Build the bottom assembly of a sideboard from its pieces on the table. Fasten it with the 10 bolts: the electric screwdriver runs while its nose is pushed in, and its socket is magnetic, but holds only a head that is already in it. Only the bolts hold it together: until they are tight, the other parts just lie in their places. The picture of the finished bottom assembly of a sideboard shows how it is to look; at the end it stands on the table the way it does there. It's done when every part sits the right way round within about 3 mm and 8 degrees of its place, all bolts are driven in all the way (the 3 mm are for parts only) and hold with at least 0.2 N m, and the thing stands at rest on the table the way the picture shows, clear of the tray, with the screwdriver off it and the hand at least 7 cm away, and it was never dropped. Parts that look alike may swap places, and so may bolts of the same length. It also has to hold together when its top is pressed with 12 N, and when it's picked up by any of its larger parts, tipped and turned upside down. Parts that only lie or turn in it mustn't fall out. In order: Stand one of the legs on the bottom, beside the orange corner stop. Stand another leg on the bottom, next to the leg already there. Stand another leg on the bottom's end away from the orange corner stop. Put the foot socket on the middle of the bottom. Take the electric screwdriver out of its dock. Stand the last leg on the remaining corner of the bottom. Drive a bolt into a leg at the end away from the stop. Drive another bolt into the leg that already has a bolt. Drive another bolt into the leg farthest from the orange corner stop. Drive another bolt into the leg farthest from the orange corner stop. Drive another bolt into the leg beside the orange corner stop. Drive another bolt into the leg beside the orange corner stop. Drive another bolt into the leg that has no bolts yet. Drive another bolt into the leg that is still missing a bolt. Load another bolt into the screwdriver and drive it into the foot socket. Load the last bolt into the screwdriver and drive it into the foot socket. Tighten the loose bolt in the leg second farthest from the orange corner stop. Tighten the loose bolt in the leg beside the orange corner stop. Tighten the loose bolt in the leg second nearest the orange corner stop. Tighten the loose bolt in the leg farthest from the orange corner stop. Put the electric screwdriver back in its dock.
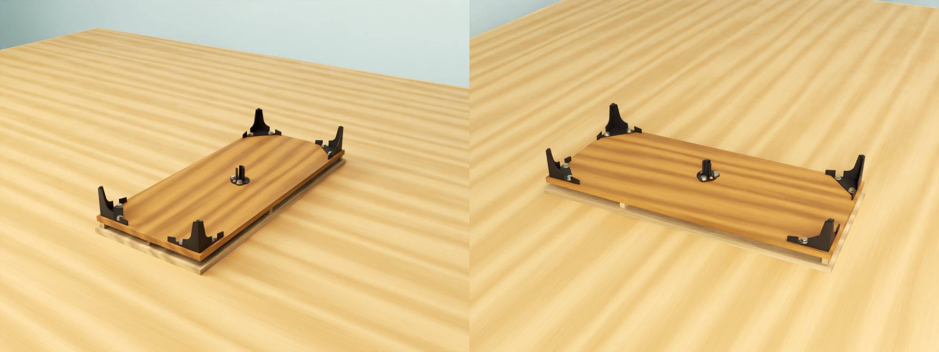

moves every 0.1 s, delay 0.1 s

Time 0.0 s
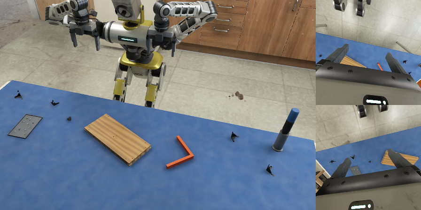C541 R418661531500600500596500473110e371639574 L508665525500600500596500474110e565628566

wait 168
R500499500 L500499500
R500496500 L500496500
R500489500e500489500 L500489500e500489500
R500482500e499480500 L500482500e501480500
R500477500e498475500 L500477500e501475499
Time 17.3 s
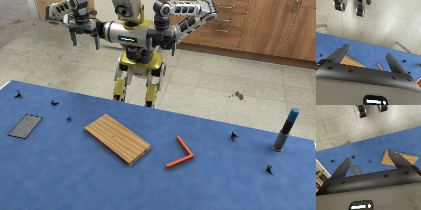C541 R418659531500600500596500473110e371637574 L508663525500600500596500474110e565626566

R500474500e499473500 L500474500e501472499
R500470500e499469499 L500470500e501468499
R500468500e498466498 L500468501e502465499
R500468500e496465497 L500468500e504463498
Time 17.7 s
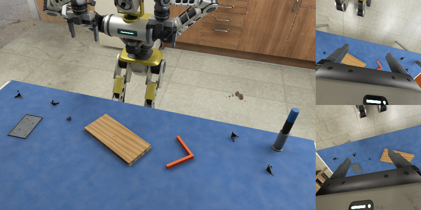C541 R418647531500600500596500473110e372626574 L508651525500600500596500474110e565615567

R500470500e494466496 L500471500e505462496
R500474500e492468495 L500474500e507464495
R501479500e491472494 L500479500e508467494
R501485500e491478494 L500485500e509473494
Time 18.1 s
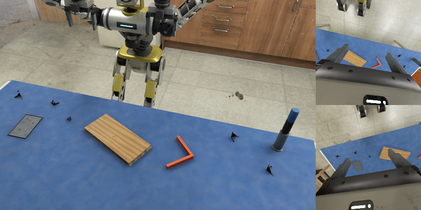C541 R418635531500600500596500473110e373614575 L508639526500600500596500474110e563603568

R500492499e491486494 L500492500e508480494
Le507488496
hold
hold
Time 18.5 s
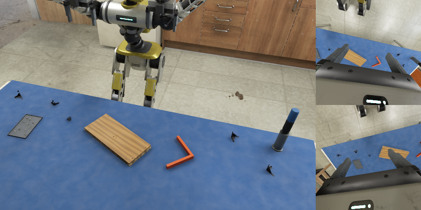C541 R418630530500600500596500473110e371607574 L508633526500600500596500474110e565596566

hold
hold
hold
hold
hold
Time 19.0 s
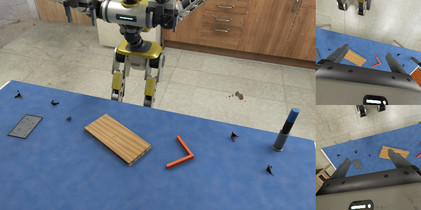C541 R418630530500600500596500473110e371607574 L508633526500600500596500474110e565596566

L502500499500498500500
L505499499499496500500
L509499499499493501500
L512499499499491501500e507503508
L514499498499489502500
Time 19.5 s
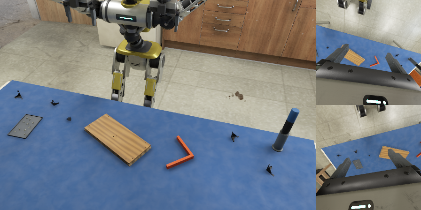C541 R418630530500600500596500473110e371607574 L510633525499600499598501480110e567597567

L516499498499487502500e509505511
L519499498499485502500
L520499499499483503500e512507514
L522501500499481504500
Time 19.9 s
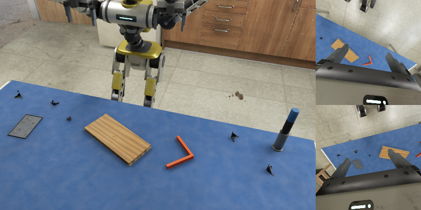C541 R418630530500600500596500473110e371607574 L518633524496600497600504499110e571599572

L524502500499480505500e515512516
L525504500500479505500
L524506501501478506500e515516514
L523508501502477506500
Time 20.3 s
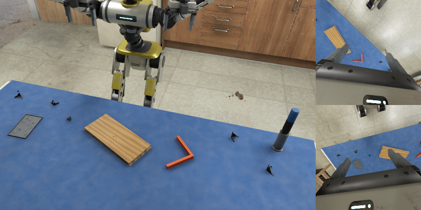C541 R418630530500600500596500473110e371607574 L527633524491599494596510525110e578605579

L523510501503476507500e514520513
L521513502504477508500
L518514502504477508500
L515516501505478508500
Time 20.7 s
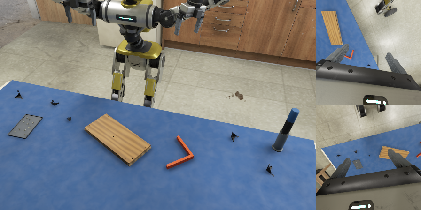C541 R418630530500600500596500473110e371607574 L538638525481598493577519561110e585615584

L511518500507479508500
L508520499508480508500e509526500
L504520498508480508500e509529495
L499520497509482507500e507528492
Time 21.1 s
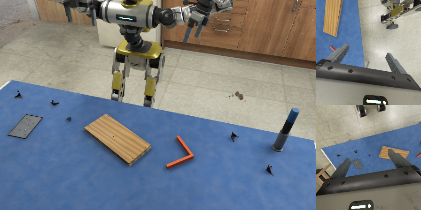C541 R418630531500600500596500473110e371607574 L543646525470595494550521584110e589626586

L494520497510483506500e504525489
L490519496510485505500e502525486
L488517495510486503500e501522483
L486516495510487502500e499520481
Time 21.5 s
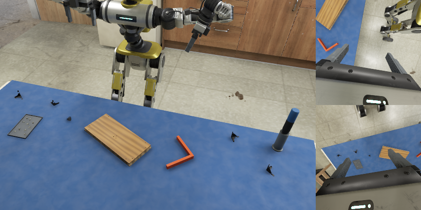C541 R418630530500600500596500473110e371607574 L541655524461592499524511596110e592638581

L483513495509488501500
L481512495509489499500
L480509495508489498500
L481508495508489496500e493506477
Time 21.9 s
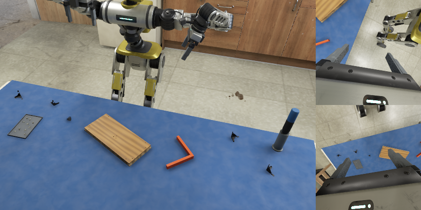C541 R418630530500600500596500473110e371608574 L534661522460591505505497600110e591644573

L482506496507490495500e492501478
Re499502498 L482505497505490494500e492496481
L484504497504490493500
L484500496504488491500e490489479
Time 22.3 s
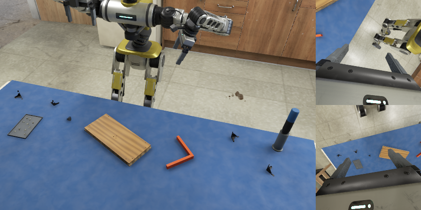C541 R418630531500600500596500473110e370607574 L527664520464593509492487599110e588646564

Re501499501 L484498496503487489500e489483480
L488500498502489490500
L492498498501489490500e491485488
L494498497500490491500
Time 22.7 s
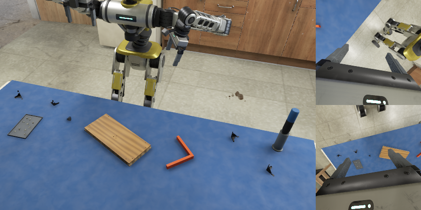C541 R418630530500600500596500473110e371608574 L521665519474596508475485596110e584642556

L496498498499491492500e494486493
L497499498499491492500
L498499498498492493500e495486497
L499499498498493494500
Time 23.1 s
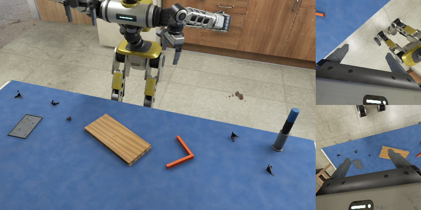C541 R418629530500600500596500473110e370607574 L518664518487599506459489590110e581635552

L500496498498493495500e496489499
L501498499498494495500
L501498499498495496500
L501499499499496497500e498493500
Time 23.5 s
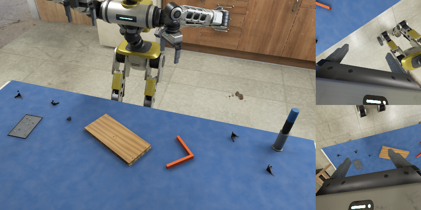C541 R418630531500600500596500473110e371608574 L518663517497600501447497585110e579631551

L500499499499497498500
L500499500
hold
hold
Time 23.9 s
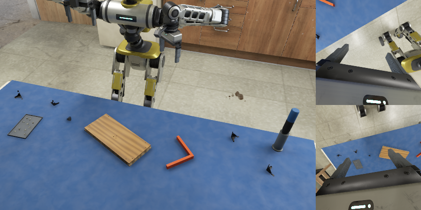C541 R418630530500600500596500473110e371608574 L518663517500600500443500582110e578629551

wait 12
R498500501500502500500
R495501501500506500500
R490503501499511501500
R486505502499516501500
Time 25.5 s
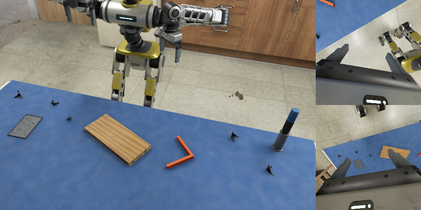C541 R417630531500600500595500469110e370608574 L518663517500600500443500582110e578629551

R482506503499520501500
R479507504499524501500
R477509505498528501500
R474511506498532501500
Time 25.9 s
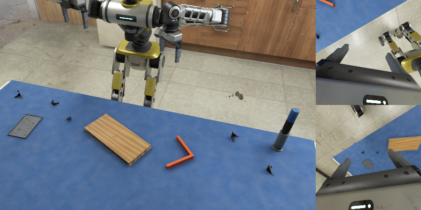C541 R411632532498600499585501447110e365609579 L518663517500600500443500582110e578629551

R472512508498534501500
R471514510498536500500
R471515512498538500500
R471517514499540500500
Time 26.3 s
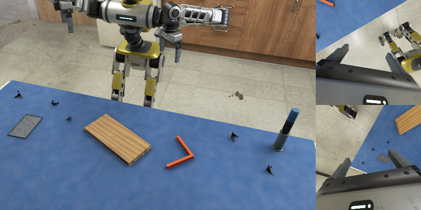C541 R398638535496600497543499410110e356612587 L518663517500600500443500582110e578629551

R473518515499540499500e483509526
R475519516499539499500
R477520517499538499500
R480521517499537499500
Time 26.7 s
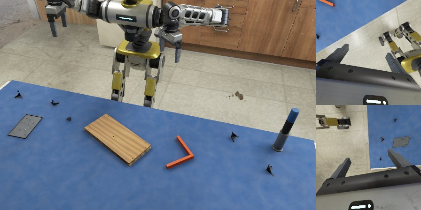C541 R387645541495600497491497400110e348617598 L518663517500600500443500582110e578629551

R483520517499535498500
R485518517500532498500e490511523
R488517516500529498500
R491516514500526498500
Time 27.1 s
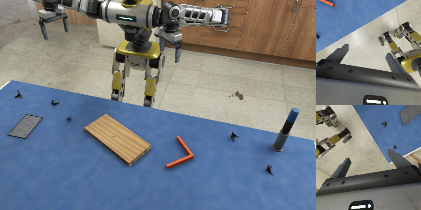C541 R377655549497600499435497424110e343623608 L518663517500600500443500582110e578629551

R493514512501522498500
R495511510501518499500
R497509508500514499500
R498506505500509499500
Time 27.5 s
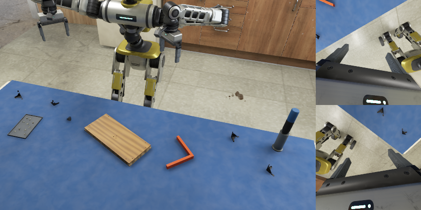C541 R374661555499600500413499450110e340628614 L518663517500600500443500582110e578629551

R499503502500504500500
R500501501500501500500
hold
hold
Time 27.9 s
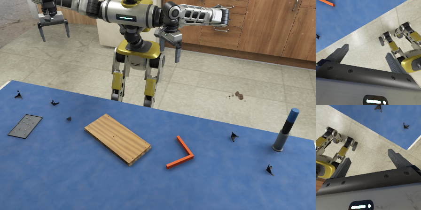C541 R374663556499600500409499458110e339629616 L518663517500600500443500582110e578629551

hold
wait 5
B500500502
R501500498 L502500501500499500500 B500500508
R504500494500499500500 L507500503500498500500 B501500518
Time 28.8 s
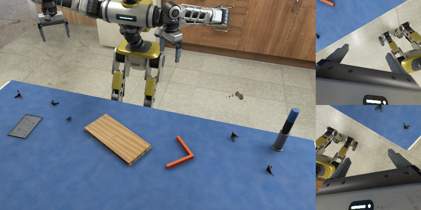C541 R374663556500600500409500458110e339629616 L519663517500600500443500582110e578629551

R507500489500497500500 L512500505500497500500 B502500528
R510500487500496500500e505489487 L514500507500496500500 B502500538
R510500487501496500500 L514500509500496500500 B503500546
R510499488500496500500 L513500509500496500500 B503500554
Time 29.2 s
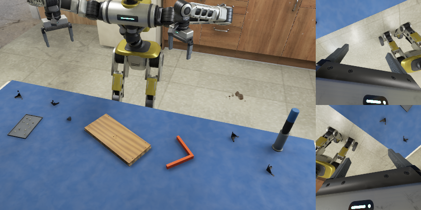C541 R384663542500600500416500445110e341626601 L533663524500600500431500573110e586631563

R510500489500496500500 L512501508501496500500 B503500561
R510500491500496500500 L510500509501497500500 B504500567
R510500493499497500500 L509500509500497500500 B504500572
R509500494499498500500 L507500507500497500500 B504501575
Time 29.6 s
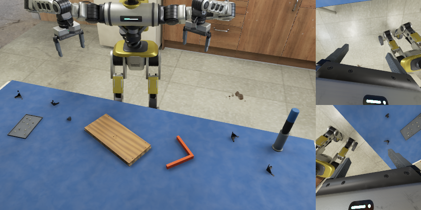C541 R405663522500600500433500426110e350623571 L554663542500600500416500554110e595635589

R507500496500498500500 L505500506 B504501577
R505500498500498500500 L503500505500499500500 B505500579
R502500498 L501500503 B505500579
B504500577
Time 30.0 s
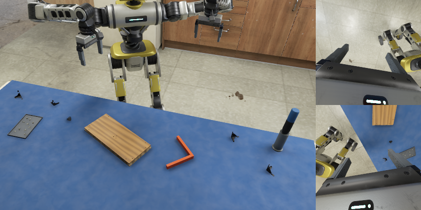C541 R433663506500600500455500411110e367622541 L571663565500600500404500529110e599638621

R500500501 L500500499 B504501574
R497500502500501500500 L499500497 B504500570
R494500501 L499500495501501500500 B504500565
R492500500500502500500 L498500493501502500500 B503500559
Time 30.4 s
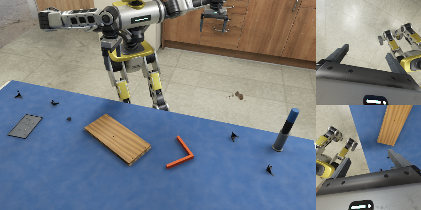C541 R458663500500600500475500403110e387622518 L580663587500600500400500507110e595638649

R490500501500503500500 L497500491500503500500 B503500551
R488500501500503500500 L498500489500503500500 B502500543
R486500500500503500500 L498499486500503500500 B502500534
R486500501500504500500 L498500485500504500500 B501500525
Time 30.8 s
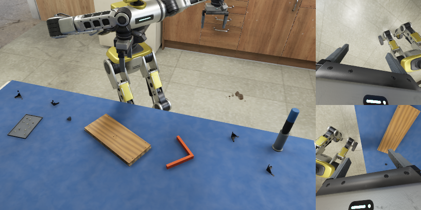C541 R470663498500600500485500401110e400624506 L582663598499600500400500497110e589635664

R485500501500504500500 L497500484500504500500 B501500515
R483500500500504500500 L497500484500504499500 B502500506
R484500500500504500500 L498500484500504499500 B510500501
R488501500500503500500 L499500487500503500500 B523500499
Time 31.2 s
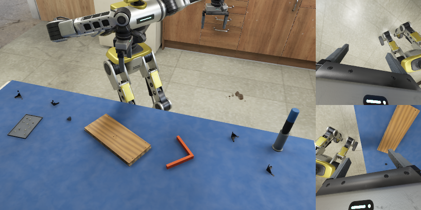C541 R468663497500600500483500401110e400627503 L582663595500600500400500499110e588631664

R494501499 L500501492500502501500 B538500500
L501501496 B549500500
B555500501
R500500499500501500500 L500500499 B556500500
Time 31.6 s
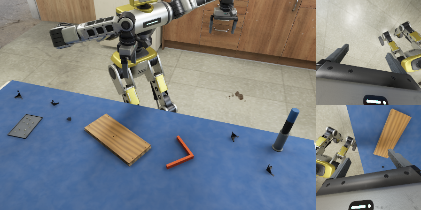C541 R477663484500600500481500402110e406629493 L593663578500600500400500502110e598629649

B552500500
R499500500500500500500 B544500500
B532500501
B517500500
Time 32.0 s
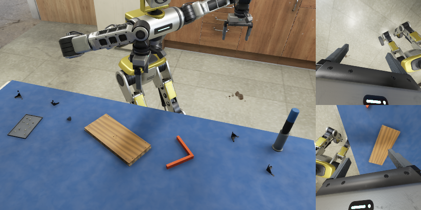C541 R489663468500600500481500402110e420629475 L606663563499600500400499501110e613629631

B504500498
R496499502500501500500 L498499499499501499500 B501500491
R492499502500502500500 L498499493499502499500 B503500481
R488501500500503500500 L498501485500503500500 B508500470
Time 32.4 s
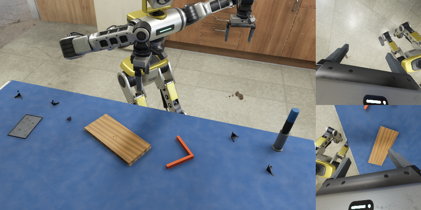C541 R490663465500600500479500402110e422629473 L608663558500600500400500503110e616629626

R484501501500504500500 L497501483501504500500e500489486 B511500461
R484500502500504500500 L495500484500505500500 B513500453
R485500503500504500500 L495499485500504500500 B515499445
R486500504500504500500 L495500487500504500500 B516499438
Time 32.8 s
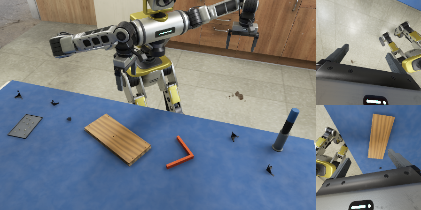C541 R471663464500600500461500408110e408633482 L605663532500600500403500523110e623625603

R487501503500503500500 L494500487500504500500 B518499432
R489500504500503500500 L494500490 B519499427
R491500504 L495500492500502500500 B520499424
R493500504501502500500 L496500494500502500500 B520499422
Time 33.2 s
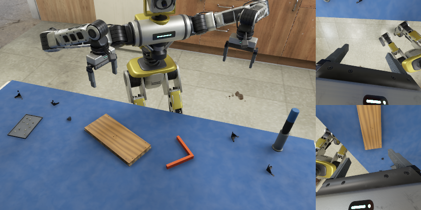C541 R447663468500600500438500422110e391637499 L594663499500600500412500547110e628623565

R496500503 L497500496 B520498421
R498500502500501500500 L497500498499501500500 B520498422
B520498424
R501499499 L501500501500500500500 B519499427
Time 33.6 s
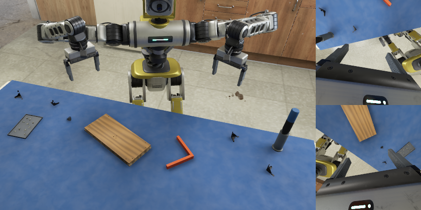C541 R425663477500600500420500440110e379638521 L575663469500600500427500569110e625622524

R502499497500499501500 L504500502500499500500 B517499431
R504500496500498501500 L506500504500498500500 B516499436
R505500494500498500500 L507500505500498500500 B515499443
R506500492500498500500 L509500505500498500500 B513500451
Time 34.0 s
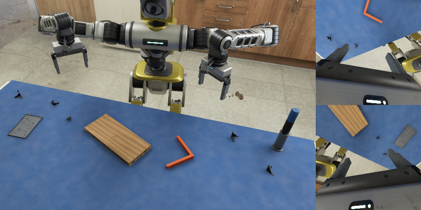C541 R411663486499600500410499456110e374637539 L557663449500600500441500581110e616623492

R507500490500497500500 L511500505500497500500 B510500459
R507500489500496500500e502489491 L512500506500496500500 B508500468
R507500488500496500500 L513500507500496500500 B506500478
R508500486500496500500 L515500507500496500500 B503500488
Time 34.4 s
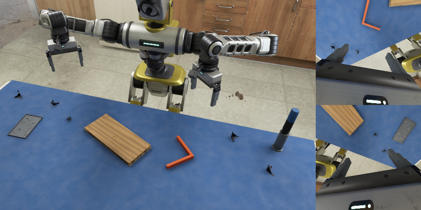C541 R406663488500600500407500463110e374634547 L549663442500600500447500585110e610625476

R509500485500496500500 L516500507500496500500
R508500488500496500500 L514499506500496500500
R506500491500497500500 L510500505500497500500
R503500495
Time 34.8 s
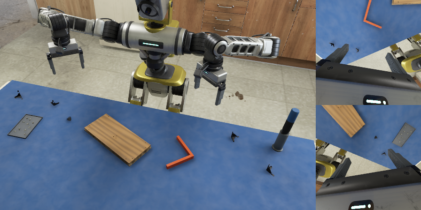C541 R409663483500600500409500458110e375630544 L554663444500600500443500582110e613628478

L501500501
hold
R500500499 L501500500
hold
hold
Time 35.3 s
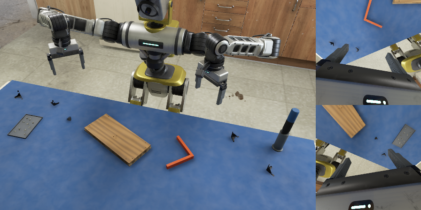C541 R409663483500600500409500458110e375629542 L554663444500600500443500582110e614629479

hold
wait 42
R499501501500498500496
R496506503500494500500
R491512506500488500487
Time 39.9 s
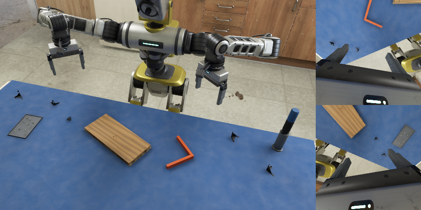C541 R409663482500600500410500457110e375629542 L554663444500600500443500582110e614629479

R485520510500479500500
R480526514500472500488
R476531516500466500500
R473535517500463500487
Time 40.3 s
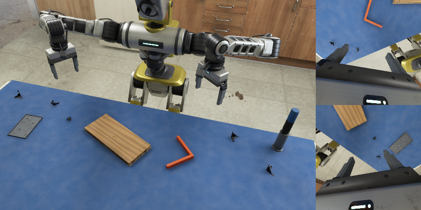C541 R403671487500600500426500432085e373636549 L554663444500600500443500582110e614629479

R472537519500461500500
R471536519500460500488
R472536519500460500500
R472536520500461500487
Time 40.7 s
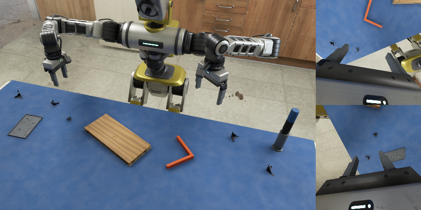C541 R392685494500600500469500405061e374647563 L554663444500600500443500582110e614629479

R472535520500461500500e509518526
R472535519500460501490
R473535518500460501500e509513519
R475534516500464500493
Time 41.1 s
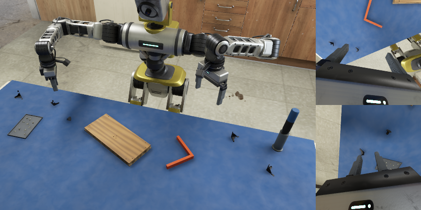C541 R378703503500600500535500406038e377655575 L554663444500600500443500582110e614630479

R481533513500472500500
R487529509500481500500
R494522504500491501500
R498514501
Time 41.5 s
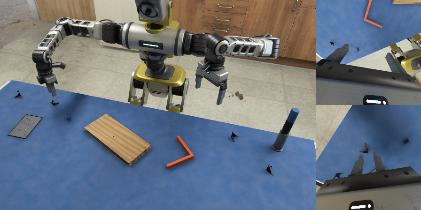C541 R370716508500600501569500428031e380657580 L554663444500600500443500582110e614629479

R500506500500500500500
hold
hold
hold
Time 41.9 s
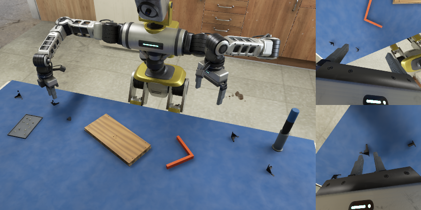C541 R369721509500600501572500431031e380656579 L554663444500600500443500582110e614629479

R500500500
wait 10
R500500500500500500490
R500502500
R501506501500500500493
R501512501500501500500
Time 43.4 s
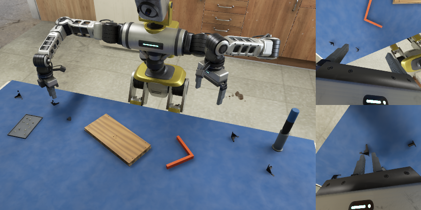C541 R369722509500600501572500431021e380656579 L554663444500600500443500582110e614629479

R500517500
R500520500
R500519500
R500515500
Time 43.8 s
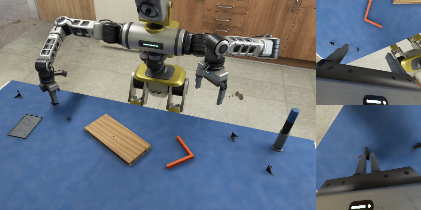C541 R369730509500600501572500430014e379655578 L554663444500600500443500582110e614629479

R500510500
hold
hold
R500500501499500500486
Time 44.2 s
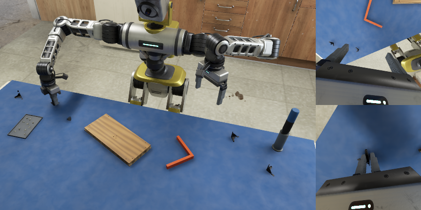C541 R369733509500600501572500430014e378655577 L554663444500600500443500582110e614629479

hold
R500500500
hold
hold
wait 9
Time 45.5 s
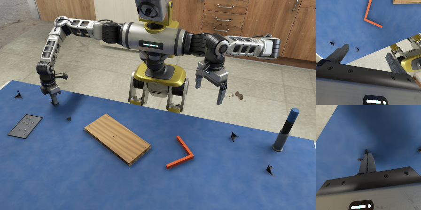C541 R369733509500600500572500430000e378655577 L554663444500600500443500582110e614629479

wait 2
R500497500 L497501500500499501496
R500490500 L490504501500496503500
R501480499 L480508502500491506488
R503470496 L469512502500486510500
R509467489501502498500 L459515501501483513487
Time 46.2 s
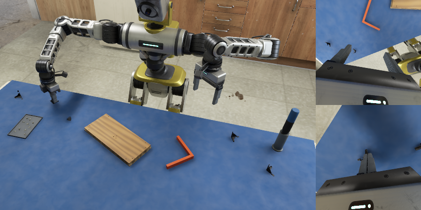C541 R369730509500600500572500430000e379655578 L551664444497600500439498579095e613629478

R520471477501505494500 L452518501502481516500
R529479467501507492500 L447519502503479518487e492500490
R534486463502508491500 L446519502505478518500
R537489463502508491500 L447519502506478518487
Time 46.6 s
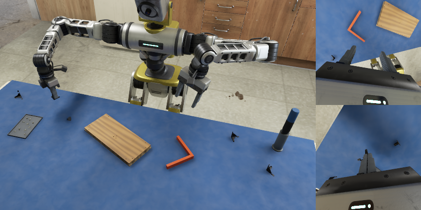C541 R377716500507600501567496426000e376653571 L530672445474596498420479557069e610630474

R539490464502509491500 L447519502507479518500
R541490467502509490500 L447519503509480518487e483502483
R543490470502508490500 L446519502510481519500
R544490473502508491500e499488466 L449516501510482518491
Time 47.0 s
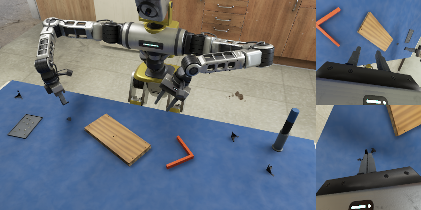C541 R395711485521598502555490417000e372647554 L506681446450587496416453526043e603630466

R546490474503508491500 L456513501510485516500
R546490474503508490500 L465511501508488513496
R546491474503508490500e505492465 L476508500506492509500
R546490474503507491500 L486504500504496505500
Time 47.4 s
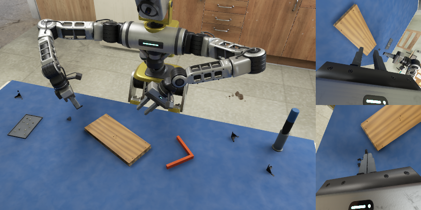C541 R415707473535594504543488411000e373643538 L487687446433574494426433499030e594632458

R546488474504507491500 L495501500502498503500
R546489474504508491500
R546489473504508491500e514495465
R546489473505507491500 Le499498501
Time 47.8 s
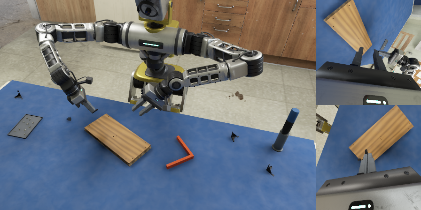C541 R436702462547588505531489406000e377641522 L483688446429570494430429493030e592634457

R545489474505507491500
R545489475505507490500
R545489475505507491500
R543489476505506492500
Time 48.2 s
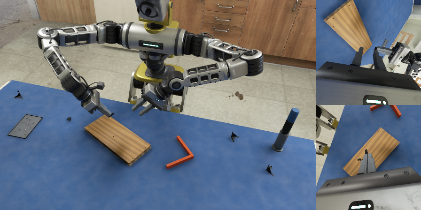C541 R456698451559580506519493402000e385640507 L483688446429570494430429493030e592633457

R537491479504505492500
R529493483504504493500e516502481
R520495488503503496500 Le500500500
R512498493501502498500
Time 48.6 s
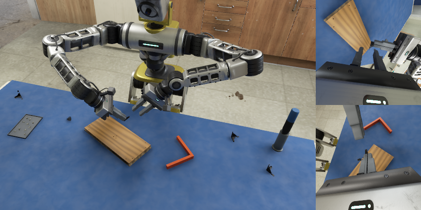C541 R473693441569572507511499401000e394641496 L483688446429570494430429493030e592633457

R504499497
hold
hold
hold
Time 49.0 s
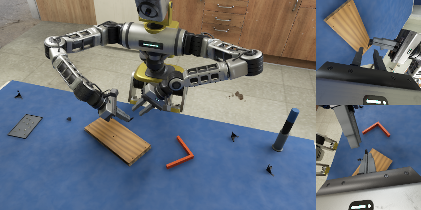C541 R476693439570571507509500400000e396642494 L483688446429570494430429493030e592633457

hold
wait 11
L499501500499499499490
L498501501497498498500
L495503502496498498481
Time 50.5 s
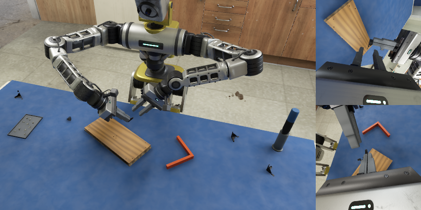C541 R476693439570571507509500400000e396642494 L483688446430571493430429493029e592633457

L492507501496497498500
L489510500497497498500
L487513499
L487514498
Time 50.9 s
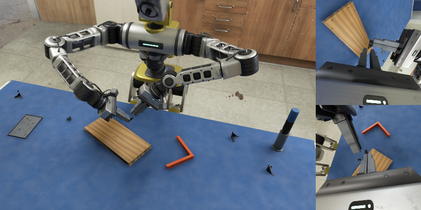C541 R475693440570571507509500400000e396642494 L479692446432573486427431494010e586631454

L489511498
L493507500
hold
hold
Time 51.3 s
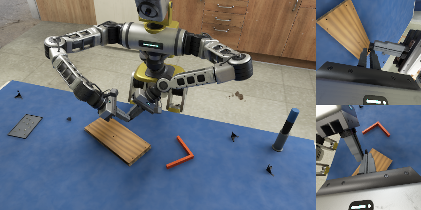C541 R475693439570571507509500400000e396642494 L475696446433573487427431494010e581634451

hold
L500500499500500500490
hold
L500500500
hold
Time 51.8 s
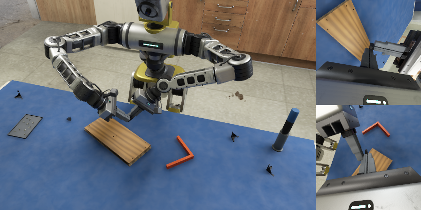C541 R475693439570571506509500400000e396642494 L475696446432573486428431494001e581634451

hold
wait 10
R501501500500500500514
R501501500500500500508
hold
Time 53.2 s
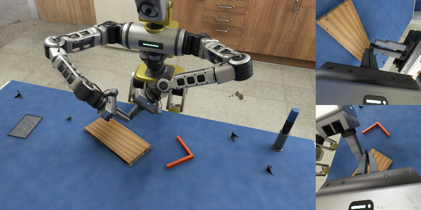C541 R476693439570571506509500400015e395642494 L475696446432573487428431494000e581634451

hold
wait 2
R498498500
R494494500
R488488499
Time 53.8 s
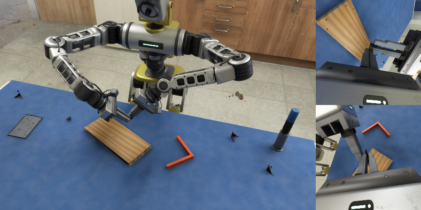C541 R475693440570571507509500400007e395642494 L475696446432572486427431494000e581634451

R481481498
R475477500
R470477504500500502500e490486514
R466483509500500505505 L501501500501499499500
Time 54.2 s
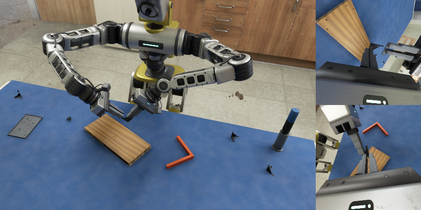C541 R468685439570571506509500400007e392639497 L475696446432572486428431494000e581634451

R463496519500500510500 L504505499504497496500
R461508527499500514504 L507510497507493492500
R462514531499500516500 L512515497511489487500e488491498
R463517533499500517503 L516520496514484483500
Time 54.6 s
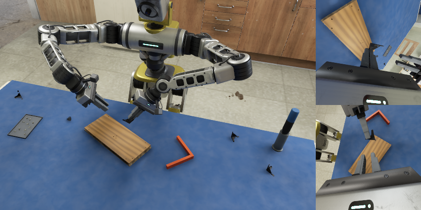C541 R451683447559580505509500400016e385634508 L477698445438577487424437486000e580633451

R463518534499499517500 L519523495515480479500
R463517533499499517504e488496531 L522526495515477476500
R463517532499500517500 L522526495513475475500
R463516533499500517503 L521525496510476476500
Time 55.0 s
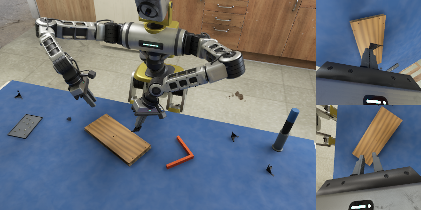C541 R435690461537593503509500400023e379632522 L485708443467594493419468451000e571630449

R463516533499500516500 L518526497507479480500
R464515532500500516503 L513526497504485485500e475505497
R469513528500500514500 L507521498502493492500
R475511522500500512500e496506522 L502514499
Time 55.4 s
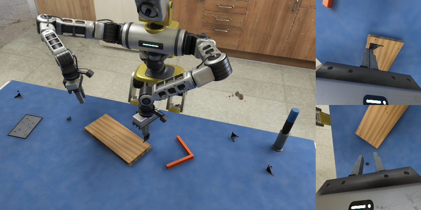C541 R418697475513599501509500400029e374636536 L493720442498600500433498426000e558632447

R482508515500500509500 L500507500
R489505509500500505500
R495502505500500502500 L500500500500500500500
R499500501500500501504
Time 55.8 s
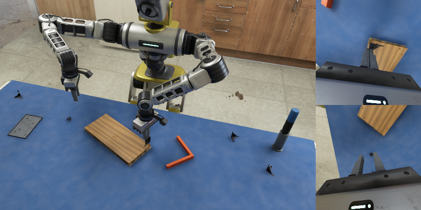C541 R410701482500600500509500400029e373638544 L493723442500600500434500425000e556633446

hold
hold
R500500500500500500497
hold
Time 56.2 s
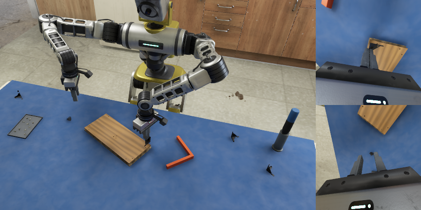C541 R410701483500600500509500400033e373638544 L493723442500600500434500425000e556633446

hold
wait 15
L500501500499500499500
L499505500496500496500
L499509500494500494500
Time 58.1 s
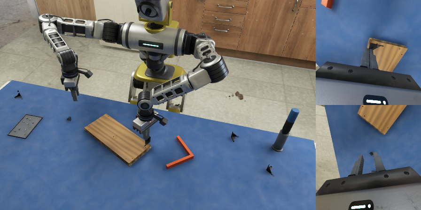C541 R410701483499600500509500400030e373638544 L493723442500600500434500425000e556633446

L499510501495500494500
L500509501496500496500
L500507500
L500506500
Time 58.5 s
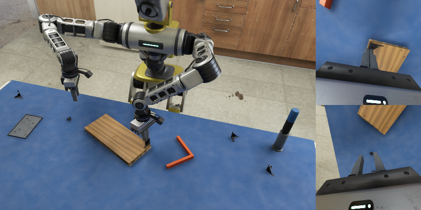C541 R410701483499600500509500400030e373638544 L493727442509599492434500425000e549634446

L500504499
L500502499
L500501500
hold
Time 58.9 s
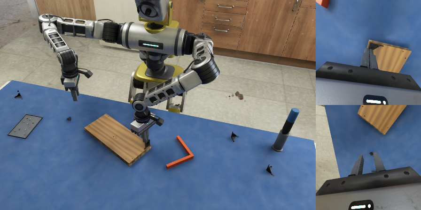C541 R410701483499600500509500400030e373638544 L493729442509599492434500425000e548635446

hold
L500500500
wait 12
L500500500500500499514
L500500500500500499511
L500500500500500500500
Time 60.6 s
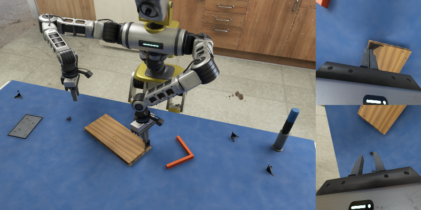C541 R410701483499600500509500400030e373638544 L493729442510599492434500425013e548635446

hold
L500497500
L499492501
L498485502
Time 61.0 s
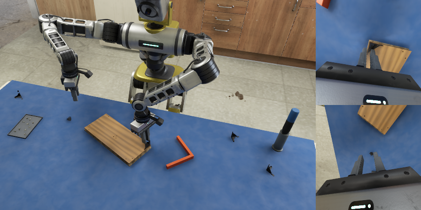C541 R410701483500600500509500400030e373638544 L493729442509599492434500425011e548634446

L498479502
L498479502
L498483501
L499489501
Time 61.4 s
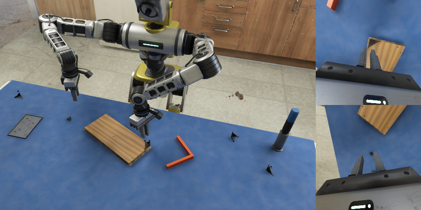C541 R410701483500600500509500400030e373638544 L492720443509599492434500425011e549630447

hold
hold
hold
hold
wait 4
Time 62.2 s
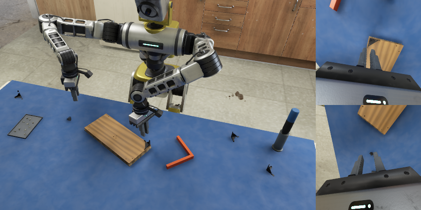C541 R410701483500600500509500400030e373638544 L492718443509599492434500425011e550629448

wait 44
L500499500
L501493499
L505488498500502500500
L517489496501507500500
L530492493502511500505
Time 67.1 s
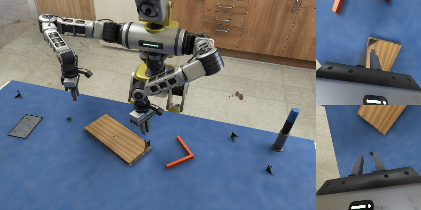C541 R410701483500600500509500400030e373638544 L494715442509599492432500426011e551627448

L541497490502515499500
L546500488502518499500
L548500487503519499500
L548500487503519499500
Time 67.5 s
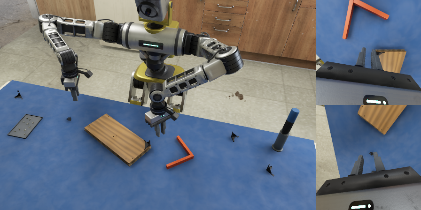C541 R410701483500600500509500400030e373639544 L512714438508599493417502445016e569626450

L548501488502519500500e550513515
L548501489502519500500e550519519
L549501489502519499505
L548500489502519499503e542518524
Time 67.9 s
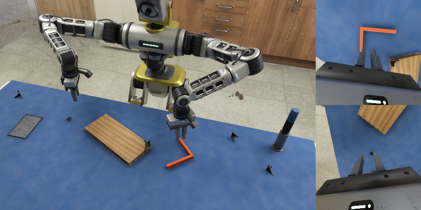C541 R410701483500600500509500400030e373639544 L531714433506600494405504468016e591632457

L548500488502520500500
L550501488502520500500
L549501488501519499500
L549501487501519499504e524515526
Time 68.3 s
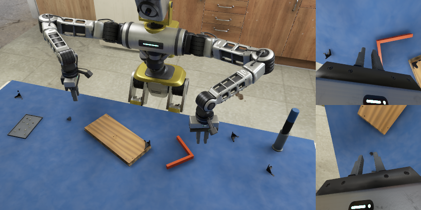C541 R410701483500600500509500400030e373638544 L555714428504600496400504500019e608638469

L549501487502519500500
L549501488502519500504
L549500488501520500500
L549500488501520500500
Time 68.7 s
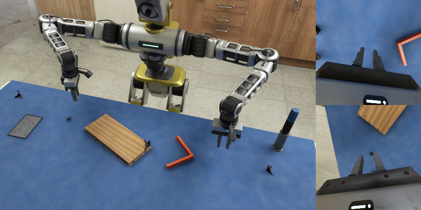C541 R410701483500600500509500400030e373639544 L577714423503600497404504529025e617644480

L549500487501519500500
L549501488501519500503
L548501489501520500500
L548500488501520500500
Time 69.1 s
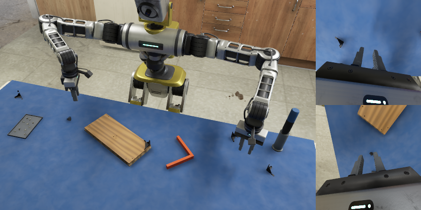C541 R410701483500600500509500400030e373639544 L599715418501600498417502555028e621647486

L548501488501519500500e498496496
L546503488501519500500
L539507490501516500500
L530512492500512500505
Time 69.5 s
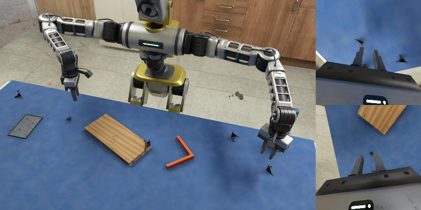C541 R410701483499600500509500400030e373638544 L620716413500600500436500577028e620646484

L516513496500507500500
L505513499500502500497
hold
L500502500
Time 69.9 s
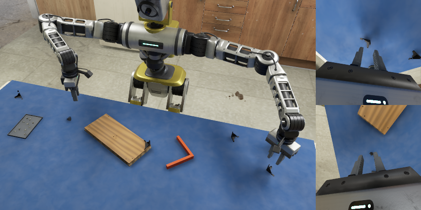C541 R410701483499600500509500400030e373638544 L626721411500600500442499582030e618647481

L500500500
hold
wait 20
L499501500500501500490
L498502500
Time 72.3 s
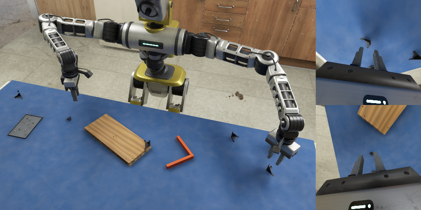C541 R410701483500600500509500400030e373638544 L626721411500600500442500582030e618647481

L498507501500501500484
L498514501
L499519501
L499520501
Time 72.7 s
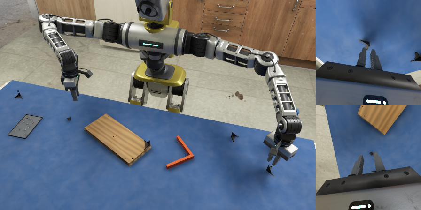C541 R410701483500600500509500400030e373638544 L625724412500600500443500582014e618648480

L499519500
L500515500
L501510500
hold
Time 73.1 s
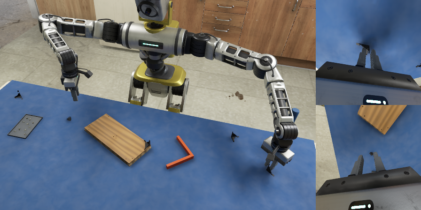C541 R410701483500600500509500400030e373638544 L625733412500600500443500582014e616650478

hold
hold
L500500500500500500486
hold
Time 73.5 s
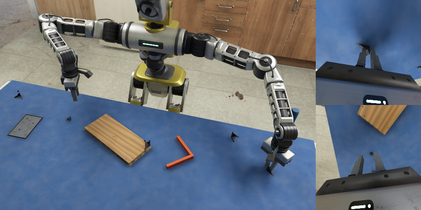C541 R410701483500600500509500400030e373638544 L625734412500600500443500582012e616650478

hold
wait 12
R502500499500502499500 L500497500
R508499495499508497500 L500490500
R517497490499515493500 L498480500
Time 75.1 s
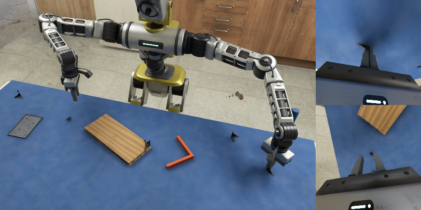C541 R410701483500600500508500400030e373638544 L625733412500600500443500582001e616650478

R526495484499523490500 L495471501500498500500
R533493479500531487500 L486467503501494502500
R539492476502537484500 L470471506502487504500
R543492474504540482500e506491478 L457479508503481506500
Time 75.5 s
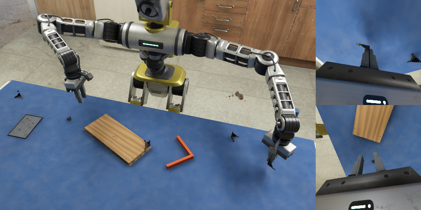C541 R419699477511599497480500402030e374636538 L623723412499600500441500581001e619648482

R544491473506540480500 L451486509503478507500e502497504
R544490473509539480500 L448491510504477507500
R544490474511538479500 L447492511505477507500
R544491474513537478500 L447493511506477507500
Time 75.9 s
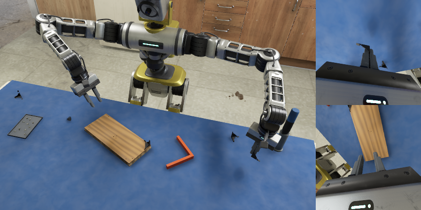C541 R438695466535593492431519430030e377631527 L604715415490599502421491561001e620646484

R544489473515536478500 L448492511507478507500
R541490475516533479500 L448492511507478507500
R536491478516527481500 L448492511508477507500
R528493482513521484500 L448491510508478507500e493494490
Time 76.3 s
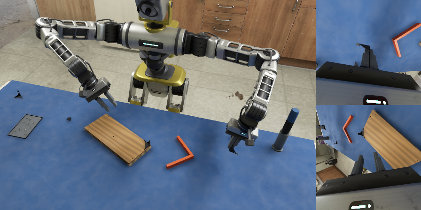C541 R457691455556581486418554483030e381631516 L581711420479598506407478530001e619646482

R519495487510515489500 L448491510509478506500
R511496493506508493500 L448491509510478506500
R505498497502503497500 L449491509510479506500
L449491509511479506500e487493484
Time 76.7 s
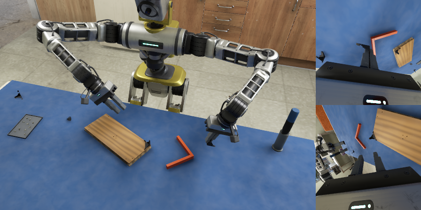C541 R468688448567572482430570517030e384632510 L557707424467594509406468494001e615644477

L448491510512479505500
L448491510512479505500
L449491511512479505500
L449491511513480505500
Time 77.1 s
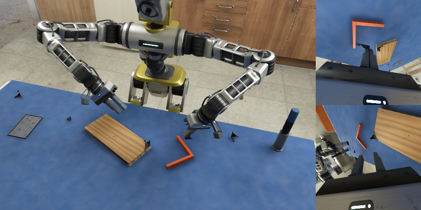C541 R469688448568571482431570518030e384632510 L532703429455589512418465455001e609641469

L449491510514481505500e478491481
L449491510514481504500
L449490510514481504500
L448490511515481504500
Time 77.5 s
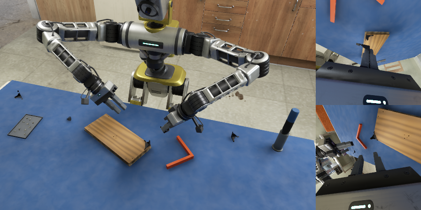C541 R469688448568571482431570518030e384632510 L512700433446583515435471430001e599637461

L448489510516482504500
L452490510515483504500
L459492508513485504500
L468494506511489503500
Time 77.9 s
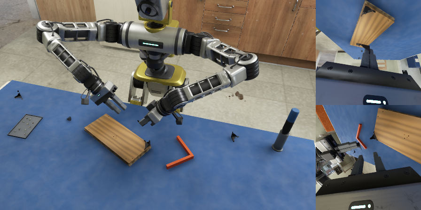C541 R469688448568571482431570518030e384632510 L486695438436575517462489408001e586635453

L477496504508493502500
L486498502505496501500
L495499501
hold
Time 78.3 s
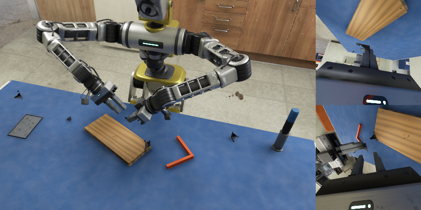C541 R469688448568571482431570518030e384632510 L475693439432571518474500403001e579635450

hold
hold
hold
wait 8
R500500500500500500490
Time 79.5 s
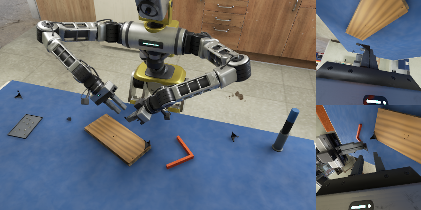C541 R469688448568571482431570518030e384632510 L475693439432571519474500403001e579635450

R501501499
R504502498500501501490
R508506497
R511510497500501501500
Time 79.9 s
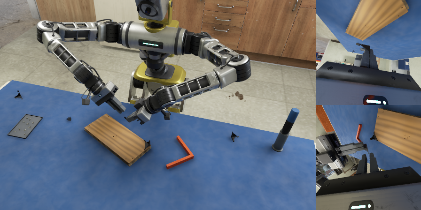C541 R470689447567571481431570518010e385632509 L475693439432571519474500403001e579635450

R513514496
R514514496
R511512497
R507508498
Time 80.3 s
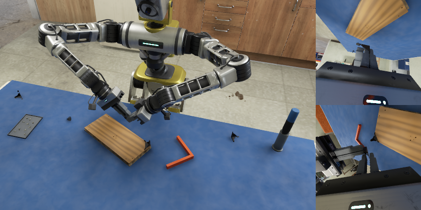C541 R476694446567572481431569519010e389632504 L475693439432571519474500403001e579635450

R503504499
R501501500
R500500500
R500500500500500500490
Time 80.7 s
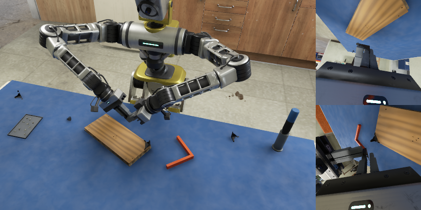C541 R477696445567572481431569519010e390633502 L475693439432571519474500403001e579635450

hold
hold
hold
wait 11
L500499500500499500514
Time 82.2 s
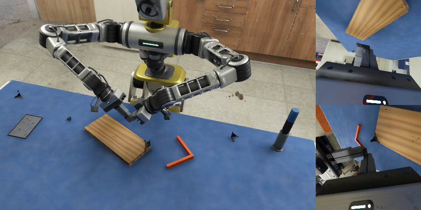C541 R477696445567572481431570519000e390633502 L475693439432571519474500403001e579635450

L500499500500499500508
L500500500500500500500
hold
hold
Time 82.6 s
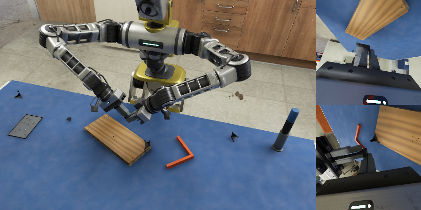C541 R477696445567572481431570519000e390633502 L475693439432571518475500403007e579634450

hold
L501499500
L505495499
L511489497
L518482495
L523476493
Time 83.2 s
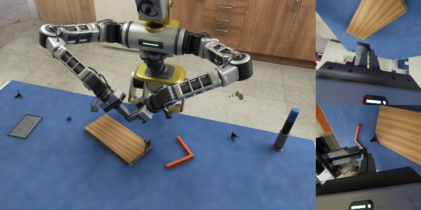C541 R477696445567572481431570519000e390633502 L478690439432571518475500403007e582634451

L529476494499502499500
R500500499499499501500 L535482496497504498503
R499503495498497504500 L541494500495506497500
R498507491496493508500 L546505503494509495504
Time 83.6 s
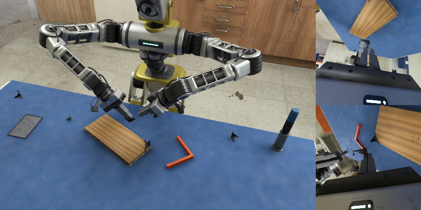C541 R477696445567572481430569518000e390633502 L490681437433572518472498404008e592632457

R498512486493487514500 L549513506493512493500
R497516481491482518500 L549516507492513493500
R495519477491478522500 L549517508492513494500
R495521474492474525500 L549518508493513493505
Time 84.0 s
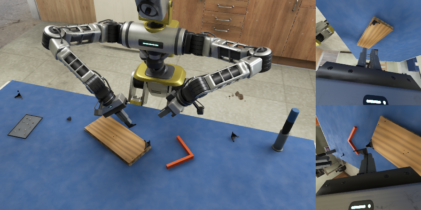C541 R476700440557580484419558502000e397631495 L508684439441578520459492409012e604634466

R494521473493471525500 L549518508493513493500
R493521473495470524500 L549518509494514493500
R493521473498470523500 L549518509494514493500
R494522474500470521500 L549518508495514493505
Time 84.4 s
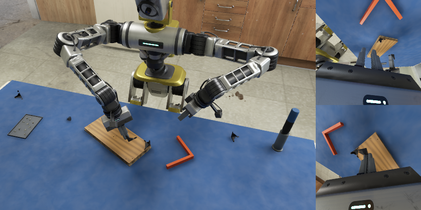C541 R473710427526596493413521455000e414633482 L533692443455587521439487422017e614640476

R496523479502475517500 L549518507495514494500
R497523486502483513500 L549517507495514494500
R498519493500491507500 L549517508496514493500
R499514497 L549517508496515493504
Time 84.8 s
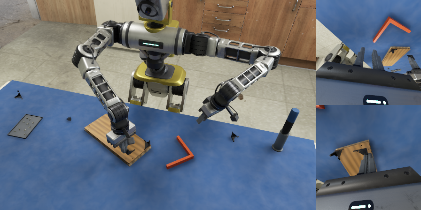C541 R471720418501600501432501426000e432642475 L555700447467592522423488438022e621645487

R499507499 L549517508497515493500
L550517507497514493500
L550517507498514494500
L547517507498514494504e505511520
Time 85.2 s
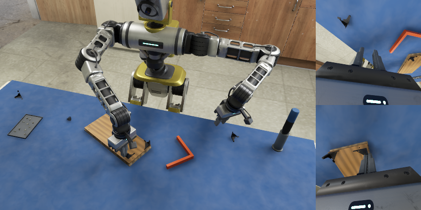C541 R471724418500600500434500425000e434644474 L576708451482596523410493457026e626649498

Re502498500 L538519505498512495500
L527520504499508496500
L514517502500504497500
L504514501
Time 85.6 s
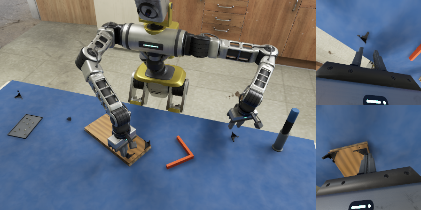C541 R471724418500600500434499425000e434644474 L593716453493597523404499473030e627654506

R500501500 L500508500
hold
hold
hold
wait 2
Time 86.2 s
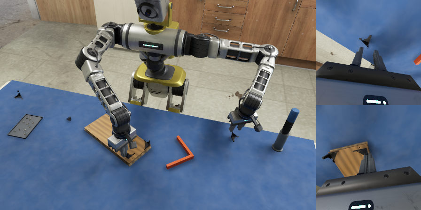C541 R471724418500600500434500425000e434644474 L594720454494597523403500474030e627653505

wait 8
R500502500
R501506500499500499500
R501510500498500498500
R501510499
R500509499499500499500
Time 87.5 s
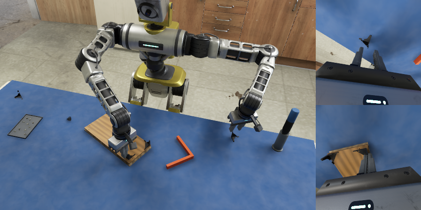C541 R472726418501600498434500425000e434645474 L594720454494597523403500474030e627653505

R500508500
R499506500
R500504500
hold
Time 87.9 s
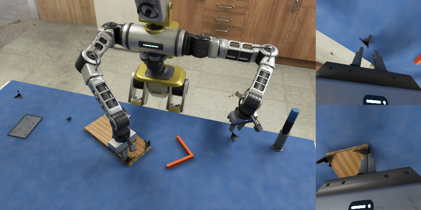C541 R471729417502600498434500425000e434647474 L594720454494597523403500474030e627653505

hold
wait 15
R500502500500500500515
R500502500500500500511
hold
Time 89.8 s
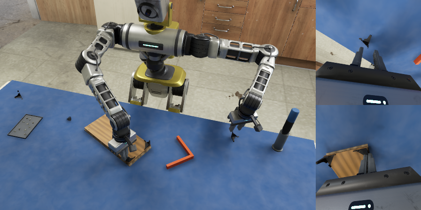C541 R471729417502600497434499425001e434647474 L594720454494597523403500474030e627653505

hold
R500498500
R500493500
R500486501
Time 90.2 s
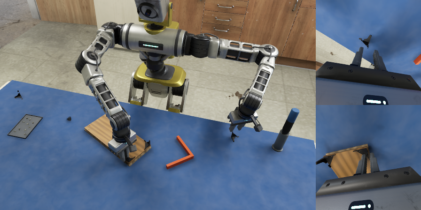C541 R471729417502600498434499425011e434647474 L594720454494597523403500474030e627653505

R500480501
R500478501
R500482500
R500488501
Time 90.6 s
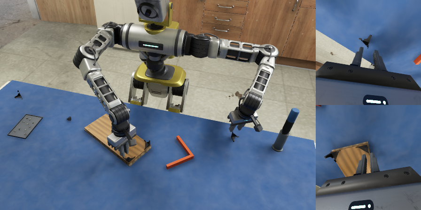C541 R472721418502600497434499425011e432642475 L594720454494597523403500474030e627653505

R499494500
hold
hold
hold
hold
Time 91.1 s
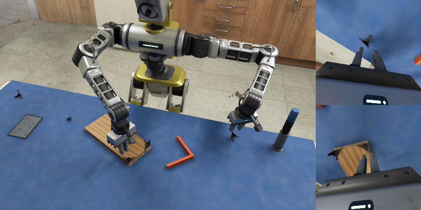C541 R471719418502600497434499425011e431640475 L594720454494597523403500474030e627653505

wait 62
R500498501 L500500500501501501500
R499492501500501500500 L500501498504501501500
R495488504500505500505 L500503495509502501500
R484490513501516499500 L501505492515504502500
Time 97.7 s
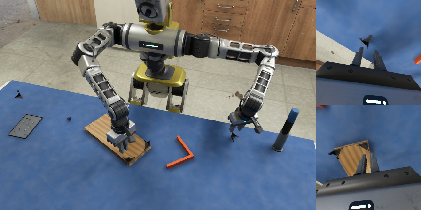C541 R471716418502600497433499426011e431639475 L594720453493596528403500476030e627653503

R473494522501527499500 L502505490520505503500
R466498528501535499500 L501505488524506504500
R462500532502539500504 L501507488524506505489
R460502534502541500500e463486524 L500511494519504504500
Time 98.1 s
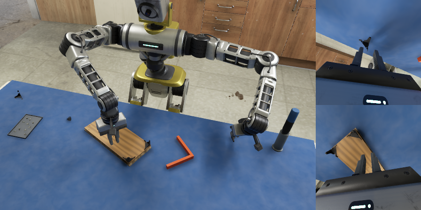C541 R458714428502600497408501461021e419632481 L595723448491581557401501484030e620650484

R461502534502542500503e459495527 L500514501512502502492
R461501534502542499500e458502530 L499513505506501501500
R460501533501541500503e459506533 L499510506
R460501533501541500500e461510536 L500505504
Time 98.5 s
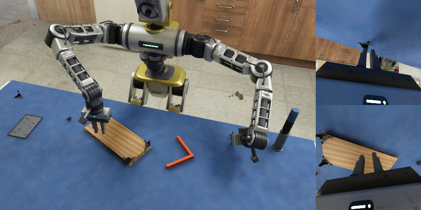C541 R441715443502600498403502523027e401628493 L595728449490570570401500487011e611653472

R461502533502541500503e465511538
R461503533502541500500e467515541
R461502533501541500504 L500500500
R460502534501542500500e474516547
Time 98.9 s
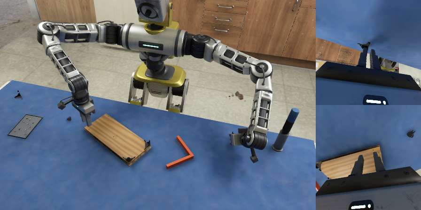C541 R423716457501600499435502576034e385634510 L595729449490571570401500487011e612654472

R460502534501541501503
R460503534502541501500
R463503533501539500500e488519548
R469508528501533500500
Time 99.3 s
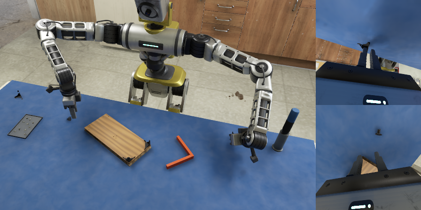C541 R406717472500600499492501600036e375640531 L595729450490571570401500487011e612653472

R476513521501525501500
R487515510501513501500
R496513502500504500505
R500508500
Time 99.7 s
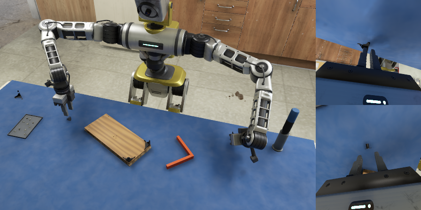C541 R397721479500600500522500597036e372646544 L595729450491571570401500487011e612653472

hold
R501500500500499500497
hold
hold
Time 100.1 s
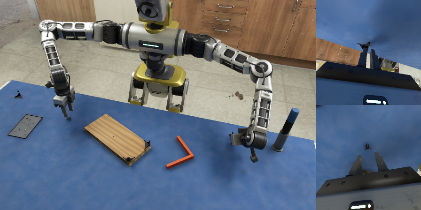C541 R397723479500600500523500597038e372646544 L595729450491571570401500487011e612653472

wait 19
L500502503
L499506509500501500500
L499510513
L499511512
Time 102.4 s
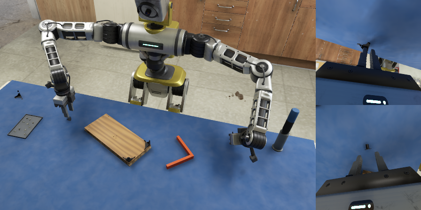C541 R397723479500600500522500598038e372646543 L594730451491571570401500487011e612653473

L499508508
L499504504
hold
hold
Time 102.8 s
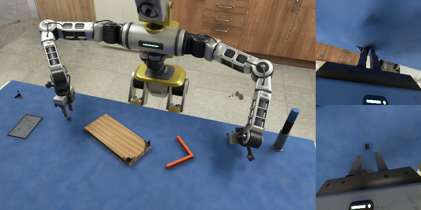C541 R397723479500600500522500598038e372646543 L594733455491571570401500488011e613654474

L501500500500500500489
hold
hold
hold
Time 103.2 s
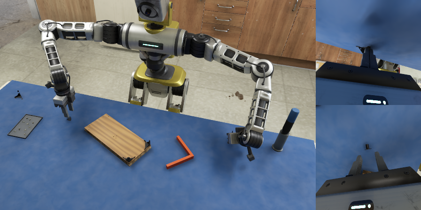C541 R397723479500600500522500598038e372646543 L594733455491571570401500488000e613654474

hold
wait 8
L500495500
L500488500
L499478500
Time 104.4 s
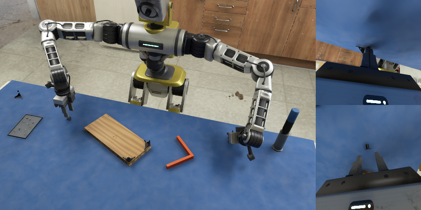C541 R397723479500600500522500598038e372646543 L594732455491571570401500488000e614654475

L497468500500501501500
L484467502499504506500
L468473504498509513500
L457484506497513517500
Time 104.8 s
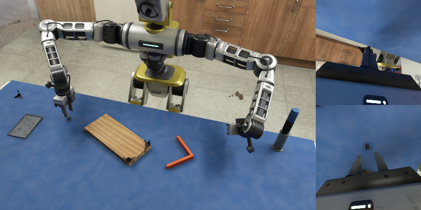C541 R397723479500600500522500598038e372646543 L589719456490571569401493492000e617651479

L451494506496514520500
L448499506496514521500
L447499506495514521500e490498486
L447500506494515521500
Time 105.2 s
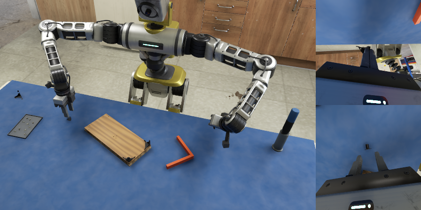C541 R397723479500600500522500598038e372646543 L571716458484572568406468512000e616651477

L447501506494515520500
L447502506494514520500
L447501505493514521500e483502482
Re500503501 L447500505492515520500
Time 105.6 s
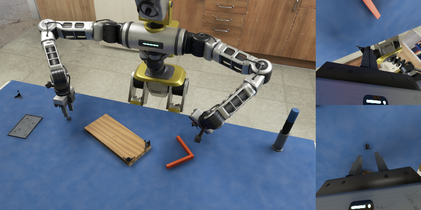C541 R397723479500600500522500598038e372645543 L545716460477572565428442539000e610651469

L447500505491515520500e479504480
Re500503501 L448501506491514520500
L448500505491514519500
L448501506491515519500
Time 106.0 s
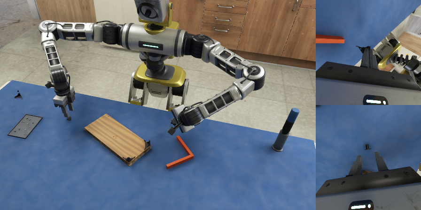C541 R397723480500600500522500598038e372647544 L524716462471573562454433558000e600652461

L448501508490515519500
L448500511489514519500
L449501515489514519500
L450501517489515518500
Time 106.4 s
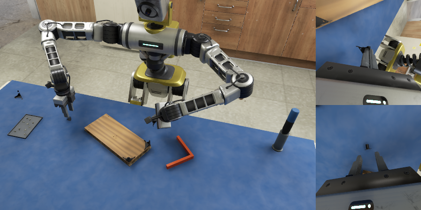C541 R397723479500600500522500598038e372646543 L499716467463573558493436577000e588656453

L450499517488515518500
L450499517488514518500
L450499517488514518500
L450500517487515517500
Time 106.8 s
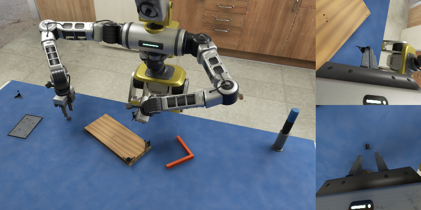C541 R397723479500600500522500598038e372646543 L477716474456572554527454584000e573661448

L451500517487515517500e459506495
Re500500500 L451500517486514516500
L451501516486513516500
L457504515488512514500
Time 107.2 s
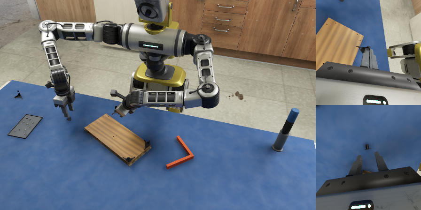C541 R397723480500600500522500598038e372646544 L458716481451572550552477583000e555664446

L466511511490510511500
L479514506493506507500
L493515503497502503500
L499510500
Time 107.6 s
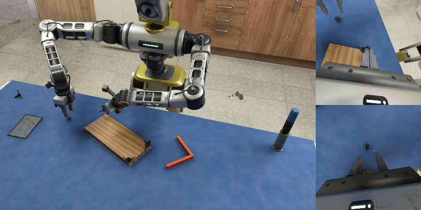C541 R397723479500600500522500598038e372646543 L442720486447571547566500575000e542668448

L501505499
hold
hold
L500500500
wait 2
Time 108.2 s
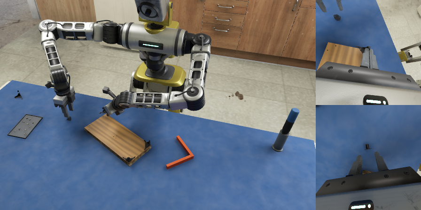C541 R397723479500600500522500598038e372646543 L443722486447571547566500575000e542670448

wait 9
L499502500499500499500
L499508501495500495500
L498513501493500492500
L498512500
L500510499498499498500
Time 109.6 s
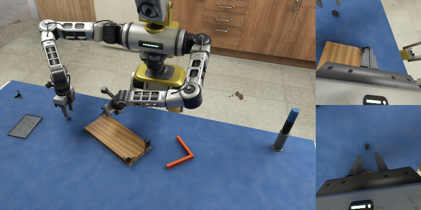C541 R397723479500600500522500598038e372646543 L442725486452577543566500575000e537667449

L501507500
L500504501
hold
hold
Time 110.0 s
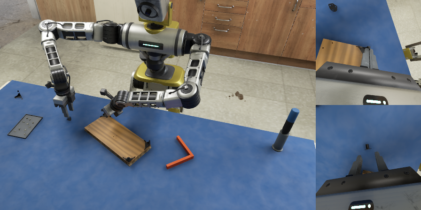C541 R397723479500600500522500598038e372646543 L442728486453578541565500576000e536667449

hold
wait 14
L500500500500500500514
L500500500500500500511
hold
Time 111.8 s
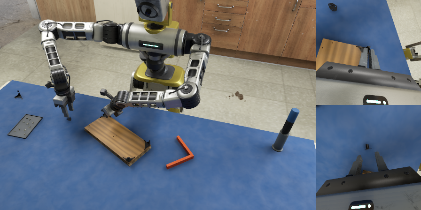C541 R397723479500600500522500598038e372646543 L442729486453578541565500576007e536667449

hold
L502497499
L504493497
L507488493
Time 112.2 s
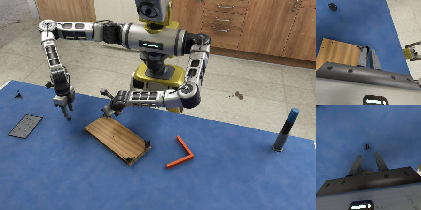C541 R397723479500600500522500598038e372646543 L442728486453578541565500576011e537667449

L510484490
L510483491
L508487493
L505492497
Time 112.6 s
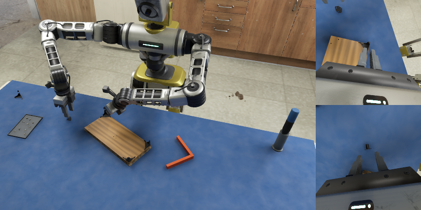C541 R397723479500600500522500598038e372646543 L446721482452578541565500576011e541664447

hold
hold
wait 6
L500500499
hold
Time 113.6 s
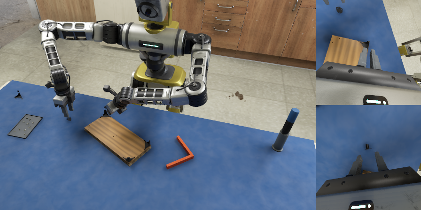C541 R397723479500600500522500598038e372646543 L447720481453578541565500576011e543663447

hold
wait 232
R500503500500501500500 L500496500
R500510499500502500500 L501490499
R500517499 L505484493502499500503
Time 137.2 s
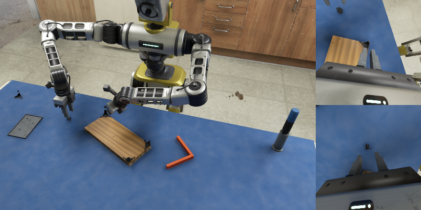C541 R397724479500600500523500597038e372646543 L447718481453578541565500576011e543662447

R501522500e500508493 L512482483505496501500
R501521500 L520482473507493502500
R500517500 L525482466508492502503
R500511500500500500462 L527482463509492502506
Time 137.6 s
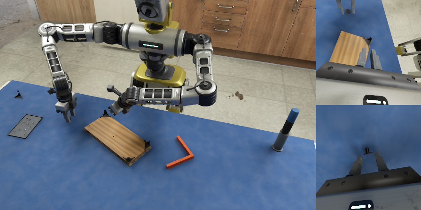C541 R398733479500600500524500597038e372648540 L454711472448574543559495580017e552661445

R500505500 L527482463510491502500
L527481462510491501503
R500500500 L527482462510492501500
L527482463510492502504
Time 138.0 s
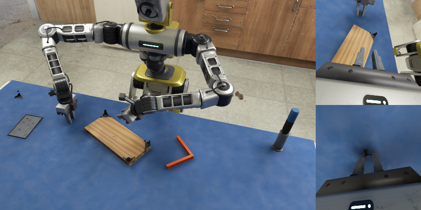C541 R398735479500600500524500597023e373649539 L466702456440566545548485586023e568662447

L527482463510492502500
L525482465510493501500
L522485469509494501500
L517489476507496501503
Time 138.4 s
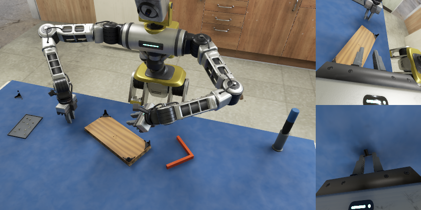C541 R397735479500600500524500597023e373649539 L478694440433557548539472588027e577662449

L511493484504497500500
L506496491502498500500
hold
hold
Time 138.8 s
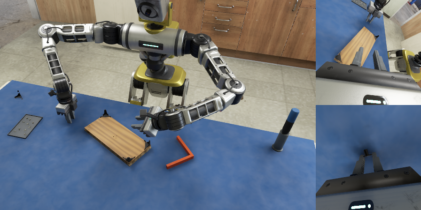C541 R397735479500600500524500597023e373649539 L483691434431554548536468588030e579662450

hold
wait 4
R500498500
R500492500
R500484500 L500499500
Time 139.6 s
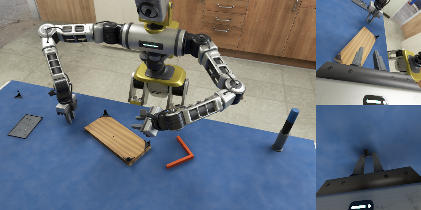C541 R397735479500600500524500597023e373649539 L483692434431554548536468588030e579662450

R501475499500499500500
R506468497499494499500
R517466491496483496500
R528470485493472493500
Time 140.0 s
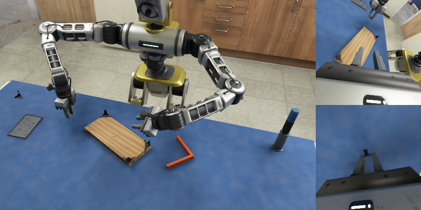C541 R399725479500600499520501598023e372647543 L482691434431554548536468588030e579662450

R535479480490464492500
R539487478487460491500
R541491478485460492500
R541491479482460494500e502498487
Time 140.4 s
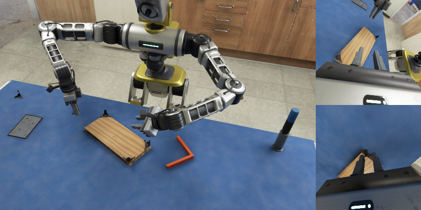C541 R413715471515598489470515594023e373646540 L483691434431554548536468588030e579662450

R541491479480461496500
R540490478479462497500
R540490478478462498500
R540490479476463499500
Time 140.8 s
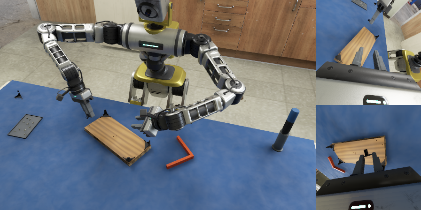C541 R429711463531593477430538561023e374646533 L483691434431554548536468588030e579662450

R540490479474465500500e504502482
R541490479472466501500
R541490479470467502500 L500501500
R539490479469469504500
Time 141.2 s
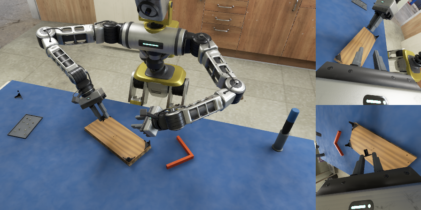C541 R449706452549580465413549490023e376647524 L483691434431554548536468588030e579661450

R539489479468471505500
R538490480468473505500e510505477
R532491483471478505500
R525492486476483505500
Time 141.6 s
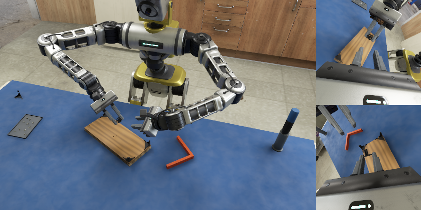C541 R467701444563564456429525434023e380650514 L483691434431554548536468588030e579661450

R518494490483489503500
R511497494489493502500
R505499497
hold
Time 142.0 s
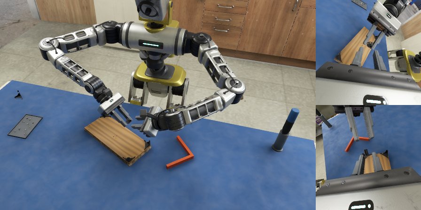C541 R476699439569555452443501418023e383652509 L483691434431554548536468588030e579661450

hold
R499500500500500500500
hold
hold
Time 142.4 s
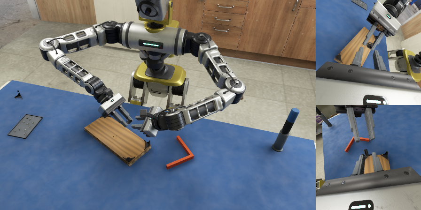C541 R476699439569555452443500418023e383652509 L483691434431554548536468588030e579661450

hold
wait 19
L500500500500500500503
L500500500496504503500
L500500501490508508494
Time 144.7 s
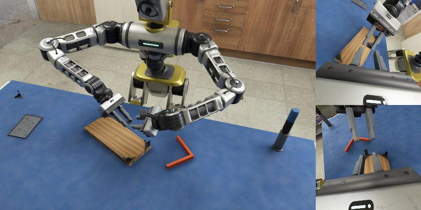C541 R476699439569555452443500418023e383652509 L483691434431554548536469588033e579661450

L499500501481514513500
L499500501473520519500
L499500502468524522500
L499500503466526523496
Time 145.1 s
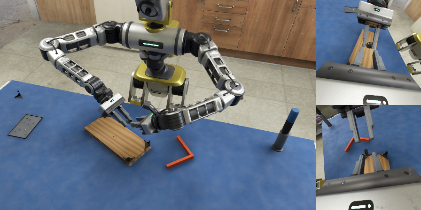C541 R476699439569555452443500418023e383652509 L482691434430554547560508579027e579664451

L499499503465526524500
L499500502466526524500
L496503504472520519500e499506501
L490507507482513512500
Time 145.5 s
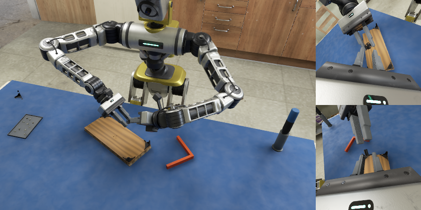C541 R476699439569555452443500418023e383652509 L481691435430554546570563534023e579669452

L488509508490507506500
L489509508497503502477
L493506505
L497502502
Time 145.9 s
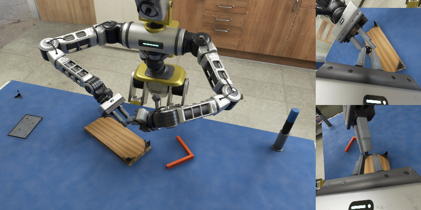C541 R476699439569555453443500418023e383652509 L477695439430554546567572519010e577671452

hold
L499501501500500500500
hold
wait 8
R502498500499500499515
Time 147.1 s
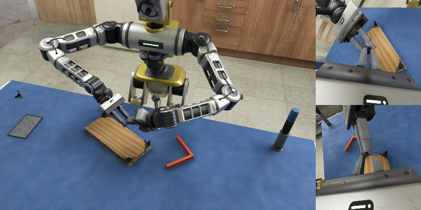C541 R476699439569555452443500418023e383652509 L477695439429554546567572519010e576671452

R502498500499500499510
R500500500500500500500
R500501500
hold
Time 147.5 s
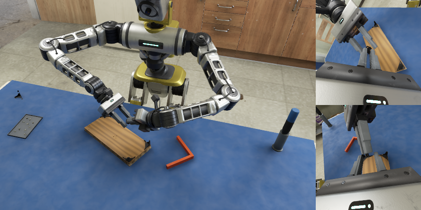C541 R476699439569554452443500418033e383652509 L476695439430554546567572519010e576671452

R497498503
R491493506
R484487511
R478483516
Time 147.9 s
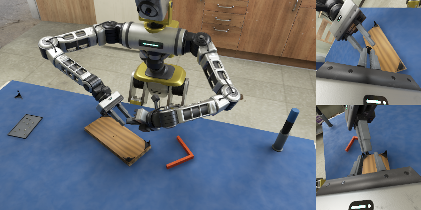C541 R473697441569554452443500418033e382652511 L476695439429554546567572519010e576671452

R473481519501500502500
R470481520503500504500
R466484523506500508500 L498502501497502499500
R461488526510500513503 L495505503492504498500
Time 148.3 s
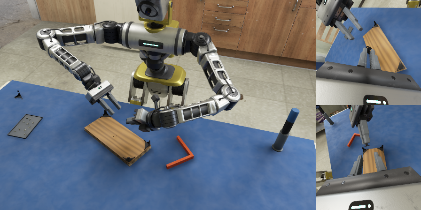C541 R461689449566559453443499418033e376648525 L476695439430554546567572518010e576671452

R457491529513499517500 L492509505484508497500
R455493530515499520497e497486521 L489513506478513495500
R454494531515500521500 L485517508474517493500
R453493531516500522500 L483519509471521491500
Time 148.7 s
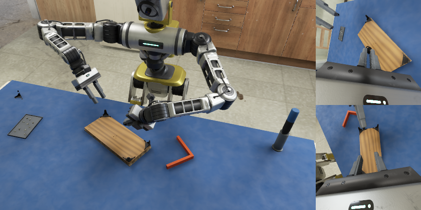C541 R442685462548581467443500418031e373643537 L472700441440570540572568489010e572669450

R452492531516500522500 L483519509471524490500
R453492530516500522500 L484518508472526488500
R457492528515501520500 L484518508475528486500
R462493525513501518500e501492502 L483518508477529485500
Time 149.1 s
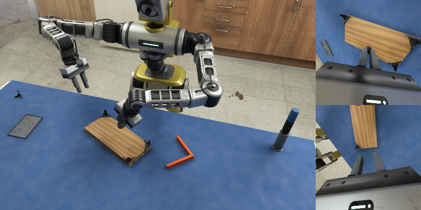C541 R424682473522596484443500418032e373640542 L465707445463589525569545443010e556662446

R470494518510500514503 L484518508480528485500
R479496512507500510500 L485519507483527484500
R488498507504500506496 L489523505489520487500
L494527503494511493500
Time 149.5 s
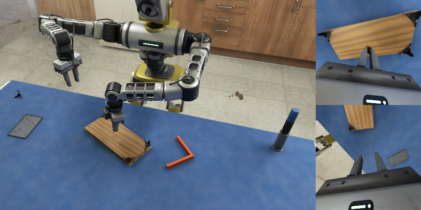C541 R410679482501600500443500418035e373638543 L458717448496600503538505408010e534657448

L498525501497505498500
L500519501
L500511501
hold
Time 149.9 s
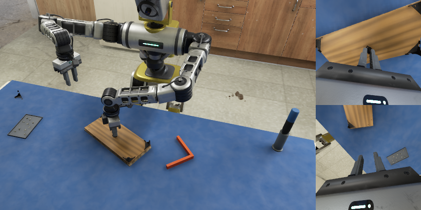C541 R409679482500600500443500418031e373638543 L457727449500600500532500405010e528660450

hold
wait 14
L500500500500499500500
L501501500500496500500
L501501499500494501500
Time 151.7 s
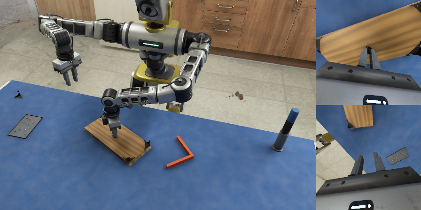C541 R409679482500600500443500418031e373638543 L457727449500600500533500406010e528661450

L500501499500495501500
L500501500500497501500
L500502500
L500502500500499500500
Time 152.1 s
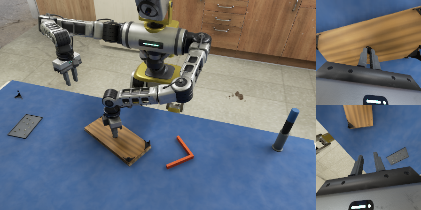C541 R409679482500600500443500418031e373638543 L457727449498600500539500408010e529661450

hold
L500501500
L500502500
hold
L500502499
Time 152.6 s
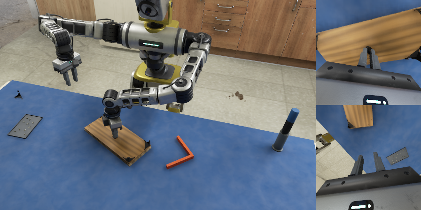C541 R409679483500600500443500418031e373638543 L457728449498600500540501408010e529662450

hold
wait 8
Le500494499
hold
hold
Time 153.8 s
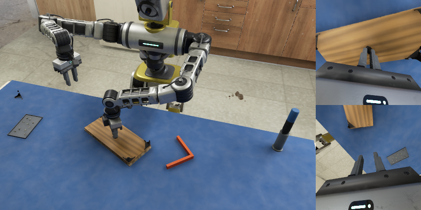C541 R409679483500600500443500418031e373638543 L457728449498600500540501408010e529660450

hold
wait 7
L500502500499500500514
L500501500499500500510
hold
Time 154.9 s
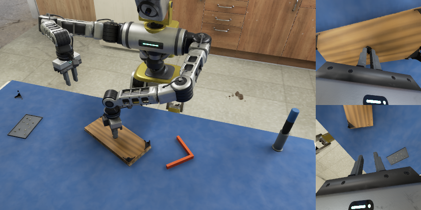C541 R409679482500600500443500418031e373638543 L457728449498600500540500408024e529660450

L500500500
L500498500
L501493500
L501487500
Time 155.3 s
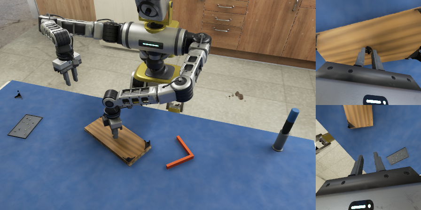C541 R409679482500600500443500418031e373638543 L457728449498600499540500408020e529660450

L500481499
L500478499
L501481500
L501488500
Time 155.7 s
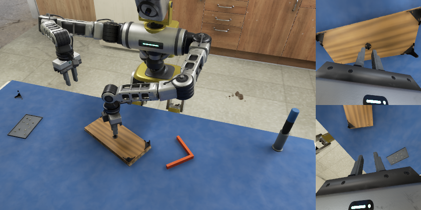C541 R409679482500600500443500418031e373638543 L457721449498600499540500408020e530656449

L500495500
hold
hold
hold
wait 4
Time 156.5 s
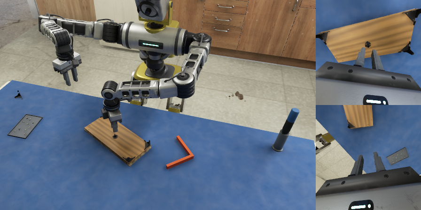C541 R409679482500600500443500418031e373638543 L457717449498600499540500408020e530654449

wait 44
L500499500
L500494500
L500487500500500500504
L505478499500496500500
L511472498501491500506
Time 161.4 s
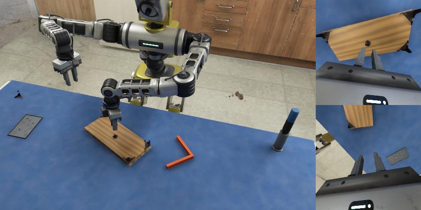C541 R409679482500600500443500418031e373638543 L458713449498600499541500409020e530653449

L524473494501481500500
L538480490501471500510
L546485489501466500500
L548488488501464500504
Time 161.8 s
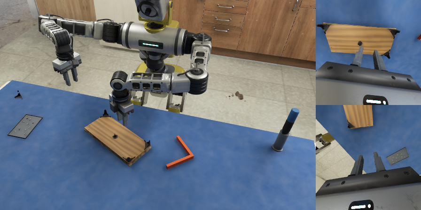C541 R409679482500600500443500418031e373638543 L468704446498600500564501423030e541647446

L549489488501463500500
L549489488501463499504
L549489489501464499500
L548489489501464500504
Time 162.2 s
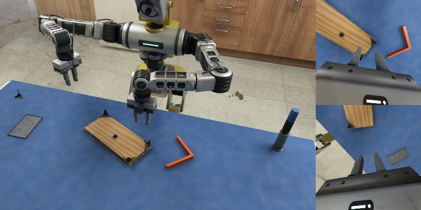C541 R409679482500600500443500418031e373638543 L492698441498600500597502475038e563644445

L548489490501463500500
L548488489501463499504
L548488488501464499500
L548489489501464499504
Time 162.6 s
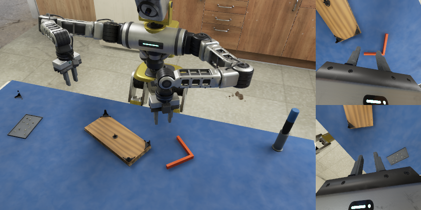C541 R409679482500600500443500418031e373638543 L511693437498600500597502524046e583643451

L548489489500464500500e537494521
Re500499500 L548488488500464500505
L548489488500464499500e531498524
L548490490501463499500
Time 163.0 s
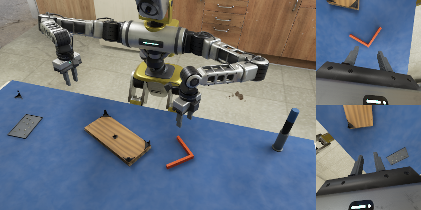C541 R409679483500600500443500418031e373637543 L535688431498600500564502577055e599641460

L549488494501463500500
L551490499501463500500
L550490504500464499500
L548489509500464499504
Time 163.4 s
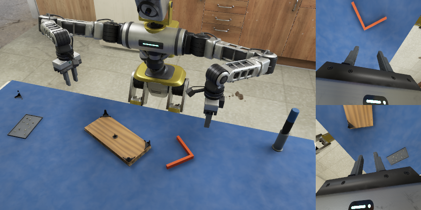C541 R409679482500600500443500418031e373638543 L557683430498600500513500599055e612642472

L547489511500464499500
L547490511501464500500
L548490511501464500497
L548489511500463499500
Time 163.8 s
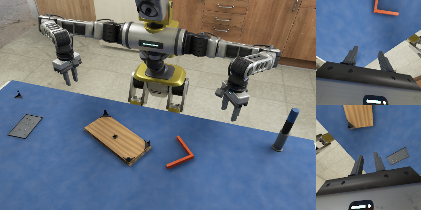C541 R409679482500600500443500418031e373638543 L576679434499600500465500594059e621645487

L548489511500463499500
L548489510500464499500
L544491509501469500500
L538492507500475500500
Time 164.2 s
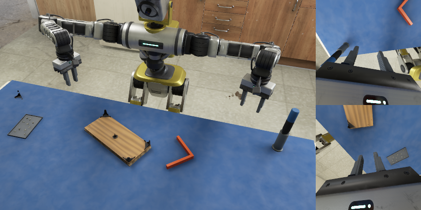C541 R409679482500600500443500418031e373638543 L599673440499600499417500555056e626648499

L536493506500479499500e503497515
L541496504500484499500
L548499502500489499500
L551501499
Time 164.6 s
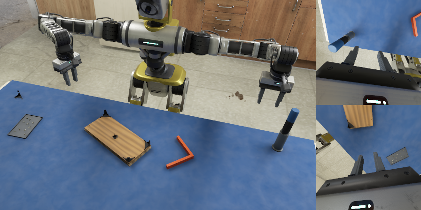C541 R409679483500600500443500418031e373637543 L617671442499600499404500529056e627647506

L549501497500499500500
L544501497
L537501497
L527500498500501499500
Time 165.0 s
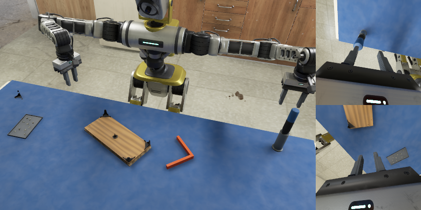C541 R409679482500600500443500418031e373637543 L636671442499600500403499526056e628647507

L517500498
L508500499
hold
hold
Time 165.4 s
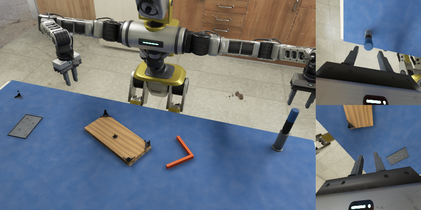C541 R409679482500600500443500418031e373637543 L644672442499600500403499526056e627647505

hold
hold
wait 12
L500506498
L499513497
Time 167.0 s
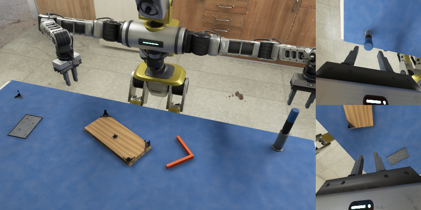C541 R409679482500600500443500418031e373637543 L644672442500600500404500526056e627647505

L499521497
L500526498
L500528499
L499528500
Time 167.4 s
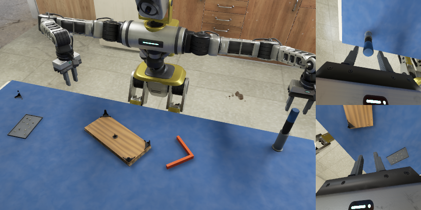C541 R409679482500600500443500418031e373637543 L644680440500600500404500526056e628647507

L500528500
L500527500
L500522500
L500515501
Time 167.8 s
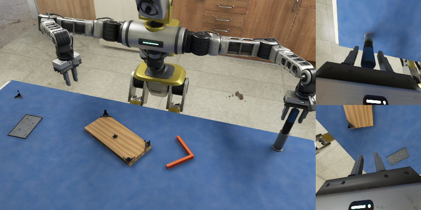C541 R409679482500600500443500418031e373637543 L644692440500600500404500526056e628647510

L500508500
hold
L500500500
L500500500500500500460
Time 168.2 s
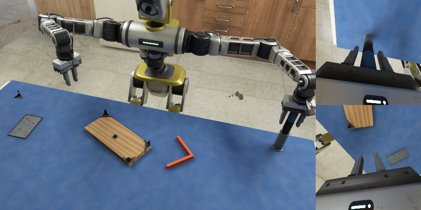C541 R409679482500600500443500418031e373637543 L644697440500600500404500526056e628647511

L500500500500500500460
L500500500500500500461
hold
hold
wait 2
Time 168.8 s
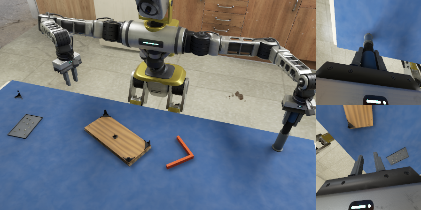C541 R409679482500600500443500418031e373637543 L644697440500600500404500526032e628647511

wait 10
L500498500
L500492500
L500482500
L500472499
L500465499
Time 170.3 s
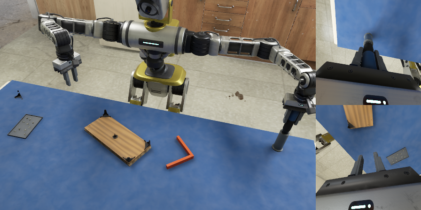C541 R409679482500600500443500418031e373637543 L644693440500600500404500526032e628647510

L500461500
L500462500
L500469500
L499476500
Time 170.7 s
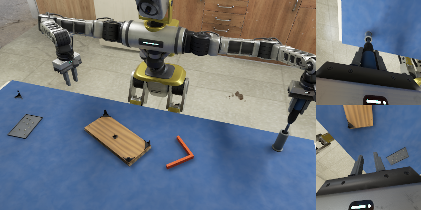C541 R409679482500600500443500418031e373637543 L644677440500600500404500526032e628646507

L500480501
L500484501e499491497
Re500500500 L497488500e500488501
L491494500
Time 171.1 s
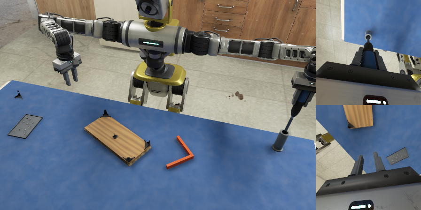C541 R409679482500600500443500418031e373636543 L644668440500600500404500526032e627644504

L483498501
L473497501
L464498502
L456498502
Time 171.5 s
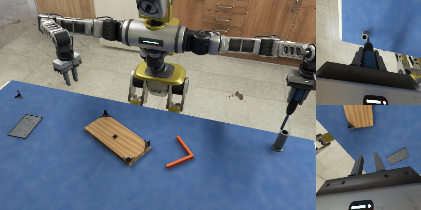C541 R409679482500600500443500418031e373637543 L637667440500600499404500526032e627642505

L451498502
L449497502
L449497502
L450497502
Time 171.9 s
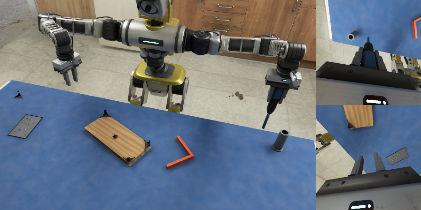C541 R409679482500600500443500418031e373637543 L616666441500600500404500526032e627642505

L456497502
L471497501
L483498500
L488498500
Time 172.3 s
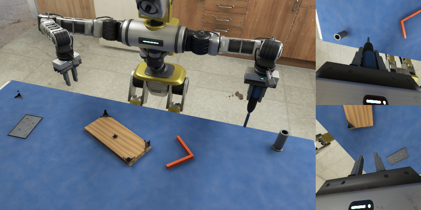C541 R409679482500600500443500418031e373637543 L599666442500600500404500527032e626643500

L488498501
L488498501e499497497
L489499500
L490499501e499493499
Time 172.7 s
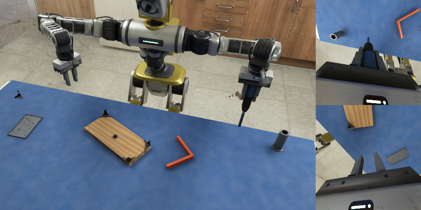C541 R409679482500600500443500418031e373636543 L593665442500600500404500526032e625642498

Re501504500 L489499501e499484504
L485499501e498472507
Re502504501 L476499501e493463505
L469502502e489463503
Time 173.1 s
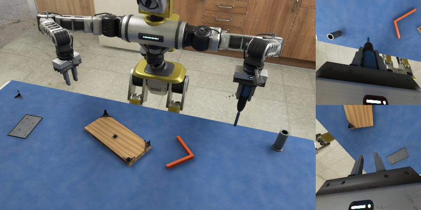C541 R409678482500600500443500418031e372635543 L589665442500600500404500526032e626635498

Re503505501 L466507502e486469501
L466501501e484471496
Re503495502 Le484469494
L475488498
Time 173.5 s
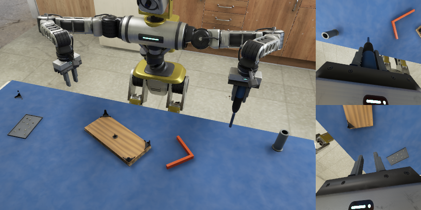C541 R409679482500600500443500418031e372638543 L584667443499600500403499523032e625630500

hold
hold
hold
hold
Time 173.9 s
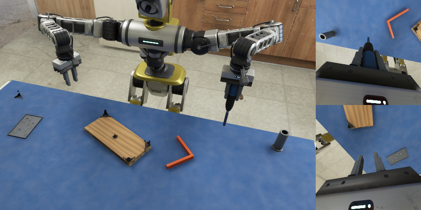C541 R409679482500600500443500418031e373637543 L577665442500600500404500526032e622623498

R499502500 L500501501
R500506500e500506500 L500505501
R500509500 L500508500
R500507500e500509500 L500506500
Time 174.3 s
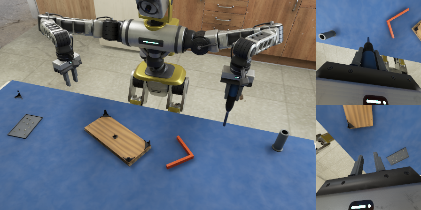C541 R409680482500600500443500418031e373638543 L577666443500600500404500526032e622624498

hold
L500499500
hold
hold
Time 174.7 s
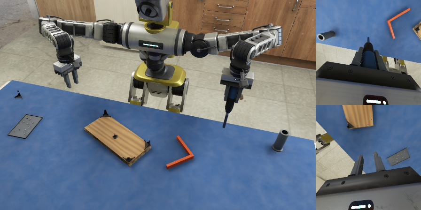C541 R409682482500600500443500418031e373640543 L577668443500600500404500526032e622626498

hold
hold
B496500500
B487500500
R500500501 B475500500
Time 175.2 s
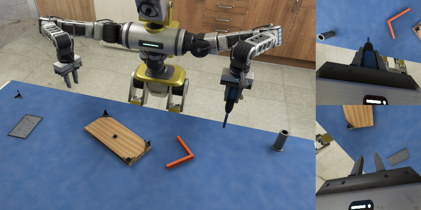C541 R409682483500600500443500418031e373640544 L577668443500600500404500526032e622626498

B463500501
L501498502 B453500501
B445500501
L500499501 B440500500
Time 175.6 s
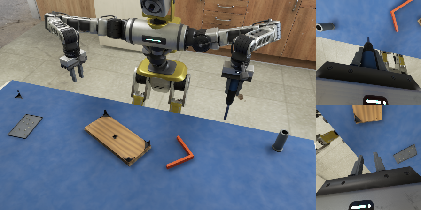C541 R413682497500600500443500418031e377640558 L581668457500600500403500526032e626626513

B437500500
B437500501
B440500501
L501499500 B445500501
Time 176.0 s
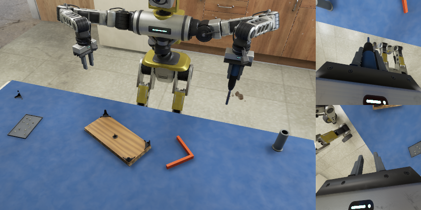C541 R420682524500600500443500418031e384640584 L589668484500600500403500526032e633626540

B452500501
B462500501
L499499499 B473500500
B485500500
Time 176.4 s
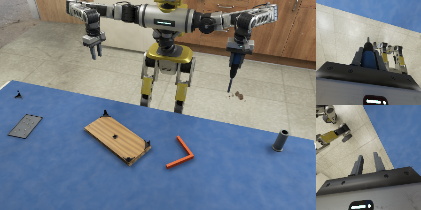C541 R426682545500600500444500417031e389640605 L595668506500600500403500526032e639627561

R499501500 L498500498 B496500498
R498500502500501500500 L496500497500501500500 B502500491
R495500506500502500500 L492499494500502500500 B503500480
R492500512500504500500 L487498492500503500500 B502500468
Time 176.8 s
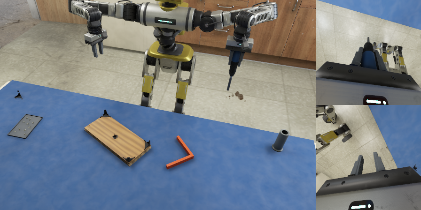C541 R426682549500600500442500418031e390640610 L594668508499600500404500527032e639625563

R491500516500504500500 L483498491500504500500 B502500458
R491500516500504500500 L482499491500505500500 B503500449
R493500515500504500500 L483499491499504500500 B504499441
R494501514500504500500 L484499493499504500500 B504499435
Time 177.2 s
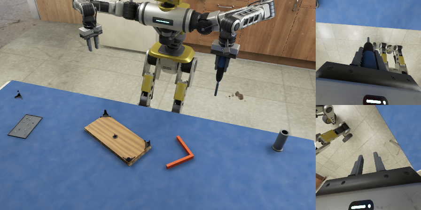C541 R416682566500600500428500430031e391643632 L573668495500600500410500544032e626617544

R495501513500504500500 L486499496500504500500 B504500429
R498500511500503500500 L489499497500503500500 B505500425
R500499508500502500500 L491499498500502500500 B506500423
R500500506 L493498499 B506499424
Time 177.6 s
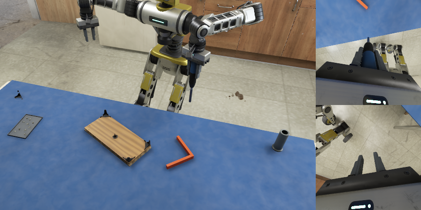C541 R408682590499600500414499449031e400645664 L544668484500600500423500564032e602612519

B505499425
R500500501 L501499501 B505500427
R500500498 L504499500 B504500432
R499500494501499500500 L507500499500499501500 B504500438
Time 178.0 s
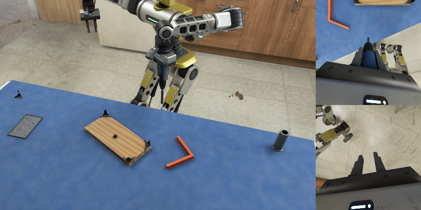C541 R405682620499600499403499474031e416646689 L507668480500600500443500583032e576611501

R498500491500498499500 L510499499500498501500 B504500445
R498500489500497500500 L512499498500497500500 B503500454
R497500487500496500500 L515499497500496500500 B503500464
R496500485500496500500 L518499497500496500500 B502500475
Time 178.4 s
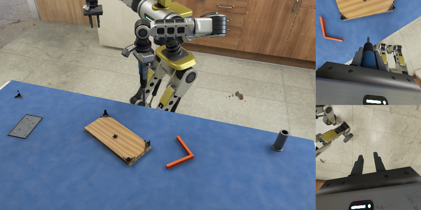C541 R407682634500600500401500489031e427644702 L488668482499600500456500590032e560613491

R495500483500496500500 L519499496500496500500 B501500485
R496500482500495500500 L520499495500495500500 B502500495
R496500484500496500500 L519499496500495500500 B511500500
R496500488500497500500 L513500497500497499500 B525500501
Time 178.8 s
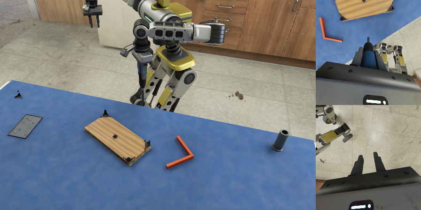C541 R406682633500600500401500487031e426642700 L489668481499600500454500589032e561621488

R496501493500498500500 L505500498 B539500500
R497501497 L501500499 B549500500
R500500498 L501499499500499500500 B556500500
B559500500
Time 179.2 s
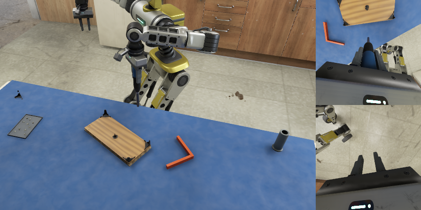C541 R392682621500600500401500484031e410641690 L480668473500600500452500588032e551625480

L499499500500500500500 B557500500
B551500500
B542500500
B530500500
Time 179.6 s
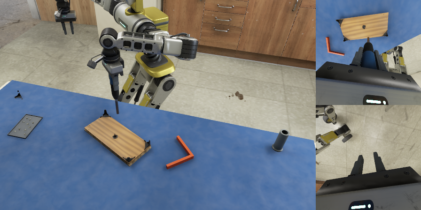C541 R370682609500600500401500484031e388641677 L458668461500600500451500587032e529625468

B515500500
B504500502
R501499499500499501500 L505498501 B501500510
R498500492500498500500 L510499499500498500500e506519496 B504500521
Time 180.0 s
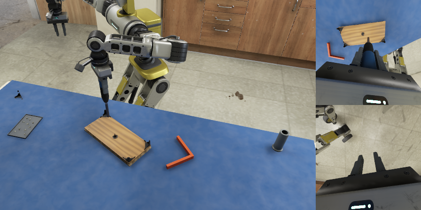C541 R362682604500600500401500484031e380641673 L451668456500600500451500587032e522625464

R496500485500496500500 L516500496500496500500 B509500533
R497500482500495500500 L519501497500495500500 B512500543
R498500482500495500500 L521504500501495498500e515508507 B514500552
R499500483500496500500 L521504501502496497500e525454529 B516501560
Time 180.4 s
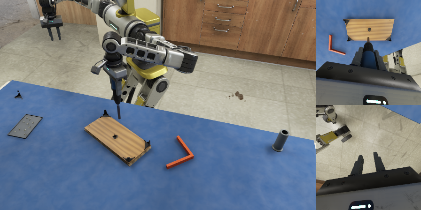C541 R358682590500600500404500472031e366639658 L464668453499600499441500581032e533640465

R500500486500497500500 L517492500498497501500e525440540 B518501566
R501500487500497500500e496495488 L506482499494499504500e512459531 B518501571
R501500489500497500500 L501483500494501503500e504475519 B519501575
R501500492500498500500 L501490501497501501500e501485512 B520502577
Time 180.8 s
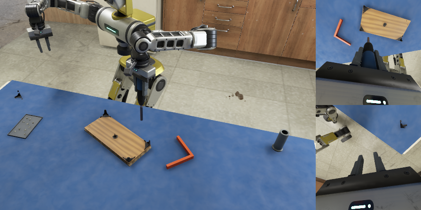C541 R353682553500600500416500446031e345637624 L491665451498600496422501563032e554622488

R502500494500498500500 L501494500498500500500 B520502577
L501496500 B519501576
R500500501499500500500 L500498501 B518501572
R498500504499501500500 L499501500501500500500 B517501567
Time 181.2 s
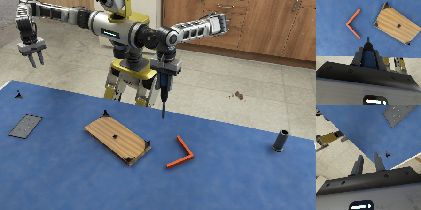C541 R358682517500600501433501426031e332636584 L515662454499600492410503543032e566618508

R497500506500502500500 L499504499502500501500e501506494 B516501561
R495500508500503500500 L499506498503499501500e503511491 B514501553
R494500511500503500500 L499514500506499500500 B511501544
R492500513500503500500 L494514497506501499500 B508500534
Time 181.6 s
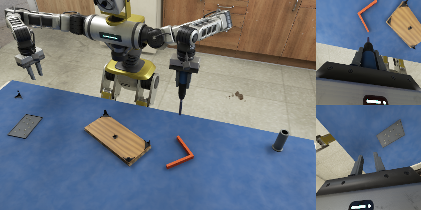C541 R365682495500600500446500416031e328636556 L532664459499600495403501525032e574621521

R491500513500504500500 L488505492502503499500 B506500524
R489500514500505500500 L484499489500504500500e498507478 B503500513
R489500515499505500500 L483498488500505500500e497507478
R491499514499504500500 L485499489499505500500e496501482
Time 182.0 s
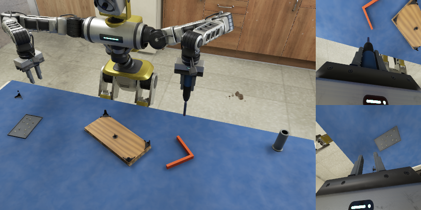C541 R366682490500600500448500415031e326638550 L536668460500600500402500520032e575623519

R493499511500503500500 L489499493e497499488
R496500505 L495499496500501501500
R499501502 L498499498e502512493
hold
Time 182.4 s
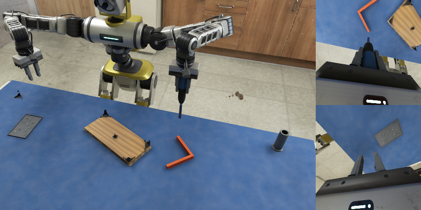C541 R362682495500600499443500418031e325640556 L530668456500600499403500525032e574623513

hold
hold
hold
hold
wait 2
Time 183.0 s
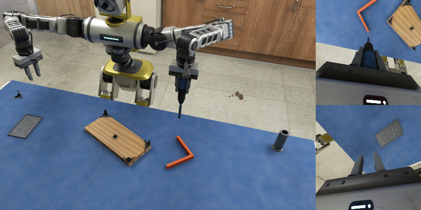C541 R362682495500600500444500417031e325640556 L530668456499600500403500525032e575626511

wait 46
R498501502500502500500
R493505505501508499500
R485510509502516498500
R477514513502524498500
R470519517503532498500
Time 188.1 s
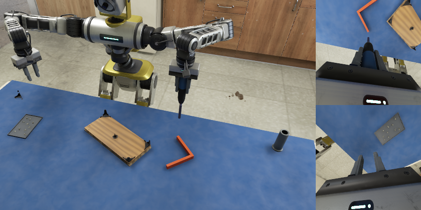C541 R359684497502600501433502425031e325642560 L530668456499600500403499525032e575626511

R465523520505538498500
R462525522506541498500
R461525523507542498500
R461525524508542499500
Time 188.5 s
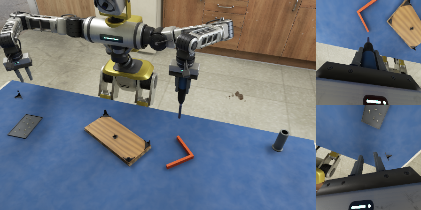C541 R344694505507600506404508472031e326647573 L530668456499600500403500525032e575626511

R461525523508542500500
R461525522508542500500
R461525522510542501500
R464525521510538502500
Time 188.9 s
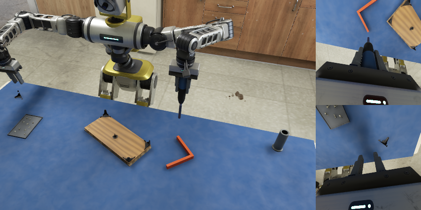C541 R326705516514598511407509537031e327650581 L530668456499600500403499525032e575626511

R471525517508530502500
R480524512505521501500
R491520505502510501500
R498514501
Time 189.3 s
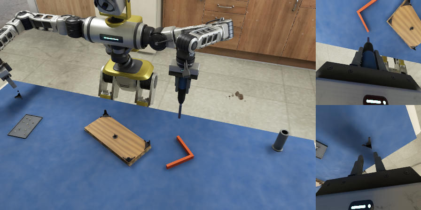C541 R313716523519597516435500576031e327650581 L530668456499600500403500525032e575626511

hold
R500501500
R500500500500500500500
hold
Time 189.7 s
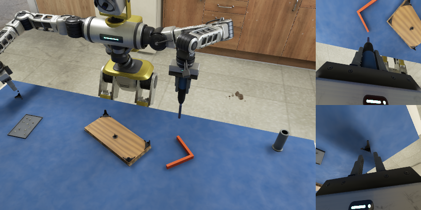C541 R313720523518597516436500577031e327650581 L530668456499600500403500525032e575626511

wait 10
R499500500501500499500
R498502499503500496500
R496503498506500493500
R493504497509500489500
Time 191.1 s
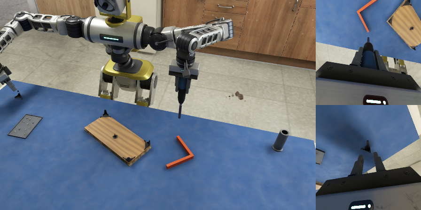C541 R312720523522596519437500577031e327650579 L530668456499600500403500525032e575626511

R491505497511499486500
R490505496513499485500
R492506496513500485488
R497511499509500488500
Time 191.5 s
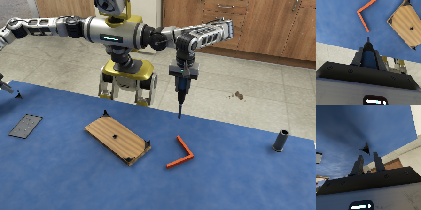C541 R308722521541584535436499577029e325651561 L530668456499600500403500525032e575626511

R501515503506500493493
R503513505503500497500
R503510504
R502505502
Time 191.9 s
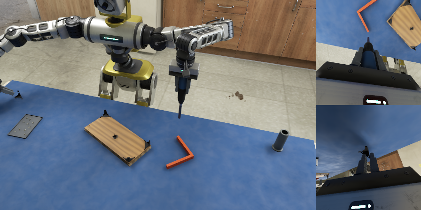C541 R309727522550576542436500577011e326656548 L530668456499600500403500526032e575626511

hold
hold
hold
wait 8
R502503502
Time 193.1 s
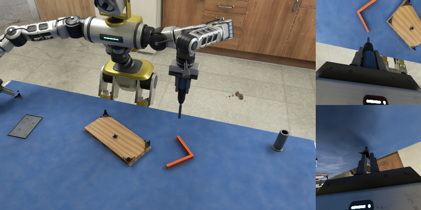C541 R309728523549577541436500577011e326657549 L530668456499600500403500525032e575626511

R505508505
R506511506
R507510506
R505507504
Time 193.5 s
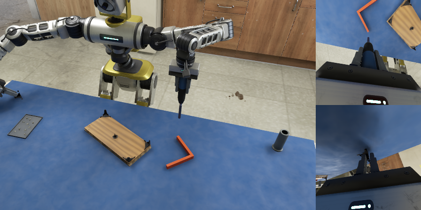C541 R311731524549577542436500577011e326657551 L530668456499600500403500525032e575626511

R502504502
hold
R500500500
R500499500500500500489
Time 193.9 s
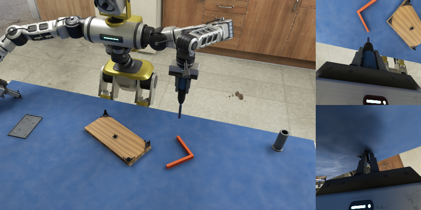C541 R312733526549577542436500577011e326657552 L530668456499600500403500525032e575626511

hold
R500500500
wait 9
R500497500
R500490500
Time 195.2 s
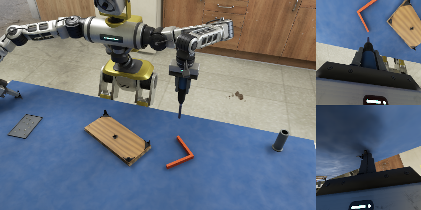C541 R312733526549576542436500577000e326657552 L530668456499600500403500525032e575626511

R501480499
R502470498499500501500
R509468491497500503500
R521474480493500506500
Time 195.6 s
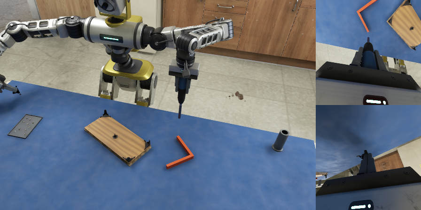C541 R313723525548578540436500577000e325654556 L530668456499600500403500525032e575626511

R530485471490499508500
R534495466489499509500
R536501464488500510500
R537502464487500510500
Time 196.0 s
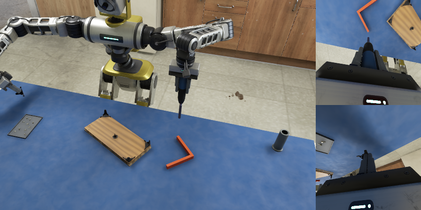C541 R327718512537589528435503576000e325650563 L530668456500600500403500525032e575626511

R536501465487499510500
R536501464488499511500e500496488
R537501463488499511500
R537501464488499511500
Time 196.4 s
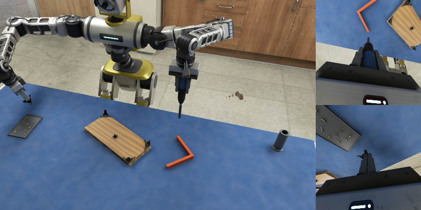C541 R343718496521597511433506574000e325650561 L530668456500600500403500525032e575626511

R536501464488499511500
R536500464488499511500e503497468
R536500464488499511500
R536500464488499511500
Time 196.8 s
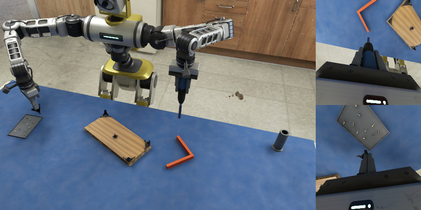C541 R360718480504600493430507571000e325649549 L530668456500600500403500525032e575626511

R536500464489499511500e513499455
R535499464489499511500 Le499503501
R536499466489499512500e522500451
R538498469488499513500
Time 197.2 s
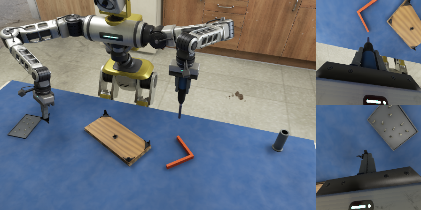C541 R376719464487596476428507569000e331650530 L530668456499600500403500526032e575626511

R542496478488499513500
R545499492489499513500
R546498503488499513500e539504459
R547498510488499512500
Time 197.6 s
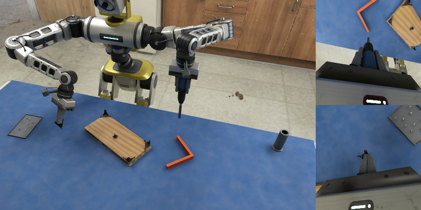C541 R392717457471588461425505566000e345651509 L530668456500600500403500525032e575626511

R546497513489500512500e552506463
R546497514490500512500e562497464
R541502512491500511500e566490470
R533508509493500509500
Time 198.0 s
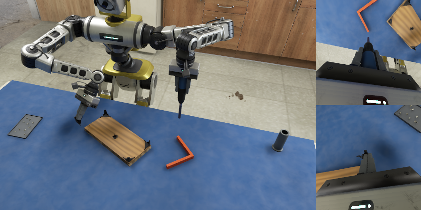C541 R415716463455571445424502565000e369651493 L530668456500600500403500526032e575626511

R521513506496500506500e537509490
R508515504
R501509501
R500504500
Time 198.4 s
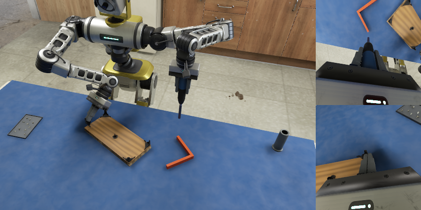C541 R422721465450564442424500565000e386653487 L530668456499600500403499526032e575627511

R500502500
hold
hold
hold
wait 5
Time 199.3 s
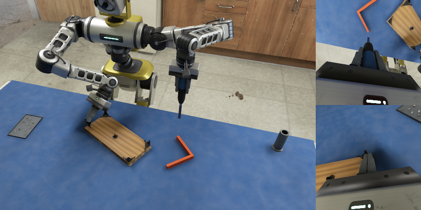C541 R422722465450564442424500565000e386654487 L530668456499600500403500525032e575627511

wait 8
R499502501
R496507501
R495510501500501500500
R497510500
R499508500
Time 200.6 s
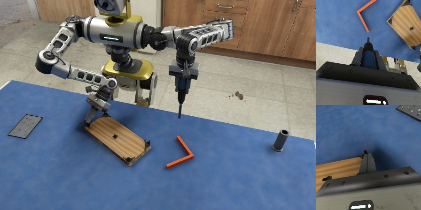C541 R421724465450564442424500565000e385655488 L530668456499600500403500525032e575627511

R499507500
R500505500
R500503500
R500502500
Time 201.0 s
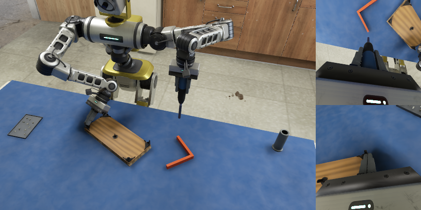C541 R421727465450564442425500566000e386657488 L530668456499600500403500525032e575627511

hold
hold
hold
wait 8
R500500500500500500514
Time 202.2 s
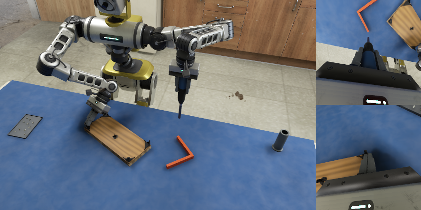C541 R421728465450564442424500566000e386658488 L530668456499600500403500525032e575627511

R500500500500500500511
hold
R503496503
R506492507
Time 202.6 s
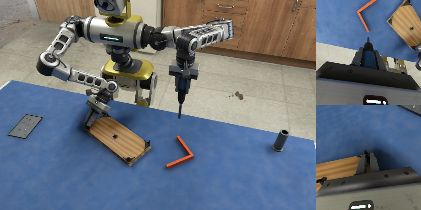C541 R421728465450564442424500566011e386658488 L530668456499600500403500525032e575627511

R509488510
R511486512
R511488511e510494498
R507491508e510491498
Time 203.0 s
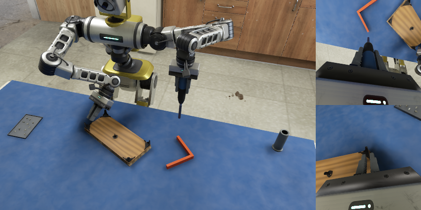C541 R424723469450564442424500565011e388657487 L530668456499600500403500525032e575627511

R503495504
hold
hold
R500500500
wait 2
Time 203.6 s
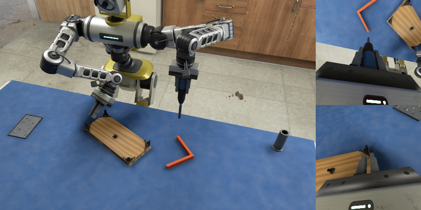C541 R426721471450564442424500566011e391654487 L530668456499600500403500525032e575626511

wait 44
R499500498500501499500
R495500494500502496500
R490500488501504493500
R484499480502506490500
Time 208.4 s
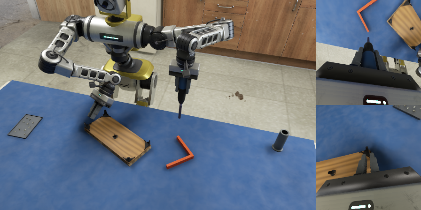C541 R425721470451567444426503567011e389654487 L530668456499600500403500525032e575626511

R478499474503508487500
R472499471504511484500
R466499475504513482500
R460499486505514482500
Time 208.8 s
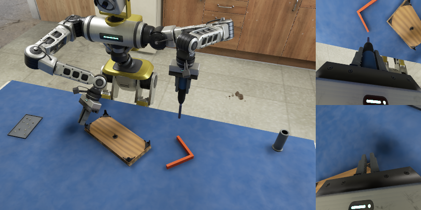C541 R414721458459579454439513578011e373651491 L530668456499600500403499525032e575626511

R455499497506514482500e449495532
R454498506506514483500
R454499511506514485500
R454499513507515486500
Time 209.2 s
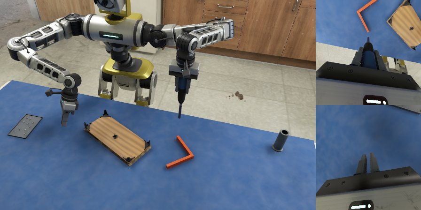C541 R395720457473591470461519590011e350649504 L530668456499600500403499525032e575626511

R453498513508515486500
R453498513508515487500
R454498512509516488500
R455499512510516489500
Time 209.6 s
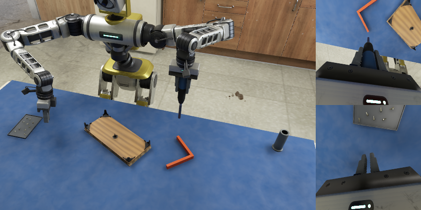C541 R374719463488598486487513598011e336649522 L530668456499600500403499525032e575626511

R459503511509514491500
R470512508507510493500
R482518505504506496500
R493517502
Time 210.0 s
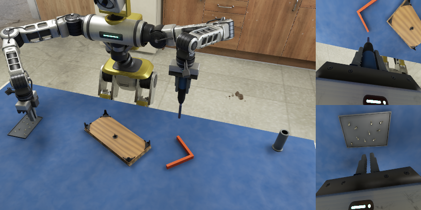C541 R359721466499600499505502600011e331650531 L530668456499600500403500525032e575626511

R499512500
R501506500
R500502500
R500500500500500500500
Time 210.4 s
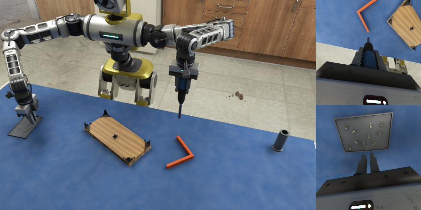C541 R358727467500600500508500600011e331653531 L530668456499600500403500525032e575626511

hold
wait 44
R499500500500499500500
R498499500500494500500
R497499501500486500500
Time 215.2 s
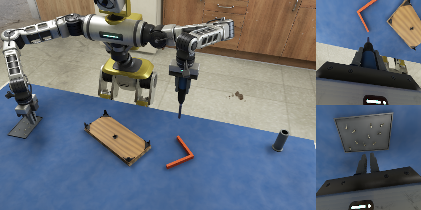C541 R357727467500600500506500600011e331653531 L530668456499600500403500525032e575626511

R495498503500476500500
R492496504500468500500
R490495504500460500500
R489495504500454500500
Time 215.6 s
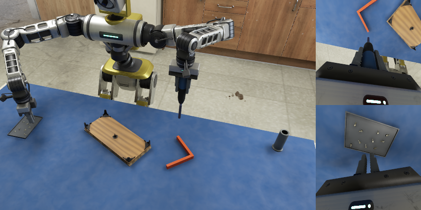C541 R355726468500600500466500594011e330652533 L530668456499600500403500525032e575626511

R489495504500452500500
R489495505500452500500
R489495505500451500500e497494507
R489496504500451500500
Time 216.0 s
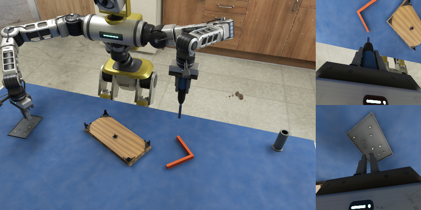C541 R350723470500600500412500547011e329651536 L530668456499600500403500525032e575626511

R488495504500452500500
R489495505500452500500
R489495505500451500500
R489495504500451500500
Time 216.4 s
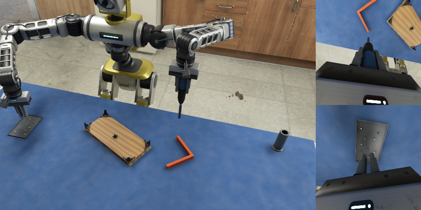C541 R345721472500600500403500476011e328650539 L530668456499600500403500525032e575626511

R488496504500451500500e498495506
R488496505500452500500
R489498505500456500500
R491502504500461500500
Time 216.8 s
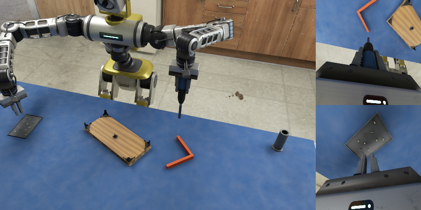C541 R340719474500600500444500417011e327648543 L530668456499600500403500526032e575626511

R494509503500471500500
R496516501500481500500
R498520501500490500500
R500521501
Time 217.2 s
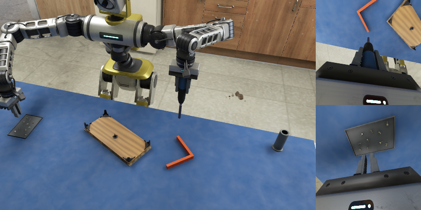C541 R337724475500600500480500402011e327650544 L530668456499600500403500525032e575626511

R500518500
R500514500
R500508500
hold
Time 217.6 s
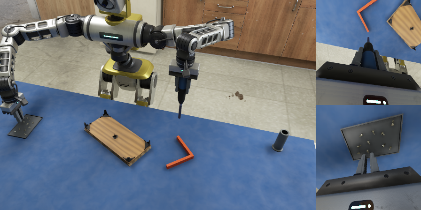C541 R337732475500600500481500402011e327652542 L530668456499600500403500525032e575626511

hold
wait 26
R500502500500499500500
R500504500500497500500
R500505500500496500500
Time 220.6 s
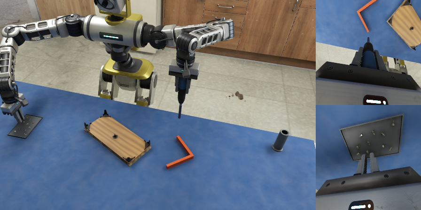C541 R337732475500600500482500402011e327652542 L530668456499600500403500525032e575626511

R500505499
R499504499
R499503500
R500502500
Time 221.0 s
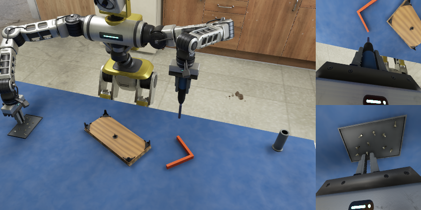C541 R337734475500600500485500401011e328653541 L530668456499600500403500525032e575626511

R500503500
R500504500
R500504500
hold
R500501500500500500503
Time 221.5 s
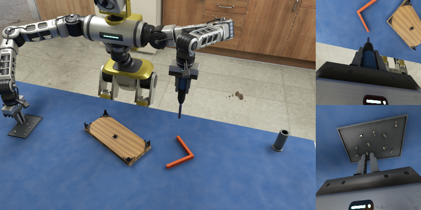C541 R337735475500600500485500401011e328654541 L530668456499600500403500526032e575626511

R500501500500500500503
R500501500500500500493
hold
hold
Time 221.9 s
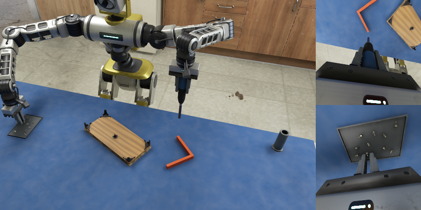C541 R337735474500600500485500401004e328654541 L530668456499600500403500525032e575626511

hold
R500501501500500500495
hold
hold
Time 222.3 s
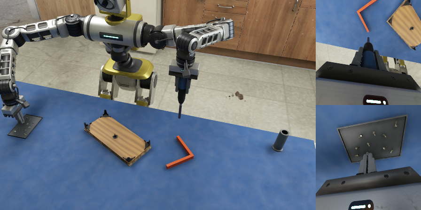C541 R337735475500600500485500401002e328654541 L530668456499600500403500525032e575626511

hold
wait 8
L500496500
L500490500
L500486500
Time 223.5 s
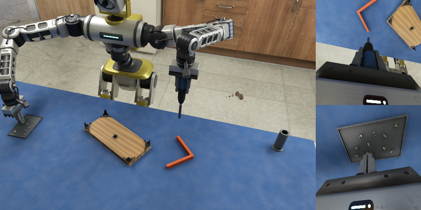C541 R337735475500600500485500401002e328654541 L530667456499600500403500525032e575626511

L500487500
L499490500
hold
hold
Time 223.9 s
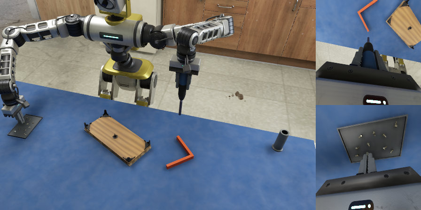C541 R337735475500600500485500401002e328654541 L530662456499600500403499526032e574622512

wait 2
L500499500
R500500500 L500498500
hold
Re499505501
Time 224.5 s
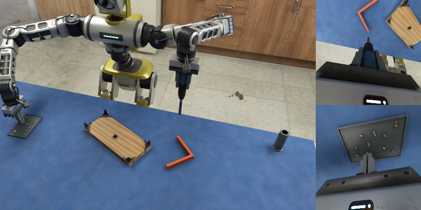C541 R337735475500600500485500401002e328654541 L530662456499600500403500526032e574622512

Re499509503
Re498512504 Le496507501
Re499511504 L500498500
Re499511503 Le496507502
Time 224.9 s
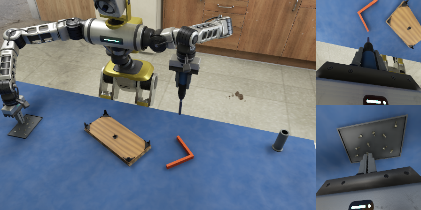C541 R337735474500600500485500401002e327657542 L530662456500600500403500525032e573624512

R499501500 L500499500
Re499507501
hold
hold
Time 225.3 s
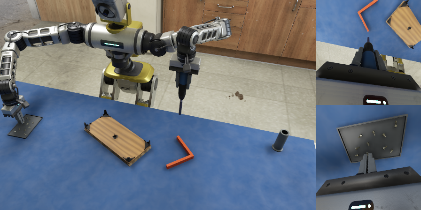C541 R337735474500600500484500401002e327660543 L530662456499600500403499526032e572626512

hold
hold
hold
hold
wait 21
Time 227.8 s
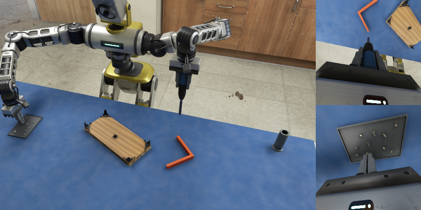C541 R337735475500600500484500401002e327661543 L530662456499600500403500526032e571626512

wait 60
R500500500 L500498500
R500495500e500494499 L500493500
R500487500e500486499 L499486500e500485501
R500481500e500481499 L500481501e500480501
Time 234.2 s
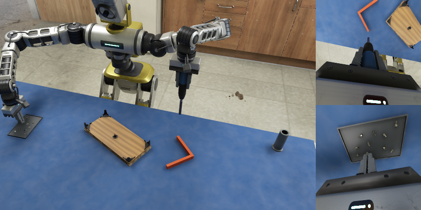C541 R337734475500600500484500401002e327660543 L530661456499600500403500526032e571625512

R500483500e500483499 L500482501
R500489500 L500488500
hold
hold
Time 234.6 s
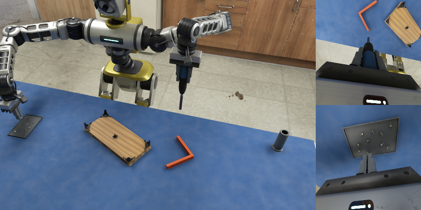C541 R337727475500600500485500401002e327653543 L530654456499600500403500525032e571619513

hold
hold
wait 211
Le497491505
Le495486508
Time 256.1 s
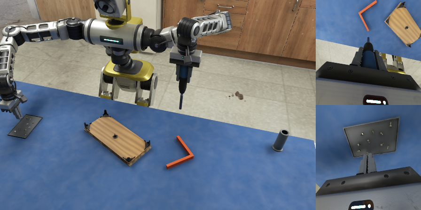C541 R337727475500600500484500401002e327653543 L530654456499600500403499526032e571619513

R500498500 L497500501499500501500e496488509
R500492500 L491505502498500505500e501497508
R504485499500500499500 L485510504496500509500
R512480498499501494500 L477516507494500515500
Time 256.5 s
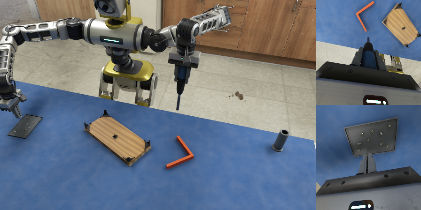C541 R337725475500600500484500401002e327653544 L528656456494600497403495526032e570615516

R520481497497501489500 L474519508493500518500
R526489496496501486500 L476517506494500516500e516546501
R529497496496501484500 L478514505495500513500e509529505
R531500496496501483500 L478513506495500512500
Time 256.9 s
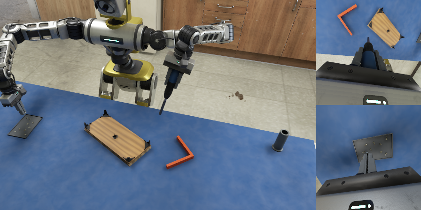C541 R347718473517598496483499401002e326652546 L517664459471595487407475527032e577633517

R539500495495501479500 L473514508494501515500
R548500493494502474500 L468513511494500517500
R551500492493502472500 L466505515497500514500
R551500492493502471500 L466496518501501508500
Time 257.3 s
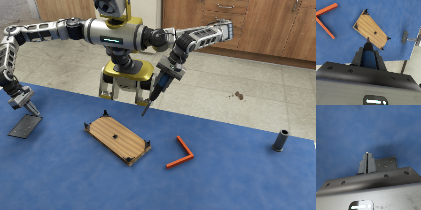C541 R365719471549586488480498402002e326655547 L504670463451585480414458530032e579634526

R548499492494502472500 L467490519504502503500e500519473
R545499492494501474500e503516495 L469488519504502501500
R538498494495501478500 L475489517504502501500e489554443
R529498496496501483500 L482490512503500501500
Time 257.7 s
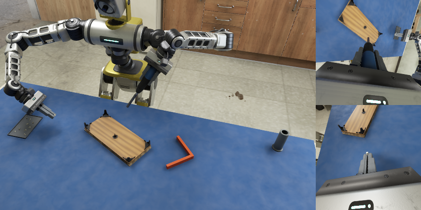C541 R386718468578559481477498403002e327662546 L490666471447583485417453530032e579642516

R524499497497501486500 L485492508503500501500e475545449
R523498497497500487500 L485492509
R525498497497500486500 L483491511503501500500
R532497495497500483500 L476488516504501500500
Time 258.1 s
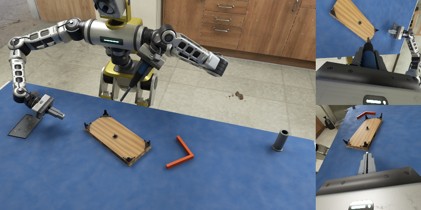C541 R397717466589540478476499403002e329669544 L483663476446584489418451528032e570661494

R537497494497501483500 L470486519505502500500
R534496493497501489500e510515488 L468486521505502500500
R528495494499500495500 L468486520505501500500
R520496496 L467487518505501499500
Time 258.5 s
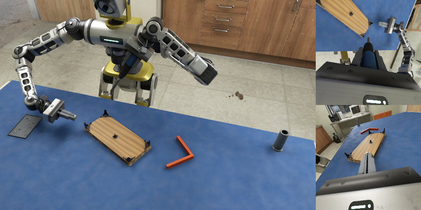C541 R412716464595520476475500403002e333677539 L470657484447585496418449527032e555659476

R512499498500500500500 L465491512504501497500
R505499499 L465498501502501494500
L466505491501500491500
L467509485500500490500e464484489
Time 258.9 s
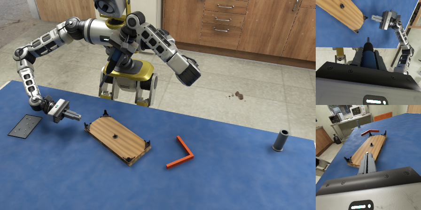C541 R417715463595519476475500403002e334678536 L455655487454589501414455525032e535651464

L468510483499500490500e469481493
L469510481499500490500e471479495
L469510481499500489500e469479497
L469510481499500489500e468478500
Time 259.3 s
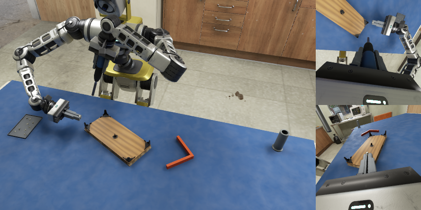C541 R417714463595519476475500403002e334678536 L441660479470595501408470525032e520643460

R500500500 L468509481499500489500
L469508481499500490500e463482504
L470509482500500490500e464481507
L471508482499500490500
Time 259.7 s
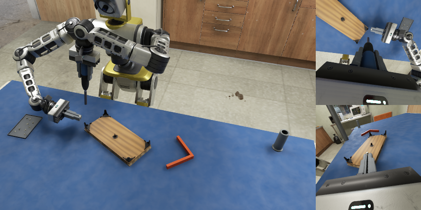C541 R417715463595520476475501403002e334679536 L427665471487599500404487525032e504634460

L474507484499500491500e465487510
L481505488500500494500e475487509
L488502493500500497500
L495501496
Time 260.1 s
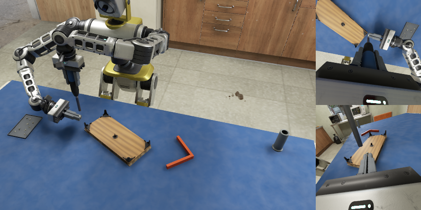C541 R417715463595519476475500403002e334678536 L417668465499600500403499525032e489628464

hold
L500499500500500500500
hold
hold
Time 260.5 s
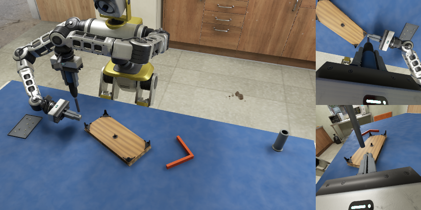C541 R417715463595520476475501403002e334678536 L416668464500600499403500525032e487628464

hold
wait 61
R500498501
R499495503
R499493503
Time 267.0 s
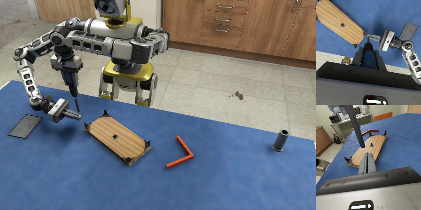C541 R417714463595520476475501403002e334678537 L416668464500600499403500525032e487628464

R499492503
R499492502
R499493501
R500494500
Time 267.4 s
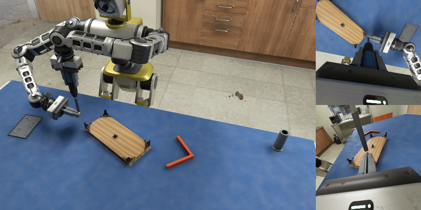C541 R416711464595520476475501403002e333676538 L416668464500600499403500525032e487628464

R500496500
R500497500
R499498501
R499499500
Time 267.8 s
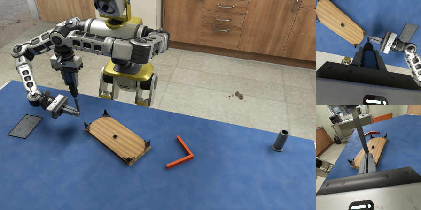C541 R416709464595520476475501403002e332676538 L416668464500600499403500525032e487628464

R500499499
L501500500500500499500
R501499499
R502499500
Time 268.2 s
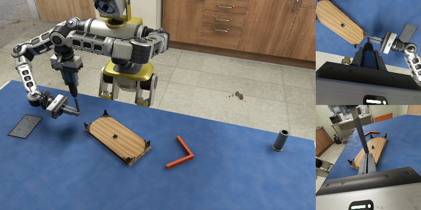C541 R416709464595520476475501403002e332675538 L416668464500600499403500525032e487628465

hold
R501500502
R500500502
R499499502
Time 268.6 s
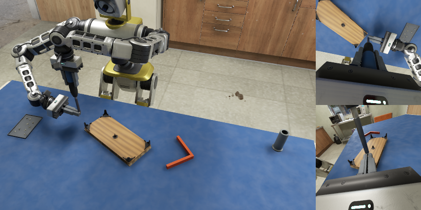C541 R416709465595520476475500403002e332676538 L416668464501600499403501525032e486628465

R498499501
hold
R499499499
R500498499
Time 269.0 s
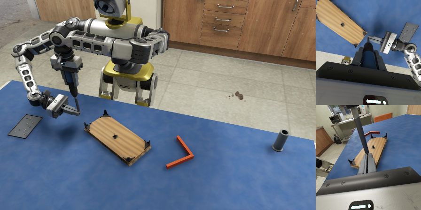C541 R416709465595520476475501403002e332675539 L416668464500600500403500525032e487628464

R500496499
R500495500
R500494500
R500494500 L500501500
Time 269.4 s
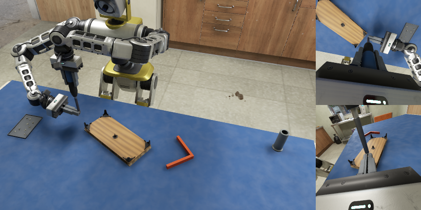C541 R416708465595520476475501403002e332675539 L416667464500600500403500525032e487628465

R500495500
R500496500499500497500
R501496500498500494500
R501497500498500493500
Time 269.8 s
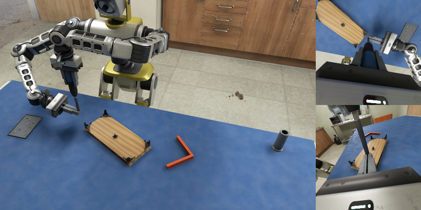C541 R416707464595518476475500403002e332675539 L416667464500600500403500525032e486627465

R501497500498500493500
R501497500498500493500
R501498500498500493500
R501497499498500493500
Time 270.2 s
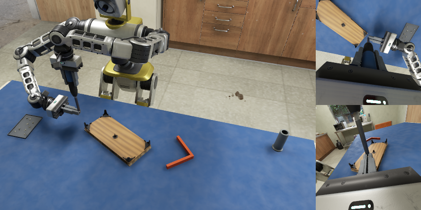C541 R416707464596510475475500403002e333679540 L416667464500600499403501525032e486627465

R501496500498499493500
R501496500499499495500
hold
R501500500
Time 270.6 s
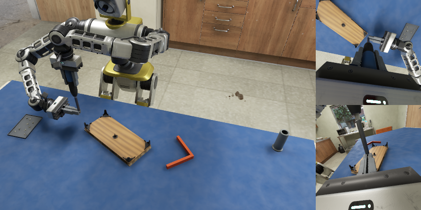C541 R417706464597501475475501403003e335682540 L416667464501600499403501525032e486627465

R501503500
R500503500
R500502500
R500502500
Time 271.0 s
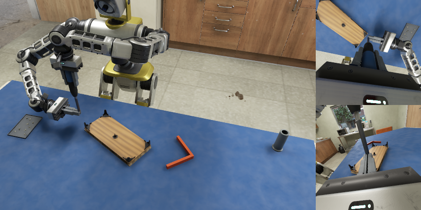C541 R417708464597501476476501403002e335683539 L416667464501600499403501525032e486627465

hold
hold
hold
hold
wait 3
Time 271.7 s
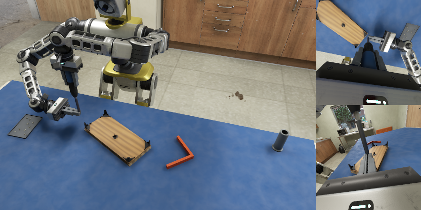C541 R417708464597501476476500403002e335683539 L416668464501600499403501525032e486627465

hold
hold
hold
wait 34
R501500500500500500515
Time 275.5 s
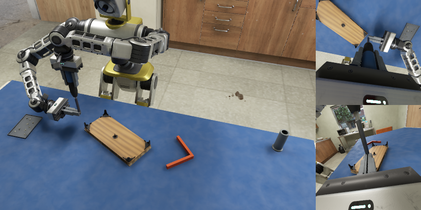C541 R417708464597501476476501403001e335683539 L416668464501600499403501525032e486628465

R501500500500500500511
hold
hold
R497501501
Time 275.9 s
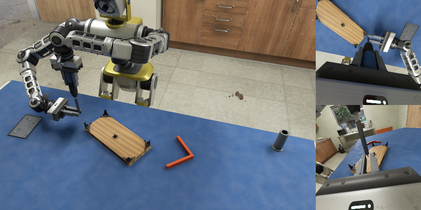C541 R417708464597501476476501403012e336683539 L416668464500600499403501525032e486628465

R493504502
R485507504500500502500
R475507505501500506500
R466506505502500514500e487476509
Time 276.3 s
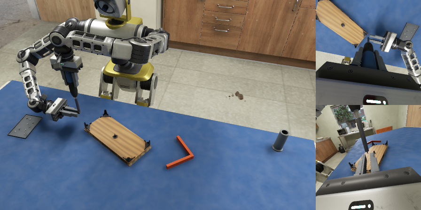C541 R414710465597502476476500403012e335683541 L416668464500600499403500525032e486628465

R461507504503500523500
R458508504504499529500 L503500502500499500500
R456508505505498531500 L507502505500497500500
R455508505505498532500 L512505510500494500500
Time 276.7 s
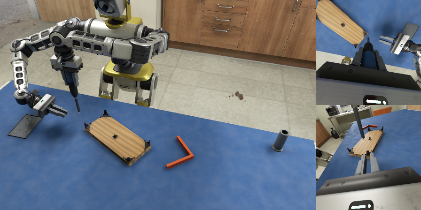C541 R397713467592533477477496403012e329670545 L416668465500600499403501524032e487628464

R455508504505498532500 L518509515500491500500
R454507504506497531500 L525512521500489500500
R453506504506497531500 L531514525501486500500
R453506504506497532500e499483494 L531515526501485500500
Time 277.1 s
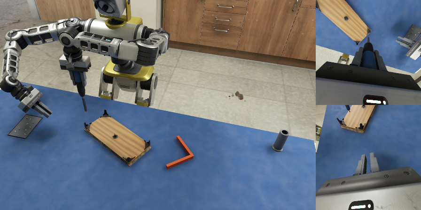C541 R379716468571569482481494402012e326660546 L422671470500600499401500514032e495629462

R453505505507496532500 L528517523500487499500e522502497
R453504505507496531500 L521518517500490499500
R456505504506496528500 L512521510
R464509504506497523500 L505522504501498500500
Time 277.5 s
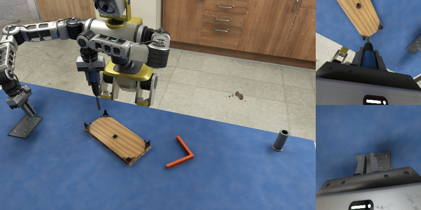C541 R356718470526596493490496401012e327652543 L436680481500600499400500492032e504630461

R475514503505498516500 L500516501
R486519501503498510500 L500510500
R495522501
R500521500 L500500500
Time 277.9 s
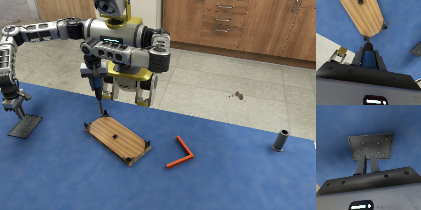C541 R344722471502600500493500400012e328652540 L437687482500600500400500490032e505634460

R501518500
R500513500
hold
hold
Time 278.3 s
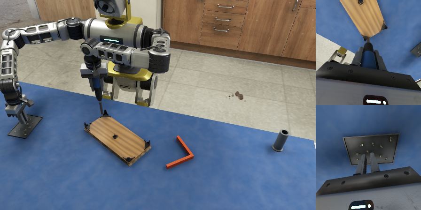C541 R343731471500600500494500400012e328655538 L437688482500600500400500490032e505634460

hold
hold
hold
hold
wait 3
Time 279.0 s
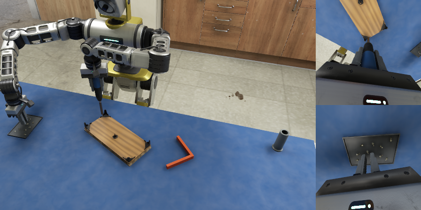C541 R343732471500600500494500400012e328655538 L437688482500600500400500490032e505634460

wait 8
L500500500
L501501500
L501503500
L500503500
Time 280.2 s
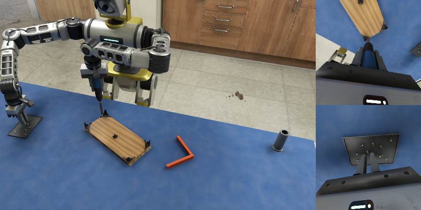C541 R343732471500600500494500400012e328655538 L437689482500600500400500490032e505635460

L500503500
L500502500
L500501500
L500500500
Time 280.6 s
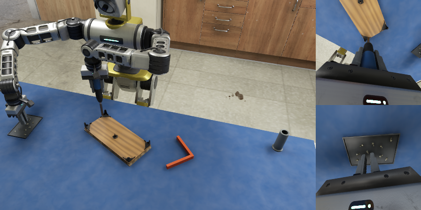C541 R343732471500600500494500400012e328655538 L437690482501600500400500490032e505635460

L500500500
L500500501
L500500501
hold
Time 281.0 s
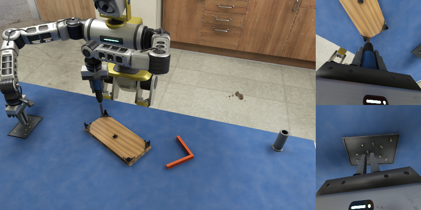C541 R343732471500600500494500400012e328655538 L437691482500600500400500490032e505636459

L499500500
L499500499
L499500498
L500500498
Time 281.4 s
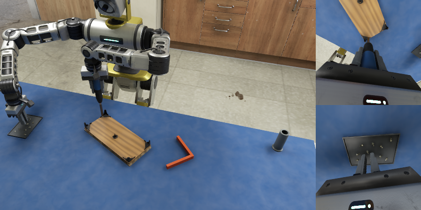C541 R343732471500600500494500400012e328655538 L437691482500600500400500490032e505636459

L501500499
L502500500
L502500501
L501500502
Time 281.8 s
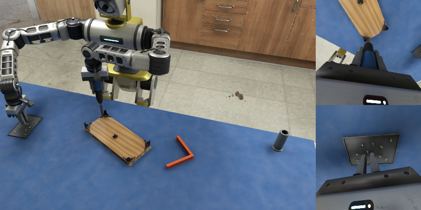C541 R343732471500600500494500400012e328655538 L437692482500600500400500490032e506636459

hold
L499500501
L499501501
L499501500
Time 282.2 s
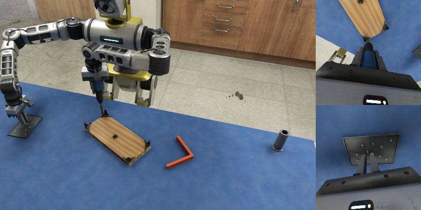C541 R343732471500600500494500400012e328655538 L437692482500600500400500490032e506636459

hold
hold
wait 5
Le499514498
hold
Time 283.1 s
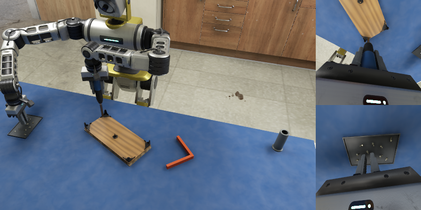C541 R343732471500600500494500400012e328655538 L437692482501600500400501490032e505636459

R500500500
hold
hold
hold
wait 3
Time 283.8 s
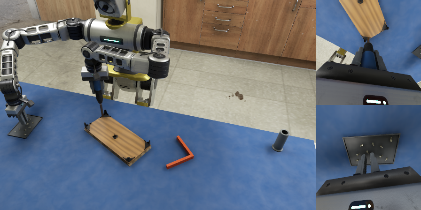C541 R343732471500600500494500400012e328655538 L437692482501600500400501490032e505640459

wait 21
L500502500
L500504500
L500504501
L500504501
L499504501
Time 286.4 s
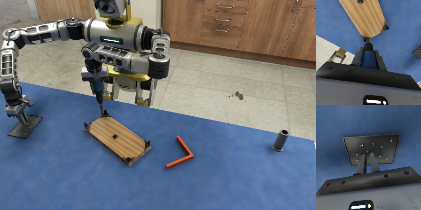C541 R343732471500600500494500400012e328655538 L437693482501600499400501490032e505640459

L499503501
L499503501500500500500
L499502500
hold
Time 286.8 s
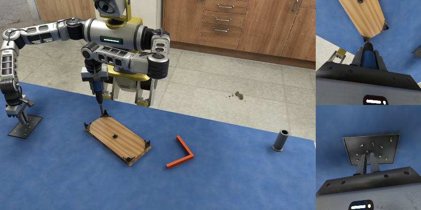C541 R343732471500600500494500400012e328655538 L437693482501600499400501490032e504640459

L500503499
L501503499
hold
L501502500
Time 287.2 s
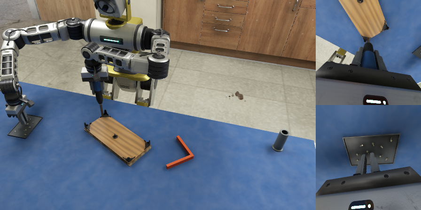C541 R343732471500600500494500400012e328655538 L437693482501600500400501490032e505640459

hold
L501502501
L500503501
hold
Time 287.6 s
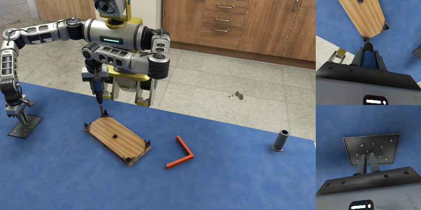C541 R343732471500600500494500400012e328655538 L437693482500600499400500490032e505640459

hold
L500502500
hold
L500500500
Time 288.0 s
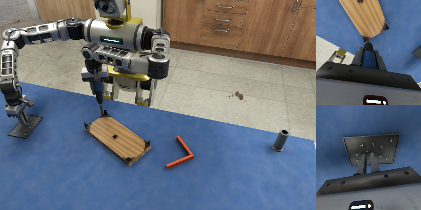C541 R343732471500600500494500400012e328655538 L437693482501600499400501490032e505640459

L500499500
L500499500
L500499500
hold
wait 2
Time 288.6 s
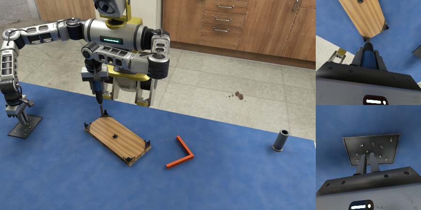C541 R343732471500600500494500400012e328655538 L437693482501600499400501490032e505640459

hold
hold
hold
hold
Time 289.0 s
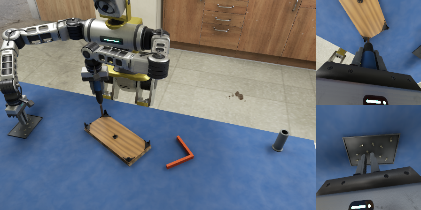C541 R343732471500600500494500400012e328655538 L437693482501600499400501490032e505640459

hold
hold
hold
hold
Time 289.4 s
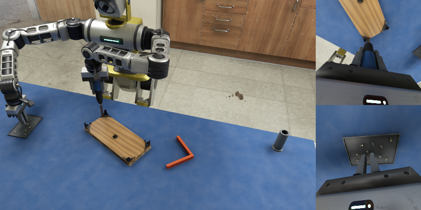C541 R343732471500600500494500400012e328655538 L437693482501600499400501490032e505640459

hold
hold
hold
hold
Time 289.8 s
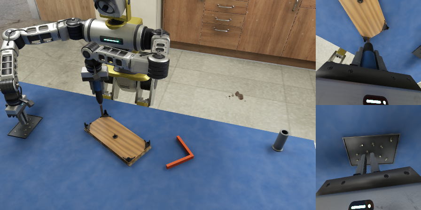C541 R343732471500600500494500400012e328655538 L437693482501600499400501490032e505640459

hold
hold
hold
hold
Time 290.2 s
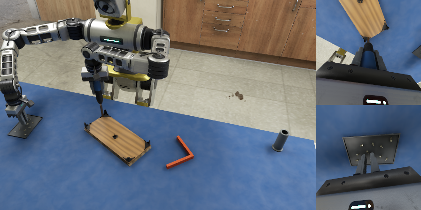C541 R343732471500600500494500400012e328655538 L437693482501600499400501490032e505640459

hold
hold
hold
hold
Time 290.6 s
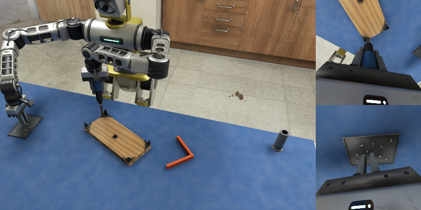C541 R343732471500600500494500400012e328655538 L437693482501600499400501490032e505640459

hold
hold
hold
hold
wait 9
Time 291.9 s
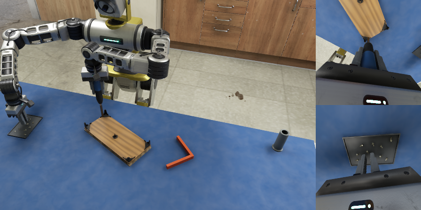C541 R343732471500600500494500400012e328655538 L437693482501600499400501490032e505640459

hold
hold
hold
hold
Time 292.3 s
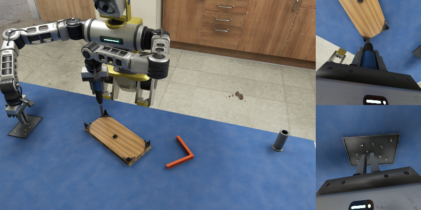C541 R343732471500600500494500400012e328655538 L437693482501600499400501490032e505640459

hold
hold
hold
hold
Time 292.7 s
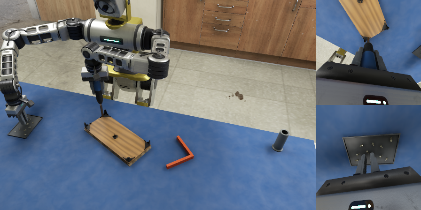C541 R343732471500600500494500400012e328655538 L437693482501600499400501490032e505640459

hold
hold
hold
hold
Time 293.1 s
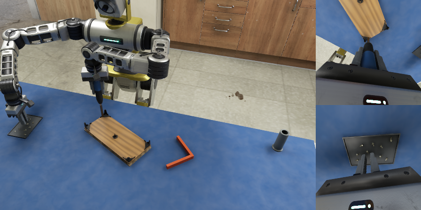C541 R343732471500600500494500400012e328655538 L437693482501600499400501490032e505640459

hold
hold
hold
hold
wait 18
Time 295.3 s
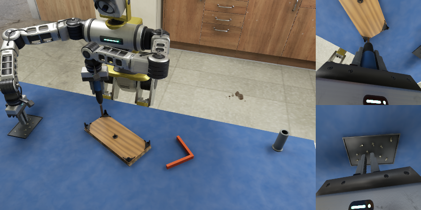C541 R343732471500600500494500400012e328655538 L437693482501600499400501490032e505640459

hold
hold
hold
hold
hold
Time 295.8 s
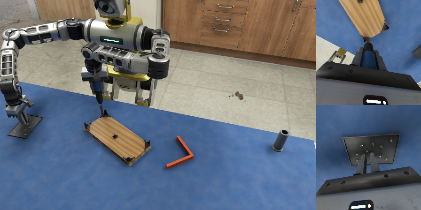C541 R343732471500600500494500400012e328655538 L437693482501600499400501490032e505640459

hold
hold
hold
hold
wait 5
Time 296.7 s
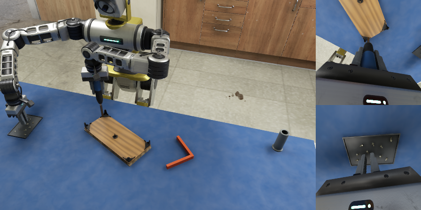C541 R343732471500600500494500400012e328655538 L437693482501600499400501490032e505640459

hold
hold
hold
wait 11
R500500500500499500500
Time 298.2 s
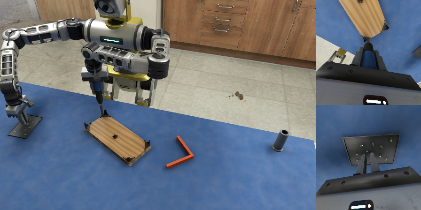C541 R343732471500600500494500400012e328655538 L437693482501600499400501490032e505640459

R500502500500497500500 L500499499501500501500
R500505500500495500500 L501500498503500502500
R500505500 L503500495505500503500
R500505500 L505500494506500505500
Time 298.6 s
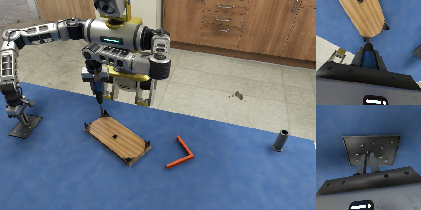C541 R343733471500600500499500400012e328656538 L437693481499600502400499490032e506641459

R500504500 L506500492507500506500
R500503500 L506500491508500506500
L505501491508500505500
R500501500 L505501492508500505500
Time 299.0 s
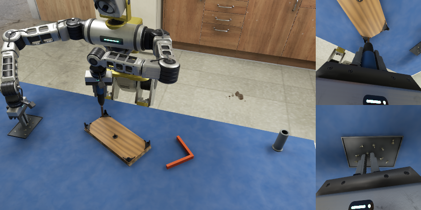C541 R343735471500600500499500400012e328656538 L440693478492599512401493490032e515645459

R499502500 L506501492508500506500
R499502499500500500496 L507502491508500506500
L506502491509500506500
L506503491509500506500
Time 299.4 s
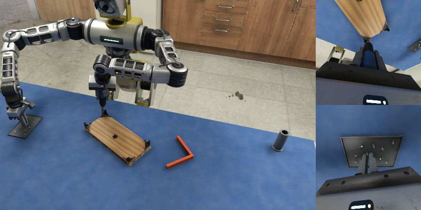C541 R343735471500600500499500400007e329657537 L443694474484596523402486489032e523649460

L505502493507500505500
R500501501500500501494 L504501494506500504500
L502498496
L501495498
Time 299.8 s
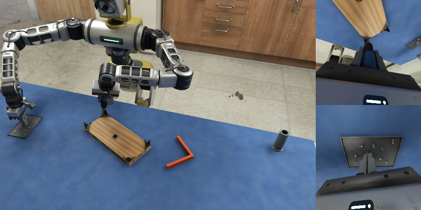C541 R343735471499600500499500400002e329657537 L445695471478592531403481487032e528654461

L501492499
L501492498
L501494499
hold
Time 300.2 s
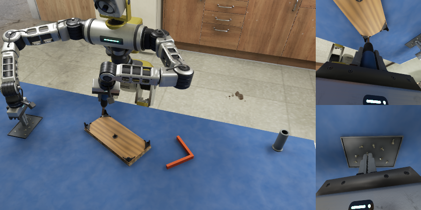C541 R343735471499600500499500400002e328657537 L446692470478592532403481487032e529653461

L500499500
hold
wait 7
R500497500 L499497502499500500500
R500490500 L496494505496500498500
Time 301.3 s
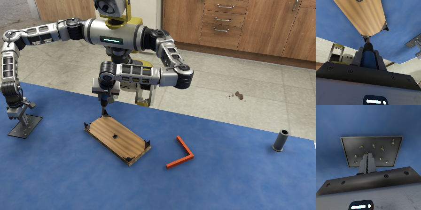C541 R343735471499600500499500400002e329657537 L446692470478592532403481487032e529653461

R507482499499501496500 L493489509493500495500
R519477498497502489500 L490484514489500492500
R532479496495503481500 L487479518486500490500
R544486495494504474500 L484475522483501489500
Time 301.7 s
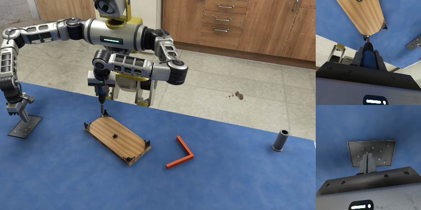C541 R349727470510599497497497400002e328655539 L442687475487597519401489489032e523647460

R551492495494505469500 L479473513484504490500
R552494495494505468500 L471475497490509494500
R552493494494505468500 L467478484496513497500
R552492495495504467500 L467482476498515500500
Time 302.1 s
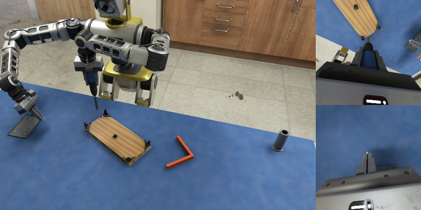C541 R368723469547587488488493401002e327658543 L433677478499600501400499497032e503633460

R550492496495504467500 L470484476499515501500
R549492495495504467500e504521499 L474487478500513501500
R548491495496503468500 L479490483500509501500
R548490494497502470500 L486492488499506500500
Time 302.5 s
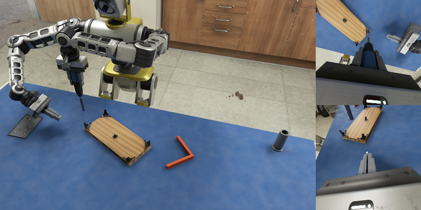C541 R393719467585549479478495402002e328667544 L419670467500600500402500520032e490630463

R545490494497502476500 L493494494499504500500
R539492493498502485500 L498498498
R530494494499500493500
R521495495500500498500
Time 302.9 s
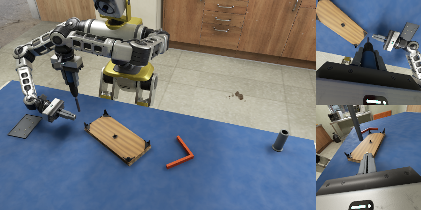C541 R412715464595520476475500403002e333678540 L416668465500600499403500525032e486630464

R512497497 L500499500
hold
hold
L500499500
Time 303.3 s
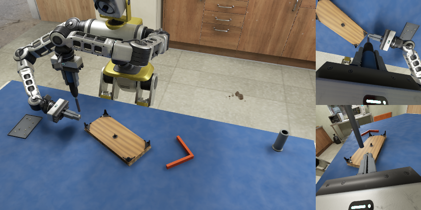C541 R416714463595519476475500403002e334680537 L416668465500600499403500525032e487630464

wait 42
R501499501
R502497503
R502495504
R501493504
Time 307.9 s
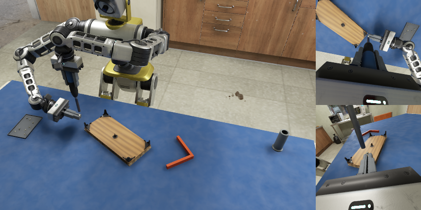C541 R416714464595520476475500403002e334679538 L416668465500600499403500525032e487630464

R501493503
R500494501
R500495500
R500495500
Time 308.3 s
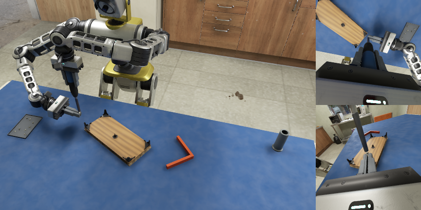C541 R417711465595520476475500403002e333678539 L416668465500600499403500525032e487630464

R500496500
R499498501
R498499500
R499499499
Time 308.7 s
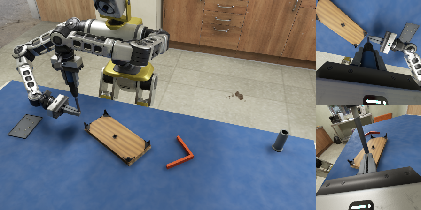C541 R416709465595520476475500403002e333677539 L416668465500600499403500525032e487630464

hold
R501500499
R502500499
R502500500
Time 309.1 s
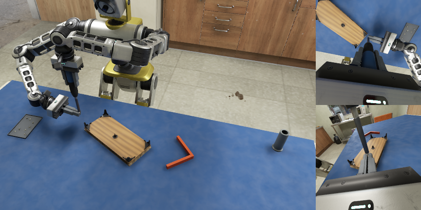C541 R416709464595520476475500403002e333677539 L416668465500600499403500525032e487630464

R502499502
hold
R500500502
R499500502
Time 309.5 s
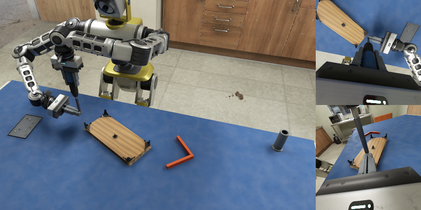C541 R417709465595520476475500403002e333677539 L416668465501600499403501525032e486629464

R499500501
R499499500
R500499499
R500497499
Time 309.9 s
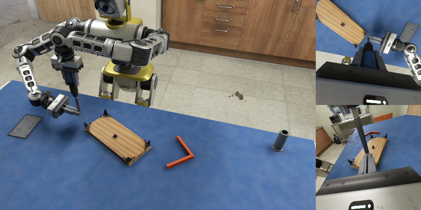C541 R416709465595520476475500403002e332677540 L416668465500600500403500525032e486630464

R501496500
R501494500
R500494500
R500495500
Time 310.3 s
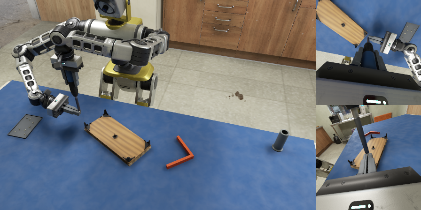C541 R417708465595520476475500403002e332677539 L416667465500600500403500525032e486629464

R501495500499500498500
R501495499499500495500
R501496499498500493500
R501497500498500493500
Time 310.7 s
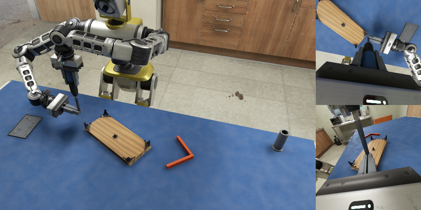C541 R417707465596516475475500403002e332677540 L416667465500600499403500525032e486629464

R501498500498500493500e503506499
R501498500498499493500
R501498500498499493500
R501497500498500493500
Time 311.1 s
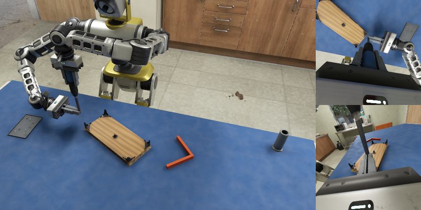C541 R417707465597507475475500403002e334680540 L416667465500600499403501525032e486629464

R501496500498500494500
R501497500
R501499500
R501502500
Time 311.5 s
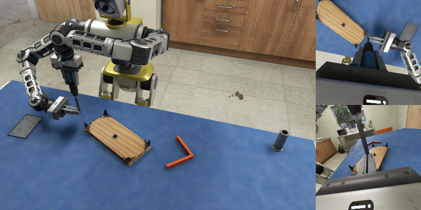C541 R417707464597500475475500403002e335683540 L416667465500600499403500525032e486629464

R501504500
hold
R500502500
hold
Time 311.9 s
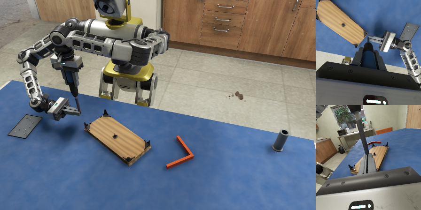C541 R417708464597500475475500403002e336684540 L416668465500600499403501525032e486629464

hold
hold
hold
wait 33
R500500500500500500515
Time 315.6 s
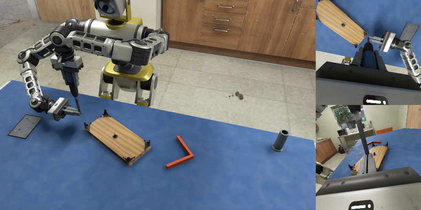C541 R417708464597500475475500403002e336684540 L416668465500600499403501525032e486629464

R500500500500500500510
hold
hold
R498502501
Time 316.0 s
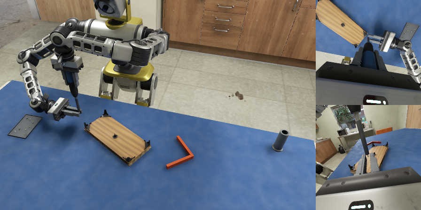C541 R417708464597500475475500403012e336684540 L416668465500600499403500525032e486630464

R494505502
R485506504499500503500
R476506506496500507500
R471505507490499514500
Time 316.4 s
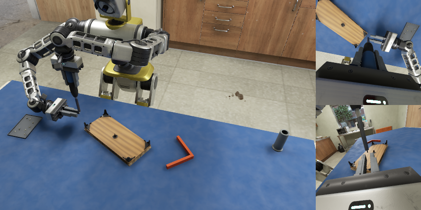C541 R413710466597503475475498403012e335684541 L416668465500600499403500525032e487630464

R468505506484497523500
R468506505481494528500 L503500502
R468507505480492530500 L509503506
R468507506481490531500 L517506511
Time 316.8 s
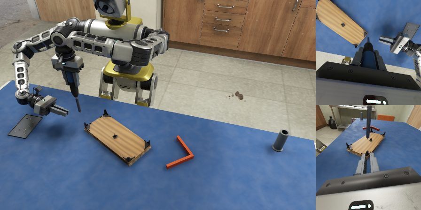C541 R400713468594526477485471405012e330675546 L417668465500600499403500525032e487630464

R467506506482488530500 L525508516
R467505506483485530500 L533511520
R466505506484482530500e496482502 L538513524
R466505506486480529500 L539515525
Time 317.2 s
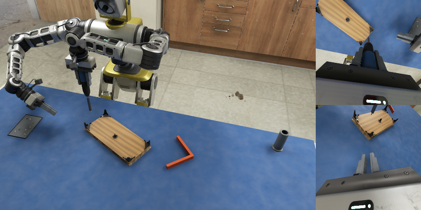C541 R386715470578560480521446419012e327666549 L427673472500600499403500525032e497632461

R465505505488479528500 L536516523
R464505505490477528500 L528519518
R464504506493476528500 L516523511
R464503506495475527500 L507523504
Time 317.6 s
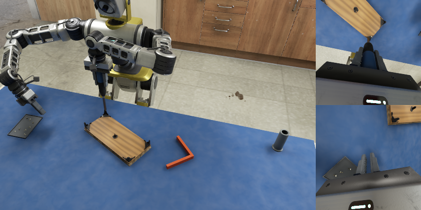C541 R368717473547587488572454448012e326661549 L443682482500600499403500525032e510636460

R464502506497473526500 L502518501
R466503506499474524500 L501510500
R469505505501476521500 L500504500
R476509504502480517500
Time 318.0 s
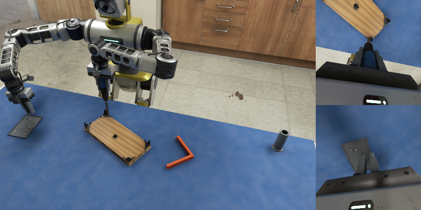C541 R352719475515599496598485484012e326659547 L444689483500600499403500525032e512640459

R484515503502487512500
R491519502501493506500
R496521501
R499520500500500501500
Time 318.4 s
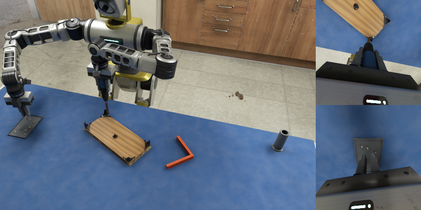C541 R346725476500600500600500502012e327660545 L444689483500600499403500525032e512640459

R501516500
R501510501
R500505500
R500501500
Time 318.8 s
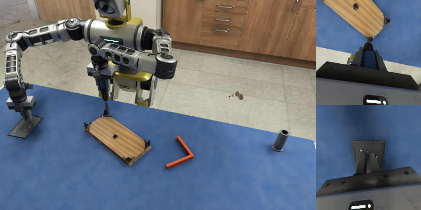C541 R346731476499600500600501502012e327662544 L444689483500600499403500525032e512640459

hold
hold
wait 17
L500501501
L500502501
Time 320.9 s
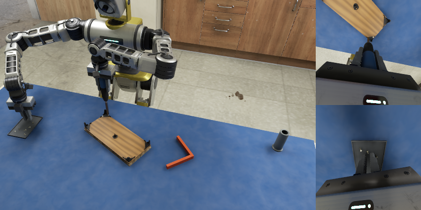C541 R346732476499600500600501501012e327662544 L444689483500600499403500525032e512640459

L500502501
L500502501
L500502500
L500501500
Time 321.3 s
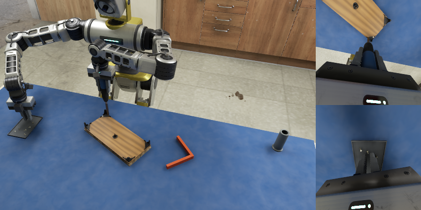C541 R346732476499600500600501501012e327662544 L444690483500600499403500525032e512641459

L500501500
hold
L500500499
L501500499
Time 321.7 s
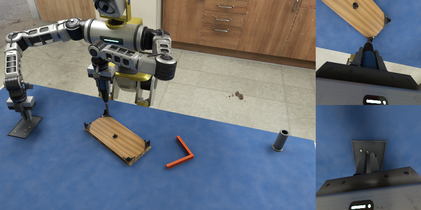C541 R346732476499600500600501501012e327662544 L444691483500600499403500525032e511641459

hold
L501500501
hold
L500500502
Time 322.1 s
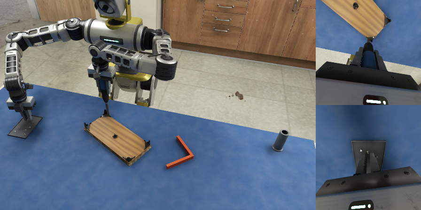C541 R346732476499600500600501501012e327662544 L444691483500600499403500525032e512641459

hold
L499500501
hold
L499499500
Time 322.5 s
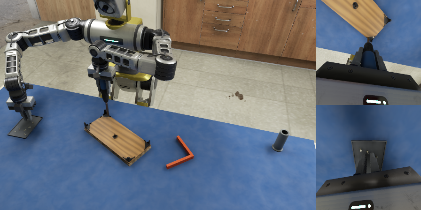C541 R346732476499600500600501501012e327662544 L444691483500600499403500525032e512641459

L499499499
L499500498
L500500499
L501500499
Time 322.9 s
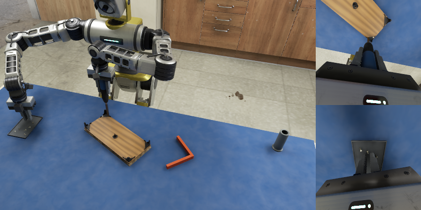C541 R346732476499600500600501501012e327662544 L444691483500600500403500525032e511641459

L501500500
L500501501
L500501501
hold
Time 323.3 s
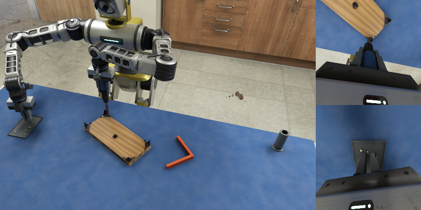C541 R346732476499600500600501501012e327662544 L444692483500600499403500525032e512642459

hold
hold
L500500500
hold
Le498515498
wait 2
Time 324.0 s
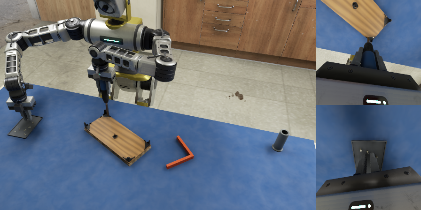C541 R346731476499600500600501501012e327662544 L444692483500600499403500525032e511644458

hold
hold
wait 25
L500501500
L500502500
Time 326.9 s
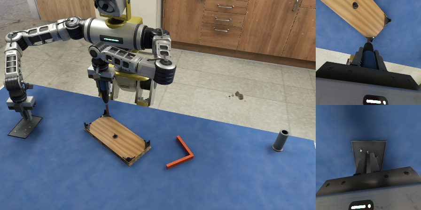C541 R346732476499600500600501501012e327661544 L444692483500600499403500525032e511646458

hold
L500503500
hold
L500503500
hold
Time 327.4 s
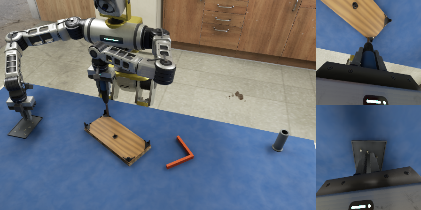C541 R346732476499600500600501501012e327661544 L444692483500600499403500525032e511646458

L500503499
hold
L501503499
L501503500
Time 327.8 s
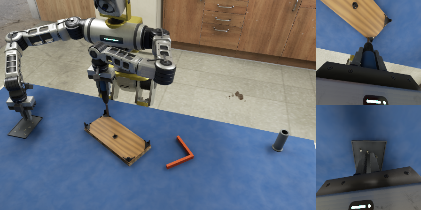C541 R346732476499600500600501501012e327661544 L444693483500600500403500525032e511646458

hold
L501503501
L500503501
hold
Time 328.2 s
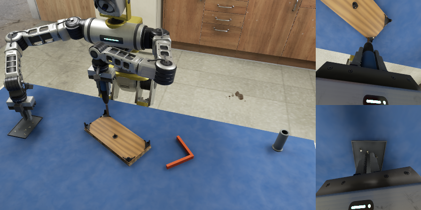C541 R346732476499600500600501501012e327661544 L444693483500600499403500525032e511646458

L499503500
L499504500
hold
L500503499
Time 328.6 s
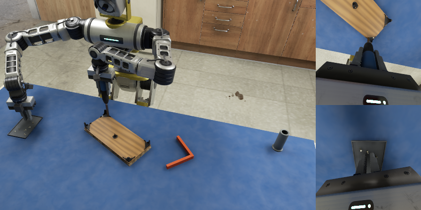C541 R346732476499600500600501501012e327661544 L444693483500600499403501525032e511646458

hold
L501503499
L501503500
hold
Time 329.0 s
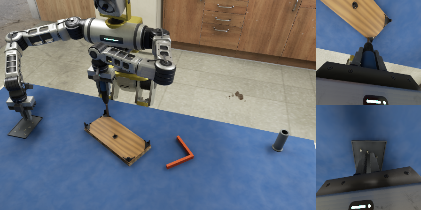C541 R346732476499600500600501501012e327661544 L444693483500600500403500525032e511646458

L500504500
hold
L500503500
hold
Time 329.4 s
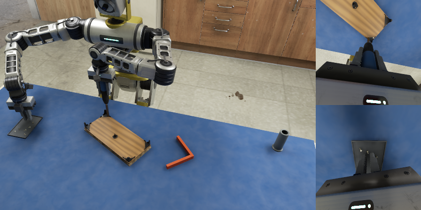C541 R346732476499600500600501501012e327661544 L444693483500600499403500525032e511646458

hold
L500504500
hold
L500503500
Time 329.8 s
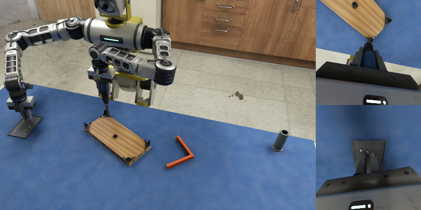C541 R346732476499600500600501501012e327661544 L444693483500600499403500525032e511646458

hold
hold
L500504500
hold
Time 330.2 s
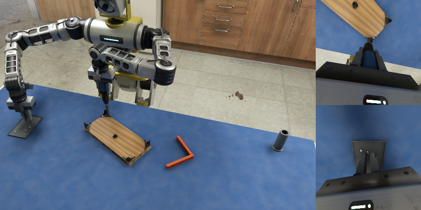C541 R346732476499600500600501501012e327661544 L444693483500600499403500524032e511646458

hold
hold
hold
hold
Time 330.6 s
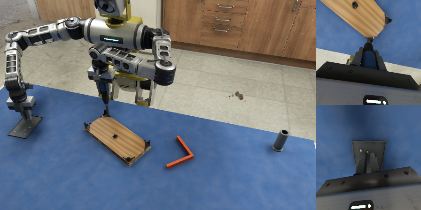C541 R346732476499600500600501501012e327661544 L444694483500600499403500525032e511647458

hold
hold
hold
hold
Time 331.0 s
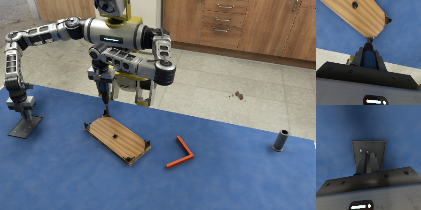C541 R346732476499600500600501501012e327661544 L444694483500600499403500525032e511647458

hold
hold
hold
hold
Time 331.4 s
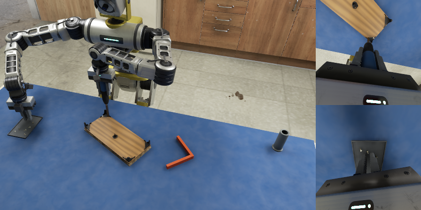C541 R346732476499600500600501501012e327661544 L444694483500600499403500525032e511647458

Le498519500
hold
hold
hold
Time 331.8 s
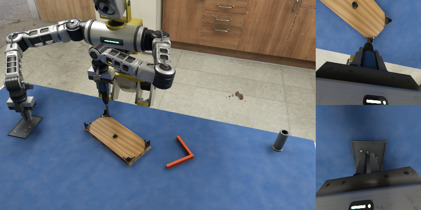C541 R346732476499600500600501501012e327663545 L444694483500600499403500525032e510651458

hold
hold
hold
hold
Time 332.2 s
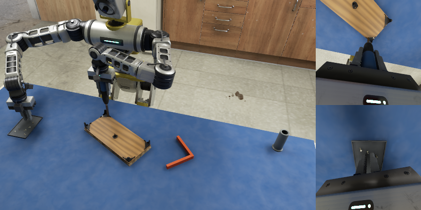C541 R346731476499600500600501501012e327663545 L444694483500600499403500525032e510651458

hold
hold
hold
hold
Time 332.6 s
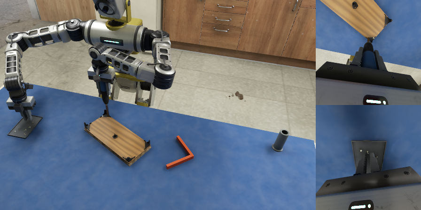C541 R346732476499600500600501501012e327663545 L444694483500600499403500525032e510651458

hold
hold
hold
hold
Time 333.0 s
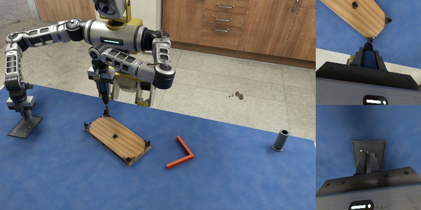C541 R346732476499600500600501501012e327663544 L444694483500600499403500525032e510651458

hold
hold
hold
hold
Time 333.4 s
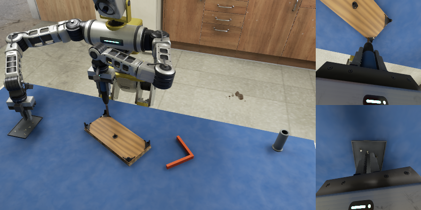C541 R346732476499600500600501501012e327663544 L444694483500600499403500525032e510651458

hold
hold
hold
hold
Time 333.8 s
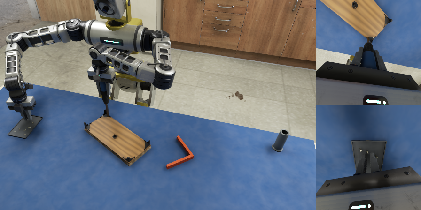C541 R346732476499600500600501501012e327663545 L444694483500600499403500525032e510651458

hold
hold
hold
hold
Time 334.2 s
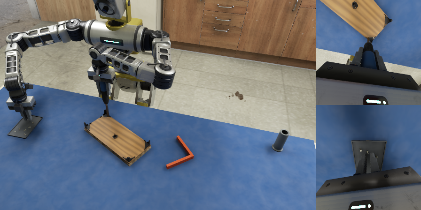C541 R346732476499600500600501501012e327663545 L444694483500600499403500525032e510651458

hold
hold
hold
hold
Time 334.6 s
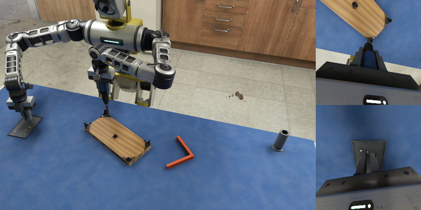C541 R346732476499600500600501501012e327663545 L444694483500600499403500525032e510651458

hold
hold
hold
hold
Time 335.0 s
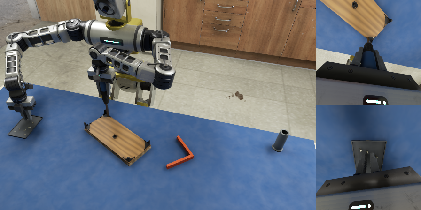C541 R346732476499600500600501501012e327663545 L444694483500600499403500525032e510651458

hold
hold
hold
hold
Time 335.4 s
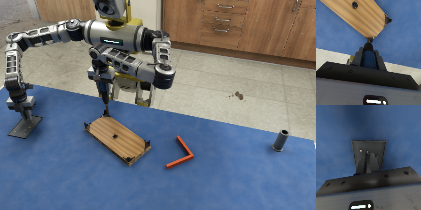C541 R346732476499600500600501501012e327663545 L444694483500600499403500525032e510651458

hold
hold
hold
hold
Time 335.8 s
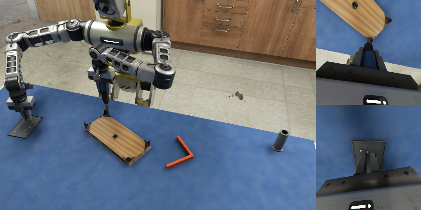C541 R346732476499600500600501501012e327663545 L444694483500600499403500525032e510651458

hold
hold
hold
hold
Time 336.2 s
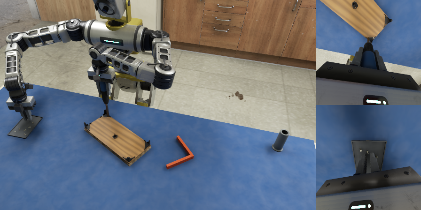C541 R346732476499600500600501501012e327663545 L444694483500600499403500525032e510651458

hold
hold
hold
hold
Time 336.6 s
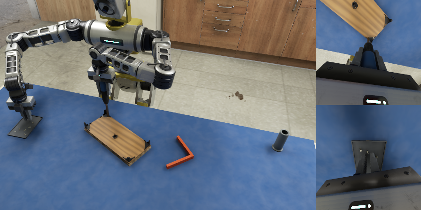C541 R346732476499600500600501501012e327663545 L444694483500600499403500525032e510651458

hold
hold
hold
hold
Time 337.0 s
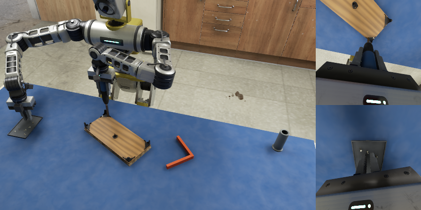C541 R346732476499600500600501501012e327663545 L444694483500600499403500525032e510651458

hold
hold
hold
hold
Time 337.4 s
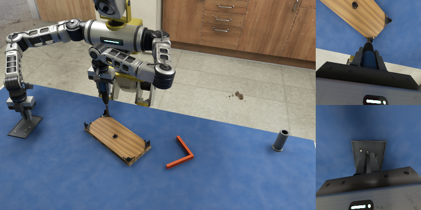C541 R346732476499600500600501501012e327663545 L444694483500600499403500525032e510651458

hold
hold
hold
hold
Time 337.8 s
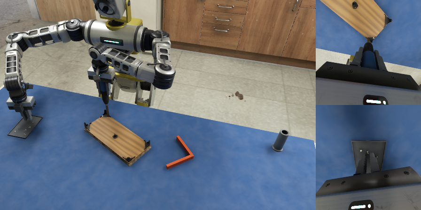C541 R346732476499600500600501501012e327663545 L444694483500600499403500525032e510651458

hold
hold
hold
hold
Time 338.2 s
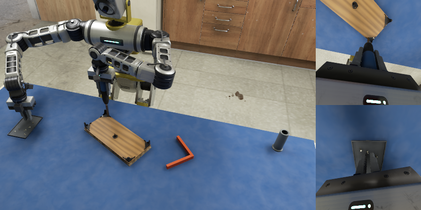C541 R346732476499600500600501501012e327663545 L444694483500600499403500525032e510651458

hold
hold
R499502500501502500500 L501502500
R499505499501503500500 L501500500
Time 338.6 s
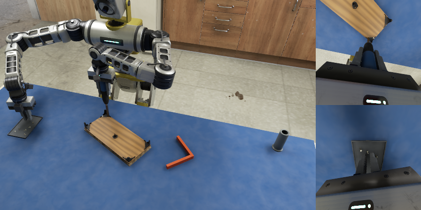C541 R346732476499600500600501501012e327663545 L444694483500600499403500525032e510651458

R500506499500502499500 L501500499501500500500
R500505500 L501500498503500500500
R500504500 L501501495505500500500
R500503500 L501501493507500500500
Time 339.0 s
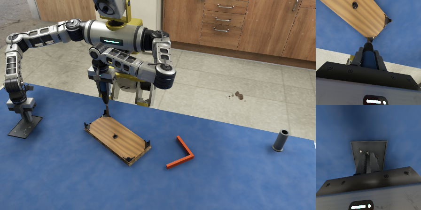C541 R346734476500600500600500498012e327664544 L444693482500600501403499525032e511651458

R500502500 L501501491509500500500
R500502500 L501502490510500501500
R501502500 L502502489510500501500
R501502500500500500497 L502502489510500501500
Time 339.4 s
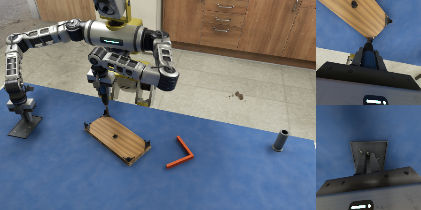C541 R346734476500600500600500498012e327664544 L444693479499599510403496525032e515654458

R500501501500500500506 L501503489510500500500
R500501500500500500490 L501503490510500500500
L501504490510500501500
L501504490510500501500
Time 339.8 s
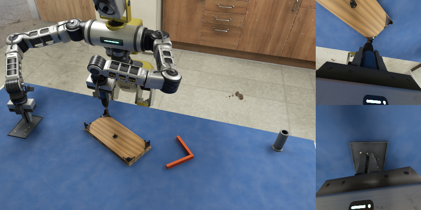C541 R346735476500600500600500498002e327664544 L445694473497597526403491523032e517657459

L500504491509500500500
L500503493508500500500
L500500496
L501496499
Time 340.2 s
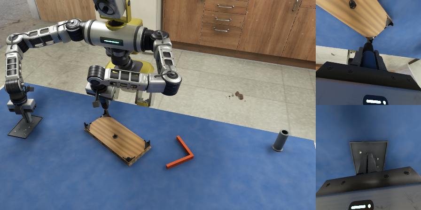C541 R346735476500600500600500498002e327664544 L445695469496593538403487522032e517660459

L500492499
L500491498e500490499
L500494498
hold
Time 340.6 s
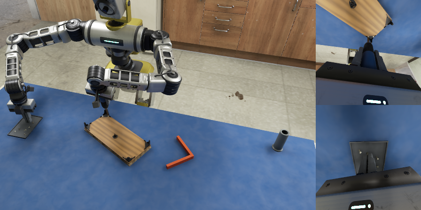C541 R346735476500600500600500498002e327665544 L445693468496592539403487522032e517658459

L500498500
hold
hold
hold
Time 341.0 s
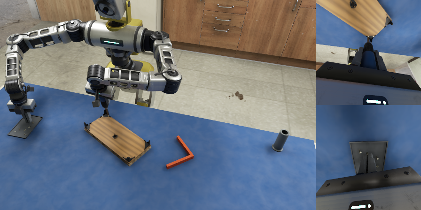C541 R346735476500600500600500498002e327665544 L445693468496592539403487522032e517657459

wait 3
R500498501 L500498501499500500500
R500492501 L500495506496500500500
R503484499500503499500 L499489512492500499500
R510477498499509494500 L499482518486500499500
R519478496498516488500 L497476522482500499500
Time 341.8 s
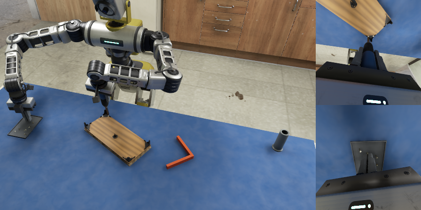C541 R346733476500600500600500498002e327664544 L445691470496594535403488522032e517655459

R529486495498524481500 L493470525479500498500e484456502
R535493493500528477500 L485470519481500498500
R536496493502529475500 L473475500488500499500e469467505
R537497492505529474500 L464481482e467477506
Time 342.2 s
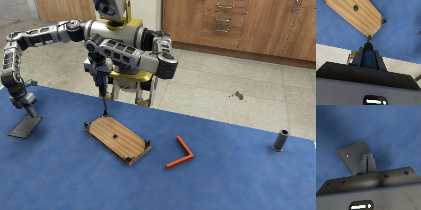C541 R358725474525597494590474465002e327663546 L442679480499600503403499525032e510638459

R537496492507528473500 L460483475e468478508
R537495493509527473500 L461485476
R536494493511525473500 L466487479
R537494492513523472500 L473490482
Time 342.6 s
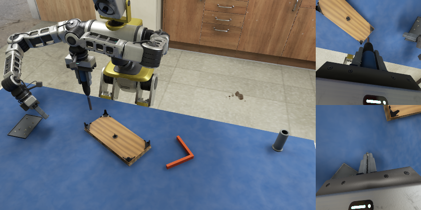C541 R375723471557581486551452429002e327666548 L425671471500600500403500524032e496630462

R537493492516521471500 L482492486
R536493493517519471500 L489495492499501500500
R535493494519516470500
R534493494520514470500e507517493 L499499499500500500500
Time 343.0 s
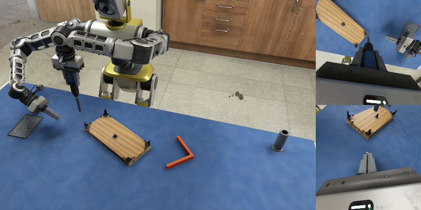C541 R391720468581555480504460408002e329672547 L417668465500600500403500525032e487628465

R535492493520511472500
R535492493517508476500
R533493493511505485500
R528493494505502493500
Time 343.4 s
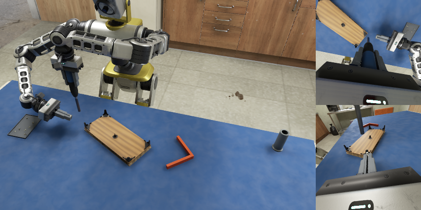C541 R406717465594524477477494403002e333681543 L416668465500600500403500525032e487628465

R520494496
R512497497500500499500
hold
R501500500
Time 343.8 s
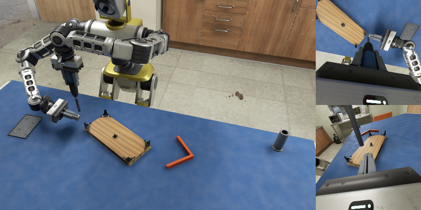C541 R416715463595519476475500403002e335683539 L416668465500600500403500525032e487628465

hold
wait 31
R500499500
R501497502
R502494504
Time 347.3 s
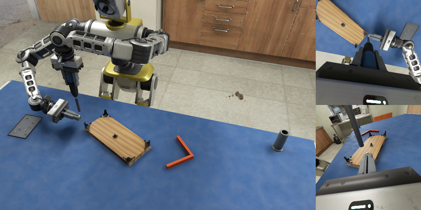C541 R416715463595519476475500403002e335684539 L416668465500600500403500525032e487628465

R502493504
R501492504
R500493502
R500494501
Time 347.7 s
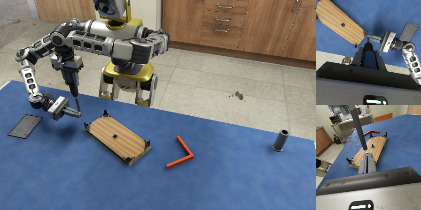C541 R417712465595519476475500403002e334682540 L416668465500600500403500525032e487628465

R500495500
R500496500
R500497500
R499498500
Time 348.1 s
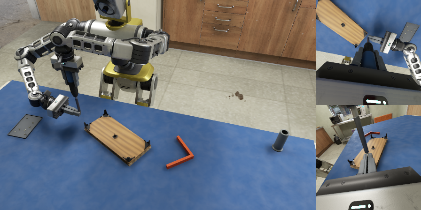C541 R417710465595519476475500403002e333681541 L416668465500600500403500525032e487628465

R499499499
hold
R501499498
R502499499
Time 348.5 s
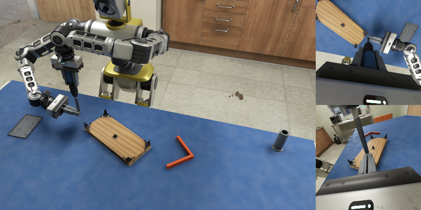C541 R416709465595519476475500403002e333681541 L416668465500600499403500525032e487628465

hold
R501500501
R501500502
R500499502
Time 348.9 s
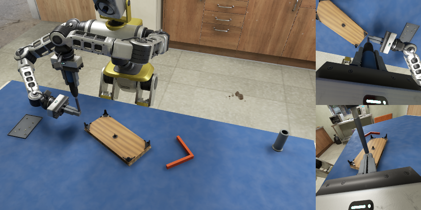C541 R417709464595519476475500403002e333681540 L416668465500600499403501525032e487628465

R499499502
hold
R499500500
R499499499
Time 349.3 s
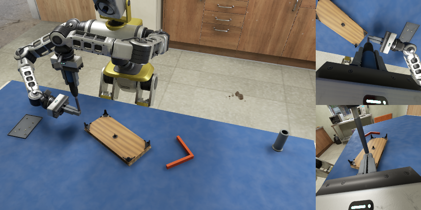C541 R417709465595519476475500403002e333681541 L416668465500600500403500525032e487628465

R500498499
R501496500
R501495500
R500494500
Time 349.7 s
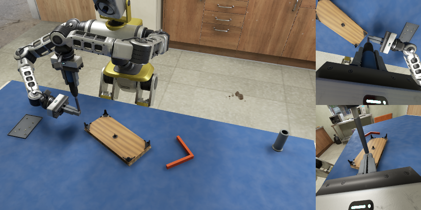C541 R417709465595520476475500403002e333681541 L416668465500600500403500525032e487628465

R500494500
R500495500
R501495499499500495500
R501496499498500492500
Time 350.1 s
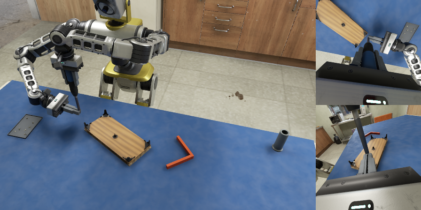C541 R417708465595520476475500403002e333680541 L416667465500600500403500525032e487628465

R501497500497500491500e504509501
R502497500497500491500
R502497500498500491500
R501497500498500492500
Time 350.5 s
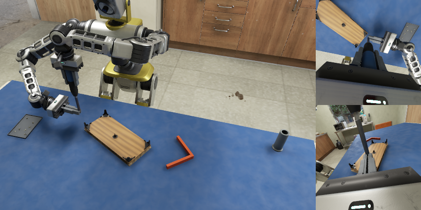C541 R417707465597508475475500403003e334684541 L416667465500600499403501525032e487628465

R501497499498500495500
R501498500
R500501500
R500503500
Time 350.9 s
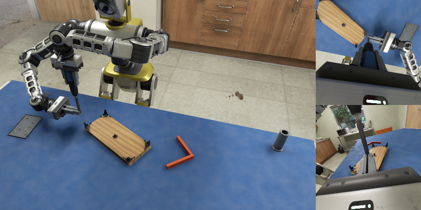C541 R417707464597501475475500403003e336687542 L416667465500600499403501525032e487628465

R500503500
R500502500
hold
hold
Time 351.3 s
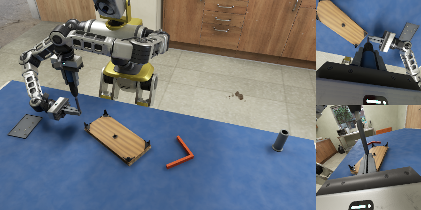C541 R417708464597500475475500403002e336688542 L416667465500600499403500525032e487628465

hold
hold
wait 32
R500500500500500500514
R500500500500500500510
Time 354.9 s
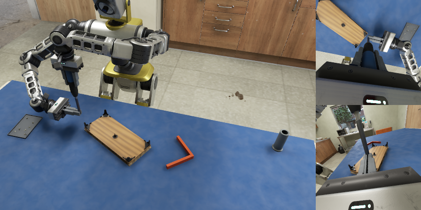C541 R417708464597500475475500403006e336688542 L416668465500600499403500525032e487628465

R500501501
R496503502
R491506503501500500500
R482507504504500503500
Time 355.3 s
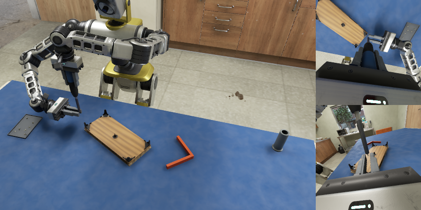C541 R416709465597500475475500403012e336688542 L416668465500600500403500525032e487628465

R474506506508500507500
R469506506515501512500
R467507506522503518500
R466507506525505521500 L502504499500502500500
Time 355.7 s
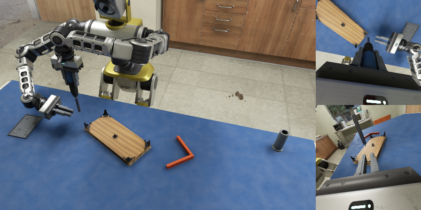C541 R404712467595518475473513405012e332681545 L416668465500600500403500525032e487628465

R465507506526507521500 L504509498500505500500
R465507506525509522500 L507516495500508500500
R465507506524511522500 L510521494499511500500
R465506506523513522500 L510523495500512500500
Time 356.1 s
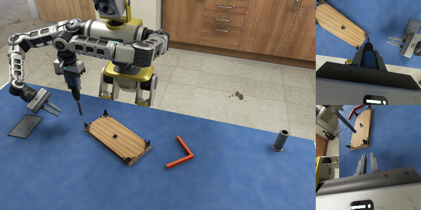C541 R389715470580557479454535418012e327667548 L419674463500600499406500534032e489631463

R463506506522514523500 L509522495500512500500
R463505507521516524500 L508522495500511500500
R463504507519518524500 L508521495500510500500
R463504507516519525500e500486494 L506516497500508500500
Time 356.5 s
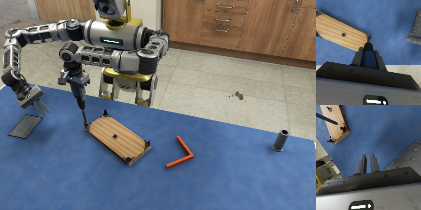C541 R373717472550586487425535444012e326659548 L423684461500600499413500550032e494637461

R463504507514519525500 L504511498500506500500
R465504506512518523500 L502505499
R469506505509516521500 L501501499500501500500
R477511504506512516500
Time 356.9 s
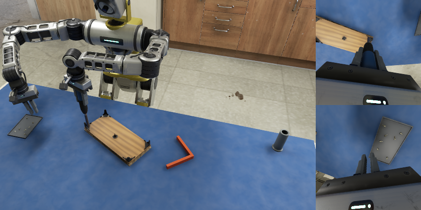C541 R358718475518598495406515470012e326654545 L424689460500600499417500556032e496640460

R486517504504508510500
R493521503502504505500
R499521501
R501519500
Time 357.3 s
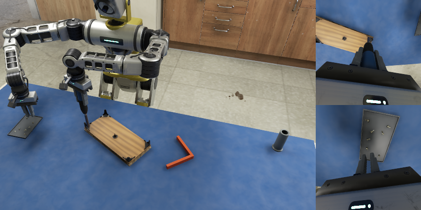C541 R351726476500600500401500484012e327655542 L424689460500600499418500557032e496640460

R501515500
R500508500
R500503500
hold
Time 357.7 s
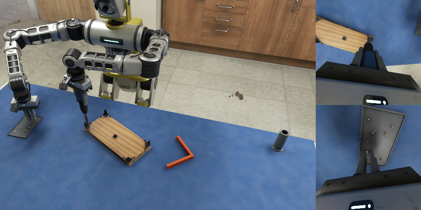C541 R351732476500600500401500484012e327658541 L424688460500600499417500557032e496640460

hold
R500499500
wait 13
L499501501
L499502502
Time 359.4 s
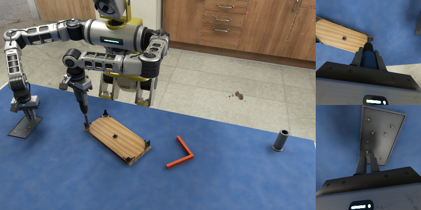C541 R351732476500600500401500484012e327658541 L424689460500600499417500556032e496640460

L500503501
L500503500
L500503500
hold
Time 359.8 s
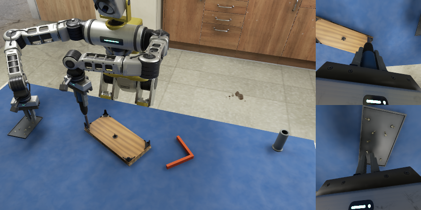C541 R351732476500600500401500484012e327658541 L424690460500600499417500556032e496641460

L500501501
hold
L501500500
hold
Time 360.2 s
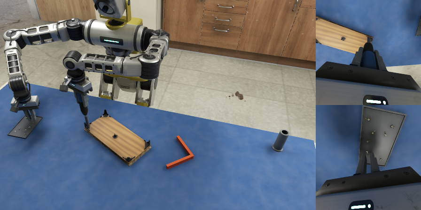C541 R351732476500600500401500484012e327658541 L424691461500600499417500557032e496641460

L501500500
L501500501
L500500502
L498500501
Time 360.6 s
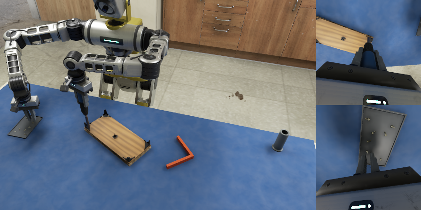C541 R351732476500600500401500484012e327658541 L424691461500600499418500557032e496641459

L498500500
L499500499
L499500499
L500500499
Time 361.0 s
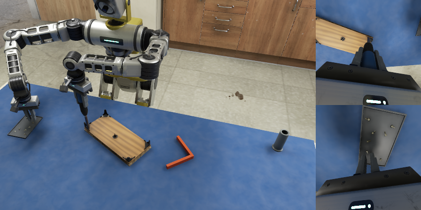C541 R351732476500600500401500484012e327658541 L424692461500600499417500557032e496641459

L501501499
hold
L501501500
hold
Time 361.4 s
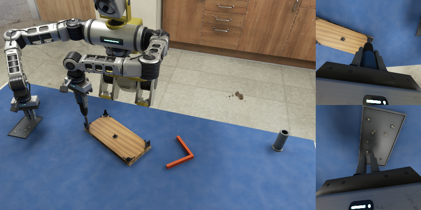C541 R351732476500600500401500484012e327658541 L424692460499600499417500557032e496642459

hold
hold
L500500501
hold
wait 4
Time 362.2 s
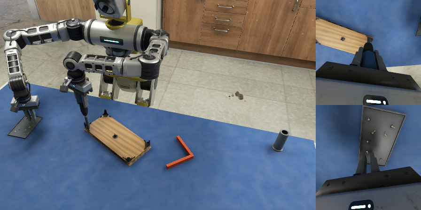C541 R351732476500600500401500484012e327658541 L424692461500600499417500556032e496641459

Le500508499
hold
hold
L500500500
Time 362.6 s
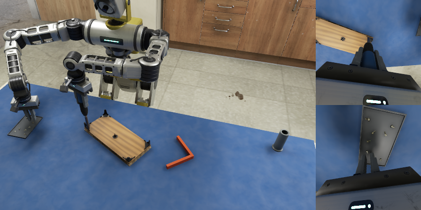C541 R351732476500600500401500484012e327657541 L424692461500600499417500557032e496643459

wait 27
L501502500
L501504499
L501505499
L502504499
hold
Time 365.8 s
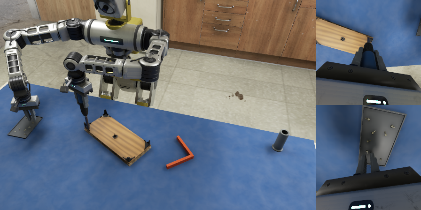C541 R351731476500600500401500484012e327657541 L424692460499600499418500557032e496644459

hold
hold
hold
L501504500
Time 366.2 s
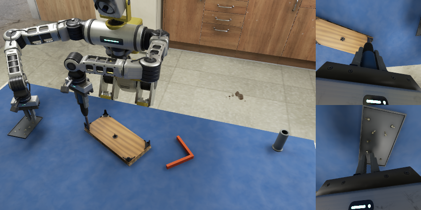C541 R351732476500600500401500484012e327658541 L424692460499600499418499557032e497644459

L500504500
hold
L499503498
L499503498
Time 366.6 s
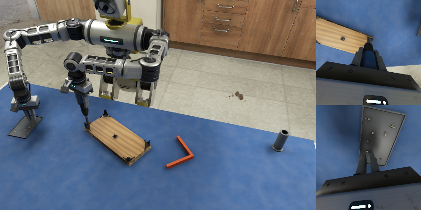C541 R351732476500600500401500484012e327658541 L424693461500600500418500557032e496644459

hold
L501504498
hold
L502504499
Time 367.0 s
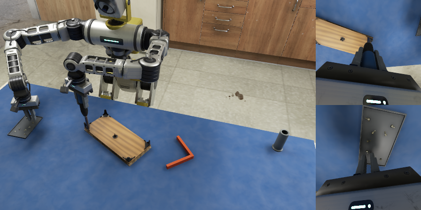C541 R351732476500600500401500484012e327658541 L424693460499600500418499557032e496644459

hold
L501503500
hold
L500501500
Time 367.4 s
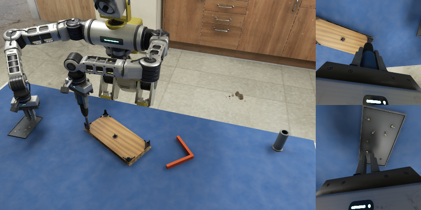C541 R351731476500600500401500484012e327658541 L424693460499600499417500556032e496644459

L500500500
L500500500
hold
hold
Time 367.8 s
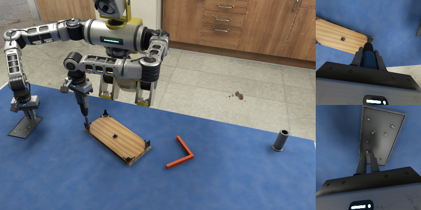C541 R351732476500600500401500484012e327658541 L424692460499600499417500556032e496644459

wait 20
L501503500
L501504500
L500504499
L500504499
hold
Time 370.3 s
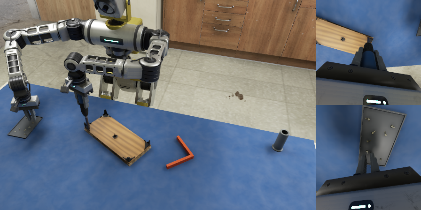C541 R351731476500600500401500484012e327657541 L424693460499600499418500557032e496644459

hold
L501503500
hold
hold
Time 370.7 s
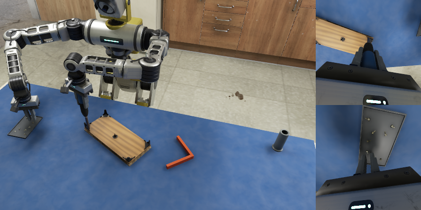C541 R351732476500600500401500484012e327658541 L424693460499600499417500556032e496644459

hold
L500501500
L500499500
hold
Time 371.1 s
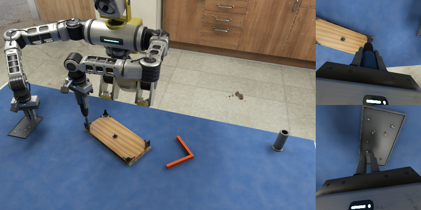C541 R351732476500600500401500484012e327658541 L424693460499600499417500556032e496644459

hold
hold
hold
hold
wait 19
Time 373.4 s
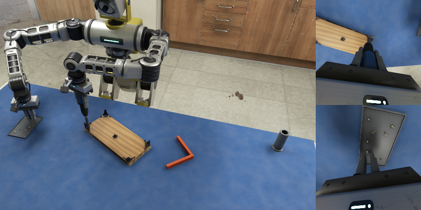C541 R351732476500600500401500484012e327658541 L424693460499600499417500557032e496644459

hold
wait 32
R500501500 L501500500500500500500
R500503500 L502500500499500501500
R501505499 L503499501498500502500
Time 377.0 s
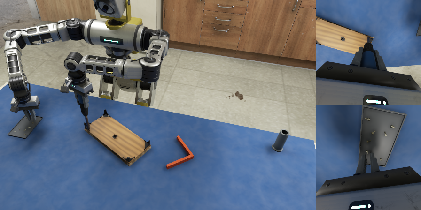C541 R351732476500600500401500484012e327658541 L424693460499600499418500557032e497644459

R501505499 L505499503497500504500
R500504500 L507499504495500506500
R500503500 L508499505495500507500
R500503500 L509500505495500508500
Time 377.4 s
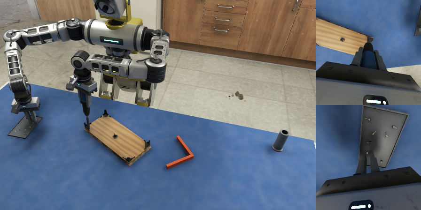C541 R351734476500600500401500484012e328658541 L427693462493600495418497557032e502644458

R500503500 L509500506494500508500
R500502500 L509500506494500508500
R500502500 L509501506494500507500
R500502500500501500497 L509501506495500508500
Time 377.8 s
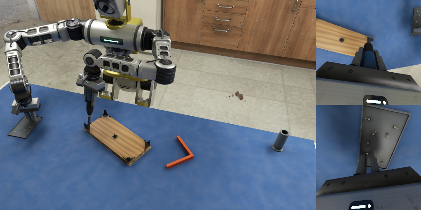C541 R351735476500600500401500484012e328659541 L431693465480597486418492557032e511645458

L509502506495500508500
R500501500500500500496 L509502506495500507500
L507502506496500506500
R500501500500500500495 L506501505497500505500
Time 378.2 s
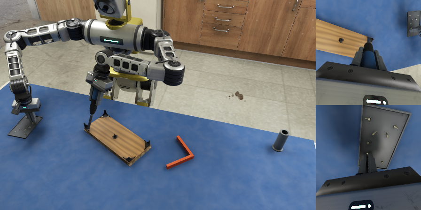C541 R351735476500600500401500484004e328659541 L435694467471593479419488558032e520647459

L504498503
L502494501
L501491501
L501492501
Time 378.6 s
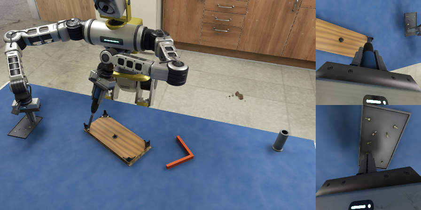C541 R352735476500600500401500484002e328659540 L436693469467591477420486558032e523648460

hold
hold
hold
L500499500
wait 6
R500500500 L499499500
R500495500 L496495499501498499500
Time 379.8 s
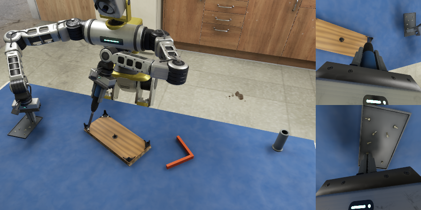C541 R352735476500600500401500484002e328659540 L437692469467591477420486558032e523647460

R501487500500499500500 L492489498504496497500e487489499
R508480498499495495500e498492504 L486481497507493495500
R517476497497490489500 L481474496509491492500
R526481495493485483500 L475469495510488490500
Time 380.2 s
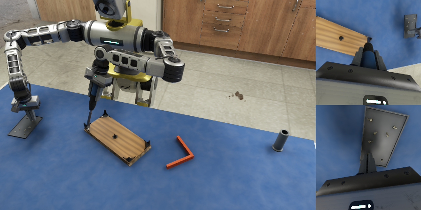C541 R353730475503600499402503481002e327658541 L433688468473594480416486552032e517643459

R535491494490480477500 L472468495511486489500
R538495492487478475500 L472469495510487489500
R538495491484479476500 L476474496508489490500
R538495491482480476500 L483481496505492493500
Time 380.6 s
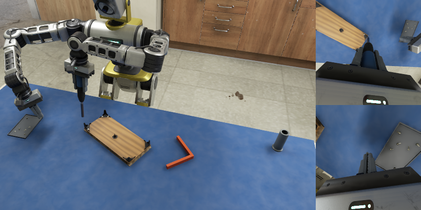C541 R367724473535593491416527453002e326658545 L422674466492599493406494534032e497633461

R538494492480481476500 L489487497503495496500
R539493492478483477500 L495493498501497498500
R538492492477484478500
R537492492475486479500
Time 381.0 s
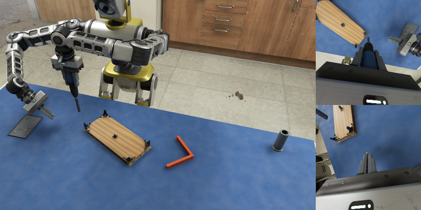C541 R384722470569570482446534423002e327664546 L416668465500600499403500525032e487630464

R536492492473488479500
R536491492473490480500
R537490493475493481500e511529492
R535491493482496487500
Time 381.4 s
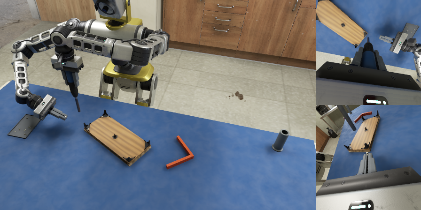C541 R400718466590536477470514406002e330676544 L416668465500600499403500525032e487629464

R532493493490498493500
R525494494
R516496496
R508498498499500500500
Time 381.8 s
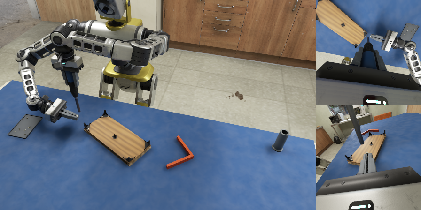C541 R414715463595519476475500403002e334683540 L416668465500600499403500525032e487630464

hold
hold
hold
hold
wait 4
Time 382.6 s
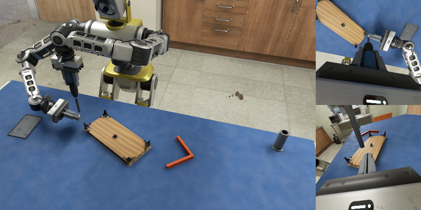C541 R416714463595519476475500403002e335684539 L416668465500600499403500525032e487630464

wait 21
R501498501
R502496503
R501494504
R501492503
R501493502
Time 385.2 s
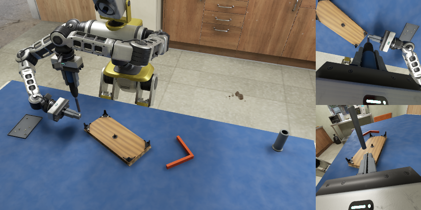C541 R416713464595519476475500403002e334683540 L416668465500600499403500525032e487630464

R500494501
R499495500
R500496500
R500497501
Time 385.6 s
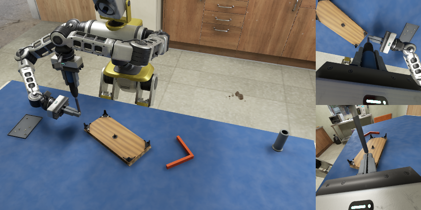C541 R417710464595519475475500403002e333682540 L416668465500600499403500525032e487630464

R499498501
R499499499
hold
R501499498
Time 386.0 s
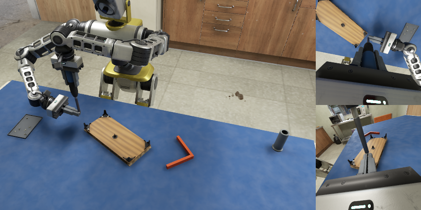C541 R416709464595519476475500403002e333681541 L416668465500600498403500525032e487630464

R501499499500500500500
R502499500 L499500501501500500500
hold
R501500501
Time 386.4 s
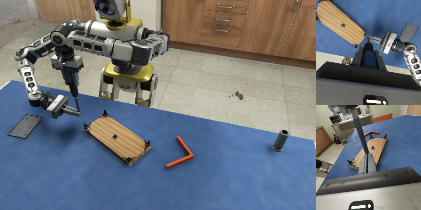C541 R417709464595519476475500403002e333681540 L416668464500600498403500525032e486630465

R501500502
R500500502
R499499501 L500499500
hold
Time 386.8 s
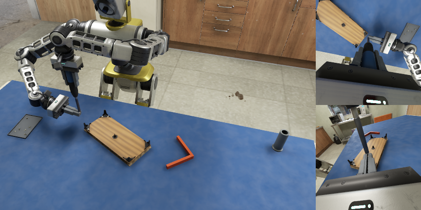C541 R417709465595519476475500403002e333681541 L416668465501600499403501525032e486630465

R500500499
R500499499
R500497499
R501495500
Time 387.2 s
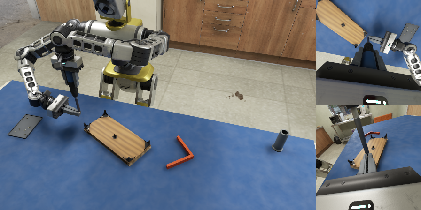C541 R416709464595519476475500403002e333681541 L416668465500600499403500525032e487630464

R501494500
R500494500
R500495500
R501495500499500497500
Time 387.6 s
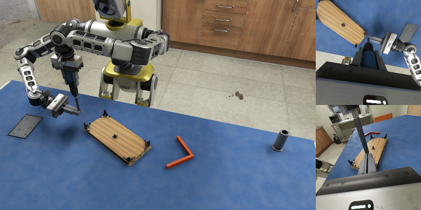C541 R417708464595520476475500403002e333681541 L416667465500600499403500525032e486629465

R501496499498500493500
R501497499498500491500
R501497499498500491500
R502497500497500491500
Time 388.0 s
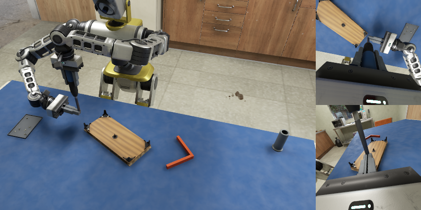C541 R417707464596514476475500403002e334683541 L416667464500600499403500525032e487629465

R502497500497500491500
R501497500498500493500
hold
R501499500
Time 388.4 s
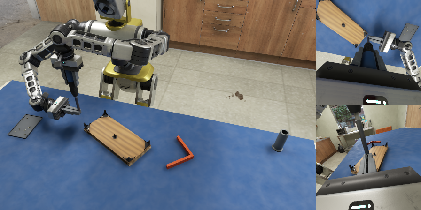C541 R417707464597501475475500403003e336688542 L416667465500600499403500525032e486629465

R501502500
R500503500
R500503500
hold
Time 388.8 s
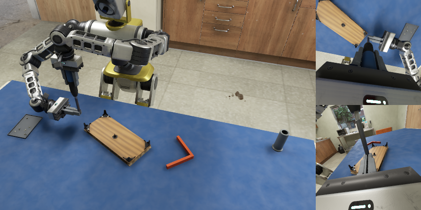C541 R417708464597500475475500403002e337689542 L416667465500600499403500525032e486629465

hold
hold
hold
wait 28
R500500500500500500514
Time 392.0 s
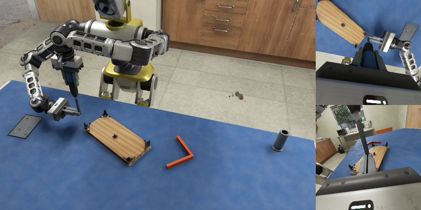C541 R417708464597500475475500403002e337689542 L416668465500600499403500525032e487630464

R500500500500500500510
hold
hold
hold
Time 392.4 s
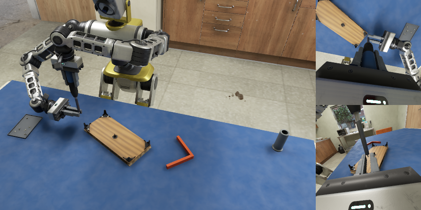C541 R417708464597500475475500403012e337689542 L416668465500600499403500525032e487630464

R497503501
R493505502
R484506503500500503500e495492504
R476506504499500506500
R468506502498499514500
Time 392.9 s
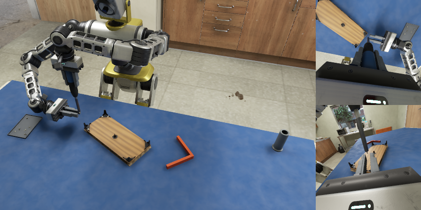C541 R414710465597502475475499403012e336688543 L416668465500600499403500525032e487630464

R464507499497498524500
R462507497496497529500 L502503500
R462507496496496530500 L504508501
R461507496496495531500 L506515502
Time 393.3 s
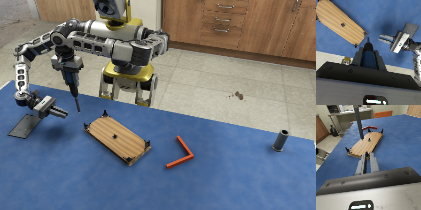C541 R398713465592531477480487403012e331677545 L416669465500600499403500525032e487630464

R460507496497493531500 L509520502
R459506496498492530500 L510522503
R459505496498491530500 L509522503
R459505497499490530500e500483487 L508521503
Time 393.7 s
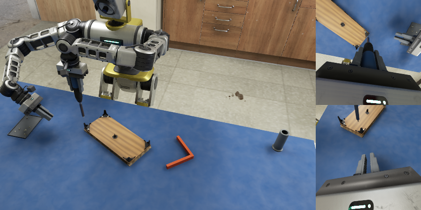C541 R381716462571568482498476403012e329668542 L420677466500600499403500525032e491634462

R458505497501490530500 L508521502
R457504497502489529500 L507517502
R457503498503488529500 L505512501
R460505499504488526500 L502506501
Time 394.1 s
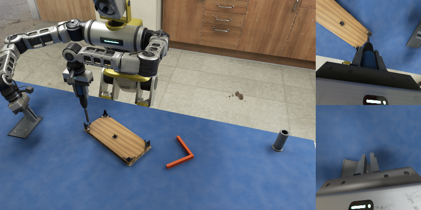C541 R362718461537593491524481405012e329662537 L423687467500600499403500525032e495639460

R466507498504490523500 L501502501
R475512498504492517500
R485516499503495510500
R494520500501497505500
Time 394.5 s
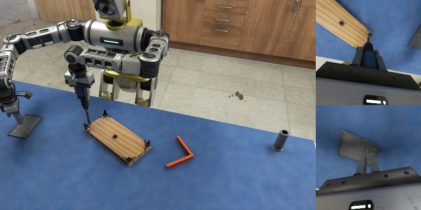C541 R346721460504600499542497409012e331660531 L424689467500600499403500525032e496640460

R498521500
R500518499
R501515500
R501509500
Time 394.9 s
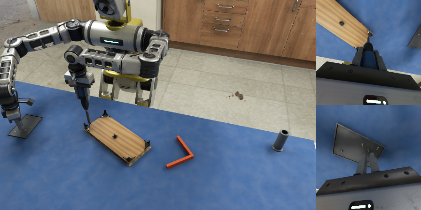C541 R345729460500600500544500410012e332662530 L424689467500600499403500525032e496640460

R500504500 L500499500
hold
hold
hold
hold
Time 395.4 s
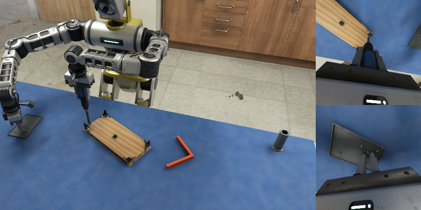C541 R345732460500600500544500410012e332663529 L424689467500600499403500525032e496640460

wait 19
L499500499
L498502499
L498503500
L499503500
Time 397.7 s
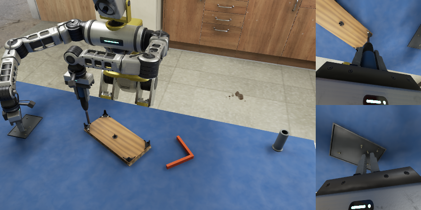C541 R345732460500600500544500410012e332663529 L424689467500600499403500525032e495640460

L500503500
hold
L500500500
L500500500
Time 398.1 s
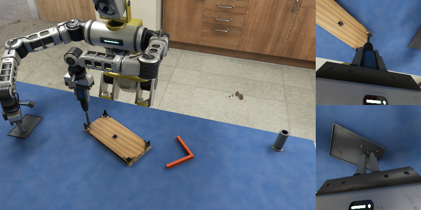C541 R345732460500600500544500410012e332663529 L423691467500600499403500525032e495641460

L501500500
L502500500
L501500501
L499500501
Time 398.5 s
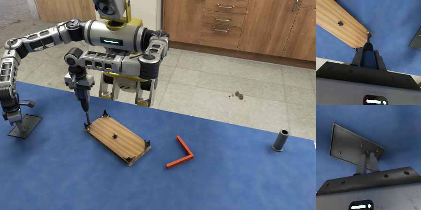C541 R345732460500600500544500410012e332663529 L424691467500600499403500525032e495641460

L498500501
L498500500
hold
L500500499
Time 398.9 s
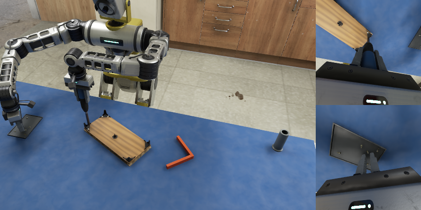C541 R345732460500600500544500410012e332663529 L423692467500600499403500525032e495642460

L500500499
L501500498
L501500499
L502500500
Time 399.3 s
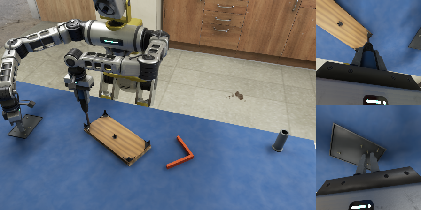C541 R345732460500600500544500410012e332663529 L423692466500600499403500525032e495642460

L501500501
hold
L500501501
hold
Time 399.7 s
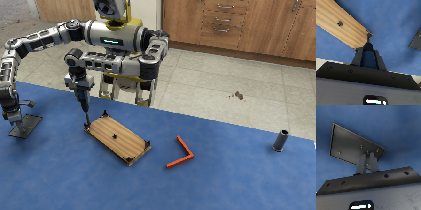C541 R345732460500600500544500410012e332663529 L423692466500600499403500525032e495642460

hold
L499500500
hold
hold
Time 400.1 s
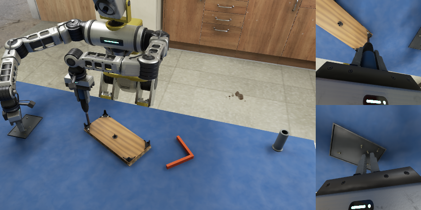C541 R345732460500600500544500410012e332663529 L423692467500600499403500525032e495642460

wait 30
L500500500
L500501500
L500502500
L500503500
L500504500
hold
L500503500
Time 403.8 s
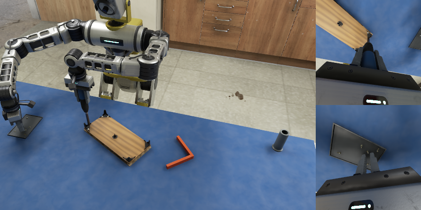C541 R345732460500600500544500410012e332663529 L423692467500600499403500525032e495642460

R500500500 L500504500
L499504500
hold
L500504499
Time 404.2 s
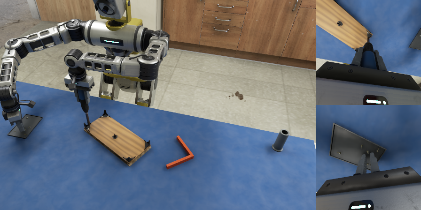C541 R345732460500600500544500410012e332663529 L423693467500600499403500525032e495642460

hold
hold
L501503500
L501504500
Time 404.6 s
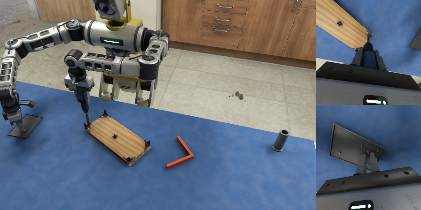C541 R345732460500600500544500410012e332663529 L423693466500600499403500525032e495642460

L501504501
L500504501
hold
L499504500
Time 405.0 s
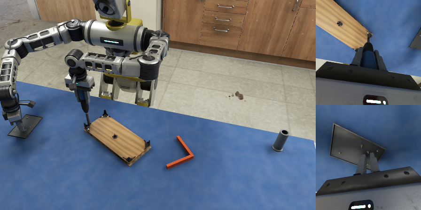C541 R345732460500600500544500410012e332663529 L423693467500600499403500525032e495642460

hold
hold
L500504500
hold
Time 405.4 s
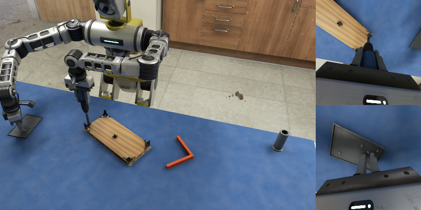C541 R345732460500600500544500410012e332663529 L423693467500600499403500525032e495642460

hold
L500504500
hold
hold
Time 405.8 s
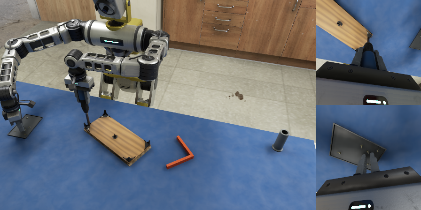C541 R345732460500600500544500410012e332663529 L423693467500600499403500525032e495642460

L500504500
hold
L500505500
hold
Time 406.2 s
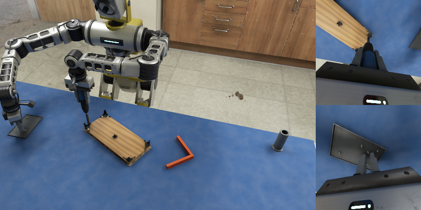C541 R345732460500600500544500410012e332663529 L423693467500600499403500525032e495643460

L500504500
hold
hold
hold
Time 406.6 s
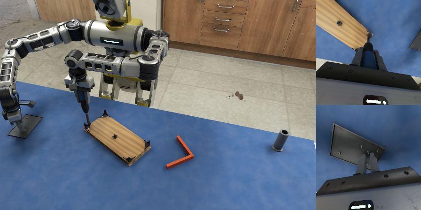C541 R345732460500600500544500410012e332663529 L423694467500600499403500524032e495643460

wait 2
L500505500
hold
L500504500
hold
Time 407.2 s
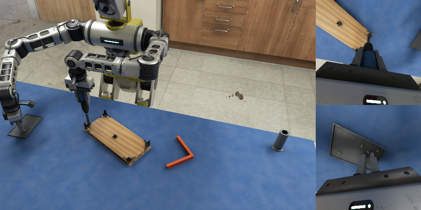C541 R345732460500600500544500410012e332663529 L423694467500600499403500525032e495643460

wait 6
Le499512499
Re500497499
hold
hold
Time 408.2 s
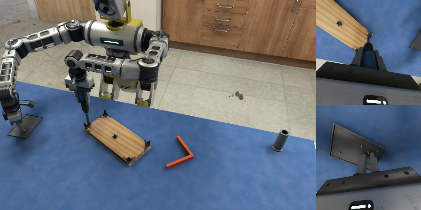C541 R345732460500600500544500410012e332663529 L423694467500600499403500525032e495645459

hold
hold
hold
hold
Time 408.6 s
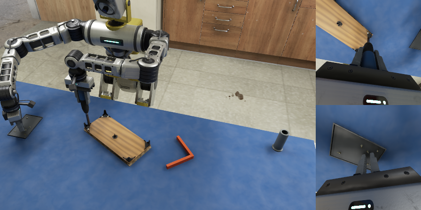C541 R345732460500600500544500410012e332663529 L423694467500600499403500525032e495645459

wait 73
R500502500 L500503499
R500504500 L501501499
R500506500 L502500499501500501500
R500505500 L503501499501500502500
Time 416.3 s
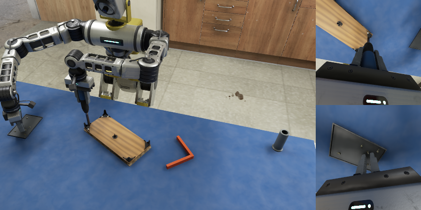C541 R345733460500600500544500410012e332663529 L424693467499600499403500525032e495645459

R500504500 L505502498502500504500
R499503499 L507502496503500506500
R500502499 L508502495504500507500
R500502500 L509503495505500508500
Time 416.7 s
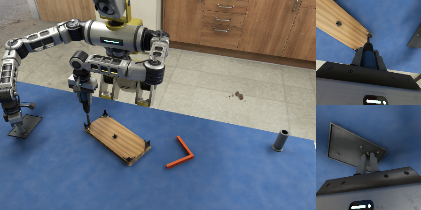C541 R345734460500600500544500410012e333664529 L426693466494600502403494525032e500646458

R500502500 L509503495504500508500
R500502500500501500497 L509503495504500509500
R500501500500500500506 L510504495505500509500
L510504495505500509500
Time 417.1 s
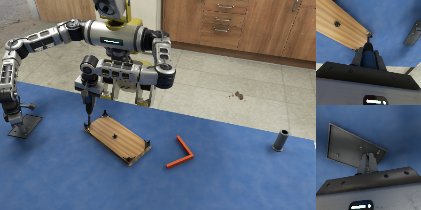C541 R345735460500600500544500410008e333664529 L431694463481598509405479524032e511650458

L509505495505500509500
R499501500500500500492 L509505495504500508500
L509505496504500508500
L507504496503500507500
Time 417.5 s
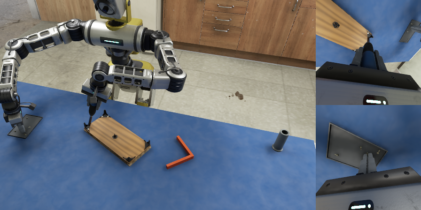C541 R345735460500600500544500410002e333664529 L435695461469594515409466522032e522655460

L504501498502500504500
L501497499
L501493499
L501491499
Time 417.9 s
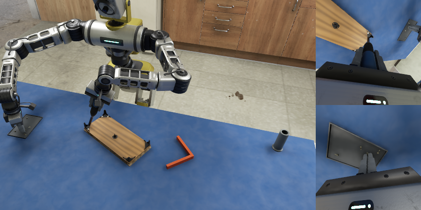C541 R345735460500600500544500410002e333664529 L437695460464592517410461521032e527658461

L501494499
hold
L500499500
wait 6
R500499500 L499498500
R500494500 L495493501499500498500
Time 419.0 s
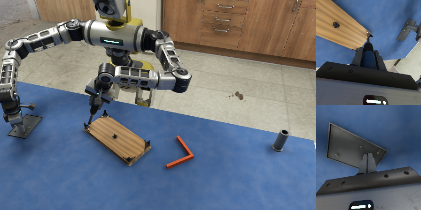C541 R345735460500600500544500410002e333664529 L437693460464592517410461521032e527657461

R502486500500501499500 L491487502498500495500
R509479500499503495500 L485480504496500492500
R519477501498506489500 L479473506494500489500
R532484502496510481500 L473468507493500487500
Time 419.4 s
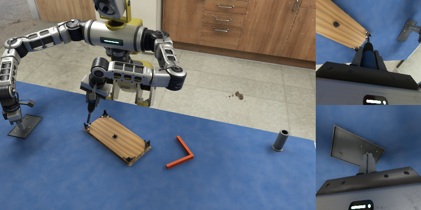C541 R346730460503600500542498409002e332662530 L433688460471595514408468522032e519652459

R541491503496513474500 L471466507492500486500
R545494503497514471500 L473469507493500487500
R546493503498513471500 L478474506494500489500
R546493503499512471500 L485482504496500493500
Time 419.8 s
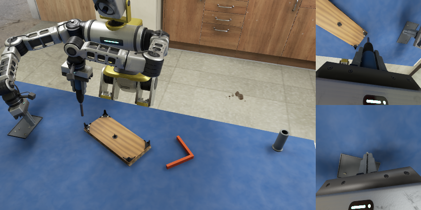C541 R363724461536593491522483404002e330664536 L421674463492600504404491525032e496637460

R545493503500512470500 L490488502497500496500e483484509
R544493503502511469500 L495494501
R544493504503510469500
R543493504504509469500
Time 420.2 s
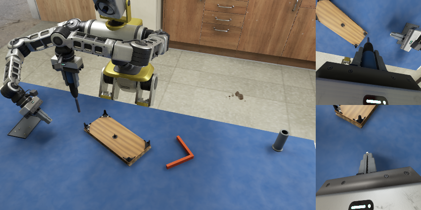C541 R382721463571569483495480402002e329670542 L416669465500600499403500525032e487630464

R542492503504507470500
R541491502505505472500e508521499
R540491501505504476500
R535492498503502484500 L501499500500500499500
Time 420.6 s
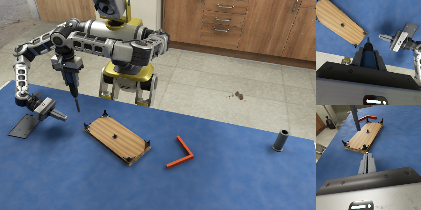C541 R399718464590537478479491403002e332679543 L416669465499600499403500525032e487630464

R529493496501501492500
R522495496 L500499500500500500500
R515498497
hold
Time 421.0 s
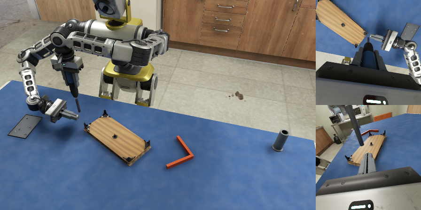C541 R413715463595519476476500403002e335685540 L416669465500600499403500525032e487630464

R501499500
hold
hold
hold
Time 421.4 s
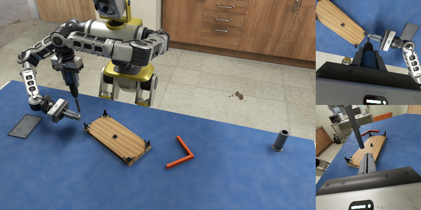C541 R416714463595519476475500403002e336685540 L416669465500600499403500525032e487630464

R500500500
Le501492503
Le503481506
Le504474509
Le503472512
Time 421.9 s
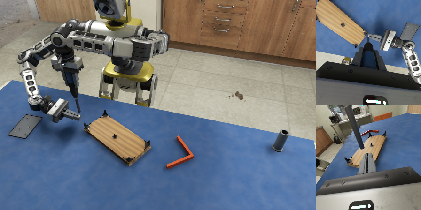C541 R416714463595519476475500403002e335685540 L416669465500600499403500525032e487626465

Le502472514
Le500473515
Le499475516
Le497478516
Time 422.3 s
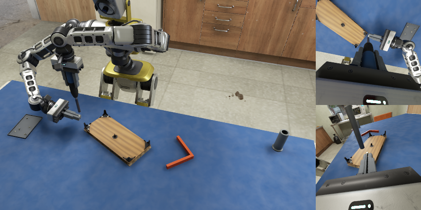C541 R416714463595519476475500403002e335685540 L416669464500600499403500525032e488614471

hold
hold
hold
hold
hold
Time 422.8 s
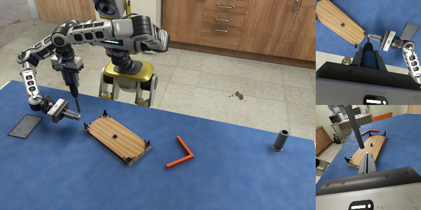C541 R416714463595519476475500403002e335685540 L416669464500600499403500525032e488609475

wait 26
R500499501
R501497503
R501494504
R501493504
R500494502
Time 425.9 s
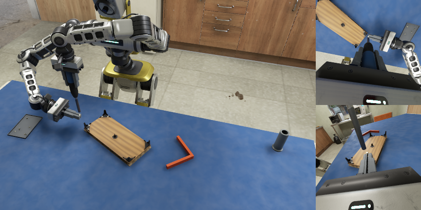C541 R416713464595519476475500403002e335684540 L416669464500600499403500525032e488609475

R500495501
R500496500
R500496500
R499497500
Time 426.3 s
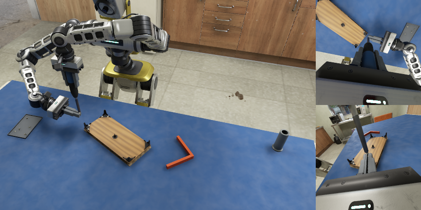C541 R416711464595519476475500403002e334683541 L416669464500600499403500525032e488609475

R498498501
R499499500
R500499499
R501499498
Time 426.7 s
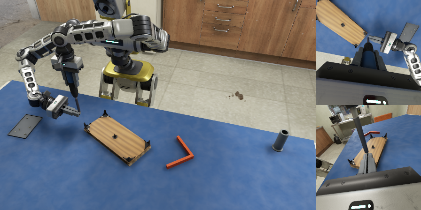C541 R416710464595520476475500403002e334683541 L416669464500600499403500525032e488609475

R502499499
hold
R502499501
R501500502
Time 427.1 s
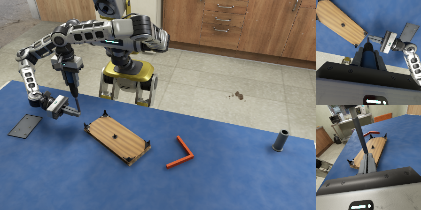C541 R416710464595520476475500403002e334683541 L416668464500600499403500525032e488609475

R500500502
R499499502
R499499501
R499499500
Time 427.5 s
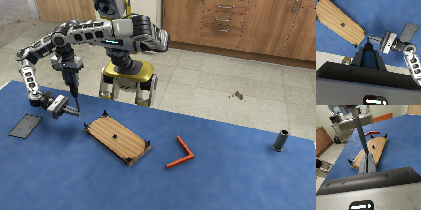C541 R417710465595520476475500403002e334683541 L416669465500600499403500525032e488609475

R499500499
R500498499
R500496499
R500495499
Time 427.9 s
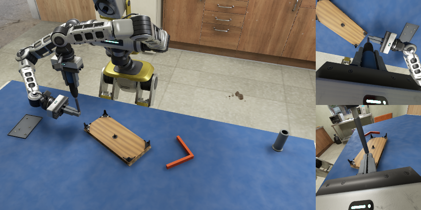C541 R416710464595519476476500403002e334683541 L416669464500600499403500525032e488609475

R500494500
R500494500
hold
R501495499499500497500
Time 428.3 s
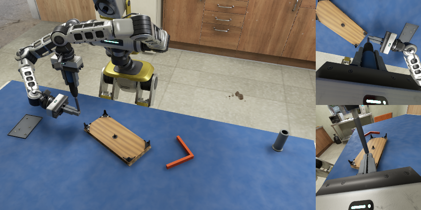C541 R416709464595520476475500403002e334682541 L416668464500600499403500525032e488609475

R501496500498500495500
R501497500498500493500
R501497500498500493500
R501497500498500493500
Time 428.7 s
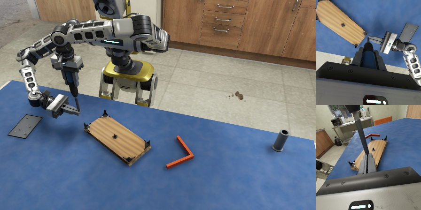C541 R417708464596516475475500403002e334684542 L416668464500600499403500525032e488609475

R501498500498500493500
R501497500498500493500
R501496500499500493500e503505499
R501496500499500495500
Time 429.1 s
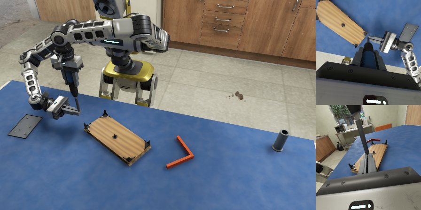C541 R417707464597505475475500403003e336688543 L416668464500600499403500525032e488608475

hold
R501500500
R501502500
R501503501500499499500
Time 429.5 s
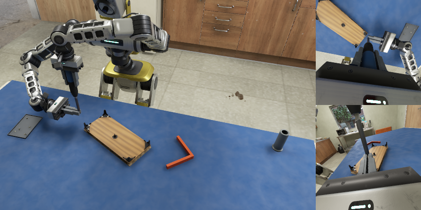C541 R417707464597501475475500403003e337689542 L416668464500600499403500525032e488608475

R501503501
hold
R500501500
hold
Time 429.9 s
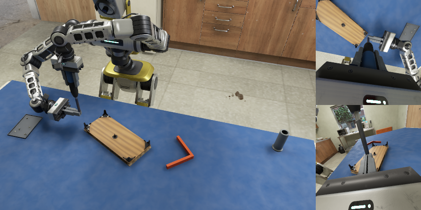C541 R417708464597500476476500403002e337690542 L416668464500600499403500525032e488609475

hold
hold
hold
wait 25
R500500500500500500515
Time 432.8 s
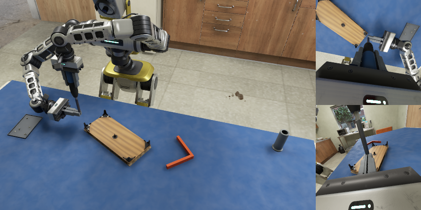C541 R417709464597501476476500403002e337690542 L416668464500600499403500525032e488609475

R500500500500500500511
hold
hold
R499501501
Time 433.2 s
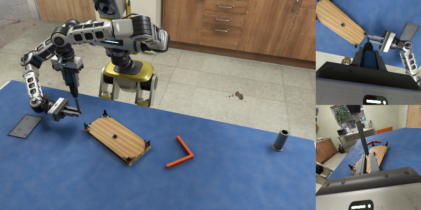C541 R417709464597500476476500403013e337690542 L416669464500600499403500525032e488609475

R495504502
R489506503500500501500
R479506504500500505500
R470506504499500511500
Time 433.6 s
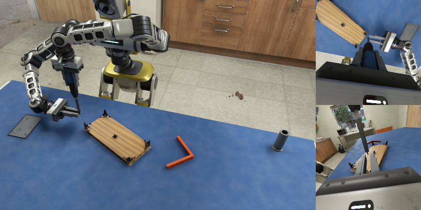C541 R416710465597501476476500403013e337689543 L416669464500600499403500525032e488609475

R463507502500499520500
R460508500500498528500 L501499500
R460507500500497532500 L507500498
R460507500501496532500 L514501495
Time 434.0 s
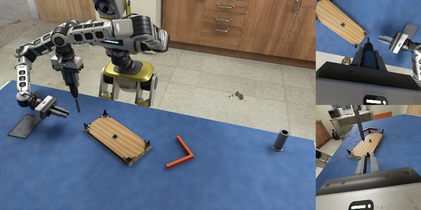C541 R399713465593528477478493403013e331679546 L416669464500600499403500525032e488609475

R458507499501496532500 L525502491
R457507500502495533500 L534503489
R457506501502494533500 L542505487e539498496
R456505500503493532500 L547506484
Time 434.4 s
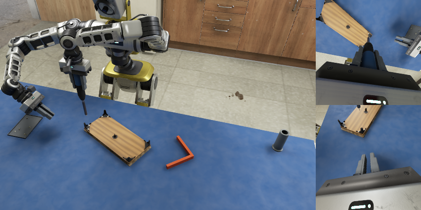C541 R381716465570569483490485402013e328668545 L427670461500600499403500525032e498609473

R456505501504492531500e501484486 L549505484
R456505501505492531500 L549505484
R458505501505492530500 L548506484
R463506500506493526500 L548506484
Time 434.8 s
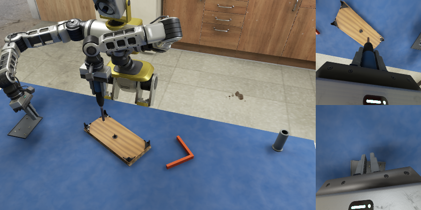C541 R361718465531595492507489401013e328661540 L448673454499600499403500525032e518610472

R473511500505494519500 L548505484
R483517501503496513500 L548505484
R491520501502498507500 L548506484e537512512
R497521500 L549506484
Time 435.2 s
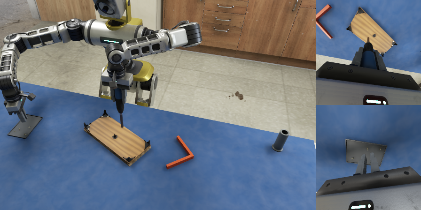C541 R348723465502600500517499401013e330661535 L469676447499600499403500525032e536615475

R500519500 L545507486
R502515500 L539509488
R501509500 L526516492
L513522496
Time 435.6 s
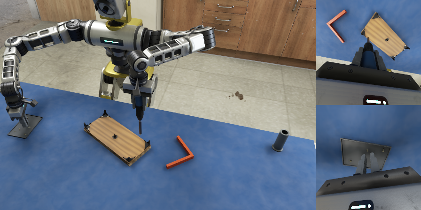C541 R348731465500600501518501402013e330664534 L489680441499600499403500525032e550622480

L504520499e502505499
L501515500
L500507500
hold
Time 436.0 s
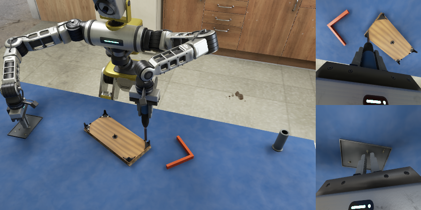C541 R348732465500600501518501402013e330664534 L493688440500600499403500525032e552625480

hold
hold
hold
hold
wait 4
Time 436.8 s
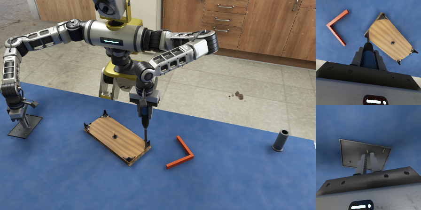C541 R348731465500600501518501402013e330664534 L493689440500600499403500525032e553625480

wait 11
L499499501
L498500501
L498501501
L499502501
L500502501
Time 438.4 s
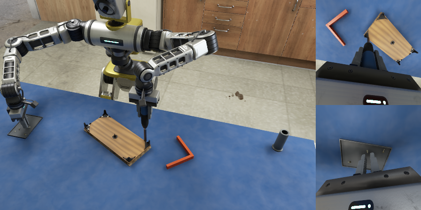C541 R348731465500600501518501402013e330664534 L492689440500600499403500525032e552625480

L500502500
L500501500
L500500500
L500500501
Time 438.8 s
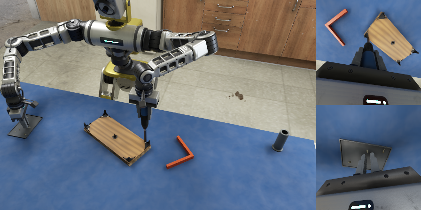C541 R348731465500600501518501402013e330664534 L492691441500600499403500525032e552626480

L499500501
hold
L499500499
hold
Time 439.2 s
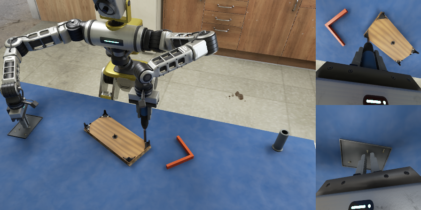C541 R348731465500600500518501402013e330664534 L492691441500600499403500525032e552626480

L501500499
hold
L502500500
hold
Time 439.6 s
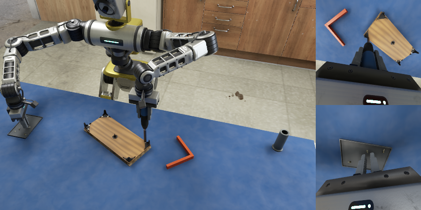C541 R348731465500600500518501402013e330664534 L492691441500600500403500525032e552626480

L501499501
hold
L499499501
L498500501
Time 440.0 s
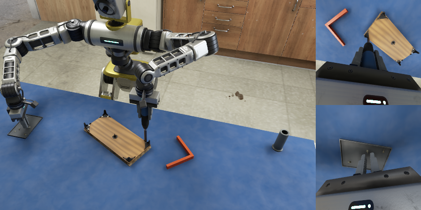C541 R348732465500600501518501402013e330664534 L493691441500600499403500525032e553626480

L498500500
L499500499
L500500499
L500501500
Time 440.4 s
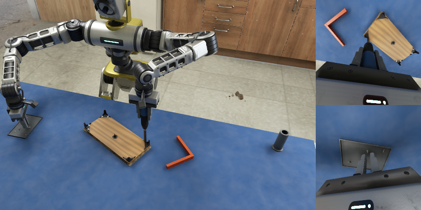C541 R348731465500600501518501402013e330664534 L492691441500600499403500525032e552626480

hold
L500500500
L500500500
hold
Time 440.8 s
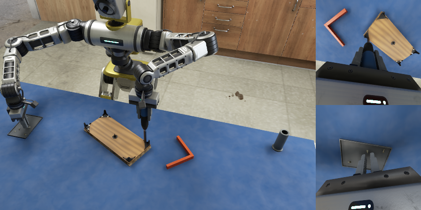C541 R348731465500600501518501402013e330664534 L492692441500600499403500525032e552626480

hold
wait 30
L500502500
L501504500
hold
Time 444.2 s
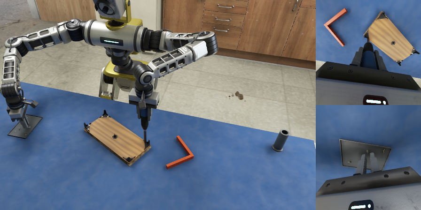C541 R348731465500600500518501402013e330664534 L492692441500600499403500525032e552626480

L501504500
hold
L501504501
hold
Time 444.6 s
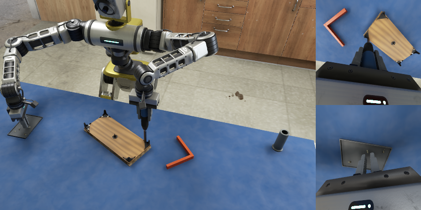C541 R348731465500600500518500402013e330664534 L492693441500600499403500525032e552627480

hold
L500503501
hold
L499503500
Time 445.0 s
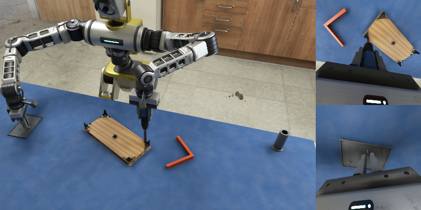C541 R348731465500600500518501402013e330664534 L492693441499600499403500525032e553627480

hold
L500503499
hold
L501503500
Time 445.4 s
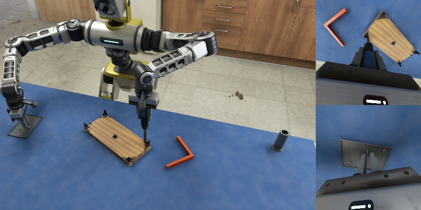C541 R348731465500600500518501402013e330664534 L492693441500600499403500525032e552627479

L501503500
L501503500
hold
hold
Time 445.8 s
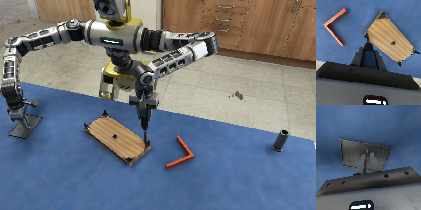C541 R348731465500600500518500402013e330664534 L492693441500600499403500525032e552627480

hold
L500501501
L500500501
L500500500
hold
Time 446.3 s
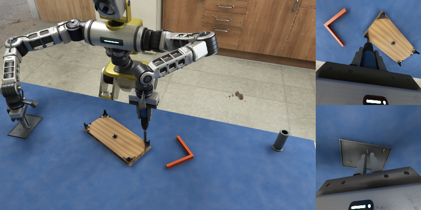C541 R348731465500600500518501402013e330664534 L492692441500600499403500525032e552627480

hold
hold
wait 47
L500500500
R500502500 L500500500501500499500
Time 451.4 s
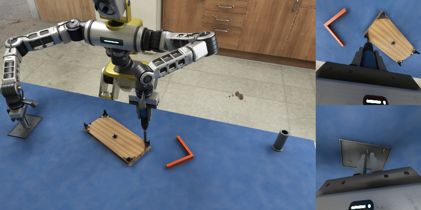C541 R348731465500600500518501402013e330664534 L492692441500600499403500525032e552627480

R500505500 L499499499501500498500
R500506500 L497499497503500496500
R501505500 L495499496504500494500
R500504500 L493499495505500492500
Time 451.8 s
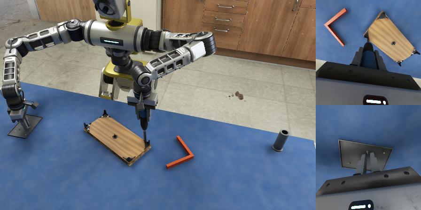C541 R348733465500600501518501402013e331664534 L491692440502600501403502525032e550626478

R500503500 L491500494505500491500
R500502500 L490500493505500492500
R500502500 L491500493505500492500
R500502501 L491500494504500492500
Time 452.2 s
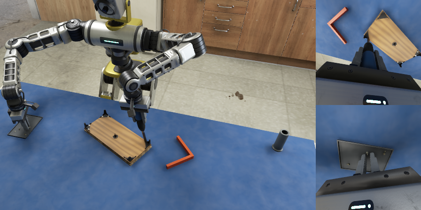C541 R348735465500600501518501402013e331665533 L487693437515598511404512525032e539624472

R500502501499500500496 L490501494504500492500
L490502493504500492500
R500501500500500500496 L490503493504500492500
L492503494504501493500
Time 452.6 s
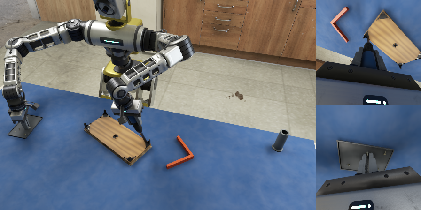C541 R348735465500600500518500402005e331665534 L483694434526595518406521526032e527625466

R500501500500500500495 L494502495504501494500
L496499496502500496500
R500501500 L498495498
L499492499
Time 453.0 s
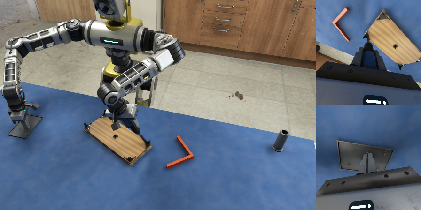C541 R348735465500600500518500402002e331665534 L480695432533592522408526528032e518627463

L498491499
L498493500
hold
L500499500501500500500
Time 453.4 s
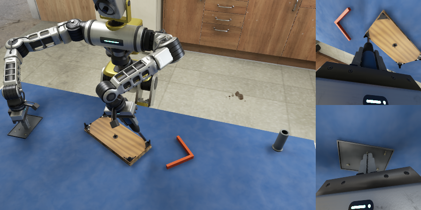C541 R348735465500600500518500402002e331665534 L480692432533592522408526528032e517625464

hold
hold
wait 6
R500500500
R500495500 L503496502498500503500
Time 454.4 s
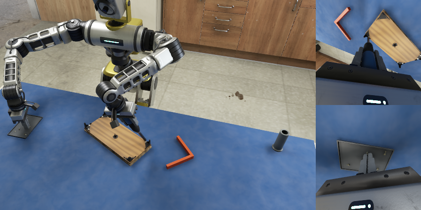C541 R348735465500600500518500402002e331665534 L480692432533592523408526528032e517626464

R501489500 L508491505496500506500
R508480500499501496500 L514485509493500510500
R516477499498503490500 L518480513490500514500
R527482499496505482500 L516474518488500517500e559490531
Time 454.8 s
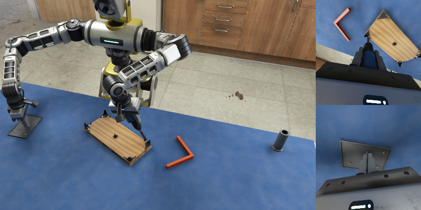C541 R348732465500600500518500402002e330664535 L482689434527595518406521527032e527623467

R537489500495507476500 L510471522488500518500
R542493500495509473500 L489478522492500513500
R543494499496509471500 L466487518497500505500
R542495498497508470500 L453493516e468483489
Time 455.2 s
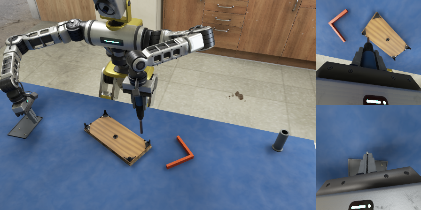C541 R364724465533594491505489401002e329665540 L486678443500600499403500525032e548620480

R542494498497507471500 L451494515
R543492499497507471500 L453492515
R542492500498506470500 L453492515
R540492500499505470500 L452492515e460488495
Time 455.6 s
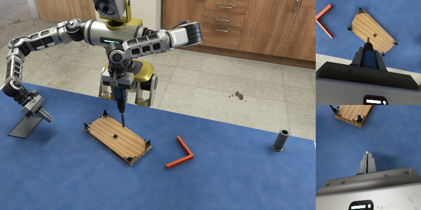C541 R383721465569570482488487402002e329670544 L465675450501600499403501525032e532614474

R540491499500504471500 L453493515
R540490499501504472500 L453492514
R538491498501503475500e510523496 L453492514
R534492497500501484500 L453492515
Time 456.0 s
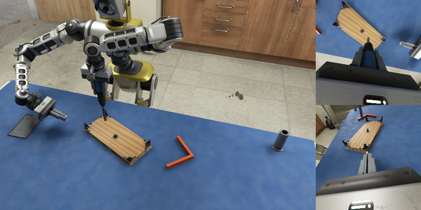C541 R401717465591534477477496403002e332681545 L444672456501600499403501525032e514609472

R530494495500500492500 L454493516
R522495495 L459494514
R514497496 L465495511e468498508
R507499498 L475496508
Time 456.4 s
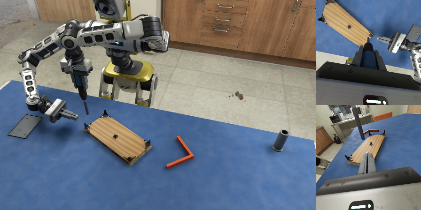C541 R414715463595519476476500403002e335686541 L424669462501600499403501525032e495609474

R503500500 L484496505
L493498503
L498499501
L500499500
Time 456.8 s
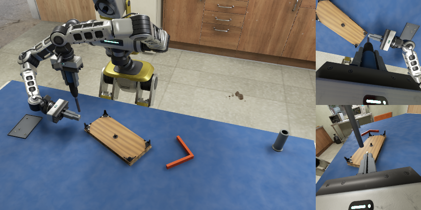C541 R416714463595519476476500403002e336686540 L416668465500600499403501525032e487609476

hold
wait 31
R500498501
R501496503
R502494504
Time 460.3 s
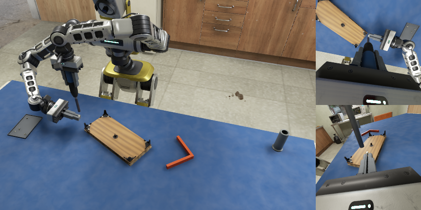C541 R416714463595519476476500403002e336686540 L416668464500600499403500525032e487609476

R502493504
R501493503
R500494501
R500495501
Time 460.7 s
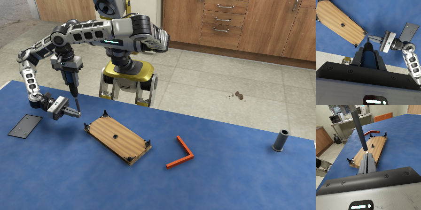C541 R416711464595520476476500403002e335685541 L416668465500600499403500525032e487609476

R500496500
R499497500
R499498500
R499499500
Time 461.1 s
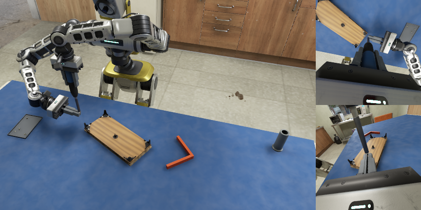C541 R416710464595519476476500403002e334684542 L416668464500600499403500525032e487609476

hold
R500500499
R501500498
R502500499
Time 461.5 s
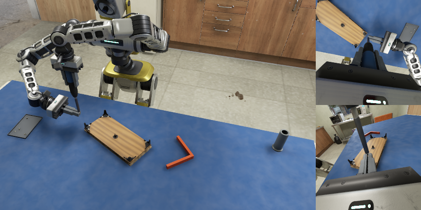C541 R416709464595519476476500403002e334684541 L416668464500600499403500525032e487609476

hold
R501499501
R501499502
R500500502
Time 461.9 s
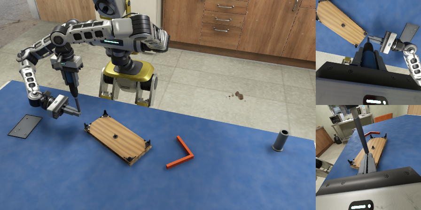C541 R417709464595519476476500403002e334684541 L416668464501600499403501525032e487608476

R499500502
R498500501
R499500500
R500500499
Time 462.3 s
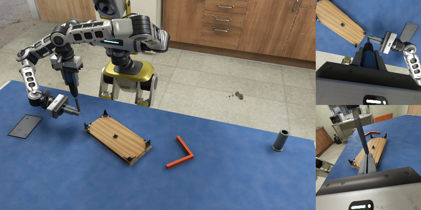C541 R416709465595519476476500403002e334684542 L416668465500600500403500525032e487609476

R501498499
R500496499
R500494500
R500494500
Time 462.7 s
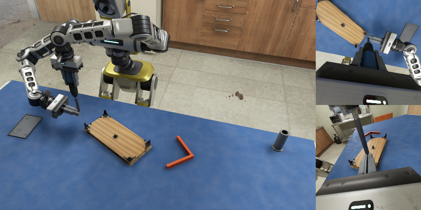C541 R416709464595520476476500403002e334684541 L416668464500600499403500525032e487609476

R501495500
R501496500499500498500
R501496500498501495500
R501496500498500493500
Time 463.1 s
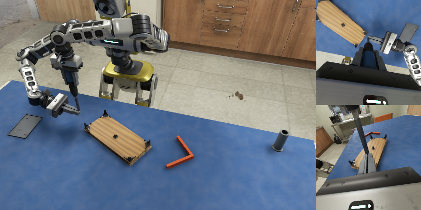C541 R416708464595519476475500403002e334683542 L416667464500600499403501525032e487608476

R501496500498500493500
R501497499498500493500
R501498499498500493500
R501497500498500493500
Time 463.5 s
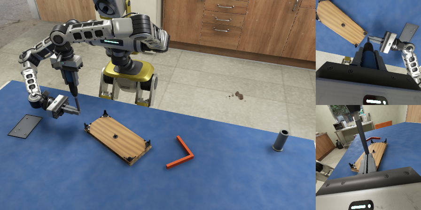C541 R417707464596509475475500403002e335687543 L416667464500600499403501525032e487608476

R501496500498500493500
R502496500499500495500
R502497500499500497500
R501499500
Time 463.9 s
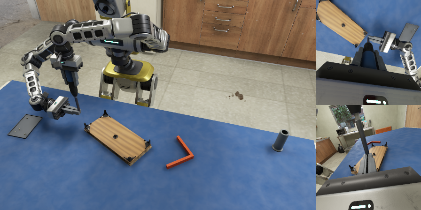C541 R417707464597501475475500403003e337690543 L416667464501600499403501525032e487608476

R500501500500499499500
R500503500
R501503500
hold
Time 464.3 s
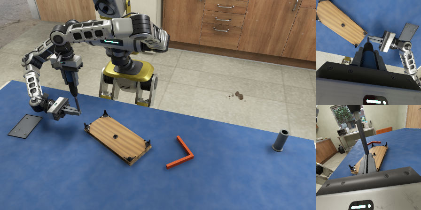C541 R417707464597500475475500403002e338691543 L416667464500600499403501525032e487608476

R500501500
hold
hold
hold
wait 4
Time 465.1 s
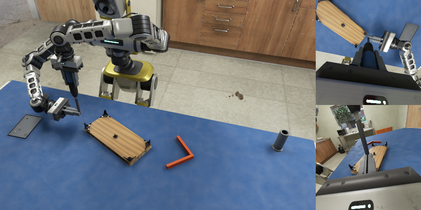C541 R417708464597501475475500403002e338691543 L416668464500600499403501525032e487608476

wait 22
R500500500500500500515
R500500500500500500510
hold
hold
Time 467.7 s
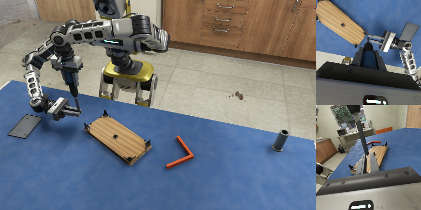C541 R417708464597500475475500403012e338691543 L416668465500600499403501525032e487609476

hold
R497502502
R492505503
R483506503500500503500
R474506503502500507500
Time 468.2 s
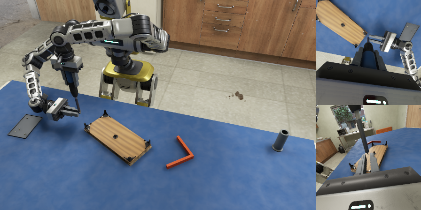C541 R415709465597501476476500403012e338691544 L416668465500600499403500525032e487609476

R465506501504500514500
R459508498505500523500
R456508496506500529500 L504499498500499500500
R455508496507500530500e488465496 L510500496500497500500
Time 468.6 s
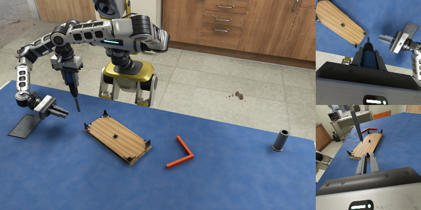C541 R399712465593528476475499403012e332682546 L416668464500600499403500525032e487609476

R454507496508500530500 L519502492500495501500
R454507496508500530500 L528503489500493500500
R453507497507500531500 L536504485500491500500
R452505497507499531500 L541505483500489500500
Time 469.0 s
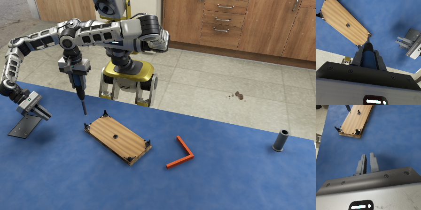C541 R378716463570569481476498403012e328669544 L426670461500600499401500516032e495608474

R452504496508499530500 L544505482500489500500
R453505496508499530500 L544505483500489499500
R452504497508499530500 L544505483500488499500
R451503497508499530500 L544505482500488500500e536502504
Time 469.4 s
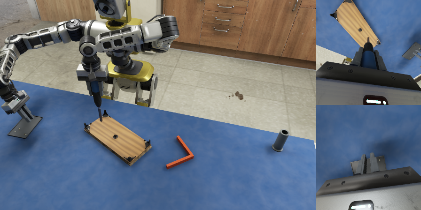C541 R357718461532594491478498402012e329663538 L445672453500600499400500499032e512608473

R454503497507499529500 L544505481500489500500
R458505497507499526500 L544504482500489500500
R468510498506499520500 L544504483500488499500
R480515499504499513500 L543505483500488499500
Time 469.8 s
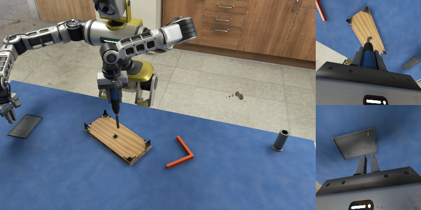C541 R337719459492600501479499402012e331659531 L465675445500600499402500481032e528610475

R490520500502499507500 L543505482500489500500
R497523500 L543505482500489500500
R500520499 L540507484500489500500e526517505
R501517500 L534509486500491500500
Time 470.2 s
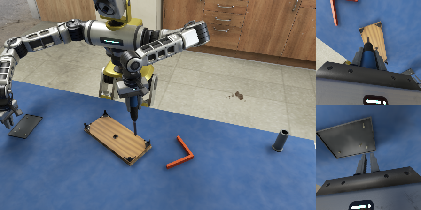C541 R333728459483598504480500402012e333662528 L484678438500600499407500464032e542615478

R501510500 L523514490500494499500e516519500
L511520495500497499500
L503520498
R500500500 L501515500
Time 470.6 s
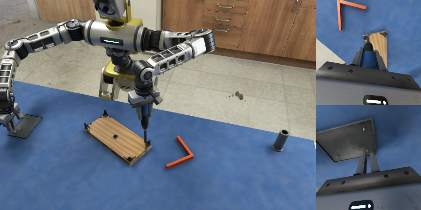C541 R333731459483598504480500402012e333664527 L493684434501600499410500457032e549623478

L500508500
hold
hold
hold
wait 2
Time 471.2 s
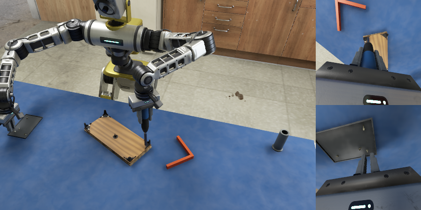C541 R333731459483598504480500402012e333664527 L493689434501600499410501457032e549625478

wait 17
L501500501
L501501502
L501502502
L500503501
L500503500
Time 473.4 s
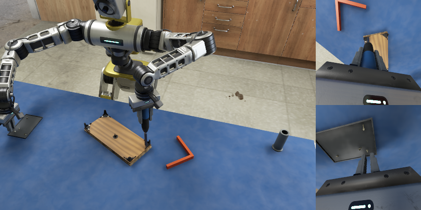C541 R333731459483598504480500402012e333664527 L493689434501600499410500457032e550625478

L500502500
L500501500
hold
L500500500
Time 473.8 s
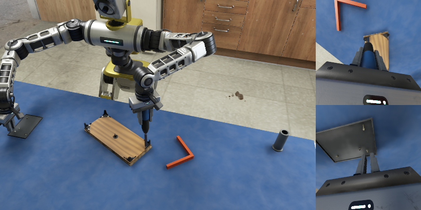C541 R333731459483598504480500402012e333664527 L493691434501600499410501457032e550626478

L499500500
hold
L500500499
L501500499
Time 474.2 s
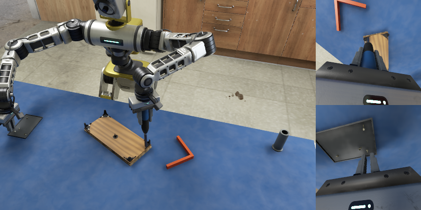C541 R333731459483598504480500402012e333664527 L493691434501600499410501457032e549626478

L502500500
L502500501
hold
L500499501
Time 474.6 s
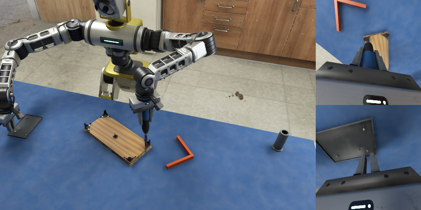C541 R333731459483598504480500402012e333664527 L493691434501600499410500457032e550626478

L499499502
hold
L499499500
L498500499
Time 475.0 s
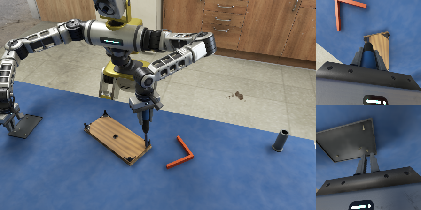C541 R333731459483598504480500402012e333664527 L493691435501600499410501457032e550626478

hold
L500501499
L501501500
L501501500
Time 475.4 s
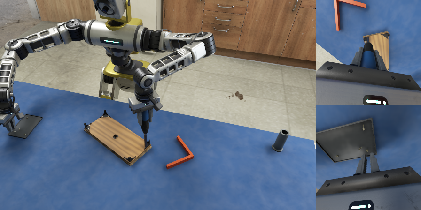C541 R333731459483598504480500402012e333664527 L493692434501600499410501457032e550626477

hold
hold
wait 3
Le512558490
hold
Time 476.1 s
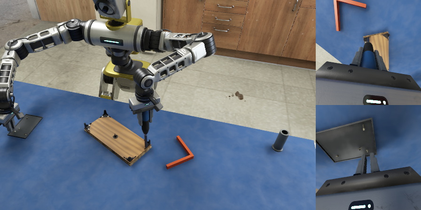C541 R333731459483598504480500402012e333664527 L493692434501600499410500457032e550626478

L504501499500498502500
R500500500
hold
hold
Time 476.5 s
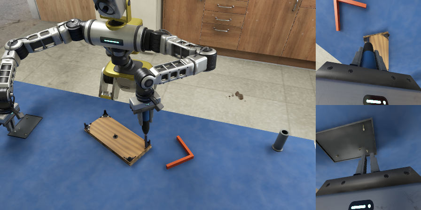C541 R333731459483598504480500402012e333663527 L493692434500600499410500457032e553641475

hold
hold
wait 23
L500502500
L500503500
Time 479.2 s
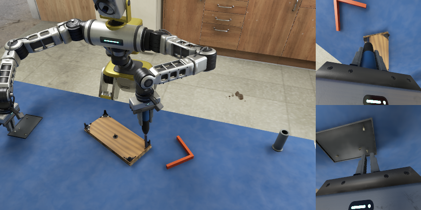C541 R333731459483598504480500402012e333663527 L493692434500600499410500457032e553641475

L499503500
L499503500
hold
L499503500
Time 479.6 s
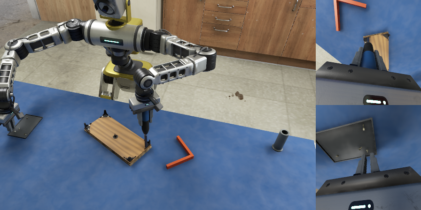C541 R333731459483598504480500402012e333663527 L493692435501600499410500457032e553641475

L499504500
hold
hold
L500503499
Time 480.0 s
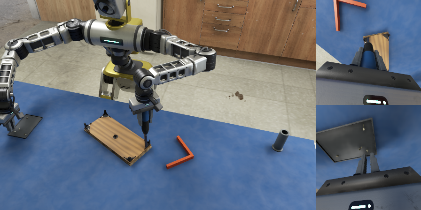C541 R333731459483598504480500402012e333663527 L493693435501600499410501457032e553641475

hold
L500504499
L500504500
hold
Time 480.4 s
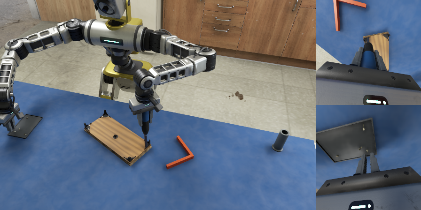C541 R333731459483598504480500402012e333663527 L493693434501600499410501457032e552641475

L500503501
hold
L499504501
L499504500
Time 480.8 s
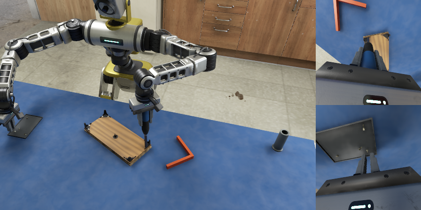C541 R333731459483598504480500402012e333663527 L493693435501600499410500457032e553641475

hold
hold
hold
hold
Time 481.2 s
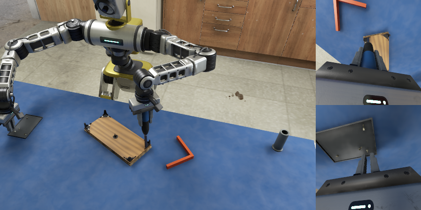C541 R333731459483598504480500402012e333663527 L493693435501600499410501456032e553641475

L500504500
hold
hold
hold
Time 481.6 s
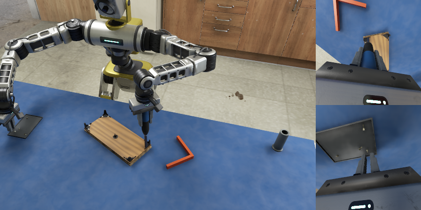C541 R333731459483598504480500402012e333663527 L493693435501600499410500457032e553641475

hold
L500504500
hold
hold
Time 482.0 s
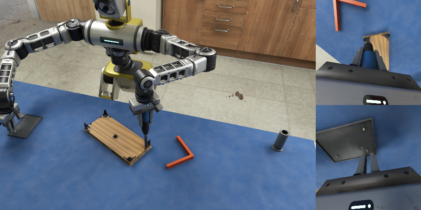C541 R333731459483598504480500402012e333663527 L493694435501600499410500457032e553642475

hold
hold
L500504500
hold
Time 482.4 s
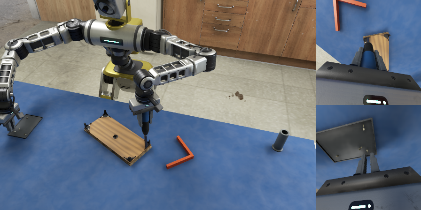C541 R333731459483598504480500402012e333663527 L493694435501600499410500456032e553642475

hold
hold
hold
hold
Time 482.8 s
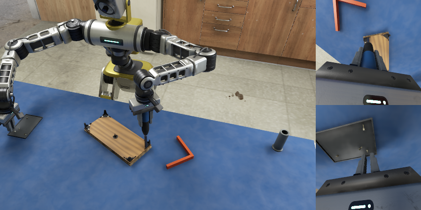C541 R333731459483598504480500402012e333663527 L493694434501600499410500456032e553642475

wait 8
Le495561493
hold
hold
L502504500
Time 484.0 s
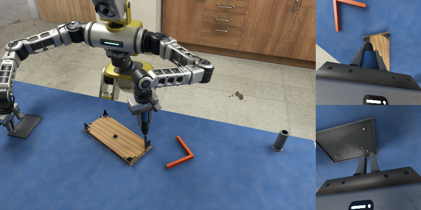C541 R333731459483598504480500402012e333665528 L493694434502600499410501457032e551654473

hold
hold
hold
hold
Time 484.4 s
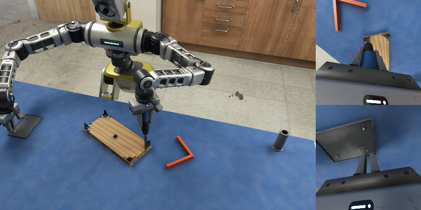C541 R333731459483598504480500402012e333665527 L493694435501600499410500457032e551657473

hold
hold
hold
hold
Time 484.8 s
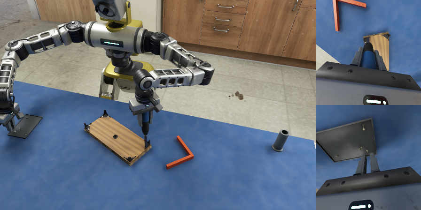C541 R333731459483598504480500402012e333665527 L493694435501600499410500457032e551657473

hold
hold
hold
hold
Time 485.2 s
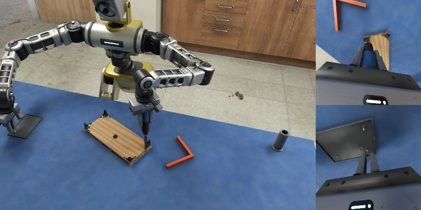C541 R333731459483598504480500402012e333665527 L493694435501600499410500457032e551657473

hold
hold
hold
hold
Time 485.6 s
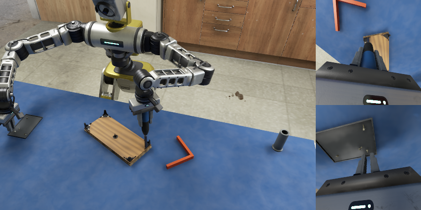C541 R333731459483598504480500402012e333665527 L493694435501600499410500457032e551657473

hold
hold
hold
hold
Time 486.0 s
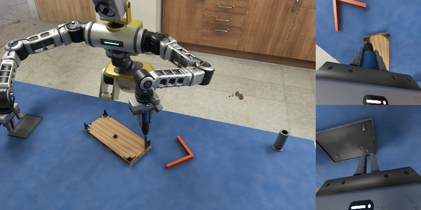C541 R333731459483598504480500402012e333665527 L493694435501600499410500457032e551657473

hold
hold
hold
hold
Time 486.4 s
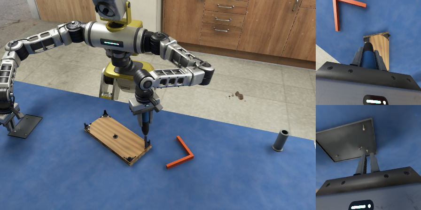C541 R333731459483598504480500402012e333665527 L493694435501600499410500457032e551657473

hold
hold
hold
hold
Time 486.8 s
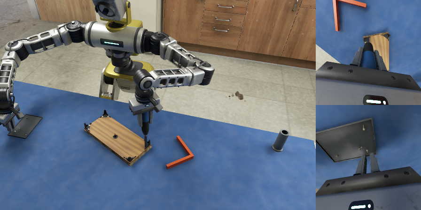C541 R333731459483598504480500402012e333665527 L493694435501600499410500457032e551657473

hold
hold
hold
hold
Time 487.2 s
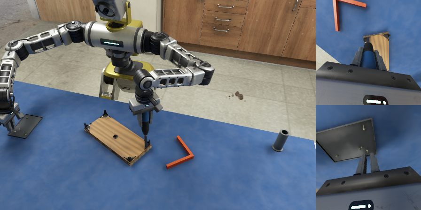C541 R333731459483598504480500402012e333665527 L493694435501600499410500457032e551657473

hold
hold
hold
hold
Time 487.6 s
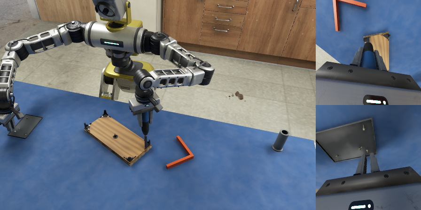C541 R333731459483598504480500402012e333665527 L493694435501600499410500457032e551657473

hold
hold
hold
hold
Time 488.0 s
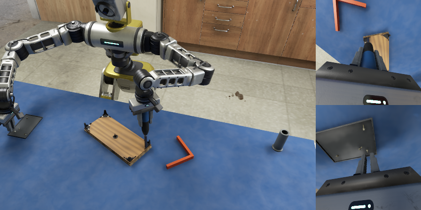C541 R333731459483598504480500402012e333665527 L493694435501600499410500457032e551657473

hold
hold
hold
hold
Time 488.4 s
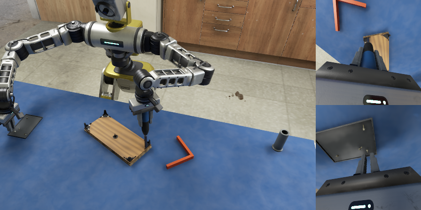C541 R333731459483598504480500402012e333665527 L493694435501600499410500457032e551657473

hold
hold
hold
hold
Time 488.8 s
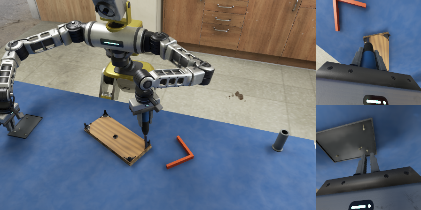C541 R333731459483598504480500402012e333665527 L493694435501600499410500457032e551657473

hold
hold
hold
hold
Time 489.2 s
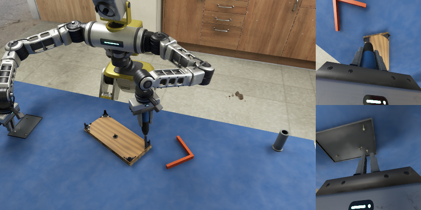C541 R333731459483598504480500402012e333665527 L493694435501600499410500457032e551657473

hold
hold
hold
hold
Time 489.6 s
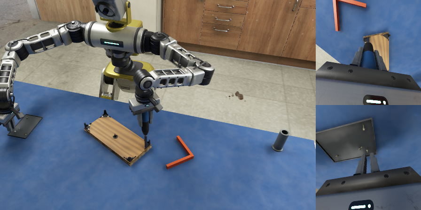C541 R333731459483598504480500402012e333665527 L493694435501600499410500457032e551657473

hold
hold
hold
hold
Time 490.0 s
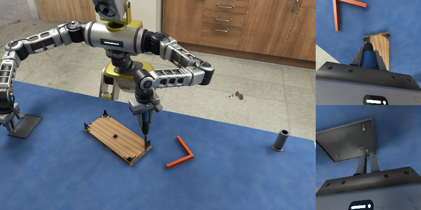C541 R333731459483598504480500402012e333665527 L493694435501600499410500457032e551657473

hold
hold
hold
hold
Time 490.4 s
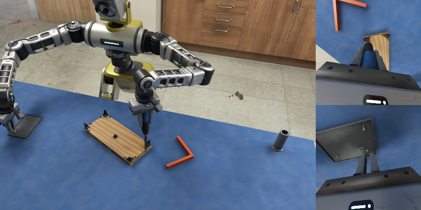C541 R333731459483598504480500402012e333665527 L493694435501600499410500457032e551657473

hold
hold
hold
hold
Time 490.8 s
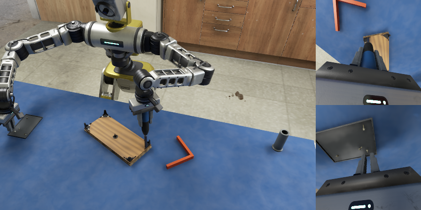C541 R333731459483598504480500402012e333665527 L493694435501600499410500457032e551657473

hold
hold
hold
R500503500 L500502500
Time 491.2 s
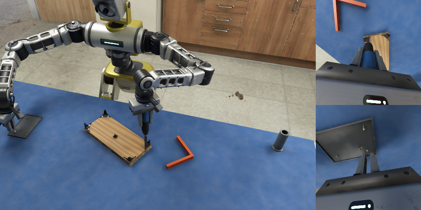C541 R333731459483598504480500402012e333665527 L493694435501600499410500457032e551657473

R500505500500499501500 L500500501
R500506500 L499500501500500499500
R500505500 L498500501499500498500
R500504500 L496501503498500496500
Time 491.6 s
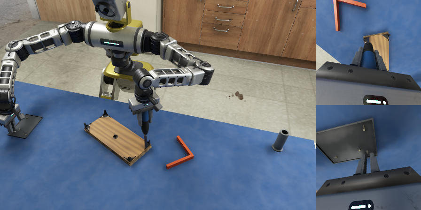C541 R333733459482598503481500402012e333666527 L493693435502600498410501457032e551656473

R500503499 L494501504497500494500e492494495
R500502499e500501499 L491502504496500492500
R500502500 L490502505496500491500e487491491
R500502501e499504501 L490502505496500491500e487485492
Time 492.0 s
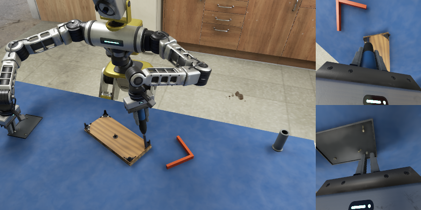C541 R333734459482598503481500402012e334665527 L489694437511599493410507456032e548655470

R500502500500500500497 L491502505496500492500e487484493
L490502505496500492500
R500502500500500499497 L490503505496500491500e482490492
L490504505496500491500
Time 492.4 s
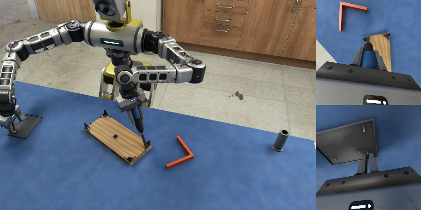C541 R333734459482598504481500402008e334666527 L485694438522597488412514455032e542650467

R499502499500500500495 L491503505496500492500e482491493
L492503504497501492500e483489494
L494503504497501493500
L496499502e490492498
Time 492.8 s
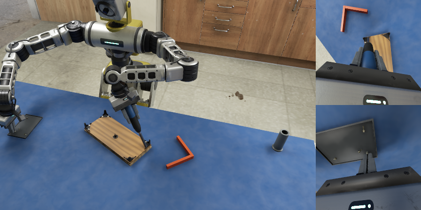C541 R333734459482598504481500402002e334666527 L481695441534592482414523455032e534646464

L498495501
L499492501e497488501
L498491501
L498493500
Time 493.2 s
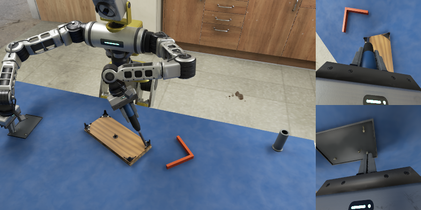C541 R333734459482598504481500402002e334666527 L480694442536591481414525455032e531642463

hold
hold
hold
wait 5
R500499500 L501498499500499501500e502494502
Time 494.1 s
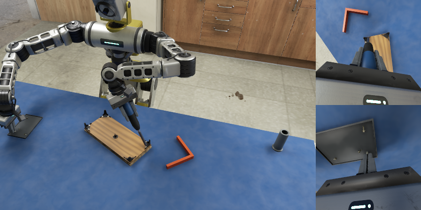C541 R333734459482598504481500402002e334666527 L480693442536591481414525455032e531641463

R500493500 L505494497502499504500e510489506
R503485501499500498500 L511489494504500508500e521490510
R511478501498500494500 L517483492507501513500
R523478501497500488500 L519477490509501517500
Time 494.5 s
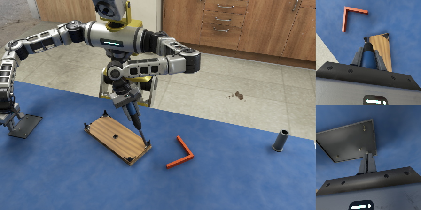C541 R334730459485599503481500402002e333665528 L483690440528595486413519455032e536638466

R539485502495501480500 L515471491510503519500
R551492503493501474500 L502472496509505517500
R554495504493501472500 L478482507505509510500
R555495504493501471500 L459491516502512502500
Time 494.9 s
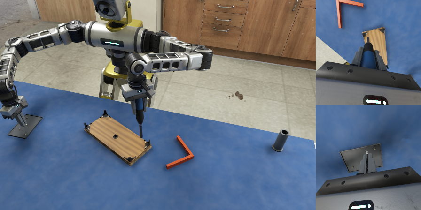C541 R352724460516599495479498402002e331664533 L486678437501600498408501462032e548639472

R555495504493501470500 L452494519500512499500e468489486
R554494504493501470500 L453493519500512500500
R554493504493501471500 L454492520500512501500
R552492504493501471500 L453492520500512500500
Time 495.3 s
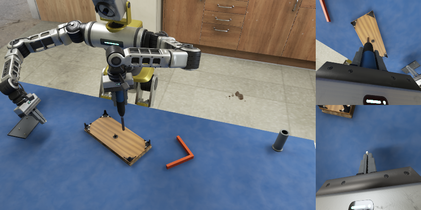C541 R376721462556582485477498403002e329669540 L466676445501600499402501480032e535635467

R552491504493501471500 L452493519500512500500
R551491503494501472500 L452493518500512500500
R548491502494500475500e506519501 L453493518500512501500
R543492501495500481500 L454492519500512501500
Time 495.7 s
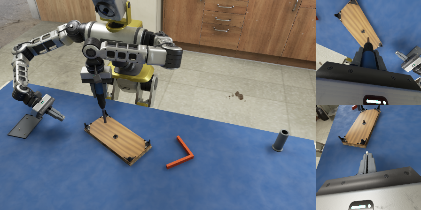C541 R399718464584550479475500403002e330677544 L444673453501600499400501499032e517631462

R536493498498500489500 L454492519500512500500
R528494496499500495500 L456493518500512500500
R519496496 L462495516500511501500
R512498497 L470495513500508501500
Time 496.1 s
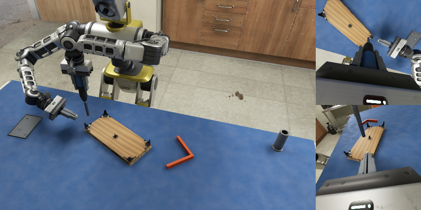C541 R413715463590536477475500403002e333683541 L425670461501600499402501517032e497629463

L479496509499505500500
R501500500 L487498505499503500500
L494499502
hold
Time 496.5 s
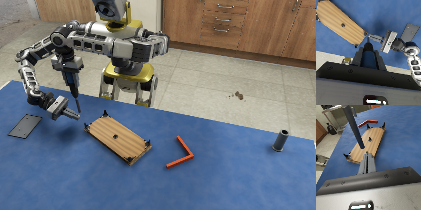C541 R415714463590536477475500403002e334684539 L416669465501600498403501524032e487628466

hold
hold
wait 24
R501498502
R502495503
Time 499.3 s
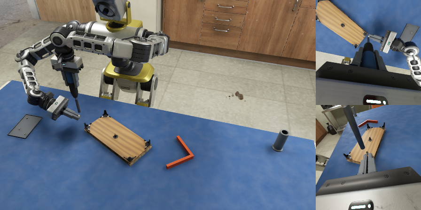C541 R415714463590536477475500403002e334684539 L416669464500600498403501524032e487628466

R501494503
R501494502
R501495501
R500496501
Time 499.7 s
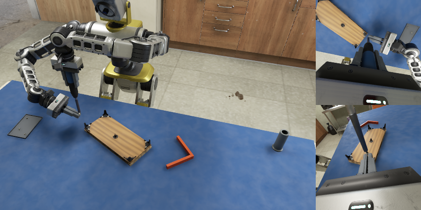C541 R416712464590536477475500403002e333683540 L416669465500600498403501524032e487628466

R500496500
R500497500
R500498501
R499498501
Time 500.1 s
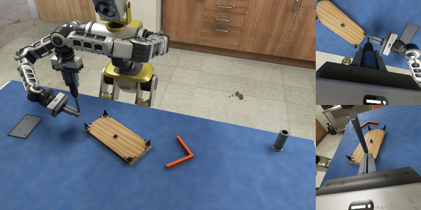C541 R416711464590536477475500403002e333682540 L416669464500600498403501524032e487628466

R499499499
R500499498
hold
R502499499 L500500500501501500500
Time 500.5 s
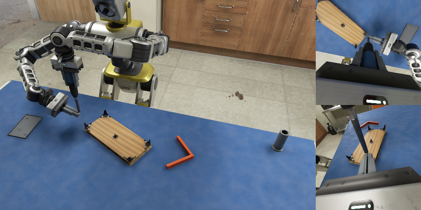C541 R415710464590536477475500403002e333682540 L416669464500600498403501524032e487628466

R502499500
R502499501 L500500501
R501499502
R500499502
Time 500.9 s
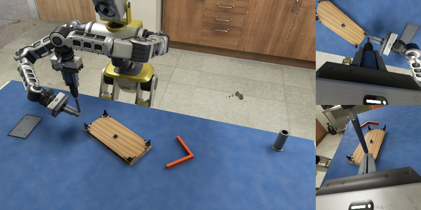C541 R416710464590536477475500403002e333682540 L416669464501600498403501525032e487628466

R499499501
hold
R499499499
hold
R500497499
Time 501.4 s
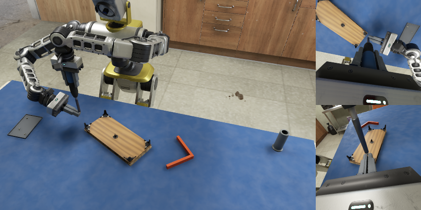C541 R416710464590536477475500403002e333682540 L416669465500600499403500525032e487628466

R500496500
R501494500
R500494500
R500494499
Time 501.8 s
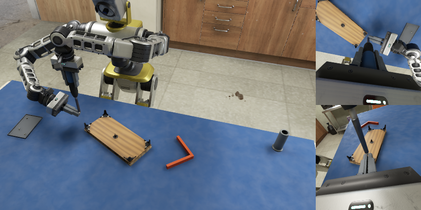C541 R416710464590537477475500403002e333681540 L416668464500600499403501525032e487628466

R500495499499500498500
R500496499498500493500
R501497500497500489500
R503498500497500488500
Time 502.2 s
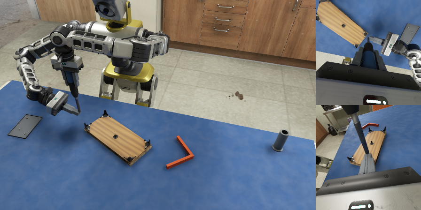C541 R416708464591533477475500403000e333682541 L417668464501600498403502525032e487627466

R503498499497500488500
R499500500501500503500 L500499500500500500500
hold
hold
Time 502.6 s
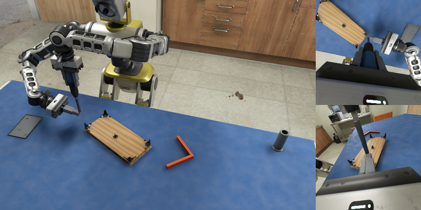C541 R416708464595521476475500403000e334685542 L417668464502600498403502525032e486627466

hold
hold
hold
hold
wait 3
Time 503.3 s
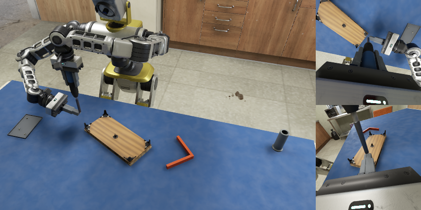C541 R416708464593528476475500403000e333684542 L417668464502600498403502525032e486627466

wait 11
R500500501
R498502501
R496504502
R495505502
R496504501
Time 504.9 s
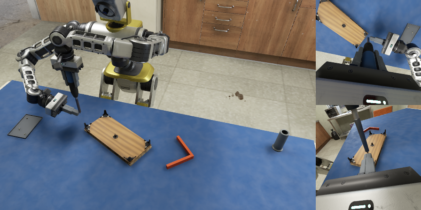C541 R415709465593528476475500403000e333685542 L417668464501600498403502525032e487627466

hold
hold
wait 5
R499500500
hold
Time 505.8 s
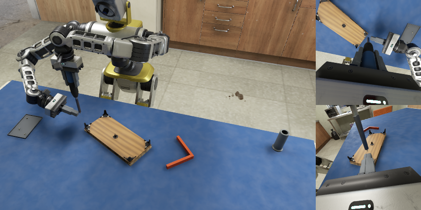C541 R414710465593528476475500403000e333685543 L417668464501600498403502525032e487627466

hold
hold
hold
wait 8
R501500500500500500514
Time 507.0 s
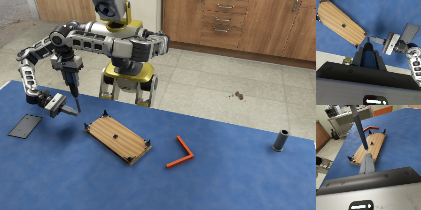C541 R414710465593528476475500403000e333685543 L417668464501600498403502525032e487627466

R501500500500500500512
hold
hold
hold
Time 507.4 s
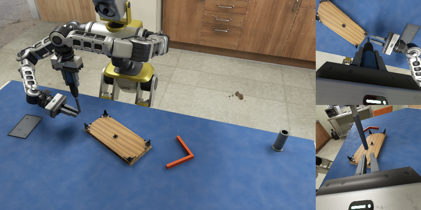C541 R414710465593528476475500403012e333685543 L417668464501600498403502525032e487627466

R496502501
R491505503
R483506504506502501500
R474505504514505501500
R472504502525509502500
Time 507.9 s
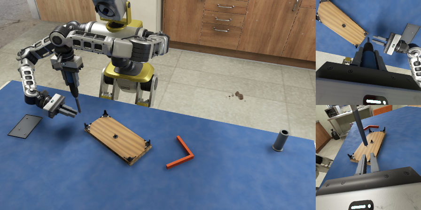C541 R410712466593529476474503403012e332684545 L417668464501600498403502525032e487627466

R474504500536513502500
R475503497542517503500 L504500497
R475503497543520503500 L509501493
R475503497541522503500 L518502487
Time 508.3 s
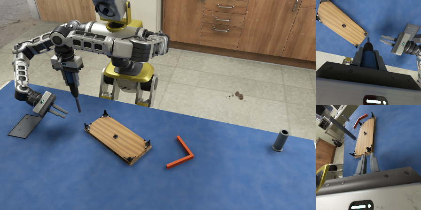C541 R398714466587544477456546423012e329676546 L417668464501600498403502525032e487627466

R475503497540524504500 L526503481
R475503497539527505500 L533504476
R475503497538529505500 L538505472
R475503497536531505500e499484493 L540505470
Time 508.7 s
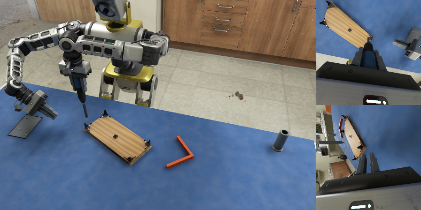C541 R387715464575563480434573482012e328669544 L428670456501600498403502525032e498629463

R475503497534532505500 L540506469
R474503498532534506500 L540506470
R474503499531536507500 L540506470
R475502498529537507500 L540506470
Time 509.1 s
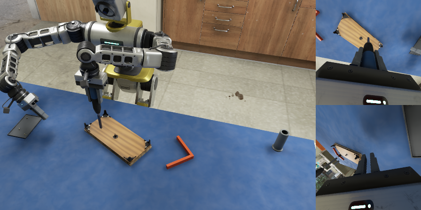C541 R377716463562577484435562543012e328663541 L444673444501600498403502525032e513633461

R475503497527538507500 L541506470
R474503497524540508500 L540505471
R474502498522541509500 L539504471
R474501499520542509500e502488491 L537506473
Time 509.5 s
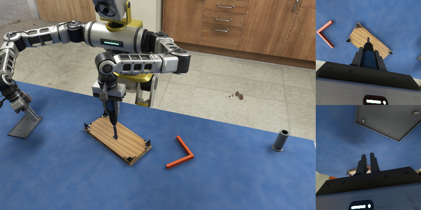C541 R364718461542590489477522595012e328659538 L464676430501600498403502525032e526637463

R474501498518543510500 L534508475500500500500
R474501498516543511500 L524514482
R474502499513544511500 L512521490
R475502499510542511500 L504522496
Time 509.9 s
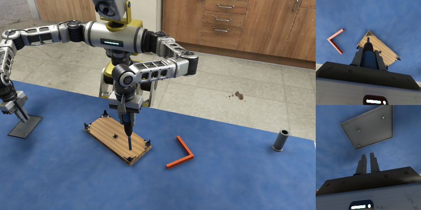C541 R352718461521598494539497592012e329654534 L478681419501600498403501525032e533640464

R477503498508539511500 L501516499
R483509498505532509500 L500509501
R488515499503522507500
R493520500501512504500
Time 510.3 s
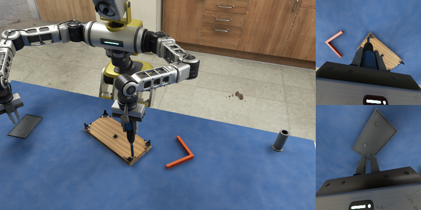C541 R343719460505600499581497559012e331653531 L480688418501600498403502525032e534644464

R497522501
R500520500500501500500
R501516500
R500509500
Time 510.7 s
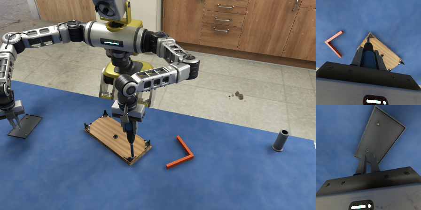C541 R341729460500600500589500546012e332656529 L479689418501600498403502525032e534644464

hold
R500500500
hold
hold
hold
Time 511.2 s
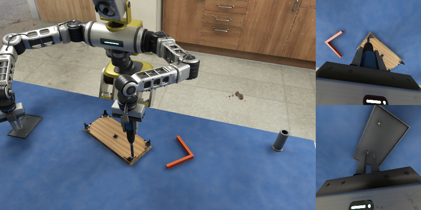C541 R341731460500600500589500546012e332657529 L479689418501600498403501525032e534644464

hold
hold
hold
R500500500
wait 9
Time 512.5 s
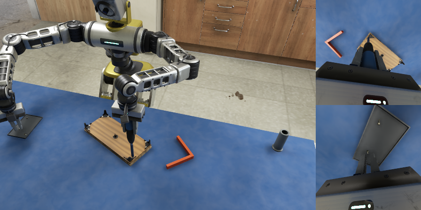C541 R341732460500600500589500546012e332657529 L479689418501600498403501525032e534644464

hold
hold
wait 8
L500500501
L500501502
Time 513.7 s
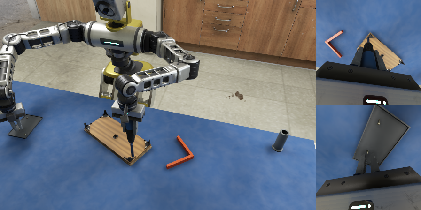C541 R341731460500600500589500546012e332657529 L479689418501600498403501525032e534644464

L501503503
L501504502
L500503501
L500502500
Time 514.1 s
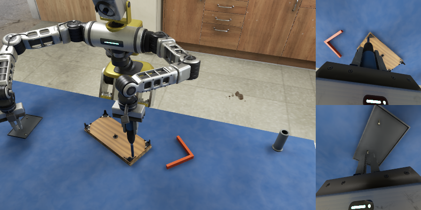C541 R341731460500600500589500546012e332657529 L480690419501600498403501525032e535644464

L500501500
L500501500
hold
L501500501
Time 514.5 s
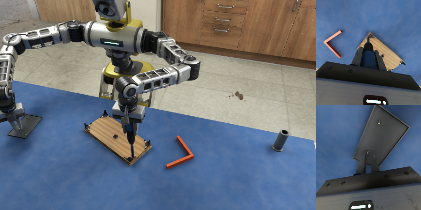C541 R341731460500600500589500546012e332657529 L480691419501600498403501525032e535645464

hold
L500500501
hold
L498500500
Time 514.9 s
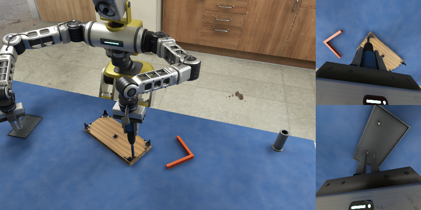C541 R341731460500600500589500546012e332657529 L480692420501600498403501525032e536645464

L498500499
hold
L500500499
L501500499
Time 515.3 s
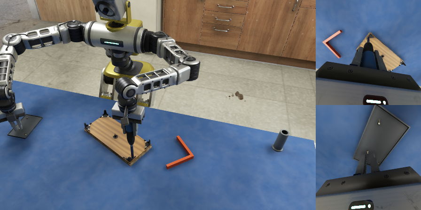C541 R341732460500600500589500546012e332657529 L479692419501600498403502525032e535645464

L502500499
hold
L501500501
hold
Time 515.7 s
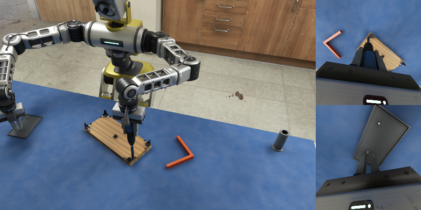C541 R341731460500600500589500546012e332657529 L480692419501600498403501525032e535645464

L501501501
hold
hold
L500500501
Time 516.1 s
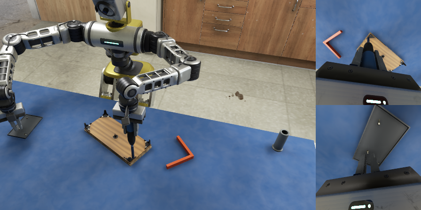C541 R341731460500600500589500546012e332657529 L480692419501600498403501525032e536645465

hold
hold
hold
hold
Le497523497
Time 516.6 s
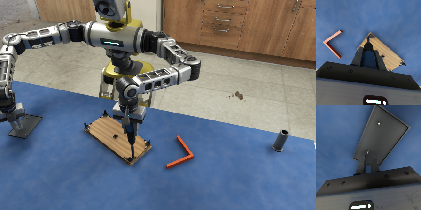C541 R341732460500600500589500546012e332657529 L480692419501600498403501525032e536645465

hold
hold
hold
hold
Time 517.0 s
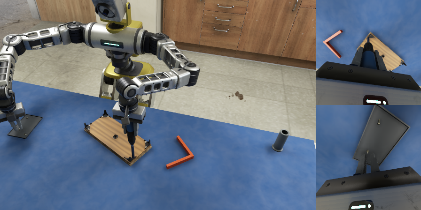C541 R341731460500600500589500546012e332658529 L480692419501600498403502525032e535651464

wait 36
L500502500
L500503500
L500504499
L500505499
L500504500
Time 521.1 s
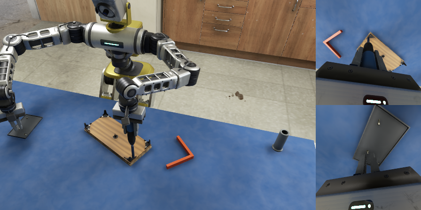C541 R341731460500600500589500546012e332658529 L480692419501600498403502525032e535651464

hold
hold
L500504501
hold
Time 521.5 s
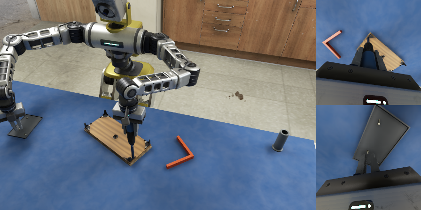C541 R341731460500600500589500546012e332658529 L480693419501600498403501525032e535651464

L500503500
hold
L501503499
hold
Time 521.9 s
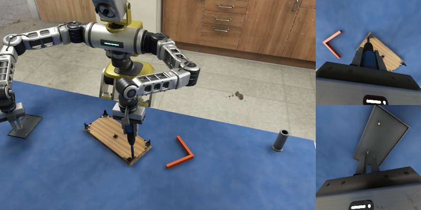C541 R341731460500600500589500546012e332658529 L480693419501600498403502525032e535651464

L502504500
hold
hold
L501503501
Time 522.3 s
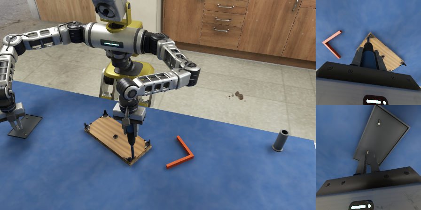C541 R341731460500600500589500546012e332658529 L480693419500600498403501525032e536652464

L500503501
hold
hold
L501502500
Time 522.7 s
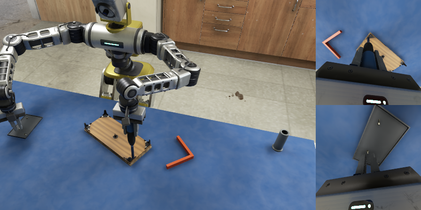C541 R341731460500600500589500546012e332658529 L480693419501600498403501525032e536652464

L501500500
L500499500
L500500500
hold
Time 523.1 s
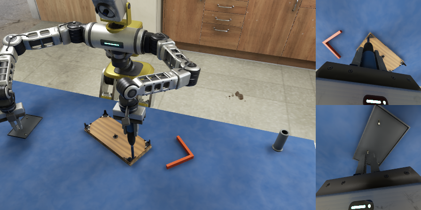C541 R341731460500600500589500546012e332658529 L480693419501600498403501525032e535651464

hold
hold
hold
hold
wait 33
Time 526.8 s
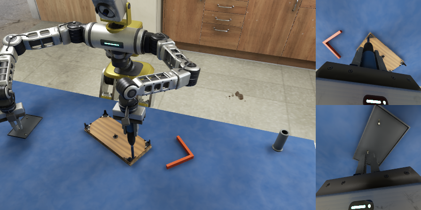C541 R341731460500600500589500546012e332658529 L480693419501600498403501525032e535651464

hold
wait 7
R500502500500501500500 L500499501499500499500
R500504500500503500500 L499499502498500499500
R500505500 L499499504496500498500
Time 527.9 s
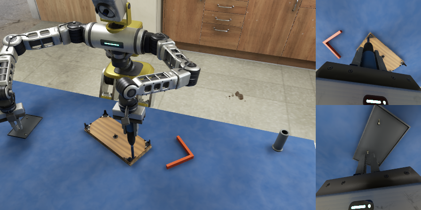C541 R340732460500600500590500545012e332658529 L480693420501600497403502525032e535651464

R500505499 L498499506494500498500
R500504499 L498499508492500497500
R500503500 L497499510491500497500
R500502501 L497500510491500497500
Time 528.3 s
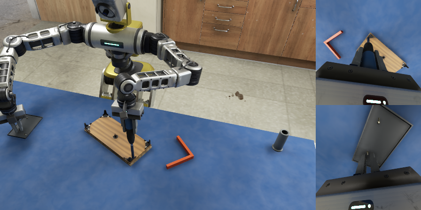C541 R341734459500600500590500543012e332659528 L479693423504599488403507525032e537651465

R500502501 L496500511491500497500
R500502500 L496500511491500497500
R500502500500500500497 L497501511491500497500
R500501500 L497501511491500497500
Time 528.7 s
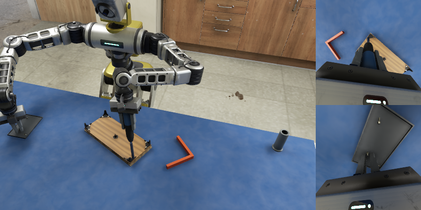C541 R341735460500600500590500543012e332660528 L477693427508597476404514523032e539651466

L497501511491500497500
L497502509492500497500
R500501500500500500492 L497501508493500498500
L498499506495500499500
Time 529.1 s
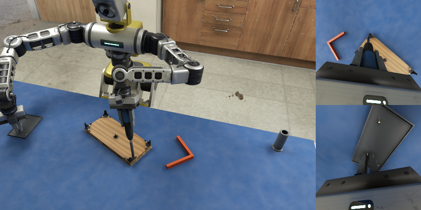C541 R341735460500600500590500543008e332660528 L476695432513592464405521521032e539651466

L499496503
L499493501
L499491502
L499493502
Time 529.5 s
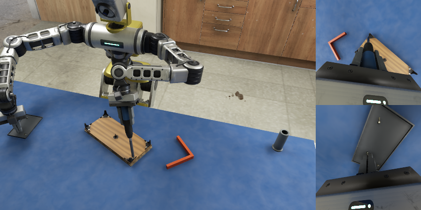C541 R341735459500600500590500543002e332660528 L475693433513591460405523520032e539651465

hold
L500499500
hold
hold
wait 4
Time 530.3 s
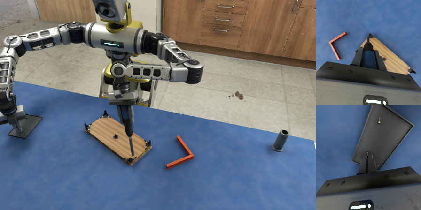C541 R341735459500600500590500543002e332660528 L475692434513591460405523520032e539650465

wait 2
R500499500 L500498499
R500494500 L501495496503500501500
R500487500500499500500 L503491491507500502500
R505479500499492498500 L505486485512500504500
R511477500497482494500 L506481480516500505500
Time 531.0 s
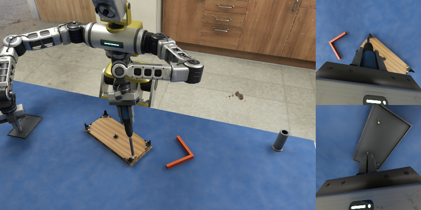C541 R341732460500600500590500544002e332659529 L476690432512593465404520521032e539649466

R516484501496472491500 L503476477519500506500
R520492501494464489500 L498473479520500507500e479482494
R524497502491461489500 L483478497514500505500e478476496
R525498502488460489500 L469485517505500502500e480478497
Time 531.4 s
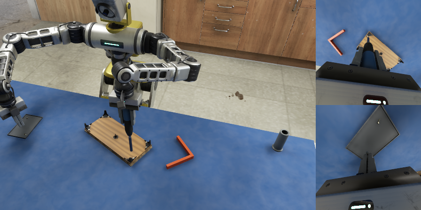C541 R347725460513599497565494575002e330658532 L477681422502600494403504525032e534645464

R524498502486460489500 L461490528
R524498501484460489500 L461492529
R524498501482461490500 L461493529
R524497502480461491500 L461492529
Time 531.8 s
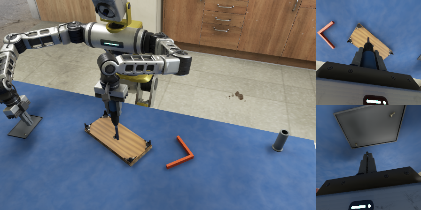C541 R358724461533594491510506599002e329661536 L462676432501600498403501525032e525638462

R524497502478462491500 L461493530
R524497502476464492500 L461493529
R524497502474466493500 L461493529
R524497502472466493500 L461492529
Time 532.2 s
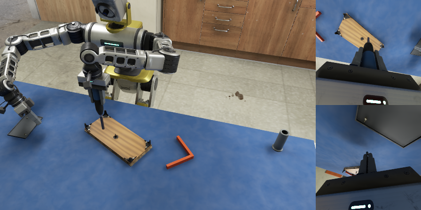C541 R369723462552584487459539582002e328665539 L444673445501600498403501525032e512635461

R524496502470467493500 L461492528
R523496502469469493500e500508505 L462492528e465489508
R523496502467471494500 L466494525
R524496501465473495500 L471495521
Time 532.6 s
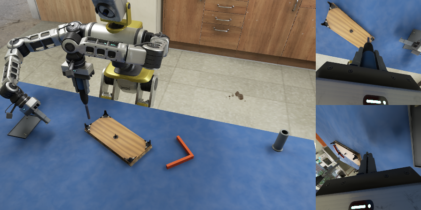C541 R380722462569570482436571530002e328669542 L427670457501600498403501525032e496631463

R523496501464475495500 L479496515
R523495501463476495500 L487497510
R524495502462478496500 L494498505
R523495502461480496500
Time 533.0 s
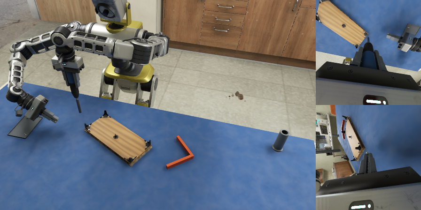C541 R390720463582553479443574464002e329676544 L417668464501600498403501525032e487629466

R522495502459482496500
R522496502458484497500 L500499500501500500500
R523496502459487497500
R525495501462490497500
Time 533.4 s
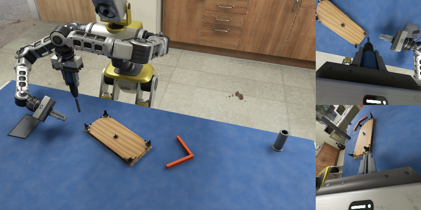C541 R400718464591533477464538415002e332684545 L416668465501600499403501525032e486629466

R527494498473493498500
R528493495485496499500
R523495495
R515497496
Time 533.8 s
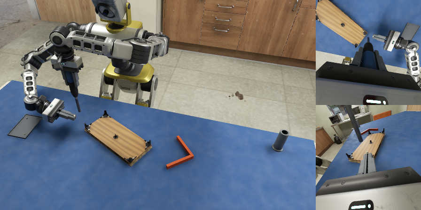C541 R412715464595519476476501403002e336693544 L416668465501600499403501525032e486629466

R507498498500500500500
hold
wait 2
R500500500
hold
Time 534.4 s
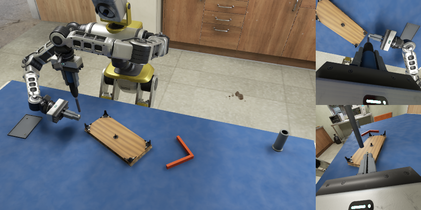C541 R416714462595519476476500403002e337693542 L416668465501600499403501525032e486629466

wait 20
R501498502
R502496504
R503495504
R503494504
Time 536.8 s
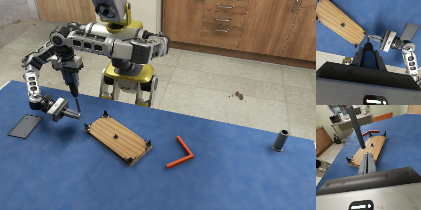C541 R416713463595519476476500403002e337693543 L416668465501600499403501525032e486629466

R502494503
R501495501
R500496500
R500496500
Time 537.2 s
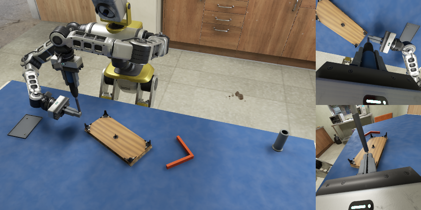C541 R417711464595519476476500403002e336692543 L416668465501600499403501525032e486629466

R499497500
R498498500
hold
R500499499
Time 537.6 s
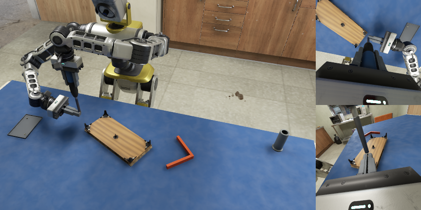C541 R417710464595519476476500403002e336691543 L416668465500600499403501525032e486629466

R501500498
R502500499
hold
R502499501
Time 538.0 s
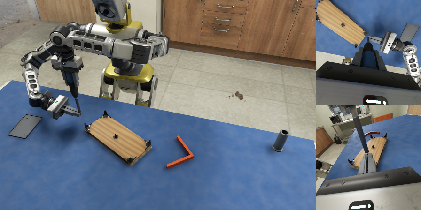C541 R417710464595519476476500403002e336692543 L416668464501600498403501525032e486629466

R501500502
Re498496501
R499500502
hold
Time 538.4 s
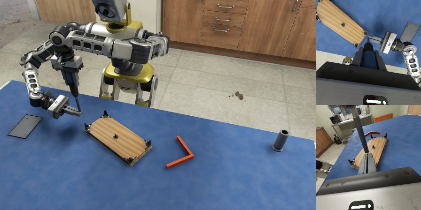C541 R417710465595519476475500403002e336691543 L416668465501600499403502525032e486629466

R499500500
hold
R500498499
R501496499
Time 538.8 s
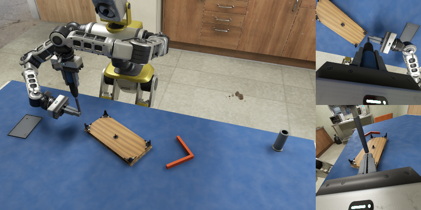C541 R417710465595519476476500403002e335691543 L416668465501600499403501525032e486629466

R501495500
R501494500
R500494500
R500495500499500499500
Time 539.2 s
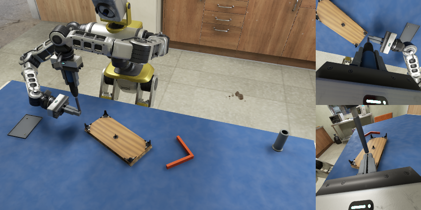C541 R417709464595520476476500403002e335690543 L416668465501600499403501525032e486629466

R501495500498500497500
R502496500498500493500
R502497500498500491500
R501497500498500491500
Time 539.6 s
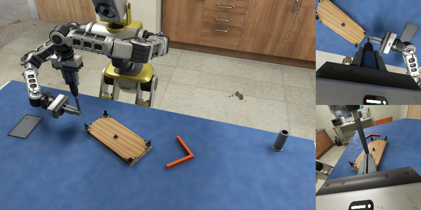C541 R417708464596516476475500403002e336691543 L416667465501600499403501525032e486629466

R501497500497500491500
R502495499497500491500
R501496500498500494500
R501497500
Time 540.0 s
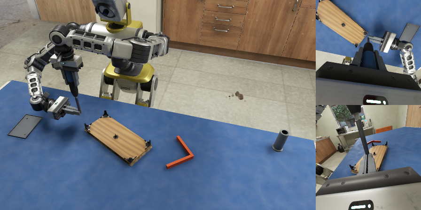C541 R418707464597502475475500403002e339696545 L416667464501600499403501525032e486629466

R501499500
R501502500
R500503500
R500503500
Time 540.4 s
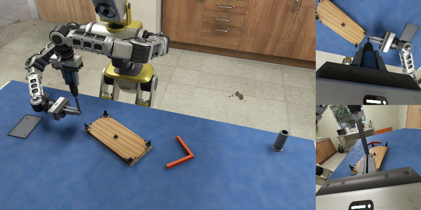C541 R418707464597501475475499403003e339697545 L416667465501600499403501525032e486629466

hold
hold
hold
hold
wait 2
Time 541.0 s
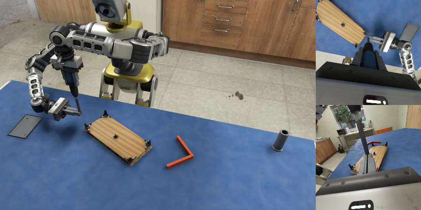C541 R418708464597501475475499403002e340698545 L416668465501600499403501525032e486629466

hold
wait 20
R500500500500500500514
R500500500500500500511
hold
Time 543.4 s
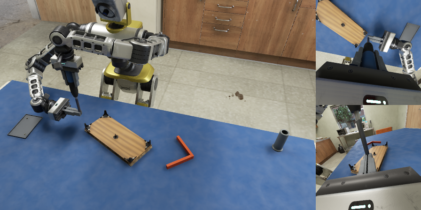C541 R418708464597501475475499403003e340698545 L416668465501600499403501525032e486629466

hold
R498502501
R494505503
R486507504503500501500
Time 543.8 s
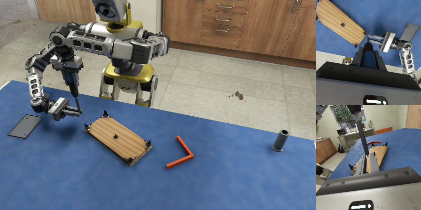C541 R418708464597501475475499403012e340698545 L416668465501600499403501525032e486629466

R475506507507500504500
R467506509514501509500
R464506510522503514500
R462506511528505518500 L502499498
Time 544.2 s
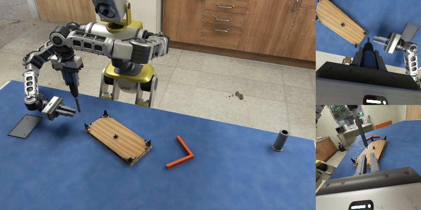C541 R407711467596510475474509404012e335692549 L416668465501600499403501525032e486629466

R461506511530507520500 L507500494
R460506510530510520500 L514502488
R460507510529512520500 L521504482
R460507511528514521500 L527505477
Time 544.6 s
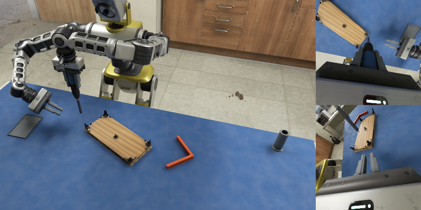C541 R390714471585548478457538418012e328676553 L419669462501600499403501525032e490630465

R459506511526517521500 L533505473
R458505512524519522500 L536505470
R458505512522521522500 L537506469
R458504512520522523500 L537506469
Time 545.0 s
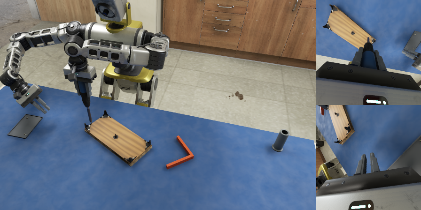C541 R374716475563576484430546446013e326667555 L431671452500600499403501525032e503633462

R457503512518523524500 L537506469
R459503512515523523500 L537506469
R462504510511522522500 L537506469
R468508508508519519500 L536505469
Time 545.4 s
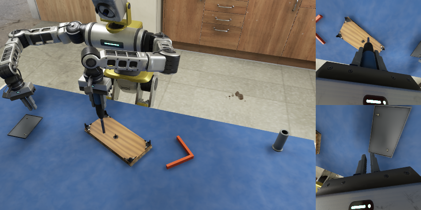C541 R353718481523597494403523491013e325664555 L450675437501600499403501525032e516637461

R478514506506514514500 L536505469
R487519504504508508500 L535507470
R495521502 L532509473
R499521501500500501500 L524513480
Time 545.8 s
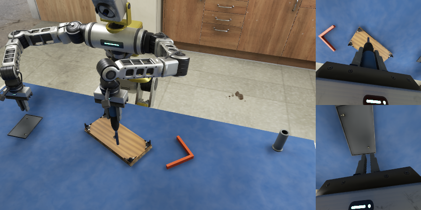C541 R343722484502600500401502513012e325665554 L464677425501600499403501525032e525640462

R500518500 L513519490
R501512499e500500498 L505521496
R501506500 L502516499
L501510500
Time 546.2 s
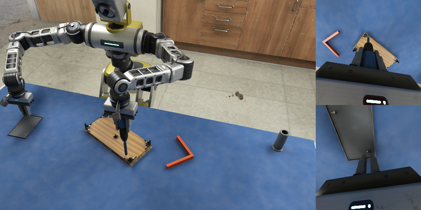C541 R342731484500600500401500513012e326666553 L473685418501600499403501525032e528644462

L500504501
hold
hold
hold
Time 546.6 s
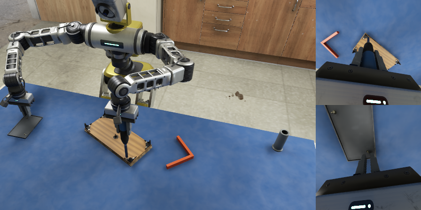C541 R342732484500600500401500513012e326666553 L473689418501600499403501525032e529645462

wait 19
L500500500
L501501500
L501502500
L500502500
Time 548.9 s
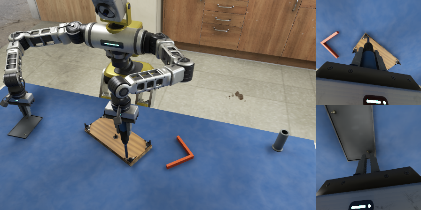C541 R342732484500600500401500513012e326666553 L474690418501600499403501525032e529646462

L500502501
L500501501
L500501500
hold
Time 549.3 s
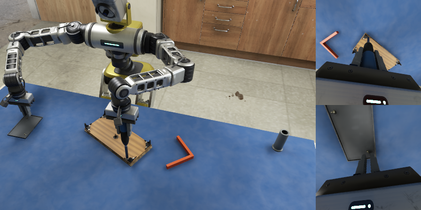C541 R342732484500600500401500513012e326666553 L474691418501600499403501525032e530646462

L500500500
L500500501
L499500501
hold
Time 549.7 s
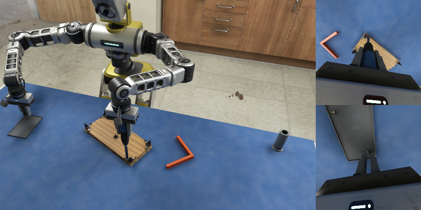C541 R342732484500600500401500513012e326666553 L474691418501600499403501525032e530646462

L499500499
hold
L500500498
L501499499
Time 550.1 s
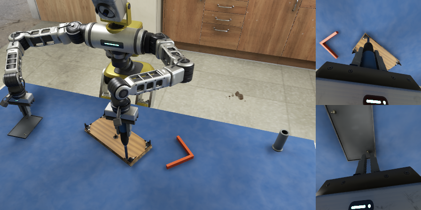C541 R342732484500600500401500513012e326666553 L473691418501600499403501525032e529646462

L502499500
hold
L501499501
L501500502
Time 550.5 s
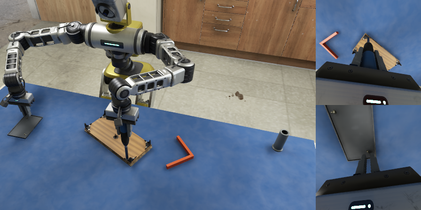C541 R342732484500600500401500513012e326666553 L474691417500600499403501525032e530646462

L500500502
L499500501
L499501500
L500501499
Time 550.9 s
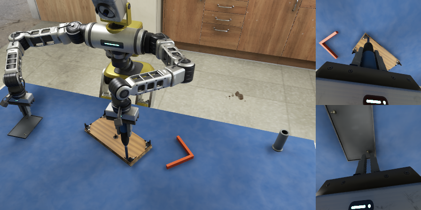C541 R342732484500600500401500513012e326666553 L474692418501600499403501525032e530647462

L500501499
hold
hold
hold
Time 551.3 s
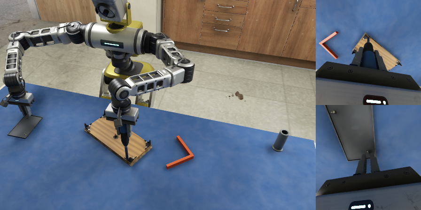C541 R342732484500600500401500513012e326666553 L474692418501600499403501525032e530647462

hold
hold
Le500517498
hold
hold
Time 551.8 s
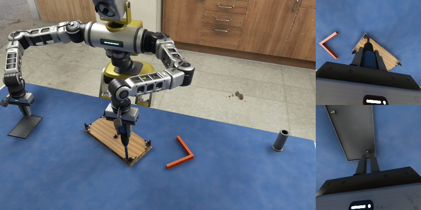C541 R342731484500600500401500513012e326665553 L474692418501600499403501525032e529650462

hold
hold
hold
hold
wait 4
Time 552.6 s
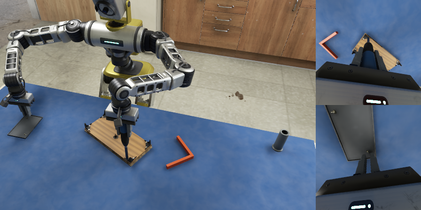C541 R342732484500600500401500513012e326664553 L474692418501600499403501525032e529651462

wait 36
L500502500
L500503500
hold
L500503501
L500504501
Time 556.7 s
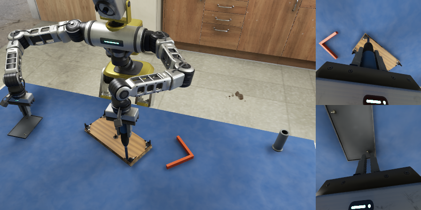C541 R342732484500600500401500513012e326664553 L474692418501600499403501525032e529651462

hold
L500503502
hold
L500504501
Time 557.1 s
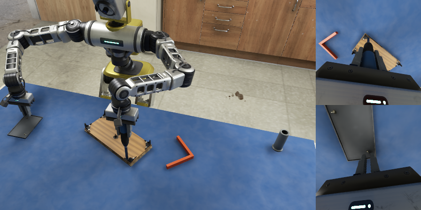C541 R342732484500600500401500513012e326664553 L474692418501600498403501525032e530651462

hold
L500504499
hold
hold
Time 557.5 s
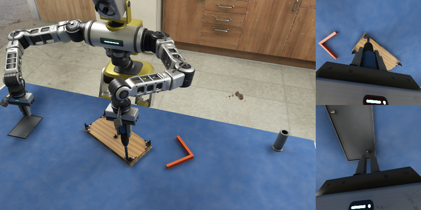C541 R342732484500600500401500513012e326664553 L473693418501600498403501525032e530651462

L501504499
hold
L502503500
L501504501
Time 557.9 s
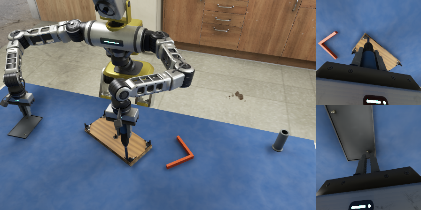C541 R342732484500600500401500513012e326664553 L474693418500600499403501525032e530651462

hold
hold
hold
L500504500
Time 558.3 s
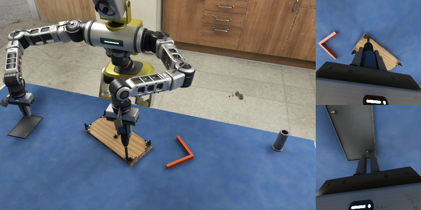C541 R342732484500600500401500513012e326664553 L474693418500600498403501525032e530652462

hold
hold
hold
L501504500
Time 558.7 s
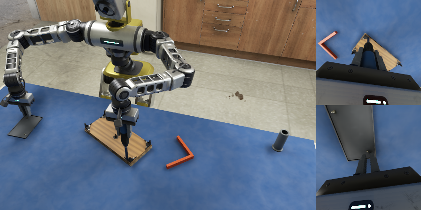C541 R342732484500600500401500513012e326664553 L474693418501600498403501525032e530652462

hold
hold
L500504500
hold
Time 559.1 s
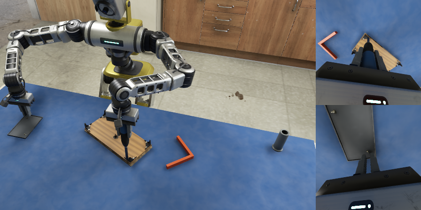C541 R342732484500600500401500513012e326664553 L474693418500600498403501525032e530652462

hold
L501504500
hold
hold
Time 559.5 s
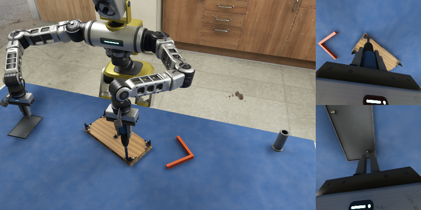C541 R342732484500600500401500513012e326664553 L474694418501600498403501525032e530652462

L500504499
hold
hold
L501504500
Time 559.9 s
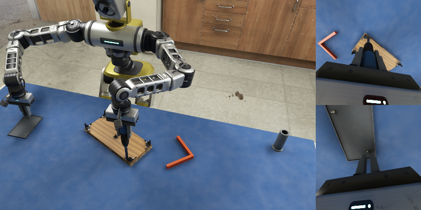C541 R342732484500600500401500513012e326664553 L473694418501600499403501525032e530652462

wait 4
L501505500
hold
hold
hold
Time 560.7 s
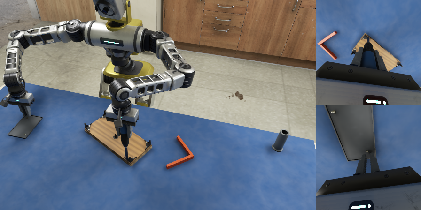C541 R342732484500600500401500513012e326664553 L474694418500600498403501525032e530652462

hold
Le497516499
hold
hold
hold
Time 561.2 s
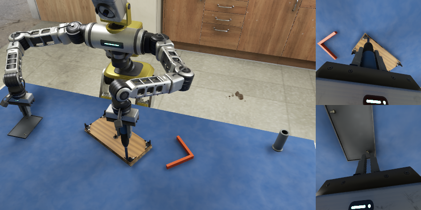C541 R342732484500600500401500513012e326666553 L474694418500600498403501525032e529656462

hold
hold
hold
hold
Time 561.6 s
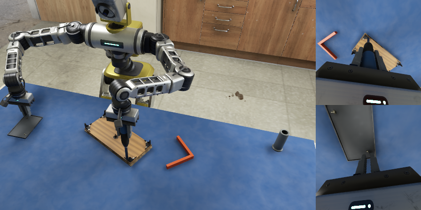C541 R342731484500600500401500513012e326666553 L474694418500600498403501525032e529655462

hold
hold
hold
hold
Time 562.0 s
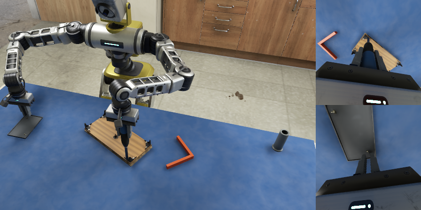C541 R342732484500600500401500513012e326666553 L474694418500600498403501525032e529655462

hold
hold
hold
hold
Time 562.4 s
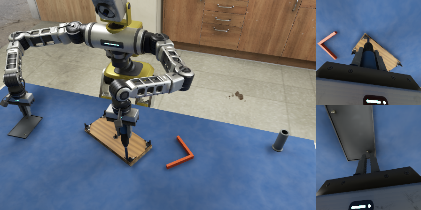C541 R342732484500600500401500513012e326666553 L474694418500600498403501525032e529655462

hold
hold
hold
hold
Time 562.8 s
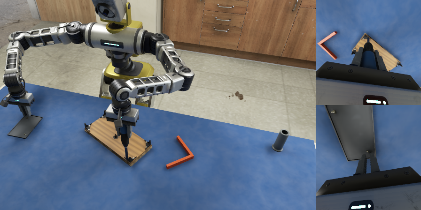C541 R342732484500600500401500513012e326666553 L474694418500600498403501525032e529655462

hold
hold
hold
hold
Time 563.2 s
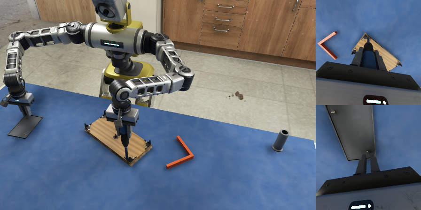C541 R342732484500600500401500513012e326666553 L474694418500600498403501525032e529655462

hold
hold
hold
hold
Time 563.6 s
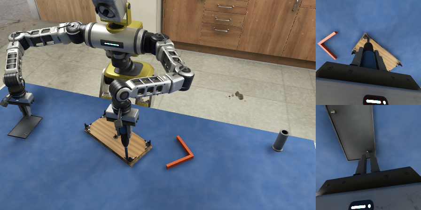C541 R342732484500600500401500513012e326666553 L474694418500600498403501525032e529655462

hold
hold
hold
hold
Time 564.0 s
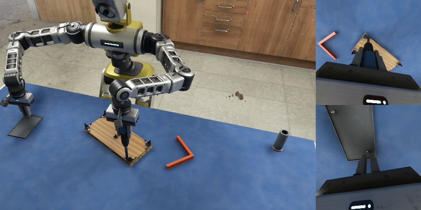C541 R342732484500600500401500513012e326666553 L474694418500600498403501525032e529655462

hold
hold
hold
hold
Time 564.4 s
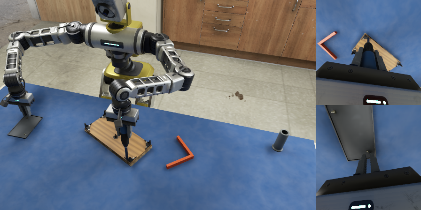C541 R342732484500600500401500513012e326666553 L474694418500600498403501525032e529655462

hold
hold
hold
hold
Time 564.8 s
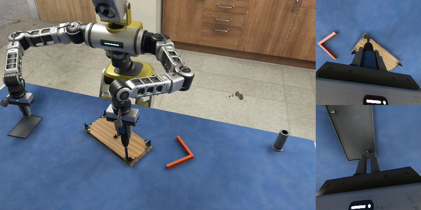C541 R342732484500600500401500513012e326666553 L474694418500600498403501525032e529655462

hold
hold
hold
hold
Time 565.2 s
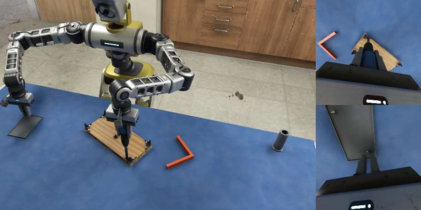C541 R342732484500600500401500513012e326666553 L474694418500600498403501525032e529655462

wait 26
R500502500500501500500 L500503499
R500505500 L500501500
R499506500500501500500 L501500501499500501500
R500505500 L502501502498500501500
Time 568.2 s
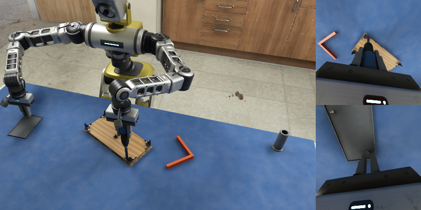C541 R342732484500600500401500514012e326666553 L474694418500600499403501525032e529655461

R500504500 L502501503496500502500
R500503500 L504502505494500503500
R500502500 L505502507492500504500
R500502500 L505502509492500504500
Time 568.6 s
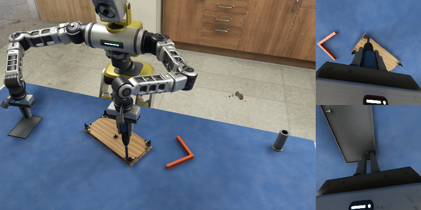C541 R342734484500600500401500515012e326667553 L475693420498600493403500525032e534656463

L505502509491500504500
R500502499500500500496 L506503509491500505500
L506503509491500505500
R500501500500500500495 L505504509492500504500
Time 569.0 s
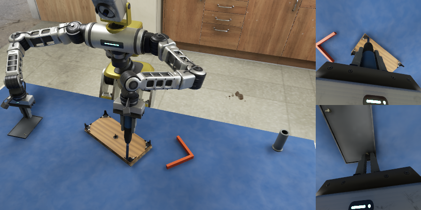C541 R342735484500600500401500515012e326667553 L477694425491598481403497526032e544658468

L505504509492499504500
R500501500500500500495 L505504509492500504500
L505504508492500504500
L504504507494500503500
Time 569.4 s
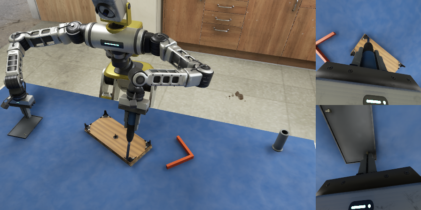C541 R342735484500600500401500515002e326667553 L479695429486594469404494526032e552660473

L502500504496500502500
L501497501
L500493501
L500490501
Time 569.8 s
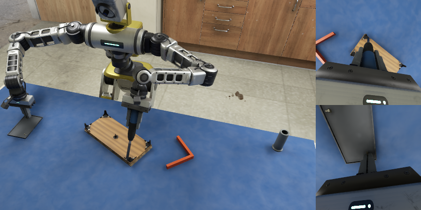C541 R342735484500600500401500515002e326667553 L480696431483591463404493527032e556660477

L500492501
hold
hold
hold
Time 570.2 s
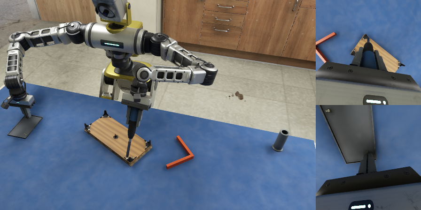C541 R342735484500600500401500515002e326667553 L480693432483591463404493527032e556659477

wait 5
R500499500 L500498499
R500494500 L498495496503500498500
R502487499500499499500 L495490491507500497500
R508480497499495496500 L492485485511499495500
R516477495497490491500 L491481481514499493500
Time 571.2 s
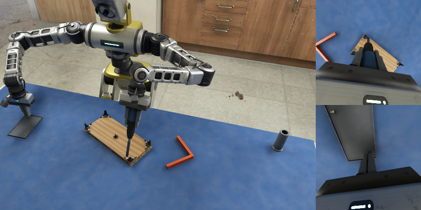C541 R343731484501600500401501513002e326666553 L479690429486594470404494526032e552658474

R525483492494484486500 L487478480516500491500
R532492490492479482500 L484475481517501491500e449471479
R537496489489477480500e500503500 L476478496513500493500e458465488
R540496489486477479500 L468482514506499496500e470467495
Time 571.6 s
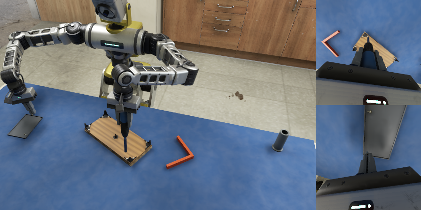C541 R355725480525597494404524486002e325666554 L473681421498600495403499525032e533650463

R540494488483477479500 L464488526502500499500e478477498
R540496487481477479500 L463492529
R540495487479478480500 L463493530e480485500
R540494488477480481500 L463492530
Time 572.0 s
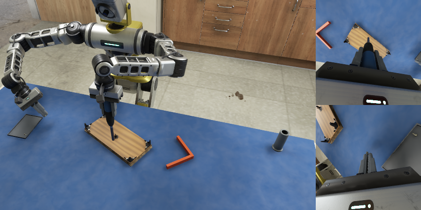C541 R373723475557581485427542446002e326668553 L457676432500600499403500525032e522640461

R539493489476482481500 L464493530
R539493488474484481500 L463494530
R539492488472486482500 L463492530e470489503
R537492488471487483500 L463491531
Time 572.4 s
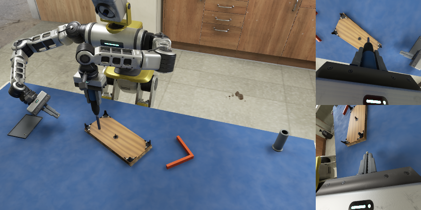C541 R390720470582553479457533416002e328675551 L440673445500600499403500525032e510635461

R537492488472490484500 L464491530
R538493488474493486500 L464492529
R535493491482496490500 L468493526
R530493492491498495500 L474494523
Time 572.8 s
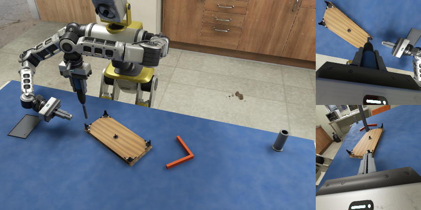C541 R407717465594523476474504403002e333689546 L424670458500600499403501525032e496630464

R523495494 L481496517
R516497496499500500500 L487497511
R508498498 L493498505
hold
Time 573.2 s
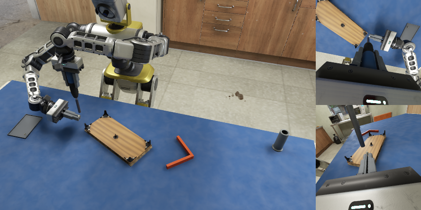C541 R416714463595519476475500403002e337694542 L416669464500600499403500525032e487629466

hold
R500500501
hold
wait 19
R500498501
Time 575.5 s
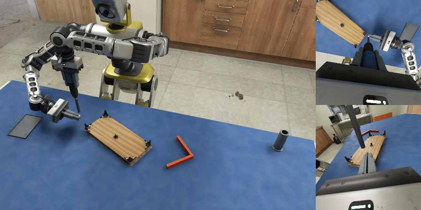C541 R416714463595519476475500403002e337693542 L416669464500600499403500525032e487629466

R501496503
R501494503
R501493503
R501494502
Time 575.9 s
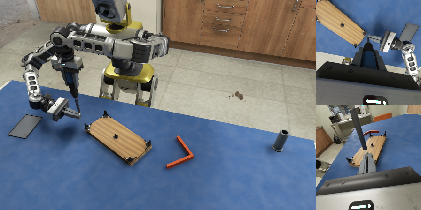C541 R416712464595519476475500403002e336693543 L416669464500600499403500525032e487629466

R500495501
R500496500
R500497500
R499498500
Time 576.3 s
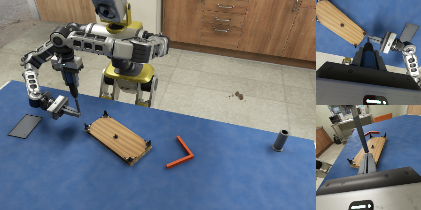C541 R416710464595519476475500403002e336692543 L416669464500600499403500525032e487629466

hold
R499499500
R500499499
hold
R501499499
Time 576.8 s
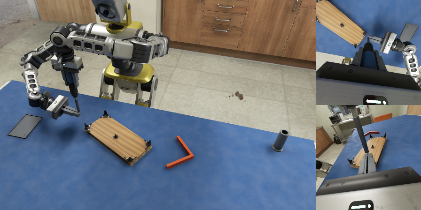C541 R416710464595520476475500403002e336691543 L416669464500600499403500525032e487629466

R502499500
hold
R501499501 L500500501
R500499502
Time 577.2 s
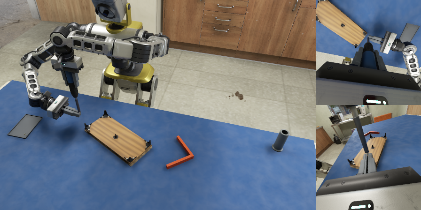C541 R417710464595520476475500403002e336692543 L416668464500600498403501525032e487628466

hold
R499499501
R499500500
hold
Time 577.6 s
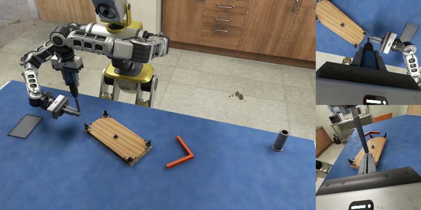C541 R417710464595520476475500403002e335691543 L416668464500600499403500525032e487628466

R500498499
R500496499
R500494499
R500494500
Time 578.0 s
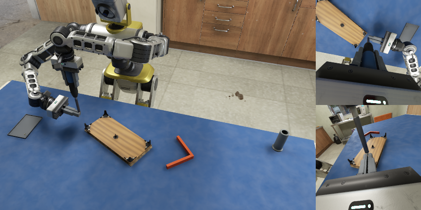C541 R416710464595520476475500403002e335691543 L416668464500600499403500525032e487628466

R500494500
R500494500
R501495500498500496500
R501496500498500492500
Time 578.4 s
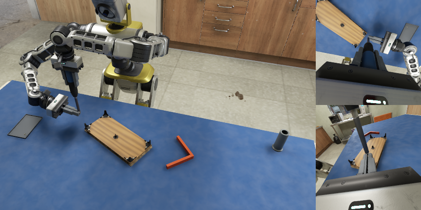C541 R416708464595520476475500403002e335690543 L416668464499600499403500525032e487628466

R502497500498500491500
R501498500497500491500
R502496500497499491500
R502495500498499491500
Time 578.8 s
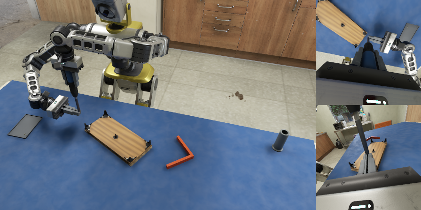C541 R417708464596511475475500403002e337695544 L416668464500600499403500525032e487628466

R501496499499500494500
hold
R500500500 L499503501500500500500
R501503500
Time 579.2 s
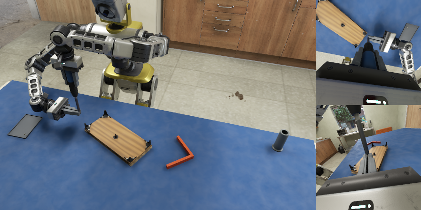C541 R417707464597501475475500403003e339698545 L416668464500600498403500525032e487628467

R501503500
R500502501
R500501501
L500501500
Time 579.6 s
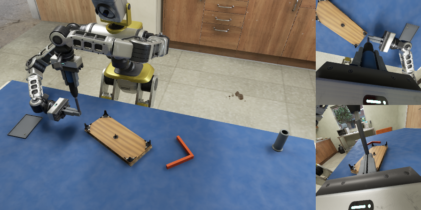C541 R417708464597500475475500403002e340699545 L416668464500600498403501525032e487628467

hold
hold
R500500500
hold
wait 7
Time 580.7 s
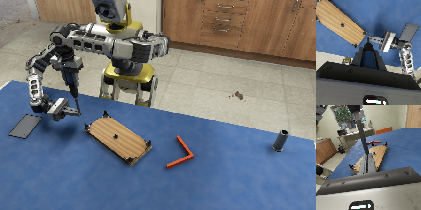C541 R417709464597500475475500403002e340699545 L416668464500600499403501525032e487628466

hold
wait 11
R500500500500500500514
R500500500500500500511
hold
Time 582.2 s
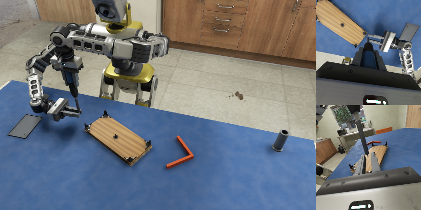C541 R417708464597500475475500403015e340699545 L416669464500600499403501525032e487628466

hold
hold
R496503502
R490506503501500500500
R480506503508500501500
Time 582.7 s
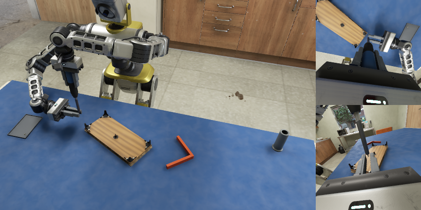C541 R417709464597500475475500403013e340699545 L416669464500600499403500525032e487629466

R473505502516501502500e488480504
R472505499528502504500
R474505496539504505503 L501500500
R475504495543506505500 L507501498
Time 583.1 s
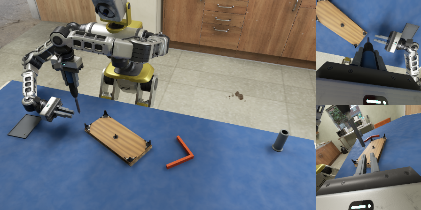C541 R406711465596510475473523406013e335691547 L416669464500600499403500525032e487628466

R474504495543509506500 L514502495
R474504494543512507496 L524504491
R474504494543514506495 L532507489
R474504495542517506500 L540509486
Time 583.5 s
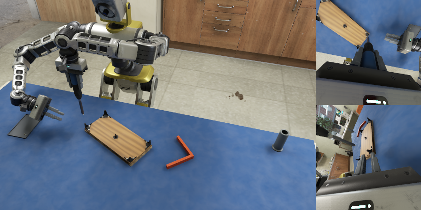C541 R395713462591535477458571443011e331680544 L422670462500600498403500525032e493629464

R473504495540519507500 L545510484
R474503495539522508500 L547510484
R475504495538524509500 L546510484
R474504495536526509500 L544511485
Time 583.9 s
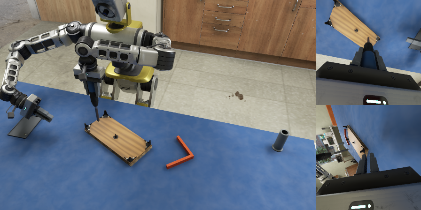C541 R383715460579558481442581507011e329672540 L441675456500600498403500525032e512633462

R473503494534528509500 L540512487
R473503494532530510500 L528517491
R473503495530532510500 L515522495
R472503495528534511500 L505520498
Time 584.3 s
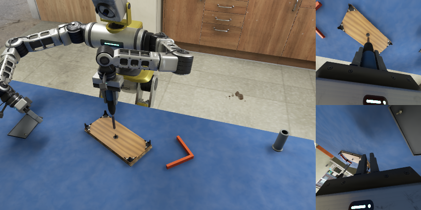C541 R371717457562577486449553568011e329665536 L458681450500600499403500525032e528639463

R472502495526535511500e503484488 L501514500
R475502495522534511500 L500507500e500502500
R477504496518532511500
R482511497513525509500
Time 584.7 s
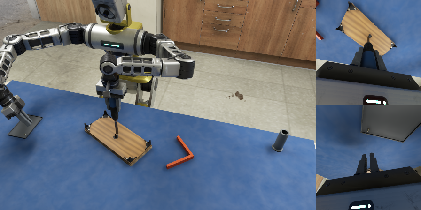C541 R359718455542590492488514598011e331659531 L460688450500600499403501525032e530642463

R487518499509517506500
R494521499505509503500
R498521500
R500519500500500501500
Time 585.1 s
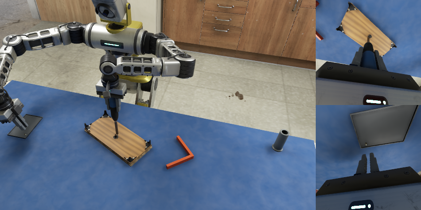C541 R353724454531595495515500599011e333658527 L460688450500600499403500525032e530642463

R500515500
R500508500
hold
hold
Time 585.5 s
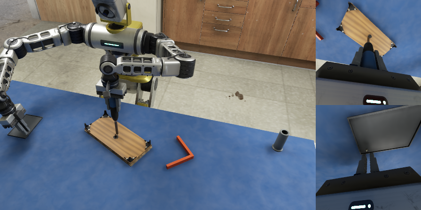C541 R353731454530595496515500599011e333661526 L460688450500600499403500525032e530642463

hold
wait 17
L499500501
L499501502
L499502503
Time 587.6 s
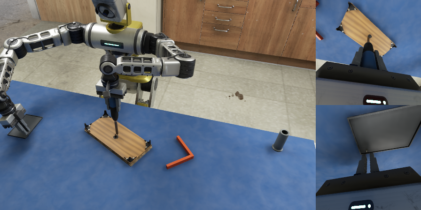C541 R353731454530595496515500599011e333661526 L459688450500600499403500525032e530642463

L500502502
L500502501
L500503500
L500502500
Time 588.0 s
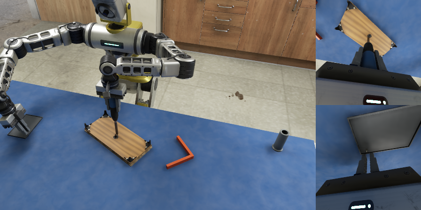C541 R353731454530595496515500599011e333661526 L459690451500600499403500525032e530642463

L500501500
L500501500
hold
hold
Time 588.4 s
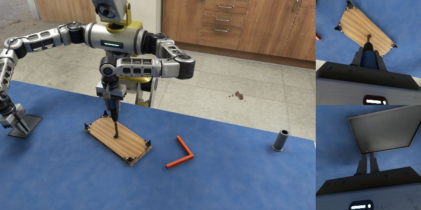C541 R353731454530595496515500599011e333661526 L459691451500600499403500525032e530643463

L499500499
L500500499
hold
L501499501
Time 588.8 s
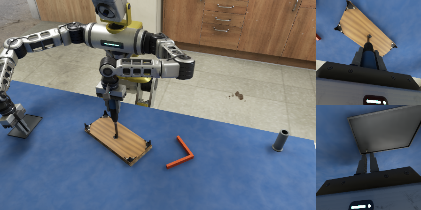C541 R353731454530595496515500599011e333661526 L459691450500600499403500525032e530643463

L501499501
L500500502
hold
L499500501
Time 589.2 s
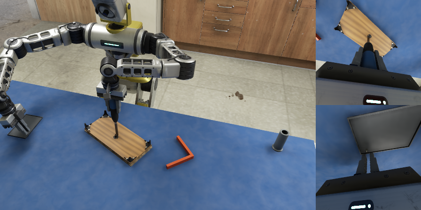C541 R353731454530595496515500599011e333661526 L459691451500600498403500525032e530643463

L499500501
L499500500
L499500499501500500500
L500500499
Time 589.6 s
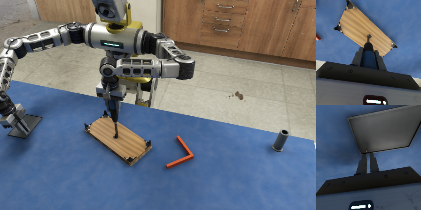C541 R353731454530595496515500599011e333661526 L459692451500600498403501525032e530643463

hold
L501501500
hold
L500502501
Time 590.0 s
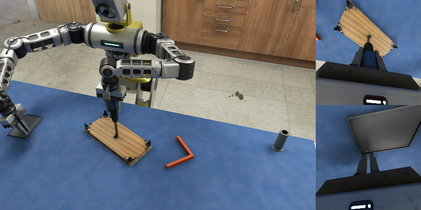C541 R353731454530595495515500599011e333661526 L459692450500600499403500525032e530644463

hold
L500501501
hold
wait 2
Le496532495
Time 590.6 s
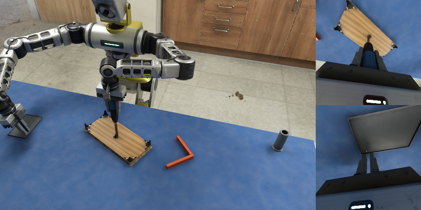C541 R353731454530595495515500599011e333661526 L459692451500600498403501525032e530644463

hold
hold
hold
hold
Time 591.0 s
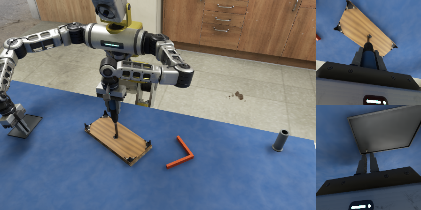C541 R353731454530595496515500599011e333661526 L459692451500600498403501525032e529652462

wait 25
L500502500
L500503500
hold
L500503500
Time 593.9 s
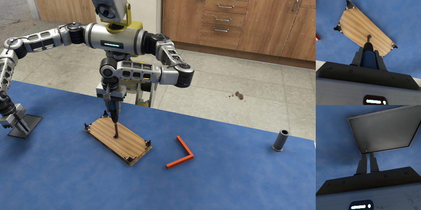C541 R353731454530595495515500599011e333661526 L459692451500600498403500525032e529652462

hold
L500503500
hold
L500504500
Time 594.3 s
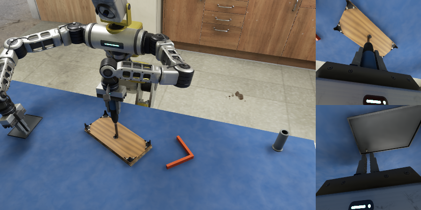C541 R353731454530595495515500599011e333661526 L459693451500600498403500525032e529652462

hold
hold
hold
hold
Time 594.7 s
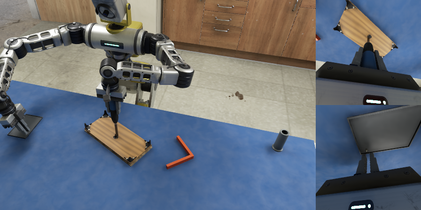C541 R353731454530595495515500599011e333661526 L459693450500600498403501525032e529652462

hold
L500503501
hold
L500504500
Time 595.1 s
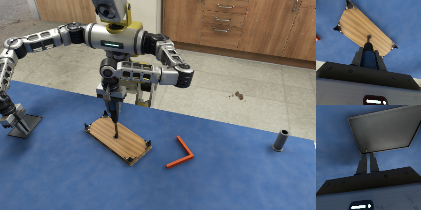C541 R353731454530595495515500599011e333661526 L459693451500600498403501525032e529652462

hold
L500503500
hold
hold
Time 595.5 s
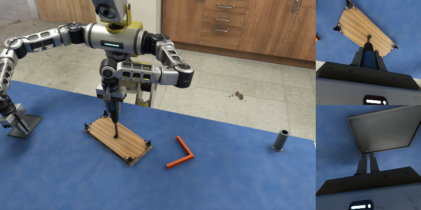C541 R353731454530595495515500599011e333661526 L459693451500600498403501525032e529652462

hold
L500504500
hold
hold
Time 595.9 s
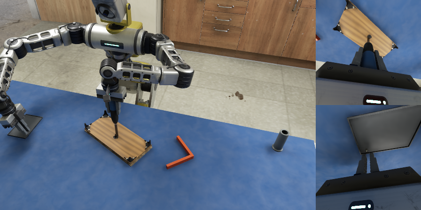C541 R353731454530595495515500599011e333661526 L459693451500600498403501525032e529652462

hold
hold
hold
hold
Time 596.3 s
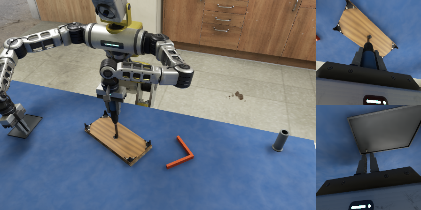C541 R353731454530595495515500599011e333661526 L459693451500600498403501525032e529652462

hold
hold
L500504500
hold
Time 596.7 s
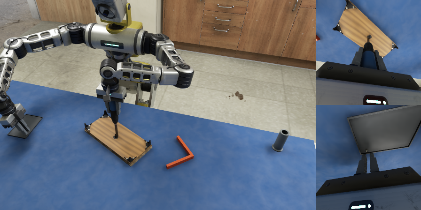C541 R353731454530595495515500599011e333661526 L459694450500600498403501525032e529652462

L500503501
hold
hold
hold
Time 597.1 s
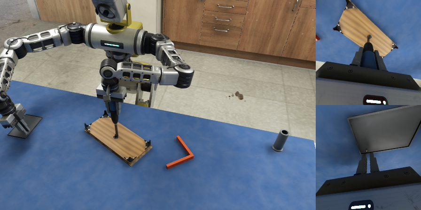C541 R353731454530595495515500599011e333661526 L459694451500600498403501525031e529652462

L500504500
hold
hold
hold
Le495525498
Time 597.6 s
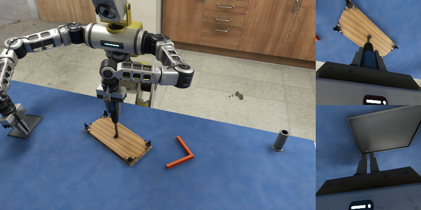C541 R353731454530595495515500599011e333661526 L459694451500600498403501525031e529652462

Re500500501
R500500500 Le499510500
hold
hold
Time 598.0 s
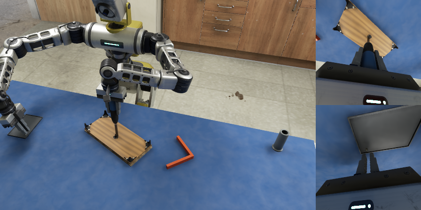C541 R353730454530595495515500599011e333660526 L459694451500600498403500525031e528658461

L500503500
hold
hold
hold
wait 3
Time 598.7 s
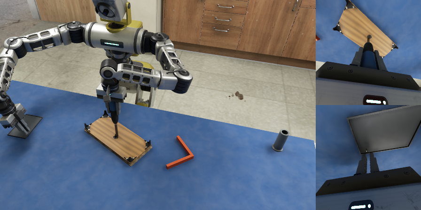C541 R353731454530595495515500599011e333660526 L459694451500600499403500525031e528658461

hold
hold
hold
hold
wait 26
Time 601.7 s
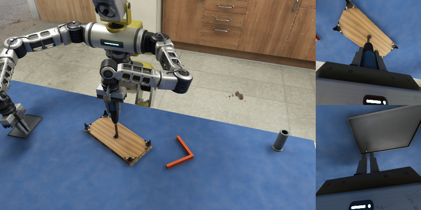C541 R353731454530595495515500599011e333660526 L459694451500600499403500525031e528658461

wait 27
R500502499 L500502500
R499504499500501500500 L501500500e502495500
R499505499 L502499500
R499504500 L503499500500500502500e508493502
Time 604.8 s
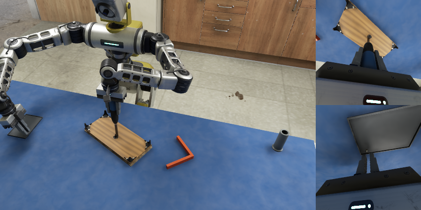C541 R353732454530595495516500599011e333661526 L459693450500600499403500525031e528657461

R500502500 L505500500500500504500
R500503500 L508501500500500507500
R499504500 L510501500500500508500
R500503499 L510501501500500509500
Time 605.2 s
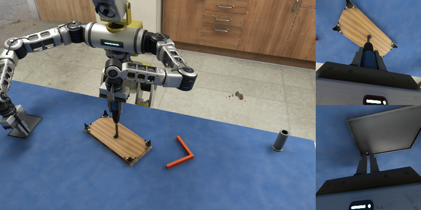C541 R353733454530595495516500599011e334661526 L461693451494600498403494525031e534656463

L511502500500500509500
R500501500500500500497 L511502500500500509500
R500501500500500500504 L511503500500500509500
R500501500500500500490 L511503500500500509500
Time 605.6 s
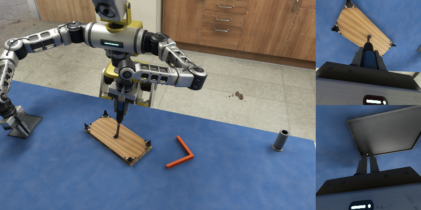C541 R353734453530595495516500599005e334662525 L466694451480598498405481524031e545659468

L511503500500500509500
L511504500500500509500
L510504500500500508500
L508503500500500507500
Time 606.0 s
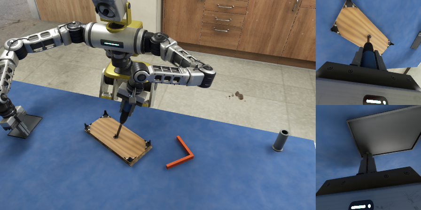C541 R353734453530595495516500599002e334662525 L472695451467594498408468525031e555662476

L505500500500500504500
L502496500
L501493500
L501491500
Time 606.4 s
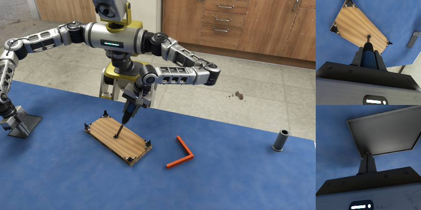C541 R353734453530595495516500599002e334662525 L474695451460592498411462525031e560662481

L501493499500500501500
hold
L501499500
hold
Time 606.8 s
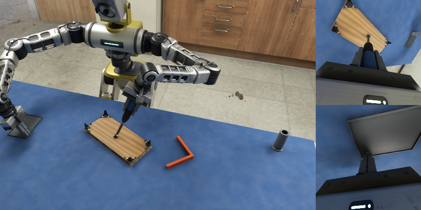C541 R353734453530595495516500599002e334662525 L474693451460592498411462525031e560662481

hold
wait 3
R500496500 L496496500500500497500
R500488500 L491492500500500494500
R504480501497493498500 L484486500500500489500
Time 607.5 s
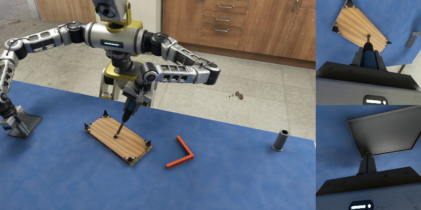C541 R353733453530595495516500599002e334662526 L474692451462592498410463525031e559661480

R511476503493483496500 L478481499500500483500
R518480504487472495500 L470475500500500480500
R523489505482463494500 L465472502500500479500e433460471
R527495506479460493500 L460475507500500484500e440451484
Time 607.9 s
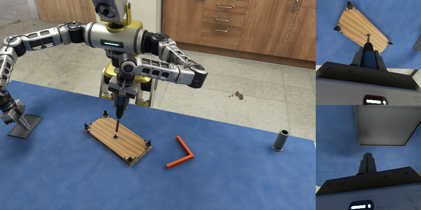C541 R356725454534594494498507600002e332660529 L466686450480598499405481525031e539655466

R528496506477460493500 L456481512500500492500e450454495
R529496505475460494500 L454485515e455467500
R528496505473461495500 L453486515
R528496506472462495500 L453487516
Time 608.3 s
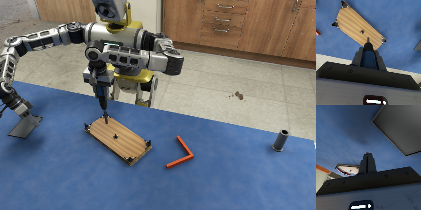C541 R369722457551585489441544568002e330663533 L446676455500600499403500525031e516636461

R528496507470463496500 L453487517
R527496506468465496500 L457488515499500500500
R527495506467466496500 L462490513
R527495506466467497500 L472493510
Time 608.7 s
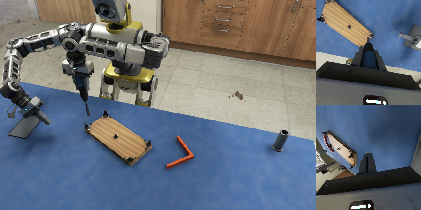C541 R382721460564575485424565502002e329668537 L425671462500600499403501525031e495631463

R527495505465469498500 L482495507
R527496505463470498500 L491496503
R527496506462471498500 L497498501
R528495505461474499500e502511505
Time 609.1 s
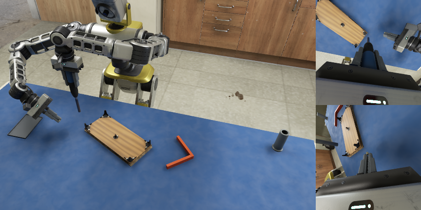C541 R392719462574565482438555443002e330674540 L416668465500600499403501525031e486630466

R529494504462477499500
R530494501470483499500
R530494497482490500500
R526494496492495500500
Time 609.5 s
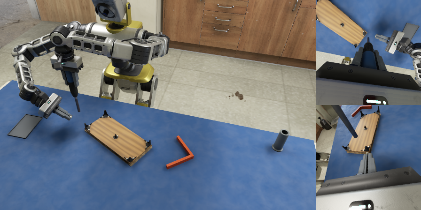C541 R406716464584550478471507405002e331679541 L416668465500600499403500525031e486630466

R518496496
R510498498
R504499499500500500500
hold
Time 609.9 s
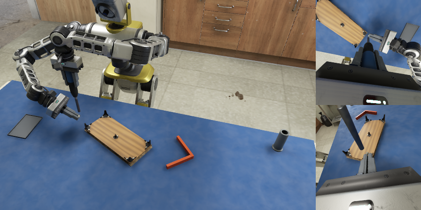C541 R415714463585549479475500403002e333681537 L416668465500600499403500525031e486630466

hold
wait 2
R500501500 L500500500
Re501494500 Le501496498
Le502492497
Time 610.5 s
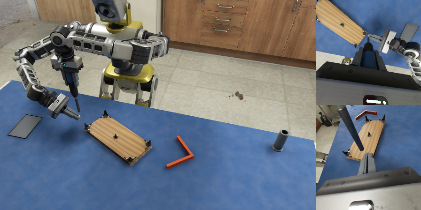C541 R415714463585549479475500403002e333681537 L416669465500600499403500525031e486630466

hold
Re502492500 L500499500e501493497
hold
R500499501 L500498501
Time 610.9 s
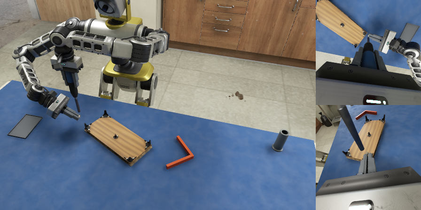C541 R415714462585548478475500403002e334677537 L416668464500600499403500525031e487627465

hold
hold
hold
hold
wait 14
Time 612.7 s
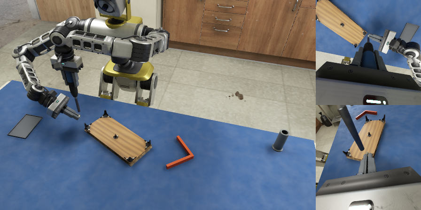C541 R415714463585549479475500403002e334677537 L416668465500600499403500525031e487626465

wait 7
R500498501
R501495503
R501493505
R500493504
R500494502
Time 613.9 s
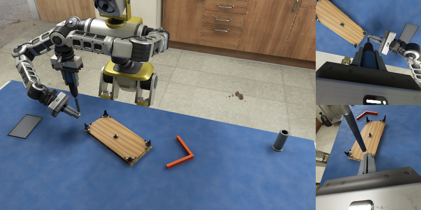C541 R415713464585549479475500403002e333676538 L416668465500600499403500525031e487626465

R500495501
R500495501
R500496500
R499497500
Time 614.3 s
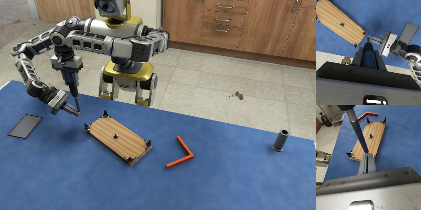C541 R415710465585549478475500403002e332675538 L416668465500600499403500525031e487626465

hold
R499499500
R500499499
R501500498
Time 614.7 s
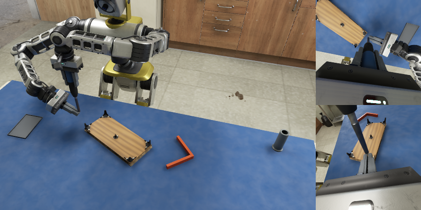C541 R415709465585549479475500403002e332674538 L416668465500600499403500525031e487626465

R502500499
R502500500
R502499501
R501499502
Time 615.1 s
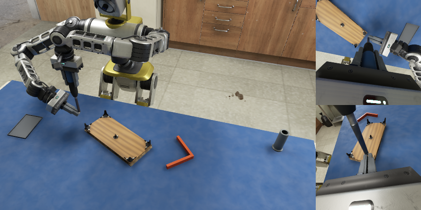C541 R415709464585549479475500403002e333674538 L416668465500600499403501525031e487626465

R500500502
R499500502
R498500501
hold
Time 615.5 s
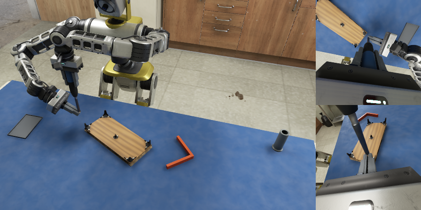C541 R416709465585549479475500403002e332674538 L416668465500600499403500525031e487626465

R499499498
R500498498
R500497500
R500495500
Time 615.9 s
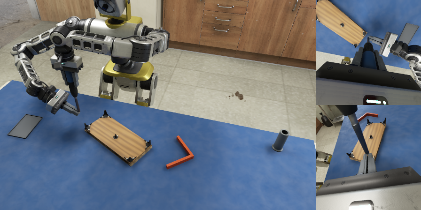C541 R415709465585549479475500403002e332674538 L416668465500600498403500525031e487626465

R500495500
R501495500
hold
R500496500498500494500
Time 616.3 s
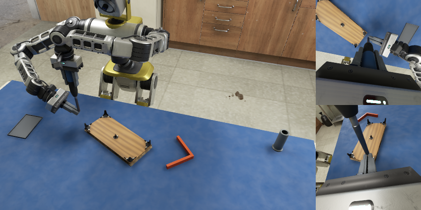C541 R415708465584549479475500403002e332674538 L416668465500600499403501525031e487626465

R501496499497500489500 L500502500
R501497499496500487500
R502497499496500486500
R502498500496500486500
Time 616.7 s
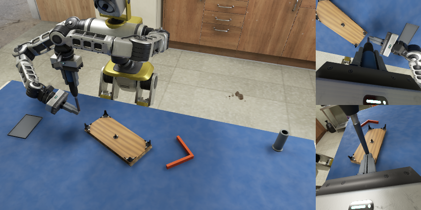C541 R416707465589540478475500403001e333678540 L416667464500600499403501524031e487626465

R503498500496500487500
R500500500500500500500 L500499500500500500500
hold
hold
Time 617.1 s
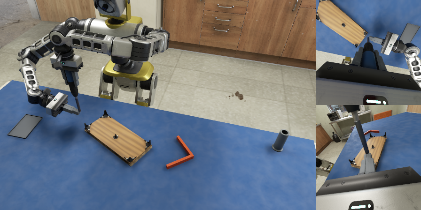C541 R416708464594524476475500403000e335682542 L416668464501600498403502525031e486625465

hold
hold
hold
hold
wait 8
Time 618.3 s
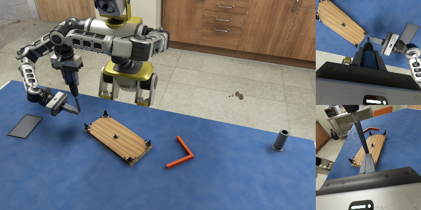C541 R416708464593528476475500403000e334682542 L416667464501600498403502524031e487626465

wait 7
R499501501
R497503501
R495505501
R495505501
R496503501
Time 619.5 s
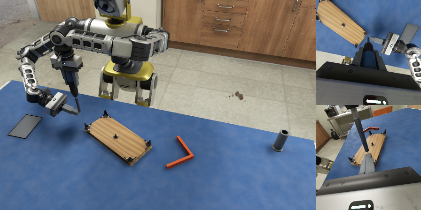C541 R414709465593528476475500403000e334682543 L416668464501600498403502524031e487626465

hold
hold
hold
hold
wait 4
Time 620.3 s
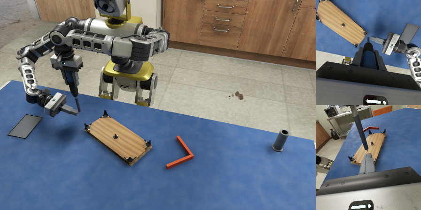C541 R414709465593528476475500403000e334682543 L416668464501600498403502524031e487626465

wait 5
R500500500500500500514
R500500500500500500512
hold
hold
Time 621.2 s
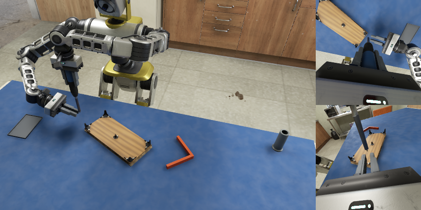C541 R414709465593528476475500403012e334682543 L416668464501600498403502524031e487626465

R499501501
R496504502
R491505503
R483504506
R476501510
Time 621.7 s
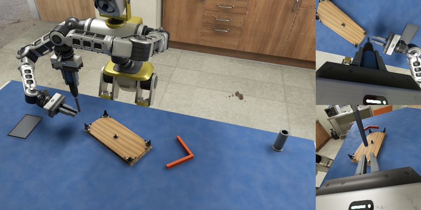C541 R411711466593528476475500403012e334682544 L416668464501600498403502525031e487626465

R471498517
R468495522 L501499500
R467493525 L507501498
R467492526 L514503495
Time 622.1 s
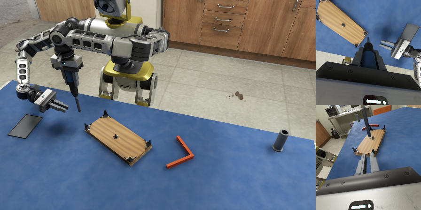C541 R397710474593528476475500403012e330677553 L417668464501600498403502525031e487626465

R467491527 L523505490
R468492526 L531507487
R472493522 L538509484
R477494518 L542510482
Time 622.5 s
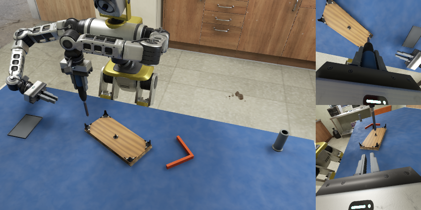C541 R383706485593528476475500403012e327667565 L428671460501600498403501525031e497628462

R484496513 L545510482
R490498509 L545511482
L541511483
R499500501 L534513485
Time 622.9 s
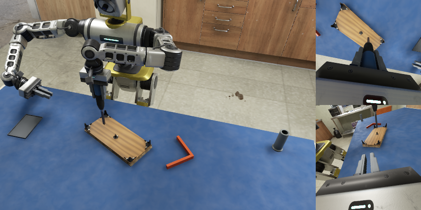C541 R376705490593528476475500403012e326661570 L448676452501600498403501524031e516632461

L522517490
L511521495
L503519499
L500513500
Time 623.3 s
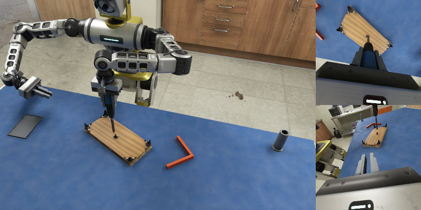C541 R376705490593528476475500403012e326661570 L456684448501600498403502525031e526637462

hold
L500501500
hold
hold
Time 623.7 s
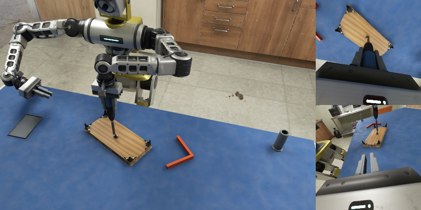C541 R376705490593528476475500403012e326661570 L456687448501600498403501525031e526639461

hold
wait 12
L499499501
L498500502
L497502503
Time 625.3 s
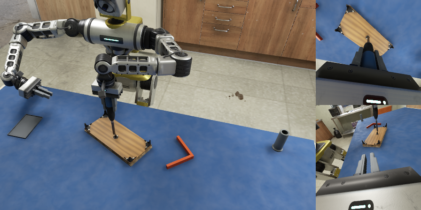C541 R376705490593528476475500403012e326661570 L456687448501600498403502524031e526639461

L498503503
L499503502
L499504501
L499504500
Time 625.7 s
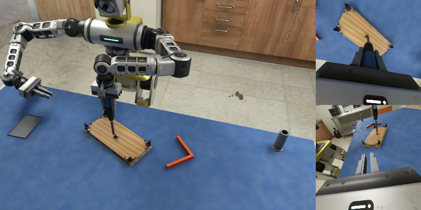C541 R376705490593528476475500403012e326661570 L455688449501600498403502524031e526640461

L500503500
L500502500
L500502500
L500501500
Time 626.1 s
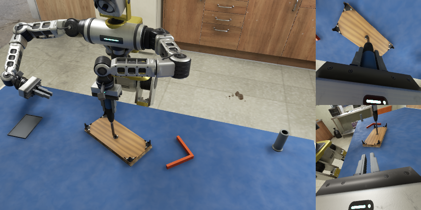C541 R376705490593528476475500403012e326661570 L455690449501600498403502525031e525641461

L500500500
L500500500
L500500499
L501500499
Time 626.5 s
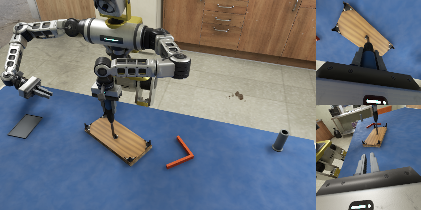C541 R376705490593528476475500403012e326661570 L455691449501600498403502525031e525641461

L501500500
L501500501
L501500501
L500500501
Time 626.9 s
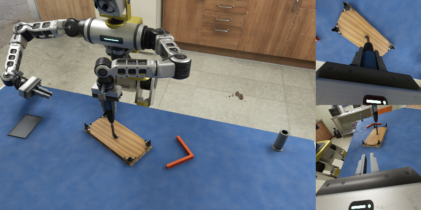C541 R376705490593528476475500403012e326661570 L455692449501600498403501525031e526641461

L500500502
L499500502
L499500501501500500500
L499500500
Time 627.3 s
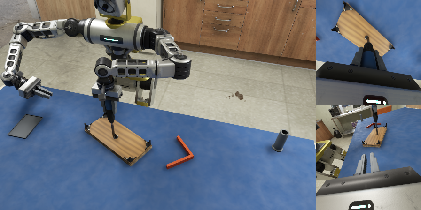C541 R376705490593528476475500403012e326661570 L455692450501600497403502524031e526641461

L499500499
L499500499
L500501500
hold
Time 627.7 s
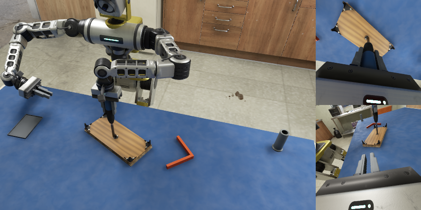C541 R376705490593528476475500403012e326661570 L455692449501600499403502524031e525641461

hold
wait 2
L500500501
hold
hold
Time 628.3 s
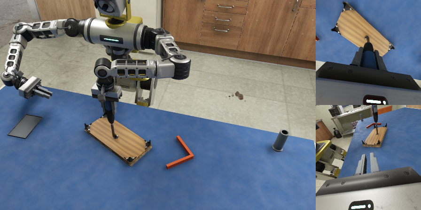C541 R376705490593528476475500403012e326661570 L455692449501600498403502525031e526641461

L500500500
Le498529497
hold
hold
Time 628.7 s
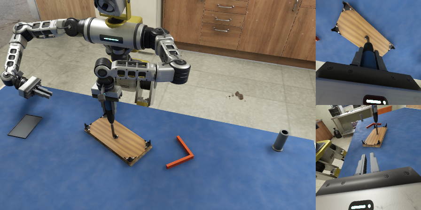C541 R376704490593528476475500403012e326661570 L455692449501600498403502525031e525646460

hold
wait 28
L500501500
L500503500
hold
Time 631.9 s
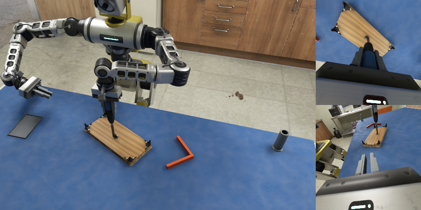C541 R376705490593528476475500403012e326661570 L455692449501600498403502525031e525649460

L500503500
L500503500
L500504500
hold
hold
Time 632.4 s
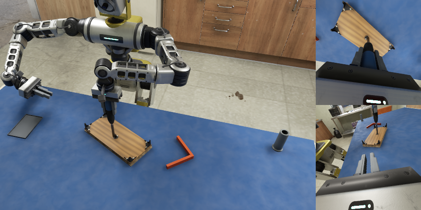C541 R376705490593528476475500403012e326661570 L455693449501600498403502525031e525649460

hold
L500504501
hold
hold
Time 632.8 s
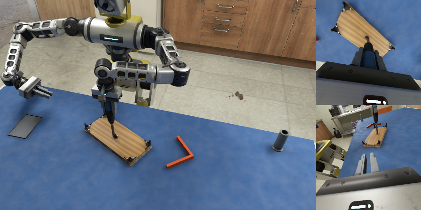C541 R376705490593528476475500403012e326661570 L455693449501600498403502524031e525649460

hold
hold
L500504500
hold
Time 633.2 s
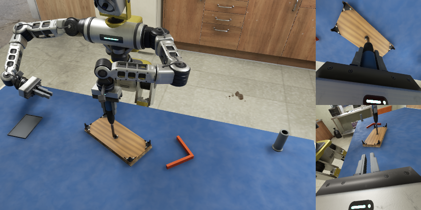C541 R376705490593528476475500403012e326661570 L455693449501600498403502525031e525649460

hold
hold
L500504500
hold
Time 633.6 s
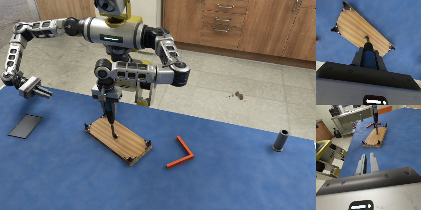C541 R376705490593528476475500403012e326661570 L455693449501600498403502524031e525649460

hold
hold
L500504501
hold
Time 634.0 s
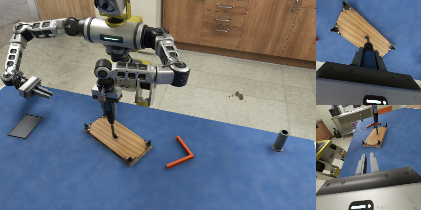C541 R376705490593528476475500403012e326661570 L455693449501600498403502524031e525649460

hold
L500504500
hold
hold
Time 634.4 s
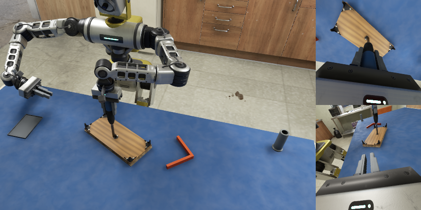C541 R376705490593528476475500403012e326661570 L455693449501600498403502524031e525649460

L500504500
hold
hold
L500504501
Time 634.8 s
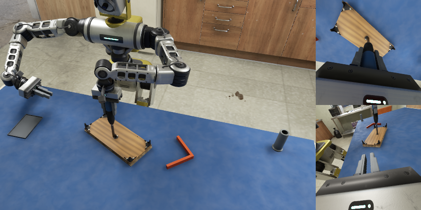C541 R376705490593528476475500403012e326661570 L455694449501600498403502524031e525649460

hold
L500504500
L500504500
hold
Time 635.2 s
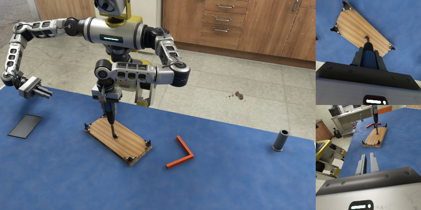C541 R376705490593528476475500403012e326661570 L455694449501600498403502523031e525649460

hold
hold
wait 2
Le497522500
hold
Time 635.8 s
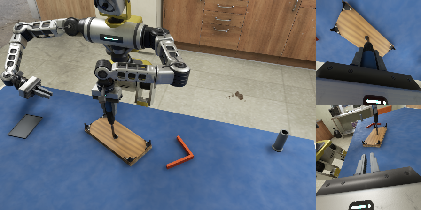C541 R376705490593528476475500403012e326661570 L455694449501600498403502524031e525649460

hold
hold
hold
hold
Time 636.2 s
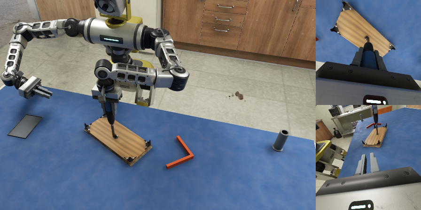C541 R376704490593528476475500403012e326661570 L455694449501600498403502525031e524654460

hold
hold
hold
hold
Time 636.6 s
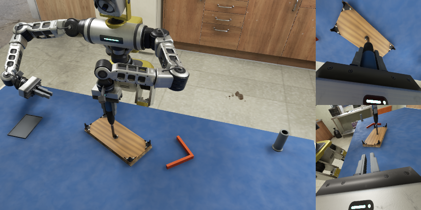C541 R376704490593528476475500403012e326661570 L455694449501600498403502525031e524654460

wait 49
R501500499
R506501496500498502500
R514503492499496504503
R523506488499493506500
R530508484499490508496
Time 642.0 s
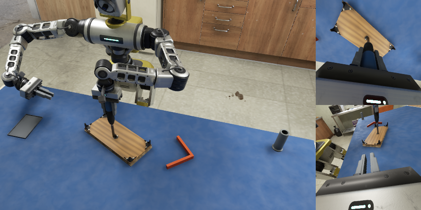C541 R378705489593530478477499403012e326664568 L455694449501600498403502525031e524654460

R536509481499488510500
R540510479498487511500
R542511478498487511500
R542511478499487511500
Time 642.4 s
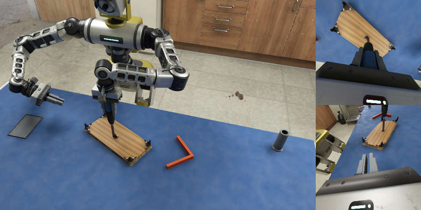C541 R392708482591541492493495400009e329675553 L455694449501600498403502525031e524654460

R541510478499486510500
R540510478499485509503e524508446
R540510479499485509503
R541510479499486509491 L500504500
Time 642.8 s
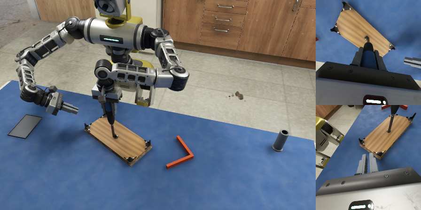C541 R413714471582556512519494402010e339681530 L455694449501600498403502525031e524654460

R541509478499485509500
R539509477499485508500
R537509479500486507500
R532511483500488506500
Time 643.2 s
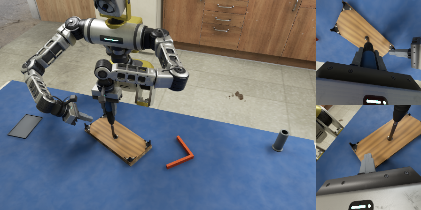C541 R431718462569566529542497409000e356681508 L455694449501600498403502525031e524655460

R522515488500492504500
R512518493500495503500
R505517497
R501513499
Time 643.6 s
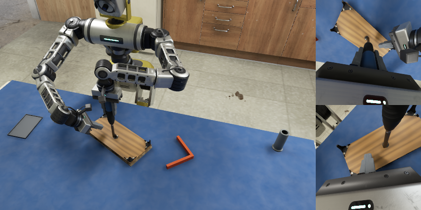C541 R441724457559571539554501416000e373680497 L455694449501600498403502525031e524655460

R500507500
hold
hold
hold
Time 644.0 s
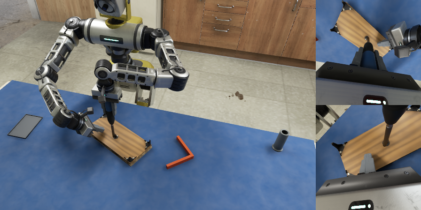C541 R442727457559571539555501416000e374681497 L455694449501600498403502525031e524655460

hold
R500502499
R500505499
R500506500
R500507500
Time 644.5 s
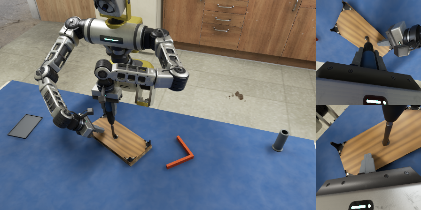C541 R442729456559571539555501416000e374681498 L455694449501600498403502525031e524655460

R500507500
R500509500
R500510500
hold
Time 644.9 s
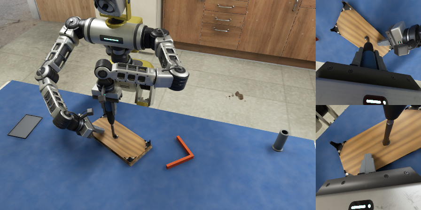C541 R442729456559570539555500416000e375682498 L455694450501600498403502525031e524654460

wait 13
L501503499
L501500499e502495500
L501500499
hold
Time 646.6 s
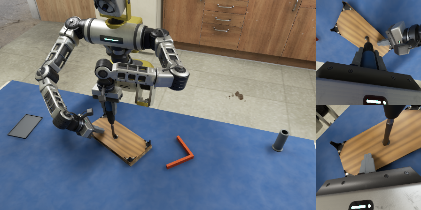C541 R442729456560570539555500416000e375682498 L455693450501600498403501525031e524654460

L501503499
L501505499e502496500
Re502501502 L500506499
L500506499
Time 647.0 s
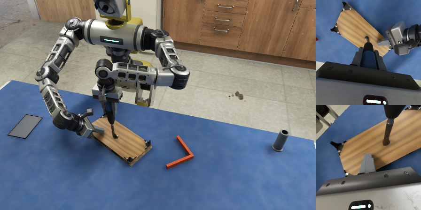C541 R442729456560570539555500416000e374683497 L455693449501600498403501525031e525652460

hold
hold
L501503499
L501500499
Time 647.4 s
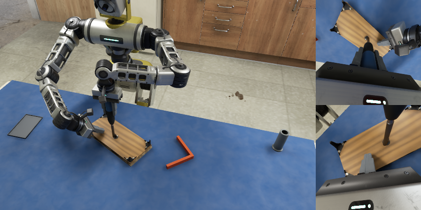C541 R442729456560570539555500416000e375682498 L455694449501600498403501524031e525651460

L501499499
L500498499
L500497499
L500495500
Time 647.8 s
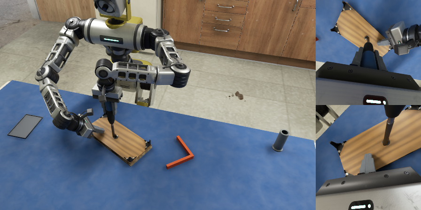C541 R442729456560570539555500416000e375682498 L455693449501600498403501524031e525651460

R499511501 L500493500
L500492500
L500492499
L500492499
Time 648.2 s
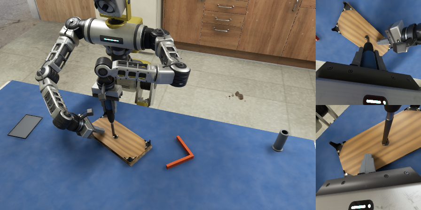C541 R442729456560570539555500416000e375682498 L455691450501600498403501525031e525650460

L503493500e503490501
L507494500
L509498500e510493503
L508502501
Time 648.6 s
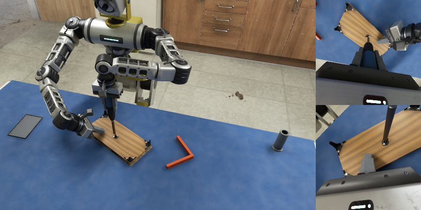C541 R442729456560570539555499416000e375682498 L457688450501600498403501525031e526647461

L505502501
hold
hold
L500500499
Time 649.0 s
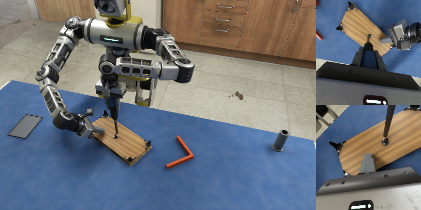C541 R442729456560570539555499416000e375682498 L459688450501600499403501525031e529646461

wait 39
L499501500
L499503501
L499504501
L499505500
L500506500
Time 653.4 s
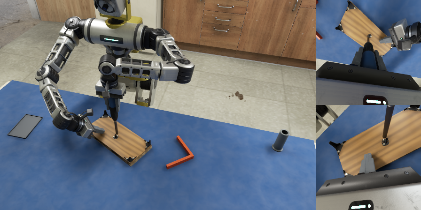C541 R442729456560570539555499416000e375682498 L459690451501600498403501525031e529647461

L500506500
L500505499
L500503499
L500501499
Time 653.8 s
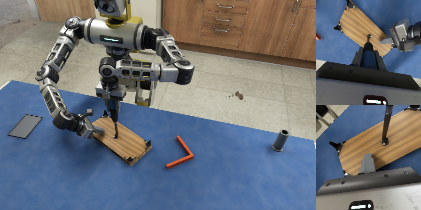C541 R442729456560570539555499416000e375682498 L459692451501600499403501525031e529648461

L500501499
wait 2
L499500500
R499510502500500502500
L498500499
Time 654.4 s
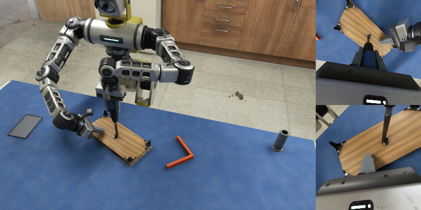C541 R442729456560570539555499416000e375682498 L459692451501600498403501524031e529648461

L499500498
L500500497
hold
L501500498500500501500
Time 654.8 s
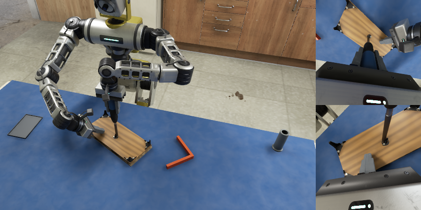C541 R442729456560570539555499416000e375682498 L459692451501600499403501525031e528648461

L501500499
L501500500
hold
L500501500
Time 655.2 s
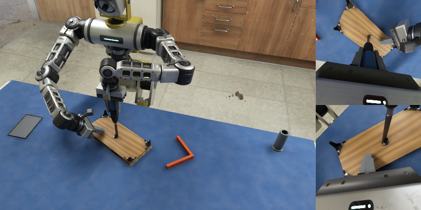C541 R442729456560570539555499416000e375682498 L459693451500600499403501525031e529648462

L499501500
hold
L499500500
L499500499
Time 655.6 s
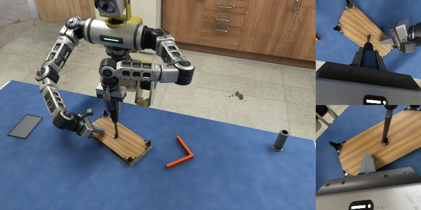C541 R442729456560570539555499416000e375682498 L459693451501600498403501525031e529648461

hold
hold
hold
Le497520499
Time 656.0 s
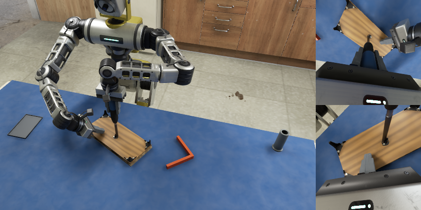C541 R442729456560570539555499416000e375682498 L459693451501600499403501525031e529648461

hold
hold
hold
hold
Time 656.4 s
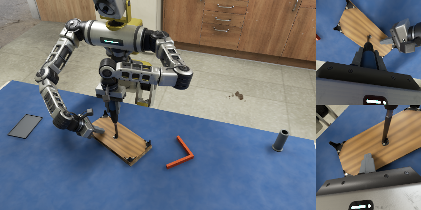C541 R442729456560570539555499416000e374684497 L459693451501600499403501525031e528653461

hold
R499511502
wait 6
L500501500
L500503500
L500504499
L500504499
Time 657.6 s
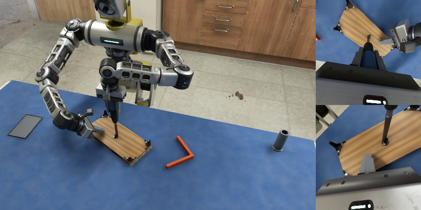C541 R442729456560570539555499416000e374684498 L459693451501600498403501525031e528653461

L500504499
hold
L500504499
L500505500
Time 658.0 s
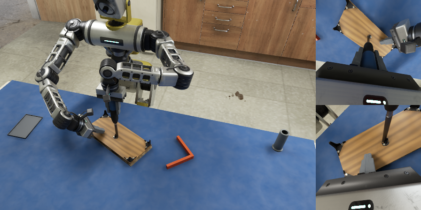C541 R442729456560570538555499416000e374684498 L459693451500600498403501525031e528654461

hold
hold
hold
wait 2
L499505499
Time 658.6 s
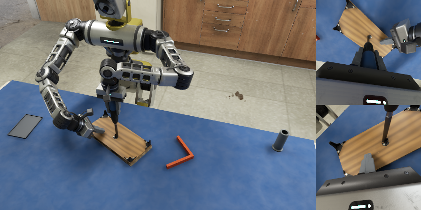C541 R442729456560570538555499416000e374684498 L459694451500600498403501524031e529654461

hold
R498511501
hold
hold
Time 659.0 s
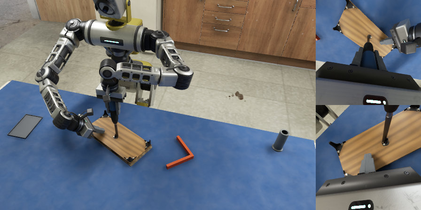C541 R442729456560570539555499416000e374684497 L459694451501600498403501524031e528654461

L500504499
hold
hold
Le498512500
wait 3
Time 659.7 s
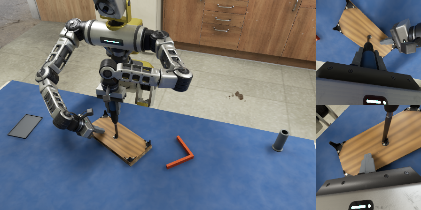C541 R442729456560570539555499416000e374684497 L459694451501600498403501525031e528656461

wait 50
L500504500
L500502500e502496500
Re500503502 L501500500
L501499499
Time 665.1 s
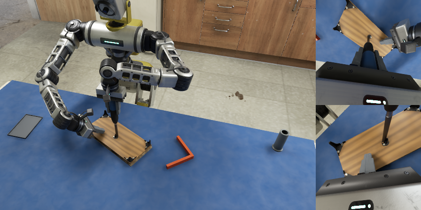C541 R442729456560570539555499416000e374684497 L459693451500600498403501525031e528655461

L500498499e501492500
L500496500
L500494500e500490500
Re499504501 L500493500
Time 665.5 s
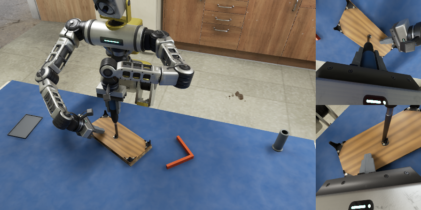C541 R442729456560570539555499416000e375683498 L459693451500600498403500525031e529652461

L500493499e500489500
Re500505502 L500492499
L500490499e500491501
L500488499
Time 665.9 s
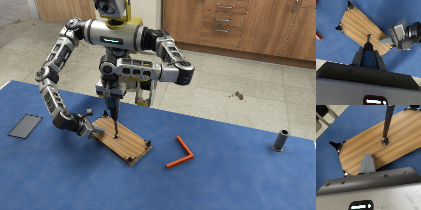C541 R442729456560570539555499416000e375683498 L459689451500600498403500525031e529649461

L498480501500499500500e497486500
L493476510501497500500e494477501
R499510502 L486479521501494500500
L477489532500489500500
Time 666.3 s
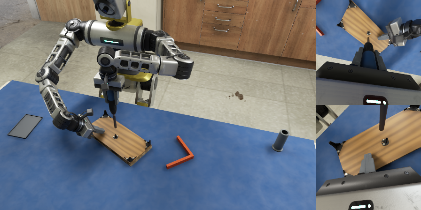C541 R442729456560570539555499416000e374684497 L457680454500600499402500521031e528642462

R498511502 L471497539500487500500
L470500543500486500500
L472501541500487500500
L476505536501488501500
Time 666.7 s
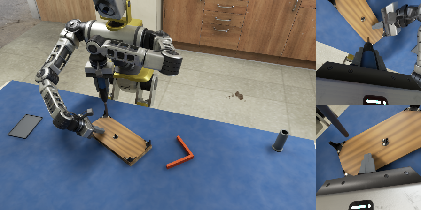C541 R442729456560570539555499416000e374684498 L445679472501600499400501502031e516637460

L481512527501491501500
L489520514501495500500
L496523505
L499520500500499500500
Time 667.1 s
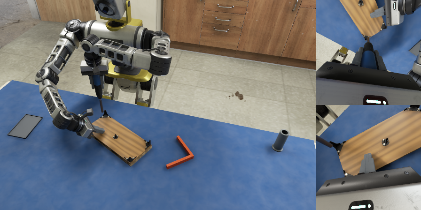C541 R442729456560570539555499416000e374684498 L438685482500600500400500491031e506637460

L500513499
L500506499
hold
hold
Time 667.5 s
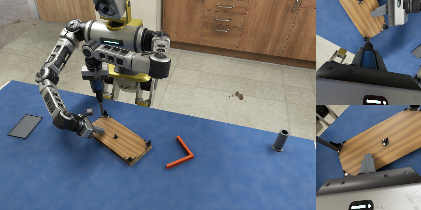C541 R442729456560570539555499416000e374684498 L438690482500600499400500490031e506640459

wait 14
L499501499
L499502499
L499502499
L499502499
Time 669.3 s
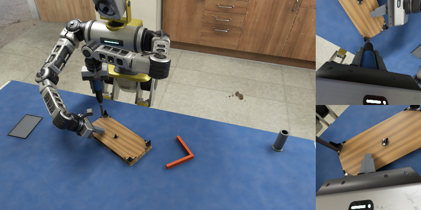C541 R442729456560570539555499416000e374684498 L437691481500600499400500490031e506641459

L499502500
L500502500
hold
hold
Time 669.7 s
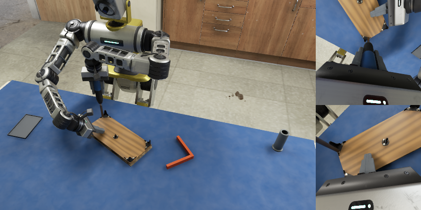C541 R442729456560570539555499416000e374684498 L437692482500600499400500490031e505641459

L500500499
L500501498
L500501499
L501501500
L500501501
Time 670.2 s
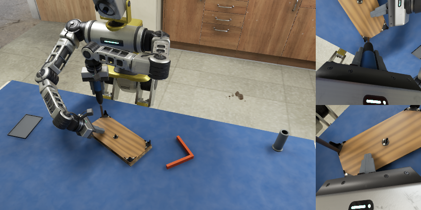C541 R442729456560570539555499416000e374684498 L437692481500600499400500490031e506641459

L499500501
L498500500
hold
L499500498
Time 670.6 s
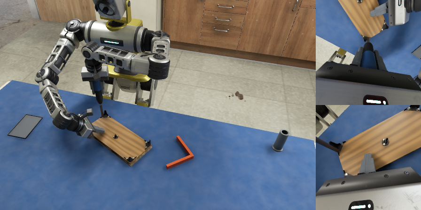C541 R442729456560570539555499416000e374684498 L437692482501600499400500490031e505641459

L499500498
L499500498
L500500498
L501501498
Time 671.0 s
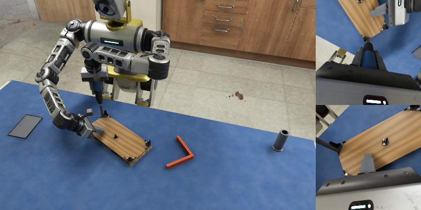C541 R442729456560570539555499416000e374684498 L437692482501600500400501490031e505641459

L501500499
hold
L500499500
hold
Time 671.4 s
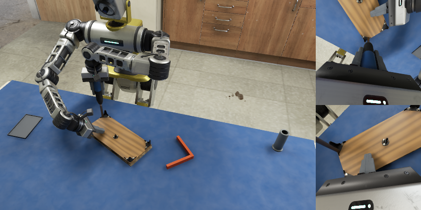C541 R442729456560570539555499416000e374684498 L437693482500600500400500490031e506642459

hold
hold
hold
Le499507499
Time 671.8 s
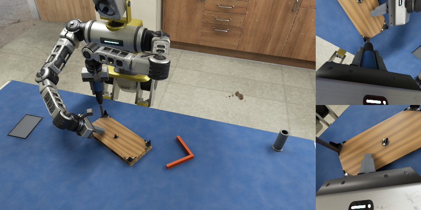C541 R442729456560570539555499416000e374684498 L437693482500600499400500490031e505642459

hold
hold
hold
hold
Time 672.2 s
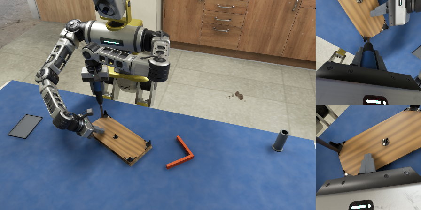C541 R442729456560570539555499416000e374684498 L437693482500600499400500490031e505644459

hold
hold
hold
hold
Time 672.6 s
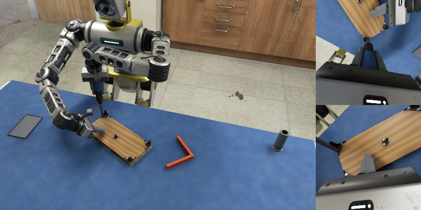C541 R442729456560570539555499416000e374684498 L437693482500600499400500490031e505644459

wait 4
L499501499
L499503499
L500505499
L500506499
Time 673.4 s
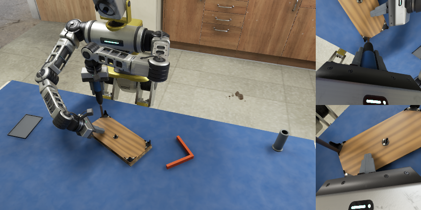C541 R442729456560570538555499416000e374684498 L437693482501600499400501490031e505644459

L500504499
hold
L500504499
hold
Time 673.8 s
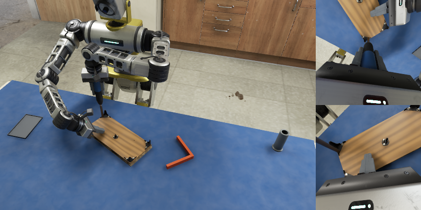C541 R442729456560570538555499416000e374684498 L437693482501600499400501490031e505644459

hold
hold
L500504499
hold
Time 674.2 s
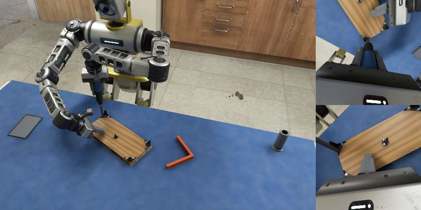C541 R442729456560570538555499416000e374684498 L437694482501600499400501490031e505644459

hold
hold
hold
L500504499
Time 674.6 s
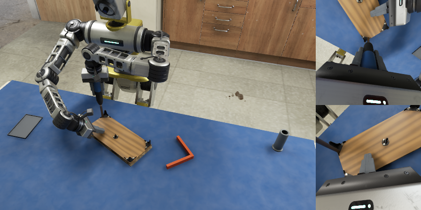C541 R442729456560570538555499416000e374684498 L437694482501600499401501490031e505644459

hold
L500505499
hold
L500504499
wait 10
Le500511499
hold
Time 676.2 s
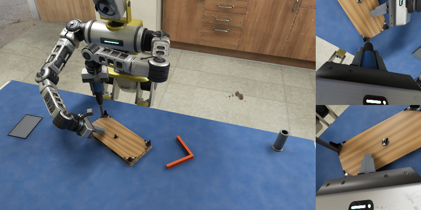C541 R442729456560570538555499416000e374684498 L437694482501600500401501490031e505644459

hold
hold
hold
hold
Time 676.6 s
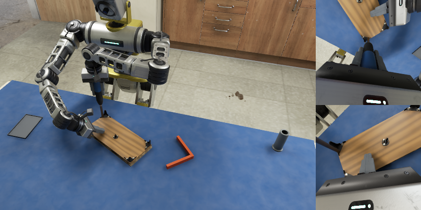C541 R442729456560570538555499416000e374685497 L437694482501600500400500490031e505646458

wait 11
L500503500
L501500500
hold
hold
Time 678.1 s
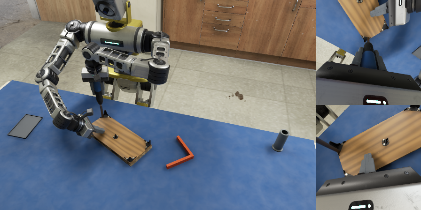C541 R442729456560570539555499416000e374685497 L437693482500600499400500490031e505646458

L500504499
L500506499
L500507500
L500506500
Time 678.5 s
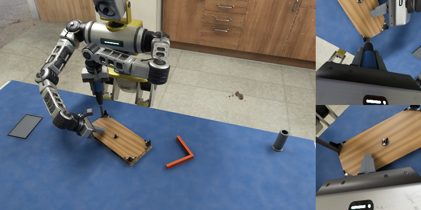C541 R442729456560570539555499416000e374685497 L437694482500600499401500490031e505646458

hold
hold
L501503499
L501501499
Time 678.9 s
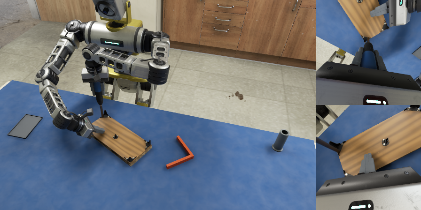C541 R442729456560570538555499416000e374685497 L437694482500600499401500490031e505646458

L500499499
L500499500
L500498500
L500496500
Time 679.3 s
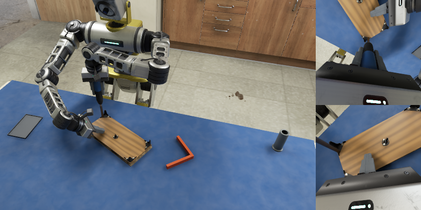C541 R442729456560570539555499416000e374685497 L437693482500600499400500490031e505646458

L500493499
L500491500
L503494500500504500500
L506496499500510500500
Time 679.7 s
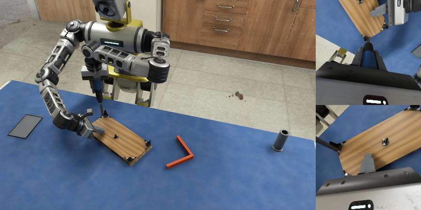C541 R442729456560570539555499416000e374685497 L437690482500600499400500491031e505645459

L511497499501516500500
L514499499501520500500
L512501499500518500500
L508502499500513500500
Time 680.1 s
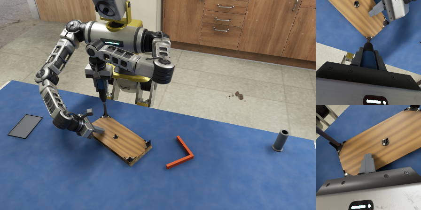C541 R442729456560570539555499416000e374685497 L442690482500600500401500516031e509645459

L504501500500507500500
hold
L500500499
L500500499
hold
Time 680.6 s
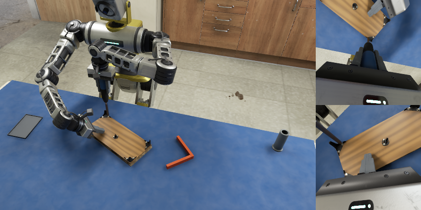C541 R442729456560570539555499416000e374685497 L444690482500600499403500525031e511646459

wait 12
L500500499
L500502499
L499503499
L499503499
L500503499
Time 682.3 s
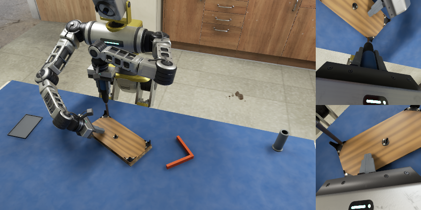C541 R442729456560570539555499416000e374685497 L444691482500600499403500525031e511647458

L500502499
L500501499
hold
L500501499
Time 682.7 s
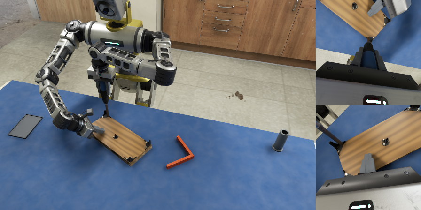C541 R442729456560570539555499416000e374685497 L444692482500600499403500525031e511647458

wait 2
L500501499
L501501499
L501500499
L501500500
L501500501
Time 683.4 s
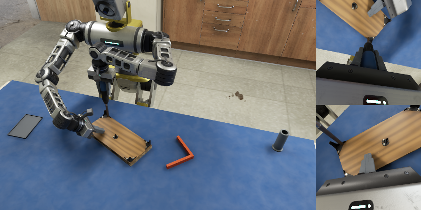C541 R442729456560570539555499416000e374685497 L444692482500600500403500525031e512648458

L500500501
L499500500
L498500499
L498500499
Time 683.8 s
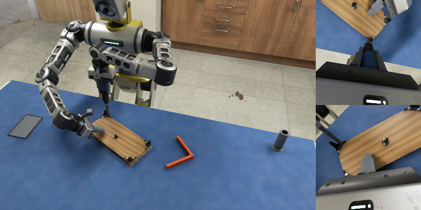C541 R442729456560570539555499416000e374685497 L444692482500600499403500525031e511648458

L499500498
hold
hold
L500501499
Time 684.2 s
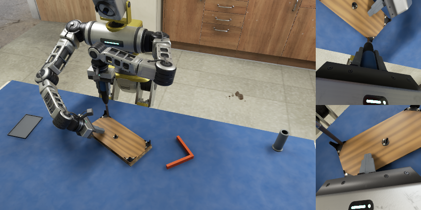C541 R442729456560570539555499416000e374685497 L444693482500600500403501525031e511648458

hold
hold
L500501499
hold
hold
Le499509499
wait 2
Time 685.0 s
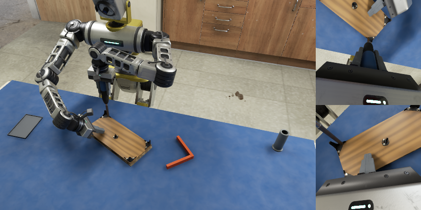C541 R442729456560570539555499416000e374685498 L444693482500600500403500525031e511649458

hold
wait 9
L500502499
L500503500
hold
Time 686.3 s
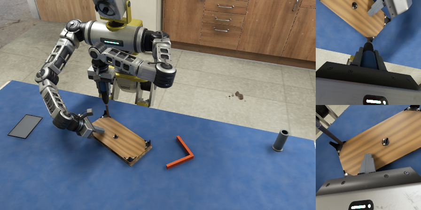C541 R442729456560570539555499416000e374684498 L444693482500600500403500525031e511650458

L500503499
L500503499
hold
L500504499
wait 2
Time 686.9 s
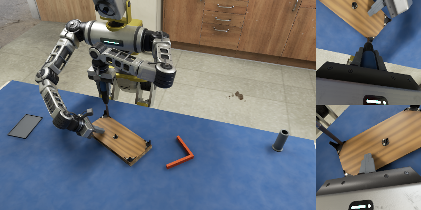C541 R442729456560570538555499416000e374684498 L444693482500600499403500525031e511650458

hold
hold
L500503499
L500504499
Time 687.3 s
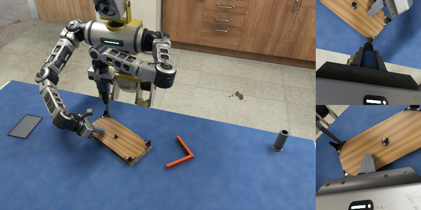C541 R442729456560570539555499416000e374684498 L444693482500600499403500525031e511650458

hold
hold
hold
hold
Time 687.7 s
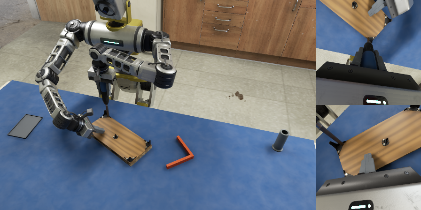C541 R442729456560570539555499416000e374684498 L444694482500600500403500524031e511650458

L500504499
hold
hold
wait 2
Le499507500
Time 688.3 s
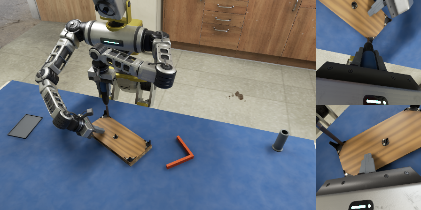C541 R442729456560570538555499416000e374684498 L444694482500600499403500525031e511651458

hold
hold
R499510501
hold
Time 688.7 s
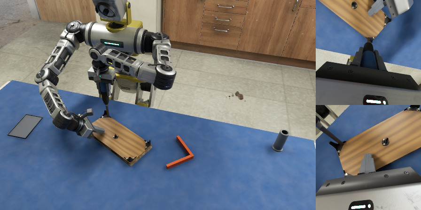C541 R442729456560570539555499416000e374686497 L444694482500600500403500525031e511652458

R499511501
hold
hold
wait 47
L500502500
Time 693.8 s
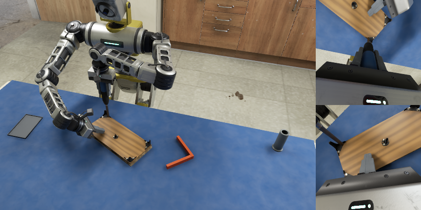C541 R442729456560570539555499416000e374685497 L444694482500600500403500525031e511652458

L500500500
L500499500
L500498499e502493500
L500497499e502489501
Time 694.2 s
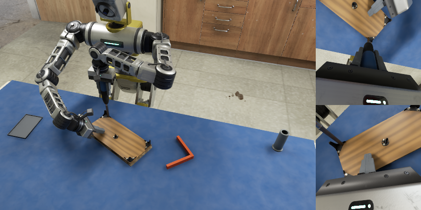C541 R442729456560570539555499416000e374685497 L444693482500600499403500525031e511651458

Re500502502 L500495499e502488501
L500492500
R498511502 L500491500
L500491499
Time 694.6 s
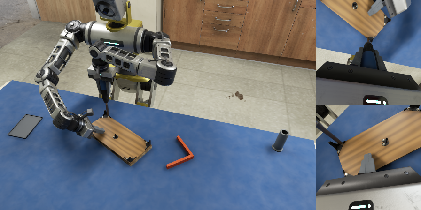C541 R442729456560570539555499416000e374685497 L444691482500600500403500525031e512647458

L500487499
L502480497
L505472494e509475504
L515476486e522476506
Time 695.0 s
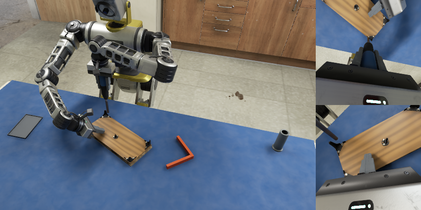C541 R442729456560570539555499416000e374685497 L445684482500600500403500525031e512644459

L528487476
L536496469
L537498467e542505510
L537499467e542498514
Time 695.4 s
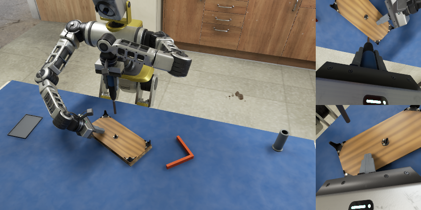C541 R442729456560570539555499416000e374685497 L458679471500600500403500525031e525640462

L538499467
L538500467
L538500467
L538500468e527505515
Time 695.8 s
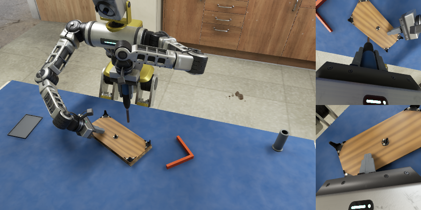C541 R442729456560570539555499416000e374685497 L475678457500600500403500525031e542641468

L537499468
L533502471
L527508475
L517515483
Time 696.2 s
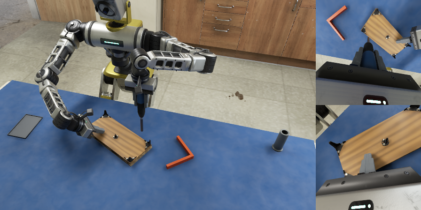C541 R442729456560570539555499416000e374685497 L490679444500600500403500525031e552644474

L508522492
L502523497
L499518499
L499510499
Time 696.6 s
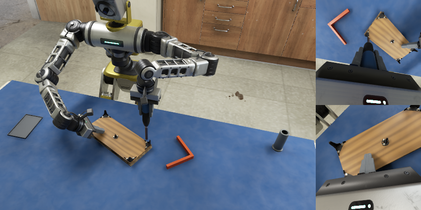C541 R442729456560570539555499416000e374685497 L494687441500600499403500525031e555648476

L500504499
hold
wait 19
L499500499
L498501499
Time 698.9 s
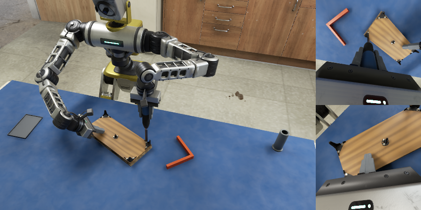C541 R442729456560570539555499416000e374685497 L494690441500600499403500525031e555649476

L498503499
L499503499
L499502499
L499502499
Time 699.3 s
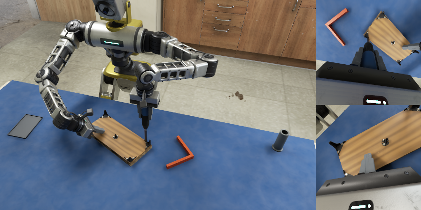C541 R442729456560570539555499416000e374685497 L493691441500600499403500525031e555649476

hold
L500501499
hold
L500501499
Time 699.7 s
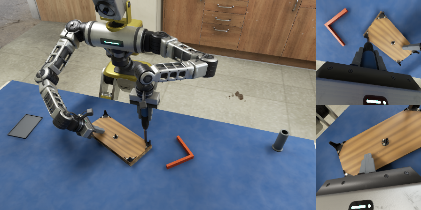C541 R442729456560570539555499416000e374685497 L493692441500600499403500525031e555649476

L501501499
hold
L502501500
hold
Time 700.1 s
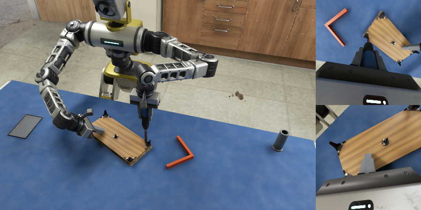C541 R442729456560570538555499416000e374685497 L493692441500600499403500525031e555650476

L500500501
hold
L499500500
L498500500
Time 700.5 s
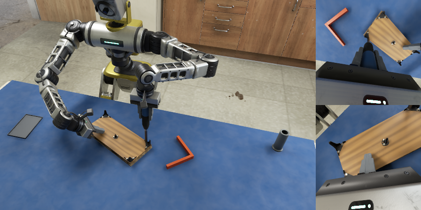C541 R442729456560570539555499416000e374685497 L493692441500600499403500525031e555650476

L498501499
hold
hold
L500499499
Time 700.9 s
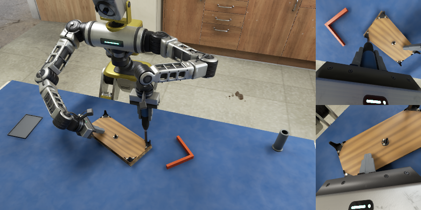C541 R442729456560570539555499416000e374685497 L493693441501600499403501525031e555650476

hold
L500500499
hold
hold
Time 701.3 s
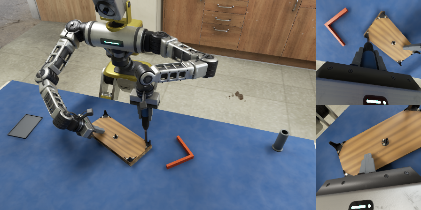C541 R442729456560570539555499416000e374685497 L493693441500600499403500525031e555650476

hold
hold
Le496530496
hold
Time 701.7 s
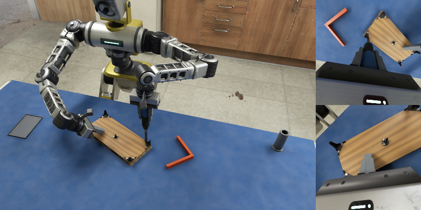C541 R442729456560570539555499416000e374685497 L493693441500600499403500525031e555650476

hold
hold
hold
hold
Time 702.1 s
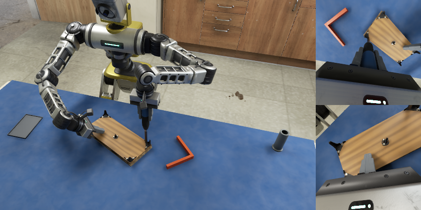C541 R442729456560570538554499416000e373686497 L493693441500600499403500525031e554657475

hold
hold
hold
hold
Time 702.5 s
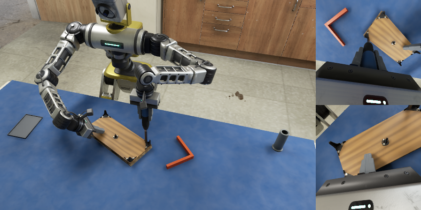C541 R442729456560570538554499416000e373686497 L493693441500600499403500525031e554657475

hold
hold
hold
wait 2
L500501500
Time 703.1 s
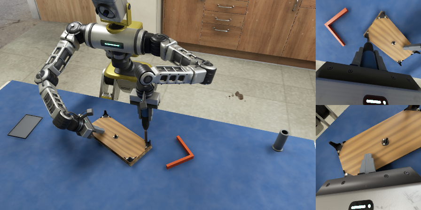C541 R442729456560570538554499416000e373686497 L493693441500600499403500525031e554657475

L500503500
L500504499
L500505499
hold
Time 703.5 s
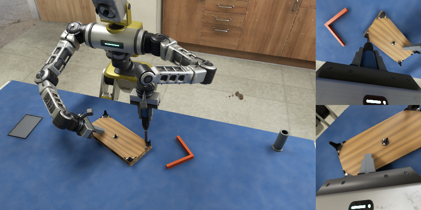C541 R442729456560570538554499416000e373686497 L493693441500600499403500525031e554657475

hold
L500504499
L500505499
hold
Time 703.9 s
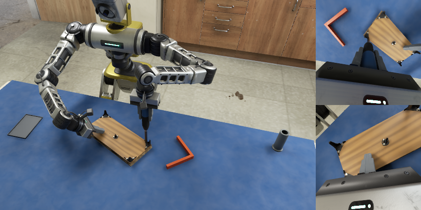C541 R442729456560570538554499416000e373686497 L493693441500600499403500525031e554657475

hold
hold
hold
L500505499
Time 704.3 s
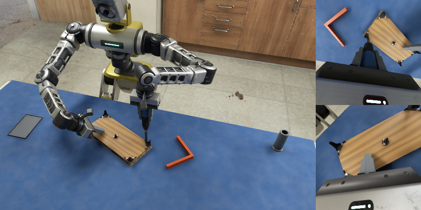C541 R442729456560570538554499416000e373686497 L493693441500600499403500525031e554657475

hold
hold
hold
L500505499
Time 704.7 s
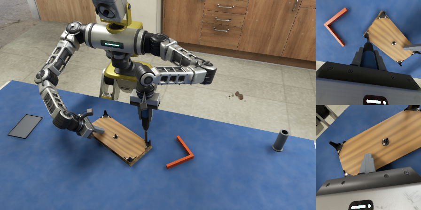C541 R442729456560570538554499416000e373686497 L493694441500600499403500525031e554658475

hold
hold
hold
L500505500
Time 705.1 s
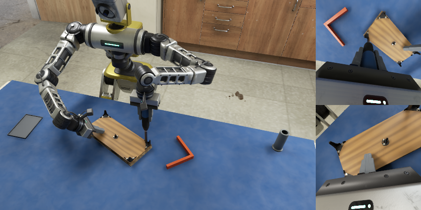C541 R442729456560570538554499416000e373686497 L493694441500600499403500524031e554658475

hold
hold
hold
L500505499
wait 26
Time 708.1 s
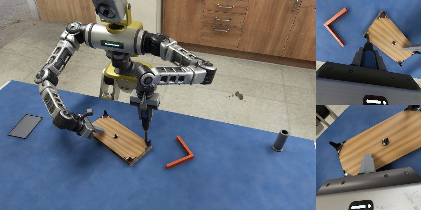C541 R442729456560570538554499416000e373686497 L493694441500600499403500525031e554658475

hold
hold
hold
hold
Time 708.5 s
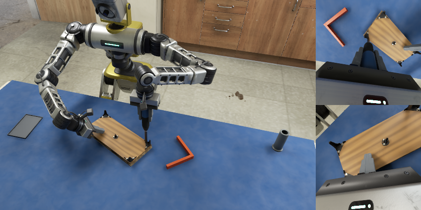C541 R442729456560570538554499416000e373686497 L493694441500600499403500525031e554658475

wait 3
L501503500
L501501500
L501501500
hold
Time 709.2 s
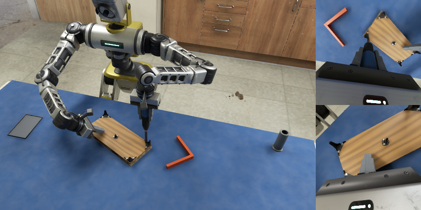C541 R442729456560570538554499416000e373686497 L493693441500600499403500525031e554658475

L501505499
L500507499
L500507499
hold
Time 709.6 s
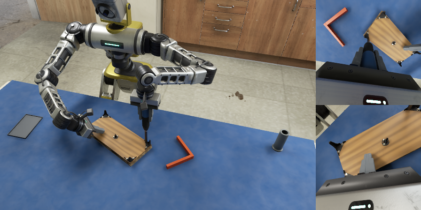C541 R442729456560570538554499416000e373686497 L493694441500600499403500524031e554658475

L501506500
hold
L501503499
L500501499
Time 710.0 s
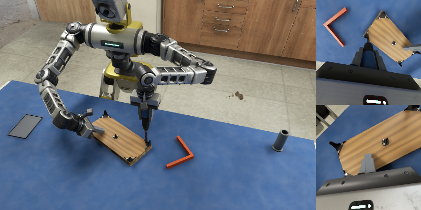C541 R442729456560570538554499416000e373686497 L493694441499600499403500525031e554658475

L500500499
L500498499
L501498499
L500496499
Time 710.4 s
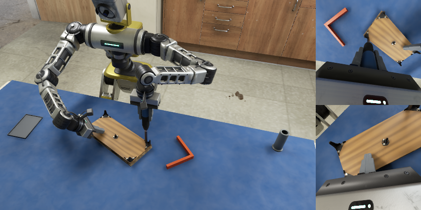C541 R442729456560570539555499416000e373686497 L493693441500600499403500525031e554658475

L500493500
L500491499500499500500
L500494497500494500500
L500497494500486500500
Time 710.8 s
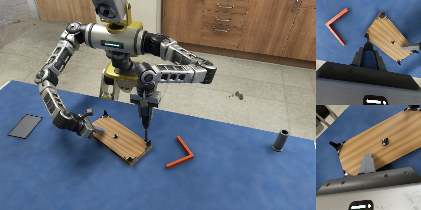C541 R442729456560570539555499416000e373686497 L493691441499600499403500523031e554657475

L500498491500477500500
L501499489500471500500
L501500489500470500500
L501501490500472500500
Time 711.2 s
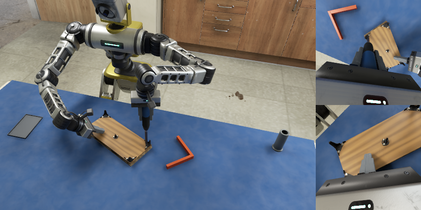C541 R442729456560570539555499416000e373686497 L494690437500600499401500486031e553656474

L500502492500478500500
L500502494500485500500
L500501496500492500500
hold
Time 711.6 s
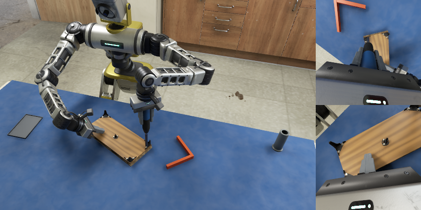C541 R442729456560570539555499416000e373686497 L494691434500600499409500458031e551657473

hold
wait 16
L499502500
L499503500
L499503500
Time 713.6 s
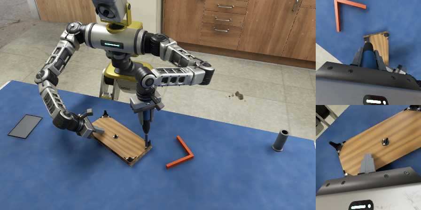C541 R442729456560570539555499416000e373686497 L494691434500600499410500457031e551657473

L499502500
L500502500
hold
L500501499
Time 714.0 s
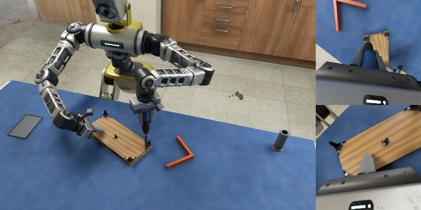C541 R442729456560570539555499416000e373686497 L494692434500600499410500457031e552657473

L499501499
hold
L499501500
L499501499
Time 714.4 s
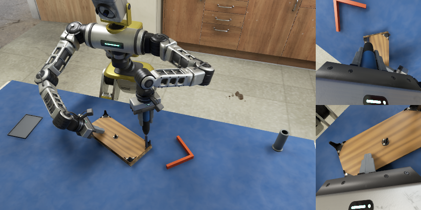C541 R442729456560570539555499416000e373686497 L494693434500600499410500457031e551657473

hold
L500500498
hold
L501501498
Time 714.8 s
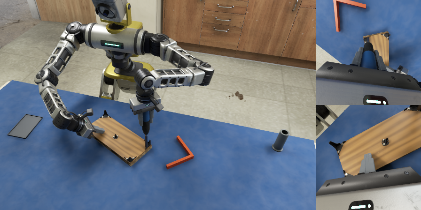C541 R442729456560570539555499416000e373686497 L494693434500600499410500457031e551657473

L501500499
L501500500
hold
L500501501
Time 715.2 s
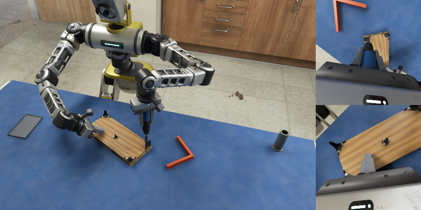C541 R442729456560570539555499416000e373686497 L494693434500600499410499457031e552657473

L499501500
hold
L499500499
hold
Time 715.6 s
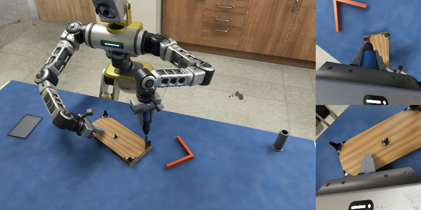C541 R442729456560570539555499416000e373686497 L494693434500600499410499457031e552657473

L500501499
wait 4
Le495518497
hold
hold
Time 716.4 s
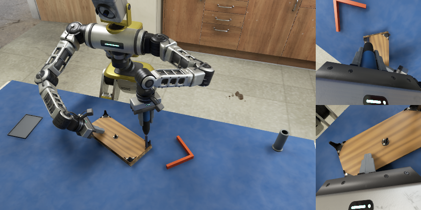C541 R442729456560570538555499416000e373687497 L494693434500600499410500457031e551660473

R499510501
hold
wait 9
L500502499
L500503499
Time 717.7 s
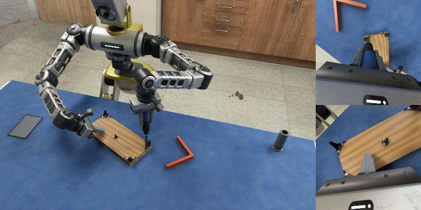C541 R442729456560570539555499416000e373688497 L494693434500600499410500457031e551662472

L500504499
L500503499
L500503499
L500504499
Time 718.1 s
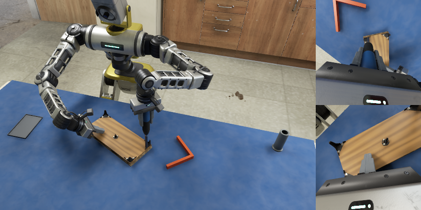C541 R442729456560570539555499416000e373688497 L494693434500600499410500457031e551662472

hold
L500504499
hold
L500504499
hold
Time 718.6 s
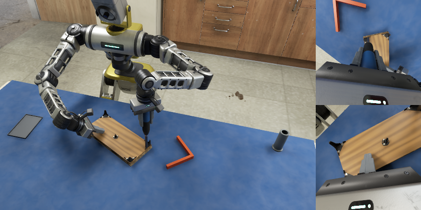C541 R442729456560570539555499416000e373688497 L494694434500600499410500457031e551662472

L500505499
hold
hold
hold
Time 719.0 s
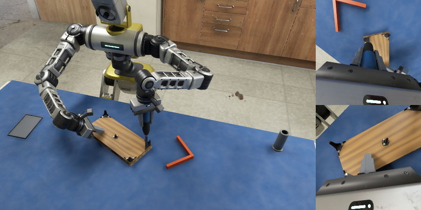C541 R442729456560570538555499416000e373688497 L494694434500600499410500457031e551662472

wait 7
Le497513499
hold
R499511501 L500505499
hold
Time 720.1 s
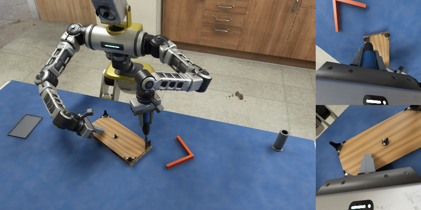C541 R442729456560570538555499416000e373688497 L494694434500600499410500457031e550665472

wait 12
L500504499
L500502499
L500500499e502494501
L500499500
L501498500e503493501
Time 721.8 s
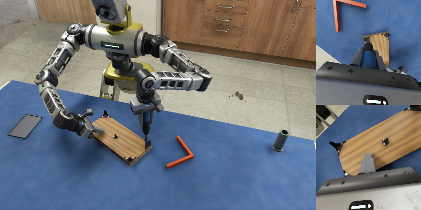C541 R442729456560570539555499416000e373687497 L494693434500600499410500457031e550664472

L500497499
L500494499e500492500
R498510502 L500492500
L500491500e501489500
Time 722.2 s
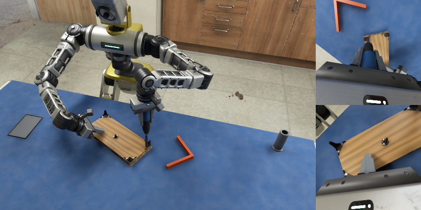C541 R442729456560570539555499416000e373688497 L494692434500600499410500457031e550662472

R499511502 L499489499e500487500
Re500506501 L498481497500501500500e497482499
L495474494500506500500e493477497
L489473487501515500500e485473494
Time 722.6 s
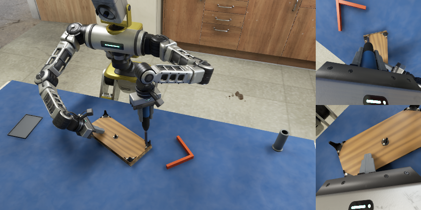C541 R442729456560570538554499416000e373687497 L493685434500600499409500459031e550655472

L479482475500531500500e475468490
L473495467500540500500e468476487
L475505469499537500500
L481513477499528500500
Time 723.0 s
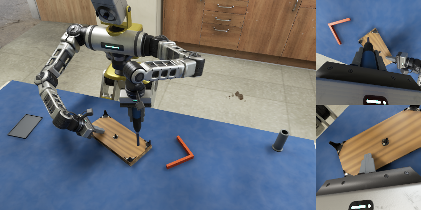C541 R442729456560570538555499416000e373688497 L486679425500600500400500498031e540644468

L489521487500516500500
L496525494500506500500
L499521498
L500514500
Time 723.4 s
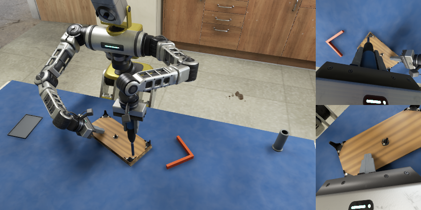C541 R442729456560570539555499416000e373688497 L480687418500600500403500525031e534647464

L500506500
hold
hold
hold
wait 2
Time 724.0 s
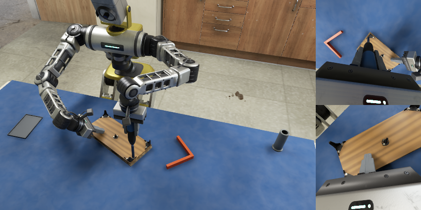C541 R442729456560570539555499416000e373688497 L481690418500600500403500525031e534648464

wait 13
L499501500
L499502501
L500503500
L500503500
L500503500
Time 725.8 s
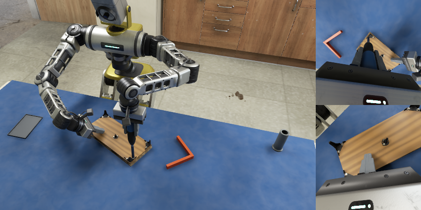C541 R442729456560570539555499416000e373688497 L480691418500600499403500525031e535649464

hold
L500501499
L499501499
hold
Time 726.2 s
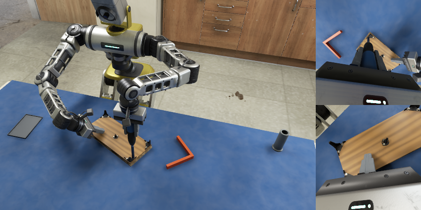C541 R442729456560570539555499416000e373688497 L480692419500600499403500525031e535649464

L499502500
L499501499
hold
L500501498
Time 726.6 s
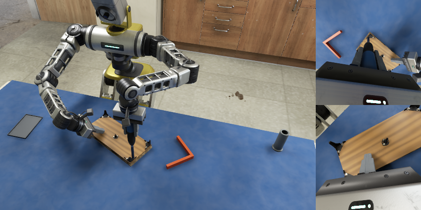C541 R442729456560570538555499416000e373688497 L480692419500600499403500525031e535649464

L501501498
L501500498
L502500499
hold
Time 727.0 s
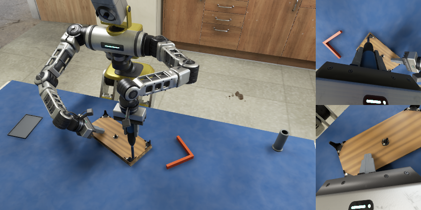C541 R442729456560570539555499416000e373688497 L480692418500600500403500525031e535649464

L501500501
L500500501
L499500501
L498501500
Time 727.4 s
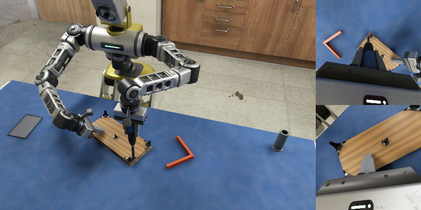C541 R442729456560570539555499416000e373688497 L481692419500600499403500525031e535649465

L498501499
L499501499
L500501499
hold
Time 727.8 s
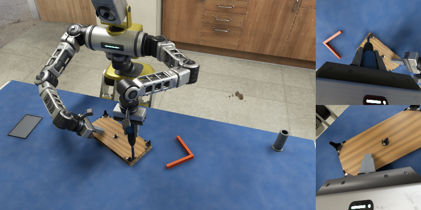C541 R442729456560570539555499416000e373688497 L480693419500600499403501525031e535649464

hold
hold
hold
Le499518497
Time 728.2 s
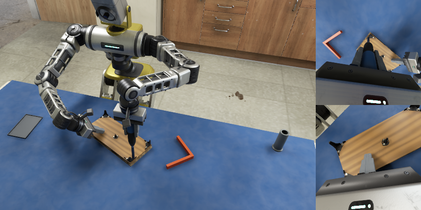C541 R442729456560570539555499416000e373688497 L480693418500600499403500525031e535649464

hold
hold
hold
hold
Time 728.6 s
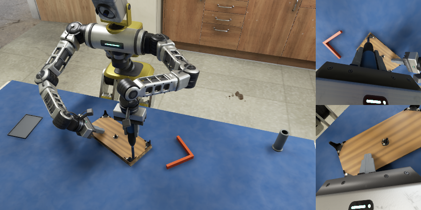C541 R442729456560570538555499416000e373686497 L480693419500600499403500525031e535654463

hold
hold
hold
hold
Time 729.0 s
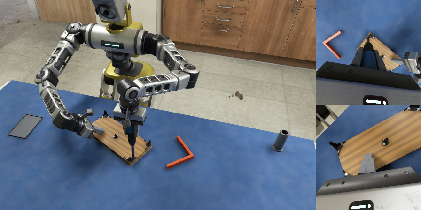C541 R442729456560570539555499416000e373687497 L480693418500600499403500525031e535654463

hold
hold
hold
hold
hold
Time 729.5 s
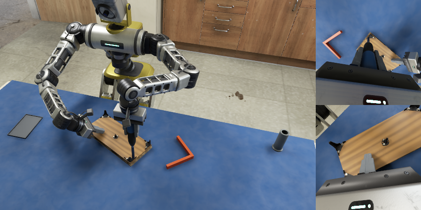C541 R442729456560570539555499416000e373687497 L480693418500600499403500525031e534654463

hold
L500500499
L500502499
L500505499
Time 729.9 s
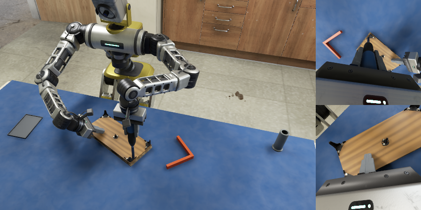C541 R442729456560570539555499416000e373687497 L480693418500600499403500525031e534654463

L500506499
L500506499
hold
hold
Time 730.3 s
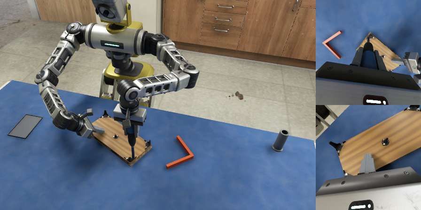C541 R442729456560570538554499416000e373686497 L480693418500600499403500525031e534654463

L500505499
hold
L500505499
hold
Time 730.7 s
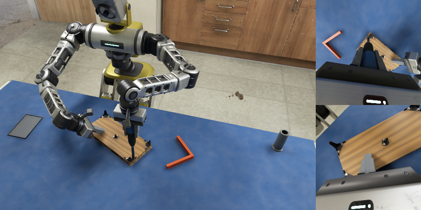C541 R442729456560570538554499416000e373687497 L480693418500600499403500525031e534654463

L500505499
hold
L500505499
L500506499
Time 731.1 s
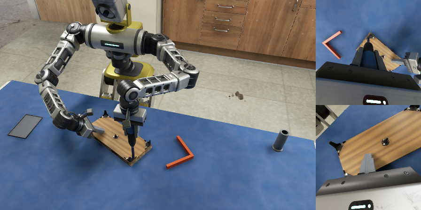C541 R442729456560570538554499416000e373687497 L480694418500600499403500525031e535654463

hold
L500505499
hold
hold
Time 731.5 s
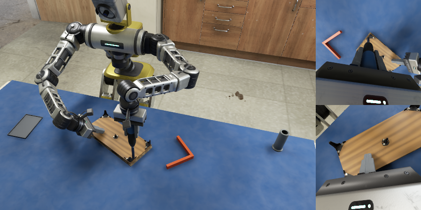C541 R442729456560570538554499416000e373687497 L481694418500600499403500525031e535655463

hold
L500506499
hold
L500505499
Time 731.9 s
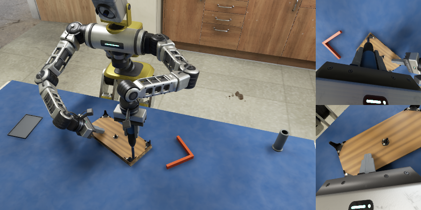C541 R442729456560570538554499416000e373687497 L481694418500600499403500525031e535655463

hold
hold
L500506499
hold
hold
L500505499
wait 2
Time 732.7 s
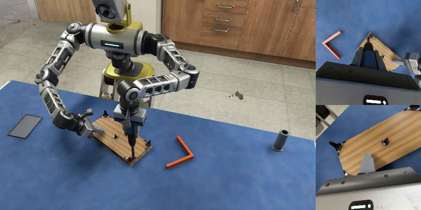C541 R442729456560570538554499416000e373687497 L481694419500600499403500525031e535655463

hold
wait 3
Le498516499
Re500503501
Le500507500
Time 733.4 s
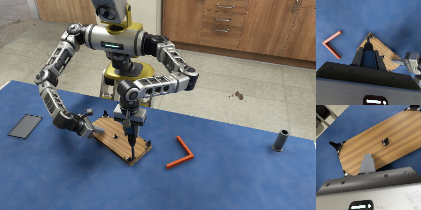C541 R442729456560570538555499416000e373687497 L480694419500600499403500525031e534657463

hold
hold
hold
hold
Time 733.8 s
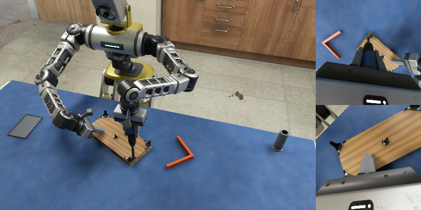C541 R442729456560570538555499416000e373687497 L481694419500600499403500524031e534658463

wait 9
L500504499
L501502499
L501501499e502496501
hold
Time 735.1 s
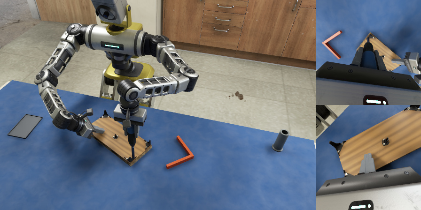C541 R442729456560570538555499416000e373687497 L481693419500600499403500525031e534658463

L500504499
L500507499
L500507499e502498501
Re499505501 L500507499
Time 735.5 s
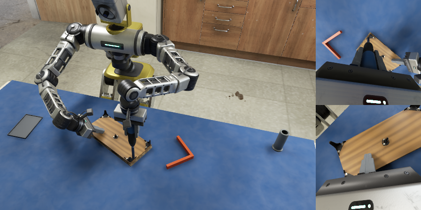C541 R442729456560570539555499416000e373687497 L481693418500600499403500525031e534657463

Le501500501
hold
L501504498
R499510501 L501502499
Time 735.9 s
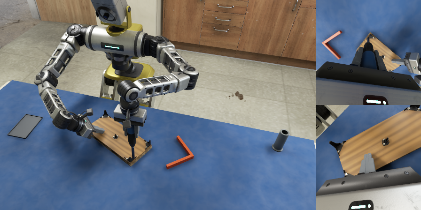C541 R442729456560570538555499416000e372688497 L481694418500600499403500525031e534656463

L501500499
R499511501 L500499499
L500499499
L500497499
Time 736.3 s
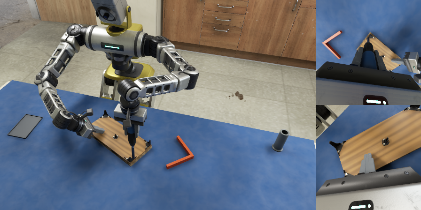C541 R442729456560570539555499416000e372688497 L481693418500600499403500525031e535656463

L500495499
L500492499
R499511502 L496490499500500500500
L489494499
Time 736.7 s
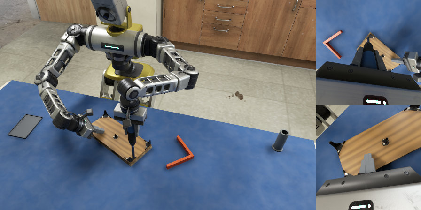C541 R442729456560570539555499416000e372688497 L481691418500600499403500525031e534655463

L484498498
L484502498
L489503498
L495502499
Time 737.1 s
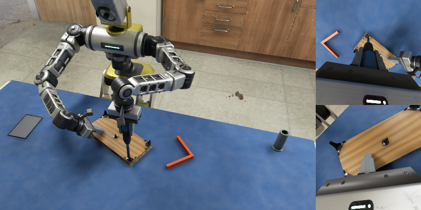C541 R442729456560570538555499416000e372688497 L475690418500600500403500525031e529654462

hold
hold
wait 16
L500501500
L501502500
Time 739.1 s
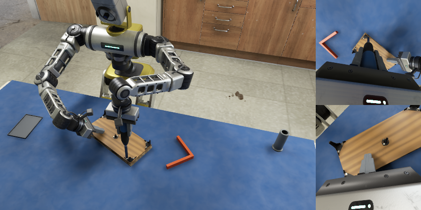C541 R442729456560570538555499416000e372688497 L474691418500600500403500525031e528654461

L501503500
L500503500
L500503499
L500502499
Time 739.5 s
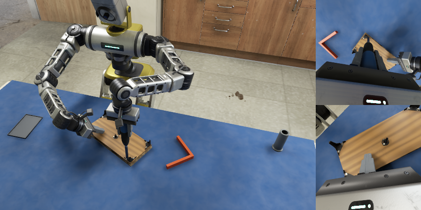C541 R442729456560570538555499416000e372688497 L474692418500600500403500525031e529655462

hold
hold
L500501500
hold
L499501500
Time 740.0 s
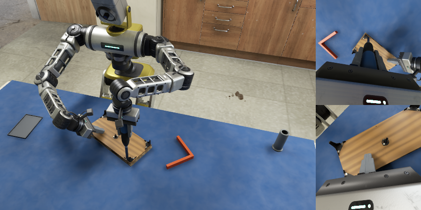C541 R442729456560570538555499416000e372688497 L474692418500600499403500525031e529655462

hold
L498501499
L498501498
L499500498
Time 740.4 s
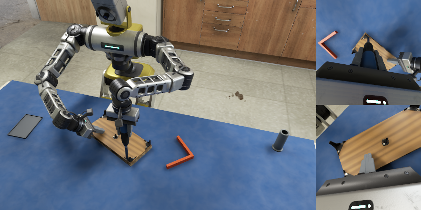C541 R442729456560570538555499416000e372688497 L474692418500600499403500525031e529655462

L500500498
L501500498
hold
L502500499
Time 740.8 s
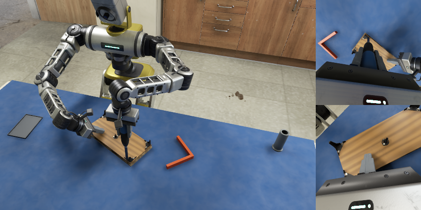C541 R442729456560570538555499416000e372688497 L474693418500600500403500525031e528655461

hold
L501500500
L499501500
hold
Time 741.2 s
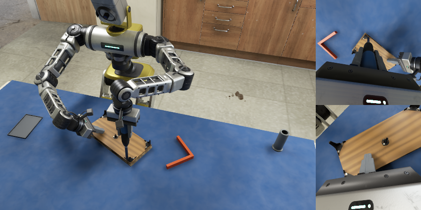C541 R442729456560570538555499416000e372688497 L474693418499600500403499525031e529655462

hold
hold
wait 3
Le498508499
hold
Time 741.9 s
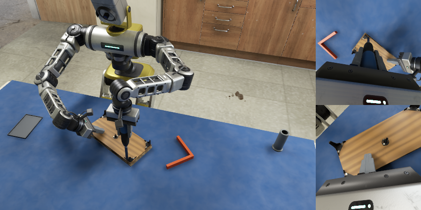C541 R442729456560570538555499416000e372688497 L474693418499600500403499525031e529655462

hold
L500501499
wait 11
L500502499
L500503499
L500504499
hold
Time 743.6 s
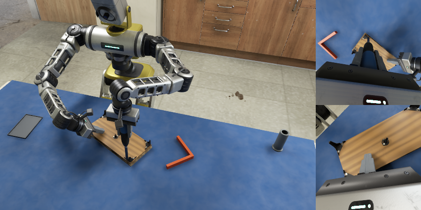C541 R442729456560570538555499416000e372688497 L474693418499600500403499525031e528657461

L500504499
L500505499
hold
hold
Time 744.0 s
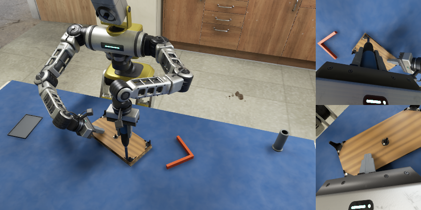C541 R442729456560570538555499416000e372688497 L474693418499600500403500525031e528657461

hold
L500504499
L500505499
hold
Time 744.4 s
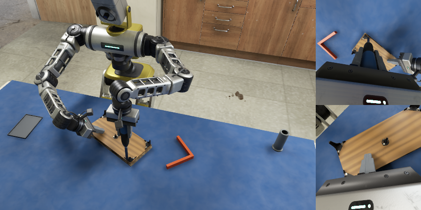C541 R442729456560570538555499416000e372688497 L474693418500600500403500525031e528657461

hold
hold
L500505499
hold
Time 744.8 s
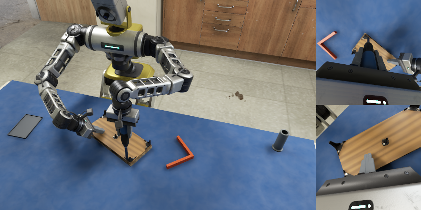C541 R442729456560570538555499416000e372688497 L474694418500600500403500525031e528657461

hold
L500505499
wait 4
Le500506500
hold
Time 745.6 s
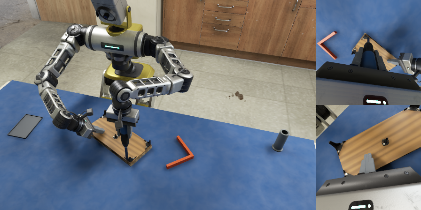C541 R442729456560570538555499416000e372688497 L474694418500600499403500525031e528658461

hold
hold
hold
hold
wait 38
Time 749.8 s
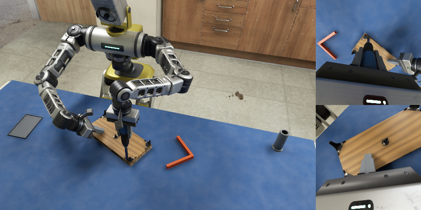C541 R442729456560570538554499416000e372688497 L474694418500600499403500525031e528659461

hold
hold
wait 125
L500504499
L500502499
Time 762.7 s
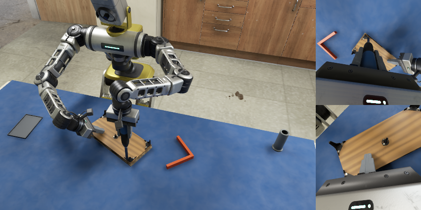C541 R442729456560570538554499416000e372688497 L474694418500600499403500525031e528659461

L500501499e502495501
L500499500
L500498500e502493501
L500497499
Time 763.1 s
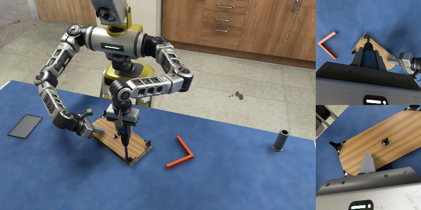C541 R442729456560570538554499416000e372688497 L474693418500600499403500525031e529657461

L500494499
L500491499
L500490500e500490501
L500489499
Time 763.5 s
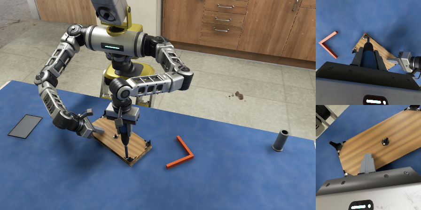C541 R442729456560570538555499416000e372688497 L474691418500600500403500525031e528655461

R499507502 L500486499
R499501502 L499485500e499487501
R501491501500503503500 L497485501e499483502
R505479501499510505500 L495485502500501500500
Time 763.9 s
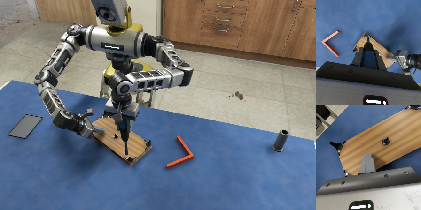C541 R442729456559571539554500416000e372687497 L474686418500600500403500525031e528650462

R509479500499519509500 L490486504500502500500
R513489498499528513500 L482488507499503500500e488489500
R516498498499534513500 L475492510499504500500e486485500
R516500499499537511500 L471495511500504500500
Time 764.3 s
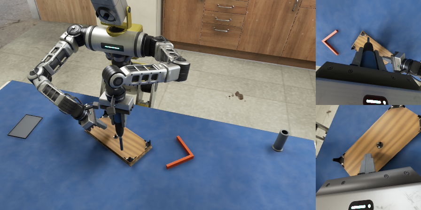C541 R446722456558579521529504405000e366683498 L469680419500600499404500528031e525645462

R516500499498538509500 L469497512500505500500
R516502499497539506500 L469500512500505500500
R515501498496539503500e505499497 L469500513500505500500
R514500499495539500500 L468500514500505501500
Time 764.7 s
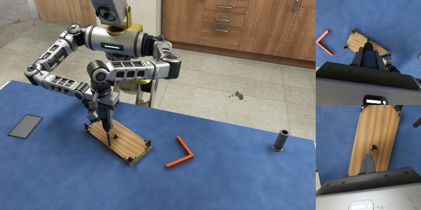C541 R454722455547587483466500406000e363679498 L454679425500600499406500535031e516642461

R514500499493539498500 L469499516500505501500
R514499498492539495500 L472499520500505500500
R514499498491537493500 L474499527500506500500
R513499499490535492500 L475499533500507500500
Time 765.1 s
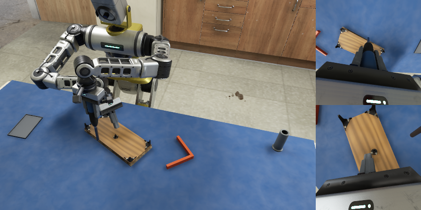C541 R460722455531581451420495441000e371682496 L441679433499600499410500543031e507641460

R511503500490529492500 L476499537500507500500
R507510500492520493500e520516500 L476499539500506500500
R504515500496511496500e510506499 L478502537500506500500e486496503
R501515500e504500498 L480506534501506500500
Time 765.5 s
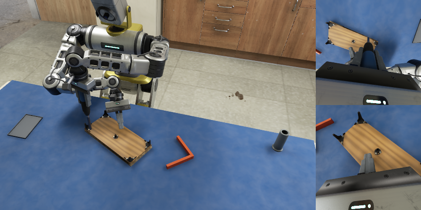C541 R464724455518572433404499473000e382691495 L431679447499600499414500551031e500640461

R500511500 L485513527501505500500
R500506500500500500500 L492521515
L497522505
R500500500 L500519501
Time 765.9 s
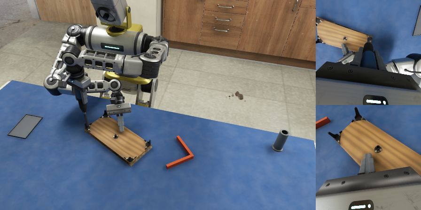C541 R465728455517571431403500476000e383691495 L424686459500600500417500556031e496642461

L500512500
hold
hold
hold
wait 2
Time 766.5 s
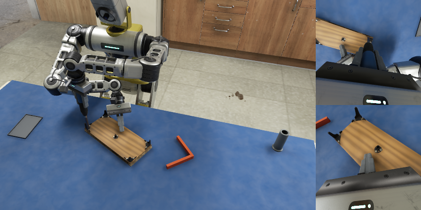C541 R464728455517571431403500476000e383691495 L424691459500600500417500556031e496645460

R500502500
R500505500
R500507500
R500508500
R500510500
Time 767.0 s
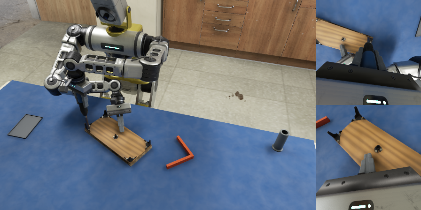C541 R464729455517570431403500476000e383692495 L424690459500600500417500556031e496645460

hold
R499511501 L500500499
hold
hold
hold
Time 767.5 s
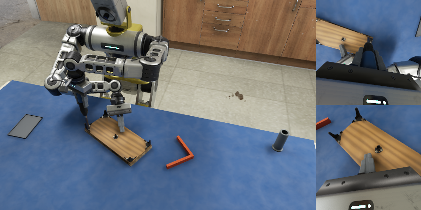C541 R465729455517569429403500476000e383692495 L424691459500600500417500556031e496645460

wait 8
Re502524513
hold
hold
hold
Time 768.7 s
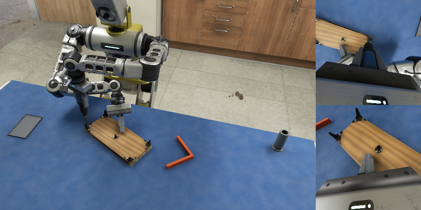C541 R465729455518569430403500476000e383698498 L424691459500600500417500556031e496645460

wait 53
L501500500
L502501501
hold
L501502500
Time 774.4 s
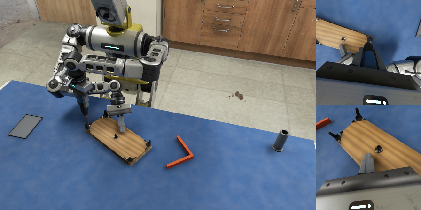C541 R465729455517569430403500476000e383698498 L425691459500600500417500556031e497645460

hold
L500502499
hold
L500501499
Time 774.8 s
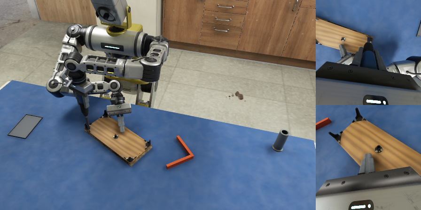C541 R465729455517569430403500476000e383698498 L425692459500600500417500556031e497645460

hold
L501501500
L500501500
L499501500
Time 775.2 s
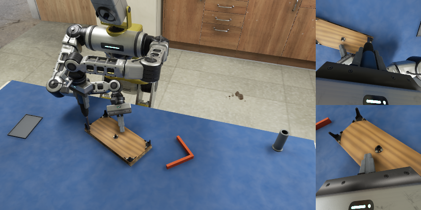C541 R465729455517569430403500476000e383698498 L425692459499600500417500556031e497645460

hold
L499501499
L499500498
L500500497
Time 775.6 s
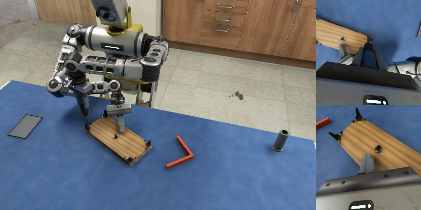C541 R465729455517569429403500476000e383698498 L425692459500600500417500556031e496645460

hold
L502500498
L502500499
L502500500
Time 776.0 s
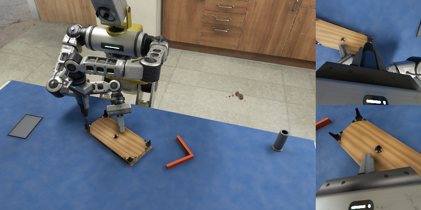C541 R465729455518569430403500476000e383698498 L425692459499600500417499556031e497646460

hold
L500500500
L499501500
hold
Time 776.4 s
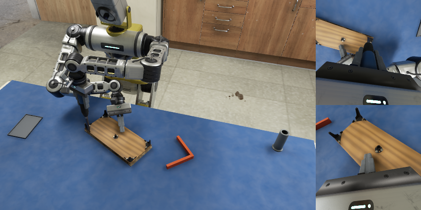C541 R465729455517569430403500476000e383698498 L425692459499600500417499556031e497646460

hold
hold
hold
hold
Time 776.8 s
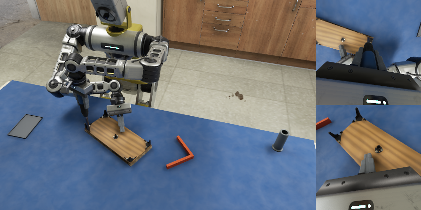C541 R465729455517569430403500476000e383698498 L425693459499600500417500556031e497646460

Le499505499
hold
hold
hold
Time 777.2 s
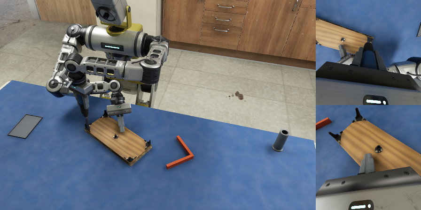C541 R465729455517569430403500476000e383698498 L425693459499600500417500556031e497647460

hold
hold
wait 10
L500500499
L500502499
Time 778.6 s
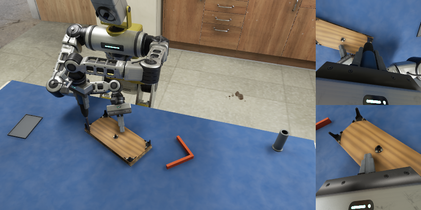C541 R465729455517569430403500476000e383698498 L425693459499600500417500556031e497647460

L500505499
L500506499
hold
L500505499
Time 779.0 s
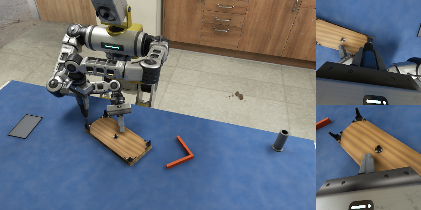C541 R465729455517569429403500476000e383698498 L425693459500600500417500556031e496647460

hold
hold
hold
hold
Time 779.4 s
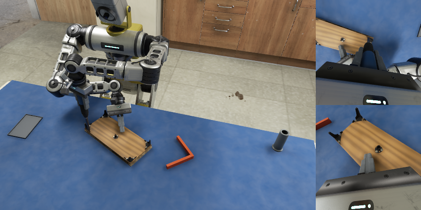C541 R465729455517569429403500476000e383698498 L425693459500600500417500556031e496648460

L500505499
hold
hold
hold
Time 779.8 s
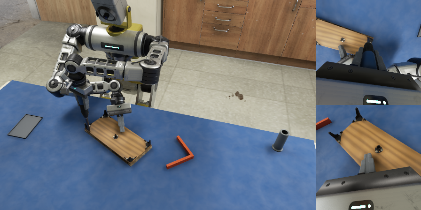C541 R465729455517569429403500476000e383698498 L425694459500600500417500556031e496648460

hold
hold
L500505499
hold
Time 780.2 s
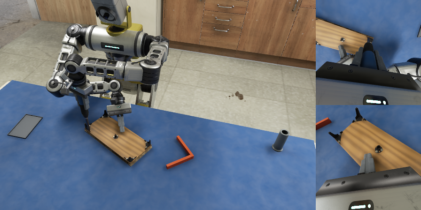C541 R465729455517569429403500476000e383698498 L425694459500600500417500556031e496648460

hold
hold
hold
L500505499
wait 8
L500505499
hold
hold
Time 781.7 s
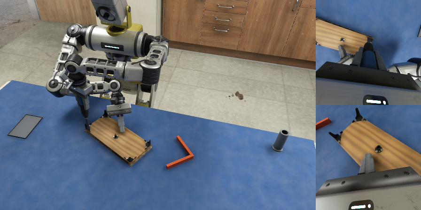C541 R465729455517569429403500476000e383698498 L425694459500600500417500556031e496648460

hold
hold
hold
hold
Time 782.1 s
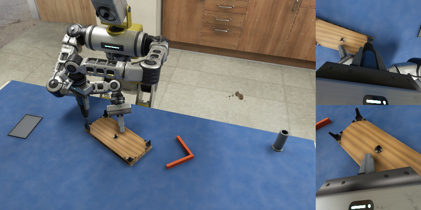C541 R465729455517569429403500476000e383698498 L425694459500600500417500556031e496648460

Le500508499
hold
hold
hold
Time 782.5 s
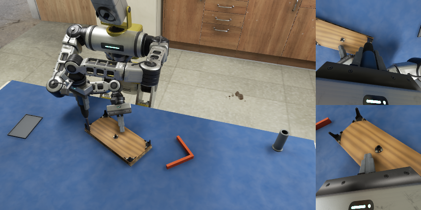C541 R465729455517569429403500476000e383698498 L425694459500600500417500556031e496649460

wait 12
L500504499
L500502499
L500500499
hold
L500503499
L500505499
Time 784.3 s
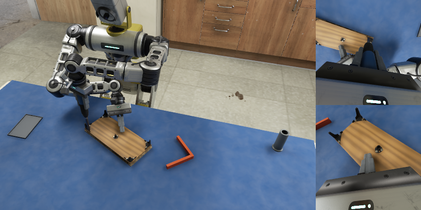C541 R465729455517569429403500476000e383698498 L425693459500600500417500556031e496649460

L500507500
L501507500
hold
L500506499
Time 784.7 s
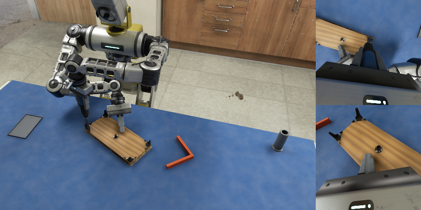C541 R465729455517569429403500476000e383698498 L425694459500600499417500555031e497649459

L500505499
L500502499
L500500500
L500499499
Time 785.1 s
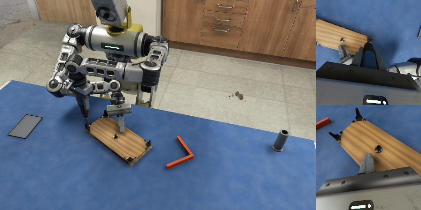C541 R465729455517569429403500476000e383698498 L425694459499600500417500556031e496649459

L500498499
L501497499
L501495499
L500492500
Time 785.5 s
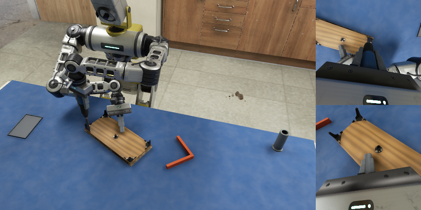C541 R465729455518569430403500476000e383698498 L425693459499600500417500556031e497649460

L500492501500498500500
L500495504500493500500
L500497507500488500500
L499499511500483500500
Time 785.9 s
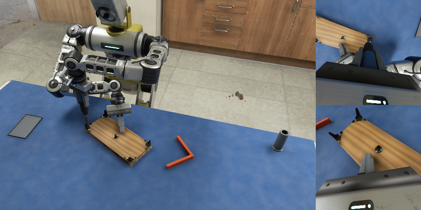C541 R465729455517569430403500476000e383698498 L425690460499600500415500552031e496647460

L499500513500481500500
L499501510500484500500
L499502505500490500500
L500501502500495500500
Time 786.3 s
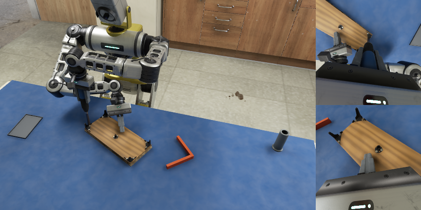C541 R465729455517569429403500476000e383698498 L424690465499600499404500529031e496646460

hold
hold
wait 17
L500501499
L501502500
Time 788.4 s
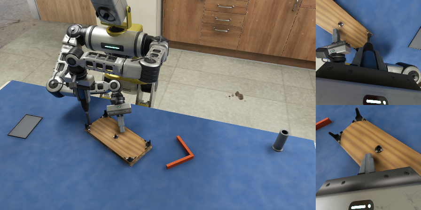C541 R465729455517569429403500476000e383698498 L424691466500600499403500525031e496646460

L501503500
L501503499
L500502499
L500501499
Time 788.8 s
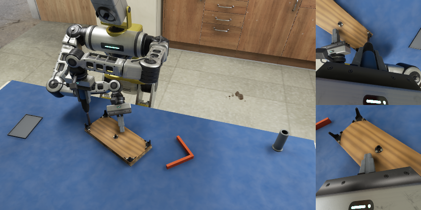C541 R465729455517569429403500476000e383698498 L425692466500600499403500525031e496647460

L500501500
L500501500
L500501499
L501501499
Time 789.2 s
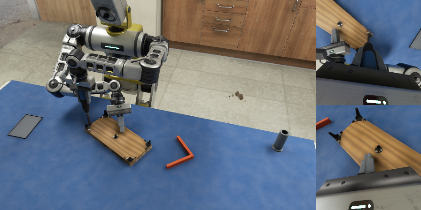C541 R465729455517569429403500476000e383698498 L425692466500600499403500525031e496647460

hold
L501501500
L500501501
hold
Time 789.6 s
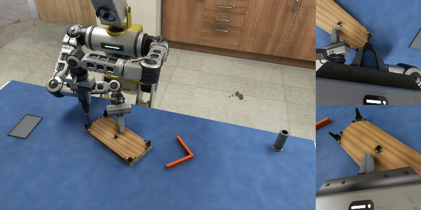C541 R465729455517569429403500476000e383698498 L425692466499600499403499525031e496647460

L499500500
L498500499
hold
L499500498
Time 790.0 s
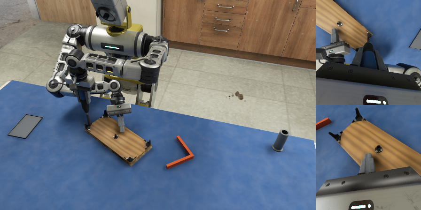C541 R465729455517569429403500476000e383698498 L424693466500600499403500525031e496647460

L500500498
L501500498
hold
L501500499
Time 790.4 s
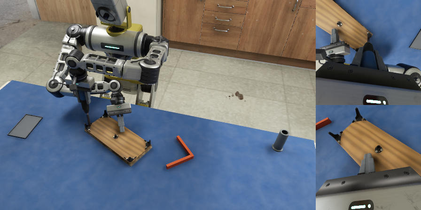C541 R465729455517569429403500476000e383698498 L424693466499600500403500525031e496647460

hold
L500501500
hold
hold
hold
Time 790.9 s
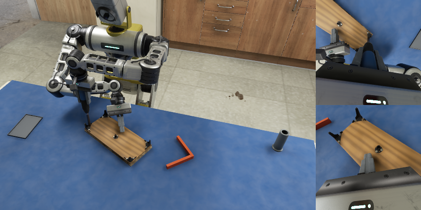C541 R465729455517569429403500476000e383698498 L424693466499600499403500525031e496647460

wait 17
L500503499
hold
L500503499
L500504499
hold
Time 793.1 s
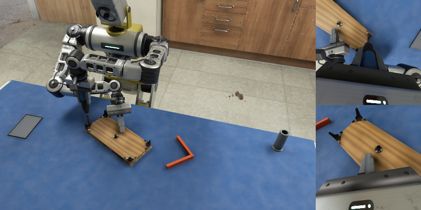C541 R465729455517569429403500476000e383698498 L424693466499600499403500525031e496648460

hold
hold
L500504499
hold
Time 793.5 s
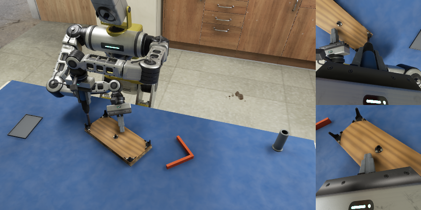C541 R465729455517569429403500476000e383698498 L424694466499600499403500524031e496648460

hold
L500504499
hold
hold
hold
L500504499
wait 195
L500502499
L500500499
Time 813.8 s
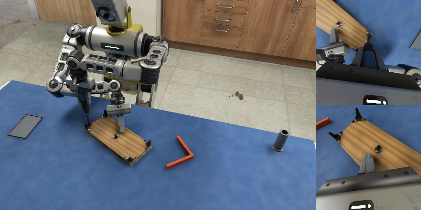C541 R465729455517569429403500476000e383698498 L424694466499600499403500525031e496648460

L500499499
L500498499
L500497499
L501495499
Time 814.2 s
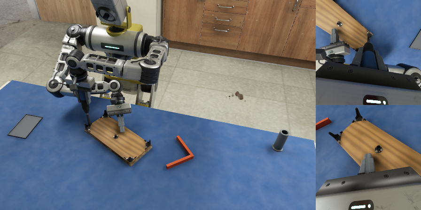C541 R465729455517569429403500476000e383698498 L424693466499600499403500525031e496647460

L501492499
L500490499
L499488499
R499510501 L500484497
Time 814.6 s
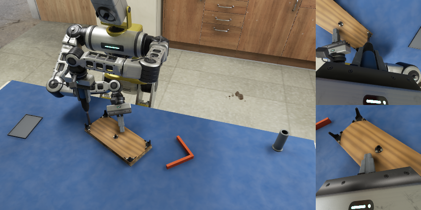C541 R465729455517569430403500476000e383698498 L424690466500600499403500525031e496646460

R499504501e500491496 L502479492
R499496501e499481491 L505476485e504484503
R498485501e498476488 L510480474e509484503
R496477504500500500514e496475489 L515486465
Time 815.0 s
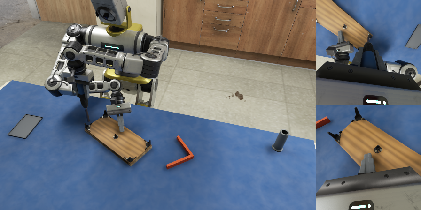C541 R464729455517570431403500476000e383694496 L425682462500600499403500525031e496641461

R490477508500500500506 L518493459
R482480513501500500495 L519497457
R473484519 L523499459
R465488524501500500508 L528498462
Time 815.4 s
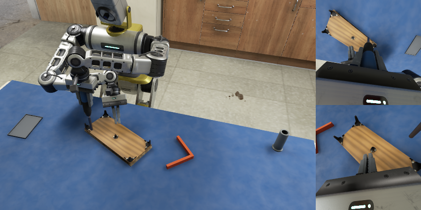C541 R458718460517571431403500476008e379686494 L434678443499600500403500525031e502640461

R460490524503500501500e463491514 L533498467
R458491522506500502503 L537498471
R456492520510500503500 L540497476
R454493518512500503500 L542497480
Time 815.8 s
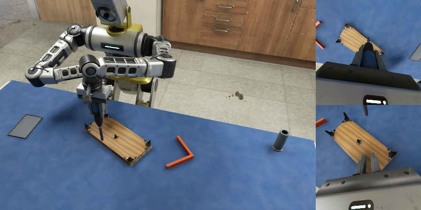C541 R440713470516575436403500476014e362682500 L450677429499600499403499525031e511641461

R454493516513501503500 L543497483
R454493516514500503505e463480530 L544496484e529493507
R454492516514500504500 L545496486
R454492516513500503503 L545495489
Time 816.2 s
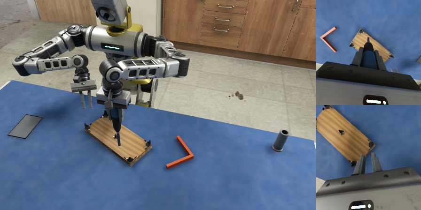C541 R420710477512587452403500476019e345675512 L469676422499600499403500525031e524641463

R454493516514500503500 L546496495
R454492516514500504500 L547496501
R454492516514500504500 L547496507
R454492516514500503505 L546496511e535502518
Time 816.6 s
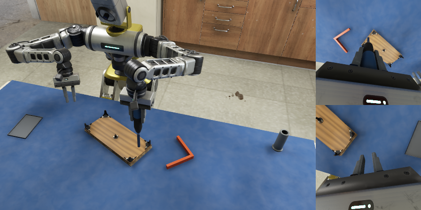C541 R402707483507595468403500476022e333669528 L487675420499600499403499525031e538641468

R454491516513501503500 L545496513
R456491516513500503500 L545496514
R461492515512500503500 L545497514
R467493512510500503503 L544496513
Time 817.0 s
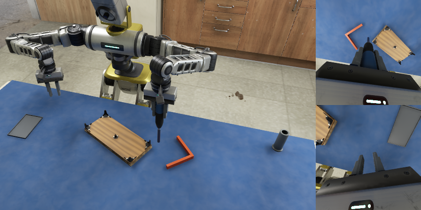C541 R380702490503599490403500476027e327664542 L510674427499600499403500525031e553643477

R476495508507500502500 L539496512
R485497505504500502500 L532497511
R493499502502500501500 L523498508
L514499504
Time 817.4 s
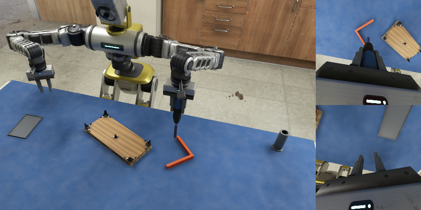C541 R371700494500600499403500476030e326662548 L526673432499600499403500525031e563647486

L506499502
hold
L500499500
hold
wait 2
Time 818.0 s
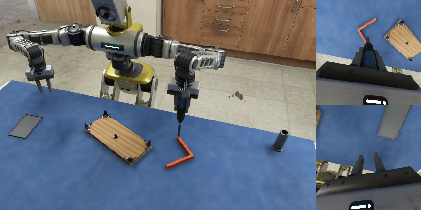C541 R371700493500600500403500476030e326662548 L528672433499600499403500525031e565647488

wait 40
B495500500
B485500500
B473500500
B463500500
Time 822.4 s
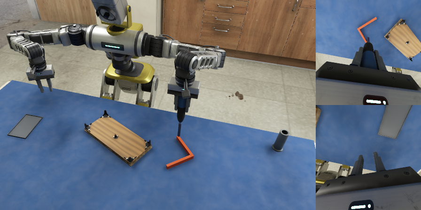C541 R371701496500600500403500476030e326662550 L529673435499600499403500525031e566647490

B454500500
R500500501 B446500500
B441500501
L501498502 B437500501
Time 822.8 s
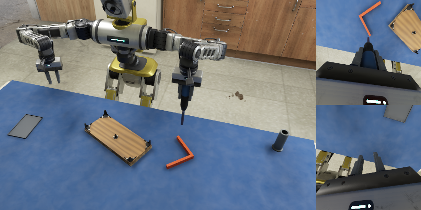C541 R376701515500600500403500476030e331662569 L534673454499600499403500525031e571647509

B435500500
L500499500 B436500500
B439500500
B443500500
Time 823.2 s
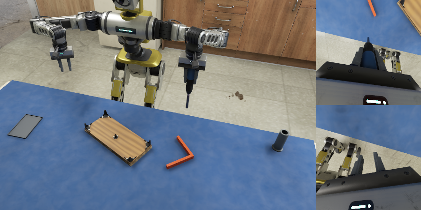C541 R384700543500600500403500476030e339662596 L542672482499600499403500525031e578648537

B449500500
B456500501
B466500501
B477500500
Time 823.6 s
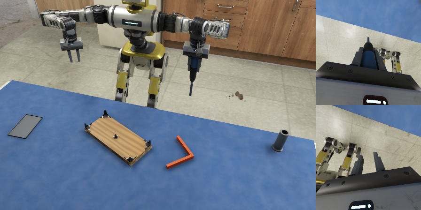C541 R390700565500600500403500476030e344662619 L547672504499600499403500525031e584648559

B488500500
B497500502
R501500497 L502499501 B501500509
R504500494500498500500 L508499505501498500500 B502500519
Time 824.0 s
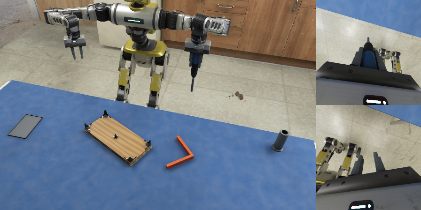C541 R391700571500600500403500476030e346662625 L549672511499600499403500524031e586648566

R508500491500496500500 L515499509500496500500 B502500529
R510500489500496500500 L518499511500496500500 B502500539
R511500488500496500500 L518499512500496500500 B503500547
R511500489500496500500 L516499513500496500500e508501516 B503500555
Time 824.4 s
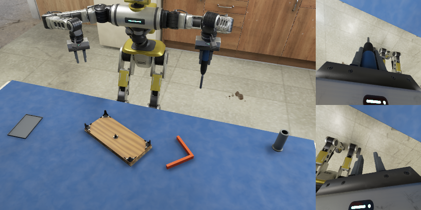C541 R400701559500600500407500464030e349663608 L564673520500600499401500512031e594649578

R511500491500496500500e506498485 L514499513500496500500 B504500562
R510499493500497500500 L512498512500497500500e505499515 B504500568
R509499494500497500500 L510499511500497500500 B505501572
R508500496500497500500 L507498510500498500500e503498511 B505501576
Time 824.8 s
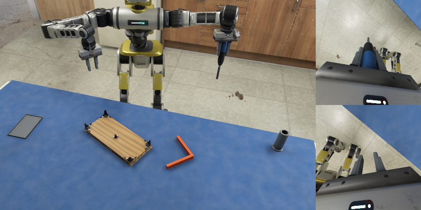C541 R421700541500600500418500442030e360662577 L590673543500600499401500487031e604650607

R506501497e506504494 L506500508501498500500 B506500578
R504500498499499500500 L503499506 B506500579
R502501499 L500499504500499500500 B505500578
B505501577
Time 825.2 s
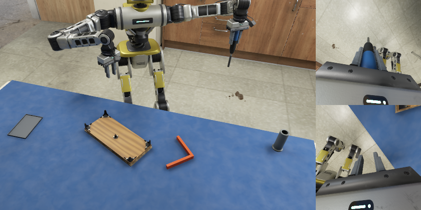C541 R444700529500600500434500425030e380663546 L608672570500600500407500464031e607649639

R499499501 L500498499 B505501574
R497500500500501500500 L499499495500501500500 B505500570
R494500500 L498499492500502500500 B504500564
R491500500500502500500 L497499489500502499500e502501490 B504500557
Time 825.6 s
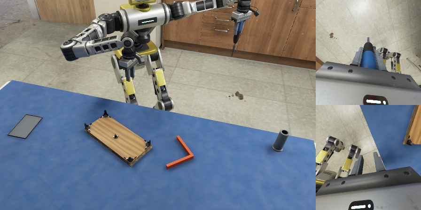C541 R473701522500600500456500410030e402663525 L620673604500600499419499442031e603649667

R490500501500503500500e490499504 L498499487500503499500 B504500550
R488500500500503500500 L498498485500503500500e504500487 B503500542
R487499499500503500500 L498497483500503500500 B502500533
R486500500500504500500 L498500481500504500500 B501500523
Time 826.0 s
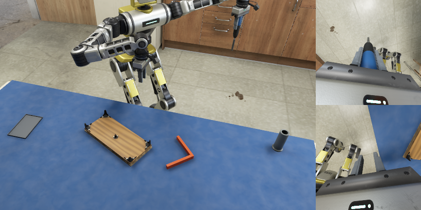C541 R486700521500600500467499406030e416663514 L623672620501600499426500432031e598649680

R484500499500504500500 L498499478500504500500 B501500513
R483500499500504500500 L498499478500504500500e506497482 B503500504
R485500499500504500500 L498499480500504500500 B510500500
R490501499500503500500 L499499486500503500500 B522500499
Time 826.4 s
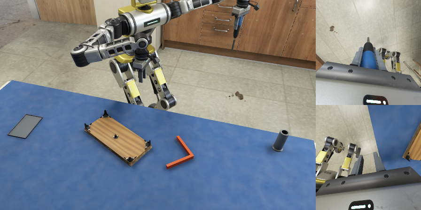C541 R485700520500600499466499406030e415663513 L623672617500600499425500433031e598647678

R495501499 L500499492 B536500500
R498501499501501500500 L500500495500501500500 B547500500
B555500500
B560500500
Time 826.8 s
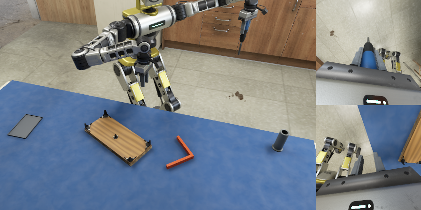C541 R491700509500600500463500407030e420662504 L632672602500600499423500436031e608647664

B561500500
B559500500
B555500500
B547500500
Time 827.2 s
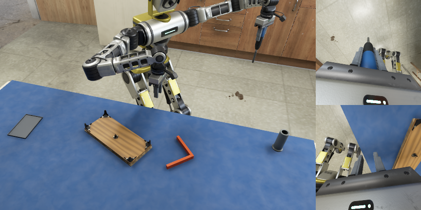C541 R508701488500600500462500407030e437662483 L649673581500600499423500436031e625646643

B537500500
B525500500
B512500500
B502500497
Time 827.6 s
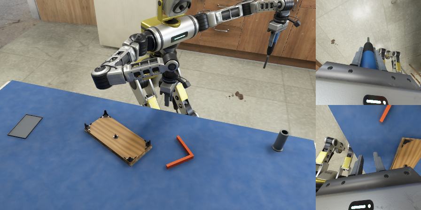C541 R519701475500600500462500407030e448662470 L660673567500600499423500436031e636646630

R496499501499501500500 L499498497500501500500 B499500489
R491500500500502500500 L498499489500502500500 B501500479
R487500499500503500500 L497500481500503500500 B503500469
R485500501500504500500 L496499479500504500500 B504500460
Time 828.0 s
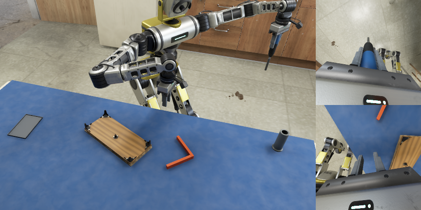C541 R514700475500600500458500409030e443662473 L660673560500600499420500440031e639646623

R484500502500504500500 L495498480500504499500 B504500451
R485500502500504500500 L494498481500504499500 B504500443
R486500503500504500500 L494499482500504500500 B504500437
R488500503500504500500 L494499484500504500500 B505500432
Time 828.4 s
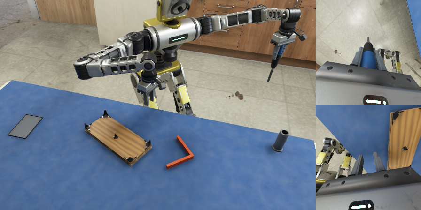C541 R496700476500600500443500418030e423661488 L654673534500600499411500454031e644644596

R490500503500503500500 L494499487500503500500 B505500427
R492500503500502500500 L493499490500502500500 B506499423
R493500504 L494499493 B506499422
R495501503500501500500 L495499495500501500500 B505500421
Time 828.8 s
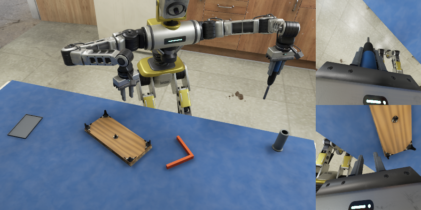C541 R467700484500600499421499439030e403661514 L636673493500600500401500483031e644643560

L498499498 B505500422
B505500423
R501500499 L502499501 B505499427
R502500498501499500500 L504499503 B505499431
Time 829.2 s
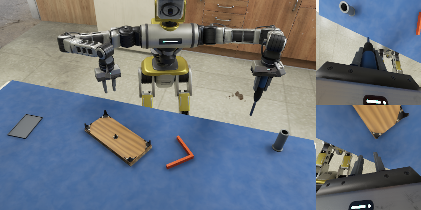C541 R447701496500600499409499458030e391660543 L614672467500600500400500505031e635643527

R504499496500498500500 L506499506499498500500 B505500437
R506500494500498500500 L509499506 B504500443
R507500492500498500500 L513499507500497500500 B503500451
R506500491500497500500 L514498508500497500500 B502500459
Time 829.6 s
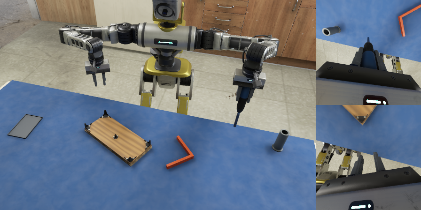C541 R433701509500600500403500475030e387661564 L591673449500600499403500524031e625643505

R507500490500496500500 L515498509500497500500 B502500469
R508500488500496500500 L517499509500496500500 B502500478
R509500487500496500500 L519499509500495500500 B501500488
R509500487500496500500 L519499510500496500500
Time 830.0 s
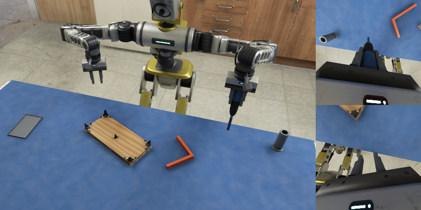C541 R429701513500600500402500482030e387662569 L583672443500600499405500531031e622645498

R508499489500496500500 L517499510500496500500
R506500492 L512499507
R503500496500499500500 L506499503500499500500
R501500499
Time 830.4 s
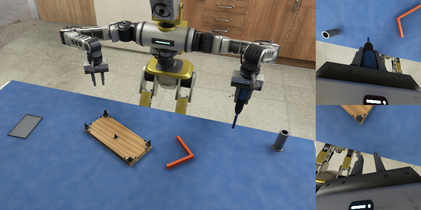C541 R432700509500600500403500477030e387663563 L589673446500600499403500526031e626647502

R500500499 L500499501
hold
R500500500
hold
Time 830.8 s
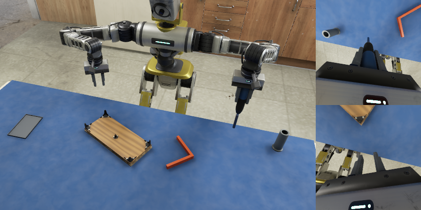C541 R432701508500600500403500477030e388663562 L590673447500600499403500525031e627647502

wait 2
R500497500 L500496500
R500491500e500491500 L500490500e500491500
R500483500e500482500 L500482500e500482500
R500477500e500475501 L500476501e501475501
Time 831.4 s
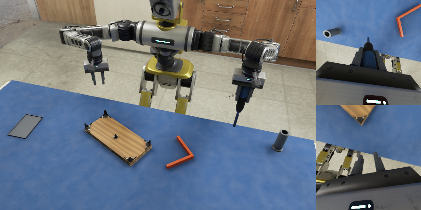C541 R432699508500600500403500477030e388661562 L590671447500600499403500525031e626646502

R500474500e500473501 L500473501e501473501
R500473500e500473501 L500472500e500472500
R500476501e500475501 L500475500e500475499
R500481500e500481500 L500480500e501481499
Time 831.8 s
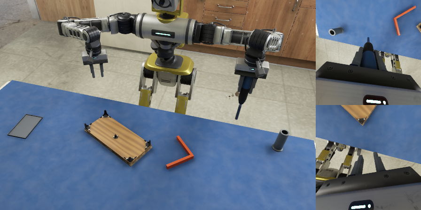C541 R432686508500600500403500477030e388650562 L590658447500600499403500525031e626634502

R500489500 L500488500
hold
hold
hold
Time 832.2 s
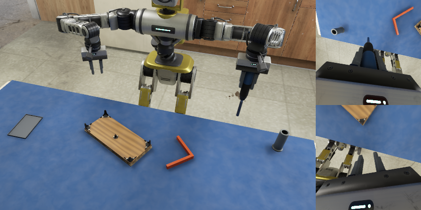C541 R432682508500600500403500477030e388645562 L590654447500600499403500525031e626629502

hold
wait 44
L505501500
L512503499
L521506498
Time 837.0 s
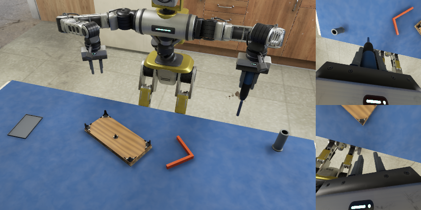C541 R432682508500600500403500477030e388645562 L591654447500600499403500525031e627629502

L529508498
L536510498
L541511497
L543512497
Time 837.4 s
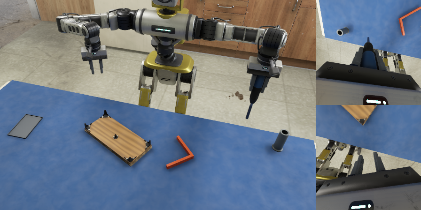C541 R432682508500600500403500477030e388645562 L603658446500600499403500525031e630633507

L544513497500499500500
L544512497
L544511498
L543508498
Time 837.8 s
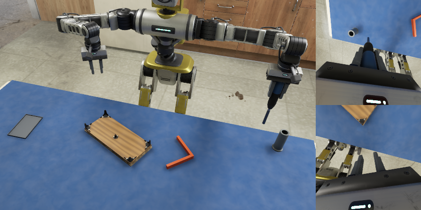C541 R432682508500600500403500477030e388645562 L620663445499600499403499525031e634636511

L542505497
L537503497
L530501498
L521499498
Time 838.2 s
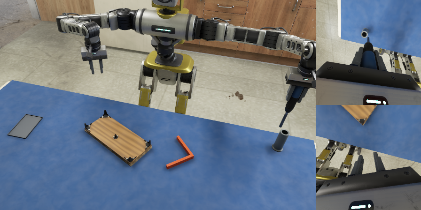C541 R432682508500600500403500477030e388645562 L641668444499600499403499524031e634637512

L514498498
L506498499
hold
L500499500
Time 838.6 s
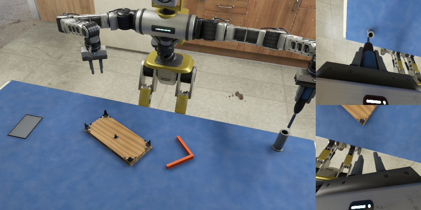C541 R432682508500600500403500477030e388645562 L648668444499600499403500525031e633636511

hold
hold
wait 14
L497500497
L492502492
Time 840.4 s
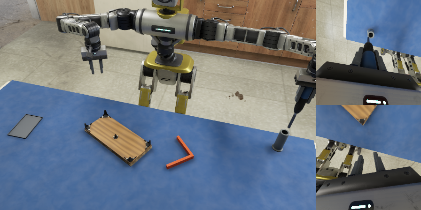C541 R432682508500600500403500477030e388645562 L648668444500600499403500525031e633636511

L490510491
L492520493
L497528497
L499531500
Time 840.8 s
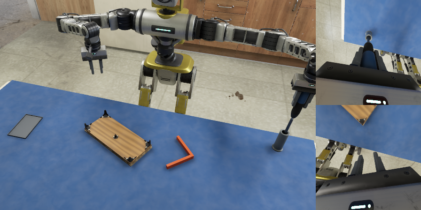C541 R432682508500600500403500477030e388645562 L644673440500600499403500525031e632637509

L499532500
L500531500
L500526500
L500519500
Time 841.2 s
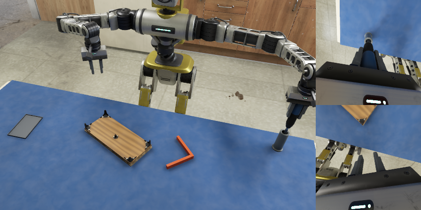C541 R432682508500600500403500477030e388645562 L644687440500600499403500525031e634640511

L500510500
hold
L500499501
Le500496500
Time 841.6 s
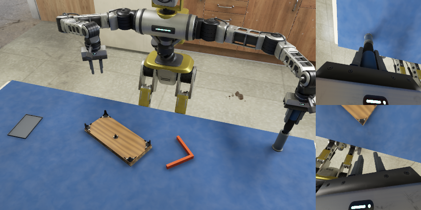C541 R432682508500600500403500477030e388645562 L644693440500600499403500525031e634642512

hold
hold
hold
hold
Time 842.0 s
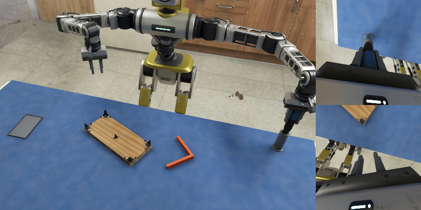C541 R432682508500600500403500477030e388644562 L644693440500600499403500525031e634641512

L499501500
L499503500
L500503500
L500502500
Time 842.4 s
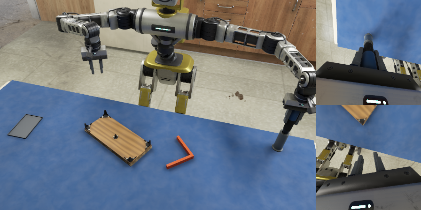C541 R432682508500600500403500477030e388644562 L644694440500600499403500525031e634641512

L500502500
L500502500
L500502500
L500503500
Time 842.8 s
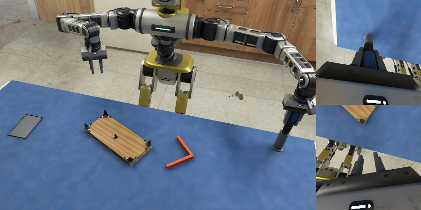C541 R432682508500600500403500477030e388644562 L644696440500600499403500525031e634641512

L500503499
L500502499
L500499500500500500500
L500499499
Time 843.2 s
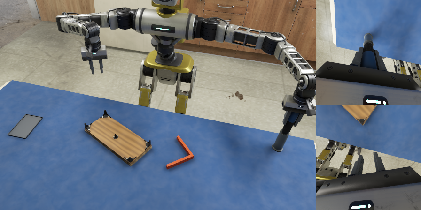C541 R432682508500600500403500477030e388644562 L644697440499600500403499525031e634641512

hold
hold
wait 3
L500500499499500499521
hold
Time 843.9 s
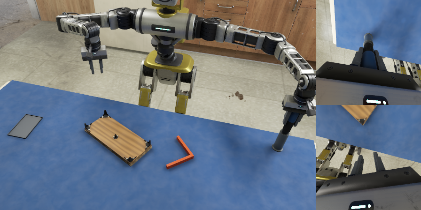C541 R432682508500600500403500477030e388644562 L644696440499600500403499525031e634641511

hold
hold
L500498500
L500493500
L500487500
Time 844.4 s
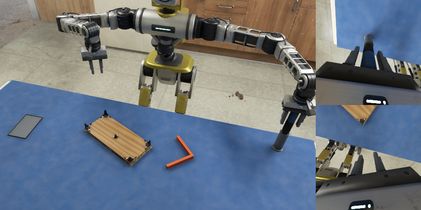C541 R432682508500600500403500477030e388644562 L644696440500600499403500525052e634641512

L500480500
L500473500
L500467500
L499465500
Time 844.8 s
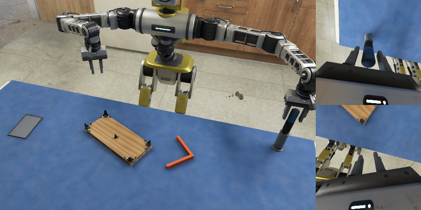C541 R432682508500600500403500477030e388644562 L644689440500600499403500525052e634640511

L500468500
L500473501
L500480501
L500488500
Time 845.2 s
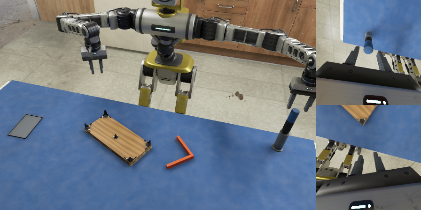C541 R432682508500600500403500477030e388644562 L644673440500600499403500524052e632637509

L500495499
hold
L500500500
hold
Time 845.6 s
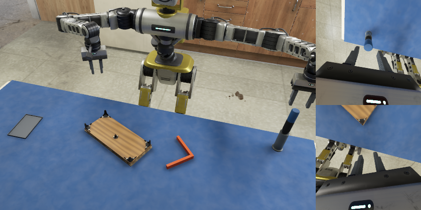C541 R432682508500600500403500477030e388644562 L644670440500600500403500525052e632636508

hold
hold
hold
hold
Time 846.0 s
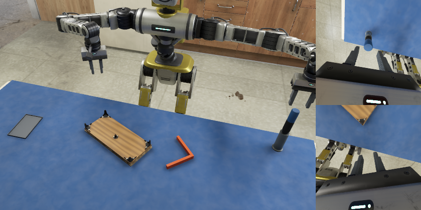C541 R432682508500600500403500477030e388644562 L644670440500600500403500525052e632636508

hold
hold
hold
hold
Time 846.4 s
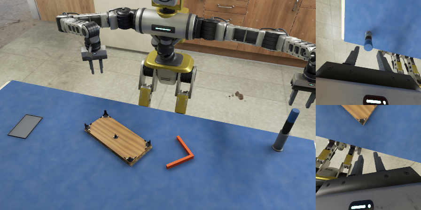C541 R432682508500600500403500477030e388644562 L644670440500600499403500525052e632636508

done
